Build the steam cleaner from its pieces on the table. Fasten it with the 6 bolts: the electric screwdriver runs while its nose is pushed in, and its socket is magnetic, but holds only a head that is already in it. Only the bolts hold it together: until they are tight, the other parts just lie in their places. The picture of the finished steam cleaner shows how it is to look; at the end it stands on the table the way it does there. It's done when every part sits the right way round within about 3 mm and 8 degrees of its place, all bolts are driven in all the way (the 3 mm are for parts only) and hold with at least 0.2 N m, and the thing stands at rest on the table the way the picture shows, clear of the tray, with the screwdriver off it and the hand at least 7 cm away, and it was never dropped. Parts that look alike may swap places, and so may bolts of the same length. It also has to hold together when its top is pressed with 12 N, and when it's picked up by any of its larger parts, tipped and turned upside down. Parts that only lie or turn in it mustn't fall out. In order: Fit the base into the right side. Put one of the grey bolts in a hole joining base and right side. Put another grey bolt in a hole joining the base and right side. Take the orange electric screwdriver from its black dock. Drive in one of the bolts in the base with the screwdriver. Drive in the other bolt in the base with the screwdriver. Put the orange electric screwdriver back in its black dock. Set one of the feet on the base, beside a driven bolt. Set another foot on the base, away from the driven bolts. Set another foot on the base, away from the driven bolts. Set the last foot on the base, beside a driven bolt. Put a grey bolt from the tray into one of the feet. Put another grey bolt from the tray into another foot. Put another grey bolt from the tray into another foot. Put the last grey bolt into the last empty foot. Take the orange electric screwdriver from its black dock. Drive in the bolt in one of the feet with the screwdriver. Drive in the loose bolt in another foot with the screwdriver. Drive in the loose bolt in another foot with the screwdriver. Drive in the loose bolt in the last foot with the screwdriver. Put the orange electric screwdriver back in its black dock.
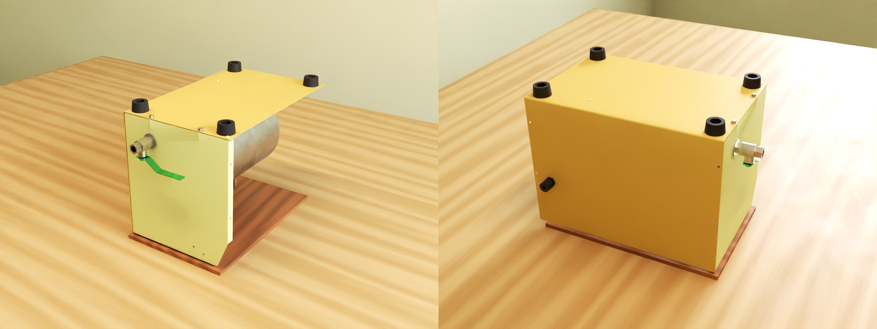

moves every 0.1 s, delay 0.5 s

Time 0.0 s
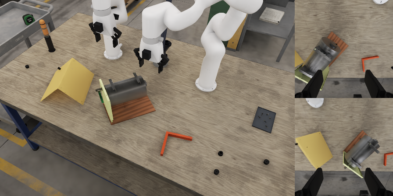C548 R455674497500600500589500455089e433621600 L507688469499600499589501455089e604621511

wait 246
R500500500500500500460
R499501501500502501460
R497503503500505501460
R494505506501508502500
R492507508501512503460
R491509509501515504460
R488510509502517505466
R487511509502517505500
R488511509502517505500
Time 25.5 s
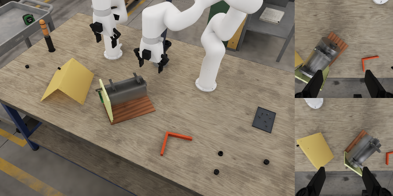C548 R454675498498600500586502449071e433621601 L507688469499600499589501455089e604621511

R486511508503518505500
R486511507503518505500
R486512506504518504500
R487511504504517504500
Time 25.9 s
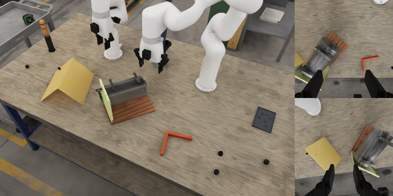C548 R449680502491600504569509428030e434622603 L507688469499600499589501455089e604621511

R486511503504518504500
R487509503504517504500
R485510502504518503500
R486512501504518503500
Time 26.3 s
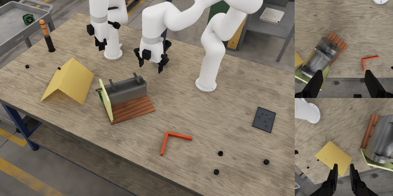C548 R444684504487599511550516415028e436621603 L507688469499600499589501455089e604621511

R485512499505518503500
R486512499505517502500
R484511498505518502500
R483511496505518502500
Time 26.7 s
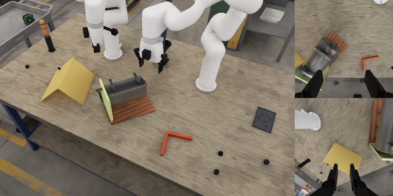C548 R437689505486597521522524405028e438620599 L507688469499600499589501455089e604621511

R483512495505518501500
R483511494505517501500
R485510494505517501500
R486510493505517500500
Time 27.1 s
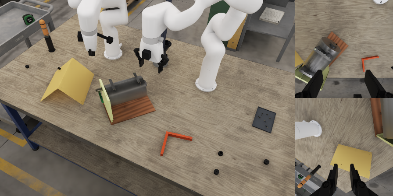C548 R430694504490594532495531405028e440620591 L507688469499600499589501455089e604621511

R484510492505518500500
R486512491506518499500
R485511489505518499500
R486510488505517499500
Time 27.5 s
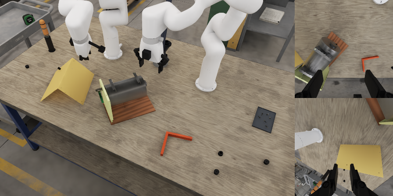C548 R424698502497592539474537411028e441620581 L507688469499600499589501455089e604621511

R485510486505518499500
R483511486505518498500
R482510484504518497500
R484510483504518497500
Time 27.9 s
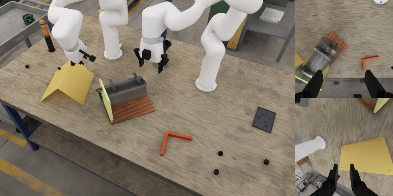C548 R417703498509588546452544424028e441622568 L507688469499600499589501455089e604621511

R484511483505518497500
R483511482504517497500
R483511480504518496500e485525470
R482511480504518496500
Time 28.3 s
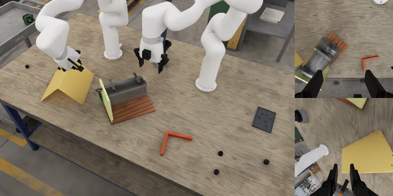C548 R410707492524585548435550443028e439628555 L507688469499600499589501455089e604621511

R482511479504518496500
R481511477503518496500
R481512476503518495500
R482511475502518495500
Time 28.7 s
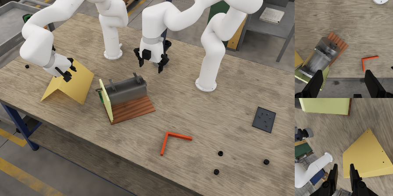C548 R403712484540580545425556465028e433637542 L507688469499600499589501455089e604621511

R483509478502516496500
R486506480501513496500
R490506486501509497500
R494504492500506498500
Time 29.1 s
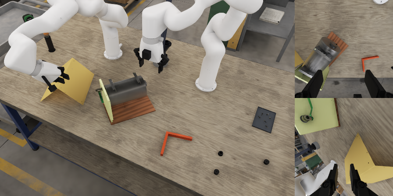C548 R394717473556575535422563491028e422650533 L507688469499600499589501455089e604621511

hold
R498500500
hold
hold
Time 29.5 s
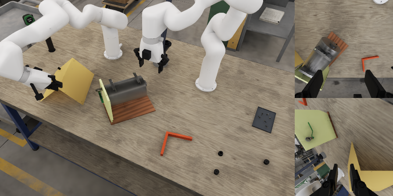C548 R389720466565571526425566506028e411662530 L507688469499600499589501455089e604621511

hold
hold
hold
hold
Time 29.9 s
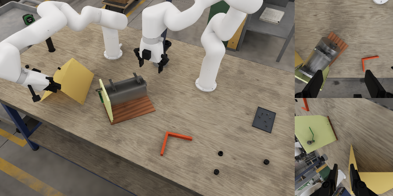C548 R388720465566571525425566506028e410663530 L507688469499600499589501455089e604621511

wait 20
R500501500
R500505499
R500511499500501500500
R501520500
R501526500
R501530500
R502528501500501500500
R504522505
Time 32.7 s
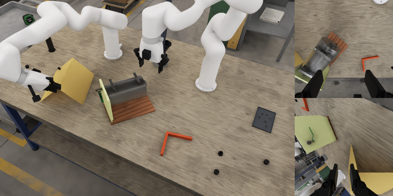C548 R388722465566571525425566507028e410663530 L507688469499600499589501455089e604621511

R506516508
R507510511e514486500
R508508514
R509507514
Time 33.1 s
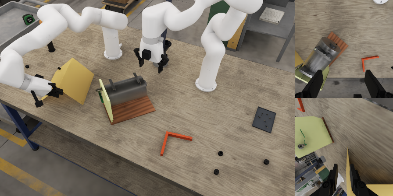C548 R389733465566571524426566507028e411665529 L507688469499600499589501455089e604621511

R507506513
R506505510
R504502506
hold
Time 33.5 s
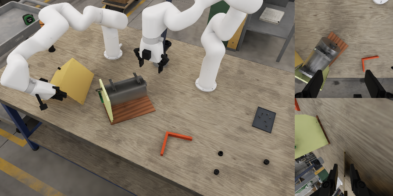C548 R391739469566571524426567507028e416659529 L507688469499600499589501455089e604621511

hold
R501500500500500500472
hold
hold
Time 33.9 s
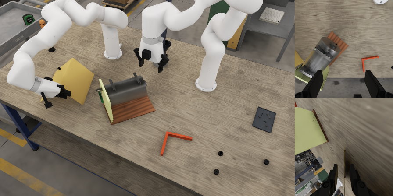C548 R394741474566571524426567507028e419655530 L507688469499600499589501455089e604621511

hold
hold
hold
hold
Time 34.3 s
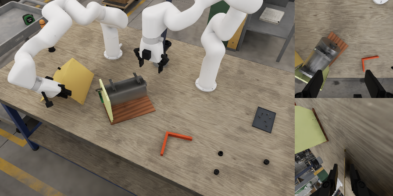C548 R395741475566571524426566507026e420655530 L507688469499600499589501455089e604621511

hold
hold
hold
hold
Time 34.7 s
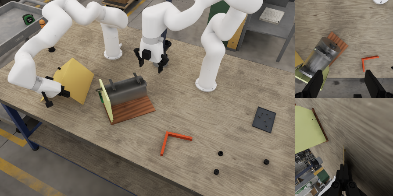C548 R395742475566571524426566507001e420655530 L507688469499600499589501455089e604621511

R500499499
hold
hold
hold
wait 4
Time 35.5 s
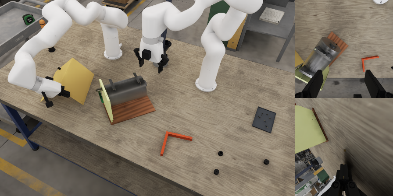C548 R395742475566571524426566507001e420655530 L507688469499600499589501455089e604621511

hold
R501499500
R503498500500498500500
R507498500500496500500
R514498502500493500500
R520498504500490500500
R525498506500487500500
R528499508501485500500
R530499511500484500500
R531500513500484500500
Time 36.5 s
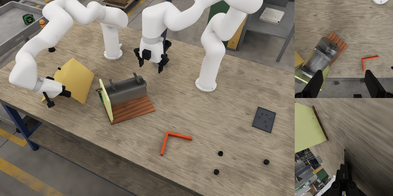C548 R398741475565572527425566503001e422654530 L507688469499600499589501455089e604621511

R528500514500484500500
R528500514500484499500e521491504
R523499512500486499500
R516500510500489500500
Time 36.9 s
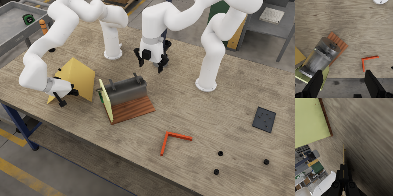C548 R410741478558572539426566488001e429650531 L507688469499600499589501455089e604621511

R511501508500493500500
R508499504499495499500
R504500502
R501499500499498499500
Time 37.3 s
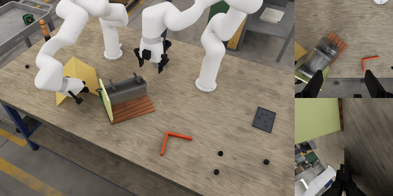C548 R421741484549571550430566474001e437645533 L507688469499600499589501455089e604621511

hold
hold
hold
hold
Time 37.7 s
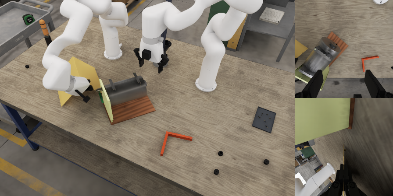C548 R424742487545572553431566469001e439643534 L507688469499600499589501455089e604621511

hold
R500499499499499499522
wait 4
R500501501
hold
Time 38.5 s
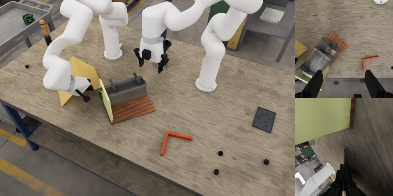C548 R424742487545571554432566469001e439643534 L507688469499600499589501455089e604621511

R500499497
R499496493
R499493488
R499492485
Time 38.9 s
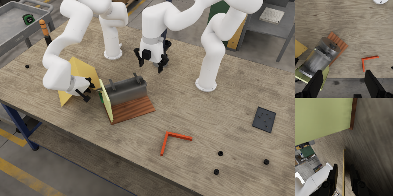C548 R425741486545572553432566468028e439643534 L507688469499600499589501455089e604621511

R499491483
R498491482
R499494486
R500496491
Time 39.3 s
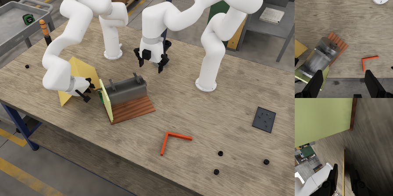C548 R424740484545572553432566468028e439645533 L507688469499600499589501455089e604621511

hold
hold
hold
hold
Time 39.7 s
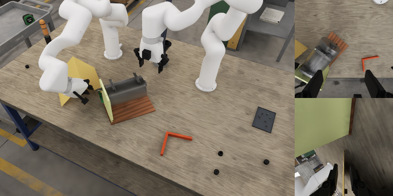C548 R424737477545572553432566468028e437648530 L507688469499600499589501455089e604621511

hold
hold
hold
hold
hold
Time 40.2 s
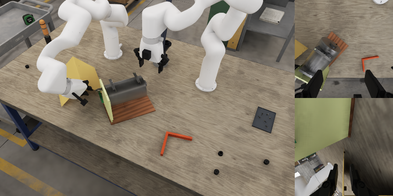C548 R424736476545572553432566468028e436649530 L507688469499600499589501455089e604621511

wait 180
R499500499
R495499496500501500500
R489499493498502499500
R480498489496504498500
R472496485494506497500
R463494483492508496500
R459493484491510496500
R458492490490511495500
R460491497488511494500
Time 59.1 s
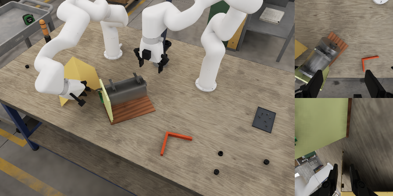C548 R419736473547572550432566468028e433651529 L507688469499600499589501455089e604621511

R460491507487512495500e484488515
R465491516487513495500
R472491527488513494500
R476491537489512495500
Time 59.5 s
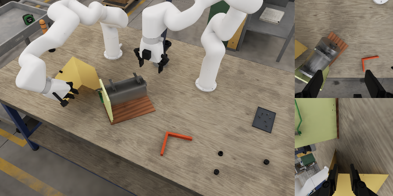C548 R401732466559575531432566469028e422655529 L507688469499600499589501455089e604621511

R484491542489510495500
R488492546490510496500
R493496549492509496500
R498494549492508496500
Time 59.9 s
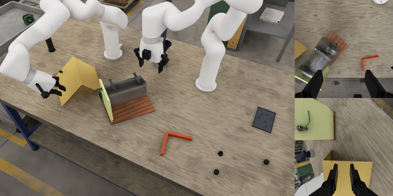C548 R387728475568573506432567469028e417648537 L507688469499600499589501455089e604621511

R500495550493507497500
R502495552493507497500
R504494551494506497500
R504494550495505497500
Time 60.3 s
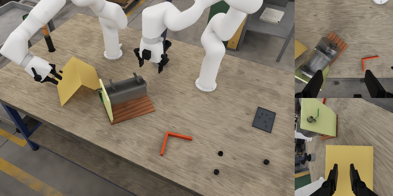C548 R383725492572569489432566469028e418636551 L507688469499600499589501455089e604621511

R504493549495505497500
R505494550495505497500
R506495549495505498500
R508496547496504498500
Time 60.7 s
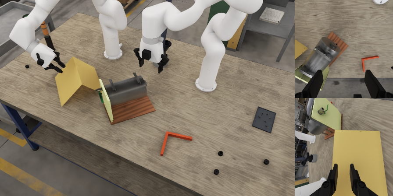C548 R384723513573563474432566469028e421627565 L507688469499600499589501455089e604621511

R508496541496504498500
R508497535497503498500
R506499524498501499500
R503499515499500499500
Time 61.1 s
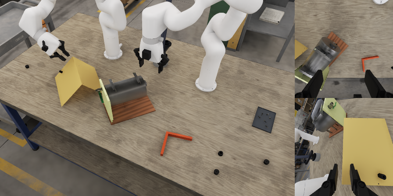C548 R386720534573558463432566469028e425623577 L507688469499600499589501455089e604621511

hold
R500500502500500500500
hold
hold
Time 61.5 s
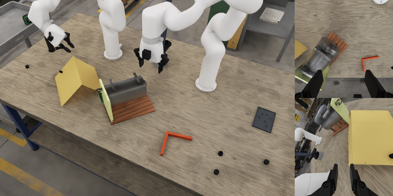C548 R389719549572554457431566469028e428621584 L507688469499600499589501455089e604621511

hold
hold
hold
hold
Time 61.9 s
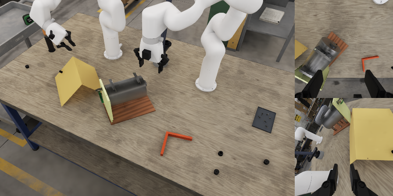C548 R390719551572554456432566469028e428621585 L507688469499600499589501455089e604621511

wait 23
R501503500
R501507501500501500500
R503515501
R503522501500502500500
R505527500500502500500
R504528500500503501500e489505484
R507525498
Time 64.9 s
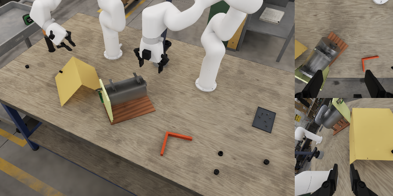C548 R390721551572554456431566469028e428622584 L507688469499600499589501455089e604621511

R507518495
R509513491500501501500
R510508487
R510505486
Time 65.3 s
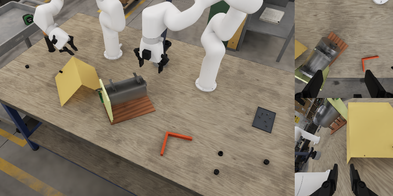C548 R392731551571554454431566471028e423623578 L507688469499600499589501455089e604621511

R511505486500500500500
R510505487
R509504488
R508504490
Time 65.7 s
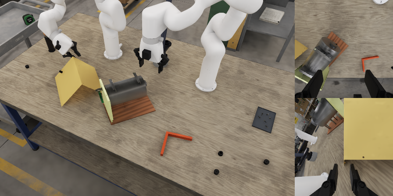C548 R395737548570554453430565472028e422624576 L507688469499600499589501455089e604621511

R504503493
R503502496
hold
hold
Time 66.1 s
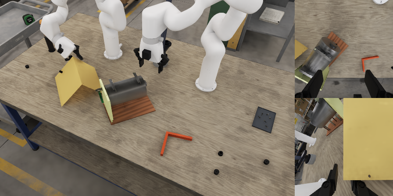C548 R400739542570554453430566472028e424624576 L507688469499600499589501455089e604621511

R500499500500500500472
hold
hold
hold
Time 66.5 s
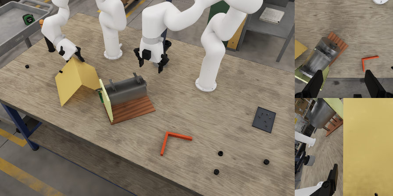C548 R401740540570554453430565472028e424623576 L507688469499600499589501455089e604621511

hold
hold
hold
hold
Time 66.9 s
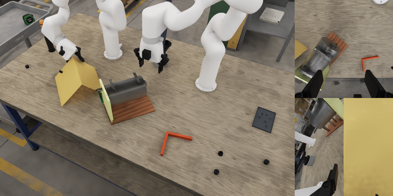C548 R401740540570554453430565472021e424623576 L507688469499600499589501455089e604621511

hold
hold
hold
hold
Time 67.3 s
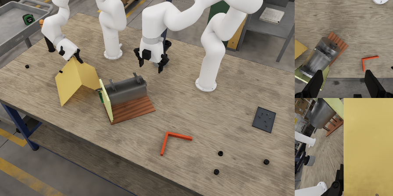C548 R401740540570554453430566472001e424623576 L507688469499600499589501455089e604621511

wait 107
L500500500500500500460
L499500501501498500460
L498501503502496501460
L496502506504493501460
L495502508506490502460
L493502510508488503467
L493502510509486503500
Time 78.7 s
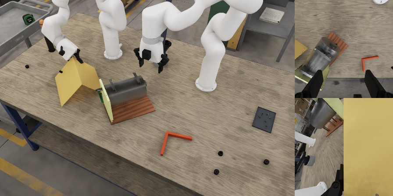C548 R401740540570554453430566472001e424623576 L507688469499600500590501456086e604621511

L492502511510485502500
L491501510510484502500
L490500509510483503500
L490499509510484503500
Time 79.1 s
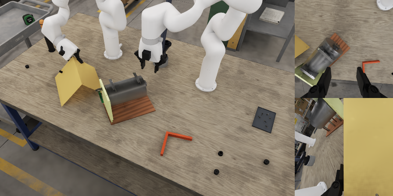C548 R401740540570554453430566472001e424623576 L505688472496600506594506467049e603621511

L491498508511484502500
L490498508511484501500
L489497506511484501500
L489497506511485502500
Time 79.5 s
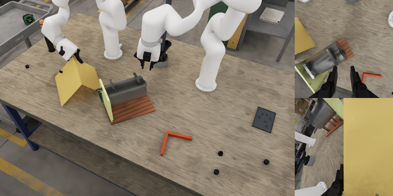C548 R401740540570554453430566472001e424623576 L501689476490598519599512490030e602620511

L489496505511485502500
L489496505511485501500
L488495504511485500500
L488495502511484500500
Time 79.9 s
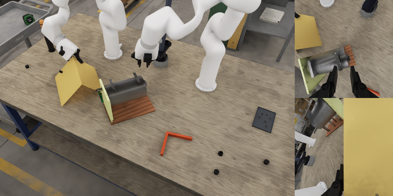C548 R401740540570554453430566472001e424623576 L497688479482594530598513516030e600620511

L489495502511485501500
L489495502512485501500
R498498500501500498500 L489494501512485500500
R496494499502500496500 L489493501512486500500
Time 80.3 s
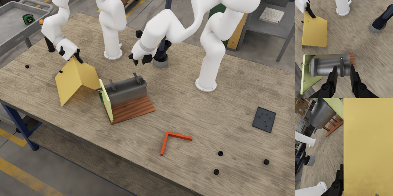C548 R401740540570554453430566472001e424623576 L492686481473588540591510540030e599620510

R493487498503500492500 L490493499512486500500
R489480496505500489500 L490493498513485500500
R485476494506500485500 L489493497513486500500
R482473493506501482500 L488492495513486500500
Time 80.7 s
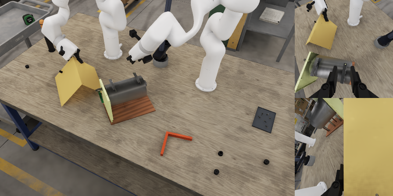C548 R401740540570554453430566472001e424624575 L487684482463580547580502560030e598620510

R481475492506501481500 L489492495513486499500
R479476492506500482500 L490491494513486499500
R478479491506500482500 L490491493513487500500
R476479490507501481500 L489492493513487500500
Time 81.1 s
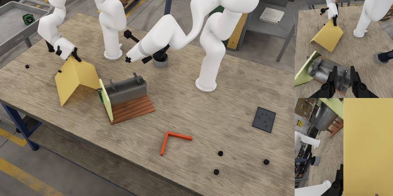C548 R396732538578546457441577476001e420626571 L482681481452570552563487576030e597620510

R476478489506501481500 L490492492513487500500
R475474488506501481500 L491491491514487500500
R476468489505501483500 L491491490515487500500
R481464489502501486500 L491491490514487500500
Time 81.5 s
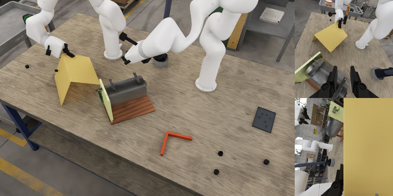C548 R388722535587529461463592486001e408634562 L477677478442561554546471584030e596620509

R491461487500502489500 L491490487514487500500
R504463484499503492500e509491501 L492490487514488500500
R516466479498505496500 L493491487515489500500
R526469473497506498500 L494491486515488501500
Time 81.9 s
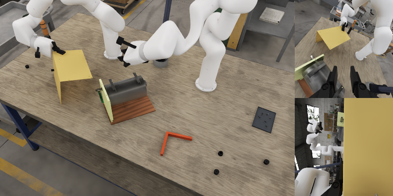C548 R378712531592510462488599498001e398644559 L473674474432550553531453583030e594620509

R533472469497507499500 L494491485515488501500
R537474467497508499500 L495490484515489501500
R536474468497509500500 L495490483516489501500
R536474468497509500500 L495490483516489501500
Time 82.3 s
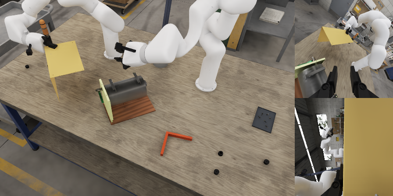C548 R376699525591502459499600502001e402640560 L470670469424541550517438577030e593620508

R536473468497508500500 L496492483516489501500
R536475469497508500500 L497492481516489501500
R536475469497508500500 L498492481516490501500
R537475468497508500500 L499492481516490502500
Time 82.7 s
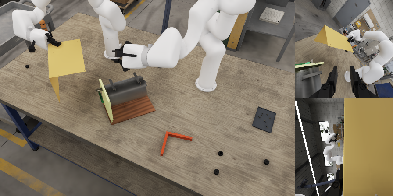C548 R390688512586502449499600503001e419627568 L468667463416530545506422563030e592620508

R537474468496508500500 L500492480515490503500
R535474468496509501500 L500492479516490502500
R535473466497509501500 L500487478516491502500
R534476467497508501500 L501482480514492503500
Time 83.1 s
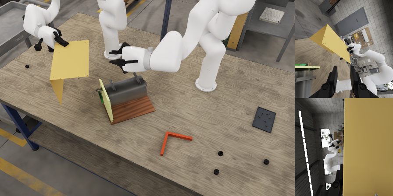C548 R405678498578502438499600503001e434620585 L466663455409519537498410543030e591620507

R531478470497507500500 L501479483513493503500
R528480475497506501500 L501477485511494502500
R519485482497505501500 L500479490507496501500
R514488489 L500484495504497501500
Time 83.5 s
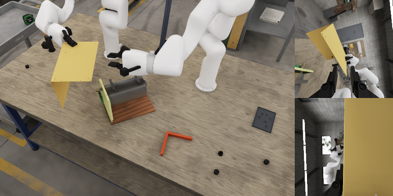C548 R421667482568503427499600503001e444621601 L466659445404508525496402517030e590620506

R505494494497502501500 L500491498
R502496498497501501500
hold
R500497500
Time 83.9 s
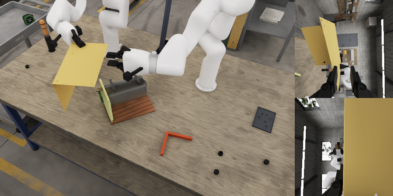C548 R432661472562503421499600503001e447622607 L467651439402502519498400502030e591620507

R499497500496500501500
hold
R500499500496500501500
hold
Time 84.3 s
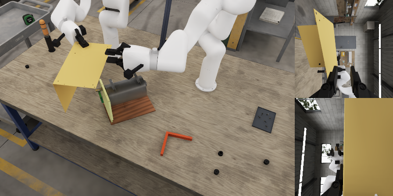C548 R434659470560503420499600503001e447622608 L467648438401501517499400499030e592620507

hold
hold
hold
hold
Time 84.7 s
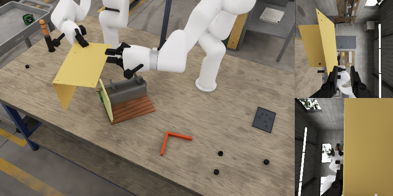C548 R434659470560502420499600501001e447622608 L467648438401501517499400499030e592620507

R500498500497500500500
hold
hold
R500498500
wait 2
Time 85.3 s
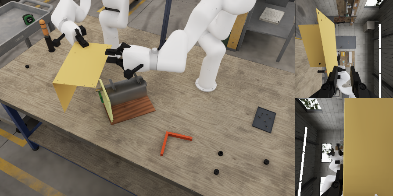C548 R434659470560501420499600501001e447622607 L467648438401501517499400499030e592620507

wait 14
L500502500501500500503
L500507500501499500503
L500515500501499500503
L500521502501499500495
L498523502502499501500
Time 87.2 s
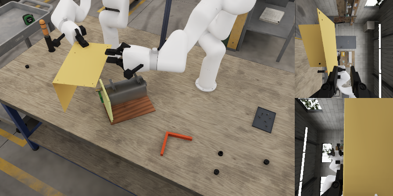C548 R434659470560501420499600501001e447622607 L467648438401501517499400499030e592620507

L495519502502499501500
L491515502502499500500
L486506502
L483502502
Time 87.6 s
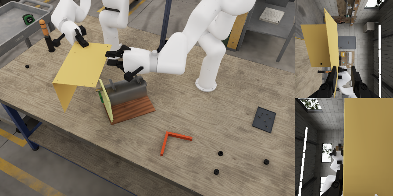C548 R434659470560501420499600501001e447622607 L467654439401501516499400498033e591620507

L483500502
L483500503
L481500503
L482500502
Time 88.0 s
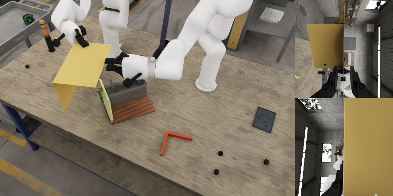C548 R434659470560501420499600501001e447622607 L463660440401500514500400495028e587620505

L484499501
L488498501
L491500502
L495500501
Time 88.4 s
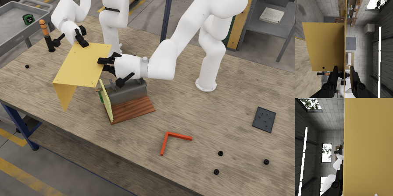C548 R434659470560501420499600501001e447622607 L454660441401500515499400495028e581621504

hold
hold
hold
L500500500500500500472
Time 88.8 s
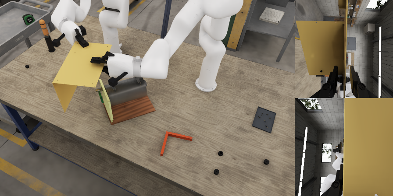C548 R434659470560501420499600501001e447622607 L450660441401500514500400495028e578621504

hold
hold
hold
hold
hold
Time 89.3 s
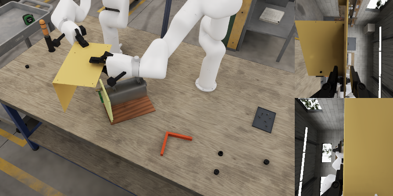C548 R434659470560501420499600501001e447622607 L449660441401500514500400495027e577621504

hold
hold
hold
hold
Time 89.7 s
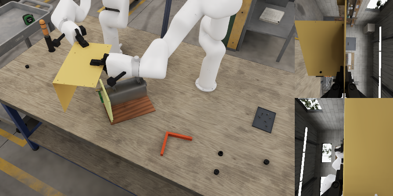C548 R434659470560501420499600501001e447622607 L449660441401500514500400496001e577621504

hold
hold
hold
hold
hold
hold
R500499500
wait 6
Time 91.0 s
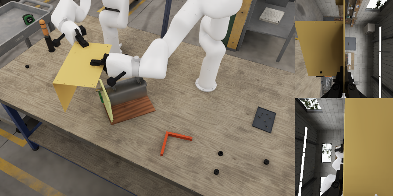C548 R434659470560501420499600501001e447622607 L449660441401500514500400496000e577621503

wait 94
R500498500499500500524
hold
hold
hold
hold
hold
R500502502
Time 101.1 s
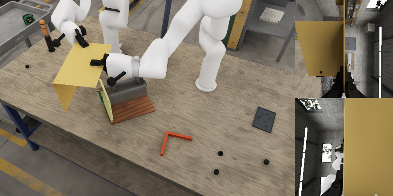C548 R434659470560502420500600502002e447622608 L449660441401500514499400495000e577621503

R499502506
R497501512
R495501521
R492501528
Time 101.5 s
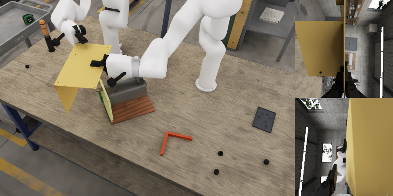C548 R434658470560500420499600500030e447622607 L449661441401502514497400496001e577621504

R491501532
R492500532
R492500532e509512524
R494501528
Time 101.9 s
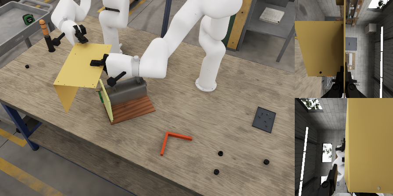C548 R433659475560500420499600500030e449623612 L449660441401502514498400496001e577621504

R495501520
R498500513
hold
hold
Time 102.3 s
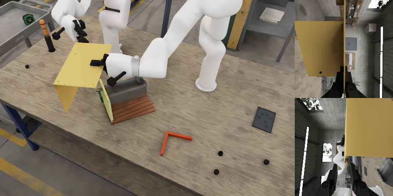C548 R430659487560500420499600500030e453628622 L449660441401502514498400496001e578621504

hold
hold
R500500500
hold
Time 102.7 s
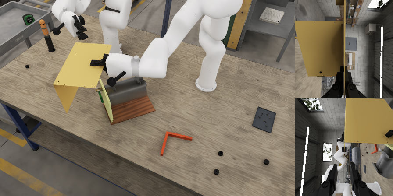C548 R428659495560500420499600500030e456631626 L449660441401502514498400496001e578621504

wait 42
L502498501500501503500
L505498503500503502500
L508498505500507502500
L511497508500511503500
L515498511500514503500
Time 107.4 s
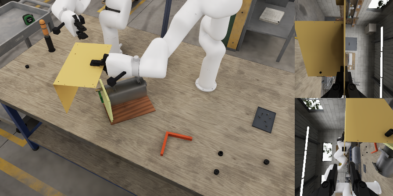C548 R428659495560501420499600500030e456631626 L449660441401502514498400496001e578621504

L519498513500516502500
L520497514500517503500
L520496514500517503500
L520498515500517502500
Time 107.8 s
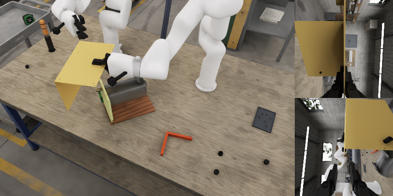C548 R428659495560501420499600500030e456631626 L452660444403501525498400496001e578621503

L521497515500518502500e486505492
L520499515501518503500
L519498515501518503500
L520498514501518502500
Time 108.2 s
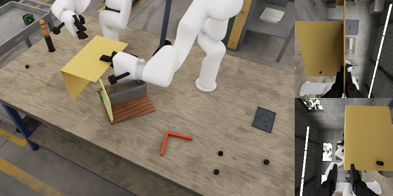C548 R428659495560501420499600500030e456631626 L460660450413502549497400498001e576622500

R500500500500500501506 L521498514501518502500
R501501499501500502500 L521500514501518502500
R503502499503500503500 L520501515501518502500
R508505497505500505500 L519507513502516502500
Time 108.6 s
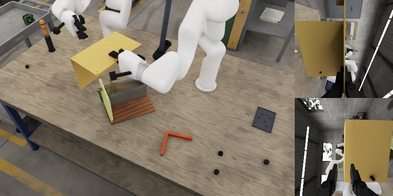C548 R428659495560501420499600500030e456631626 L470659457432502573497400500001e570625496

R512508495508500508500 L516515511502512502500
R516511492510500511500 L514528508502508501500
R517511491512500513500 L512536505502505501500
R519513490513500514500 L510545503
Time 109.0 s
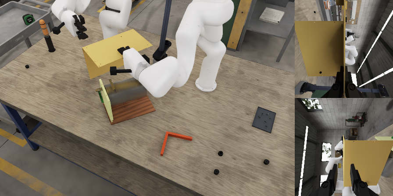C548 R429660495560504420497600502030e456631626 L478659462451503587497400502001e564628491

R519512490513500515500 L508549501e483513491
R519513491513500515500 L507550501
R519512491513500515500 L506550501
R519514491513500514500 L504545501
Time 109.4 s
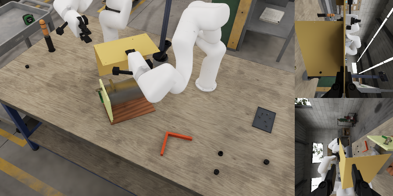C548 R435664492559523422482597516036e459632627 L484670465463503593498400503001e560631488

R518514491513500514500 L503541501
R518514491514500515500 L502530502
R519513492513500515500 L501519501
R519512492513500514500 L500508501
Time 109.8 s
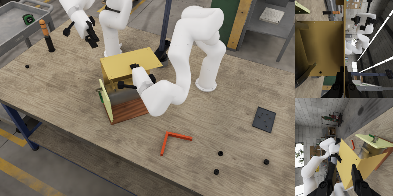C548 R442670488551549429462586533036e463632625 L487691466464503593499400503001e554636484

R517512491513500514500 L500503501
R517512491513500515500
R518513490513500515500 Le496503500
R518513490513500515500
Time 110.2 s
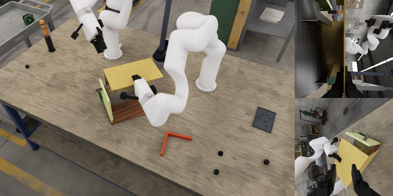C548 R450675484538572442445568548036e466630620 L488705466464503593498400503001e550641481

R519513490513500514500
R519512491513500514500
R519513491513500515500
R518512492512500514500
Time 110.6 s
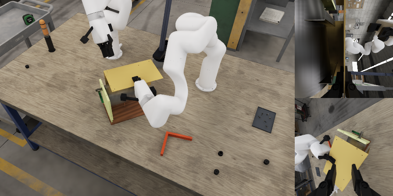C548 R457680480521588457433545559036e468627612 L488706466464503593498400503001e549642481

R515509493510500511500e492495470
R510507495508500509500
R508504497505499506500
R503502498503500503500
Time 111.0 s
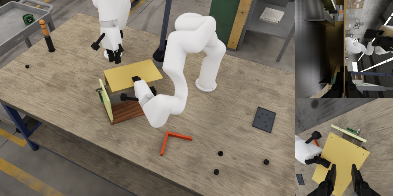C548 R466687476499597477426515566036e467624599 L488706466464503593498400503001e549642481

R501501499
hold
hold
hold
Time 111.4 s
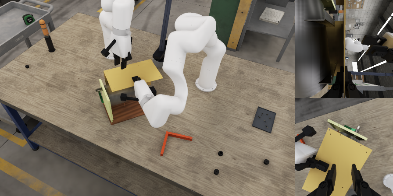C548 R470689474489599487425500566036e463622589 L488706466464503593498400503001e549642481

R500500500
hold
hold
hold
hold
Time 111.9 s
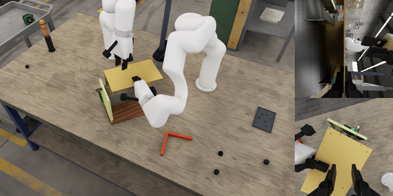C548 R470689474488599488425499566036e462622588 L488706466464503593498400503001e549642481

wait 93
L499500499
L498501497503500501500
L496503494
L494504491503499501500
L493505490504499501500
L493505490
L493505491504500501500
L494503490
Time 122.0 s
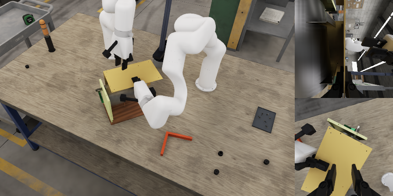C548 R470689474488599488425499566036e462622588 L487707465464502593498400502001e548644480

L496503494503499501500
L497500496
L499500498
hold
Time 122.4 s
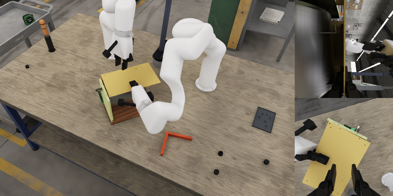C548 R470689474488599488425499566036e462622588 L484710461463500593499400499001e546649476

hold
hold
hold
hold
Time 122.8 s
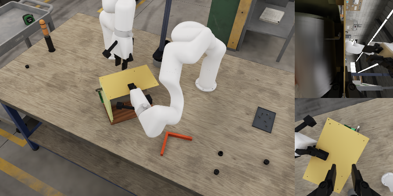C548 R470689474488599488425499566036e462622588 L482711458463499593499400499001e545651474

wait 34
L499499499
L499500499
L500501499
L500502500
L500502499
hold
L500500499
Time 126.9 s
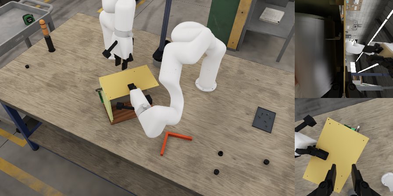C548 R470689474488599488425499566036e462622588 L482711458463499593499400499001e545651474

hold
hold
L500499500502500500500
hold
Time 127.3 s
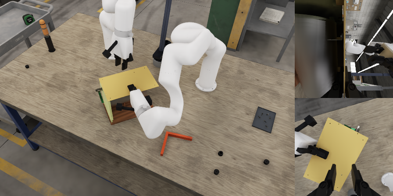C548 R470689474488599488425499566036e462622588 L482712458463499593499400499001e545652473

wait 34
L500499500502500500514
L500499500502500500503
hold
L502500496
L504502492
L507502486
L508501484
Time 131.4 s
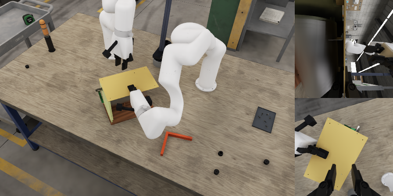C548 R470689474488599488425499566036e462622588 L482712458463499593500400499003e545652473

L509502480
L509501479
L508501480e502513489
L507500483
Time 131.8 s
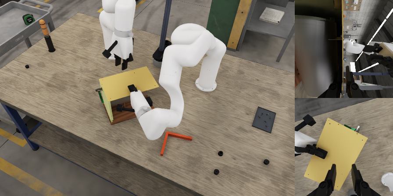C548 R470689474488599488425499566036e462622588 L483712455463498593500400498008e545654471

L505500487
L504500491
hold
hold
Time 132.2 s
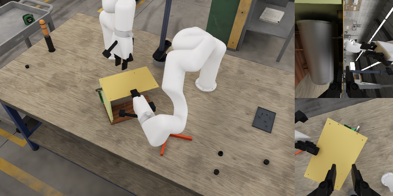C548 R470689474488599488425499566036e462622588 L487713447463498593499400498008e547658466

L500500500
hold
hold
hold
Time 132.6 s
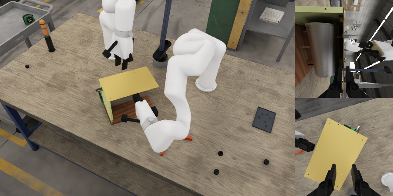C548 R470689474488599488425499566036e462622588 L489713442463498593499400497008e547661463

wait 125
R498500501 L502500500500499499505
R493499503 L507499500499498498500
R486498505 L515497501498497496500
R477498508 L526497502497495493500
R469497512 L537498503496493490500
R462497515500500500500 L545499502494491488500e513467521
R456495517 L550499504493490486500
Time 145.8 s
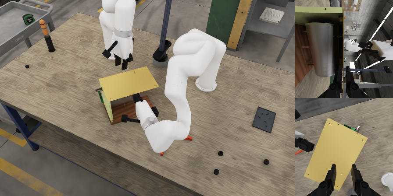C548 R470689474488599488425499566036e463622589 L490713442462498592499400497008e548659464

R454495519 L551500503493490485500
R453494519 L551500503493491485500
R451496518 L552500503493491485500e522472526
R452498517 L551502503493491485500
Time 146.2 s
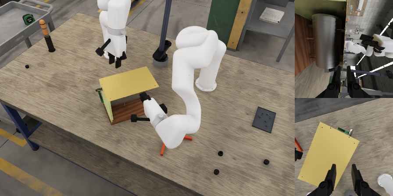C548 R459688478488599488425499566036e466623595 L503712443454507589487401502013e552647470

R452496519 L552504503493490485500
R453494520 L553505503492490485500
R453493519e503501500 L552506503493490485500
R452494519 L552505502493490484500
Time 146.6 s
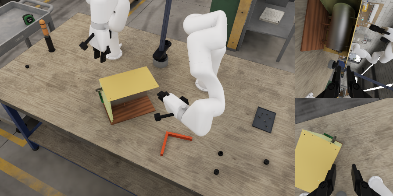C548 R439686486488599488425499566036e468624600 L524711444445526579466406508013e561634481

R452496519 L552505503493491484500
R453497518 L554506502493490484500
R461498515 L552507502493490485500
R469497512 L552507501492491485500
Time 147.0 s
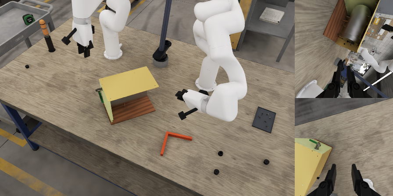C548 R419684494488599488425499566036e469625601 L547713446441545567446416510013e576624492

R478498508 L554507501492491484500
R488499504 L553508502493491484500
R494499502 L555510503493490485500
L554511503493490485500
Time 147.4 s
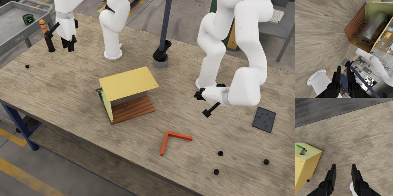C548 R399683502489599488425499566036e466624599 L569716447443563553429430506013e608622508

L554510502493490485500e501507528
L551509501493491485500
L553511503493490484500
L553512504494490484500
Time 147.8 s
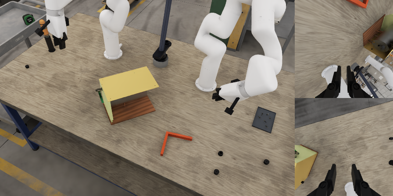C548 R391682505488599488425499566036e464623598 L592719448452579538415448501013e617625524

L553512504494490485500
L553513504494490485500
L552513504494490485500e492499506
L550514504494490486500
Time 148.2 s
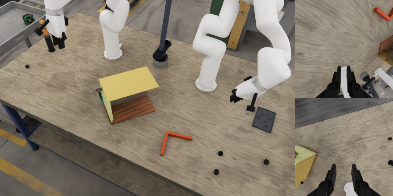C548 R391682505488599488425499566036e465623598 L618724449468592521405469491013e616627535

L545514504494492487500
L535512503495494489500
L525509501497495493500
L514506500499497495500
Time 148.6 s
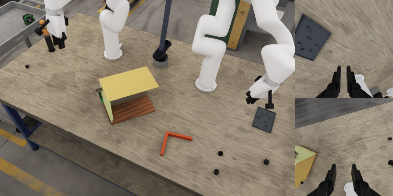C548 R391682505488599488425499566036e465623599 L637728451483598511403485480013e612627538

L507502499499499497500
hold
hold
L500500500
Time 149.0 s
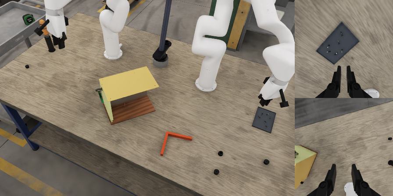C548 R391682505488599488425499566036e465623599 L655734453498600502405499469013e610626536

hold
hold
hold
hold
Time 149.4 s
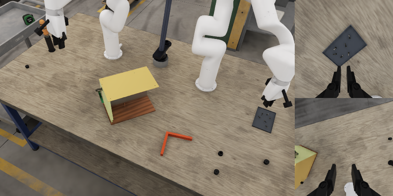C548 R391682505488599488425499566036e465623598 L657735452501600501405501469013e610625535

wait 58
L500500500500500500503
L501501499500501500503
L502502498500504500503
L503504496500507500496
L505506495500511500500
L506508494500514500500
L508509493500517500506
L508510492500518500500
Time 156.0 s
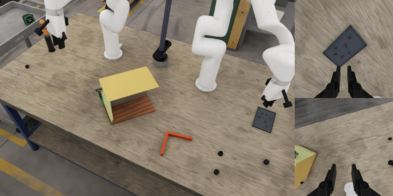C548 R391682505488599488425499566036e465623598 L657735452501600501404501472016e610625534

L508510492500519500500e510501486
L508510493499518500500
L509510492499518499500
L507510492500517499500
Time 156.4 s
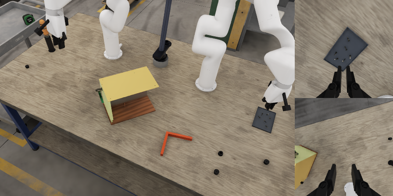C548 R391682505488599488425499566036e465623598 L659738449500600501400501491011e612624528

L506508493500515500500
L505506496500511500500
L503503496499507499500
L501502497499504499500
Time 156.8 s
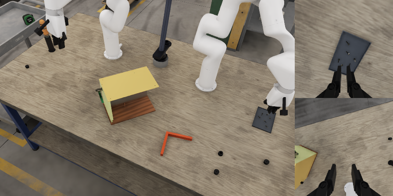C548 R391682505488599488425499566036e465623598 L663743446501600501402501518012e617625522

L500501500500502500500
L500500500
hold
hold
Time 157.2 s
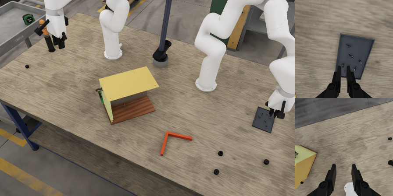C548 R391682505488599488425499566036e465623598 L664745443501600500406501535012e622627521

hold
hold
hold
hold
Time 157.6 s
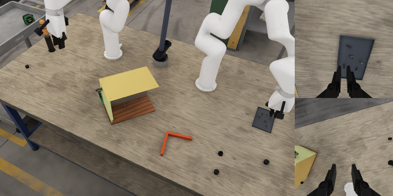C548 R391682505488599488425499566036e465623598 L665745443501600500407501537012e623627521

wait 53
L500503500
L500506500
L499510501
L499512500
L499514500
L500513499
L500511501
L500509501
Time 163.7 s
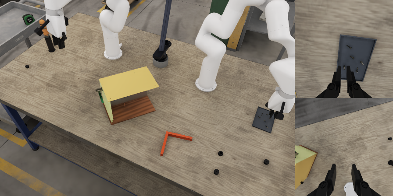C548 R391682505488599488425499566036e465623598 L665748443501600500407501537012e624628520

L500508500
L500506500
L501504500
hold
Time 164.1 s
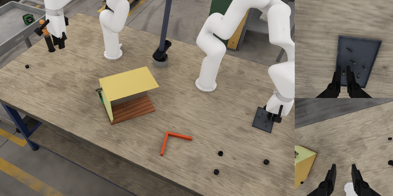C548 R391682505488599488425499566036e465623598 L665754444501600500407501537012e628630519

hold
L499503500
hold
hold
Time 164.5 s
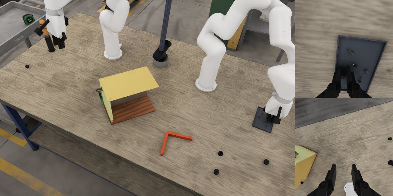C548 R391682505488599488425499566036e465623598 L665756443501600500407501537011e630631518

hold
hold
hold
L499502500500500500494
L499502500500500500494
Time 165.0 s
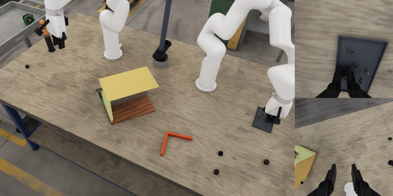C548 R391682505488599488425499566036e465623598 L665756443502600500407501537011e630631518

L500502500500500500494
L499502501500500501493
hold
hold
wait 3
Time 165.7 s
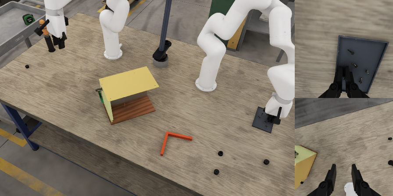C548 R391682505488599488425499566036e465623598 L665756443502600500407501537006e630631518

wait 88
L499500501
L499497501
L497491500
L494484497499500500500
L485480495498500500500
L476479493497500501500
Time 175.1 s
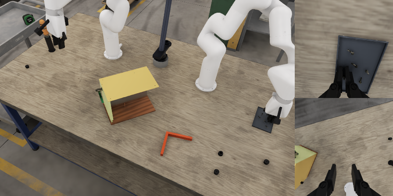C548 R391682505488599488425499566036e465623598 L664756443501600500407501537006e630631518

L465479490497499501500
L458480488496498501500
L453481486495499502500
L453482486494499502500
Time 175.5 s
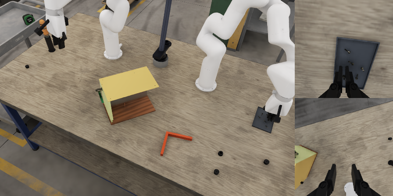C548 R391682505488599488425499566036e465623598 L661750442501600498407502536006e624628520

L453482485494498502500
L451484485494498501500
L451485486494499501500
L451486488494499502500
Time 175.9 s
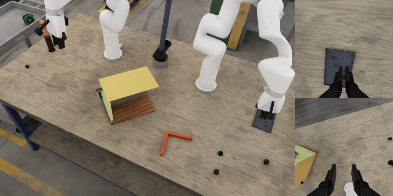C548 R391682505488599488425499566036e465623598 L642740437500600491406503535006e616625527

L451484489493498502500e504506514
L452484490493498502500
L450484490493499501500
L450486490494499501500
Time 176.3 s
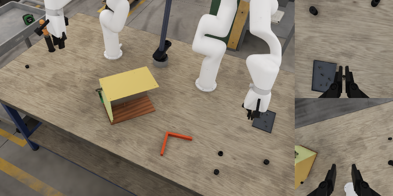C548 R391682505488599488425499566036e465623598 L624734432499599484405505532006e615627535

L449487490493499502500
L450487491493498502500
L450486492493498502500
L451486493493499502500
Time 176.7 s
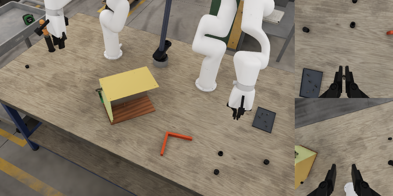C548 R391682505488599488425499566036e465623598 L603728427498596474404506529006e615629539

L451487493492499502500
L449487494492498501500
L451487495493498501500
L450487497492499502500
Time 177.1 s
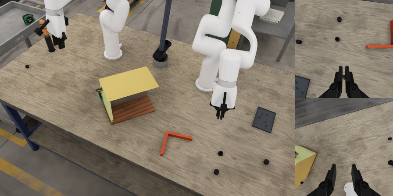C548 R391682505488599488425499566036e465623598 L582722424497593464404507526006e613627538

L451487498492498502500
L452488500492498501500e484495491
L449487500491498501500
L448489502491498502500
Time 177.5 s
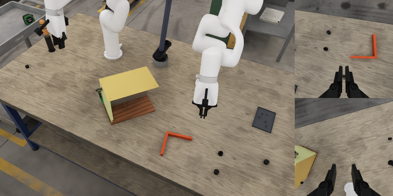C548 R391682505488599488425499566036e465623599 L558715421496588453403508522006e608624534

L448489503491498502500
L447488505491498502500
L449488508491498501500
L449489510491498501500
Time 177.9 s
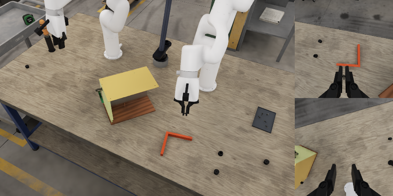C548 R391682505488599488425499566036e465623599 L539711422496583444402508519006e600622530

L451490511491497501500
L450491513490497502500
L451491515490498502500
L452492516490498501500
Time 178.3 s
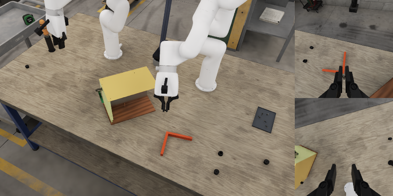C548 R391682505488599488425499566036e465623599 L517706424496575433401507515006e591620525

L451492518490497501500
L453494520489497502500
L455494521489497502500
L456494524489497501500
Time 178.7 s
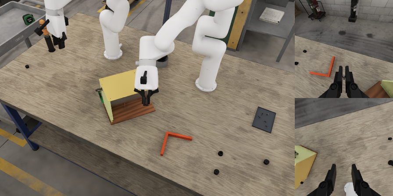C548 R391682505488599488425499566036e465623599 L496702430497565424401507510006e584620516

L457495526489497501500
L456498529489497501500
L458500531488497501500
L461502533488497501500
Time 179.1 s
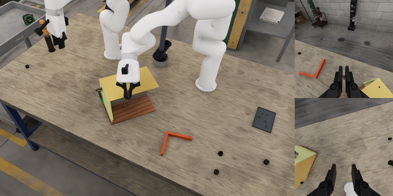C548 R391682505488599488425499566036e465623599 L476699438498553415400505505006e573623501

L463504537488498501500
L464504538489498501500
L468506536490498500500
L473507531490498500500
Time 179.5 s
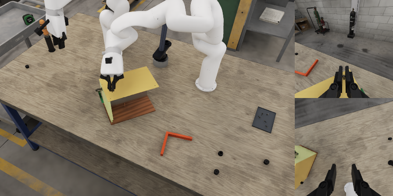C548 R391682505488599488425499566036e465623599 L458698450501540408400502500006e554632494

L480508525492498500500
L487506517495499500500
L493503509497500500500
hold
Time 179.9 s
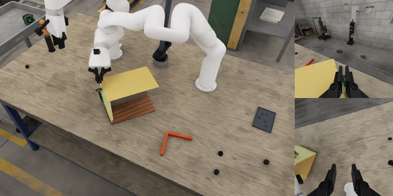C548 R391682505488599488425499566036e465623598 L443699465504527404400500496006e536646499

hold
hold
hold
hold
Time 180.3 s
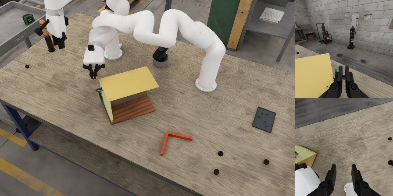C548 R391682505488599488425499566036e465623598 L436702474505519402400499494006e528656506

L500500500
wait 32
L502500499
L506500497
L510500495
L513500493
L515501491
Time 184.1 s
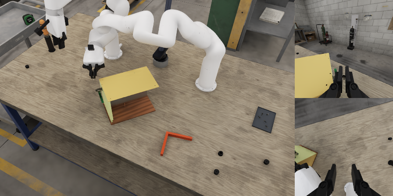C548 R391682505488599488425499566036e465623598 L436702474505519402400499495006e528656506

L516501491
L515502492
L512501494
L508502495
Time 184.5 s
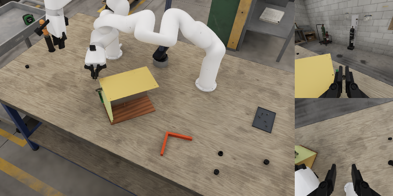C548 R391682505488599488425499566036e465623598 L441702471505518402400499495006e530652505

L504503498
L502504500
L500504500
L500504500
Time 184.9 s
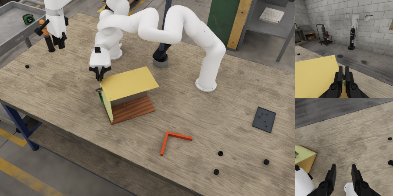C548 R391682505488599488425499566036e465623598 L446702468505518402400499495006e534647502

L500504500
hold
L500503500
hold
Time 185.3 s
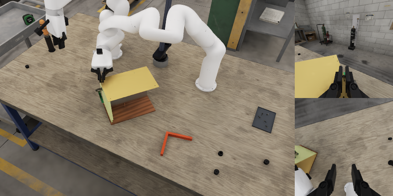C548 R391682505488599488425499566036e465623598 L447704468505519402400499495006e534647502

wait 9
L500500501
L500498501
L499498502
hold
L499501500
hold
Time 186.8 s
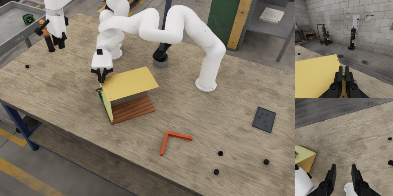C548 R391682505488599488425499566036e465623598 L447704468505518402400499494006e534647502

L500502500
hold
L500502500
hold
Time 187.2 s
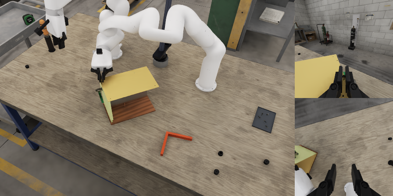C548 R391682505488599488425499566036e465623598 L447704468505519402400499495006e534647502

L500502499
hold
L501502499
hold
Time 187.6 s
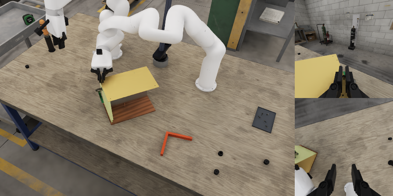C548 R391682505488599488425499566036e465623598 L447704468505518402400499495006e534648502

hold
L501502500
hold
L499501501
L498499500
hold
L499499499
hold
L500501500
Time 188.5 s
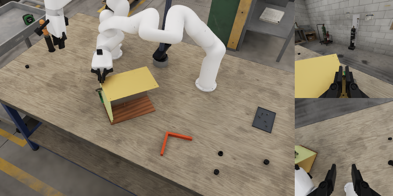C548 R391682505488599488425499566036e465623598 L447705468505518402400499495006e534648502

L500502500e499502496
hold
hold
hold
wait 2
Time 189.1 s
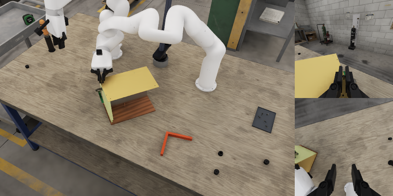C548 R391682505488599488425499566036e465623598 L447705468505519402400499495006e534648501

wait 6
L500501501
hold
L500502500
hold
L500502500500500500514
L500501500500500500506
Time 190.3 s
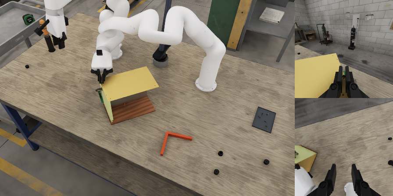C548 R391682505488599488425499566036e465623598 L447705468505519402400499494006e534648501

hold
hold
L500499500
L500498500
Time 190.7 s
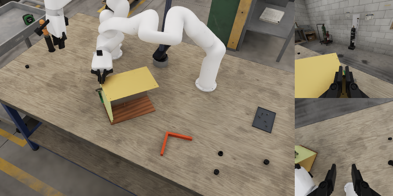C548 R391682505488599488425499566036e465623598 L447706468505518402400499494006e533649501

L500496500
L500493505
L499490512
L498490520
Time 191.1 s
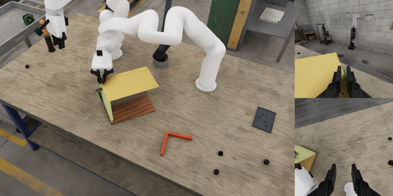C548 R391682505488599488425499566036e465623598 L447706468505519402400499495012e533649501

L499491523
L500494520
L499496514
L500499506
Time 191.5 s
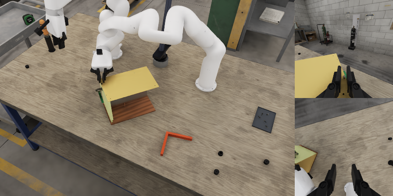C548 R391682505488599488425499566036e465623598 L446703472505519402400499495012e534648502

hold
hold
hold
hold
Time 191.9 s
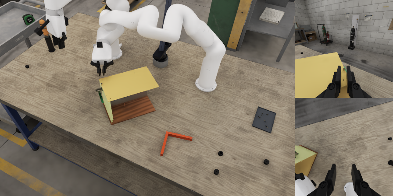C548 R391682505488599488425499566036e465623598 L446701479505519402400499495012e533648506

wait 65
L500498500
L502494497501500499500
L504488492502501497500
L508481485504501494500
L513476480505502492500
L517469474507503490500
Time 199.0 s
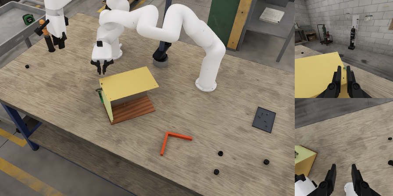C548 R391682505488599488425499566036e465623598 L446700479505519402400499495012e533648506

L521469470508503487500
L523471468509504486500
L525475467510505485500
L526477467510505486500
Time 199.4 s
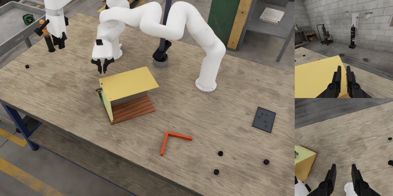C548 R391682505488599488425499566036e465623598 L451691472505524403400509497012e539641503

L528482469510506485500
L531483469510506485500
L533486471511507486500
L533488473511508486500
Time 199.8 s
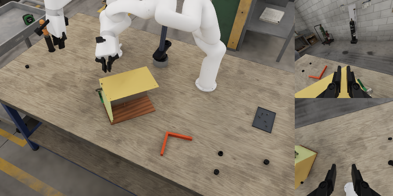C548 R391682505488599488425499566036e465623599 L460679458505535406405530506012e556630501

L533489475510508486500
L535493476510508487500
L535495479510509488500
L538497478511509487500
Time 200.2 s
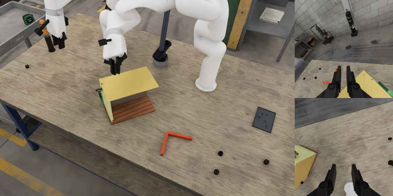C548 R391682505488599488425499566036e465623598 L473673446505546412414547520012e573622507

L538499480511510487500
L539502482510511487500
L540502483510511488500
L541505484510511489500
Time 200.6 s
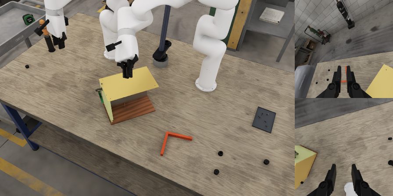C548 R391682505488599488425499566036e465623598 L485670437504556417427558535012e585620517

L543505485510511489500
L543507488510512489500
L544508489509512489500
L547511490509513490500
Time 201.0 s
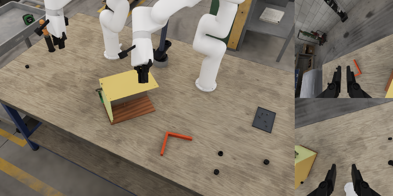C548 R391682505488599488425499566036e465623598 L502670429504567425445564554012e593621525

L547513494510513490500
L549512494510513491500
L550514495510513491500
L551516496509513491500
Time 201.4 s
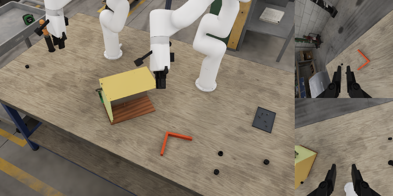C548 R391682505488599488425499566036e465623598 L520673423504575434466563570012e601622530

L547516499508514492500
L549519500509513493500
L548520501509513494500
L548521502509513494500
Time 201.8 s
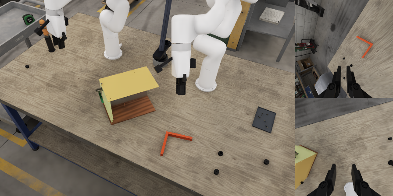C548 R391682505488599488425499566036e465623598 L541679420503584445490555583012e610625534

L548520503508513494500
L546520505507512494500
L547521505507512495500
L546523507507512496500
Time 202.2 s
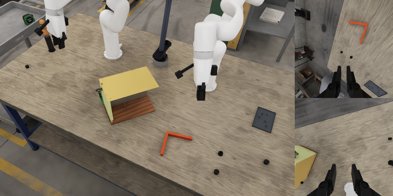C548 R391682505488599488425499566036e465623598 L561687420502590455513544589012e617628537

L546524508507512496500
L546523508507512496500
L548523508507511497500
L545523507507511497500
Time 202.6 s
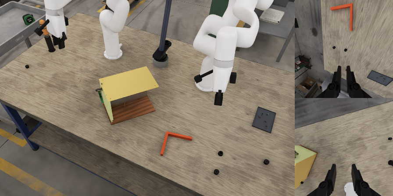C548 R391682505488599488425499566036e465623598 L582695422502594465533532589012e623632540

L544524507506511497500
L543526508506511498500
L542527509506510498500
L541528511506510498500
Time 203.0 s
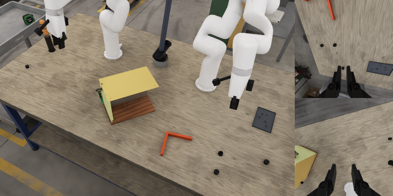C548 R391682505488599488425499566036e465623599 L602706425501597475550521584012e626635543

L541528511506510498500
L541529511505510499500
L540531510505510499500
L539533510505509499500
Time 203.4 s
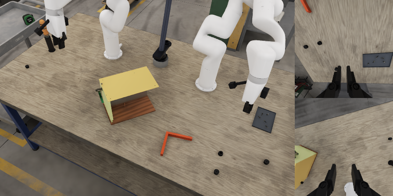C548 R391682505488599488425499566036e465623599 L620717428500599484563512576012e628636541

L535533510504508499500
L531530510503507499500
L524525508502505499500
L516518505502504500500
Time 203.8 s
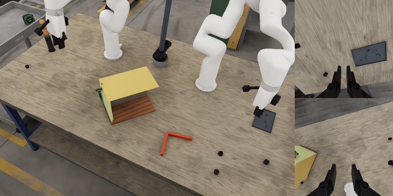C548 R391682505488599488425499566036e465623599 L638729433500600492574505567012e630635537

L509512503
L504505500
L501501500500500499500
hold
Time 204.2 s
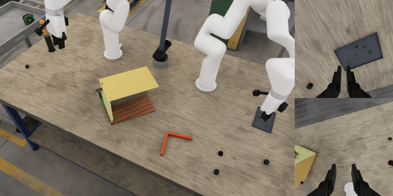C548 R391682505488599488425499566036e465623599 L651742437500600498581501558012e634636531

hold
hold
hold
hold
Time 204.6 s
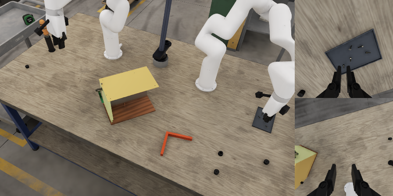C548 R391682505488599488425499566036e465623599 L654745438500600499582501557012e636636529

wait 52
L500502500
L500504500
L499508501
L498512501
L499514501
L499514500
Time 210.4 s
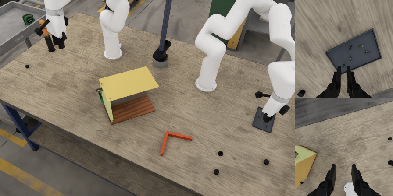C548 R391682505488599488425499566036e465623598 L654746438500600499582500557012e635636529

L500512501
L500510500
L500508500
L500507501
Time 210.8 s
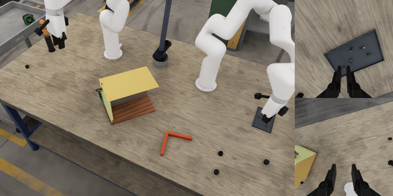C548 R391682505488599488425499566036e465623598 L653750438500600499582500557012e637637527

L500505500
L500504500
L501502500499500500494
L501499500500500500494
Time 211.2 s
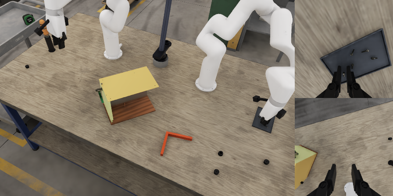C548 R391682505488599488425499566036e465623599 L653754438500600499582500557012e639639525

L501499500500500500494
L500502500500500500492
L500503501500500500500
hold
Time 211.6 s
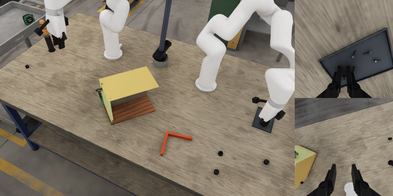C548 R391682505488599488425499566036e465623599 L653756438500600499582500557012e640639525

hold
hold
hold
hold
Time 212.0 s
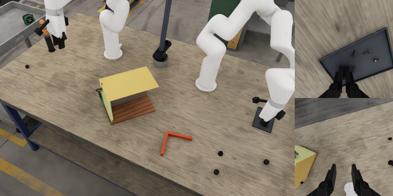C548 R391682505488599488425499566036e465623599 L653756438500600499582501557006e640639525

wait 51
L500499501
L499496501
L497489500
L493483500501500501500
L486477501503500502500
L477473501504500503500
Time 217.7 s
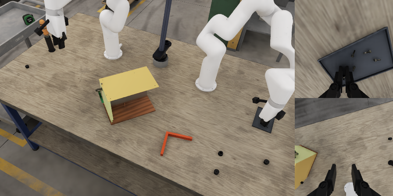C548 R391682505488599488425499566036e465623599 L653756439500600499582501557006e640639525

L466470500506499504500
L460472502507499506500
L455474504508499507500
L455475505509499507500
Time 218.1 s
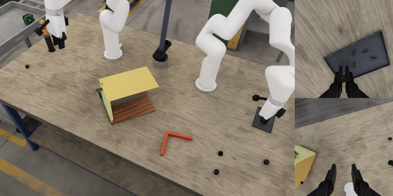C548 R391682505488599488425499566036e465623599 L650749439499600500582501557006e636637528

L452474503509499507500
L453474501509499507500
L452477501509499508500
L453479501508499507500
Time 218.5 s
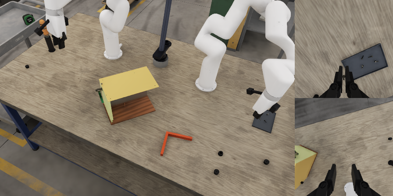C548 R391682505488599488425499566036e465623599 L632736440491599510581502558006e632634531

L451480502508499507500
L451481504509499507500
L451482504509499508500
L450482504509499508500
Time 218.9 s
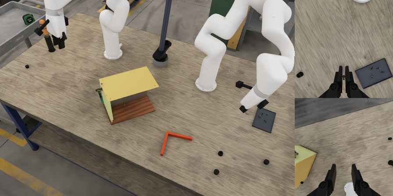C548 R391682505488599488425499566036e465623598 L615727441483596520580502559006e632633528

L449482503509499508500e500498479
L448482502509499507500
L448483502509499507500
L449484502508499508500
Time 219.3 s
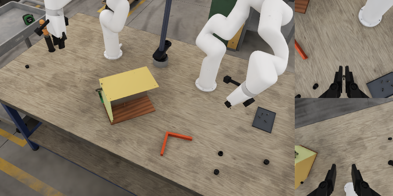C548 R391682505488599488425499566036e465623599 L594719442474591531579502561006e631632522

L449486501508499508500
L450487500508498508500
L449487501509498507500
L451487500509498507500
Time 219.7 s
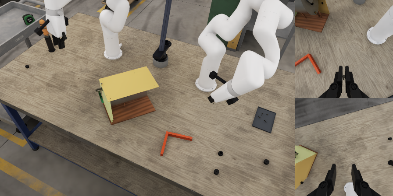C548 R391682505488599488425499566036e465623598 L573711443465584542579502562006e629630513

L448488502509499508500
L449490502508498508500
L448491503508498508500
L449492502508499507500
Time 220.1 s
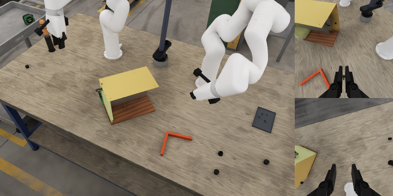C548 R391682505488599488425499566036e465623599 L552706443456574551577502564006e624628502

L449494501509498507500
L448495501509498508500
L447496501508498508500
L447496502508498507500
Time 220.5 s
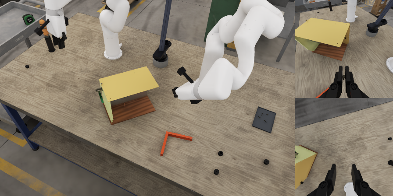C548 R391682505488599488425499566036e465623599 L527701445447560560576502565006e617628491

L447497503508498507500
L446498502509498507500e483522466
L448501501509497507500
L449503502508498507500
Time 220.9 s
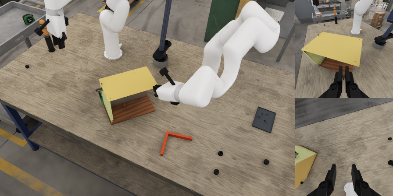C548 R391682505488599488425499566036e465623599 L505698445441546567575501566006e614634476

L455507501507498507500
L462507502506498506500e480523479
L472508500505498504500
L481505500503498503500
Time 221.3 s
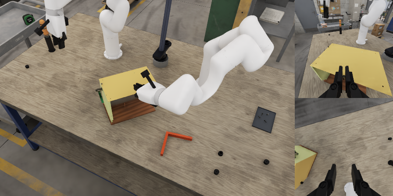C548 R391682505488599488425499566036e465623599 L483698447436531571574499567006e607643461

L490504499
hold
L499500500500500500500
hold
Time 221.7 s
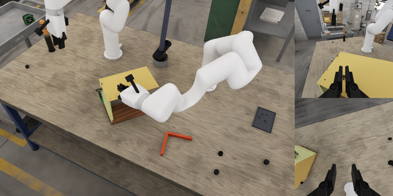C548 R391682505488599488425499566036e465623599 L469700447434520572573499568006e598653451

hold
hold
hold
hold
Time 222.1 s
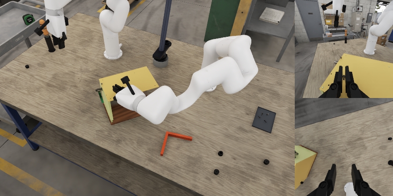C548 R391682505488599488425499566036e465623599 L467701447433519571573500569006e597655450

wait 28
L499501500
L497501499
L493501499
L489501498
L485501498
L483502498
L482501498
L485502497
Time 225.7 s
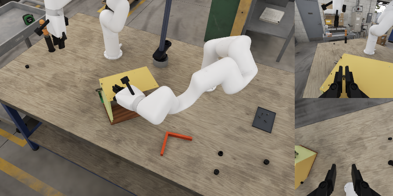C548 R391682505488599488425499566036e465623599 L466701447433519572573499569006e596656449

L488503497
L493504498
L496503500
L499504500e498499501
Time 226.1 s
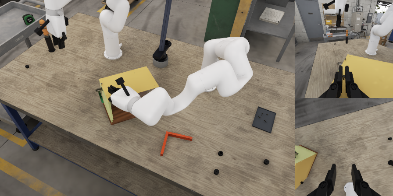C548 R391682505488599488425499566036e465623598 L459702446433519572573499568006e590659447

L500504501
L501503500
L501503500
L501503500
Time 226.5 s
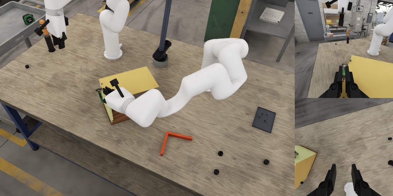C548 R391682505488599488425499566036e465623599 L455703445433519571573499569006e587661447

L500504500
hold
hold
L501504500
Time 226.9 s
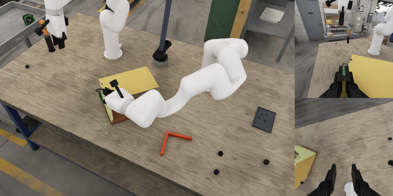C548 R391682505488599488425499566036e465623599 L455704446433518572573500569006e587661447

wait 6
L501502500
L501499500
L501498500
L501498499
hold
L501501499
L501502500
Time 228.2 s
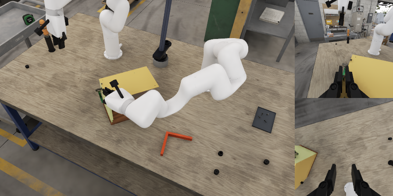C548 R391682505488599488425499566036e465623599 L455704446433519571573500569006e587661447

L500503500
hold
hold
L500500500
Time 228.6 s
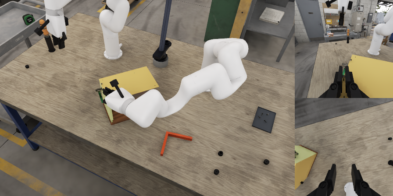C548 R391682505488599488425499566036e465623599 L455704445433519571573500569006e587661447

L500500499
hold
hold
L501500500
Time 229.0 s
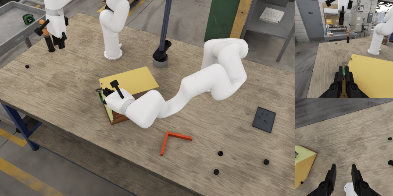C548 R391682505488599488425499566036e465623599 L455705445433519571573500569006e587661447

L501499501
hold
L500500501
L499501501
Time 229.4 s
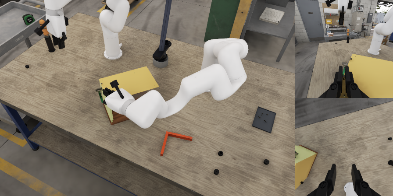C548 R391682505488599488425499566036e465623599 L455705445433519572573499569006e587661446

L498501501
L499500500
hold
L500501500
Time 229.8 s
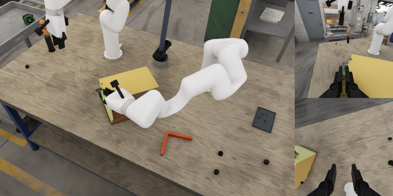C548 R391682505488599488425499566036e465623599 L455704445432519571573500569006e587661447

L500502500
L500502501
hold
hold
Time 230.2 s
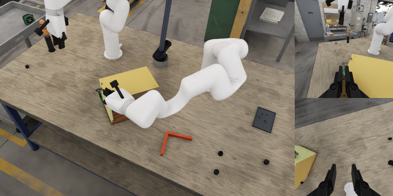C548 R391682505488599488425499566036e465623599 L455705445433519572573499569006e587661446

L500500501
hold
hold
hold
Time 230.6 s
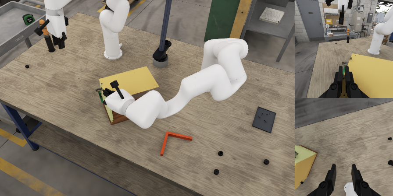C548 R391682505488599488425499566036e465623599 L455705445432519571573500569006e587662446

hold
hold
L500501500
hold
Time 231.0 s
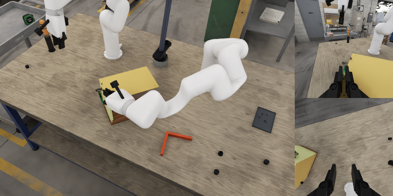C548 R391682505488599488425499566036e465623599 L455705445432519571573500569006e587662446

L500502500
L500502500
hold
L500501500500500500514
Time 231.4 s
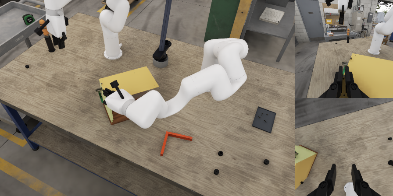C548 R391682505488599488425499566036e465623599 L455705445433519571573500569006e587662446

L500500500500500500506
hold
L500500500
hold
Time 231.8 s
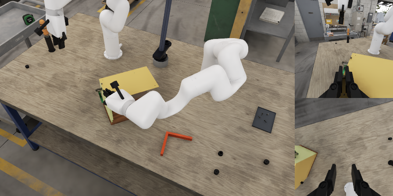C548 R391682505488599488425499566036e465623599 L455706445433519571573500569006e587662446

L500498499
L502495498
L505492495
L509491490
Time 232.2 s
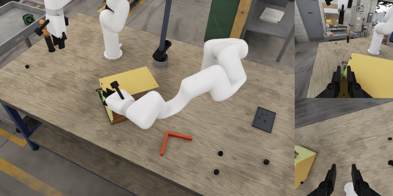C548 R391682505488599488425499566036e465623599 L455706445433519572573500569012e587662446

L514491485e506495502
L516492482
L513495484
L508498491
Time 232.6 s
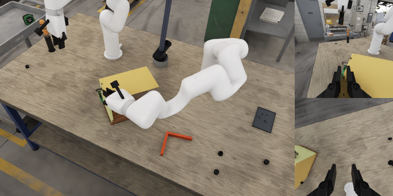C548 R391682505488599488425499566036e465623599 L456704444433519571573500569012e588661446

hold
L502499497
hold
hold
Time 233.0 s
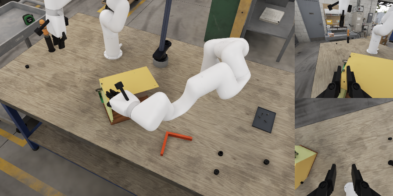C548 R391682505488599488425499566036e465623599 L462701438433519571573499569012e591660447

hold
hold
hold
hold
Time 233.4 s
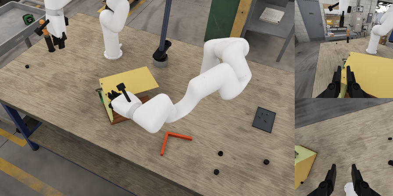C548 R391682505488599488425499566036e465623599 L463701437433519571573500569012e591660447

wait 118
R498500502500500500522 L502501499500500499524
R495501507 L506503496499500499500
R491502515 L514506492498499498500
R486503523501500499500 L523510488497499497500
R482505531 L530512484496500496500e513492505
R478507539502500498500 L538515478495500495500
R476506542502500498500 L541515474495499495500
R475507543502500498500 L542517474495499494500e513494506
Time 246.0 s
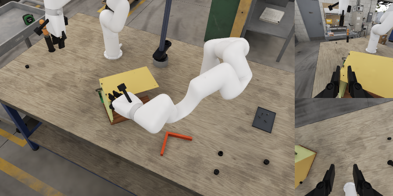C548 R389682508488599488425499566051e465623599 L466702435433521571572499569026e593659447

R474506544502500499500 L542516476494500494500
R473506545502500499500 L544514475494500494500
R472506545502500499500 L546518475495499494500e512496505
R472508545502500498500 L544516477494500494500
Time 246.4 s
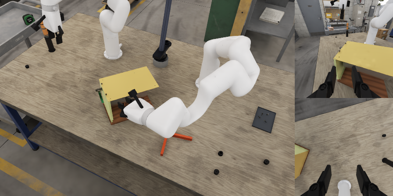C548 R380685524491599491425499566058e467624602 L481708426433530568571499570036e600657449

R473508545502500498500 L543516476494500494500
R473506545502501499500 L543517475495499494500e508500502
R474505544503501499500 L542516475495499494500
R474505544503500499500 L540514477494500494500
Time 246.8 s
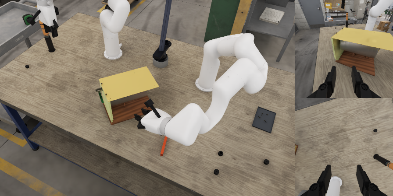C548 R369687543492599493425499566058e467624602 L500715416435541564570499571036e605654452

R474506545502500498500 L543516475494500493500e505501501
R473506546502500498500 L543517476494500494500
R473506546502500499500 L542516476494500494500
R473505544502500499500 L543517475495499494500e504506498
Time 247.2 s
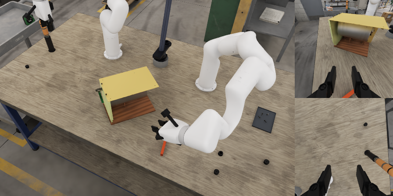C548 R357690562495600495425499566058e463623600 L518721406439552560569499572036e609654453

R473506543502500499500 L543515474494499494500
R477506537502500499500 L542515475494499494500
R482504530 L542516476495499494500e503508496
R488503520501500500500 L542516476495499494500
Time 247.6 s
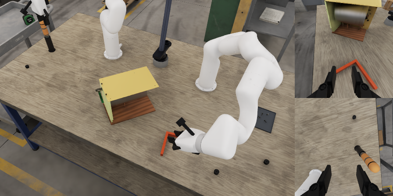C548 R346693581498600498425500566058e454621597 L536728395443562554569499573036e612655453

R492502512 L543516476494500494500
L545517475494500493500
L542516476495499494500e500513494
L536514480495499495500
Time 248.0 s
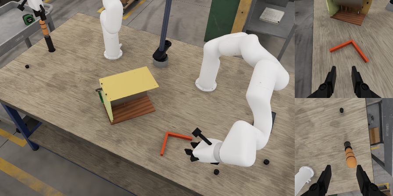C548 R337695598500600500425500566058e444620594 L554735385448571548567500574036e614659452

L528511485496500496500
R500500500 L519507489497500497500
L511504494
L505501497499500499500
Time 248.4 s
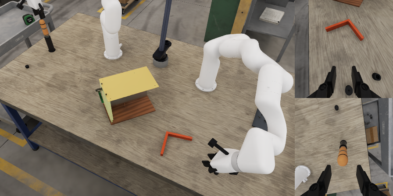C548 R335695601500600501425500566058e442620594 L573742374454579541567500575036e615664449

hold
hold
hold
hold
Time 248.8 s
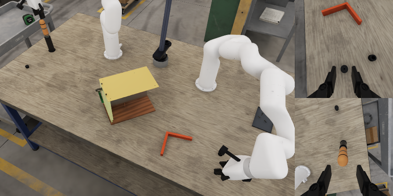C548 R335695601500600501425499566058e442620594 L581745369457582537566501575036e616668448

hold
hold
hold
hold
hold
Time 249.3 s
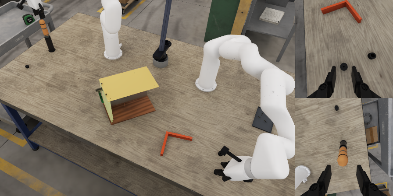C548 R335695601500600501425499566058e442620594 L582745369458583537566500575036e616668448

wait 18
R500501500
R501504499
R501508499
R501512498
R500515499
R501521499
R500524499
R500525500
R500523500
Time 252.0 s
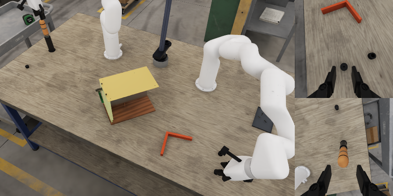C548 R335698600500600501425499566058e442620594 L582745369458583537566500575036e616668448

R500519501
R500515500
R500510500
R500506500
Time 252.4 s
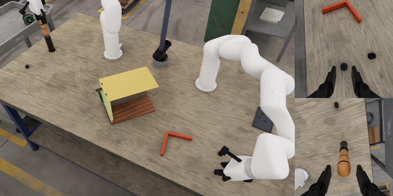C548 R335708600500600501425500566058e439620593 L582745369458583537566500575036e616668448

hold
hold
R499499500500500500460
R500500500500500500460
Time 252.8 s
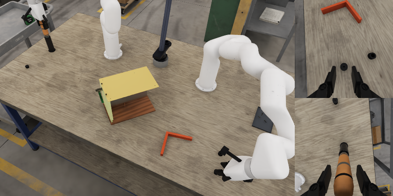C548 R335714600500600501425500566058e437620592 L582745369458583537566500575036e616668448

R500500500500500500460
hold
R500499500500500500460
R500500500500500500460
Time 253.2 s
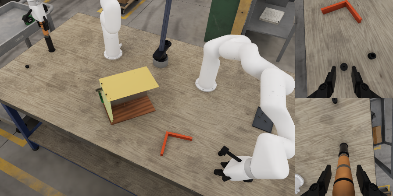C548 R335715600500600501425500566058e437620592 L582745369458583537566500575036e616668448

hold
hold
hold
hold
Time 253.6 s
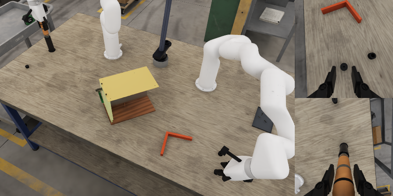C548 R335715600500600501425500566036e437620592 L582745369458583537566500575036e616668448

hold
hold
hold
hold
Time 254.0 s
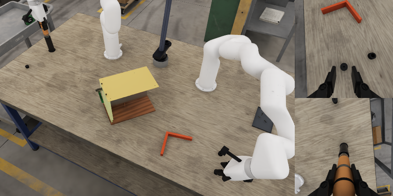C548 R335715600500600501425500566033e437620592 L582745369458583537566500575036e616668448

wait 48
R500499500
R500497500
R500493500
R500486500
R499480500
R499470500
R500464500
R499458500
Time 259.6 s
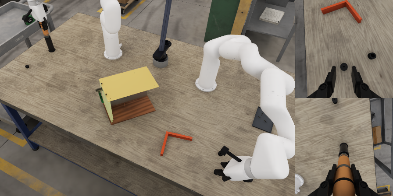C548 R335714600500600501425500566033e438620592 L582745369458583537566500575036e616668448

R500460499
R501458497
R504457494
R509461488
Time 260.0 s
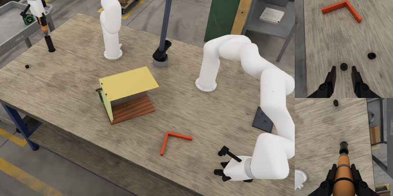C548 R335703600500600501425499566033e441620594 L582745369458583537566500575036e616668448

R515465482
R521469475e518501501
R527472469
R530477465
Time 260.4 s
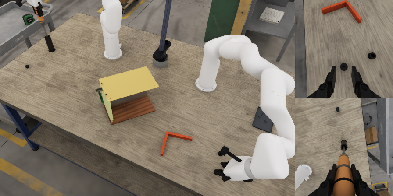C548 R336686599500600501425499566033e444620594 L582745369458583537566500575036e616668448

R531480465
R532481462
R532482462
R533483461
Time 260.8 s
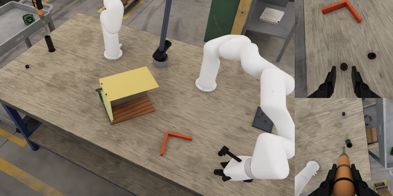C548 R345673589500600501425499566033e452620596 L582745369458583537566500575036e616668448

R533484463
R533486462
R533488461
R532489461
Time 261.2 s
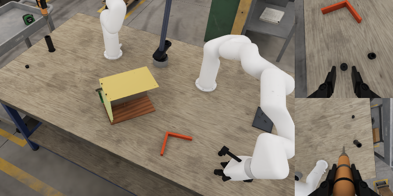C548 R358665573499600501425499566033e460622598 L582745369458583537566500575036e616668448

R533489460
R533489460
R532491463
R533492462
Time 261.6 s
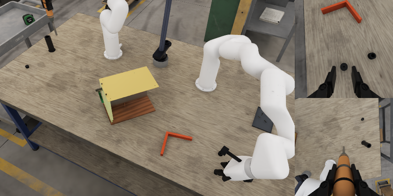C548 R373659555500600501425499566033e466624600 L582745369458583537566500575036e616668448

R533494462e501500494
R533495461
R534495461
R533496459
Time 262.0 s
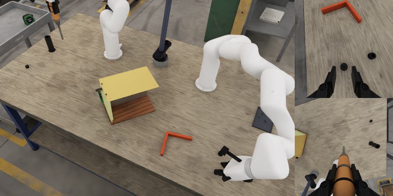C548 R386655540500600501425499566033e467624601 L582745369458583537566500575036e616668448

R532496459
R533498459
R535500459
R534501462
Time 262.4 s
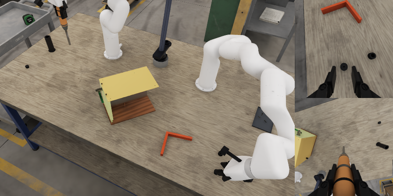C548 R400653524500600501425499566033e467624599 L582745369458583537566500575036e616668448

R534503463
R533504462
R534506460
R532508463
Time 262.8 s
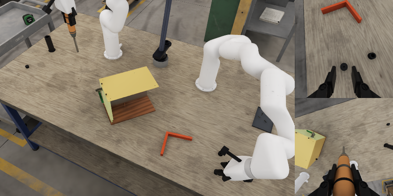C548 R414653506499600501425499566033e463622594 L582745369458583537566500575036e616668448

R532509464
R534511462
R532511463
R529512467
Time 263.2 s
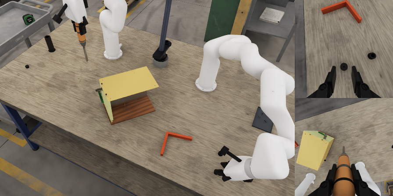C548 R429655490499600501425499566033e456620588 L582745369458583537566500575036e616668448

R522512474
R515510482
R510507488 L500500500
R505502495
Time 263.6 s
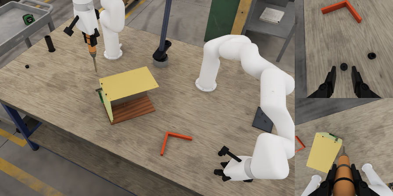C548 R443660474499600501425499566033e446620577 L582745369458583537566500575036e616668448

hold
hold
R499500500
hold
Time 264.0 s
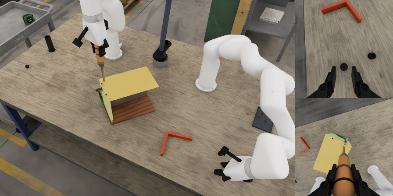C548 R450665465499600501425499566033e440622569 L582745369458583537566500575036e616668448

hold
hold
hold
hold
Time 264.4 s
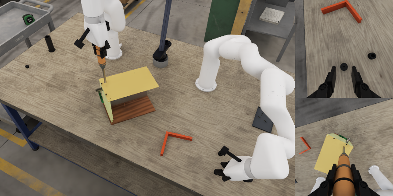C548 R450664465499600500425499566033e440622568 L582745369458583537566500575036e616668448

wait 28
R498499500
R495498500
R491499501
R489500501
R490501501
R494502501
R498502500
R499502500
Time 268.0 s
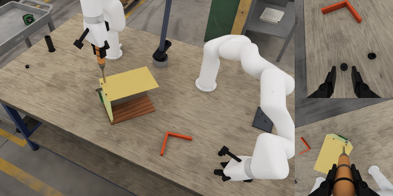C548 R449664465499600500425499566033e439622569 L582745369458583537566500575036e616668448

R499501500
hold
hold
hold
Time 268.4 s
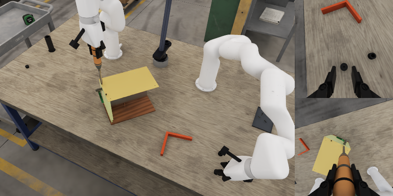C548 R446665465500600500425499566033e440622570 L582745369458583537566500575036e616668448

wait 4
R500500500
R500502500
R500504500
R500506501
R500507501
R500506501
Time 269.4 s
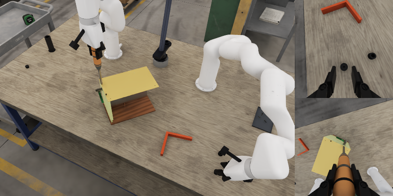C548 R445666465499600500425499566033e440622570 L582745369458583537566500575036e616668448

R499506501
hold
R499505501
hold
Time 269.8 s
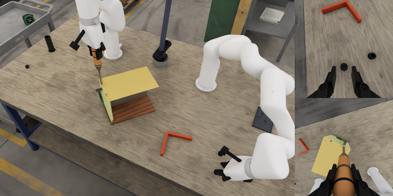C548 R445667465499600500425500566033e440622571 L582745369458583537566500575036e616668448

R500506501
hold
R500506501
hold
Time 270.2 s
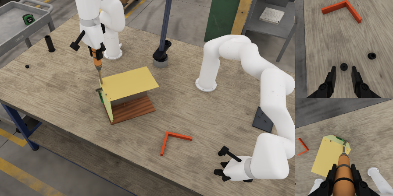C548 R445667465500600500425500566033e440622571 L582745369458583537566500575036e616668448

R499506501
R499506501
R499507501
hold
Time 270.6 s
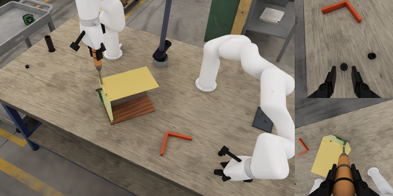C548 R446668465500600500425500566033e441622571 L582745369458583537566500575036e616668448

hold
hold
hold
R500507501
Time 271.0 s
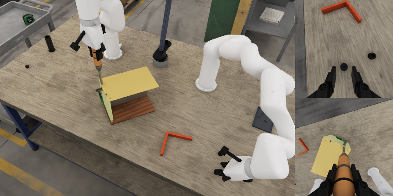C548 R445668466500600500425500566033e441622571 L582745369458583537566500575036e616668448

hold
hold
hold
hold
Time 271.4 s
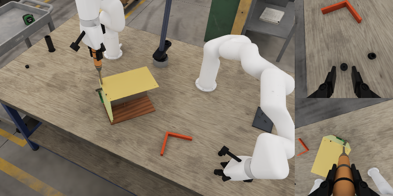C548 R445668466500600500425500566033e441622571 L582745369458583537566500575036e616668448

hold
hold
R499507501
hold
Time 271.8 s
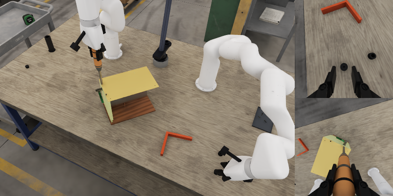C548 R446668466500600500425500566033e441622572 L582745369458583537566500575036e616668448

hold
hold
hold
R500507501
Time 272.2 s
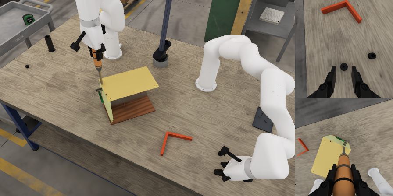C548 R445668466500600500425500566033e441622572 L582745369458583537566500575036e616668448

hold
hold
hold
hold
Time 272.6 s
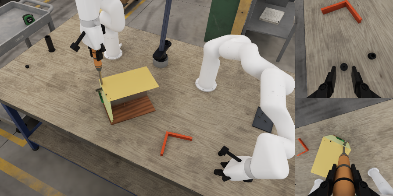C548 R445669466500600500425500566033e441622572 L582745369458583537566500575036e616668448

hold
hold
R499507501
hold
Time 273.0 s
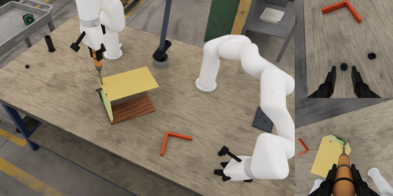C548 R446669466500600500425500566033e441622572 L582745369458583537566500575036e616668448

hold
R500507501
hold
hold
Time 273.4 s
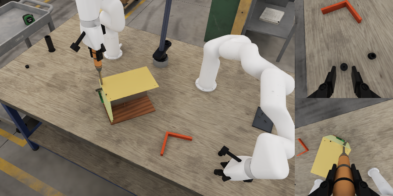C548 R445669466500600500425500566033e441622572 L582745369458583537566500575036e616668448

hold
hold
hold
Re507500500
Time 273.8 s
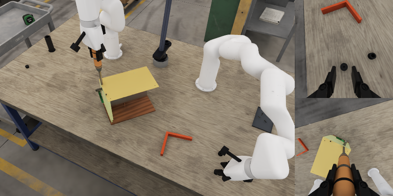C548 R445669466500600500425500566033e441622572 L582745369458583537566500575036e616668448

hold
hold
hold
hold
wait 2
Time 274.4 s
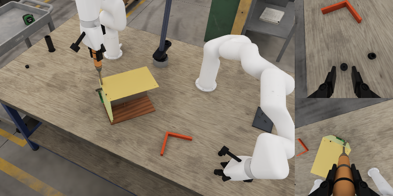C548 R446669466499600500425500566033e443621572 L582745369458583537566500575036e616668448

hold
R500505500
R500501500
R500497500
R500492499
R501486498
R504479494
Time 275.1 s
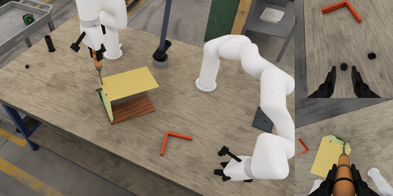C548 R445669466499600500425500566033e443622572 L582745369458583537566500575036e616668448

R511481486500500500500
R516488479
R519495475
R518501475
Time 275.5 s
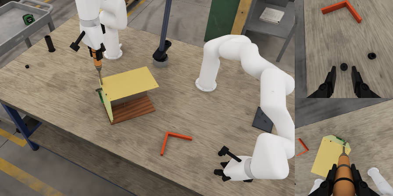C548 R445666465500600501425499566033e442622570 L582745369458583537566500575036e616668448

R515507480
R509508487
R506506492
R504504496 L500500500
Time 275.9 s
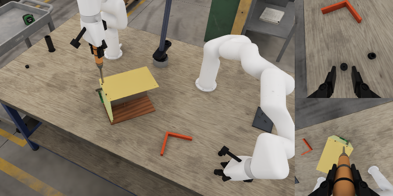C548 R450660459499600501425499566033e440626558 L582745369458583537566500575036e616668448

hold
R500499500
hold
hold
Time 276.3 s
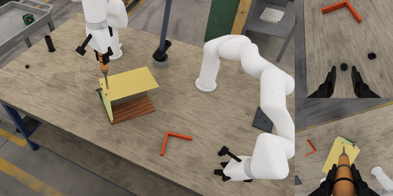C548 R456663451499600501425499566033e440630551 L582745369458583537566500575036e616668448

hold
hold
hold
hold
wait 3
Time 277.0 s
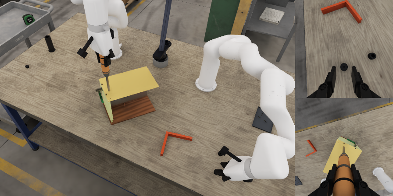C548 R456664450500600501425499566033e440630551 L582745369458583537566500575036e616668448

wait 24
R498499498
R496500496
R493501494
R492502493
R494503494
R497503496
R499503498
R499502499
R500500500
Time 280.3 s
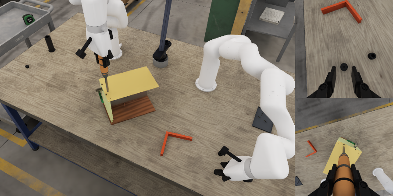C548 R454665449500600501425499566033e440632548 L582745369458583537566500575036e616668448

hold
hold
hold
hold
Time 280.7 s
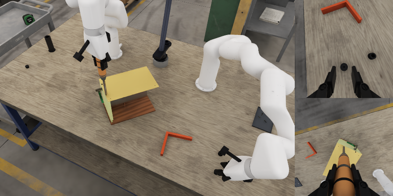C548 R453666447500600501425499566033e439632548 L582745369458583537566500575036e616668448

hold
hold
hold
R500501500
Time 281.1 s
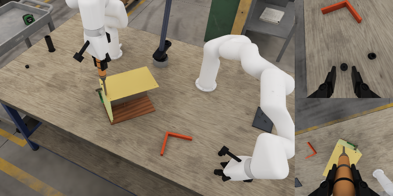C548 R453666447499600501425499566033e439632548 L582745369458583537566500575036e616668448

R500503500
R500505501
R500506501
R500507500
R500507500
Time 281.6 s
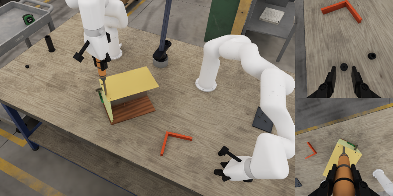C548 R453666447499600501425499566033e439632548 L582745369458583537566500575036e616668448

hold
R500506501
R500507501
hold
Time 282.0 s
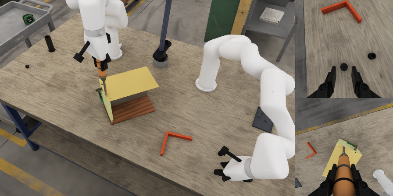C548 R453667447499600500425499566033e439631549 L582745369458583537566500575036e616668448

R500507500
R500507500
R500508500
hold
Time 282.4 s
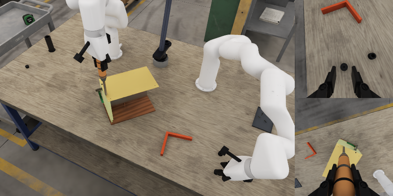C548 R453668448499600500425500566033e439631550 L582745369458583537566500575036e616668448

hold
hold
hold
R500508500
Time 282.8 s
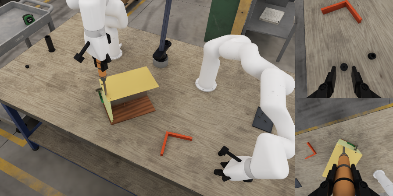C548 R453668447499600500425500566033e439631550 L582745369458583537566500575036e616668448

hold
hold
hold
R500508501
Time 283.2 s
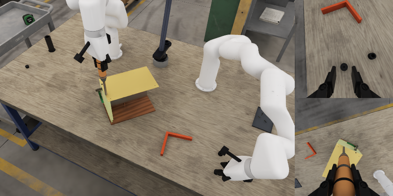C548 R453668447499600500425500566033e439631550 L582745369458583537566500575036e616668448

hold
hold
R500508500
hold
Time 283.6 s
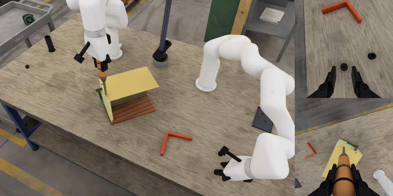C548 R453668447499600500425500566033e439631550 L582745369458583537566500575036e616668448

hold
R500508500
hold
hold
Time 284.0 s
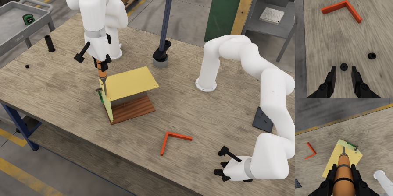C548 R453668448499600499425500566033e439630550 L582745369458583537566500575036e616668448

R500508500
hold
R500509501
hold
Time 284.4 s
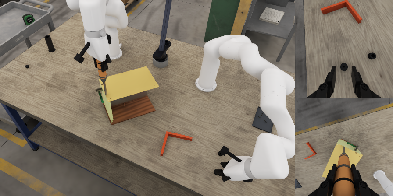C548 R453669447499600500425500566033e439630550 L582745369458583537566500575036e616668448

hold
hold
R500508500
hold
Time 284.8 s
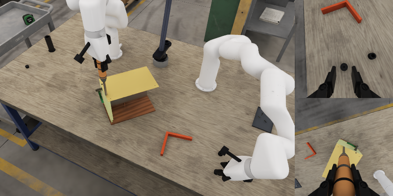C548 R453669448499600500425500566033e439630550 L582745369458583537566500575036e616668448

hold
hold
R500508500
hold
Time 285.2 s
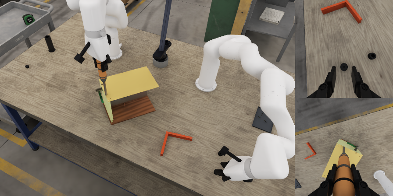C548 R453669448499600499425500566033e439630551 L582745369458583537566500575036e616668448

hold
hold
hold
hold
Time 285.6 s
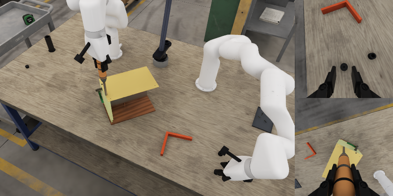C548 R453669448499600500425500566033e439630550 L582745369458583537566500575036e616668448

hold
hold
hold
Re514498503
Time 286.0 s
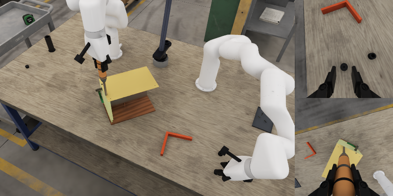C548 R453669447499600500425500566032e439630550 L582745369458583537566500575036e616668448

hold
R500508501
hold
hold
hold
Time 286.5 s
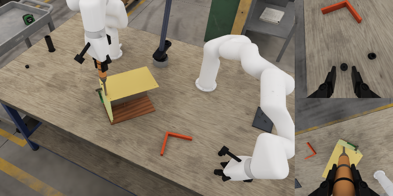C548 R453669447500600500425500566032e441630551 L582745369458583537566500575036e616668448

hold
hold
hold
hold
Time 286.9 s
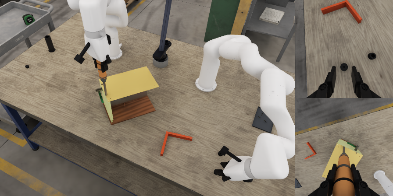C548 R453669448500600499425500566032e443630551 L582745369458583537566500575036e616668448

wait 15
R500506500
R500503500
R500499500
R500494500
R499490500
R497483503
R493481508
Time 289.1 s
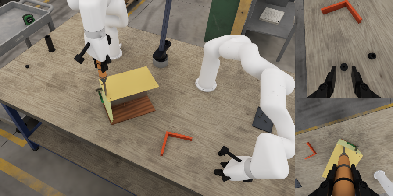C548 R453669447500600500425500566032e443630551 L582745369458583537566500575036e616668448

R488488515
R480494524
R474496532
R470502539
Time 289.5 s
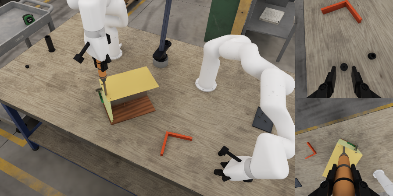C548 R452665448500600500425499566032e443631549 L582745369458583537566500575036e616668448

R467504543
R467503544
R467502543
R468502542
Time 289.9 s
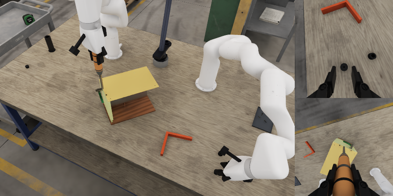C548 R445662457499600500425499566032e442625560 L582745369458582537566500575036e616668448

R467502543
R468502542
R468504542
R467503541
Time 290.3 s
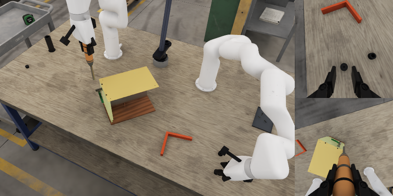C548 R433664473500600500425499566032e444620580 L582745369457582537566500575036e616668448

R467503542
R468504544
R470504543
R469503542
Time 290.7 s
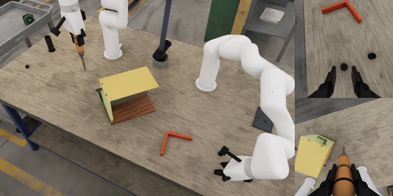C548 R419665492500600501425499566032e448620595 L582745369458582537566500575036e616668448

R467502543
R467503543
R467504542
R466505542
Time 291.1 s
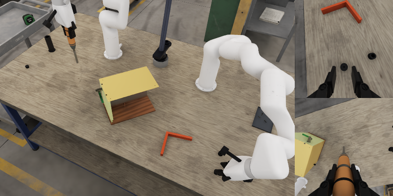C548 R405667510500600501425499566032e452622606 L582745369458582537566500575036e616668448

R466505541
R466505541
R467504541
R466501542
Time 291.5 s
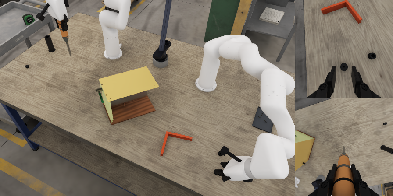C548 R390669530500600501425499566032e456624613 L582745369458583537566500575036e616668448

R466501540
R465502542
R466504543
R467504542
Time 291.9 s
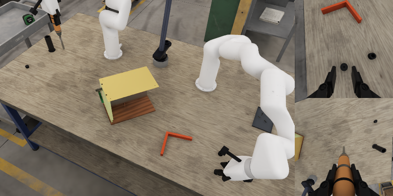C548 R377672546500600501425499566032e457626615 L582745369458583537566500575036e616668448

R467506543
R468505541e488497495
R468505541
R467505540
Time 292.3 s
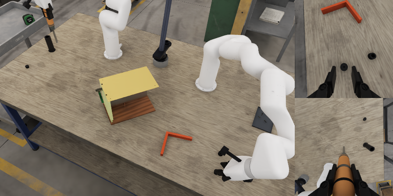C548 R361673566500600501425500566032e455625614 L582745369458583537566500575036e616668448

R469507539
R476511533
R482517525
R488524514
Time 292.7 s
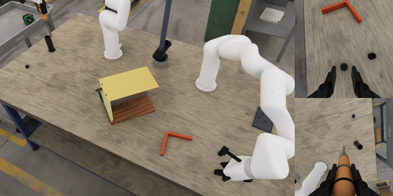C548 R349676582500600501425500566032e450623612 L582745369458583537566500575036e616668448

R494529506
R499531501
R501532501
R501531499
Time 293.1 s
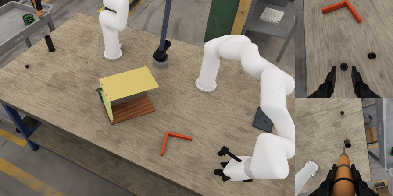C548 R337680598500600501425500566032e444621606 L582745369458583537566500575036e616668448

R500528497
R500525497
R501524498
R500521499
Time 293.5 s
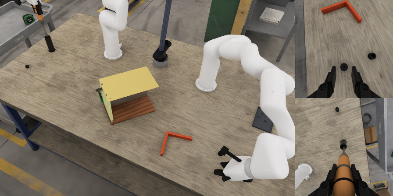C548 R335692601500600501425499566032e442621604 L582745369458583537566500575036e616668448

R500519499
R500516500
R501513500
R501509500
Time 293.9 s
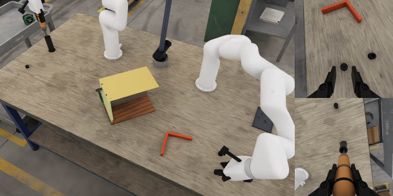C548 R335705600500600501425500566032e440621602 L582745369458583537566500575036e616668448

R500505499
R500503500
R500501500
hold
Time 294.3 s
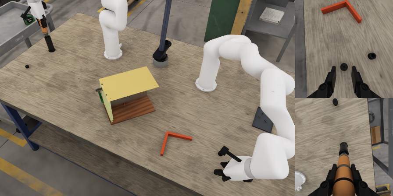C548 R335713600500600501425500566032e438621600 L582745369458583537566500575036e616668448

hold
hold
hold
hold
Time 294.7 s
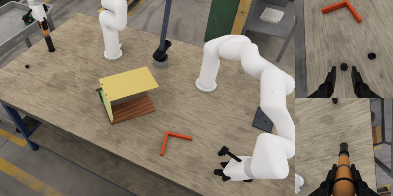C548 R335715600500600501425499566032e438621599 L582745369458583537566500575036e616668448

hold
hold
R500500500500500500525
hold
R500500500
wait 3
R500499500
R500494500
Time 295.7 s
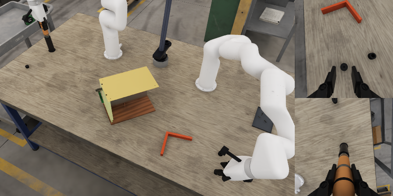C548 R335715600500600501425499566042e438621599 L582745369458583537566500575036e616668448

R500485500
R500475501
R500468501
R500464500
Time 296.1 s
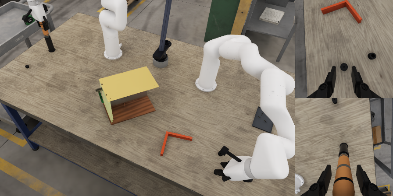C548 R335715600500600501425500566058e438621599 L582745369458583537566500575036e616668448

R501468500
R500475499
R500484500
hold
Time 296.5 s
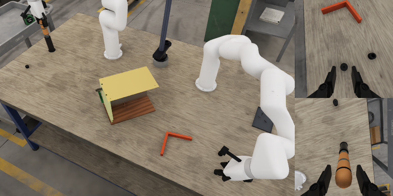C548 R335704600499600501425499566058e441621603 L582745369458583537566500575036e616668448

R500498500
hold
hold
hold
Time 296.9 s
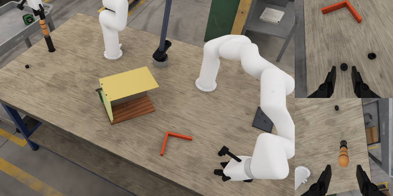C548 R335694600500600501425499566058e443621604 L582745369458583537566500575036e616668448

hold
hold
hold
hold
hold
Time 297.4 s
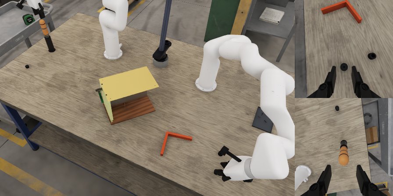C548 R335694600500600501425499566058e443621604 L582745369458583537566500575036e616668448

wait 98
L500503501
L499506502
L498510504
L496513505
L495514506e500497501
L494513505
L494509504
L497507503
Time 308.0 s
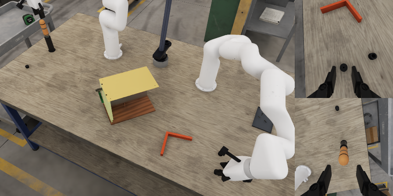C548 R335694600500600501425499566058e442621604 L581748370458582537566500575036e616668448

L498504501
hold
L500500500
L500500501500500500464
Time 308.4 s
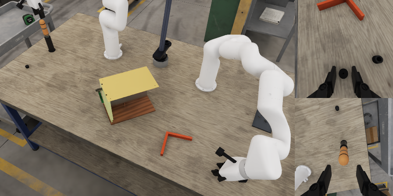C548 R335694600500600501425499566058e442621604 L579753372458582537566500575036e616667448

L500500500
hold
hold
hold
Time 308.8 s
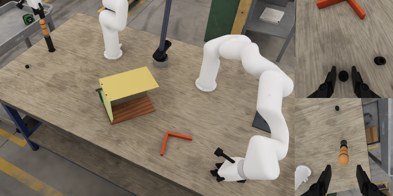C548 R335694600500600501425499566058e442621604 L579754373458583537566500575036e617668448

hold
hold
hold
hold
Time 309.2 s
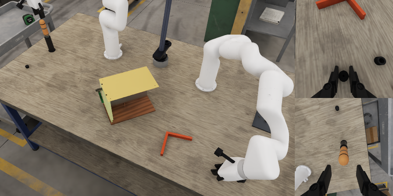C548 R335694600500600501425499566058e442621604 L579754373458583537566500575022e617668449

hold
hold
hold
hold
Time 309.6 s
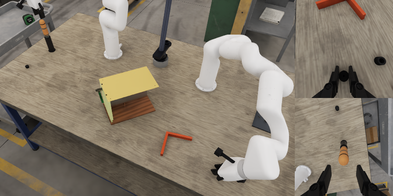C548 R335694600500600501425499566058e442621604 L579754373458583537566500575021e617668448

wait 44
R501500498500501500478 L500499500
R505499494500502499500 L499496501
R511499488500504497500 L498491501501499500500
R519498481500507495500 L494485503502498500500
R527497473499509493500 L489481507505497499500
R531495467499511493500 L482478512508496499500
R534496462499513491500e508502508 L474477518511494499500e492488503
R535497462500513490500 L469477523514492499500
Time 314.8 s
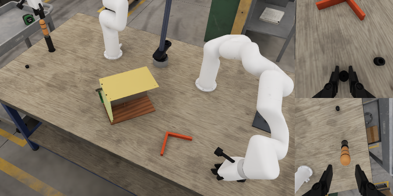C548 R338694596503600501428501570038e443621605 L578751373457582538566500576021e617667449

R535496464499513490500 L464477525515491499500
R535495461499513491500 L463478526517490499500e492490503
R533495463499513491500 L463478524516490500500
R535495461499513490500 L464477523516490500500
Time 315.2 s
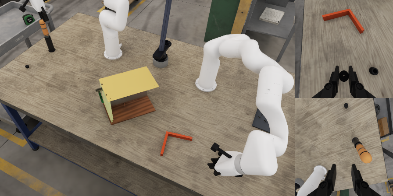C548 R352692583513599498442509581036e448622608 L569742379455578544559489580021e615662450

R536494462499514490500 L465476524517490499500e494490504
R535493462499513491500 L464475525517491499500
R535493462499513491500 L464476525516491499500
R535494461499513490500 L465477525516490499500e496487508
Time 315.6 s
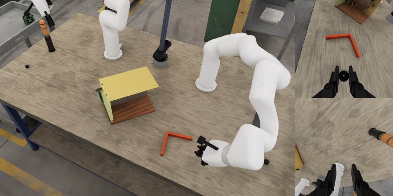C548 R367691566525597494460516590036e450623609 L554733389449567554547469583021e612657452

R534495462498514491500 L464476524516490499500
R535495462498514491500 L463476524516490499500
R534494462498513491500 L464478524516490500500e495486510
R536496461499513490500 L463477524516489500500
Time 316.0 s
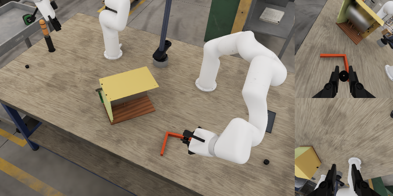C548 R382688550535593487481520596036e453623610 L538723400442554561535448578021e610653454

R536495461499514491500 L462478526516490499500
R535495463498513491500 L464479523516490499500e494486512
R534495462498513491500 L464479521516490499500
R534495460498514491500 L462478524516490499500
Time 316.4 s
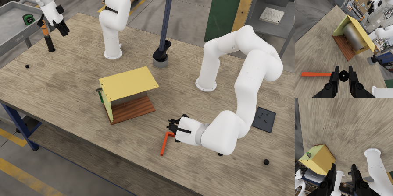C548 R395686536542588479500523597036e455624611 L525714408435542563524432570021e608647458

R533495460498514492500 L464477525516489499500e492483518
R534496460498514491500 L463476526516489499500
R534496462499514491500 L463477525515490499500e489483519
R535494461498514491500 L463477524516490499500
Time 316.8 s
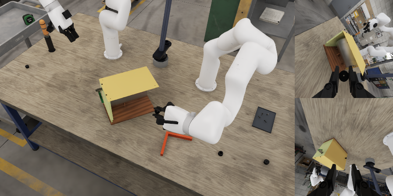C548 R410685520549582470523522595036e457625613 L509705419426528562514417554021e605641463

R534494461498514492500 L463477523516490499500
R534495461498514492500 L463477523516489499500e486485522
R535494460498514492500 L465477521515490499500
R534495460498514491500 L469480520513491500500
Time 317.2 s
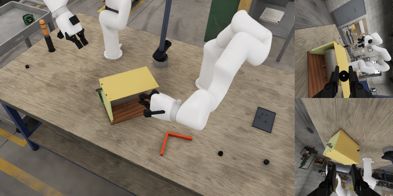C548 R425683503552575459544518588036e458625613 L493696430418516555505406534021e601634470

R534495461498514491500 L477486515510492500500e489490519
R534495461498514491500 L483489512507495500500
R532494463498513492500 L490493506504497500500
R527495468499512493500 L496497501502498500500
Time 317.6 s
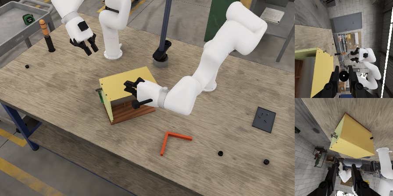C548 R440680486551568448562513577036e458625612 L478686440411505546500401512021e596628478

R521495474498510495500
R513496482498507497500
R508498489499504498500
R501498495
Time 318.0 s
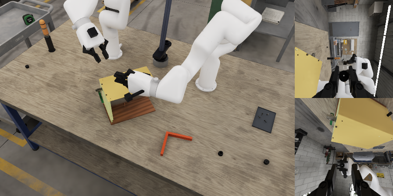C548 R454679470549561438577504564036e457623607 L471682445408501539499400500021e593625484

L500500500
hold
hold
hold
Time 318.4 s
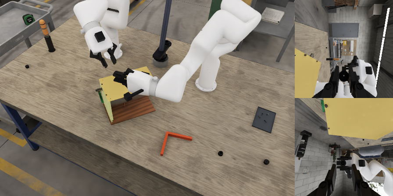C548 R461677462545558432583500555036e456622603 L470682445408501538499400499021e593625484

R500500500
hold
hold
hold
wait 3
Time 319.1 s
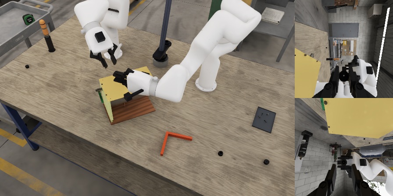C548 R461677462545558432583500555036e455622603 L470682445408501538499400500021e593625484

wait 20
R501502498
R502504495
R505506492
R507507490
R508509490
R507510490
R506507490
R505506492
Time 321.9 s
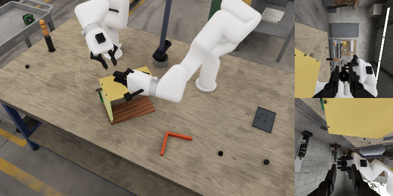C548 R462678460545558432583500555036e455621601 L470682445408501538499400500021e593625484

R504505494
R503503496
hold
hold
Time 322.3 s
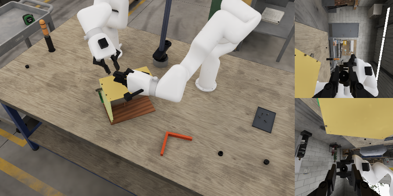C548 R465682456545558432583500556036e453620595 L470682445408501538499400500021e593625484

R500500500500500500464
hold
hold
hold
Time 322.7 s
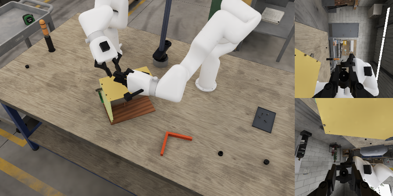C548 R466683454545558432583500556036e452620593 L470682445408501538499400500021e593625484

hold
hold
hold
hold
hold
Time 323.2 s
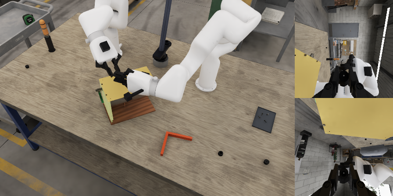C548 R466683454545558432583500556021e452620593 L470682445408501538499400500021e593625484

hold
hold
hold
hold
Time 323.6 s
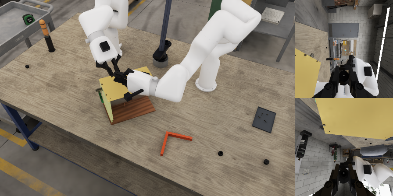C548 R466683454545558432583500556021e452620593 L470682445408501538499400500021e593625484

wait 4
L500500500500500500515
L500500500500500500514
hold
hold
L501500500
L503500499
L507500498
L514500495
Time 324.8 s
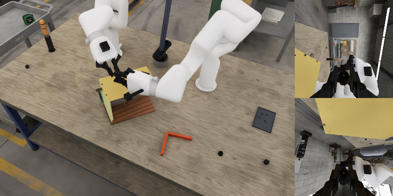C548 R466683454545558432583500555021e452620593 L470682445408501538499400500036e593625484

L519500493
L522500490
L521500491e501498506
L516500493
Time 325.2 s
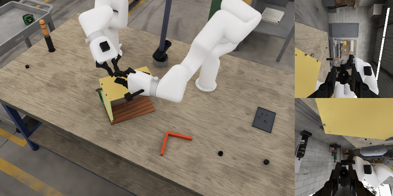C548 R466683454545558432583500556021e452620593 L472682444408501538499400500035e593625485

L510500496
L504500499
L502500499
hold
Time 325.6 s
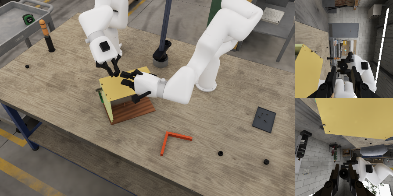C548 R466683454545558432583500556021e452620593 L480682441407501538499400500035e594624488

hold
hold
hold
hold
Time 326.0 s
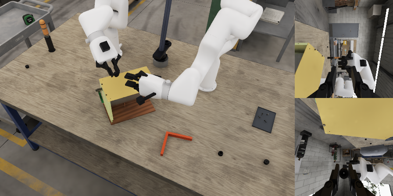C548 R466683454545558432583500556021e452620593 L483682440408501538499400499035e594624489

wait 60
R499501501501500501500 L505503498498500499500
R498502501503500503500 L510506496496500499500
R498503503505499505500 L519511491492499498500
R498504504507498507500 L527516489489499497500
R496506505510497510500 L536521485485498496500
R495507506513497511500 L540525484483499495500e497497510
R494508507514497512500 L542526482482499495500
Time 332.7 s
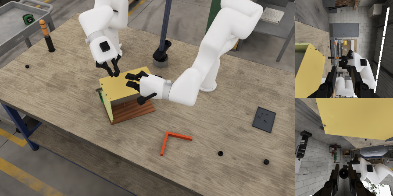C548 R466684454544560433583501556021e452620593 L485683439408503538498400503035e594623490

R495508507513497512500 L543526481482500494500
R494508507513497513500 L544527482482501494500
R493508507514497513500 L546526482482501494500
R493507507513497512500 L544525483483502494500
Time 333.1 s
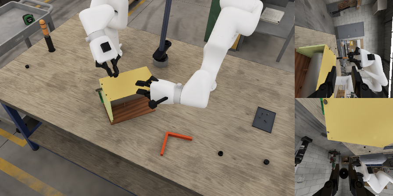C548 R464686456537574444581504559021e453620592 L499691433407515534492403523035e593622494

R493508507513497512500 L542525482483502493500e506501498
R494507506514496512500 L543525482483502492500
R493507507514496513500 L541524484482504492500
R493507507513497513500 L543524483483504493500
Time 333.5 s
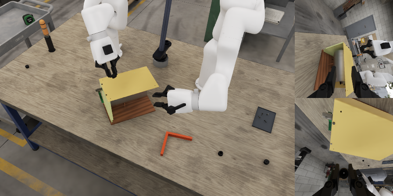C548 R461690460523590463577507564021e452620588 L520703425409533527484415550035e596622494

R494507507513497512500 L544525482483504492500
R494507507514497512500 L544525482484505492500e511504494
R495507506514497512500 L544526482484505491500
R495507507514496513500 L546527481484505491500
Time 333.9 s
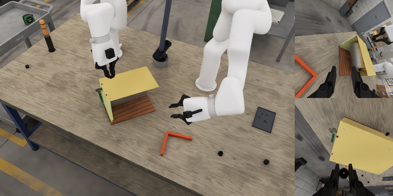C548 R458692463509598480573507568021e448620580 L536712418414546521480430569035e600623492

R494508507514496513500 L544526480484506491500
R495508507514497513500 L544526482484507490500e514507492
R495508507514497513500 L543525484485507490500
R494507507513497512500 L541523484485507490500e510506493
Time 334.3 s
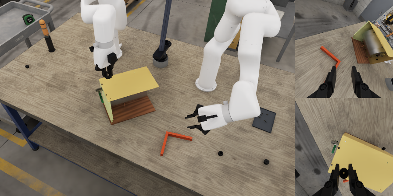C548 R455695466490599501568506573021e443622571 L557724410422561513478455586035e606625489

R495506507513497512500 L542524484486507490500
R496506507513497511500 L537522485487508491500
R497505505511497510500 L532520487489506492500e509507493
R497504503508498507500 L522514491493504494500
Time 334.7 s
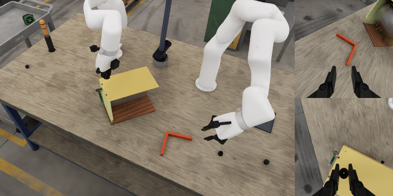C548 R452697469473595517564504577021e440626558 L573733403431572506483476595035e613628486

R499503502505498504500 L516509493495503495500
R500501501503499502500 L509505497
L503501499
hold
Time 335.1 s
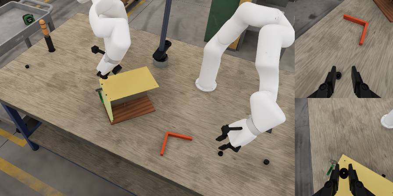C548 R449699471458585531561501579021e441631548 L589743397440580498491495599035e618632483

hold
hold
hold
hold
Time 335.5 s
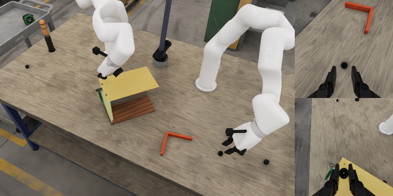C548 R449700472454582535560499580021e442634545 L594745395444582496494500600035e619633482

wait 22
R500502501
R498504502
R496506504
R493508506
R493510507
R494510506
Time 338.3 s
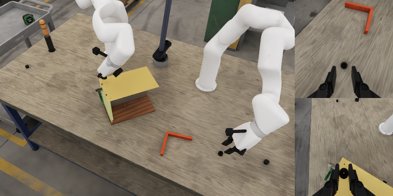C548 R449700472454582535560499580021e442633545 L594745395444583496494500600035e619633482

R496508504
R498506502
R499505500
R500503499
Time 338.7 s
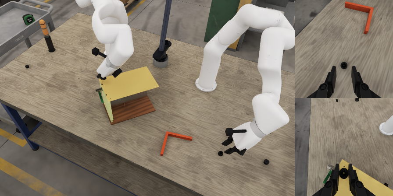C548 R447703474454582535560499580021e441632548 L594745395444582496494500600035e619633482

R500503500
hold
hold
hold
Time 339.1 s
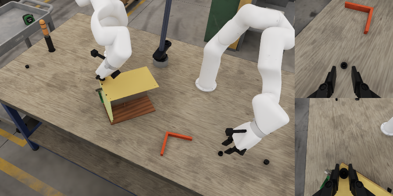C548 R445706475454582535560499580021e440631549 L594745395444582496494500600035e619633482

hold
hold
hold
hold
R500501500500500500515
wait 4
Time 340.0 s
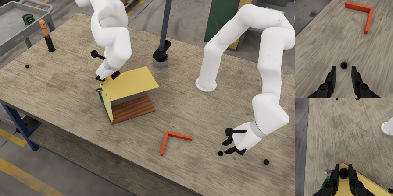C548 R445706475454582535560499580021e440631548 L594745395444583496494500600035e619633482

hold
R500499500
R502497499
R504493497
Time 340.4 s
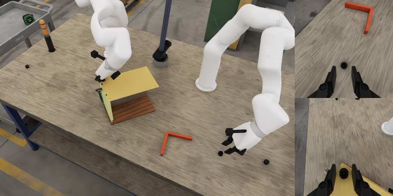C548 R445707475454582535560499580036e440631548 L594745395444583496494500600035e619633482

R507488495
R508484493
R509483493
R509484493
R507489495
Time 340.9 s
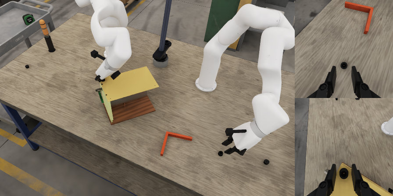C548 R446705474454582535560499580036e441632548 L594745395444583496494500600035e619633482

R503493497
R501497499
hold
hold
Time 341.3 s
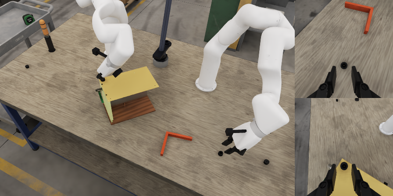C548 R449699472454582535560499580036e442633545 L594745395444583496494500600035e619633482

hold
hold
hold
hold
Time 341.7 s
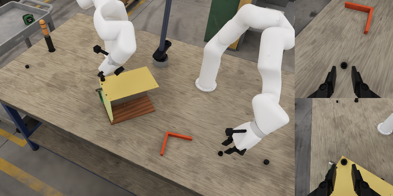C548 R451697471454582535560499580036e443634544 L594745395444583496494500600035e619633482

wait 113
L499502500
L498504500
L495508500
L493510500
L491512501
L492512500
L492511500
L493509500
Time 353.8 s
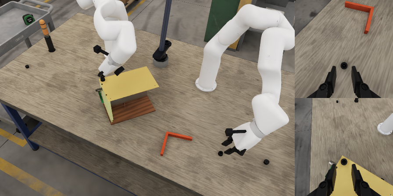C548 R451697471454582535560499580036e443634544 L593747395444583496494500600035e620633481

L496506499e498502495
L497505500
L499502499
hold
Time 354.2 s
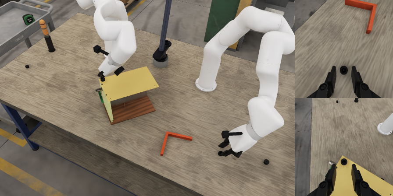C548 R451697471454582535560499580036e443634544 L589752395443582497494500600035e621636478

hold
L501500500500500500464
hold
L500500500
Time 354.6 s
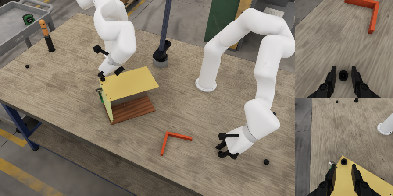C548 R451697471454582535560499580036e443634544 L588754395444582496494500600035e621636477

hold
hold
hold
hold
hold
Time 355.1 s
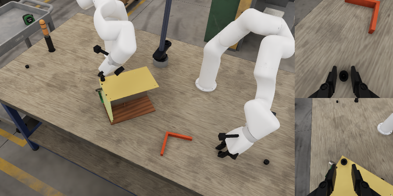C548 R451697471454582535560499580036e443634544 L588754395444582496494500600024e621636477

hold
hold
hold
hold
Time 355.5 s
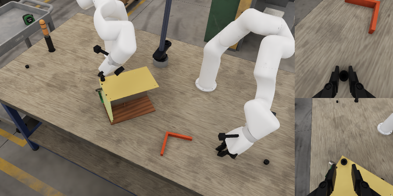C548 R451697471454582535560499580036e443634544 L588754395444582496494500600021e621636477

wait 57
R499500500
R495501502 L501497500
R490503506 L500493501
R481507512 L497488502500502500500
R473510517 L492484506500505500500
R465513521500501500500 L485478512500509500500
R460516525 L478475519500512500500
R457517526 L471476525500515500500e477484515
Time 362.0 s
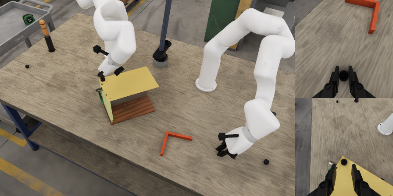C548 R449697471454582535560499580036e442633546 L588753395444582496494500600021e621636478

R456516526499501499500 L468477528500518500500
R457515525 L465477530501519500500
R455516526499501500500 L464477531501519500500
R456517526500501500500 L462477531501519501500e472489516
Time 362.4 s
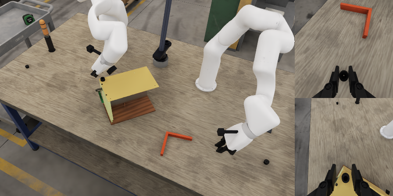C548 R437702479454581536560499580036e440627557 L584746399444583501503500600021e616631483

R457515525 L463478530501519501500
R459515525 L463476529500520500500
R458515526499501500500 L464476531500520500500
R459515526 L464476530501519500500
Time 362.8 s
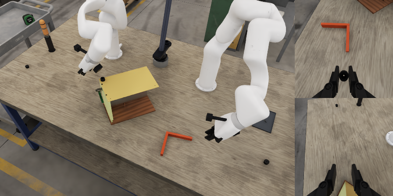C548 R419709490455582536561499579036e440623568 L570736411446583515528501596021e605625490

R458514526500501501500 L465476530501519501500
R458515526 L463475529501520501500
R456515524 L463475529501520500500e483500515
R456515524499500500500 L463474530501519500500
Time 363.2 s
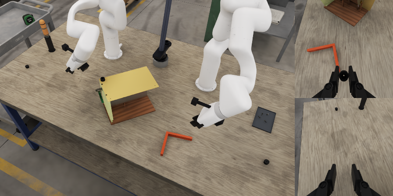C548 R401716501456582537562498579036e441621575 L554726424453583529554501584021e592621498

R455516525499501500500 L463473530500519500500e489501514
R456516525 L464476531501519500500
R458516524 L466480530501518500500
R458515524500501500500 L468481527501517501500
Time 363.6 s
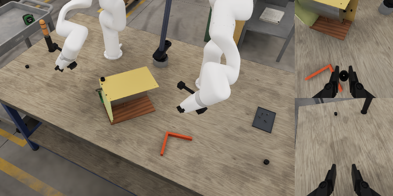C548 R380723513456582537563499578036e440621577 L537715439464583543577500563021e582620505

R458515524 L473483522500515501500
R457514523 L482487514500510500500
R455515525 L487491511501507500500
R456515525499501501500e475507497 L495495504
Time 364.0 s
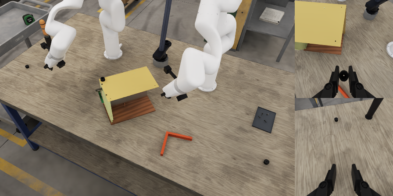C548 R364729523457582537564499577036e435621576 L523706450476583551590500543021e578621511

R456516526
R456517525
R459516522500500500500
R463514521
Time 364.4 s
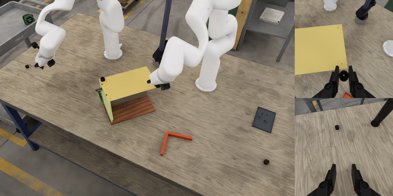C548 R346735533458582538565498576036e427623574 L513699459486583554597500525021e578621509

R470511518
R477507514500500501500
R485505509
R493502502
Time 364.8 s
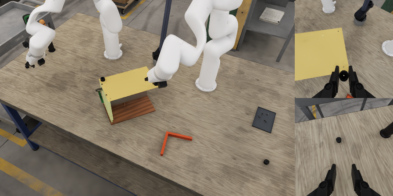C548 R325743545458582539566498575036e415628572 L512699460487582555597500523021e579621509

hold
hold
hold
hold
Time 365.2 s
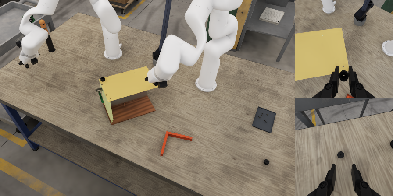C548 R316747551458582539566498575036e408631572 L512699460487582555597500524021e579621509

hold
hold
hold
hold
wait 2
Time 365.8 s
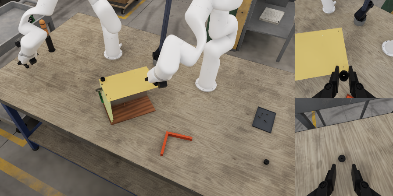C548 R315747551458582539566498575036e408631571 L512699460487582555597500524021e579621509

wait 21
L499502501
L499504503
L499507507
L498508508499500500500
L498509509
L498509507
L500509505
L499506502
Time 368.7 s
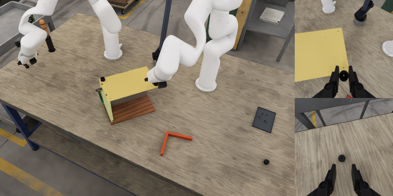C548 R315747551458582539566498575036e408631571 L512701462487582555597500523021e578621510

L499505501e505499494
L500504500
L500502499
hold
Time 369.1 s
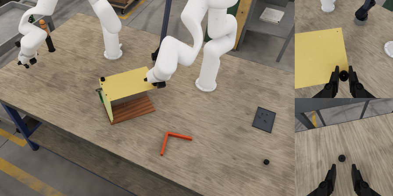C548 R315747551458582539566498575036e408631571 L511704464487583555597500523021e575621514

hold
hold
hold
hold
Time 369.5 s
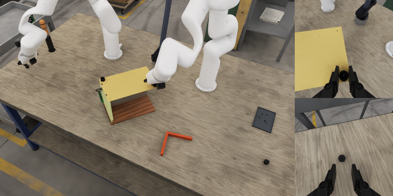C548 R315747551458582539566498575036e408631571 L511705464487583555597500523021e577621512

hold
hold
hold
L500501500500500500514
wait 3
L500500499
hold
hold
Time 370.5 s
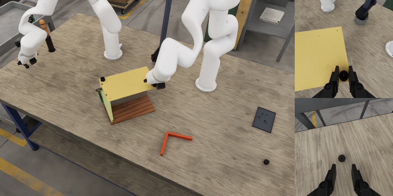C548 R315747551458582539566498575036e408631571 L511706464487582555597500523027e577621512

L500497498
L501493495
L502489492
L503486490
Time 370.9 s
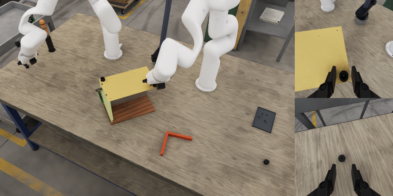C548 R315747551458582539566498575036e408631571 L511706464487583555597500523035e577621511

L502484489
L503484489
L502488493
L501492495
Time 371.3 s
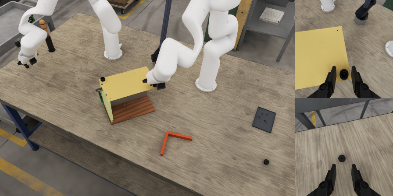C548 R315747551458582539566498575036e408631571 L512704463487583555597500523035e578621510

L501496498
hold
hold
hold
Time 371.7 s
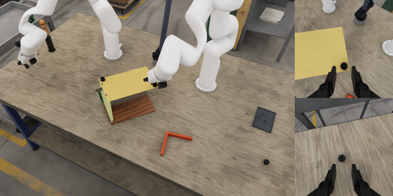C548 R315747551458582539566498575036e408631571 L512697458486583555597500524035e580621507

hold
hold
hold
hold
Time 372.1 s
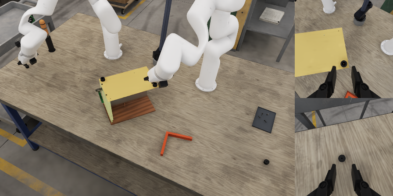C548 R315747551458582539566498575036e408631571 L513696457487583555597500523035e580621507

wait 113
R498501501
R495502503
R491505505
R488507506
R488510507
R489511507
R492512506e489507502
R493511504
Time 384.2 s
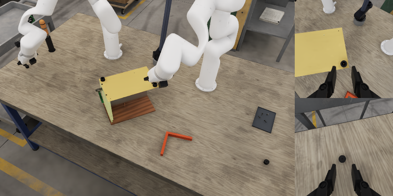C548 R314748552458582539566498575036e407632571 L513696457487583555597500523035e580621507

R495508504
R498507503
R498503503
R499502501
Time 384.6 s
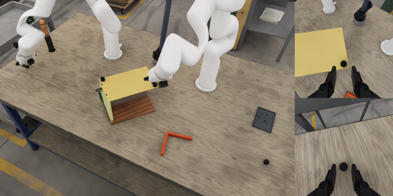C548 R309752555458582539566498575036e402635571 L513696457487583555597500523035e580621507

hold
R500500500500500500464
hold
hold
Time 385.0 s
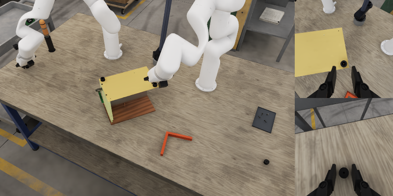C548 R307755556458582539566498575036e400637571 L513696457487583555597500523035e580621507

hold
hold
hold
hold
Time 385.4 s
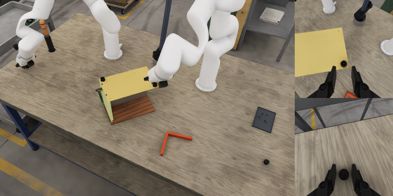C548 R307756557458582539566498575033e400637571 L513696457487583555597500523035e580621507

hold
hold
hold
hold
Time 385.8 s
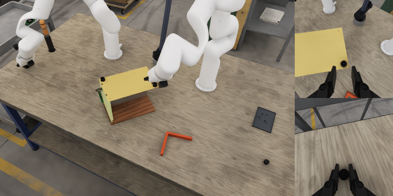C548 R307756557458582539566498575022e400637571 L513696457487583555597500523035e580621507

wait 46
R500499500 L499500500
R500496500 L495498499500500502500
R501492499 L489496499499501505500
R504487497499500498500 L481492499499502508500
R509484493498499495500 L473489500498502511500
R515481489497499492500 L467486499498502514500
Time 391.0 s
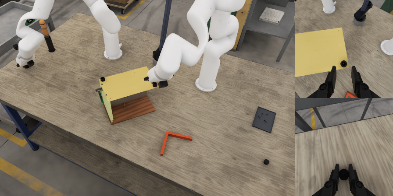C548 R307756557458582539566498575021e400637571 L513696457487583555597500523035e581621506

R524482484496498489500 L460484501498503516500
R530482478495498486500 L461484499498503517500
R535482475494497483500 L459483500497503518500e507502485
R538483472494497482500 L459483500497503518500
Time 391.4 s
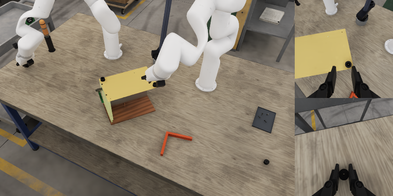C548 R309751555460584537566498575021e403634573 L505693457479581554597511521035e582621505

R539483474494497482500 L459483500497502518500e506504481
R539483473494497482500 L460484498497502517500
R539483474494497481500 L458483500497503518500e503508476
R539484473494497481500 L460483499498503518500
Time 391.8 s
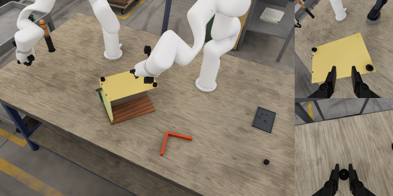C548 R319744548473591531563492578021e410629576 L491687457465577553593532516035e586621498

R539484473494497481500 L461482499498502517500
R538482472493497481500 L466485499498501515500
R537481472493497481500 L472488500498501512500e495507486
R537482474494497481500 L482492499498501508500
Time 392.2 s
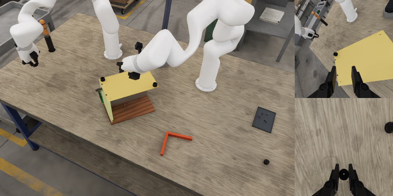C548 R335737537495597522556484581021e415626577 L474680458449568553583554510035e589624488

R539481474494497481500 L489495499499501506500
R539481474494497481500 L495498499
R538482474494497482500e491504499
R539484474494497481500
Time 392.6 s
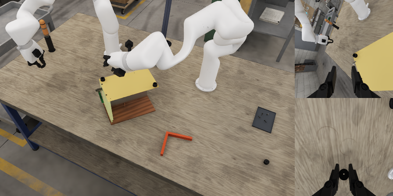C548 R351730525520597514547478586021e417626576 L459673458437556553569572506035e587628478

R539483474494496481500
R538481474494496481500 L500500499
R537481475494497481500
R537481474494497482500
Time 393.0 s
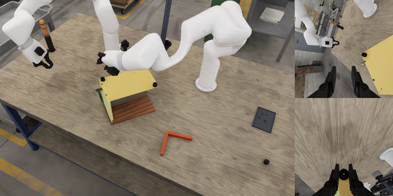C548 R370721513546588506535475590021e415627575 L455671457434552554564577504035e587630476

R537482473494497481500
R537482474494497482500
R538482474494497481500
R538481473493497482500e486510493
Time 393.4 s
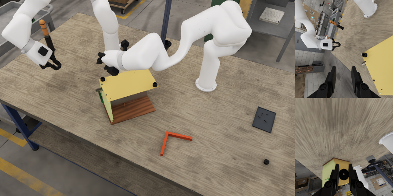C548 R386714502567574502524476594021e411629573 L455671457434553554564577504035e587630476

R538481474494497482500
R536480474494497482500
R536481474494497482500
R536481475494497482500
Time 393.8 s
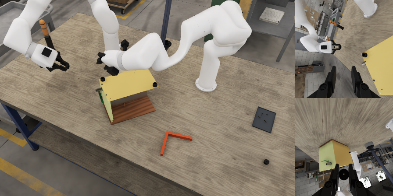C548 R400707492582557500515479597021e407632570 L455671457434553553564577504035e587630476

R536480474494497482500
R536480474494497482500
R535482476494497482500
R529484480495498485500
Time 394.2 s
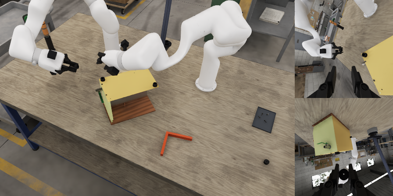C548 R416698481594534500505485599021e402637566 L455671457434553553564577504035e587629476

R525488483496499488500
R518492488497499491500
R510496493498500494500e495509496
R504498497
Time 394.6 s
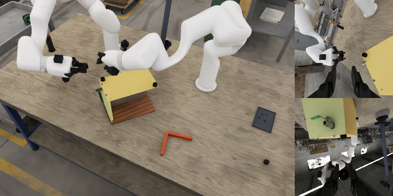C548 R434689468600505504497495600021e398644559 L455671457434553553564577504035e587629476

hold
hold
hold
hold
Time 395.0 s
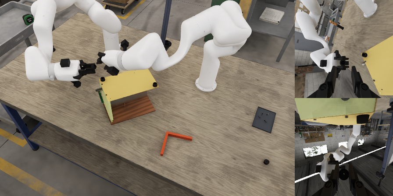C548 R441685463600493506494500600021e396649555 L455671457434553553564577504035e587629476

hold
hold
hold
hold
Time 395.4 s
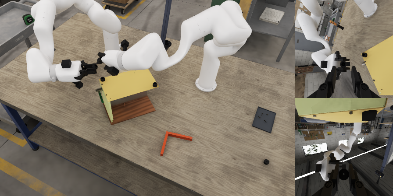C548 R442685463599491505495501600021e395649555 L455671457434553553564577504035e587630476

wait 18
L498501501
L496503503
L493505506
L490507508
L489508509
L490508509
L491508507
L493506507
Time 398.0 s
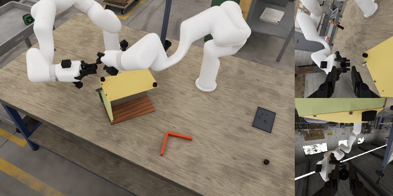C548 R442685463599491505495501600021e395649555 L454672459434553553564577504035e586630476

L495504504e496499502
L496502503
L498501501
L499500500
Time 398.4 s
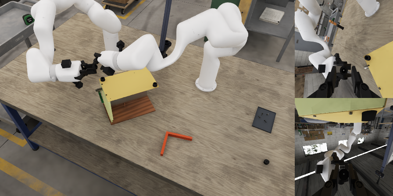C548 R442685463599491505495501600021e395649555 L449676463434552554564577504035e584631474

L500500500500500500465
hold
L500500500
hold
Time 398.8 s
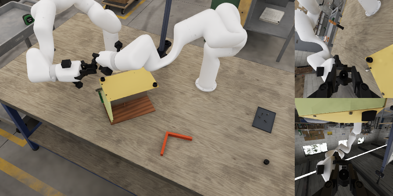C548 R442685463599491505495501600021e395649555 L447677464434552554564577504035e582631474

hold
hold
hold
hold
hold
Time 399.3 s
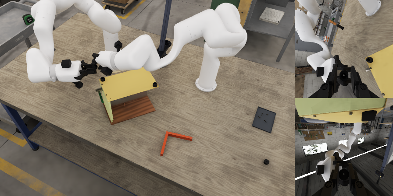C548 R442685463599491505495501600021e395649555 L447677464434553554564577504022e582631474

hold
hold
hold
hold
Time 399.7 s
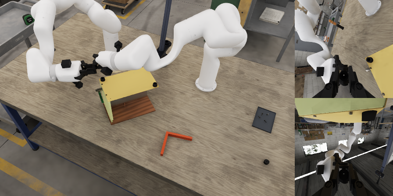C548 R442685463599491505495501600021e395649555 L447677464434552554564577504020e582631474

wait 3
R500500500500499500514
hold
R500500500500500500500
hold
R500500500
hold
hold
R498501500
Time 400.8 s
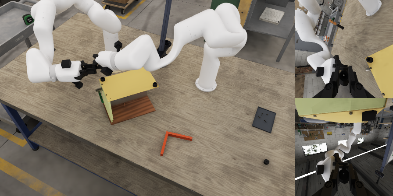C548 R442685463599491506494501600023e395649555 L447677464434552553564577504020e582631474

R494501499
R488502499
R482501499
R478502499
R476502499
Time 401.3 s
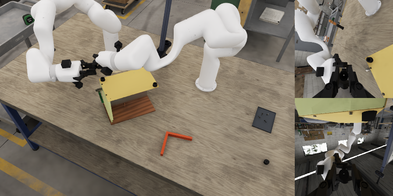C548 R442685463599491506494501600036e395649555 L447677464434553554564577504020e582631474

R480503500
R487501500
R493501500
hold
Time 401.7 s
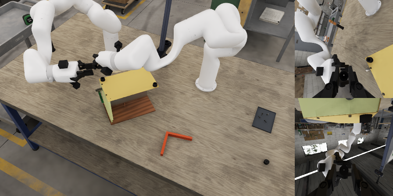C548 R435685462599492505495501600036e393652554 L447677464434553554564577504020e582631474

hold
hold
hold
hold
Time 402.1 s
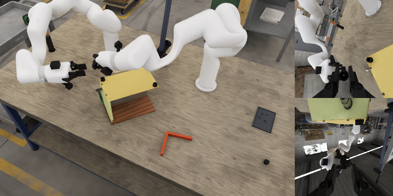C548 R429686462599491505495501600036e391655554 L447677464434553554564577504020e582631474

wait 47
R499501503500501500500 L503501501500500499500
R496501508500503500500 L507503503500500497500
R492503516500507500500 L513506507500501494500
R488505524500511500500 L519509511499502490500
R484508532500514500500 L526511513499502487500
R482508538500516500500 L532513516500503484500e502488524
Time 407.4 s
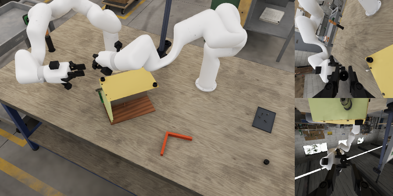C548 R428686462599491505495501600036e391655554 L447677464434553554564577504020e582631474

R481509540500517500500 L535515517500504483500
R480510541500518500500 L537516519499504482500
R482510537500516500500 L537516519499504482500e497491529
R484508533500514500500 L537515521500504482500
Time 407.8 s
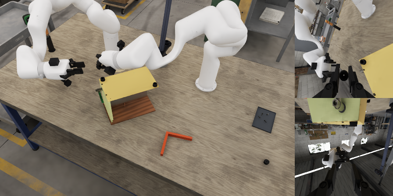C548 R425688470599491493507501600036e393645566 L454680467441560554572569503020e584628480

R488506524500510500500 L537515521500504482500
R493503515500507500500 L537515520500504482500
R496502509 L537515520500504482500
L536514518500504482500e490499524
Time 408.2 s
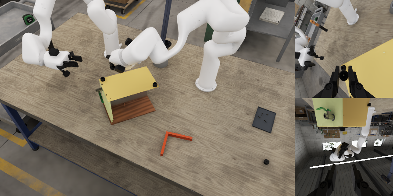C548 R417692487595491469532501595036e403633580 L468686474459573555587550499020e584623493

L532513516500504483500
L528511513500503486500
L520507511500502490500
L514505508500502493500e498500507
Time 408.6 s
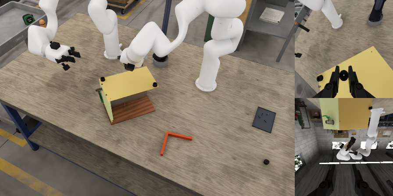C548 R412694496589491455545501589036e408629584 L483693483481580556596526494020e580621507

L508502503500501496500
hold
hold
L500500500
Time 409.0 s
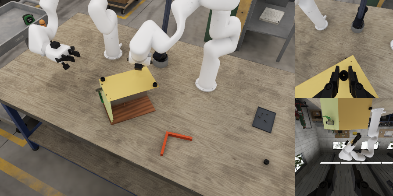C548 R412694497589491455545501589036e408629584 L496698489501583556599505490020e577621514

hold
hold
hold
hold
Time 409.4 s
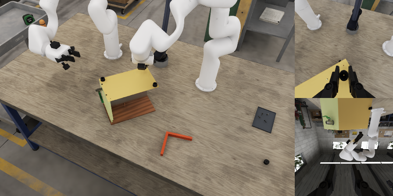C548 R412694496589491456545501589036e408629584 L498699490506582556599500489020e577621515

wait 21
L500501501
L500503503
L500505506
L501507508
L501508509
L501509508
L501507506
L501507505
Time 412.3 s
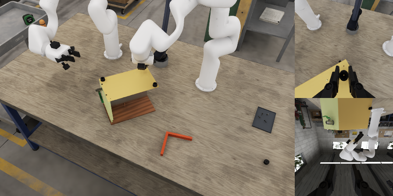C548 R412694496589491456545501589036e408629584 L498700491506582556599500489020e576621516

L500505502
L500504501e502499497
L500503500
hold
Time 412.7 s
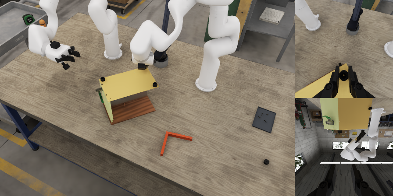C548 R412694496589491456545501589036e408629584 L499703495506582556599500489020e575622520

L500503501
hold
hold
hold
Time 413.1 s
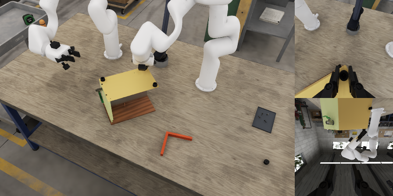C548 R412694496589491456545501589036e408629584 L499705496506582556599500489020e576621520

hold
hold
hold
L500503501500500500515
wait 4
L499498499
L499495497
L499490494
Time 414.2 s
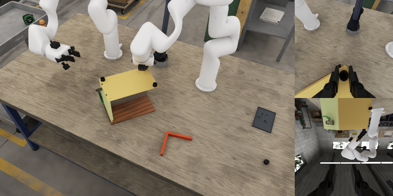C548 R412694496589491456545501589036e408629584 L499706496507582557599500489030e576621520

L499487491
L499484489
L499483488
L498486491
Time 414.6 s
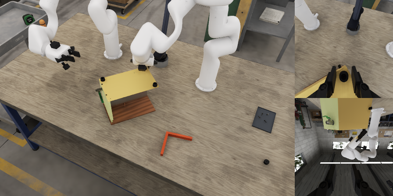C548 R412694496589491456545501589036e408629584 L499705496506582556599500489035e576621519

L499490493
L499494498
L500498498
hold
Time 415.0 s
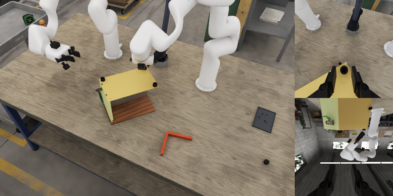C548 R412694496589491456545501589036e408629584 L498698491506582556599500489035e576621516

hold
hold
hold
hold
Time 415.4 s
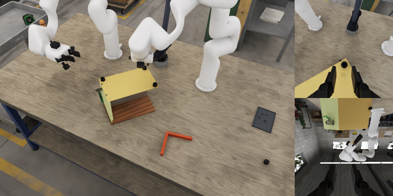C548 R412694496589491456545501589036e408629584 L498695489506582556599500489035e577621513

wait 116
L503500498499499500500
L507500495499498500500
L514500490498496499500
L522501482497492499500
L529503478497490499500
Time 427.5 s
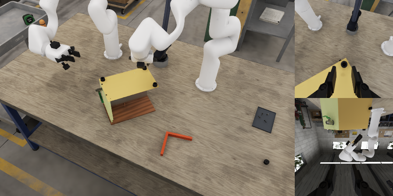C548 R412694496589491456545501589036e408629584 L498696489506582556599500489035e577621513

L537505473496488498500e497505524
L541506471496487498500
L542507471496486498500
L542508470496486498500
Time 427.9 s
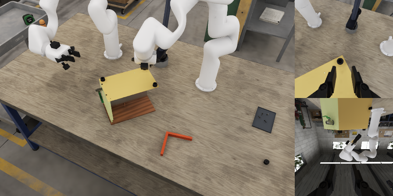C548 R412694496589491456545501589036e408629584 L505696484502585553600499497035e574622523

L542509470496486498500e496503506
L543510471496486499500
L544511470497486499500
L542510470497486499500e499498492
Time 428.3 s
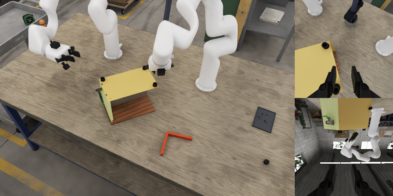C548 R412694496589491456545501589036e408629584 L522699471494587548598497518035e572624532

L542511470497486499500
L542512471497486499500
L540512472497486500500
L541513471497485500500e508494480
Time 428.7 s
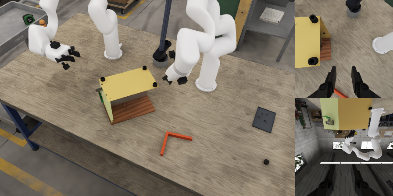C548 R412694496589491456545501589036e408629584 L538702460487590543594497535035e570625533

L540512471498486500500
L540513472499486500500
L539513470498486501500
L539514469498486501500
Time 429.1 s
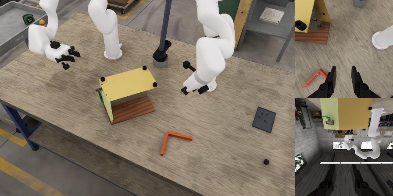C548 R412694496589491456545501589036e408629584 L558708446478591535583499556035e571624527

L541514469499485501500
L539514471499486501500
L541514471499486501500
L541515471499486502500
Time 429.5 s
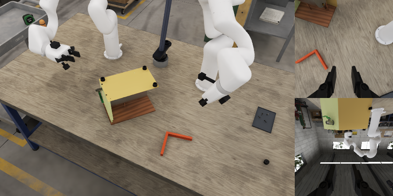C548 R412694496589491456545501589036e408629584 L575714433470591528569501572035e577621515

L540516472499486502500
L539517473500486502500e535509476
L537517473500487502500
L538518474501487503500
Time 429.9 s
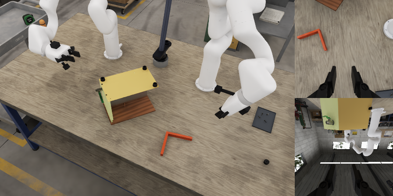C548 R412694496589491456545501589036e408629584 L593720420463591520552502585035e591620503

L540518473501486503500
L539518472501486503500
L538518471500487503500
L540520472501487504500
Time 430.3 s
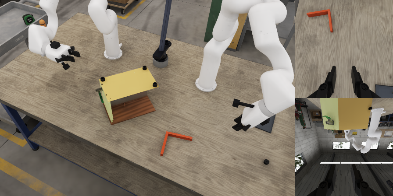C548 R412694496589491456545501589036e408629584 L607726410457589513536504593035e606624493

L540520471501487504500
L534520474502488504500
L530518479501490503500
L523514484500492502500
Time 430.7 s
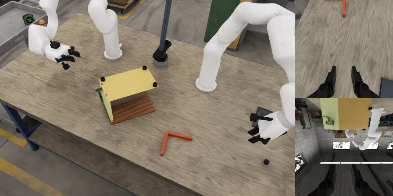C548 R412694496589491456545501589036e408629584 L624734398450587506517503599035e622633484

L516511488500494502500
L509506492
L503502497500499500500
hold
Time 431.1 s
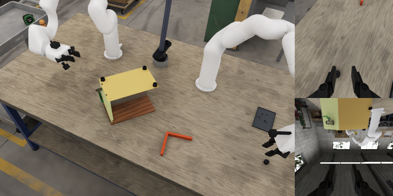C548 R412694496589491456545501589036e408629584 L640742388445584499499501600035e635646476

L500500500
hold
hold
hold
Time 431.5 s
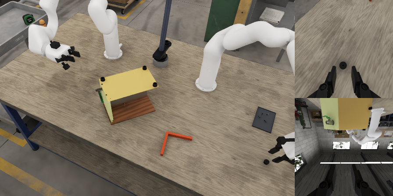C548 R412694496589491456545501589036e408629584 L644745384444582496494500600035e638651474

hold
hold
hold
hold
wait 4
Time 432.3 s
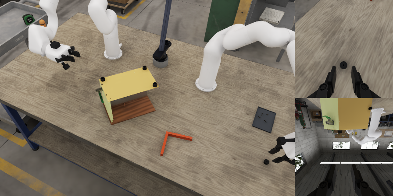C548 R412694496589491456545501589036e408629584 L644745384444583496494500600035e638651474

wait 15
L499502500
L497505500
L494509499
L492511499
L491512499
L492512500
L493510500
L494508499
L496505499
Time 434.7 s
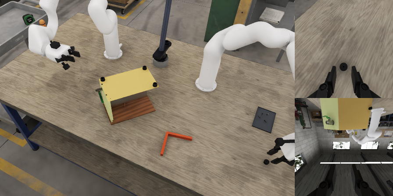C548 R412694496589491456545501589036e408629584 L642749384444583496494500600035e638652474

L497504500
hold
hold
hold
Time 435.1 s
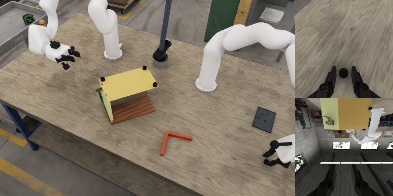C548 R412694496589491456545501589036e408629584 L639753384444583496494500600035e638653473

L500500500500500500464
hold
hold
hold
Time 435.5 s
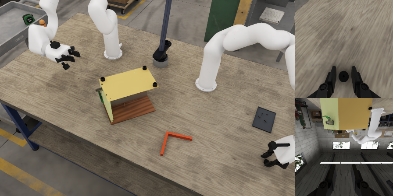C548 R412694496589491456545501589036e408629584 L639754384444583496494500600035e638653473

hold
hold
hold
hold
hold
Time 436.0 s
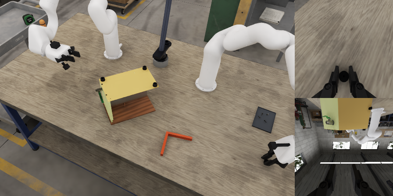C548 R412694496589491456545501589036e408629584 L638754383444583496494500600022e638653473

hold
hold
hold
hold
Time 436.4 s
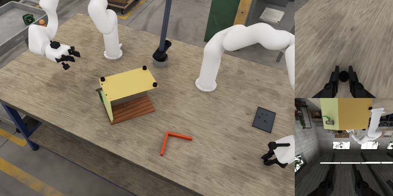C548 R412694496589491456545501589036e408629584 L638754384444583496494500600021e638653473

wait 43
L500499500
R503499495501501501500 L500497500
R506499489503501501500 L499493500
R513496479505501502500 L496488501502499500500
R517495471507503502500 L490483503504499500500
R524493464509503503500 L482480506508498501500e487486500
R526495460511504504500 L472479510511497501500
R528493457512504505500 L464479513514495501500
R529491458512505505500 L460481515517494501500e482485500
R531489459513505505500 L456481516518494501500
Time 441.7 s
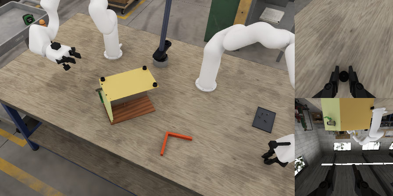C548 R417693488588496453547496588036e412627581 L637749384444583498493498600021e637650474

R534489459514506506500 L454480517518495501500
R535490461514506506500 L456479517518494501500e483489500
R537489463515506506500 L454478517519494502500
R538490468516506507500 L455479516518494502500e484492498
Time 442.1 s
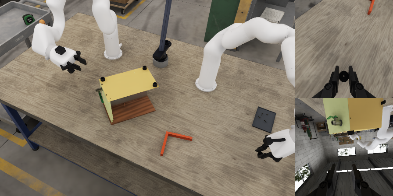C548 R428690471586510449552484584036e422624577 L623740389442581510485478597021e630643474

R539488471516507507500 L457480516518494502500
R541488475517507507500 L454478516519494501500
R540488480517507507500 L454478516519494501500e488495500
R538487486517507507500 L454480516518494502500
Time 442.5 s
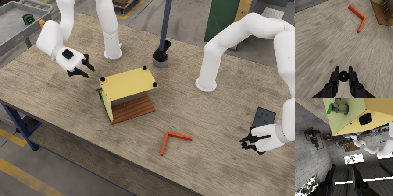C548 R441686456581525448558473577036e431622575 L606733395440577523478457587021e622638475

R538487491517506507500 L456481516517494502500
R540486497516506507500 L455481516518494502500e489496500
R538488503516506507500 L453479515518494501500
R534488506515506506500 L454478515518494501500
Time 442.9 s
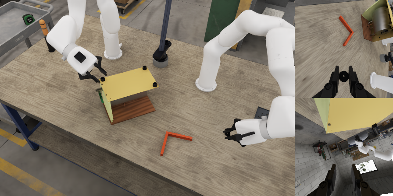C548 R457682445574545450567462564036e437621573 L586724402437568537472435570021e616636475

R529490507513505505500 L455479516519493502500e490496502
R520494507509503504500 L456479516518493502500
R513497506506502503500 L455478515518494501500
R506499503 L455479514518494501500e490496503
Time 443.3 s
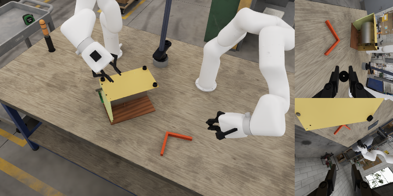C548 R475676443563565458577454545036e440621573 L565715410431554548467417545021e612634475

R502499501 L453479516518494502500
L453478514518493502500
L453478514518493501500e488494506
L453479514518493501500
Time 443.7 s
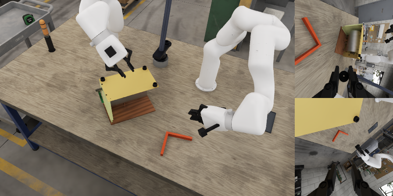C548 R484673446557574465582454534036e442621572 L546706416425539554465408518021e608632476

L454479514518493502500
L455480514518493502500e488494507
L455480514517493501500
L461482512515494501500
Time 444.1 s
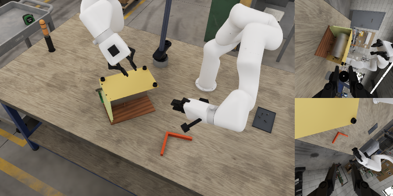C548 R485672446557575465582454534036e442621572 L528699422421525556466406493021e603630477

L467485510513494501500
L476489508509496501500
L485493505506497500500
L494497501503498500500
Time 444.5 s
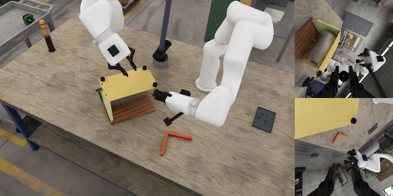C548 R485673446557575465582454534036e442621572 L509690429416510553469411466021e598628480

hold
L500500500
hold
hold
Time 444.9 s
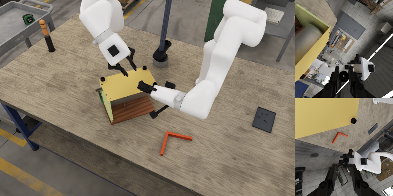C548 R485673446557575465582454534036e442621572 L496684433412500548472418450021e596627482

hold
hold
hold
hold
hold
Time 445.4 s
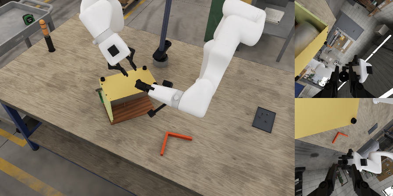C548 R485673446557575465582454534036e442621572 L495684433412500547473419448021e596626483

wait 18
R502502500
R504504499
R507507497
R509509495
R511511495
R511511496
R508510496e491503491
R507509496
R504507497
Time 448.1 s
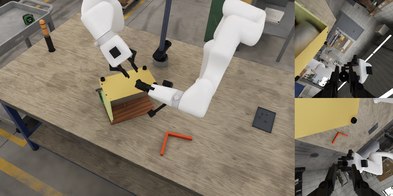C548 R488676444557575465582454534036e440622570 L495684433412500547473419448021e596626483

R504504498
hold
hold
hold
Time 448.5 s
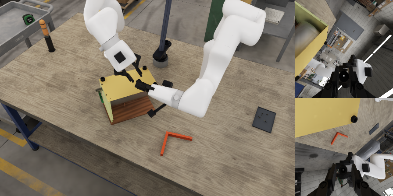C548 R492680443557575465582454534036e437623567 L495684433412500547473419448021e596626483

R500500500500500500464
hold
hold
hold
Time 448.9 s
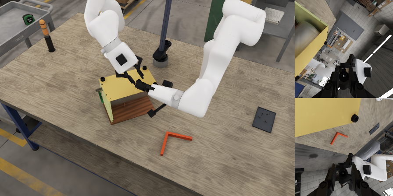C548 R492681442557575465582454534036e436624566 L495684433412500547473419448021e596626483

hold
hold
hold
hold
hold
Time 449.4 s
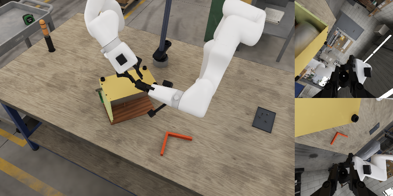C548 R492681442557575465582454534021e436624566 L495684433412499547473419448021e596626483

hold
hold
hold
hold
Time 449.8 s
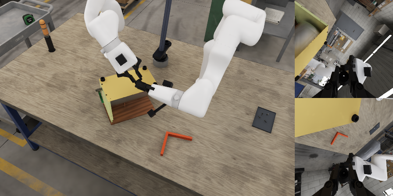C548 R492681442557575465582454534021e436624566 L495684433412499547473419448021e596626482

hold
hold
hold
L500500500500500500514
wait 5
L501500499
L503500498
L508500496e499499501
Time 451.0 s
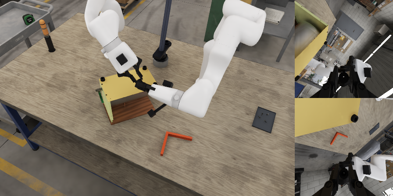C548 R493681443557575465582454534021e436624566 L495684433412499547473419448035e596626482

L514500493
L518500490
L519501489
L519500490500500500500
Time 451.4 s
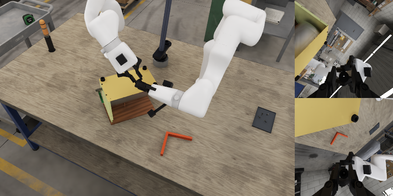C548 R492681442557575465582454534021e436624566 L496684433412499547473419448036e596626482

L515499492
L510499495
L504500499
hold
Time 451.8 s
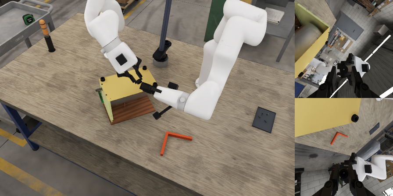C548 R492681442557575465582454534021e436624566 L503684429412499547473419448036e597627482

hold
hold
hold
hold
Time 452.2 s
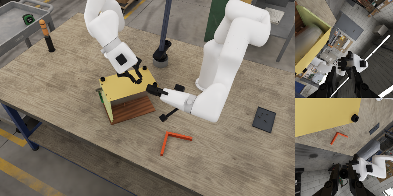C548 R492681442557575465582454534021e436624566 L507684427412499547473419448036e599627481

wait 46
L501500500
R499501500500499501500 L505499500
R498502500501497503500 L512499501
R496503500502494505500 L523497501e499496509
R495504501502492507500 L532496502
R493507501502490510500 L542494503
R492507501502488512500 L547494504
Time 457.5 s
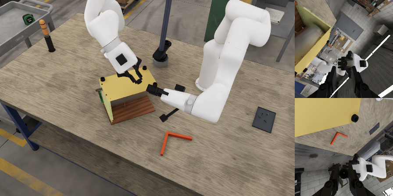C548 R492681442556575466582454535021e436624566 L509683427412500547473419448036e599627482

R491508501503487513500 L547494503
R491507501503487513500 L540495504
R491507501503487513500 L527496503
R491506501503487513500 L519497502
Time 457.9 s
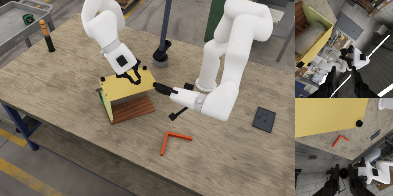C548 R490683443552581473582461542021e434625562 L521682428411500547473419448036e600625486

R491507501503487513500 L509498501
R490507500503487514500 L504499500e498500499
R490507500503487514500
R490507500503487513500
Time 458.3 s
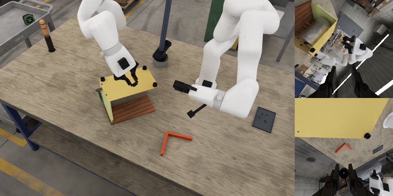C548 R486686443540591486578475557021e432629554 L537680429411500546473419448036e602624490

R491507500503487513500
R491507500503487513500
R492507500502486513500
R491507500502487513500
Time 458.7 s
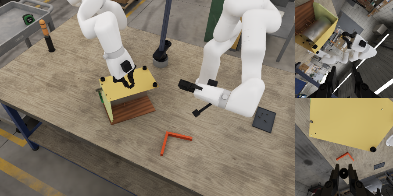C548 R480689443521598497568487572021e434633547 L540679429412500547473419448036e601624490

R491506500503487513500
R490507500503487514500
R491507500502487513500
R492507500502487513500
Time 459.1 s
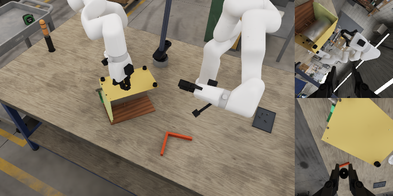C548 R476692443505600503556495582021e438638540 L540679429412500547473419448036e601624490

R491506500503486513500
R492507501503487513500
R491506500502487513500
R491506500502486513500
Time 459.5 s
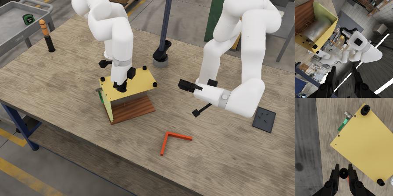C548 R471695443483598506538501593021e442641537 L540679429412500547473419448036e601624490

R490506499503487513500
R491506499503487513500
R493506500502488512500e502500500
R494504499501490510500
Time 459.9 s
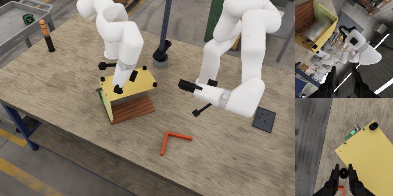C548 R467697443464593504518502598021e446642535 L540679429412500547473419448036e601624490

R496503500501493507500
R497503501501495505500
hold
hold
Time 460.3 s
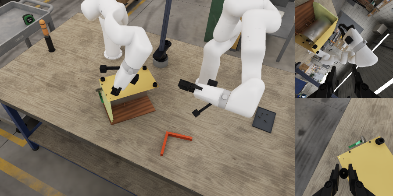C548 R463699442448585500500500600021e448642536 L540679429412500547473419448036e601624490

hold
hold
hold
hold
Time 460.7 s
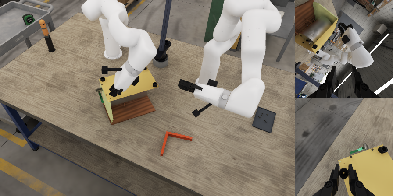C548 R462700442443582497494499600021e448641536 L540679429412500547473419448036e602624490

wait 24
R499501500
R497502499
R494505499
R491509500
R490511500
R491509500
R494507500
R497505500
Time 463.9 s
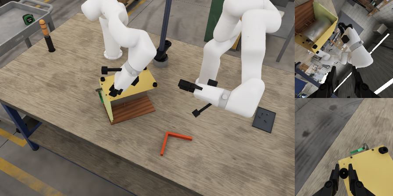C548 R462701442443582497494499600021e448641536 L540679429412500547473419448036e601624490

R499504500
hold
R500502500
hold
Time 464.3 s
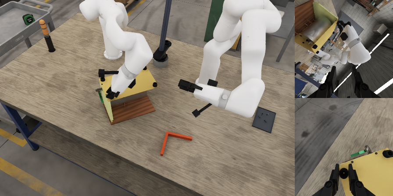C548 R458705442443582497494499600021e446640537 L540679429412500547473419448036e602624490

hold
hold
hold
hold
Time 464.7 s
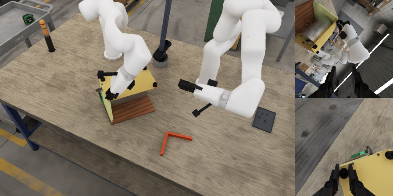C548 R457706442443582497494499600021e445641537 L540679429412500547473419448036e602624490

hold
hold
R500501500500500500515
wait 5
R500498500
R502496500
R504493500
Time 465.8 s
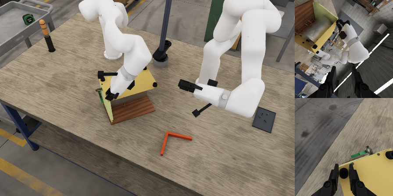C548 R457707442443582497494499600037e445641537 L540679429412500547473419448036e602624490

R508489501
R510485501
R512483501
R511484501
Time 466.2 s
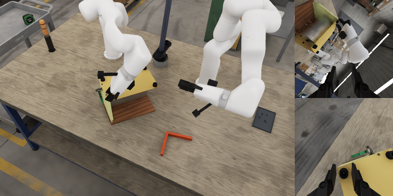C548 R457706442443582497494499600036e446641537 L540679429412500547473419448036e602624490

R508489501
R505493501
R502497500
hold
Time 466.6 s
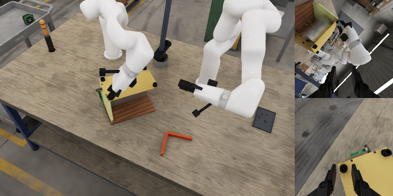C548 R461701442443582497494500600036e448641537 L540679429412500547473419448036e602624490

hold
hold
hold
hold
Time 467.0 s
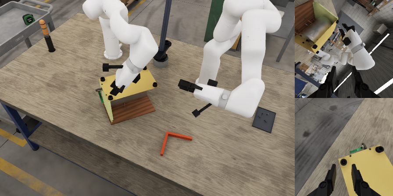C548 R464697443443582497494499600036e450641537 L540679429412500547473419448036e602624490

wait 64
L500501500500500500476
R497500503 L503502501501499499500
R492500507 L506503501502497498500
R483499513 L512506502504494496500
R477500519 L517511503505493494500
R470499525 L524514504507490492500
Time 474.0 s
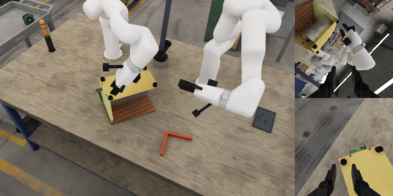C548 R464697443443582497494499600036e450641537 L540679429412500547473419448036e602624490

R466499530 L527516506508489491500
R462498533 L528517507509488490500
R461499534 L528517507509487489500
R461498532 L527516507509487489500
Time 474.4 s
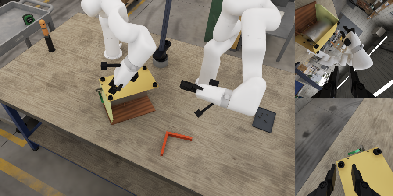C548 R459697447442582497494499600036e446635543 L543681430409501542473423443015e600623494

R462499532 L526515507509488490500
R461500533 L528516507509488490500
R461500534 L531517507509488489500
R461500534 L529517507509488489500
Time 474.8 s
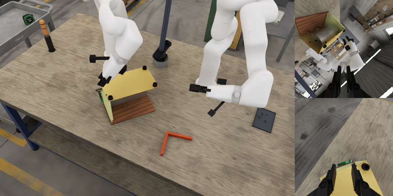C548 R444696460442582497494499600036e443625561 L555688433404510526474434430012e594620502

R460499535e522500538 L530517507509487489500
R461500533 L528516507509488490500e482501505
R460501533 L530516507509488489500
R460501532 L528516506509488489500
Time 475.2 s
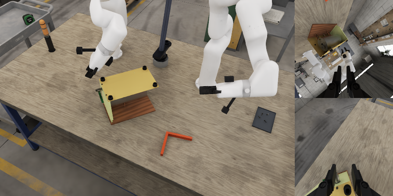C548 R428696474442582497494499600036e448620580 L567695436403522510479448417012e588620507

R462498531 L529516506509488489500
R466498529 L529516507509488489500
R470500525 L530517507509488489500
R478501519 L530518507510487489500
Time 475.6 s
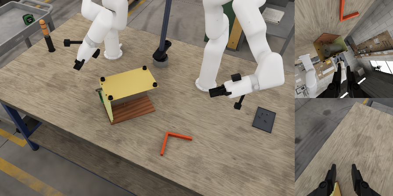C548 R409696490443582498494499600036e457621595 L582703440408538495490464407012e581620510

R486500512 L529518506510487489500
R493499507 L530518506509487489500e493502501
L531518506509488489500
R500499500 L532518507509488489500
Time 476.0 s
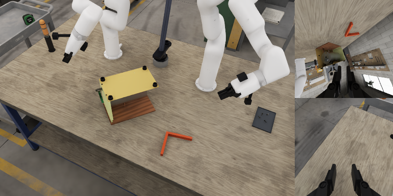C548 R395696501443582497494499600036e461623603 L593709443416552486502476403012e576621511

L530516506509488489500
L530517507509487489500
L529517507509488489500
L530517507509488489500e499500498
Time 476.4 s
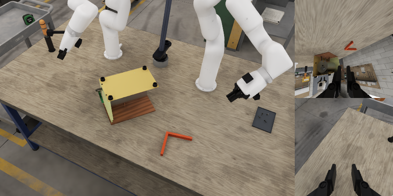C548 R390696506443582498494499600036e462624605 L606716446428566479518488402012e573622511

L530516507510487489500
L530517508510487489500
L530517508509488489500
L529517507509488489500
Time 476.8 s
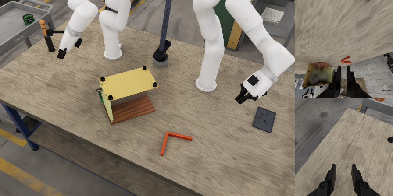C548 R390696506443582498494499600036e462624605 L619723449443579476535497406012e572622509

L530518507509487488500
L529518507509487489500e511498496
L529517507509488489500
L530517508510488489500
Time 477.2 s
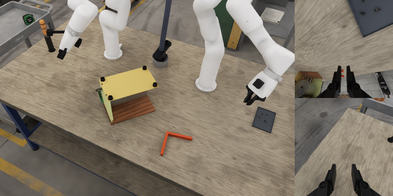C548 R390696506443582498494499600036e462624605 L632730452460589479551503414012e573622507

L529516508510488489500
L527514507508489490500
L523513505507490491500
L516510503505493493500
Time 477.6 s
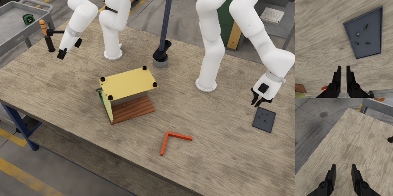C548 R390696506443582498494499600036e462624605 L644737455478596485567504426012e578621504

L510506501503496495500
L506503500502498497500
hold
hold
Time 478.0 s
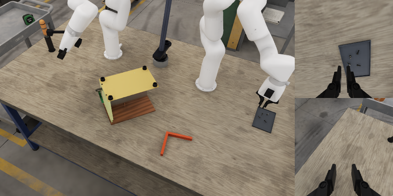C548 R390696506443582498494499600036e462624605 L656743459493600495579503439012e588620502

hold
hold
hold
hold
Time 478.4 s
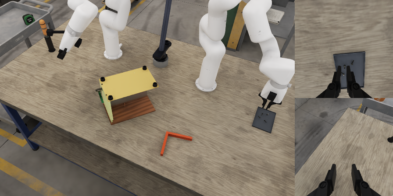C548 R390696506443582498494499600036e462624605 L660746460499600500583501444012e591620502

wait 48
L500502500
L500504500
L499508500
L500512499
L500515500500499500500
L500514500
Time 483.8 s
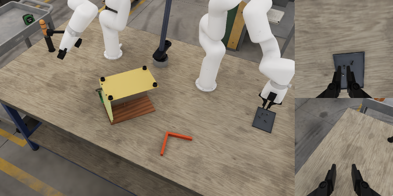C548 R390696506443582498494499600036e462624605 L660746459499600500583500444012e591620502

L500512500
L500509500
L500508500
L500507500
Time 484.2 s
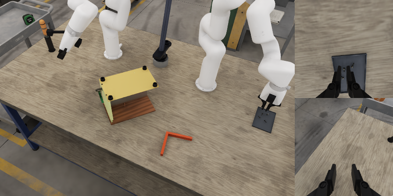C548 R390696506443582498494499600036e462624605 L660750459499600500583501444012e599620504

L499505500
L500503499
hold
L500502500500500500494
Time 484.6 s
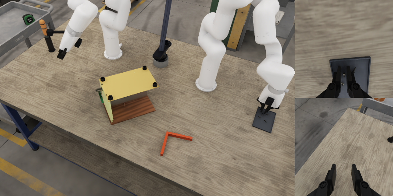C548 R390696506443582498494499600036e462624605 L660755459499600500583500444012e606621507

L499502500500500500494
L499502500500500500494
hold
L499502501500500500492
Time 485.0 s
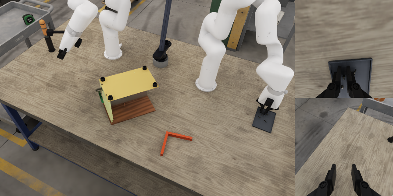C548 R390696506443582498494499600036e462624605 L660756459499600500583501444012e609622508

L500502501
hold
hold
hold
hold
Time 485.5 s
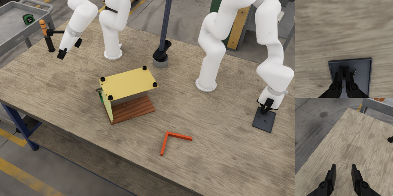C548 R390696506443582498494499600036e462624605 L660756459499600500583501444006e609622508

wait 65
L500499501
L500495501
L498488499500502500500
L495481495500504500500
L492476490499508501500
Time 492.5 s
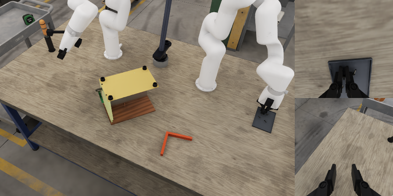C548 R390696506443582498494499600036e462624605 L660756459499600500583501444006e609622508

L489474486499511502500e459500489
L485473481498515502500
L482475478498518503500
L479478478497519504500
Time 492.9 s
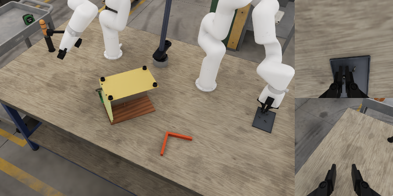C548 R390696506443582498494499600036e462624605 L659750458499600499581500441006e599621504

L478480478497519504500
L478482479497519503500e487501506
L478483480497519503500
L478484482497518503500
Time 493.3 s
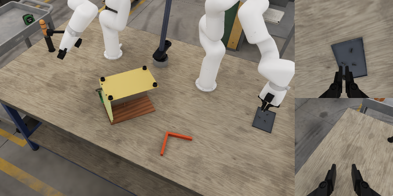C548 R390696506443582498494499600036e462624605 L652739450496600497565501424006e583621501

L477485481497518503500
L476486481496519503500
L476488482496519504500
L475488484496518504500e499500508
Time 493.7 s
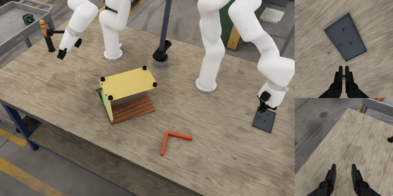C548 R390696506443582498494499600036e462624605 L643732441491599494541499409006e575622503

L474487484496518503500
L474488485496518503500
L474489484495519503500
L472490486495519503500
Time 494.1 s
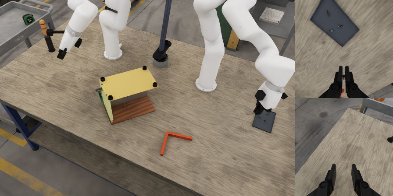C548 R390696506443582498494499600036e462624605 L634727434485599493518496402006e572623505

L471491487495518503500
L470490487495518504500
L468490488495518504500e502499507
L468491490495518503500
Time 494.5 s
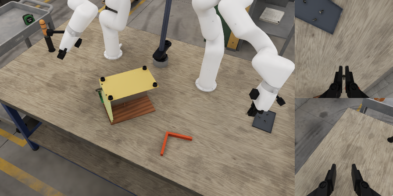C548 R390696506443582498494499600036e462624605 L623722427479597491491489401006e570623508

L468492491494518503500
L467492491494518504500
L468492492494517504500
L468492493494518504500
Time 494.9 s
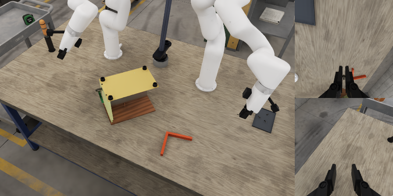C548 R390696506443582498494499600036e462624605 L608717421472595491462480409006e570623511

L469492494493518504500e504499506
L467492494493518504500
L466492495493517504500
L465493496493517504500
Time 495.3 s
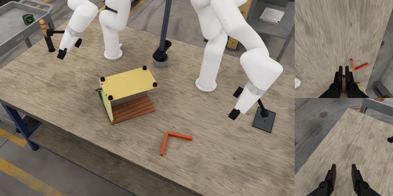C548 R390696506443582498494499600036e462624605 L596714417466593491443472422006e569623513

L466494497493517505500
L465493499493517505500
L464493500493517504500e504499505
L464493501492517504500
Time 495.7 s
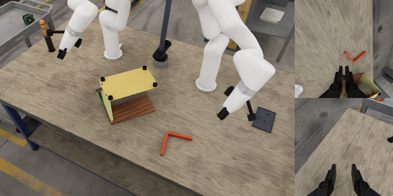C548 R390696506443582498494499600036e462624605 L580710415458590492426460446006e570623516

L466494502492517505500
L465494503492517506500
L466494504492516506500
L464494506491516505500e503499504
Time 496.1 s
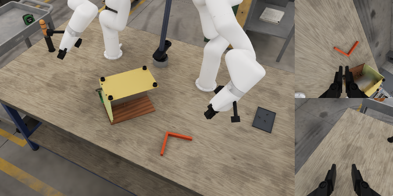C548 R390696506443582498494499600036e462624605 L564707414451587495418451471006e570623517

L465494506491516505500
L464494507492516506500
L463493508491516506500
L465494509491515506500
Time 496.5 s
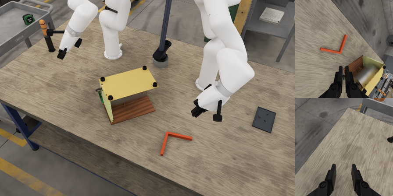C548 R390696506443582498494499600036e462624605 L549705415443582498418443498006e571622519

L466495510491515507500e505499500
L466495511491516507500
L467495512490515507500
L466495515490515507500
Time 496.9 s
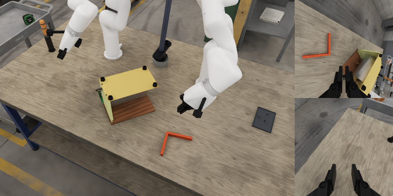C548 R390696506443582498494499600036e462624605 L534702418437577501425439525006e572622520

L465495516490515507500e504499501
L466494515490515507500
L468495516491514508500
L467496519490514508500
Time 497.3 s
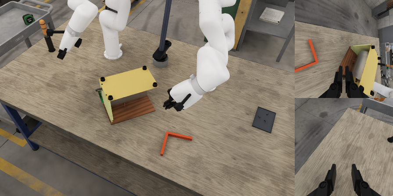C548 R390696506443582498494499600036e462624605 L519700423430571506440437549006e573622520

L468497520490514509500
L468497520490514509500e505499496
L470497520490513509500
L469497523490513509500
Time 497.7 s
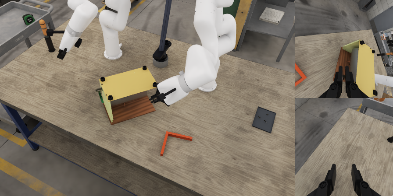C548 R390696506443582498494499600036e462624605 L505698430425565513460440569006e575622520

L469498526489513509500
L471498525490512510500e504499496
L470497527490513510500
L472498527489512511500
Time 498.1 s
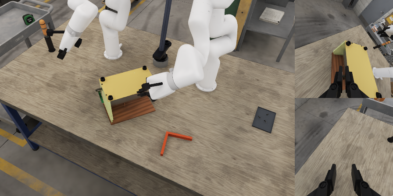C548 R390696506443582498494499600036e462624605 L493696438421558518480447582006e576621520

L472498529489512511500
L474501530490512511500e505499489
L474501530490512511500
L476504531490511511500
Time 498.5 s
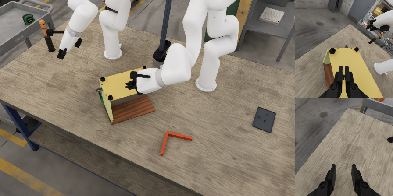C548 R390696506443582498494499600036e462624605 L480695449418550526503459591006e577621518

L477504532490510512500
L480506529491509511500
L483508526492508510500e508503467
L488507519494506507500
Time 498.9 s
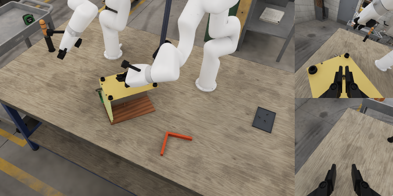C548 R390696506443582498494499600036e462624605 L468695462416541534526476594006e578621513

L492506513496503504500
L496502505498501502500
L498501503
hold
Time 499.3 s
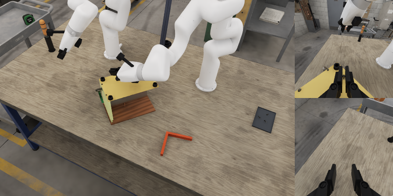C548 R390696506443582498494499600036e462624605 L459698476415532542543496590006e582621501

hold
hold
hold
hold
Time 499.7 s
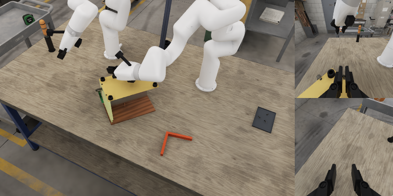C548 R390696506443582498494499600036e462624605 L457699478415530543545499589006e582622496

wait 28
L498500499
L496500497
L492499494
L487499491
L484499489
L485500489
L487500492
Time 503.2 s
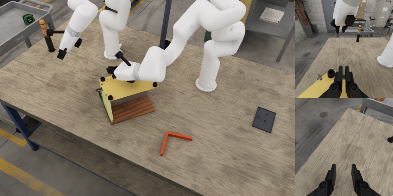C548 R390696506443582498494499600036e462624605 L456699477415530543545499589006e582623494

L490501493
L494503497
L498504498
L500506500
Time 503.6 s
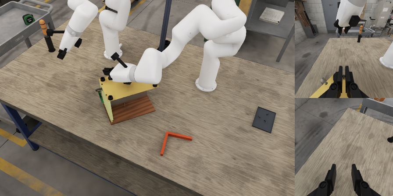C548 R390696506443582498494499600036e462624605 L450699474415530543545499589006e581627483

L501506499
L501506500
L500505500
L500504501
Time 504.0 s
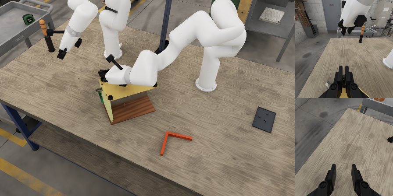C548 R390696506443582498494499600036e462624605 L448700472415530543545499589006e580629479

L500502500
L500501500
hold
hold
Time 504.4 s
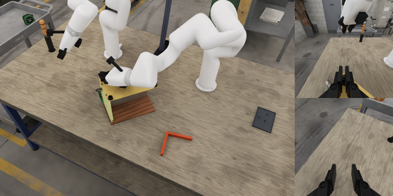C548 R390696506443582498494499600036e462624605 L448702471415530543545499590006e580630477

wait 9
L500499501
L500498501
L500498502
hold
L500501501
L500502500
L500502500
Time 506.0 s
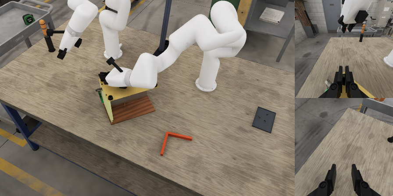C548 R390696506443582498494499600036e462624605 L448703472415530543545499590006e580630477

L500502500
hold
hold
hold
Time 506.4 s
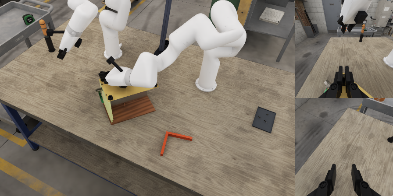C548 R390696506443582498494499600036e462624605 L448703472415530543545499590006e580630477

L500501499
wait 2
L501501500
L500501501
L499500502
hold
L499500500
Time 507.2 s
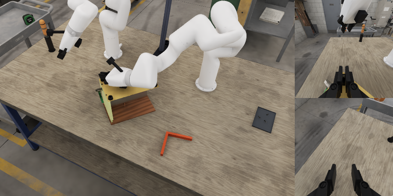C548 R390696506443582498494499600036e462624605 L448703472415530543545499589006e580630477

L499500499
hold
hold
L501500500
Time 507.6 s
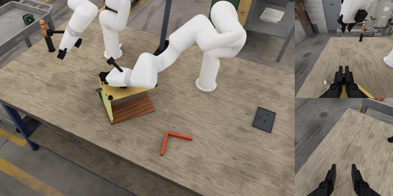C548 R390696506443582498494499600036e462624605 L448703472415530543545499590006e580630477

L501500501e499498504
hold
hold
hold
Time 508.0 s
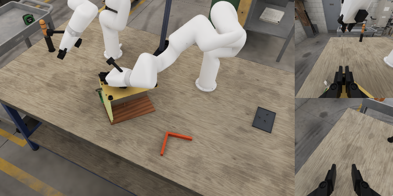C548 R390696506443582498494499600036e462624605 L448703472415530543545499590006e579630476

hold
hold
hold
hold
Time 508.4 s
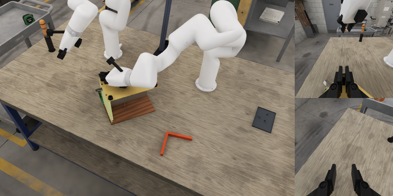C548 R390696506443582498494499600036e462624605 L448703472415530543545499590006e579630477

L500500500500500500514
L500500500500500500506
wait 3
L500498499
L501496499
L505494498
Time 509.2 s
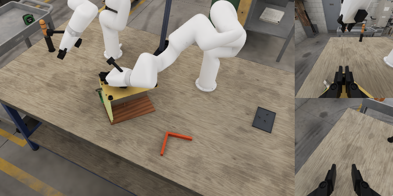C548 R390696506443582498494499600036e462624605 L448703472415530543545499590017e579630477

L510492496
L516491491
L520491489
L518495491e506492517
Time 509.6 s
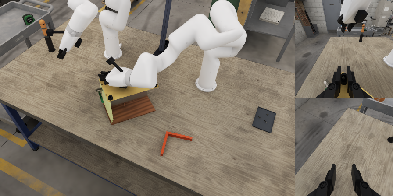C548 R390696506443582498494499600036e462624605 L448703472415530543544499590012e579630478

L513496493
L508499497
R500500500
hold
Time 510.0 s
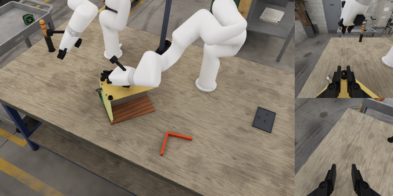C548 R390696506443582498494499600036e462624605 L454699469415531542544499590012e583626484

hold
L500499499
hold
hold
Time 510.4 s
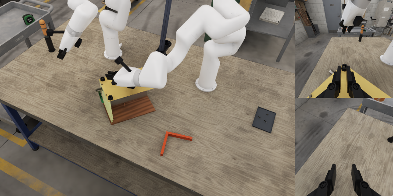C548 R390696506443582498494499600036e462624605 L458698467415531543545499590012e584624488

hold
hold
hold
hold
hold
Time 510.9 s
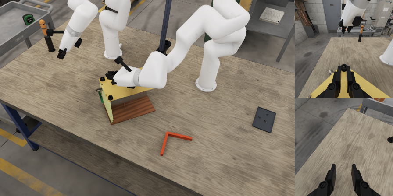C548 R390696506443582498494499600036e462624605 L458698467415530543545499590012e584624488

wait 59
L502500499
L507500496500499498500
L515500492500498497500
L524500487500497495500
L532502483500495492500
L540503481500494490500e483494556
L546505479501494490500
L548506477501493490500
L547508480501494489500
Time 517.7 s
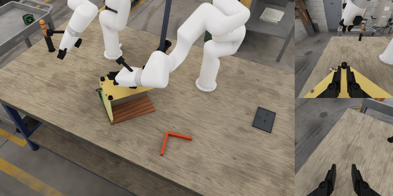C548 R390696506443582498494499600036e462624605 L464698464415534540542497591012e584622495

L548508482501494489500e491504523
L550509482500493489500
L551509485500494489500
L551508486501494490500e494504512
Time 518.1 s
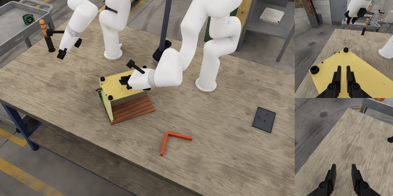C548 R390696506443582498494499600036e462624605 L482700455417547532531492595012e577621517

L554509486501493490500
L552512489501494489500
L552513490500494489500e495502503
L553513491500494489500
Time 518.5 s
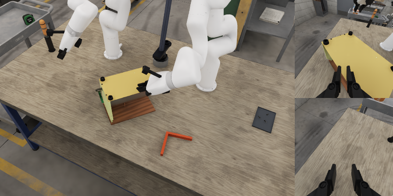C548 R390696506443582498494499600036e462624605 L500703449422558524522488597012e572623527

L552512492500494489500
L552512493501494490500e496501498
L552512495501494490500
L554513497501494490500
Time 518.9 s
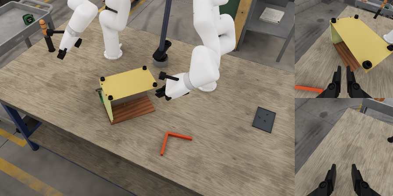C548 R390696506443582498494499600036e462624605 L525708443431570517508485598012e570625531

L551513498500495490500e496500496
L552513498500494490500
L553513499500494490500
L552513500501494490500e500498491
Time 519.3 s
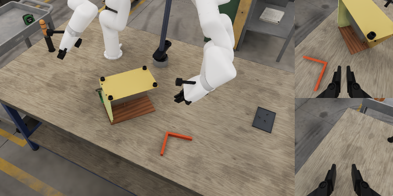C548 R390696506443582498494499600036e462624605 L544713440439578512498484599012e567626530

L550513500501494490500
L551513501500494490500
L551513503500495490500
L551513505500495490500e505497489
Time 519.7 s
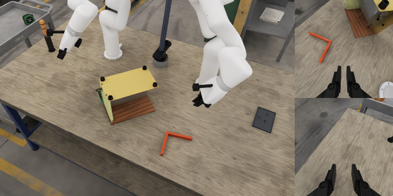C548 R390696506443582498494499600036e462624605 L566718439449586507487484598012e565626528

L551514506500495490500
L550514506500495491500
L551514506501494491500
L550514507500494490500
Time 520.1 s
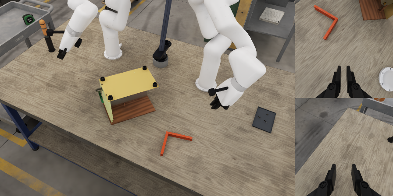C548 R390696506443582498494499600036e462624605 L591724440462593503475487596012e566625523

L550514507500495490500e518495487
L550515508500495491500
L549514508500495491500
L549515509500495491500
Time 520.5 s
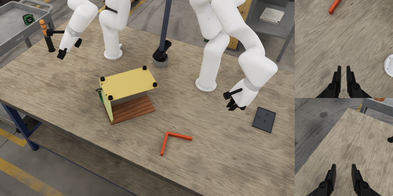C548 R390696506443582498494499600036e462624605 L610729442472596501467489594012e570623516

L549516509500495491500
L548516508500495491500
L543514507500496492500
L535512506500497494500
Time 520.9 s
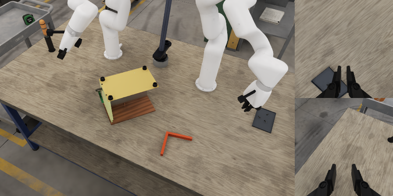C548 R390696506443582498494499600036e462624605 L631735446484599500458494591012e579621510

L524509504500498495500
L514506502
L507502500
L502500499
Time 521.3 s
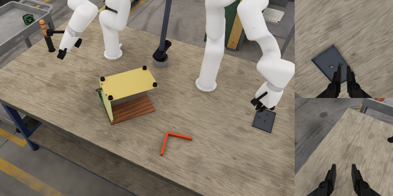C548 R390696506443582498494499600036e462624605 L651742450496600500451498587012e592620506

hold
hold
hold
hold
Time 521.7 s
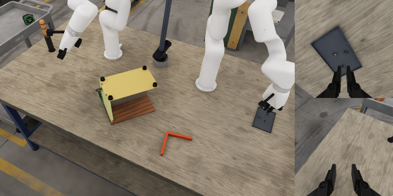C548 R390696506443582498494499600036e462624605 L660745452501600500449500586012e598620505

hold
hold
hold
hold
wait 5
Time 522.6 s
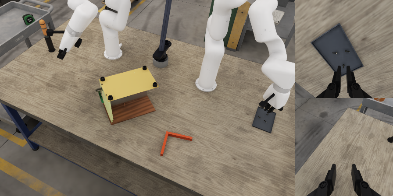C548 R390696506443582498494499600036e462624605 L660745451501600500449501586012e598620505

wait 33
L500502500
L500505499500499500500
L500510499
L500514499500498500500
L500515500
L500514500
L501511500500499499500
L500509500
L499507500
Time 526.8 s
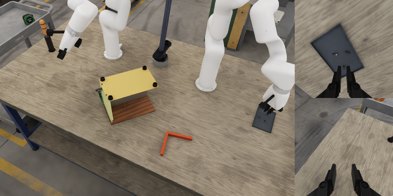C548 R390696506443582498494499600036e462624605 L660749451501600500448501585012e603621504

L499507500
L500504500
L500503501
hold
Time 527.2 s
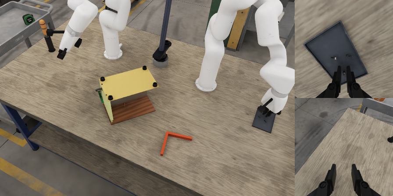C548 R390696506443582498494499600036e462624605 L661754451502600500446501584012e608622504

hold
hold
L500501501500500500494
L500501501500500500494
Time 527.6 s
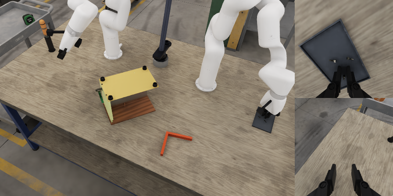C548 R390696506443582498494499600036e462624605 L660756451502600500447501585012e610623504

L500501501500500500494
L500501500500500500488
hold
L500501500
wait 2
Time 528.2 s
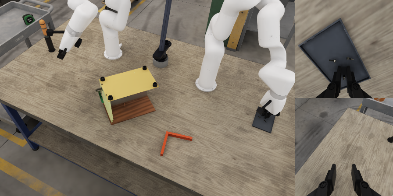C548 R390696506443582498494499600036e462624605 L660756451501600500447501585006e610623504

hold
hold
hold
hold
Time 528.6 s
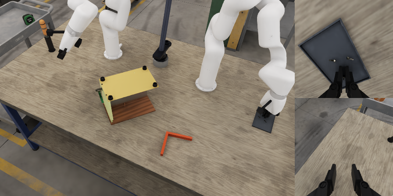C548 R390696506443582498494499600036e462624605 L660756451502600500447501585006e610623504

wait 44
L500500500
L500497500
L498492501
L494487502501501501500
L486485503503504503500
L477482506504506505500
L468481509505508506500e461496504
L460482512507511508500
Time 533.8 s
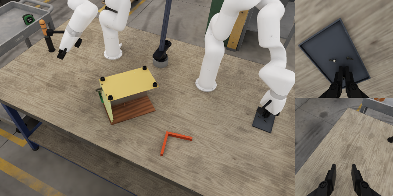C548 R390696506443582498494499600036e462624605 L660754451502600500447501584006e608622504

L455483514508512510500
L452483513508512511500
L451483513508512511500
L452485513507512512500e475504514
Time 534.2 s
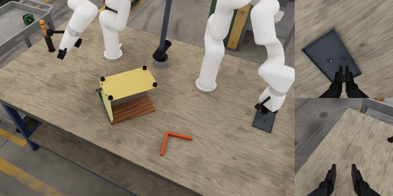C548 R390696506443582498494499600036e462624605 L651747453496600505454494588006e594620505

L452485513507512512500
L451485514507512513500
L450484514506512513500e483505516
L451484515506511514500
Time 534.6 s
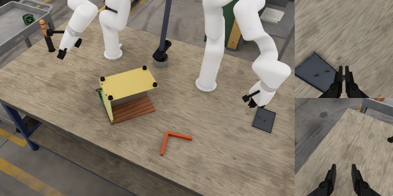C548 R390696506443582498494499600036e462624605 L634741458486598515469481593006e578621509

L451484515506511514500
L452485515505511514500e493504516
L452484515505511514500
L452483516505510515500
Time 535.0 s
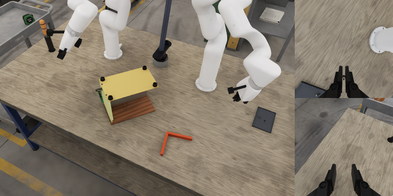C548 R390696506443582498494499600036e462624605 L614735464475593528490469595006e568623516

L452483515504510515500e501503515
L453483514504509516500
L454483512504508516500
L453483512503509516500
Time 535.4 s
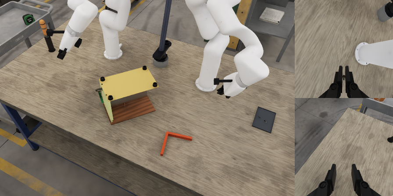C548 R390696506443582498494499600036e462624605 L590727471463583541515462591006e563626525

L453484513503509516500e508499510
L454484513503508516500
L454483513503507517500
L453483514502506517500e509499507
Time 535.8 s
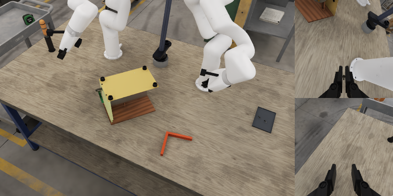C548 R390696506443582498494499600036e462624605 L570720477452572551535463586006e562628531

L452483514502506517500
L451483514502506517500
L452482514501505517500e511497502
L453482514501504518500
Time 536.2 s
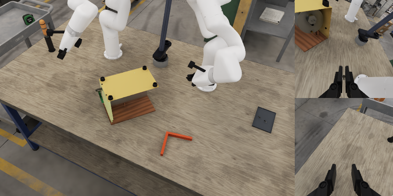C548 R390696506443582498494499600036e462624605 L550713483445558560554470579006e565628535

L457484513501503517500
L462486512501503515500
L470488510501502511500
L479492506501501508500
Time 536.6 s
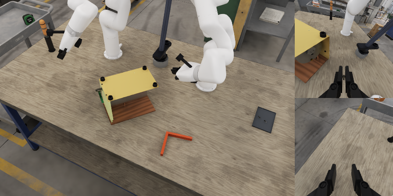C548 R390696506443582498494499600036e462624605 L533707488440545566565481573006e569627537

L488495503501500505500
L495498501
Le504499500
hold
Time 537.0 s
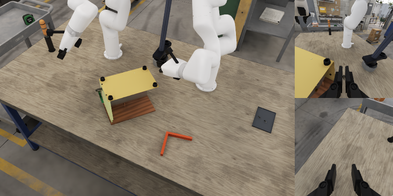C548 R390696506443582498494499600036e462624605 L514700494435529570573496569006e571626536

hold
hold
hold
hold
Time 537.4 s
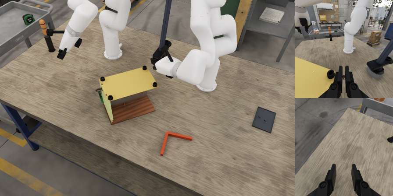C548 R390696506443582498494499600036e462624605 L511699495434526570573499569006e572625535

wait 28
L499500500
L496500499
L492500498
L487500497
L483500496
L481500496
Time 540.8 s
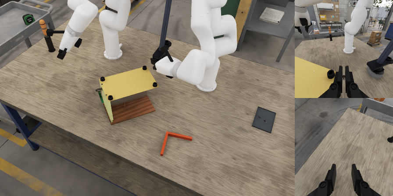C548 R390696506443582498494499600036e462624605 L511699495434526570573499569006e573625535

L483500496
L487501497
L491502497
L495504498
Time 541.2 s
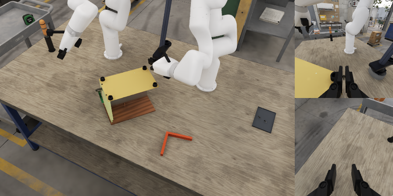C548 R390696506443582498494499600036e462624605 L505699494434525571573499568006e573624532

L498505499
L500506500
L500507500
L500506500
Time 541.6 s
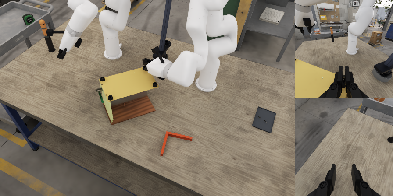C548 R390696506443582498494499600036e462624605 L500700493434526571573499568006e574623528

L500505499
L500503500499500500500
L500503500
hold
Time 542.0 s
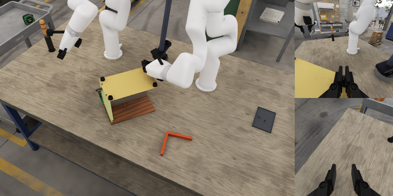C548 R390696506443582498494499600036e462624605 L500702492434525571573499569006e574622525

hold
hold
hold
hold
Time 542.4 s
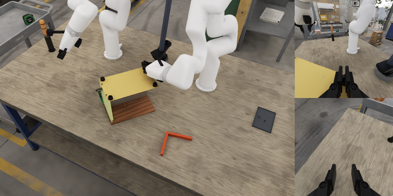C548 R390696506443582498494499600036e462624605 L500703492434525571573500569006e574622524

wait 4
L500501500
L500499501
L501498501
L502498502
L502500501e503499499
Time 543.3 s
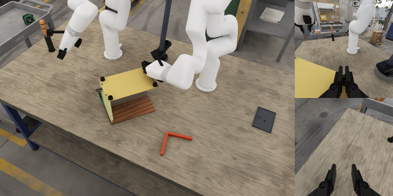C548 R390696506443582498494499600036e462624605 L500703492434525571573499569006e574622524

L501501501
L500502500
L500502501
L500502500
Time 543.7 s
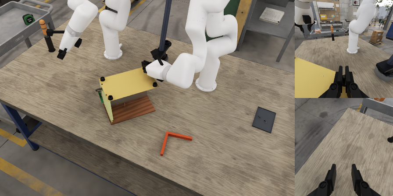C548 R390696506443582498494499600036e462624605 L500702493434526570573500569006e574623526

hold
hold
L500501499
hold
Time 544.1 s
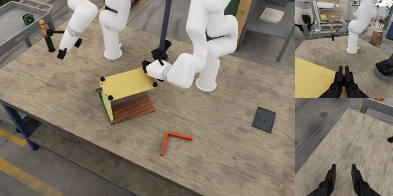C548 R390696506443582498494499600036e462624605 L500703493434526570573500569006e575622525

hold
L501501499
L501501500
L501501501
L500501501
L499502501
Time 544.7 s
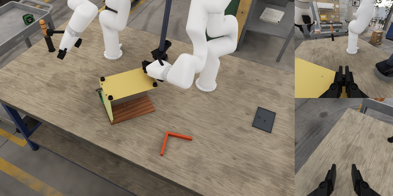C548 R390696506443582498494499600036e462624605 L500703493434525571573499569006e575622525

L498502500
L499502500
hold
L500502500
hold
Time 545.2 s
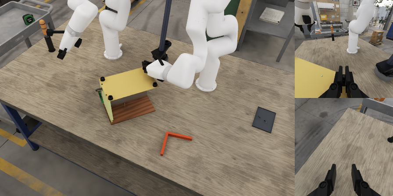C548 R390696506443582498494499600036e462624605 L500703493433526570573500569006e574622525

hold
hold
hold
hold
hold
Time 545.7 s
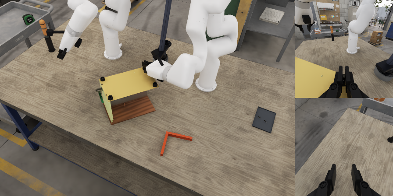C548 R390696506443582498494499600036e462624605 L500703493434525571573500569006e575622525

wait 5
L500500500
L500498500
hold
hold
L500501500
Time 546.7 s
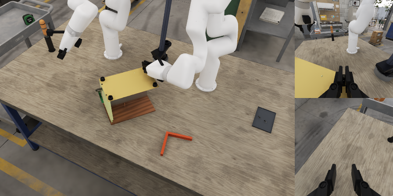C548 R390696506443582498494499600036e462624605 L500703493434525570573499569006e575622524

hold
L500502500
hold
hold
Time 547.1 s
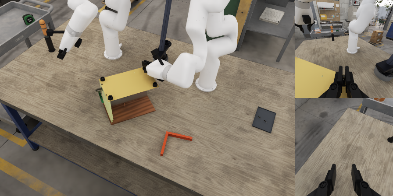C548 R390696506443582498494499600036e462624605 L500702493434526570573500569006e574623526

L501501500
L500501499
hold
L501501499
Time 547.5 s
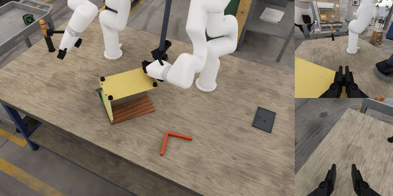C548 R390696506443582498494499600036e462624605 L500703493434526570573500569006e574622525

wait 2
L501501500
L500501501
hold
L499501501
L499501500
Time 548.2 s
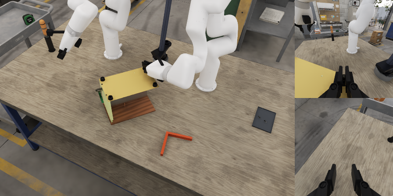C548 R390696506443582498494499600036e462624605 L500703493434525570573500569006e574622525

L499501499
hold
L500502499
hold
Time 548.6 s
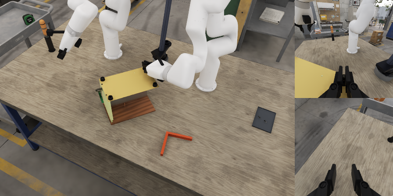C548 R390696506443582498494499600036e462624605 L500703493434526570573500569006e574622525

hold
hold
hold
hold
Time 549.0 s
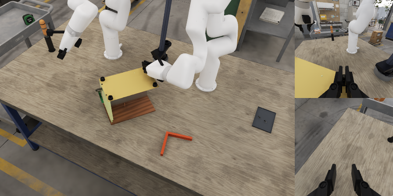C548 R390696506443582498494499600036e462624605 L500703493434525571573499568006e574622524

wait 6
L500500499
L500498499
hold
hold
hold
L500501500
L500502501
hold
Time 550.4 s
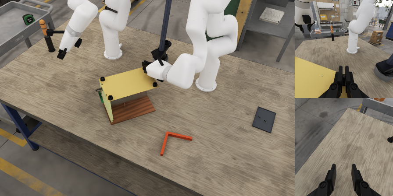C548 R390696506443582498494499600036e462624605 L500702492434526570573500569006e574623526

L500501500
L501501500
L500501500
hold
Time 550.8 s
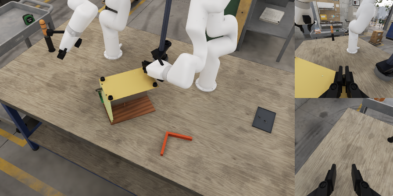C548 R390696506443582498494499600036e462624605 L500703493434526570573500569006e574622525

L500500499
hold
L501500500
hold
L500500502
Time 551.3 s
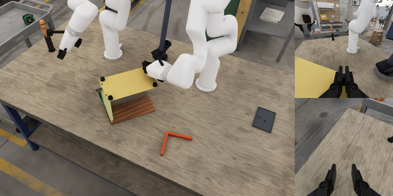C548 R390696506443582498494499600036e462624605 L500703493434526570573499569006e574622525

L498500501
L498500501
L498499499
hold
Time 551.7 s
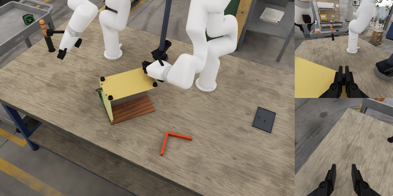C548 R390696506443582498494499600036e462624605 L500703493434526570573500569006e574622525

L500500498
hold
L501500500
hold
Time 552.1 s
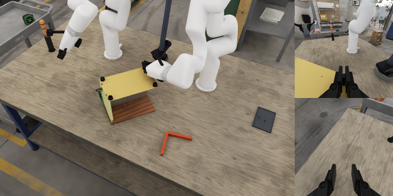C548 R390696506443582498494499600036e462624605 L500703493434526570573500569006e574622525

hold
L500501500
hold
hold
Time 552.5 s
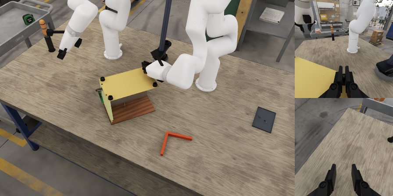C548 R390696506443582498494499600036e462624605 L500703492434526570573500569006e574622525

hold
hold
hold
L500500500500500500514
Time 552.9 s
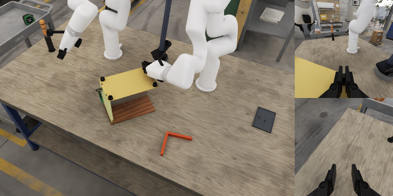C548 R390696506443582498494499600036e462624605 L500703493434526570573500569006e574622524

L500500500500500500506
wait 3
L500498500
L501496500
L504493496
L509491491
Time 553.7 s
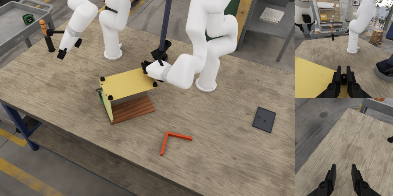C548 R390696506443582498494499600036e462624605 L500703493434526570573500569012e574622524

L513490485e504498493
L515491483
L513493485
L510496489
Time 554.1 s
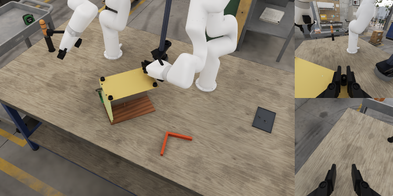C548 R390696506443582498494499600036e462624605 L501702492434526570573499569012e574623526

L505498494
hold
L500500500
hold
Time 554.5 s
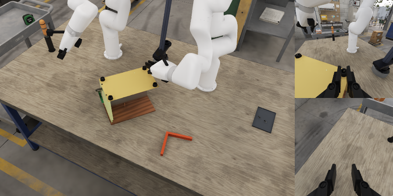C548 R390696506443582498494499600036e462624605 L506698486433526570572500569012e575622523

hold
hold
hold
hold
hold
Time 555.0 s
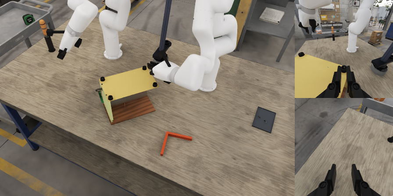C548 R390696506443582498494499600036e462624605 L508698484434526570573500569012e575622522

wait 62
L503500499501499499500
L507500498502497498500
L514500496503494496500
L519500495504491494500
L526501492506488493500
L531502490507486492500e492506518
L533503490507485491500
L532505491507486491500
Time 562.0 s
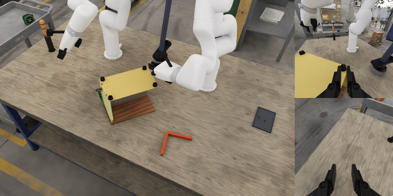C548 R390696506443582498494499600036e462624605 L511698483431526568569495572012e574622525

L532506490507486491500
L533507490507486490500e490506506
L533507489507486490500
L533507489507485490500
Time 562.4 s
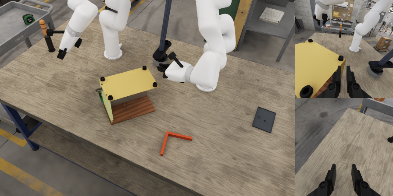C548 R390696506443582498494499600036e462624605 L523698480422530555552481583012e569626533

L533507489507485490500
L533508491507486490500e492503497
L534509491507486490500
L533509490507485490500
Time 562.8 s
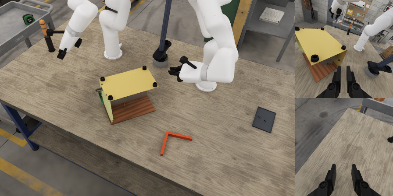C548 R390696506443582498494499600036e462624605 L539701474416537539526465590012e564628536

L532508490507485490500e482505485
L533509490507485490500
L532509490507486490500
L533510490507486490500
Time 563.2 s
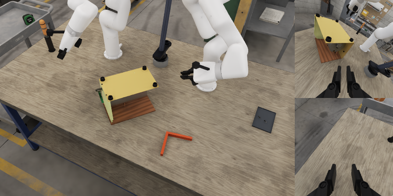C548 R390696506443582498494499600036e462624605 L552704471414544526504455589012e560630535

L533510489507486490500
L533511488507486490500
L533511489507485490500e501498488
L534511490507485490500
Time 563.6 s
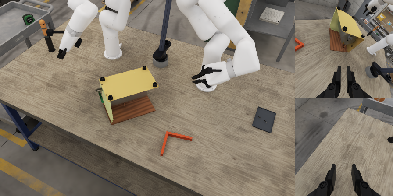C548 R390696506443582498494499600036e462624605 L567709466417555511475447581012e554632530

L535510490507485490500
L534510490507486490500
L534511491507485490500
L534512491507485490500e503498490
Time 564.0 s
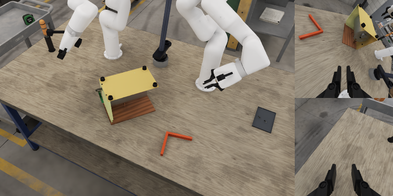C548 R390696506443582498494499600036e462624605 L582713462425566499450444566012e554630523

L534512490507486490500
L534512489507486489500
L534512489507485489500
L534513490507485489500e507497490
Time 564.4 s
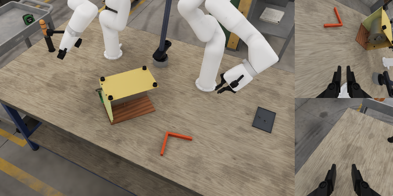C548 R390696506443582498494499600036e462624605 L595717458434575492433445550012e555629517

L534514490507485490500
L534514490506485490500
L535514490506485489500
L534514490507485489500
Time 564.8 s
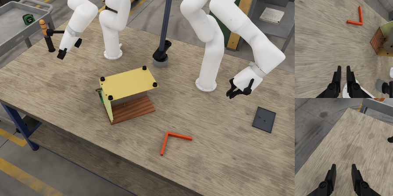C548 R390696506443582498494499600036e462624605 L610722454447584488417452528012e558627512

L533514490507486489500e517495491
L532514490507486489500
L533515490507485489500
L533517490507485490500
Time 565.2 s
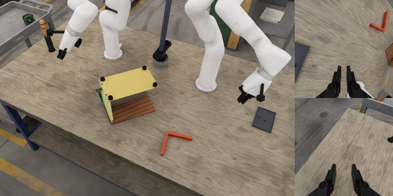C548 R390696506443582498494499600036e462624605 L625728450463592486407463504012e564625507

L533517491507485490500
L533517491507486489500
L530516491506487490500
L526515491505489491500
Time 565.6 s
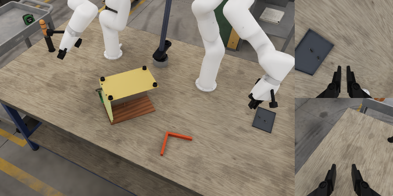C548 R390696506443582498494499600036e462624605 L639734447479597490405477479012e573623502

L520511491504492493500e551500519
L513507493502495495500
L506505496e522503509
L502502498500499499500
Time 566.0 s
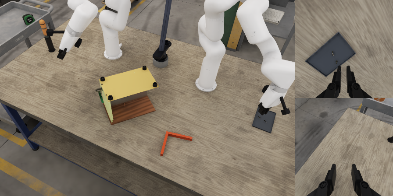C548 R390696506443582498494499600036e462624605 L653741444493600497410493458012e589621500

hold
hold
hold
hold
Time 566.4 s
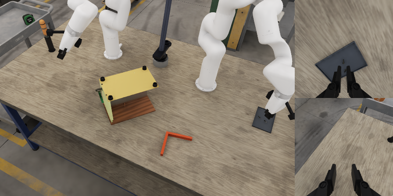C548 R390696506443582498494499600036e462624605 L659745441500600501413500450012e606621506

hold
hold
hold
hold
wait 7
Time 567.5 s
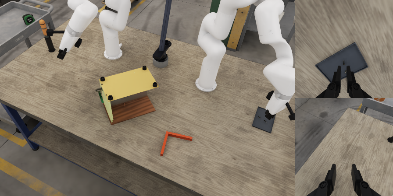C548 R390696506443582498494499600036e462624605 L659745441500600501414501450012e606621506

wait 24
L500501500
L499504500
L499507500500499500500
L500510501
L500512500500498500500
L500513500
L500513500500499499500
L501511501
L499510500
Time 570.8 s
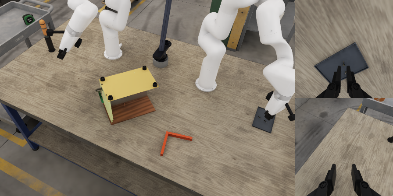C548 R390696506443582498494499600036e462624605 L659747441500600501414501449012e611622508

L500507500
L500506500
L501503499
L500503500
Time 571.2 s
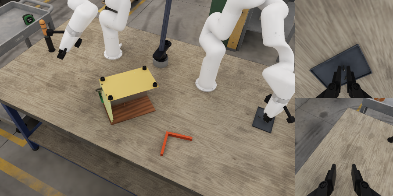C548 R390696506443582498494499600036e462624605 L659752441501600501415501447012e618625508

hold
hold
hold
L500501500500500500488
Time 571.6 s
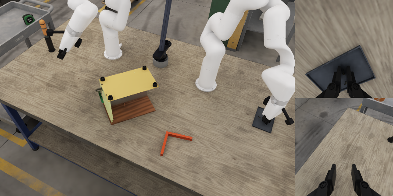C548 R390696506443582498494499600036e462624605 L659756441501600501415501447012e621626508

hold
hold
hold
L500501501
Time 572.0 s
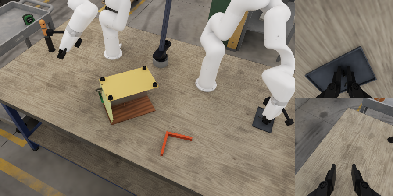C548 R390696506443582498494499600036e462624605 L659756441501600501415501447012e621626508

hold
hold
hold
hold
hold
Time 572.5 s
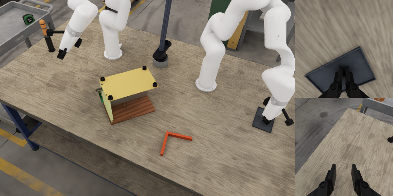C548 R390696506443582498494499600036e462624605 L659756441501600501415501447006e621626508

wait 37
L500499501
L500497500
L499494497
L498493494
L498495492
L498500492
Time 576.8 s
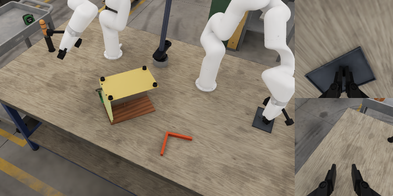C548 R390696506443582498494499600036e462624605 L659756441501600501415501447006e621626508

L498503494
L499505498
L500505499
L500504500
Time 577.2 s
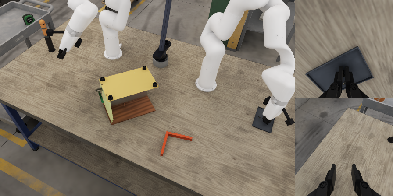C548 R390696506443582498494499600036e462624605 L659754440501600501415501447006e619625508

L499502500
hold
hold
hold
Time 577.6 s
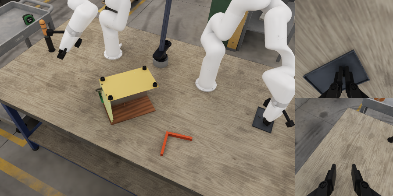C548 R390696506443582498494499600036e462624605 L658755438501600501415501447006e622626507

hold
hold
hold
L500500500500500500515
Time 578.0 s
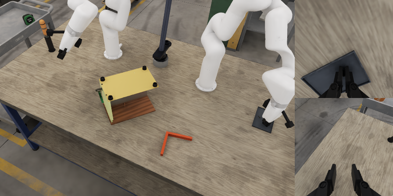C548 R390696506443582498494499600036e462624605 L658756438501600501415501447006e622627507

L500500500500500500506
hold
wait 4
L501496500
L501490499
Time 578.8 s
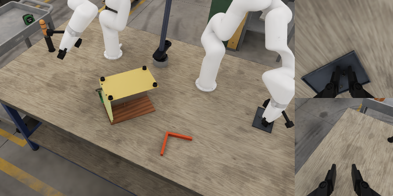C548 R390696506443582498494499600036e462624605 L658756438501600501415501447013e622627507

L501482499
L499477499
L500479500
L499484501500500501500
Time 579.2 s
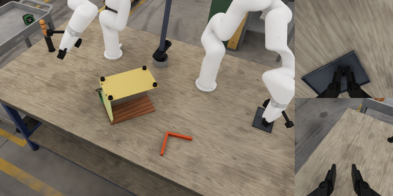C548 R390696506443582498494499600036e462624605 L658755438501600501415501447012e622626507

L500491501
hold
hold
hold
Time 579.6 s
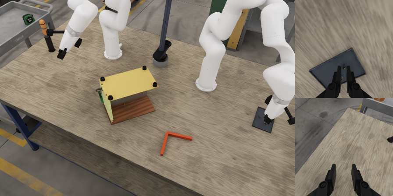C548 R390696506443582498494499600036e462624605 L658746437501600501415501447012e612623508

hold
hold
hold
hold
hold
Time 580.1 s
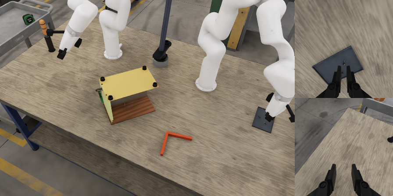C548 R390696506443582498494499600036e462624605 L658745437500600501415501447012e609622507

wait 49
L499500502500502500500
L498500503500504500500
L497500505500507500500
L496500508500509500500
L494501510500513500500
L493502511500515500500e468498484
L494502510500514500500
L496501508500511500500
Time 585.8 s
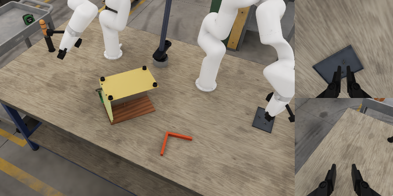C548 R390696506443582498494499600036e462624605 L657745439500600501412501452012e607622507

L497500506500508500500
L497500505500505500500
hold
hold
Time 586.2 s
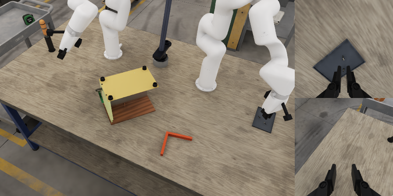C548 R390696506443582498494499600036e462624605 L655745442501600501405501468012e595621501

L500500500500500500500
hold
hold
hold
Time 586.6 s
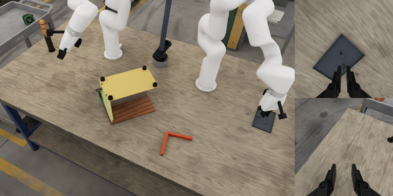C548 R390696506443582498494499600036e462624605 L653745445501600501402501478012e591621500

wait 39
L501502500
L501504500
L500509501
L499513500
L500514501
L500513499e542506523
L499513499
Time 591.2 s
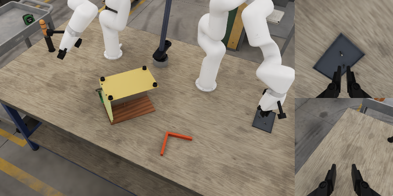C548 R390696506443582498494499600036e462624605 L654746445501600501402501478012e593621501

L500510500
L500508500
L500507500
L500505500
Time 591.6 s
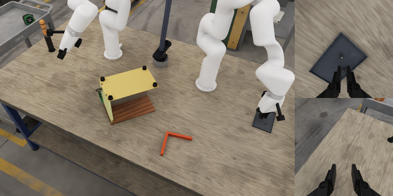C548 R390696506443582498494499600036e462624605 L654751445501600501402501478012e609622508

L500503500
hold
L500502501500500500494
L500502501500500500494
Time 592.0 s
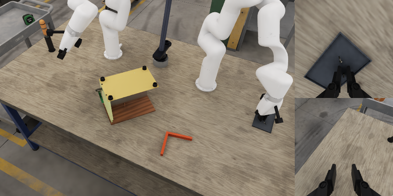C548 R390696506443582498494499600036e462624605 L653755445501600501402501478012e615624510

L500502501500500500494
hold
hold
hold
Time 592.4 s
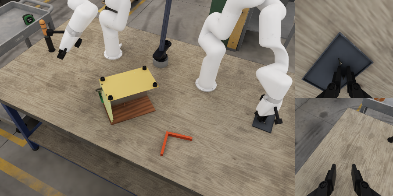C548 R390696506443582498494499600036e462624605 L653756445501600501402501478012e616624510

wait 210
L500499501
L500495500
L497489497500501500500
L491484493500503501500
L482482489501505502500e476494496
L473483485503507504500e489497504
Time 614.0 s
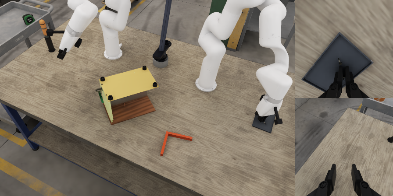C548 R390696506443582498494499600036e462624605 L653756445500600501402501478006e616624510

L466482479503510505500
L461482475503511506500
L457483474504512507500
L455484475504513507500
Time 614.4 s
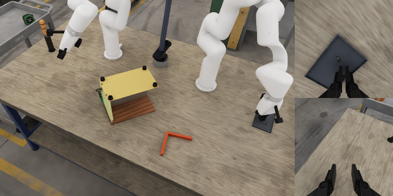C548 R390696506443582498494499600036e462624605 L649750442499600501402500482006e607621509

L456485477503513507500e500501489
L454484475503514508500
L455486477503513509500e507503486
L453486477502514509500
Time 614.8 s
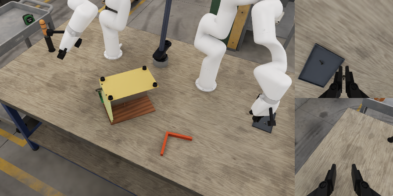C548 R390696506443582498494499600036e462624605 L633743432492599507400492498006e607621509

L455487480502514509500
L452486478502515510500
L455487481502514510500
L452487481501514511500
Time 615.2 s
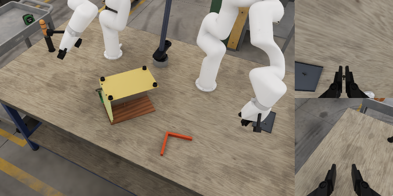C548 R390696506443582498494499600036e462624605 L616737423485598513403483514006e607622504

L450486483500515511500
L452486486500514512500
L451485488500514512500
L453486490500514513500
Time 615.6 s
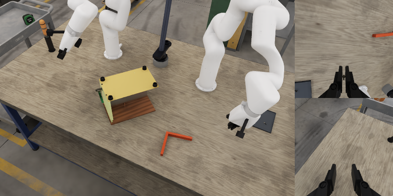C548 R390696506443582498494499600036e462624605 L596732414475595520411469533006e618627497

L454486492499514513500e505516475
L457486492498513513500
L456486494498514513500
L458488495498513514500
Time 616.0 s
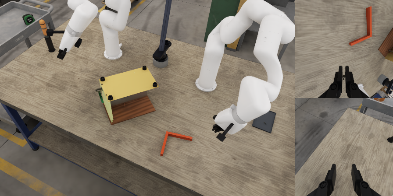C548 R390696506443582498494499600036e462624605 L575726407464589527426455551006e626634486

L457488497497512514500
L456488500497512514500
L456487502496512515500
L459488504496512515500
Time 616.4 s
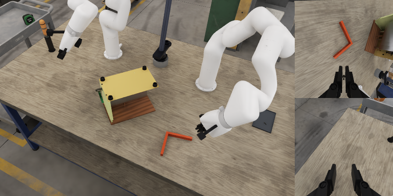C548 R390696506443582498494499600036e462624605 L553719404454581536451443567006e627641476

L460488506496511515500
L460488509496511515500
L462488510495510516500
L462489512495510516500e496514487
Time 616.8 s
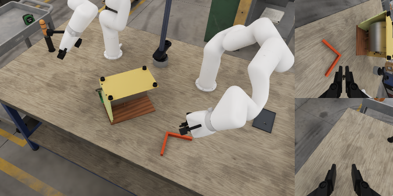C548 R390696506443582498494499600036e462624605 L535714404445572542477439576006e627649466

L463490514495509516500
L462491516495509516500
L465492518494508516500
L466492521494508517500
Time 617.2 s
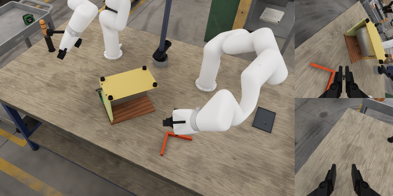C548 R390696506443582498494499600036e462624605 L520709406438563547500441581006e626657459

L466493523494507517500
L467494525494507517500
L469492524493505517500
L470494528494505517500
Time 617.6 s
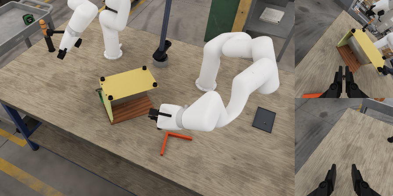C548 R390696506443582498494499600036e462624605 L504705413432552552525450583006e624663454

L470495532493505517500
L471496532493505517500
L474496530494504516500
L479497527495502513500
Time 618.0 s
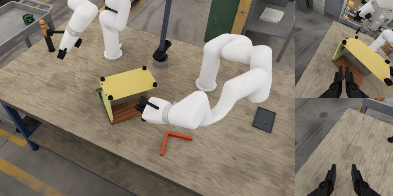C548 R390696506443582498494499600036e462624605 L490702422426539555544467583006e623672449

L485498520496501509500
L490499513498501506500
L495500506499500504500
L499500502
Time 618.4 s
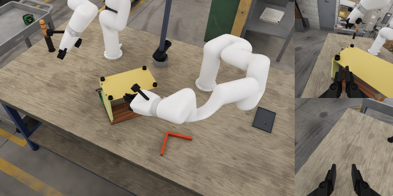C548 R390696506443582498494499600036e462624605 L476700437423524558558490581006e620683445

L500500500500500500500
hold
hold
hold
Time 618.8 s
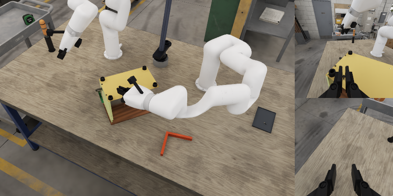C548 R390696506443582498494499600036e462624605 L472699443421519559560499580006e618687444

hold
hold
hold
hold
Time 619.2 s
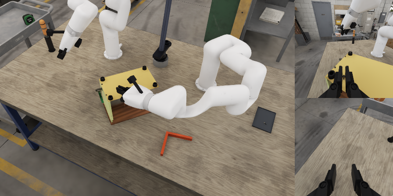C548 R390696506443582498494499600036e462624605 L472699444421519559559499580006e618687444

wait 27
L499500500
L496500499
L491500497
L486501495
L483501494
L482500493
L484500494
L489502496
L493503497
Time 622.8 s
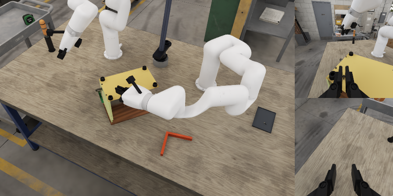C548 R390696506443582498494499600036e462624605 L469699443421519559560499580006e615687443

L497504498
L499505499
L500507500
L500505500
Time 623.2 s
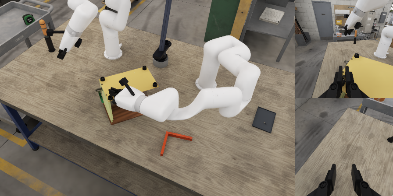C548 R390696506443582498494499600036e462624605 L462699440421519559560499580006e608688441

L500505500
L500504499
hold
L500502500
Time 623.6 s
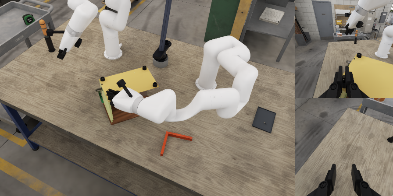C548 R390696506443582498494499600036e462624605 L461701440421519559560499580006e607689441

hold
hold
hold
hold
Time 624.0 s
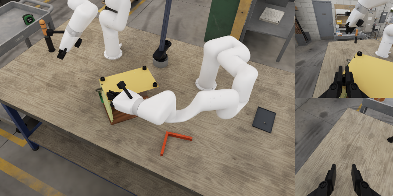C548 R390696506443582498494499600036e462624605 L461703440421518559560499580006e607689441

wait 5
L500501500
L500499500
L500498500
L501498501
L501499501
L501501501
L500502500
L500502500
hold
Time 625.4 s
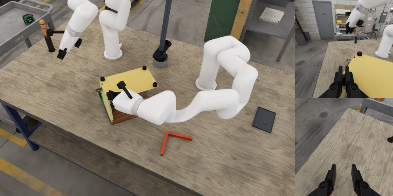C548 R390696506443582498494499600036e462624605 L461703440421519559559499580006e607689441

L500501500
hold
L499501500
L500501500
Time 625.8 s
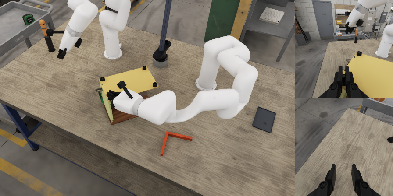C548 R390696506443582498494499600036e462624605 L461703440421518559559499580006e607689441

hold
L501501500
L501500501
hold
L499500501
hold
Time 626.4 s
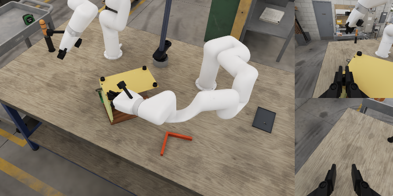C548 R390696506443582498494499600036e462624605 L461703440421518559560499580006e607689441

L499500500
L499500499
L500499499
hold
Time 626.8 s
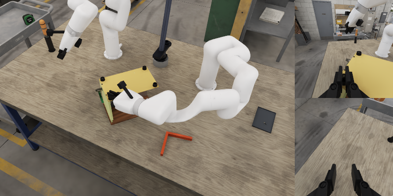C548 R390696506443582498494499600036e462624605 L461703440421519559559499580006e608689441

L501500500
hold
hold
hold
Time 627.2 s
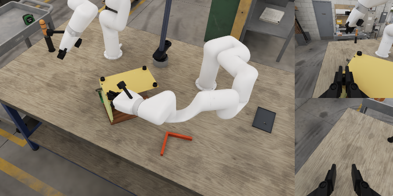C548 R390696506443582498494499600036e462624605 L461703440421519559560499580006e607689441

hold
hold
hold
hold
hold
L500500500500500500505
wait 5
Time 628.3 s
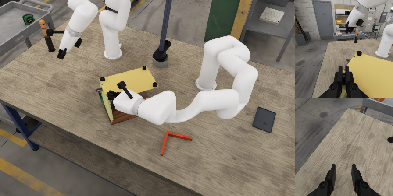C548 R390696506443582498494499600036e462624605 L461703440421519559559499580006e607689441

L500499500
L500498500
L502495498
L506492495
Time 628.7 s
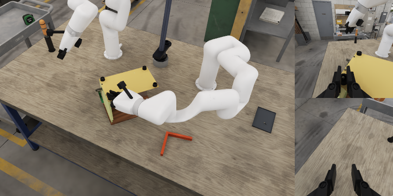C548 R390696506443582498494499600036e462624605 L461703440421519559559499580011e607689441

L511491490
L516492487
L518493487
L514494488
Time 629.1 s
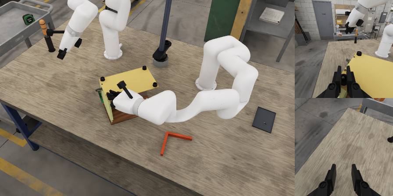C548 R390696506443582498494499600036e462624605 L461703440421519559560499580011e608689441

L508497494
L504499497
hold
hold
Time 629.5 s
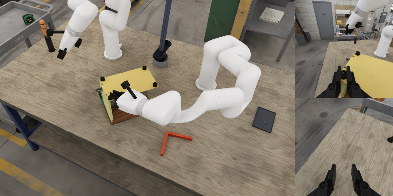C548 R390696506443582498494499600036e462624605 L468699435421519558559499581011e612688442

hold
hold
hold
hold
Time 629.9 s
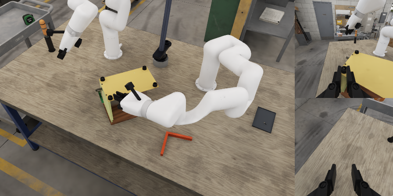C548 R390696506443582498494499600036e462624605 L470698433421519559559499580011e613688443

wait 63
L502500499
L507501497499500499500
L515504493497501497500
L525508488495502495500
L535512485493502494500
L543514483492502493500
L548515484491503492500
L549516485491504491500
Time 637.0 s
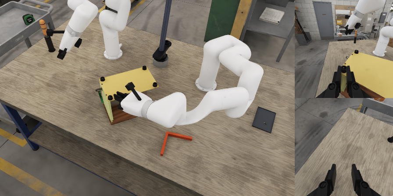C548 R390696506443582498494499600036e462624605 L473699432422521559560500580011e615686443

L551517486491503491500
L551516488491503491500
L551515490491503491500
L552514492491504491500
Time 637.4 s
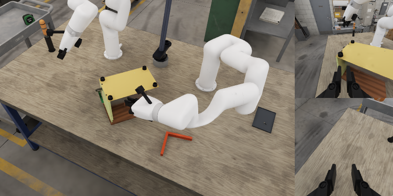C548 R390696506443582498494499600036e462624605 L487704426425533558562502579011e624681448

L553515494491504491500
L553514494491504491500
L552513496491503491500
L552513499491503491500
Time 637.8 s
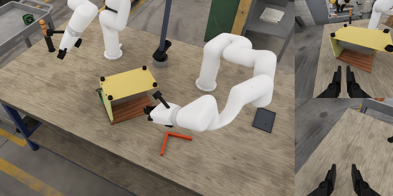C548 R390696506443582498494499600036e462624605 L509710420433550555565505576011e634675455

L550512499492503492500
L549512500492504492500
L552513500492503492500
L551514503492503492500
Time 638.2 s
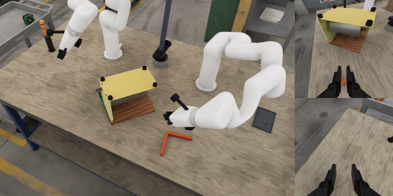C548 R390696506443582498494499600036e462624605 L534717418443566549569507572011e642669465

L553515504492503492500
L554513505492503492500
L553511507492503492500
L552511508492502492500
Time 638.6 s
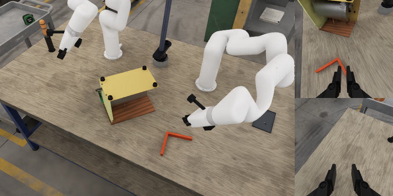C548 R390696506443582498494499600036e462624605 L555722418453578542573507568011e648665476

L550512510492502492500
L551512511492502492500
L551512513492503492500
L550512515493503493500
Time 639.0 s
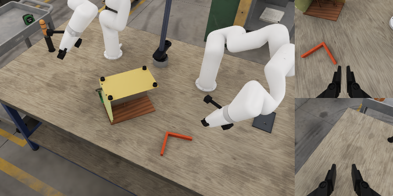C548 R390696506443582498494499600036e462624605 L575727419463586535576507565011e654661490

L550512516493502493500
L550513516493502493500
L550512515493502493500
L550512516493502493500e496506540
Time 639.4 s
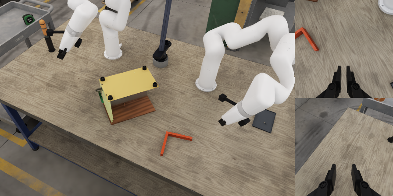C548 R390696506443582498494499600036e462624605 L597733424473593525579506562011e657659506

L550512518492502493500
L550512519493502493500
L549511517493502493500
L541509515494502494500
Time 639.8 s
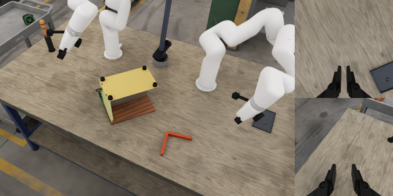C548 R390696506443582498494499600036e462624605 L618738431484597516581504558011e657660523

L534508514495501495500e492508524
L524505509497501496500
L514503506498501498500
hold
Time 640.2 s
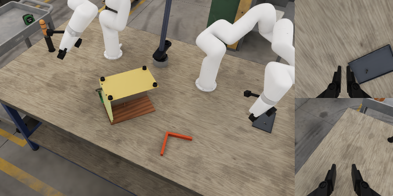C548 R390696506443582498494499600036e462624605 L640743438493600505583502555011e653663540

L502500501
hold
hold
hold
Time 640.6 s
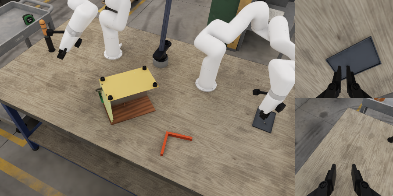C548 R390696506443582498494499600036e462624605 L652746443500600499585501553011e651665547

hold
hold
hold
hold
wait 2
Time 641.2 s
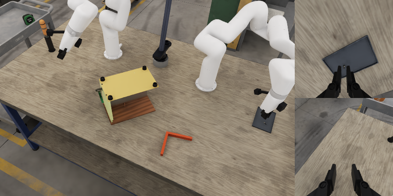C548 R390696506443582498494499600036e462624605 L653746443500600499585501553011e651665548

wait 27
L500501500
L500503500
L500505500
L500509499500501500500
L500513499500502500500
L500514501500502500500
L501513501500502500500
L501511500
L501509500
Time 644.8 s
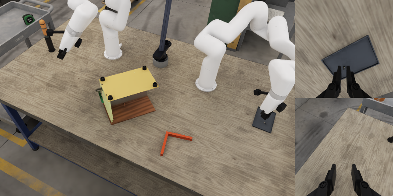C548 R390696506443582498494499600036e462624605 L653749443500600499585501552011e651666547

L500507501
L499505500
L500504500
L500503500500500500488
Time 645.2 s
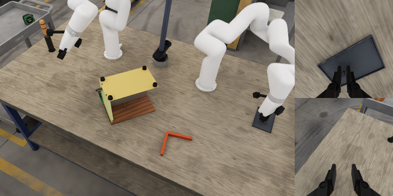C548 R390696506443582498494499600036e462624605 L653754443500600499586501550011e652667546

hold
hold
hold
hold
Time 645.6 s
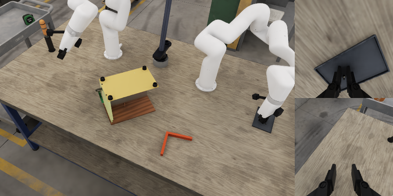C548 R390696506443582498494499600036e462624605 L653756443500600499586501550011e653668546

hold
hold
hold
hold
hold
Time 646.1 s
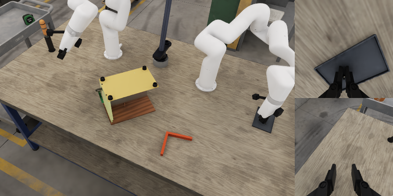C548 R390696506443582498494499600036e462624605 L654756443500600499586501550006e653668546

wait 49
L500502501
L500499501
L499494501e499501503
L498486502
L494480505502500501500
L488474511504499502500
L480470516506499504500
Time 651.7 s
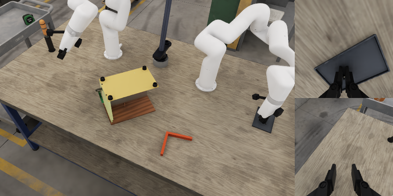C548 R390696506443582498494499600036e462624605 L654756443500600499586501550006e653668546

L474467522507499506500e488491511
L468468526508499507500
L464469526509498507500
L462470524511498507500
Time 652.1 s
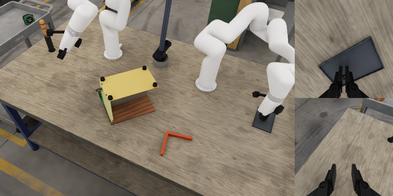C548 R390696506443582498494499600036e462624605 L651748446498600501586501551006e650665548

L460472524511499508500e497494499
L460473523511499509500
L460474521511498509500
L459474519512498509500
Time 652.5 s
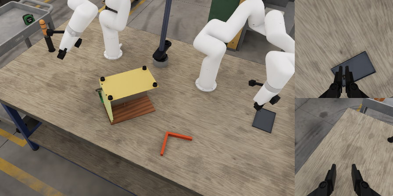C548 R390696506443582498494499600036e462624605 L640736455492599509585502552006e644661554

L457475518512498509500
L456475517512498509500
L453476516512498509500
L451478515513498510500
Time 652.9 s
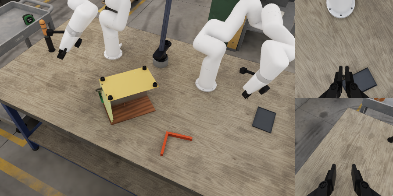C548 R390696506443582498494499600036e462624605 L624724464481595523584503555006e642659554

L449479512513498510500e507492480
L450481508513498510500
L450482505513498511500
L449483503513498511500
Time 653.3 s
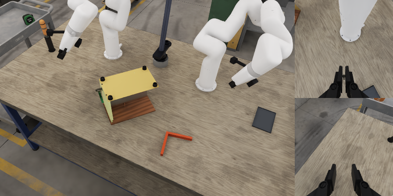C548 R390696506443582498494499600036e462624605 L606713472470588537581504558006e643655551

L449485501513497510500
L448487499513497510500
L449488495513497511500
L450490491513497511500
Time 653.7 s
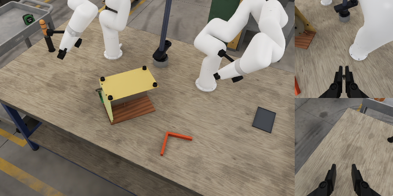C548 R390696506443582498494499600036e462624605 L585705476458575551580503560006e645651541

L451493488513496510500
L451497486513497510500
L451500482512497510500
L455504482511496509500
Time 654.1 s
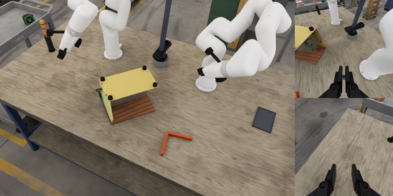C548 R390696506443582498494499600036e462624605 L561698476446556564577502563006e645645526

L460506483510496508500
L467507485508497506500
L477506488505498504500
L486505492503498503500
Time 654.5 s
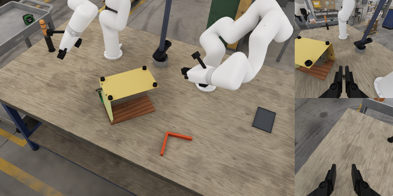C548 R390696506443582498494499600036e462624605 L543696471439537570576501565006e641640504

L493503496
hold
hold
hold
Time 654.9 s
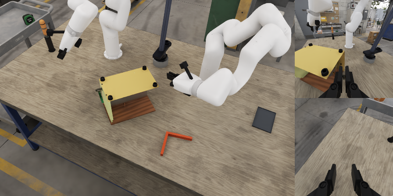C548 R390696506443582498494499600036e462624605 L528699464434521572573499568006e636641487

hold
L500500500
hold
hold
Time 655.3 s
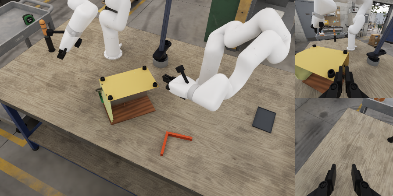C548 R390696506443582498494499600036e462624605 L525700463432519571573500569006e636642484

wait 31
L499500500
L496500500
L492499499
L487499497
L483499496
L481500496
L481501496
L485501498
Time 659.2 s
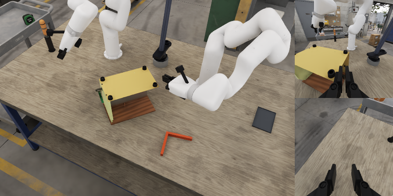C548 R390696506443582498494499600036e462624605 L523700463433519571573500569006e636642483

L489502498
L494503498
L498505500
L500506500
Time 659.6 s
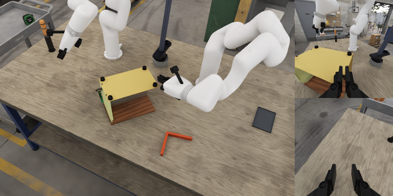C548 R390696506443582498494499600036e462624605 L517699461433519572573500569006e632643477

L500506501
L500505500
L500504500
L500503500
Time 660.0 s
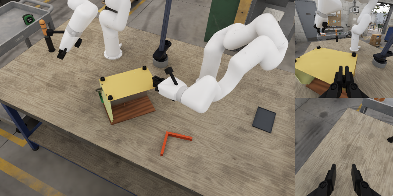C548 R390696506443582498494499600036e462624605 L513701460432519571573500569006e631644475

L500502501
hold
hold
hold
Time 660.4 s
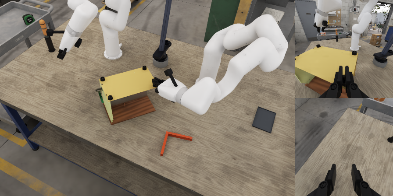C548 R390696506443582498494499600036e462624605 L513703461432519571573500569006e630645474

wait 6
L500501501
L500499500
L501497501
hold
L502499501
L501501501
L500502500
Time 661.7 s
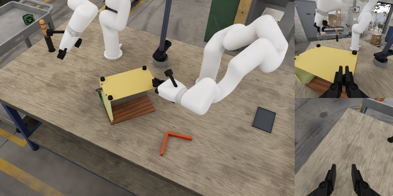C548 R390696506443582498494499600036e462624605 L513703461432518571572500569006e630645474

L500502500
L501502499
hold
L500501500
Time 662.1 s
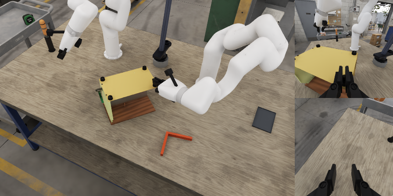C548 R390696506443582498494499600036e462624605 L513703461432519571572500569006e631644474

hold
hold
L501500499
hold
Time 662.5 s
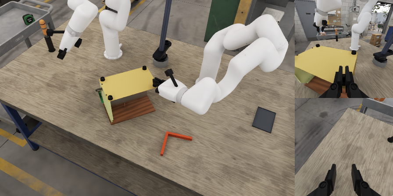C548 R390696506443582498494499600036e462624605 L513703461432519571572500569006e631645474

L501500500
L500500502
hold
L499500501
L498500500
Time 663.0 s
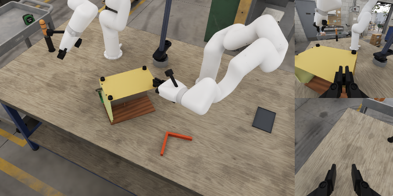C548 R390696506443582498494499600036e462624605 L513704461432519571573500569006e631645474

hold
L499500498
L500500498
L501500499
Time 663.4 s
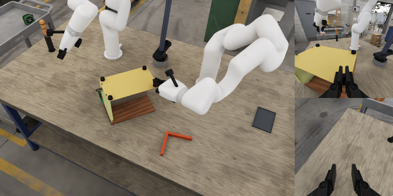C548 R390696506443582498494499600036e462624605 L513704461432519571572500569006e631645474

hold
hold
hold
hold
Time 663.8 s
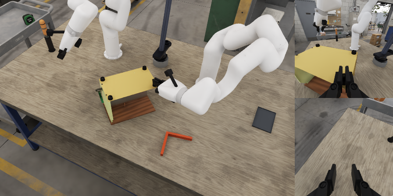C548 R390696506443582498494499600036e462624605 L513704461432519571573500569006e631645474

hold
hold
hold
hold
L500500500500500500515
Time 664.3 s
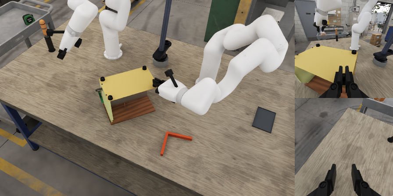C548 R390696506443582498494499600036e462624605 L513704461432519571573500569006e631645474

L500500500500500500506
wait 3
L500498500
L501496500
L504493496
L508491491
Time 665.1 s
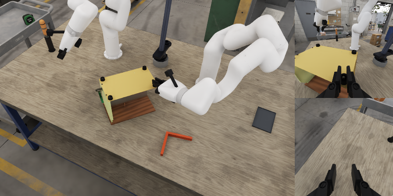C548 R390696506443582498494499600036e462624605 L513704461432519571573500569012e631645474

L513490485
L516491484
L514493485
L509496491
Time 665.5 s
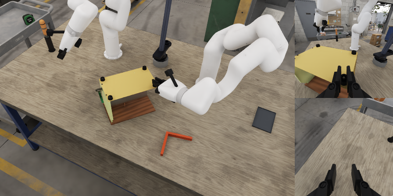C548 R390696506443582498494499600036e462624605 L514703461432519571573500569012e631645475

L505498495
hold
L500500500
hold
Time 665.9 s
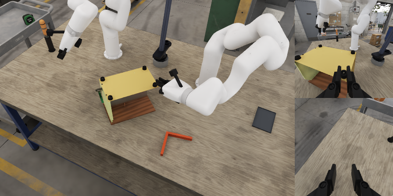C548 R390696506443582498494499600036e462624605 L519699455432519571572500569012e633645476

hold
hold
hold
hold
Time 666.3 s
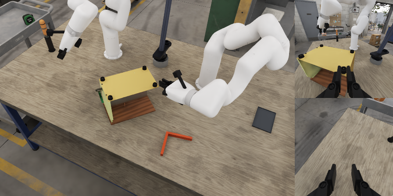C548 R390696506443582498494499600036e462624605 L521698453432519571573500569012e633645476

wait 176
R498500503500500499522
R495500508500501498500
R491500516499502496500
R486500524499504494500
R481500533498505492500
R478499541498506490500
R475500545498507489500
R475500545498507489500
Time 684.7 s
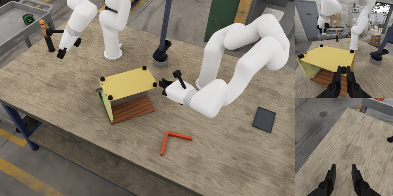C548 R388696509445584498496499600049e463624607 L521698453432519571573500569012e633645476

R474501545498507489500
R475500542498506489500
R473499543498507489500
R473498544498507489500
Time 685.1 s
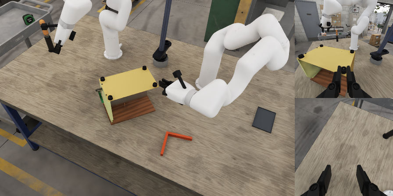C548 R380696523455589500503502600058e465627614 L521698453432519571573500569012e633645476

R473498545498507489500
R473498544498507489500
R474498543498507489500
R474498544498507489500
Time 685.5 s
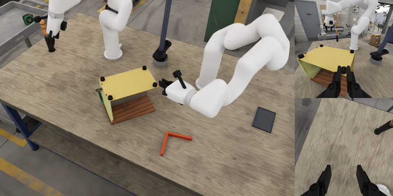C548 R370696542470595500513504599058e466628616 L521698453432519571573500569012e633645476

R475499543498507490500
R474500546498507489500
R475500544498506489500
R474501544498507489500
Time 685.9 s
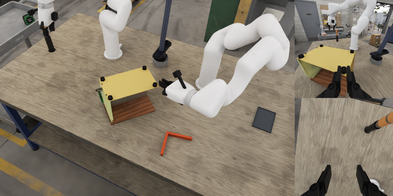C548 R357696564488599499525504597058e461625612 L521698453432519571573500569012e633645476

R474500541498507490500
R478499536499505491500
R483498528499504493500
R489499518499503496500
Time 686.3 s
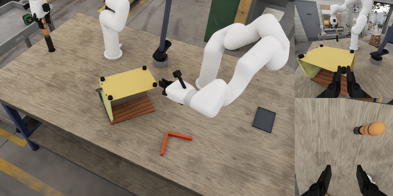C548 R348696580502600496534503594058e450621604 L521698453432519571572500569012e633645476

R493500511499502497500
R497500504
hold
hold
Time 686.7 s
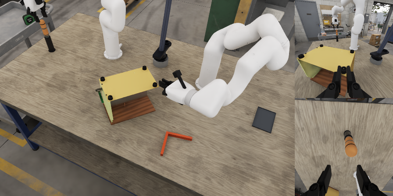C548 R338695598517598492543500590058e433620592 L521698453432519571573500569012e633645476

hold
hold
hold
hold
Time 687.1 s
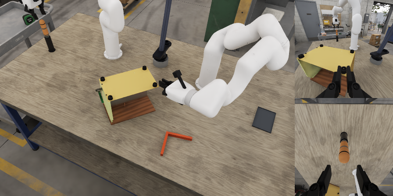C548 R336695601520598491544500590058e429621589 L521698453432519571573500569012e633645476

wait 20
R500503500
R500506500
R500511500
R500515499
R501521500
R500523500
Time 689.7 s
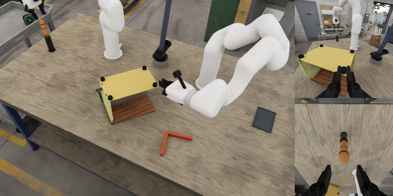C548 R336695601519598491544500590058e429621589 L521698453432519571573500569012e633645476

R500525501
R500524500
R500521500
R500517500
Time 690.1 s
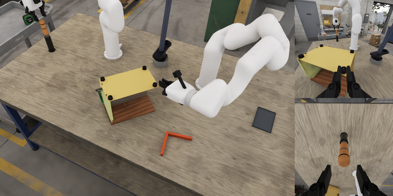C548 R336701601520598491544499590058e428621588 L521698453432519571573500569012e633645476

R500511500
R500508500
hold
hold
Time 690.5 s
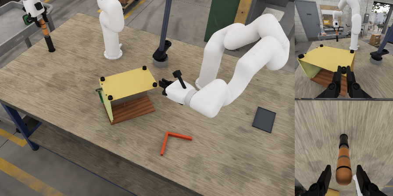C548 R336711601520598491544499590058e426622586 L521698453432519571573500569012e633645476

hold
R500500500500500500460
R500500500500500500460
R500500500500500500460
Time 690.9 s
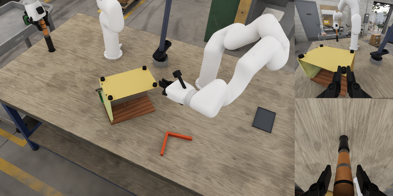C548 R336716601520598491544499590058e425622586 L521698453432519571573500569012e633645476

R500500500500500500460
R500500500500500500460
R500500500500500500466
hold
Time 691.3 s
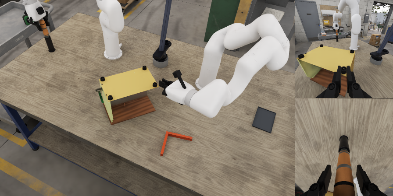C548 R336716601519598491544500590052e425622586 L521698453432519571573500569012e633645476

hold
hold
hold
hold
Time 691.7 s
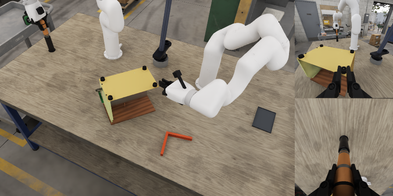C548 R336716601519598491544499590033e425622586 L521698453432519571573500569012e633645476

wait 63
L500500500500500500518
R500498500 L498497503e497495503
R500495500 L496494507500500499500
R501488500 L492490516499500498500
R500481501 L488489524498500498500
R499471501 L483488535497501497500
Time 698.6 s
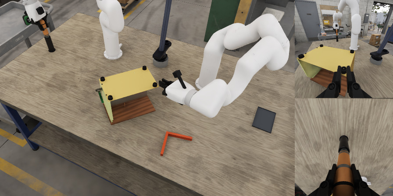C548 R336716601519598491544499590033e425622586 L521698453432519571573500569013e633645476

R499464500 L481492540496500497500
R499460499 L479501543496500497500
R500458499 L479510544496500497500
R502458497 L483516539497499497500
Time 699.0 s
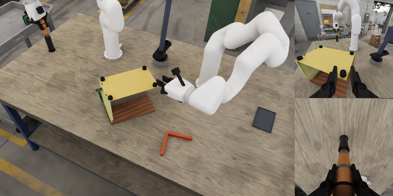C548 R337712601519598491544500590033e427622587 L517694459433521571573499569030e632641481

R503459493 L487518532497499497500
R508464485 L491516522
R515470477 L494512514
R522476469 L497507506499499500500
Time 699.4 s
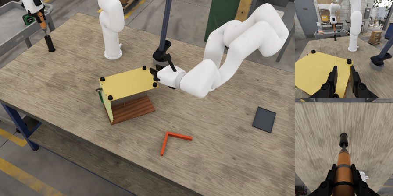C548 R337696601519598491545499590033e430621589 L509694477435529570573499568030e631637487

R526482462
R529486459 L500500500
R532487457
R532486459500500500500e520503520
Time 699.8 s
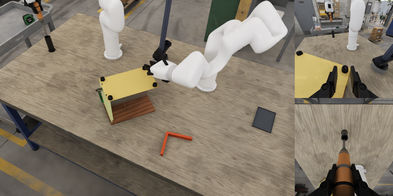C548 R339682596519598491544500590033e434620592 L505700487435532569573499569030e630636487

R534487459
R534487461
R537489460
R538490461
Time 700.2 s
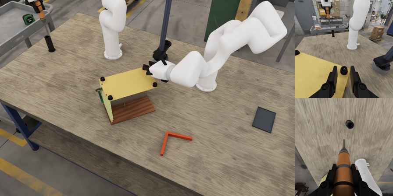C548 R350675580519598491544499590033e445620600 L504701488435533569572500569030e630636487

R538491462
R539491464
R541491465
R541492467
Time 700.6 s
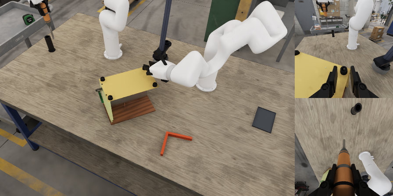C548 R367670561519598492545499589033e452622607 L504701488435533568572500569030e630636487

R542493467
R543493468
R543492470
R543493471
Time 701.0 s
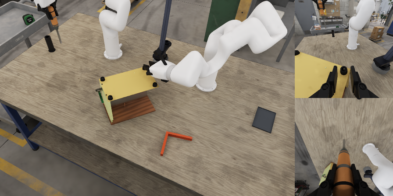C548 R381667547519598492545499590033e457624610 L504701488435533568572500569030e630636487

R543494473
R546494473
R549494473
R548494475e499500502
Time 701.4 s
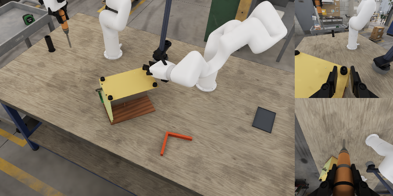C548 R402663532519598491545499589033e460625613 L504701488435533568572500569030e630636487

R548494477
R546496479
R547497480
R546497482
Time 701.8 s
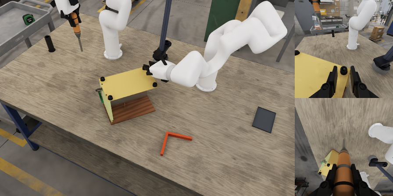C548 R421662520519598492545499589033e462626613 L504701488435533568572500569030e630636487

R549497481
R548498483
R549498484
R550499485
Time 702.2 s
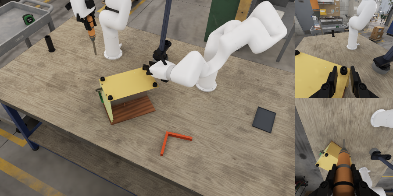C548 R439660512518598492545499590033e461626613 L504701488435533568572500569030e630636487

R552500485
R552500487
R552501488
R547502490
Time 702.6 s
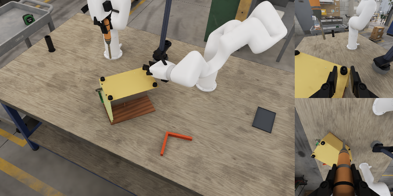C548 R460659504518598491545499589033e461625610 L504701488435533568572500569030e630636487

R541503492
R529502495
R519501497
R509500498
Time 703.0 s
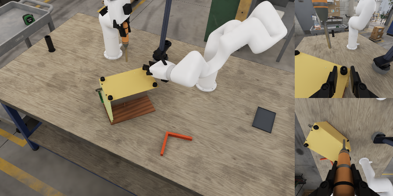C548 R482660498518598491545499589033e460623605 L504701488435533568572500569030e630636487

R503499499
hold
hold
hold
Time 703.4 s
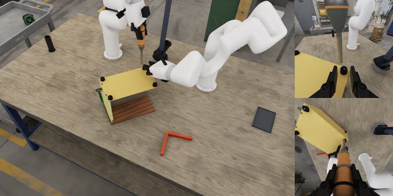C548 R498661495518598491545500589033e460622600 L504701488435533568572500569030e630636487

hold
hold
hold
hold
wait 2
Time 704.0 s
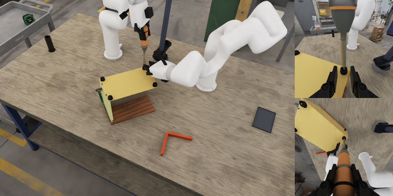C548 R499661494519598491545500589033e460622600 L504701488435533568572500569030e630636487

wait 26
L498501502
R500501501 L496503503
R500502501 L494505506
R501503501 L492507508
R501502501 L492507510
R501502501 L493506508
L495504505500500500500
R500500500 L497503504
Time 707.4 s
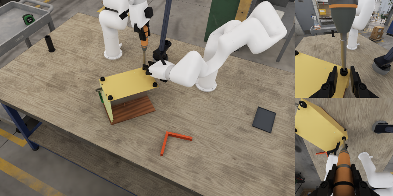C548 R499662495519598491545500589033e460622600 L503702489435533568572500569030e629636486

hold
hold
hold
L500500500500500500470
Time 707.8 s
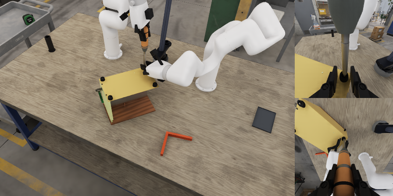C548 R500663495519598491545500589033e460622601 L500705493435533569573500569030e626635483

hold
hold
hold
hold
hold
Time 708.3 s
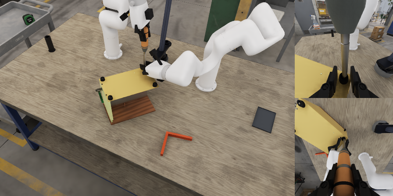C548 R500663495519598491545500589033e460622601 L500705493435533569573500569030e626635483

hold
hold
hold
hold
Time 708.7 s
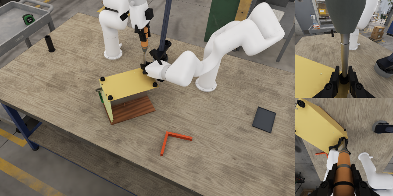C548 R500663495519598491545500589033e460622601 L500705493435533569573500569020e626635483

hold
hold
hold
hold
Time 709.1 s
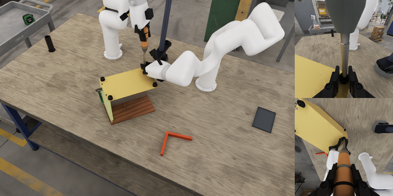C548 R500663495519598491545500589033e460622601 L500705493435533569573500569020e626635483

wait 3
L500499502
L500499503
L500499502
L499500500
L499500499
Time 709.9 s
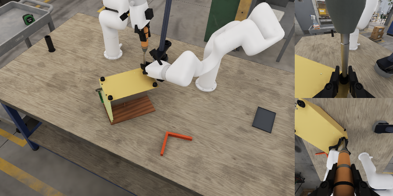C548 R500663495519598491545500589033e460622601 L500705493435533569573500569020e626635483

hold
L501500499
hold
L501500500
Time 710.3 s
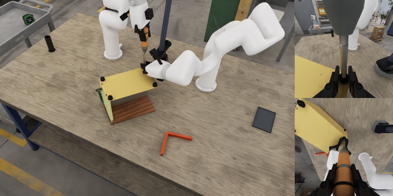C548 R500663495519598491545500589033e460622601 L500705494435533569573500569020e626635483

L501500501
hold
hold
L499499500
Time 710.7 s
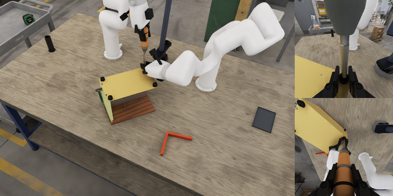C548 R500663495519598491545500589033e460622601 L500705493435533569573500569020e626635483

L499498499
R500500501
hold
R500501500
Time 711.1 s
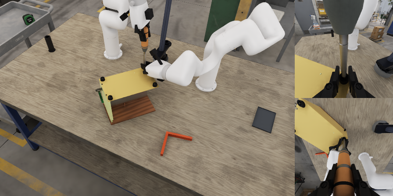C548 R500663495519598491545500589033e460622601 L500705493435533569573500569020e626635483

R499501500
hold
hold
hold
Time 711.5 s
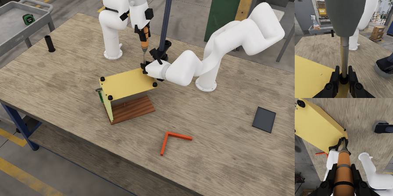C548 R500664495519598491545500589033e460622601 L500704493435533569573499569020e626635483

hold
hold
hold
hold
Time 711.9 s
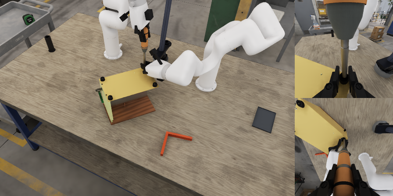C548 R499664495519598491545500589033e460622601 L500704493435533569573500569020e626635483

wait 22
R499499499
hold
hold
R500500500
R500501500
R500502500
R500502500
hold
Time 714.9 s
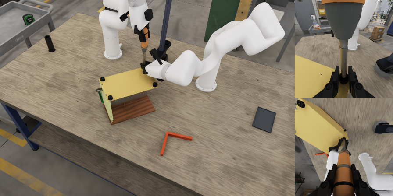C548 R499664495519598491545500589033e460622601 L500704493435533569573500569020e626635483

hold
hold
hold
hold
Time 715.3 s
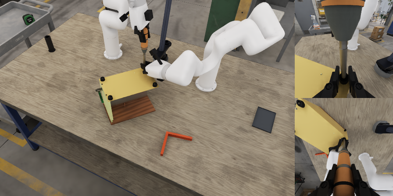C548 R499665495519598491545500589033e460622601 L500705493435533569573499569020e626635483

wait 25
R500498500
R500497500
hold
R500500500
hold
R500502500
R500502501
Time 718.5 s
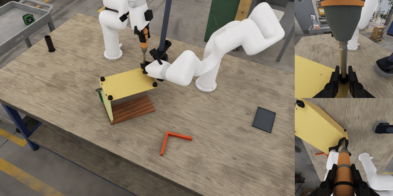C548 R499664495519598491545500589033e460622601 L500704493435533569573500569020e626635483

R500503501
hold
hold
hold
hold
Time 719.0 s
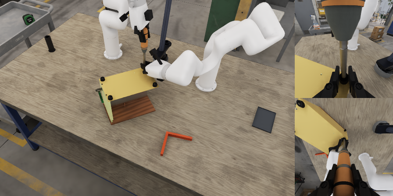C548 R499665495519598491545500589033e460622601 L500705493435533569573500569020e626635483

hold
hold
hold
R500502500
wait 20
R500500500
R499498500
R499497500
R500499500
R501500500
R501502500
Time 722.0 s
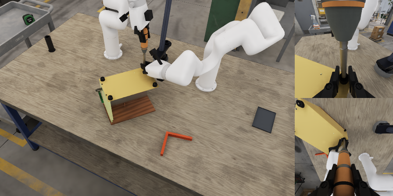C548 R499665495519598491545500589033e460622601 L500705493435533569573500569020e626635483

R500503500
R500503500
R500503500
hold
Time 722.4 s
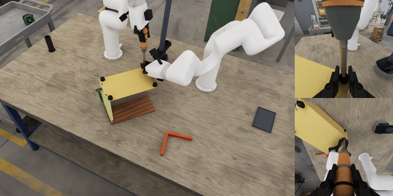C548 R499664495518598491545500589033e460622601 L500704493435533569573500569020e626635483

hold
hold
hold
hold
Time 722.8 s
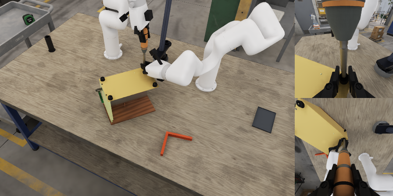C548 R499665495518598491545500589033e460622601 L500705493435533569573500569020e626635483

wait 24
R500500500
R501497500
R501496500
R501498499
R500500499
R500501499
R500502500
R500503500
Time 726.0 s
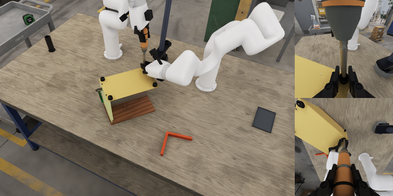C548 R499664495518598491545500589033e460622601 L500704493435533569573500569020e626635483

R500503500
hold
hold
hold
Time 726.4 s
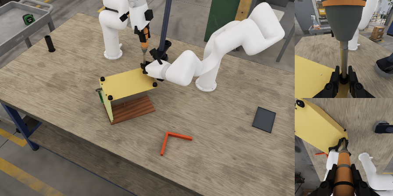C548 R499665495519598491545500589033e460622601 L500705493435533569573500569020e626635483

hold
hold
hold
hold
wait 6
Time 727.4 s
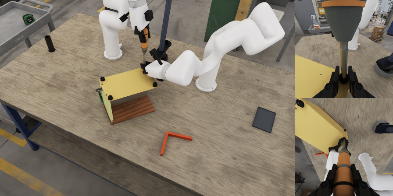C548 R499665495519598491545500589033e460622601 L500705493435533569573500569020e626635483

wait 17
R500499500
R500496500
R500497500
R500499500
R500501500
R500502500
R500502500
R500503500
hold
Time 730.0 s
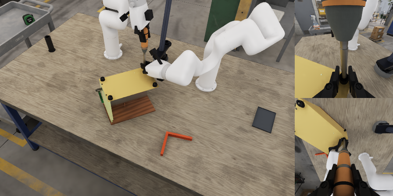C548 R499664495519598491545500589033e460622601 L500704493435533569573500569020e626635483

hold
hold
hold
hold
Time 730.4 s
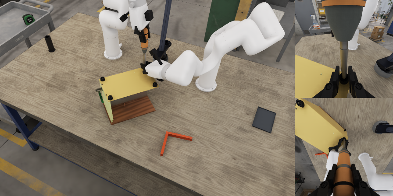C548 R499665495519598491545500589033e460622601 L500705493435533569573500569020e626635483

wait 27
R500500500
R500497499
R500497499
R500499500
R500500500
R500501500
R500501500
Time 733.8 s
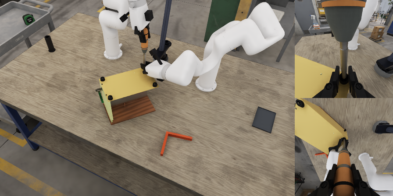C548 R499665495518598491545500589033e460622601 L500705493435533569573500569020e626635483

R500502500
hold
hold
hold
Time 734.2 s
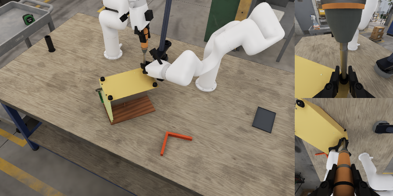C548 R499665495519598491545500589033e460622601 L500704493435533569573500569020e626635483

hold
hold
hold
hold
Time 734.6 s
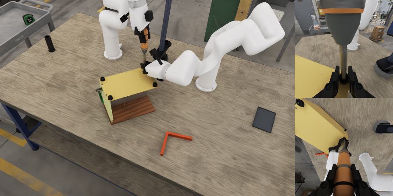C548 R499665495519598491545500589033e460622601 L500704493435533569573500569020e626635483

hold
R500501501
R499503501
R499505502
R499506501 L501500500
R500505501
R500506501 L501500500
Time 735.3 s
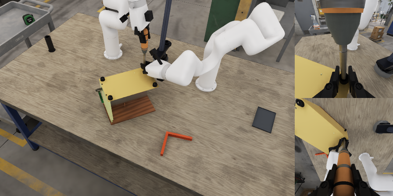C548 R499665495519598490545500589033e460622601 L500704493435533569573500569020e626635483

R500506501 L501500501
R500507501
L500500501
R499506501 L499500501
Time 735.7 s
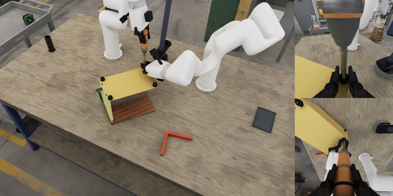C548 R499666495519598490545500589033e460622602 L500704493435533569573500569020e626635483

hold
R499507501 L500499500
L500500499
L501501499
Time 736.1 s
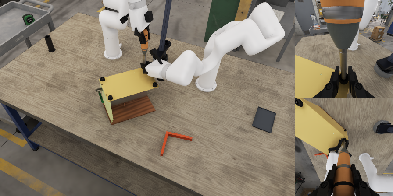C548 R499667495519598490545500589033e460623602 L500704493435533568572500569020e626636483

hold
L501500500
R499507501
hold
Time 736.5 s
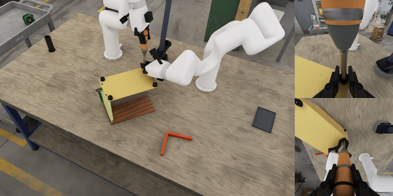C548 R499667495519598490545500589033e460623602 L500704493435533569573499569020e626635483

L500500500
hold
hold
hold
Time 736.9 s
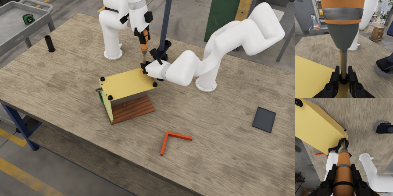C548 R499667495519598490545500590033e461623602 L500704493435533569573500569020e626636483

hold
hold
hold
hold
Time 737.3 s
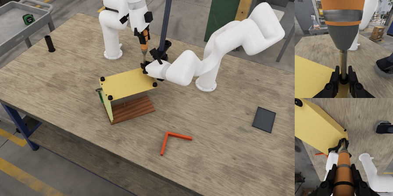C548 R499667495519598490545500589033e461623603 L500704493435533569573500569020e626635483

hold
hold
hold
R499506501
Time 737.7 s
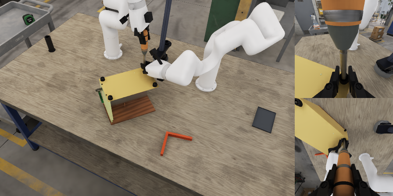C548 R499667495519598490545500589033e461623603 L500705493435533569573500569020e626635483

hold
L500499500
hold
hold
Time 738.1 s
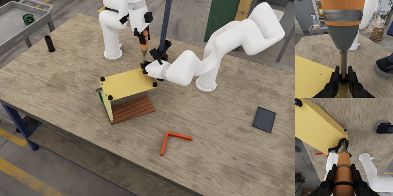C548 R499668495519598490545500589033e461623603 L500705493435533569573500569020e626635483

hold
R500506501
hold
hold
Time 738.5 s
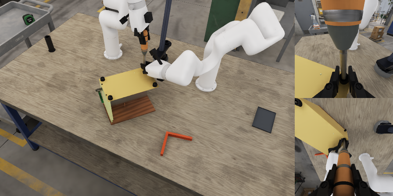C548 R499668495519598490545500589033e461623603 L500705493435533569573500569020e626635483

hold
R499506501
hold
hold
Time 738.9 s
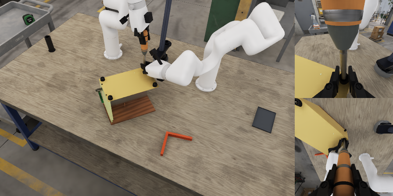C548 R499668495519598490545500589033e461623603 L500705493435533569573500569020e626635483

hold
hold
hold
R499506501
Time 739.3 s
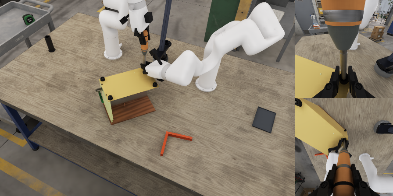C548 R499668495519598490545500590033e461623603 L500705493435533569573500569020e626635483

hold
hold
hold
hold
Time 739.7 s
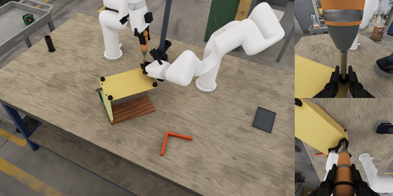C548 R499668495519598490544500590033e461623603 L500705493435533569573500569020e626635483

hold
hold
hold
hold
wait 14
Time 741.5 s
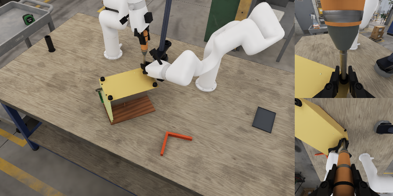C548 R499668495519598490545500589033e461623603 L500705493435533569573500569020e626635483

hold
hold
hold
hold
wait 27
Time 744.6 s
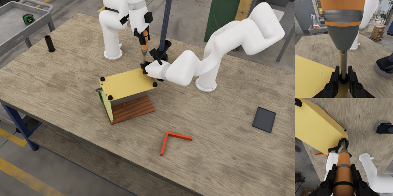C548 R499668495519598490545500589033e461623603 L500705493435533569573500569020e626635483

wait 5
L500497500501500501514
L500497500501500501510
hold
hold
hold
R500505500 L502501500
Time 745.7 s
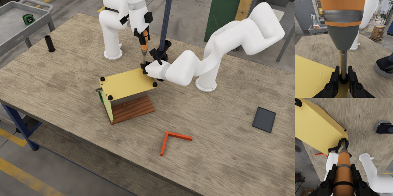C548 R499668495519598490545500589033e461623603 L500705493435533569573500569020e626635483

R500503500 L503500498
R500498500 L504498495
R500494500 L506495492
R501489497 L509489488
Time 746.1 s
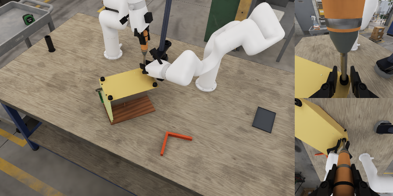C548 R499668495519598490545500589033e461623603 L500704493435532569573500569030e626636483

R502482495 L510484483500502500500
R505480487 L512482476500503499500
R509485478 L513483472500504499500
R513490467 L514486466500505500500
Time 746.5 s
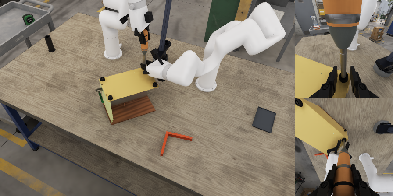C548 R499667495519598491545500590033e460623602 L501703492435532569572500569030e628636485

R516493458 L514490461500506500500
R518498457 L515498459501507500500
R519500459 L515507460501507500500
R517501466 L514514465500506500500
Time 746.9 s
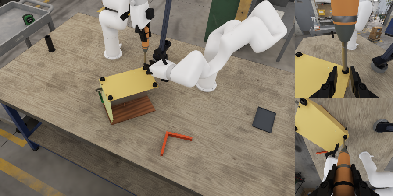C548 R502661490518598491545500590033e457621594 L506696482437533570575499567030e630636488

R514503473 L512517471500505499500
R509503482 L508515479500504499500
R505503490 L505511487
R502500495 L502507494
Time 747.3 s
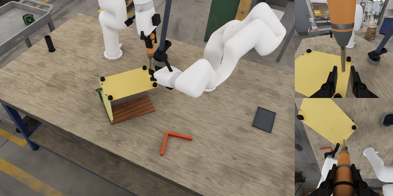C548 R508659472518598491545500589033e447623567 L512695466443532576580500560030e625636481

hold
hold
R501499501 L500500500
hold
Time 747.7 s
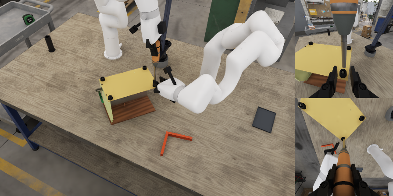C548 R512661463519598491545500590033e446627555 L516701456448533579583499556030e622640472

hold
hold
hold
hold
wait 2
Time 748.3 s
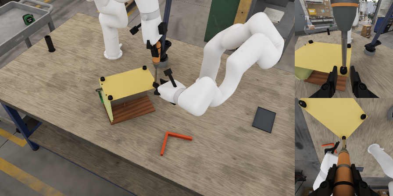C548 R513661463519598491545500590033e446628555 L516702456448533579583499556030e622641472

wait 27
R499500500 L499501501
L497502503
R499501500 L495504507
R499502500 L493506510
R499503500 L493506511
R499502500 L494505510
L496504507
L497503504
L498502502
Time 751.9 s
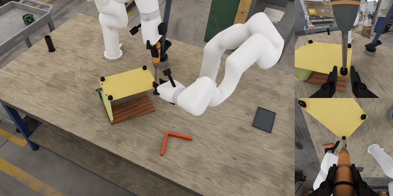C548 R512662463519598491544500590033e446627555 L514703458448533579583499555030e622641471

hold
hold
L500500500500500500470
hold
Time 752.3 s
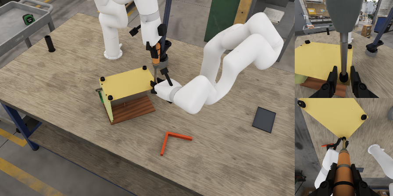C548 R512663463519598491545500590033e446627556 L513705461448533579583499555030e621641471

hold
hold
hold
hold
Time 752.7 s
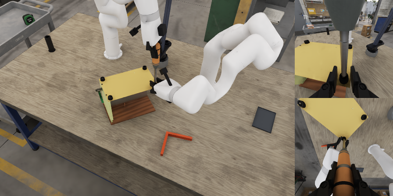C548 R512663463519598491545500590033e446627556 L512705462448533579583499555025e621641471

hold
hold
hold
hold
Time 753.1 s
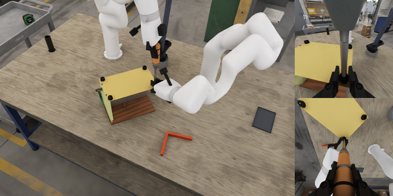C548 R512663463519598491545500590033e446627556 L512705462448533579583499555020e621641471

hold
hold
hold
hold
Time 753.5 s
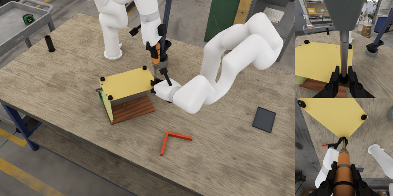C548 R512663463519598491545500590033e446627556 L512705462448533579583499555020e621641471

hold
L501499500
L502499501
hold
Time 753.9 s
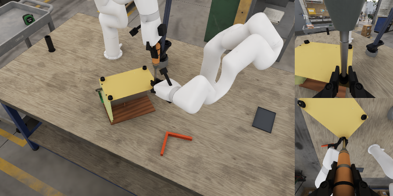C548 R512663463519598491545500590033e446627556 L512705462448533579583499555020e621641471

L499500502
L498500500
hold
L500500498
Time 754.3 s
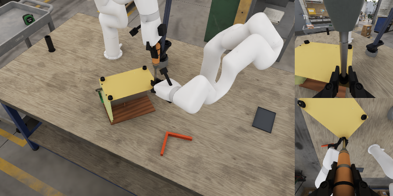C548 R512663463519598491545500590033e446627556 L512705462448533579583499556020e622640471

hold
hold
L501500500
hold
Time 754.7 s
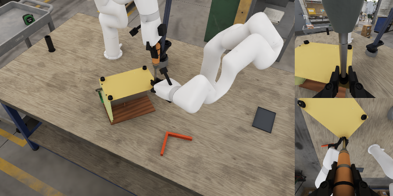C548 R512663463519598491545500590033e446627556 L512705462448533579583499555020e621641471

L500500501
hold
L499499500
R500500500 L500498499
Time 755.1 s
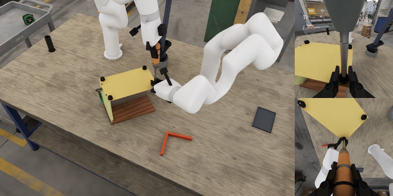C548 R512663463519598491545500590033e446627556 L512705462448533579583499555020e621641471

R500501500
hold
R500501500
hold
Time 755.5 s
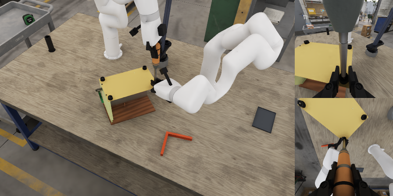C548 R512663463519598491545500590033e446627556 L512705462448533579583499555020e622641471

hold
hold
hold
hold
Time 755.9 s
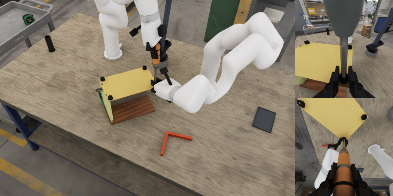C548 R512664463519598491545500590033e446627556 L512705462448533579583499555020e622641471

hold
hold
hold
hold
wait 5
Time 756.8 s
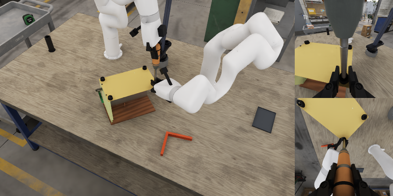C548 R512664463519598491545500590033e446627556 L512705462448533579583499555020e622641471

hold
hold
hold
hold
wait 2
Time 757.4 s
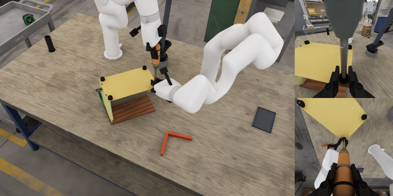C548 R512664463519598491545500590033e446627556 L512705462448533579583499555020e622641471

hold
hold
hold
hold
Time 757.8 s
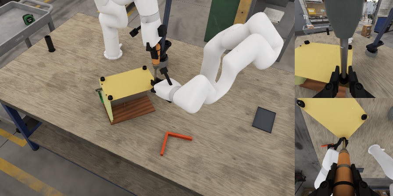C548 R512664463519598491545500590033e446627556 L512705462448533579583499555020e622641471

hold
hold
hold
hold
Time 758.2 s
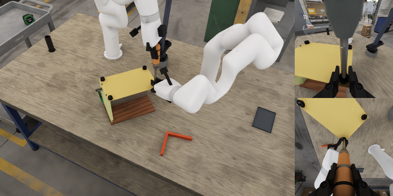C548 R512664463519598491545500590033e446627556 L512705462448533579583499555020e622641471

hold
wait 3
R500500501
R500501501
R500501500
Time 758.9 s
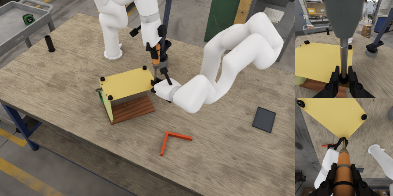C548 R512664463519598491545500590033e446627556 L512705462448533579583499555020e622641471

R500501500
R499501500
hold
R500499500
hold
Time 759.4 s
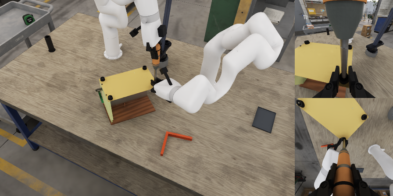C548 R512664464519598491545500590033e446627556 L512705462448533579583499555020e622641471

hold
hold
hold
hold
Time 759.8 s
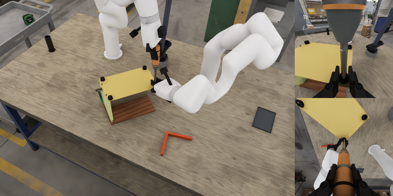C548 R512665463519598491545500590033e445627557 L512705462448533579583499555020e622641471

hold
R500501500
R499503501
R499504501
R499506501 L501500499
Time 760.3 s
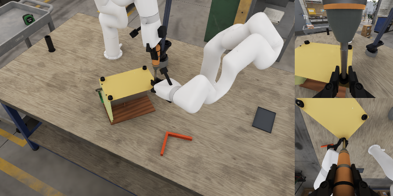C548 R512665463519598491545500590033e445627557 L512705462448533579583499555020e622641471

R500505501
R499506501 L502500499
R499506501 L502500500
R499506501 L501500501
R499507501 L500500501
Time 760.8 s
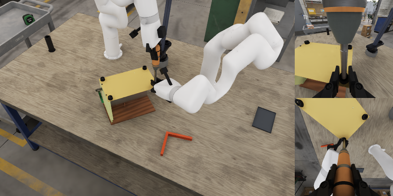C548 R512666464519598490545500590033e445626558 L512705462448533579583499555020e622641471

R500507501 L499500501500501500500
L499500500
hold
L500500499
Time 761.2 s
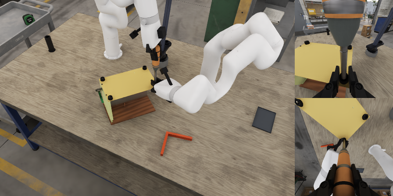C548 R512666464519598490544501590033e445626558 L512704462448533579583499556020e622641471

hold
R499507501 L501500500
hold
L501500501
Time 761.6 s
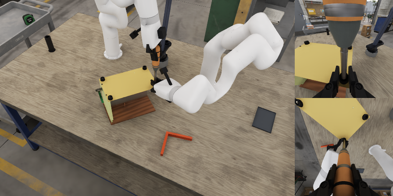C548 R512667464519598490545501589033e445626558 L512705462448533579584499555020e622641471

hold
hold
hold
hold
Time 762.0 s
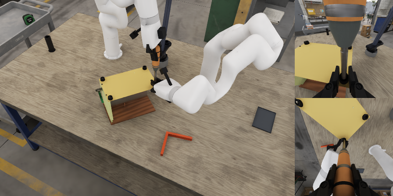C548 R512667464519598490545501590033e445626559 L512704462448532579584499555020e622641471

hold
hold
hold
hold
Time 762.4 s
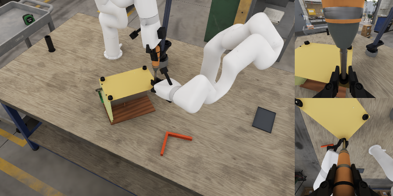C548 R512667464519598490545501590033e445626559 L512705462448533579583500555020e622641471

hold
R499506501
R499507501
hold
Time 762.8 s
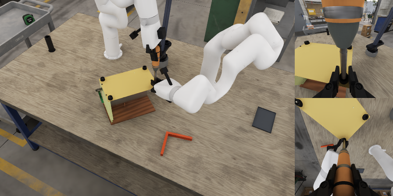C548 R512667464519598490544501590033e445626559 L512705462448533579583500555020e622641471

hold
hold
R500507500
hold
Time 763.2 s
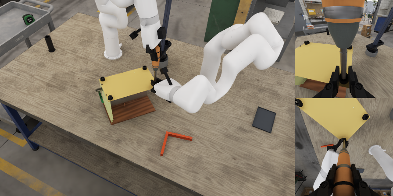C548 R512667464519598490544501590033e445626559 L512705462448533579583500555020e622641471

R499507501
R499507501
hold
hold
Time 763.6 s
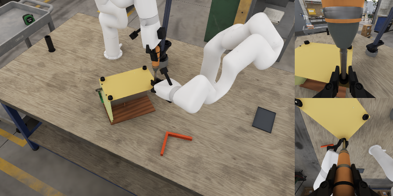C548 R512667464519598490544501590033e445626559 L512705462448533579583500555020e622641471

hold
hold
R499507501
hold
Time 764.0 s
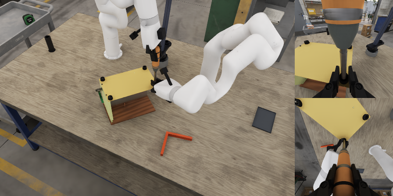C548 R512668464519598490544501590033e445626559 L512705462448533579583500555020e622641471

hold
R500507500
hold
hold
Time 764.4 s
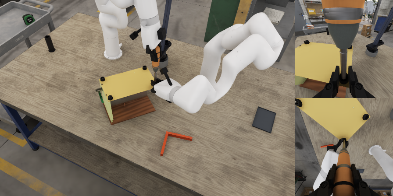C548 R512668464519598490544501590033e445626559 L512705462448533579583500555020e622641471

R499507501
hold
hold
hold
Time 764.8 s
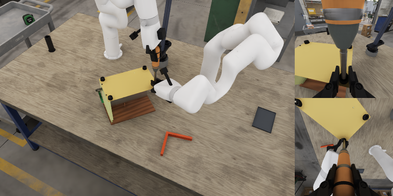C548 R512668464519598490544501590033e445626559 L512705462448533579583500555020e622641471

hold
Re516497509
hold
hold
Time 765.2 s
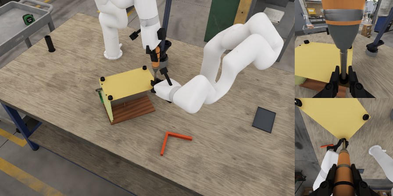C548 R512668464519598490544501590033e445626559 L512705462448533579583499555020e622641471

hold
hold
hold
hold
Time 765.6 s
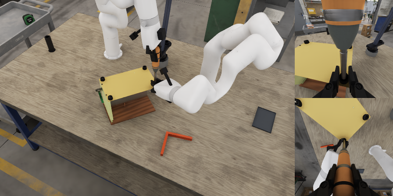C548 R512668464519598490544501590033e449625562 L512705462448533579583499555020e622641471

hold
hold
hold
hold
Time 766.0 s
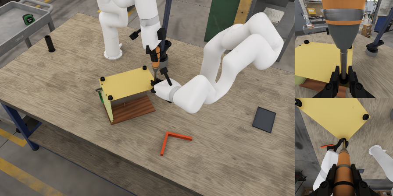C548 R512668464519598490544501590033e449625562 L512705462448533579583499555020e622641471

hold
hold
hold
hold
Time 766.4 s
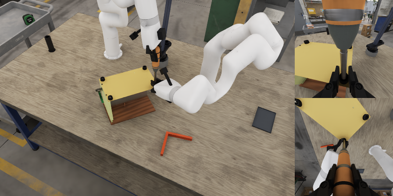C548 R512668464519598490544501590033e449625562 L512705462448533579583499555020e622641471

hold
hold
hold
hold
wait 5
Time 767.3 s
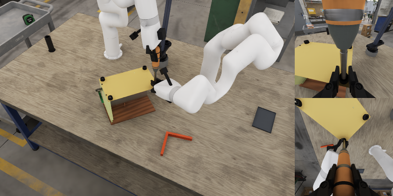C548 R512668464519598490544501590033e449625562 L512705462448533579583499555020e622641471

hold
hold
hold
hold
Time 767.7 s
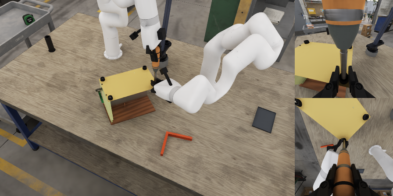C548 R512668464519598490544501590033e449625562 L512705462448533579583499555020e622641471

hold
hold
hold
hold
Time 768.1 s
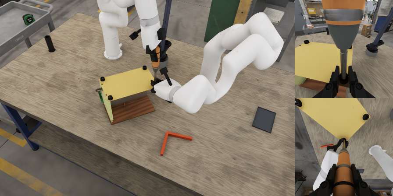C548 R512668464519598490544501590033e449625562 L512705462448533579583499555020e622641471

hold
hold
hold
hold
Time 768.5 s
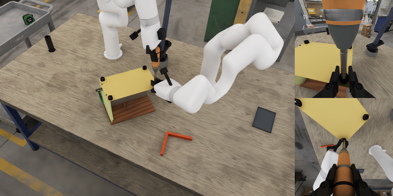C548 R512668464519598490544501590033e449625562 L512705462448533579583499555020e622641471

hold
hold
hold
hold
hold
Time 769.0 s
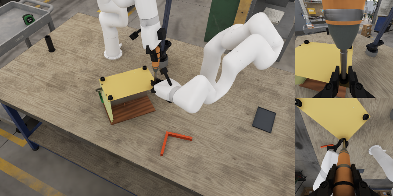C548 R512668464519598490544501590033e449625562 L512705462448533579583499555020e622641471

hold
hold
hold
hold
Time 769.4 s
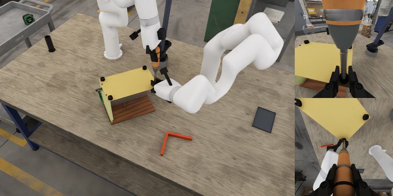C548 R512668464519598490544501590033e449625562 L512705462448533579583499555020e622641471

hold
hold
hold
hold
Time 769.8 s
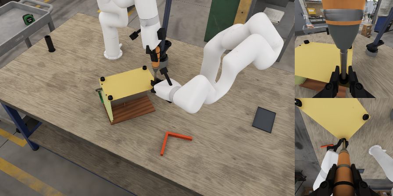C548 R512668464519598490544501590033e449625562 L512705462448533579583499555020e622641471

hold
hold
hold
hold
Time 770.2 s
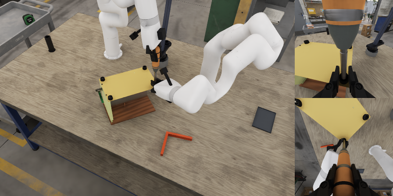C548 R512668464519598490544501590033e449625562 L512705462448533579583499555020e622641471

L500497500500500500514
L500497500500500500509
hold
L501499500
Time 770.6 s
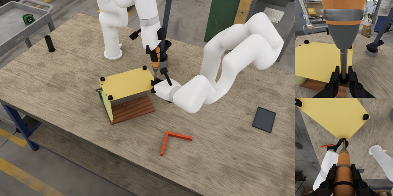C548 R512668464519598490544501590033e449625562 L512705462448533579583499555020e622641471

hold
L501499499e498499500
L502498497
L504496493
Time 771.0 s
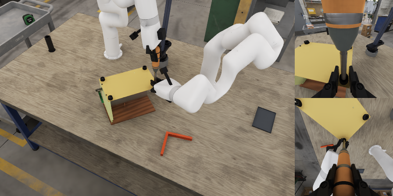C548 R512668464519598490544501590033e449625562 L512704462448533579583500555029e622640472

L508494490
L515491488
L523489487e507498508
L531489487
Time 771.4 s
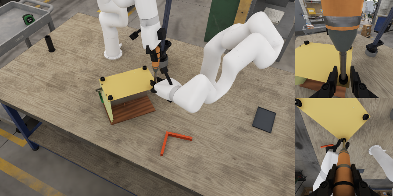C548 R512668464519598490544501590033e449625562 L513704461448533579583499555029e622640472

L538490490
L544490492e514498518
L549489493501501500500
L544490493
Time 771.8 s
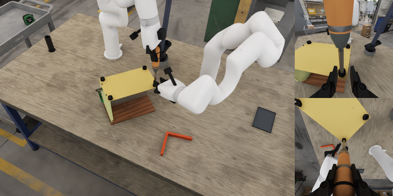C548 R512668464519598490544501590033e449625562 L519701457448533578583500556029e624640474

L539493494e509501512
L528495496
L520497497
L510498499
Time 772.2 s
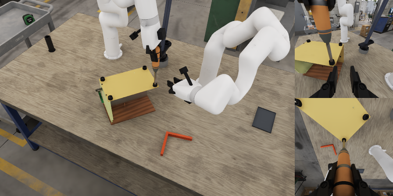C548 R512668464519598490544501590033e449625562 L537696453447533578583499556029e630639482

hold
hold
hold
hold
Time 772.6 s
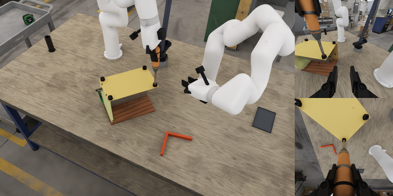C548 R512668464519598490544501590033e449625562 L550694451448533579583499556029e633639486

hold
hold
hold
hold
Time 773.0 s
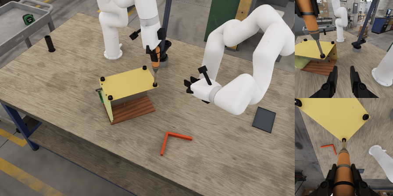C548 R512668464519598490544501590033e449625562 L551693450448533579583499555029e634639486

hold
hold
hold
hold
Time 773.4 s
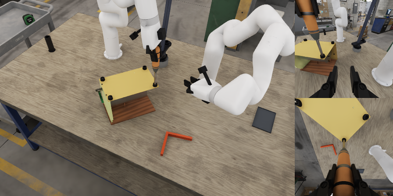C548 R512668464519598490544501590033e449625562 L551693450448533579583499555029e634639486

hold
hold
hold
hold
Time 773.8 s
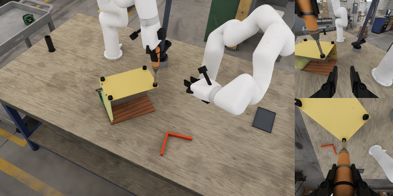C548 R512668464519598490544501590033e449625562 L551693450448533579583499555029e634639486

hold
hold
hold
hold
hold
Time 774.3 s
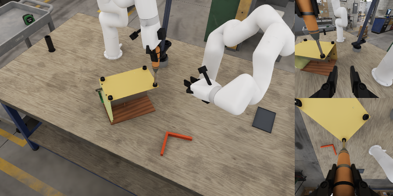C548 R512668464519598490544501590033e449625562 L551693450448533579583499555029e634639486

hold
hold
hold
hold
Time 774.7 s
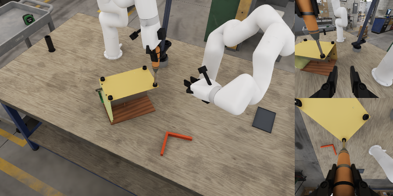C548 R512668464519598490544501590033e449625562 L551693450448533579583499555029e634639486

hold
hold
hold
hold
hold
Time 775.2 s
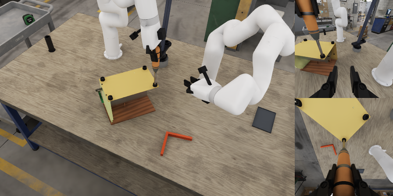C548 R512668464519598490544501590033e449625562 L551693450448533579583499555029e634639486

hold
hold
hold
hold
hold
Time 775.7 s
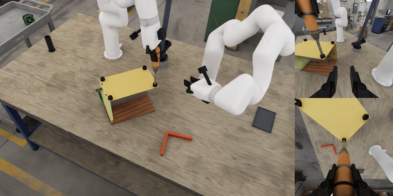C548 R512668464519598490544501590033e449625562 L551693450448533579583499555029e634639486

hold
hold
L498499499
R499505500 L493497499500499500500
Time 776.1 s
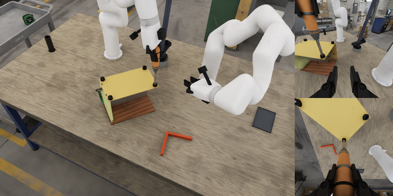C548 R512668464519598490544501590033e449625562 L551693450448533579583499555029e634639486

R499502500 L485494498500498500500
R500498499 L475493496499497500500
R499493499 L466492494499496499500
R497486498 L457492493499495499500e485494491
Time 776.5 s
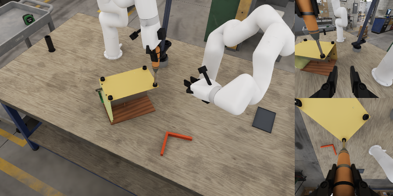C548 R512668464519598490544501590033e449625562 L550693450448533579583499555029e634639486

R490480496 L450492492499494500500
R480481492 L448494492499493500500
R471490487 L449498492499493499500
R460493482 L447501492499493499500e479497485
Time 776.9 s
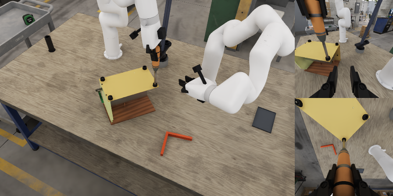C548 R512667464519598491544500590033e449625560 L541691449445533577581499559029e631638484

R455496480 L448503491499493500500
R453498481 L449505490499493500500
R453499482 L448507491499493500500
R451499482 L447510491499492499500e475504482
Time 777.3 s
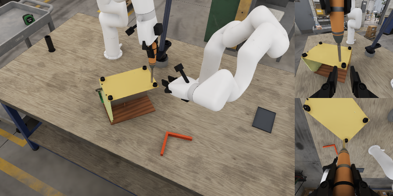C548 R502660459518598491545500589033e448626558 L516688445439535571576499565029e624637478

R454500483 L449512491499492499500
R455499481 L448515491499493500500
R460501482 L452517492498493500500
R470503487 L459517492498493499500
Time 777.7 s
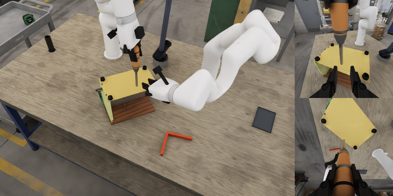C548 R482660451519598491545500589033e444627555 L494690442434536565570499571029e614639469

R478502491 L467515495499495499500e479508489
R487501494 L478513495500496500500
R494502497 L488507496499497500500
L495504498
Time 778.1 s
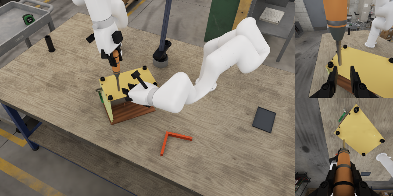C548 R464661444519598491545499590033e440631550 L474697438428538559563499578029e603643460

hold
hold
hold
R500499500
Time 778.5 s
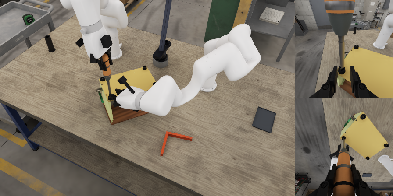C548 R460662442519598491545499590033e438632547 L466701437426538556560499580029e596646456

L500500500
hold
hold
hold
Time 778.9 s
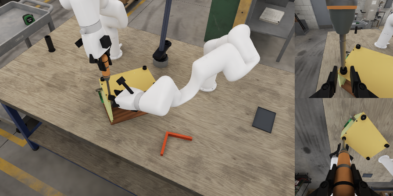C548 R459661442519598491545500589033e438632547 L465701437426539555560500580029e596646456

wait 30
L499500500
R500500500 L497502502
R500501500 L494504504
R500503500 L492506506
R500502501 L490507506
R500502501 L490507507
L493505505
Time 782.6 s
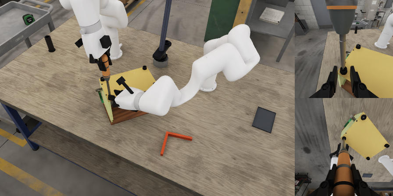C548 R459662442519598491545500589033e438632547 L465701437426539555560500580029e596646456

L496503504
L498502502
hold
hold
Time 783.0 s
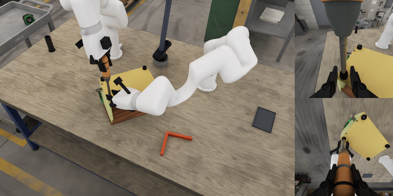C548 R459663442519598491545500590033e438632548 L461704440426539555560499580029e593648455

L500500500500500500471
hold
hold
hold
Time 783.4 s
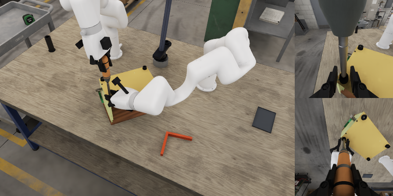C548 R459663442519598491545500589033e438632548 L460705441426539555560500580029e593648454

hold
hold
hold
hold
hold
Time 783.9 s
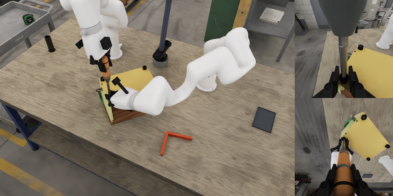C548 R459663442519598491545500590033e438632548 L460705441426539555560499580021e593648454

hold
hold
hold
hold
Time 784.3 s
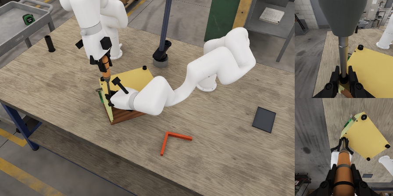C548 R459663442519598491545500589033e438632548 L460705441426539555560499580020e593648454

hold
hold
L499499499
hold
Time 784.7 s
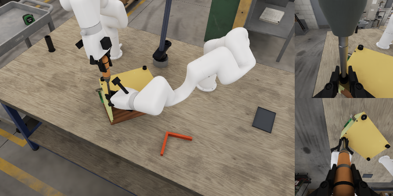C548 R459663442519598491545500589033e438632548 L460705441426539555560499580020e593648454

L499499498
L501499498
L501500499
L501500500
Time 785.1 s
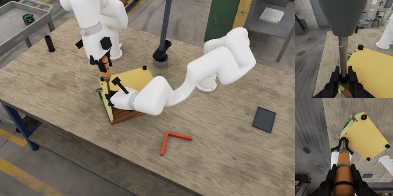C548 R459663442519598491545500589033e438632548 L460705441426539555560499580020e593649454

L500500503
L499500503
L499500501
L499500500
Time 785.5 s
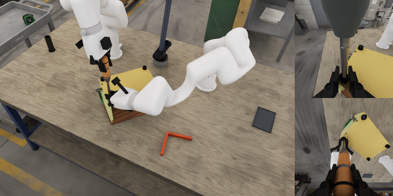C548 R459663442519598491545500590033e438632548 L460705440426539555560499580020e593649454

hold
L500500499
L500499499e499497502
L501498499
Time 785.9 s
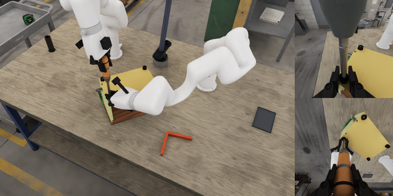C548 R459663442519598491545500590033e438632548 L460705441426539555560500580020e593648454

R499500500
R499501500
R499502501 L500499501
hold
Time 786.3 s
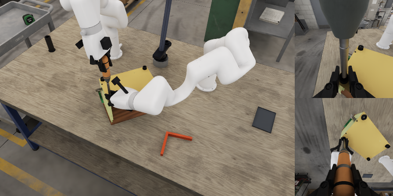C548 R459663442519598491545500590033e438632548 L460705441426539555560499580020e592648455

hold
R500499500
hold
hold
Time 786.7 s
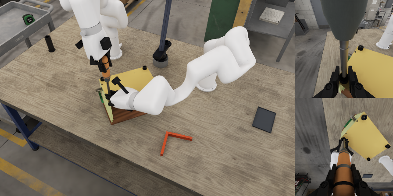C548 R459664442519598491545500590033e438631549 L460704441426539555560499580020e592648455

hold
hold
hold
hold
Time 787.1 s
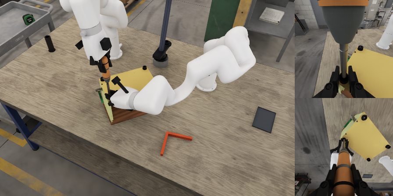C548 R459664442519598491545500589033e438631549 L460704441426539555560500580020e592648455

hold
hold
hold
hold
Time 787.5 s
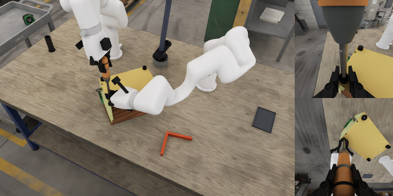C548 R459664442519598491545500589033e438631549 L460704441426539555560500580020e592648455

hold
hold
hold
hold
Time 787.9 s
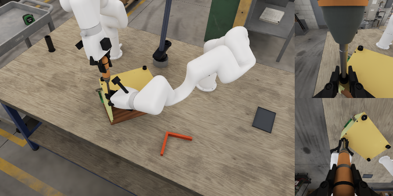C548 R459664442519598491545500590033e438631549 L460704441426539555560499580020e592648455

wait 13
R500500500
R500501501
R500501501
R500501500
hold
hold
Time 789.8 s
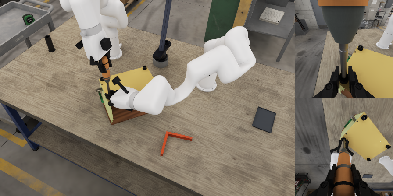C548 R459664442519598491545500590033e438631549 L460704441426539555560499580020e592648455

hold
hold
hold
hold
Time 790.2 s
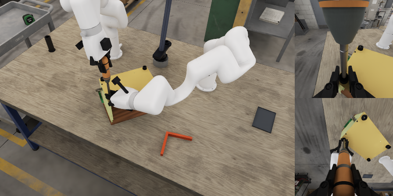C548 R459665442519598491545500590033e438631549 L460704441426539555560499580020e592648455

hold
hold
hold
hold
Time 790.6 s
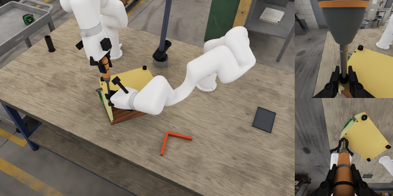C548 R459665442519598491545500589033e438631549 L460704441426539555560499580020e592648455

hold
hold
hold
hold
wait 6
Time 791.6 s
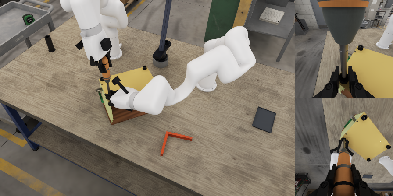C548 R459664442519598491545500590033e438631549 L460704441426539555560500580020e592648455

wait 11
R500499500
R500497500
hold
R501499500
R501500500
R501501500
R500501500
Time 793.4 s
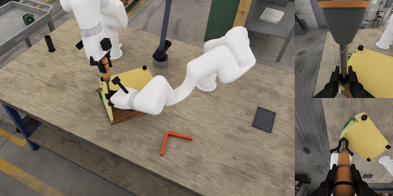C548 R459664442519598491545500589033e438631549 L460704441426539555560500580020e592648455

R500502500
hold
hold
hold
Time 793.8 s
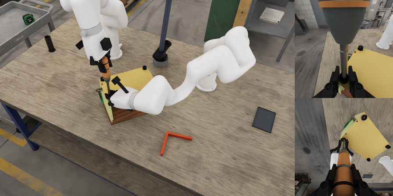C548 R459664442519598491545500589033e438631549 L460704441426539555560500580020e592648455

hold
hold
hold
hold
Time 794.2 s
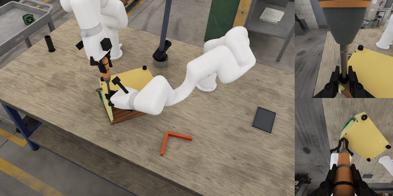C548 R459665442519598491545500590033e438631549 L460704441426539555560499580020e592648455

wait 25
R500500500
R500497500
R501496499
R501498499
R501500499
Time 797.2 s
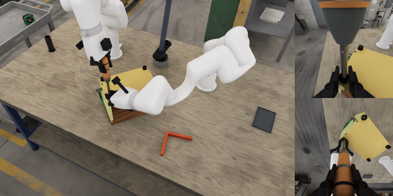C548 R459665442519598491545500589033e438631549 L460704441426539555560500580020e592648455

R500501499
R499502500
R499503500
hold
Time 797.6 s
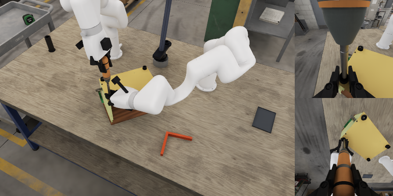C548 R460664442518598491545500590033e438632548 L460704441426539555560500580020e592648455

R500500500
hold
hold
hold
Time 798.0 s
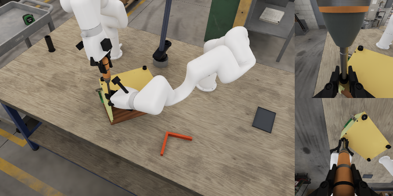C548 R459665442519598491545499589033e438631549 L460704441426539555560500580020e592648455

hold
hold
hold
hold
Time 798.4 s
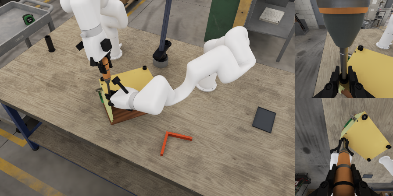C548 R459665442519598491545500590033e438631549 L460704441426539555560500580020e592648455

hold
hold
hold
hold
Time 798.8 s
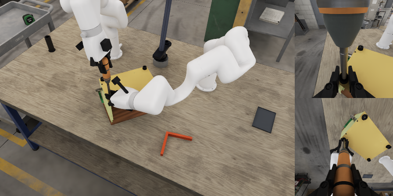C548 R459665442519598491545500590033e438631549 L460704441426539555560500580020e592648455

hold
hold
hold
hold
hold
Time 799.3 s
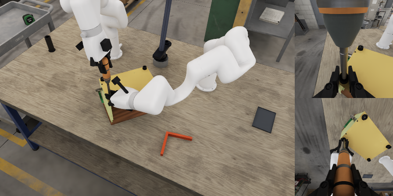C548 R459665442519598491545500590033e438631549 L460704441426539555560500580020e592648455

hold
hold
hold
hold
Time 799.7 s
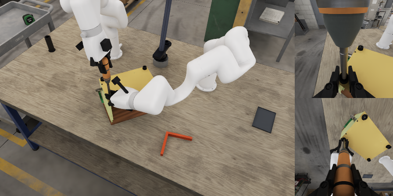C548 R459665442519598491545500590033e438631549 L460704441426539555560500580020e592648455

hold
hold
hold
hold
hold
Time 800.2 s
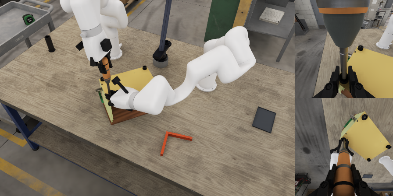C548 R459665442519598491545500590033e438631549 L460704441426539555560500580020e592648455

hold
hold
hold
R500502500
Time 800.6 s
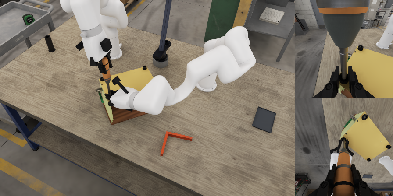C548 R459665442519598491545500590033e438631549 L460704441426539555560500580020e592648455

R500504500
R500506501 L500499500
R500504501
R500506501 L501502500
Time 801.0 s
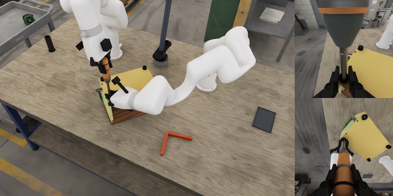C548 R459665442519598491545500590033e438631549 L460704441426539555560500580020e592648455

R500507501
R500507501 L501501501
R500507501 L500500501
L498500501
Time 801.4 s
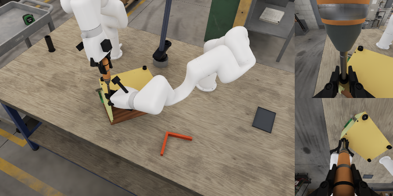C548 R459666442519598490545500589033e438631550 L460704441426539555560500580020e592648455

L498500500
hold
R499507500 L499500499
L499499499
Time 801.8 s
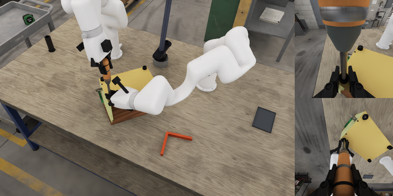C548 R460667442519598490545501589033e438630551 L460704441426539555560500580020e593648455

L500500499
hold
L500500500
R500507501
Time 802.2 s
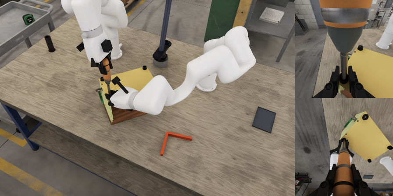C548 R460667442519598490545501589033e438630551 L460704441426539555560499580020e592648455

hold
hold
R499507500 L499500500
hold
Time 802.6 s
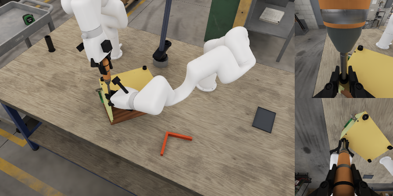C548 R459667442519598490545501590033e438630551 L460704441426539555560499580020e592648455

hold
hold
hold
hold
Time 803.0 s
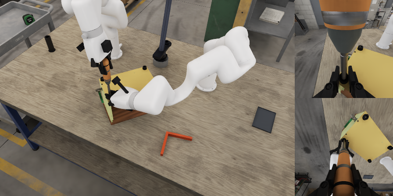C548 R460667442519598490545501590033e438630552 L460704441426539555560499580020e592648455

hold
hold
hold
R500507501
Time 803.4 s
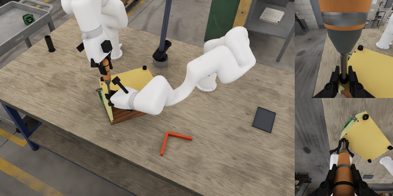C548 R459667442519598490545501589033e438630551 L460704441426539555560499580020e592648455

R500507501
hold
hold
hold
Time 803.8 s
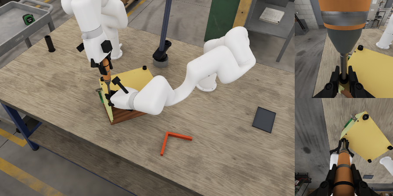C548 R459667442519598490545501589033e438630551 L460705441426539555560499580020e592648455

R499507500
hold
hold
R500507501
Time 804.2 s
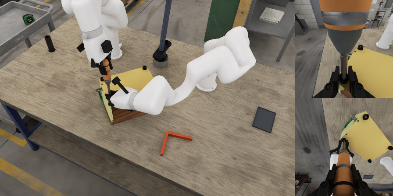C548 R460668443519598490545501589033e438630552 L460705441426539555560499580020e592648455

hold
hold
hold
R500507500
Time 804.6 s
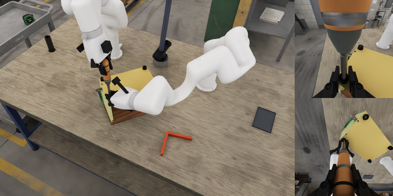C548 R459668442519598490545501590033e438630552 L460705441426539555560499580020e592648455

hold
hold
hold
hold
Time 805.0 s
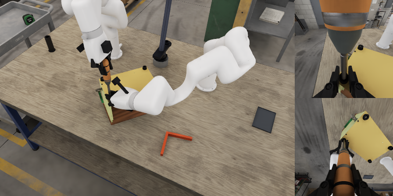C548 R459668443519598490545501589033e438630552 L460705441426539555560499580020e592648455

hold
R499508501
hold
hold
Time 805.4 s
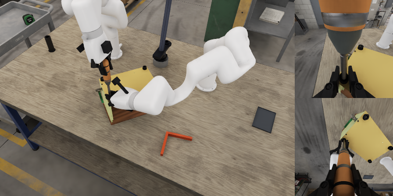C548 R459668442519598490544501590033e438630552 L460705441426539555560499580020e592648455

R500507500
hold
hold
Re509499500
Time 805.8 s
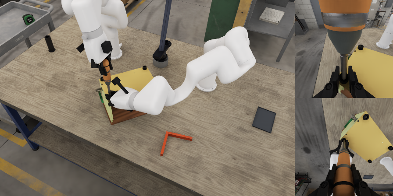C548 R459668443519598490545501590033e438629552 L460705441426539555560499580020e592648455

hold
hold
hold
hold
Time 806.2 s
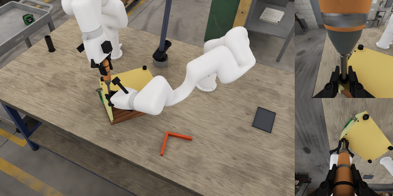C548 R459668442519598490545501589033e438630552 L460705441426539555560499580020e592648455

hold
hold
hold
hold
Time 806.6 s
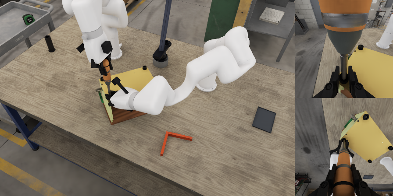C548 R459668442519598490545501590033e440629552 L460705441426539555560499580020e592648455

hold
hold
hold
hold
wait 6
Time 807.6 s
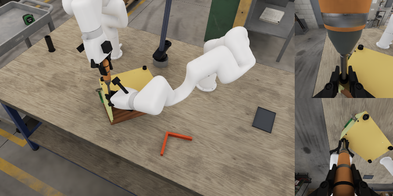C548 R459668442519598490545501589033e440629552 L460705441426539555560499580020e592648455

hold
hold
hold
hold
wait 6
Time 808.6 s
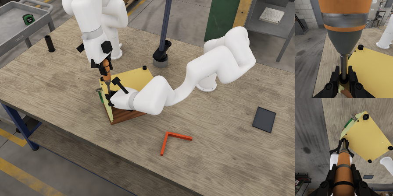C548 R459668442519598490545501589033e440629552 L460705441426539555560499580020e592648455

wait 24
L500497500500500501514
R500506500 L500497500500500501510
R500504500
R500499500 L503501499
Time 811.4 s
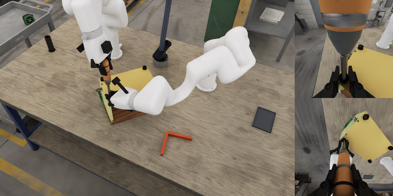C548 R459668442519598490545501589033e440629552 L460705441426539555560499580020e592648455

R500494500 L506502497
R499489502 L507496495
R498482506 L509491496
R494478516 L507486501500501500500
R491485525 L502482509501503500500
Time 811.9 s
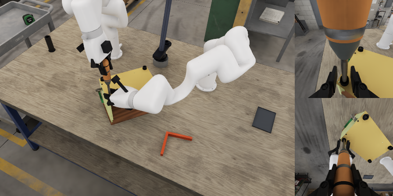C548 R459667442519598490545500589033e440630551 L460704440426539555560500580030e593648455

R487492535 L493482523501505500500e495491508
R485494542 L487484532500506500500
R484497544 L482493542500507500500
R483501542 L482504543500507500500
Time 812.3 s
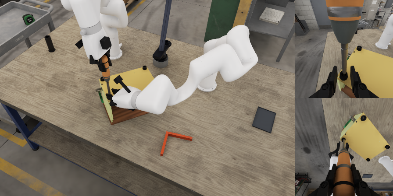C548 R458662445519598491545500590033e440629552 L463700439426539555560500580030e595646457

R484502534 L483512539500506500500
R487502526 L485515534500505500500
R493503516 L490515523500503500500e488504497
R495500509 L494513514500502500500
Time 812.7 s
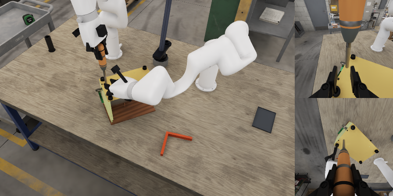C548 R453660462519598491544500590033e443622571 L458694452431538561566500575030e592643459

L497506505
hold
hold
hold
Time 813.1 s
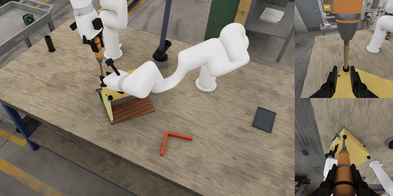C548 R447661473519598491545500589033e446620583 L452700466436538567572499569030e586645457

hold
R500500500
hold
hold
R500498500
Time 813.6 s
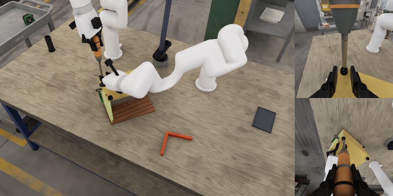C548 R447661474519598491545500589033e446620583 L451701468436538567572500569030e585646457

hold
hold
hold
hold
hold
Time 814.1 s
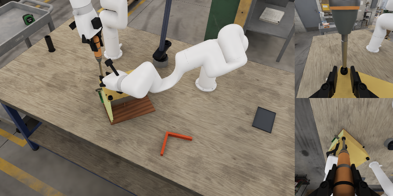C548 R447662474519598491545500589033e446620583 L451701468436538567572500569030e585646457

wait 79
R500500500 L499501501
R500501499 L497502503
R499502499 L494505506
R499503499 L493506508
R499503499 L493507508
R500502500 L494506507
R500501500 L495505505500500500500
L496503504
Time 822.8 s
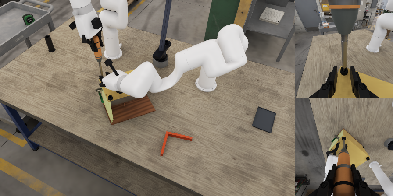C548 R447662474519598491545500589033e446620583 L450702468436538567572500569030e584646457

L498501502
hold
L500500500500500500470
hold
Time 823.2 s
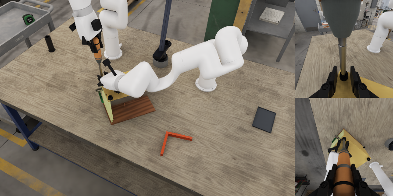C548 R447663474519598491545499589033e446620583 L448704471436538567572500569030e582648456

hold
hold
hold
hold
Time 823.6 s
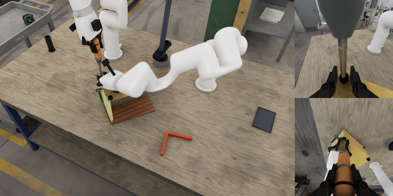C548 R446663474519598491545500589033e446620583 L447705472437538567573500569029e581648455

hold
hold
hold
hold
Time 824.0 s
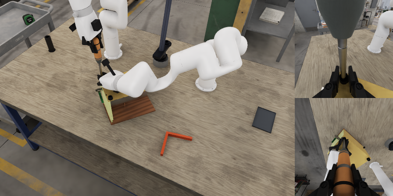C548 R446663474519598491545500590033e446620583 L447705472437538567573500569020e581648455

hold
hold
hold
hold
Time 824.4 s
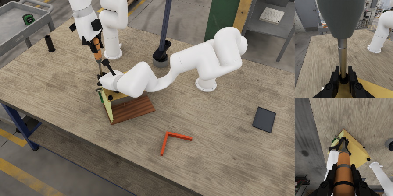C548 R446663474519598491545500590033e446620583 L447705472437538567573500569020e581648455

hold
L500499499
L499499498
L499499498
L501500499
L502500499
L502500500
L500500501
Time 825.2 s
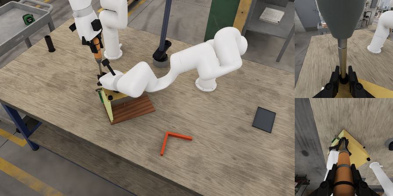C548 R446663474519598491545500590033e446620583 L447705472436538567573500569020e581648455

hold
L499500501
hold
L499500500
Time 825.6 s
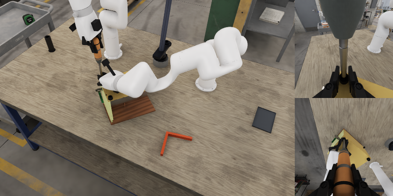C548 R446663474519598491545500590033e446620583 L447705472437538567573500569020e582648455

hold
L500499500
L501498500
hold
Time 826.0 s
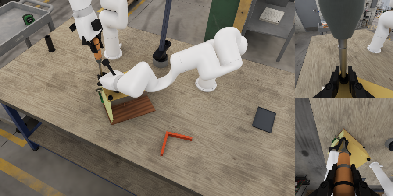C548 R447663474519598491545500590033e446620583 L447705472437538567573500569020e582648455

R500500500 L500499500
R500501500
hold
R500500500
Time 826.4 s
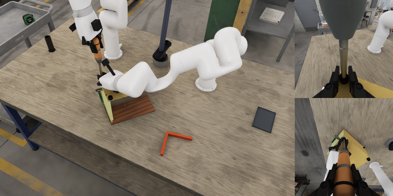C548 R447663474519598491545500590033e446620583 L447704472436538567573500569020e582648456

hold
hold
hold
hold
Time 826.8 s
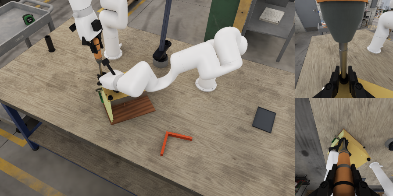C548 R447664474519598491545500590033e446620583 L447704472437538567573500569020e582648456

hold
hold
hold
hold
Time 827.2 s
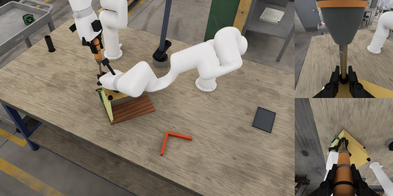C548 R447664474519598491545500590033e446620583 L447704472437538567573500569020e582648456

hold
hold
hold
hold
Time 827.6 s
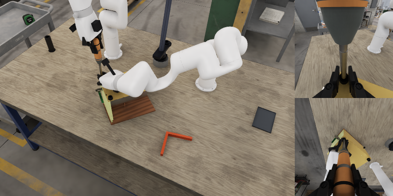C548 R447664474519598491545500590033e446620583 L447704472437538567573500569020e582648456

hold
hold
hold
hold
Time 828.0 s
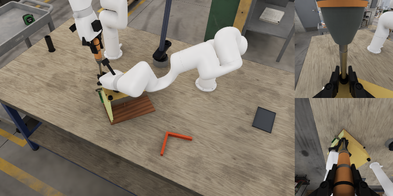C548 R447664474519598491545500590033e446620583 L447704472437538567573500569020e582648456

hold
hold
hold
hold
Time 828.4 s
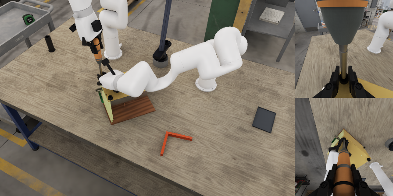C548 R447664474519598491545500590033e446620583 L447704472437538567573500569020e582648456

hold
hold
hold
hold
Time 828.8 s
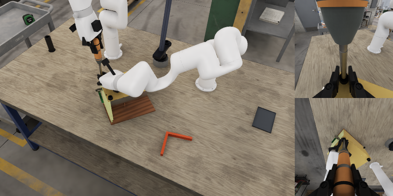C548 R447664474519598491545500590033e446620583 L447704472437538567573500569020e582648456

hold
hold
hold
R500498500
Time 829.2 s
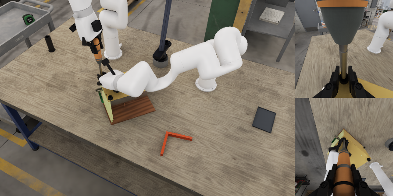C548 R447664474519598491545500590033e446620583 L447704472437538567573500569020e582648456

R499497500
hold
R500500500
R501501500
R501501501
R500501501
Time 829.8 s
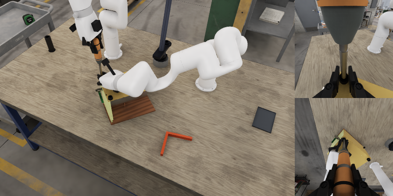C548 R446664474519598491545500590033e446620583 L447704472437538567573500569020e582648456

R500502500
R499502500
hold
hold
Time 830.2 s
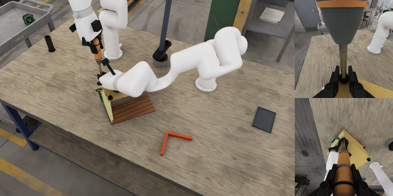C548 R447664474519598491545500590033e446620583 L447704472437538567573500569020e582648456

R500499500
hold
hold
hold
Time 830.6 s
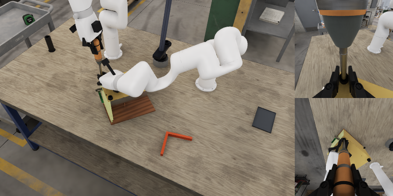C548 R446665474519598491545500590033e446620584 L447704472437538567573500569020e582648456

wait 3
R500501501
R500504501
R499506501 L501500500
R499507501
R499507501
R499508502 L501500502
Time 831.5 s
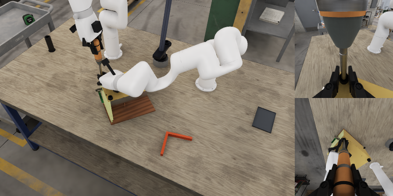C548 R447665474519598491545500590033e446620584 L447704472437538567573500569020e582648456

R500507501 L500500501
R500507501
L499500500
R500507501 L498500500
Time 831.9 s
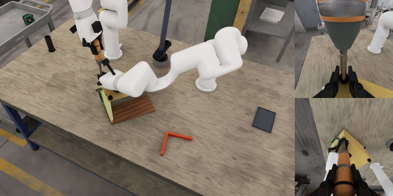C548 R447666474519598490544500590033e447620584 L447704472436538567573500569020e582648455

L499500499
R499507500 L500499499
hold
L501500499
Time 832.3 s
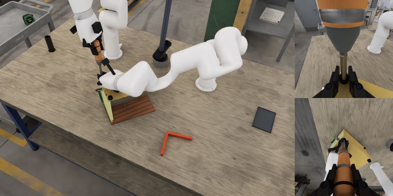C548 R447667474519598490544500590033e447620585 L447704472436538567572500569020e582648456

L501500500
R499507501
L500500500
L500499500
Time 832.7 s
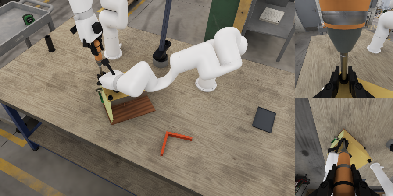C548 R446667474519598490544500590033e447620585 L447704472437538567573500569020e582648456

hold
R500507501 L499500500
L500499500
hold
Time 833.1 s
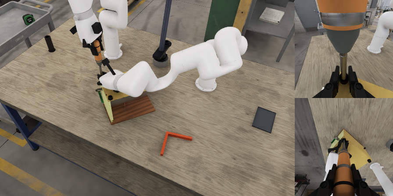C548 R446667474519598490544500590033e447620585 L447704472436538567573500569020e582648455

L500499500
hold
hold
hold
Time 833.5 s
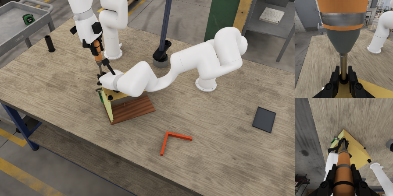C548 R446667474519598490544500590033e447620585 L447704472437538567573500569020e582648455

hold
hold
R499507501
hold
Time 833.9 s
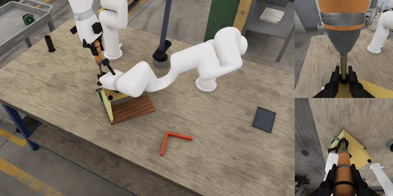C548 R447667474519598490544500590033e447620585 L447704472437538567573500569020e582648455

hold
hold
R500507501
hold
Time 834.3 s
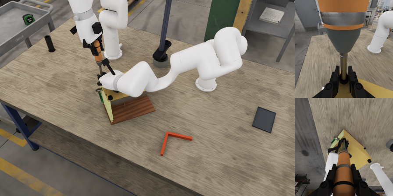C548 R446667474519598490544500590033e447620585 L447705472437539567573500569020e582648455

R500508501
hold
hold
hold
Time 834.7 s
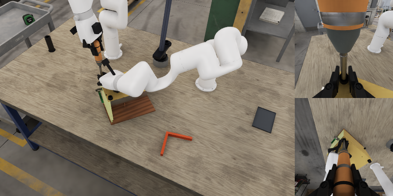C548 R446668474519598490544500590033e447620585 L447705472437539567573500569020e582648455

hold
hold
hold
hold
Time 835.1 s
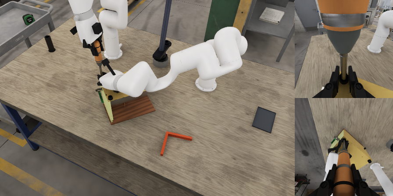C548 R446668474519598490544501590033e447620585 L447705472437539567573500569020e582648455

R499508501
hold
hold
hold
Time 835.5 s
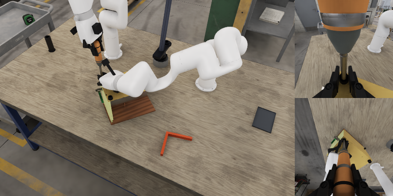C548 R447668474519598490544501590033e447620585 L447705472437539567573500569020e582648455

hold
hold
hold
hold
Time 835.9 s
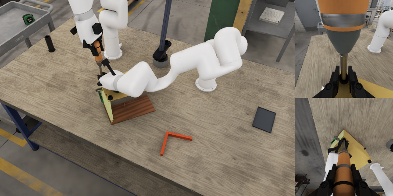C548 R446668474519598490544501590033e447620585 L447705472437539567573500569020e582648455

hold
hold
hold
hold
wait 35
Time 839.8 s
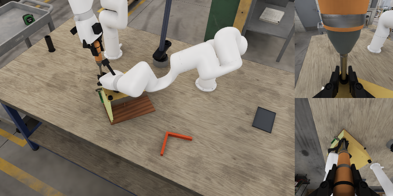C548 R446668474519598490544501590033e447620585 L447705472437539567573500569020e581648455

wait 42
L500497500500500500515
L500497500500500500510
hold
L502506499
L501502499
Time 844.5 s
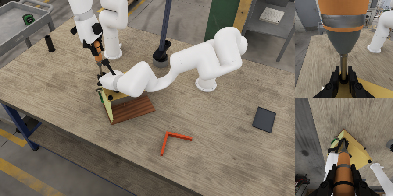C548 R446668474519598490544501590033e447620585 L447705472437539567573500569020e582648455

L502500498e501498502
R500507500 L505498495
R500506500 L509495491
R500503500 L515493488
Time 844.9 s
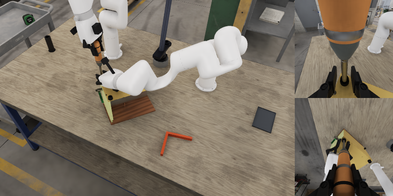C548 R446668474519598490544501590033e447620585 L447704472436539567572500569033e582648456

R499499500 L523491486
R499495500 L531492483e523490507
R499490501 L538495482
R496483503 L544496483
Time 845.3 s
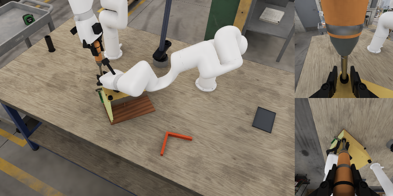C548 R446668474519598490544500590033e447620585 L448703471437539567572500569030e583647456

R491478509 L549497481e533491513
R484484517 L550496481
R477489527 L550496482e529493516
R470490534 L550497480501501500500
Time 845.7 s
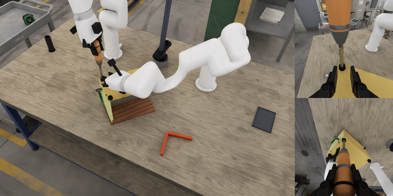C548 R446667474519598490544500590033e447620585 L461699463436539567572500569030e593643459

R465495538 L550496480e524496515
R464497539 L550496479
R466498540 L549495480
R466499542 L550496478e519500511
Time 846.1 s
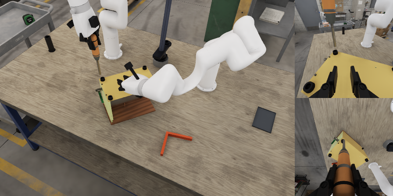C548 R442660479519598491545500589033e448620588 L479698456436539566572500570030e607639466

R467500542 L549496479
R466500541 L549496479
R466500539 L549496479e514504506
R464501538 L547497479
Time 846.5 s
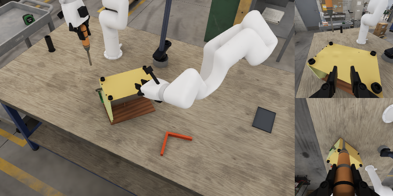C548 R427658495519598491545500590033e452621599 L500696448436539567572500569030e617638472

R464502539 L543498482
R465501539 L536499485
R465502538 L524499489
R464504539 L515499493e501502499
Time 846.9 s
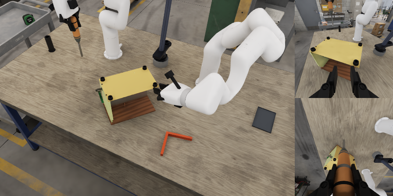C548 R411659515519598491545500590033e455623607 L523694438436539567572500569030e624638477

R463505540 L508500497
R464504539
R464505539
R465506539
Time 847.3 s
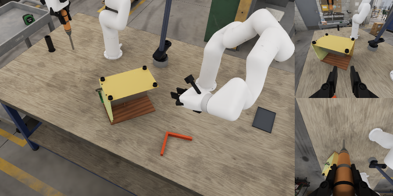C548 R398659530519598491545500590033e456624610 L537693432436539567572500569030e629641478

R464507540
R465508539
R465509540
R467509539
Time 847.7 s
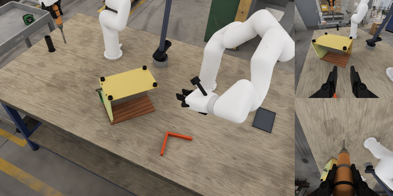C548 R381662548519598491544499590033e455623610 L540693430437538567572499569030e629641477

R467509538
R465510539
R465510538
R466512539
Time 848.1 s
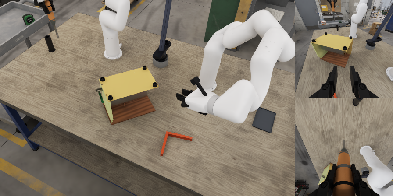C548 R366666566519598491545499589033e451622607 L540693430437538567573499569030e629641477

R468514537
R471518534
R476521527
R483524521
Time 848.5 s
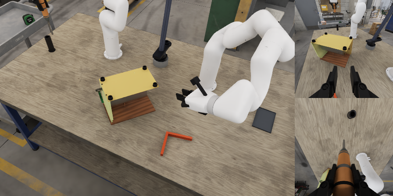C548 R353670580520598491544499590033e444620600 L540693430437539567573499569030e629641477

R489528512
R494533506
R498534501
R499532499
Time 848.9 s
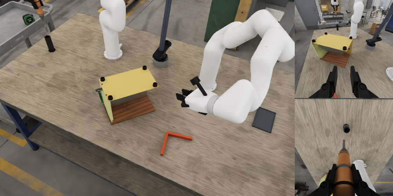C548 R340677596520598491544499590033e432621591 L540693430437539567573499569030e629641477

R500530499
R500528499
R500525500
R500522500
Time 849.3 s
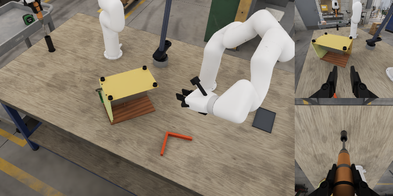C548 R336690601520598491544499590033e429621589 L540693430437538567573499569030e629641477

R500519500
R501518500
R501516499
R500513500
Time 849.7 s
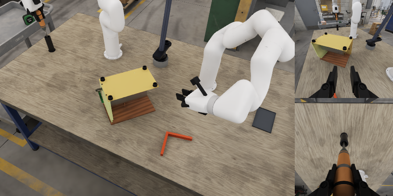C548 R336702601520598491544499590033e427621587 L540693430437538567573499569030e629641477

R500509500
R500506499
R500503499
R500502499
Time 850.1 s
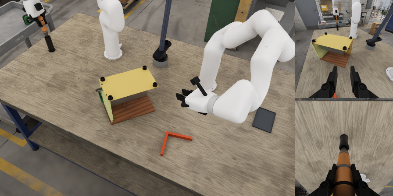C548 R336711601520598491544499590033e426622586 L540693430437538567573499569030e629641477

hold
R500500499
hold
hold
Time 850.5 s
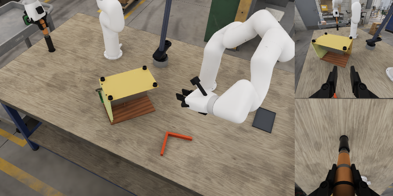C548 R336715601519598491545499590033e425622585 L540693430437538567573499569030e629641477

hold
hold
hold
R500501499499500500525
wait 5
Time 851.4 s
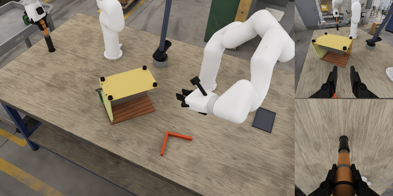C548 R336715601519598492545499590033e425622585 L540693430437538567573499569030e629641477

hold
hold
R500498500
R500493500
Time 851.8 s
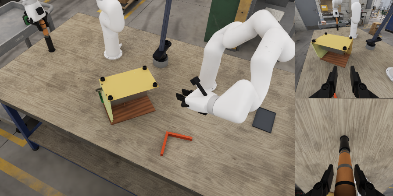C548 R336716600519598491544499590058e425622585 L540693430437538567573499569030e629641477

R500486500
R500477501
R500469501
R499465501
R499467500
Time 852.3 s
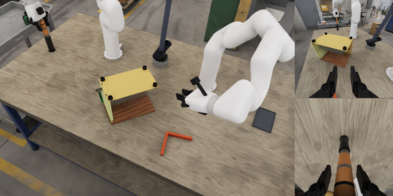C548 R336715600520598491545499590058e425622586 L540693430437538567573499569030e629641477

R499473500
R500483500
R500492500
hold
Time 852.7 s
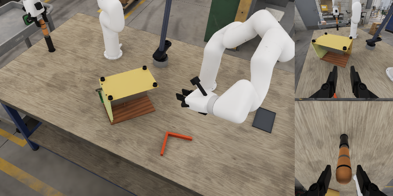C548 R336704601519598491545500590058e428621588 L540693430437538567573499569030e629641477

hold
hold
hold
hold
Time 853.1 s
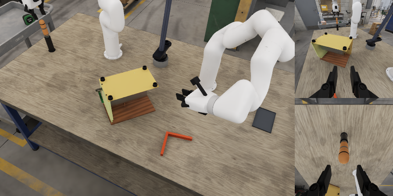C548 R336694601519598491545500590058e429621589 L540693430437538567573499569030e629641477

hold
hold
hold
hold
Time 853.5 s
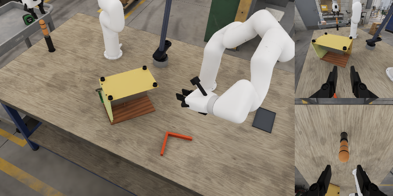C548 R336694601519598491545499590058e429621589 L540693430437538567573499569030e629641477

hold
hold
hold
hold
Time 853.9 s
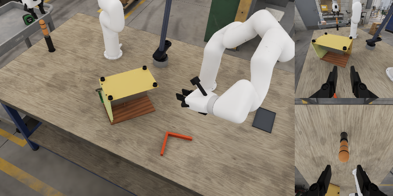C548 R336694601519598491545499590058e429621588 L540693430437538567573499569030e629641477

hold
hold
hold
hold
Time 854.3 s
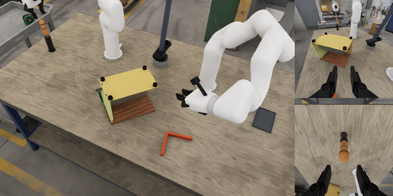C548 R336694601519598491545499590058e429621588 L540693430437538567573499569030e629641477

done
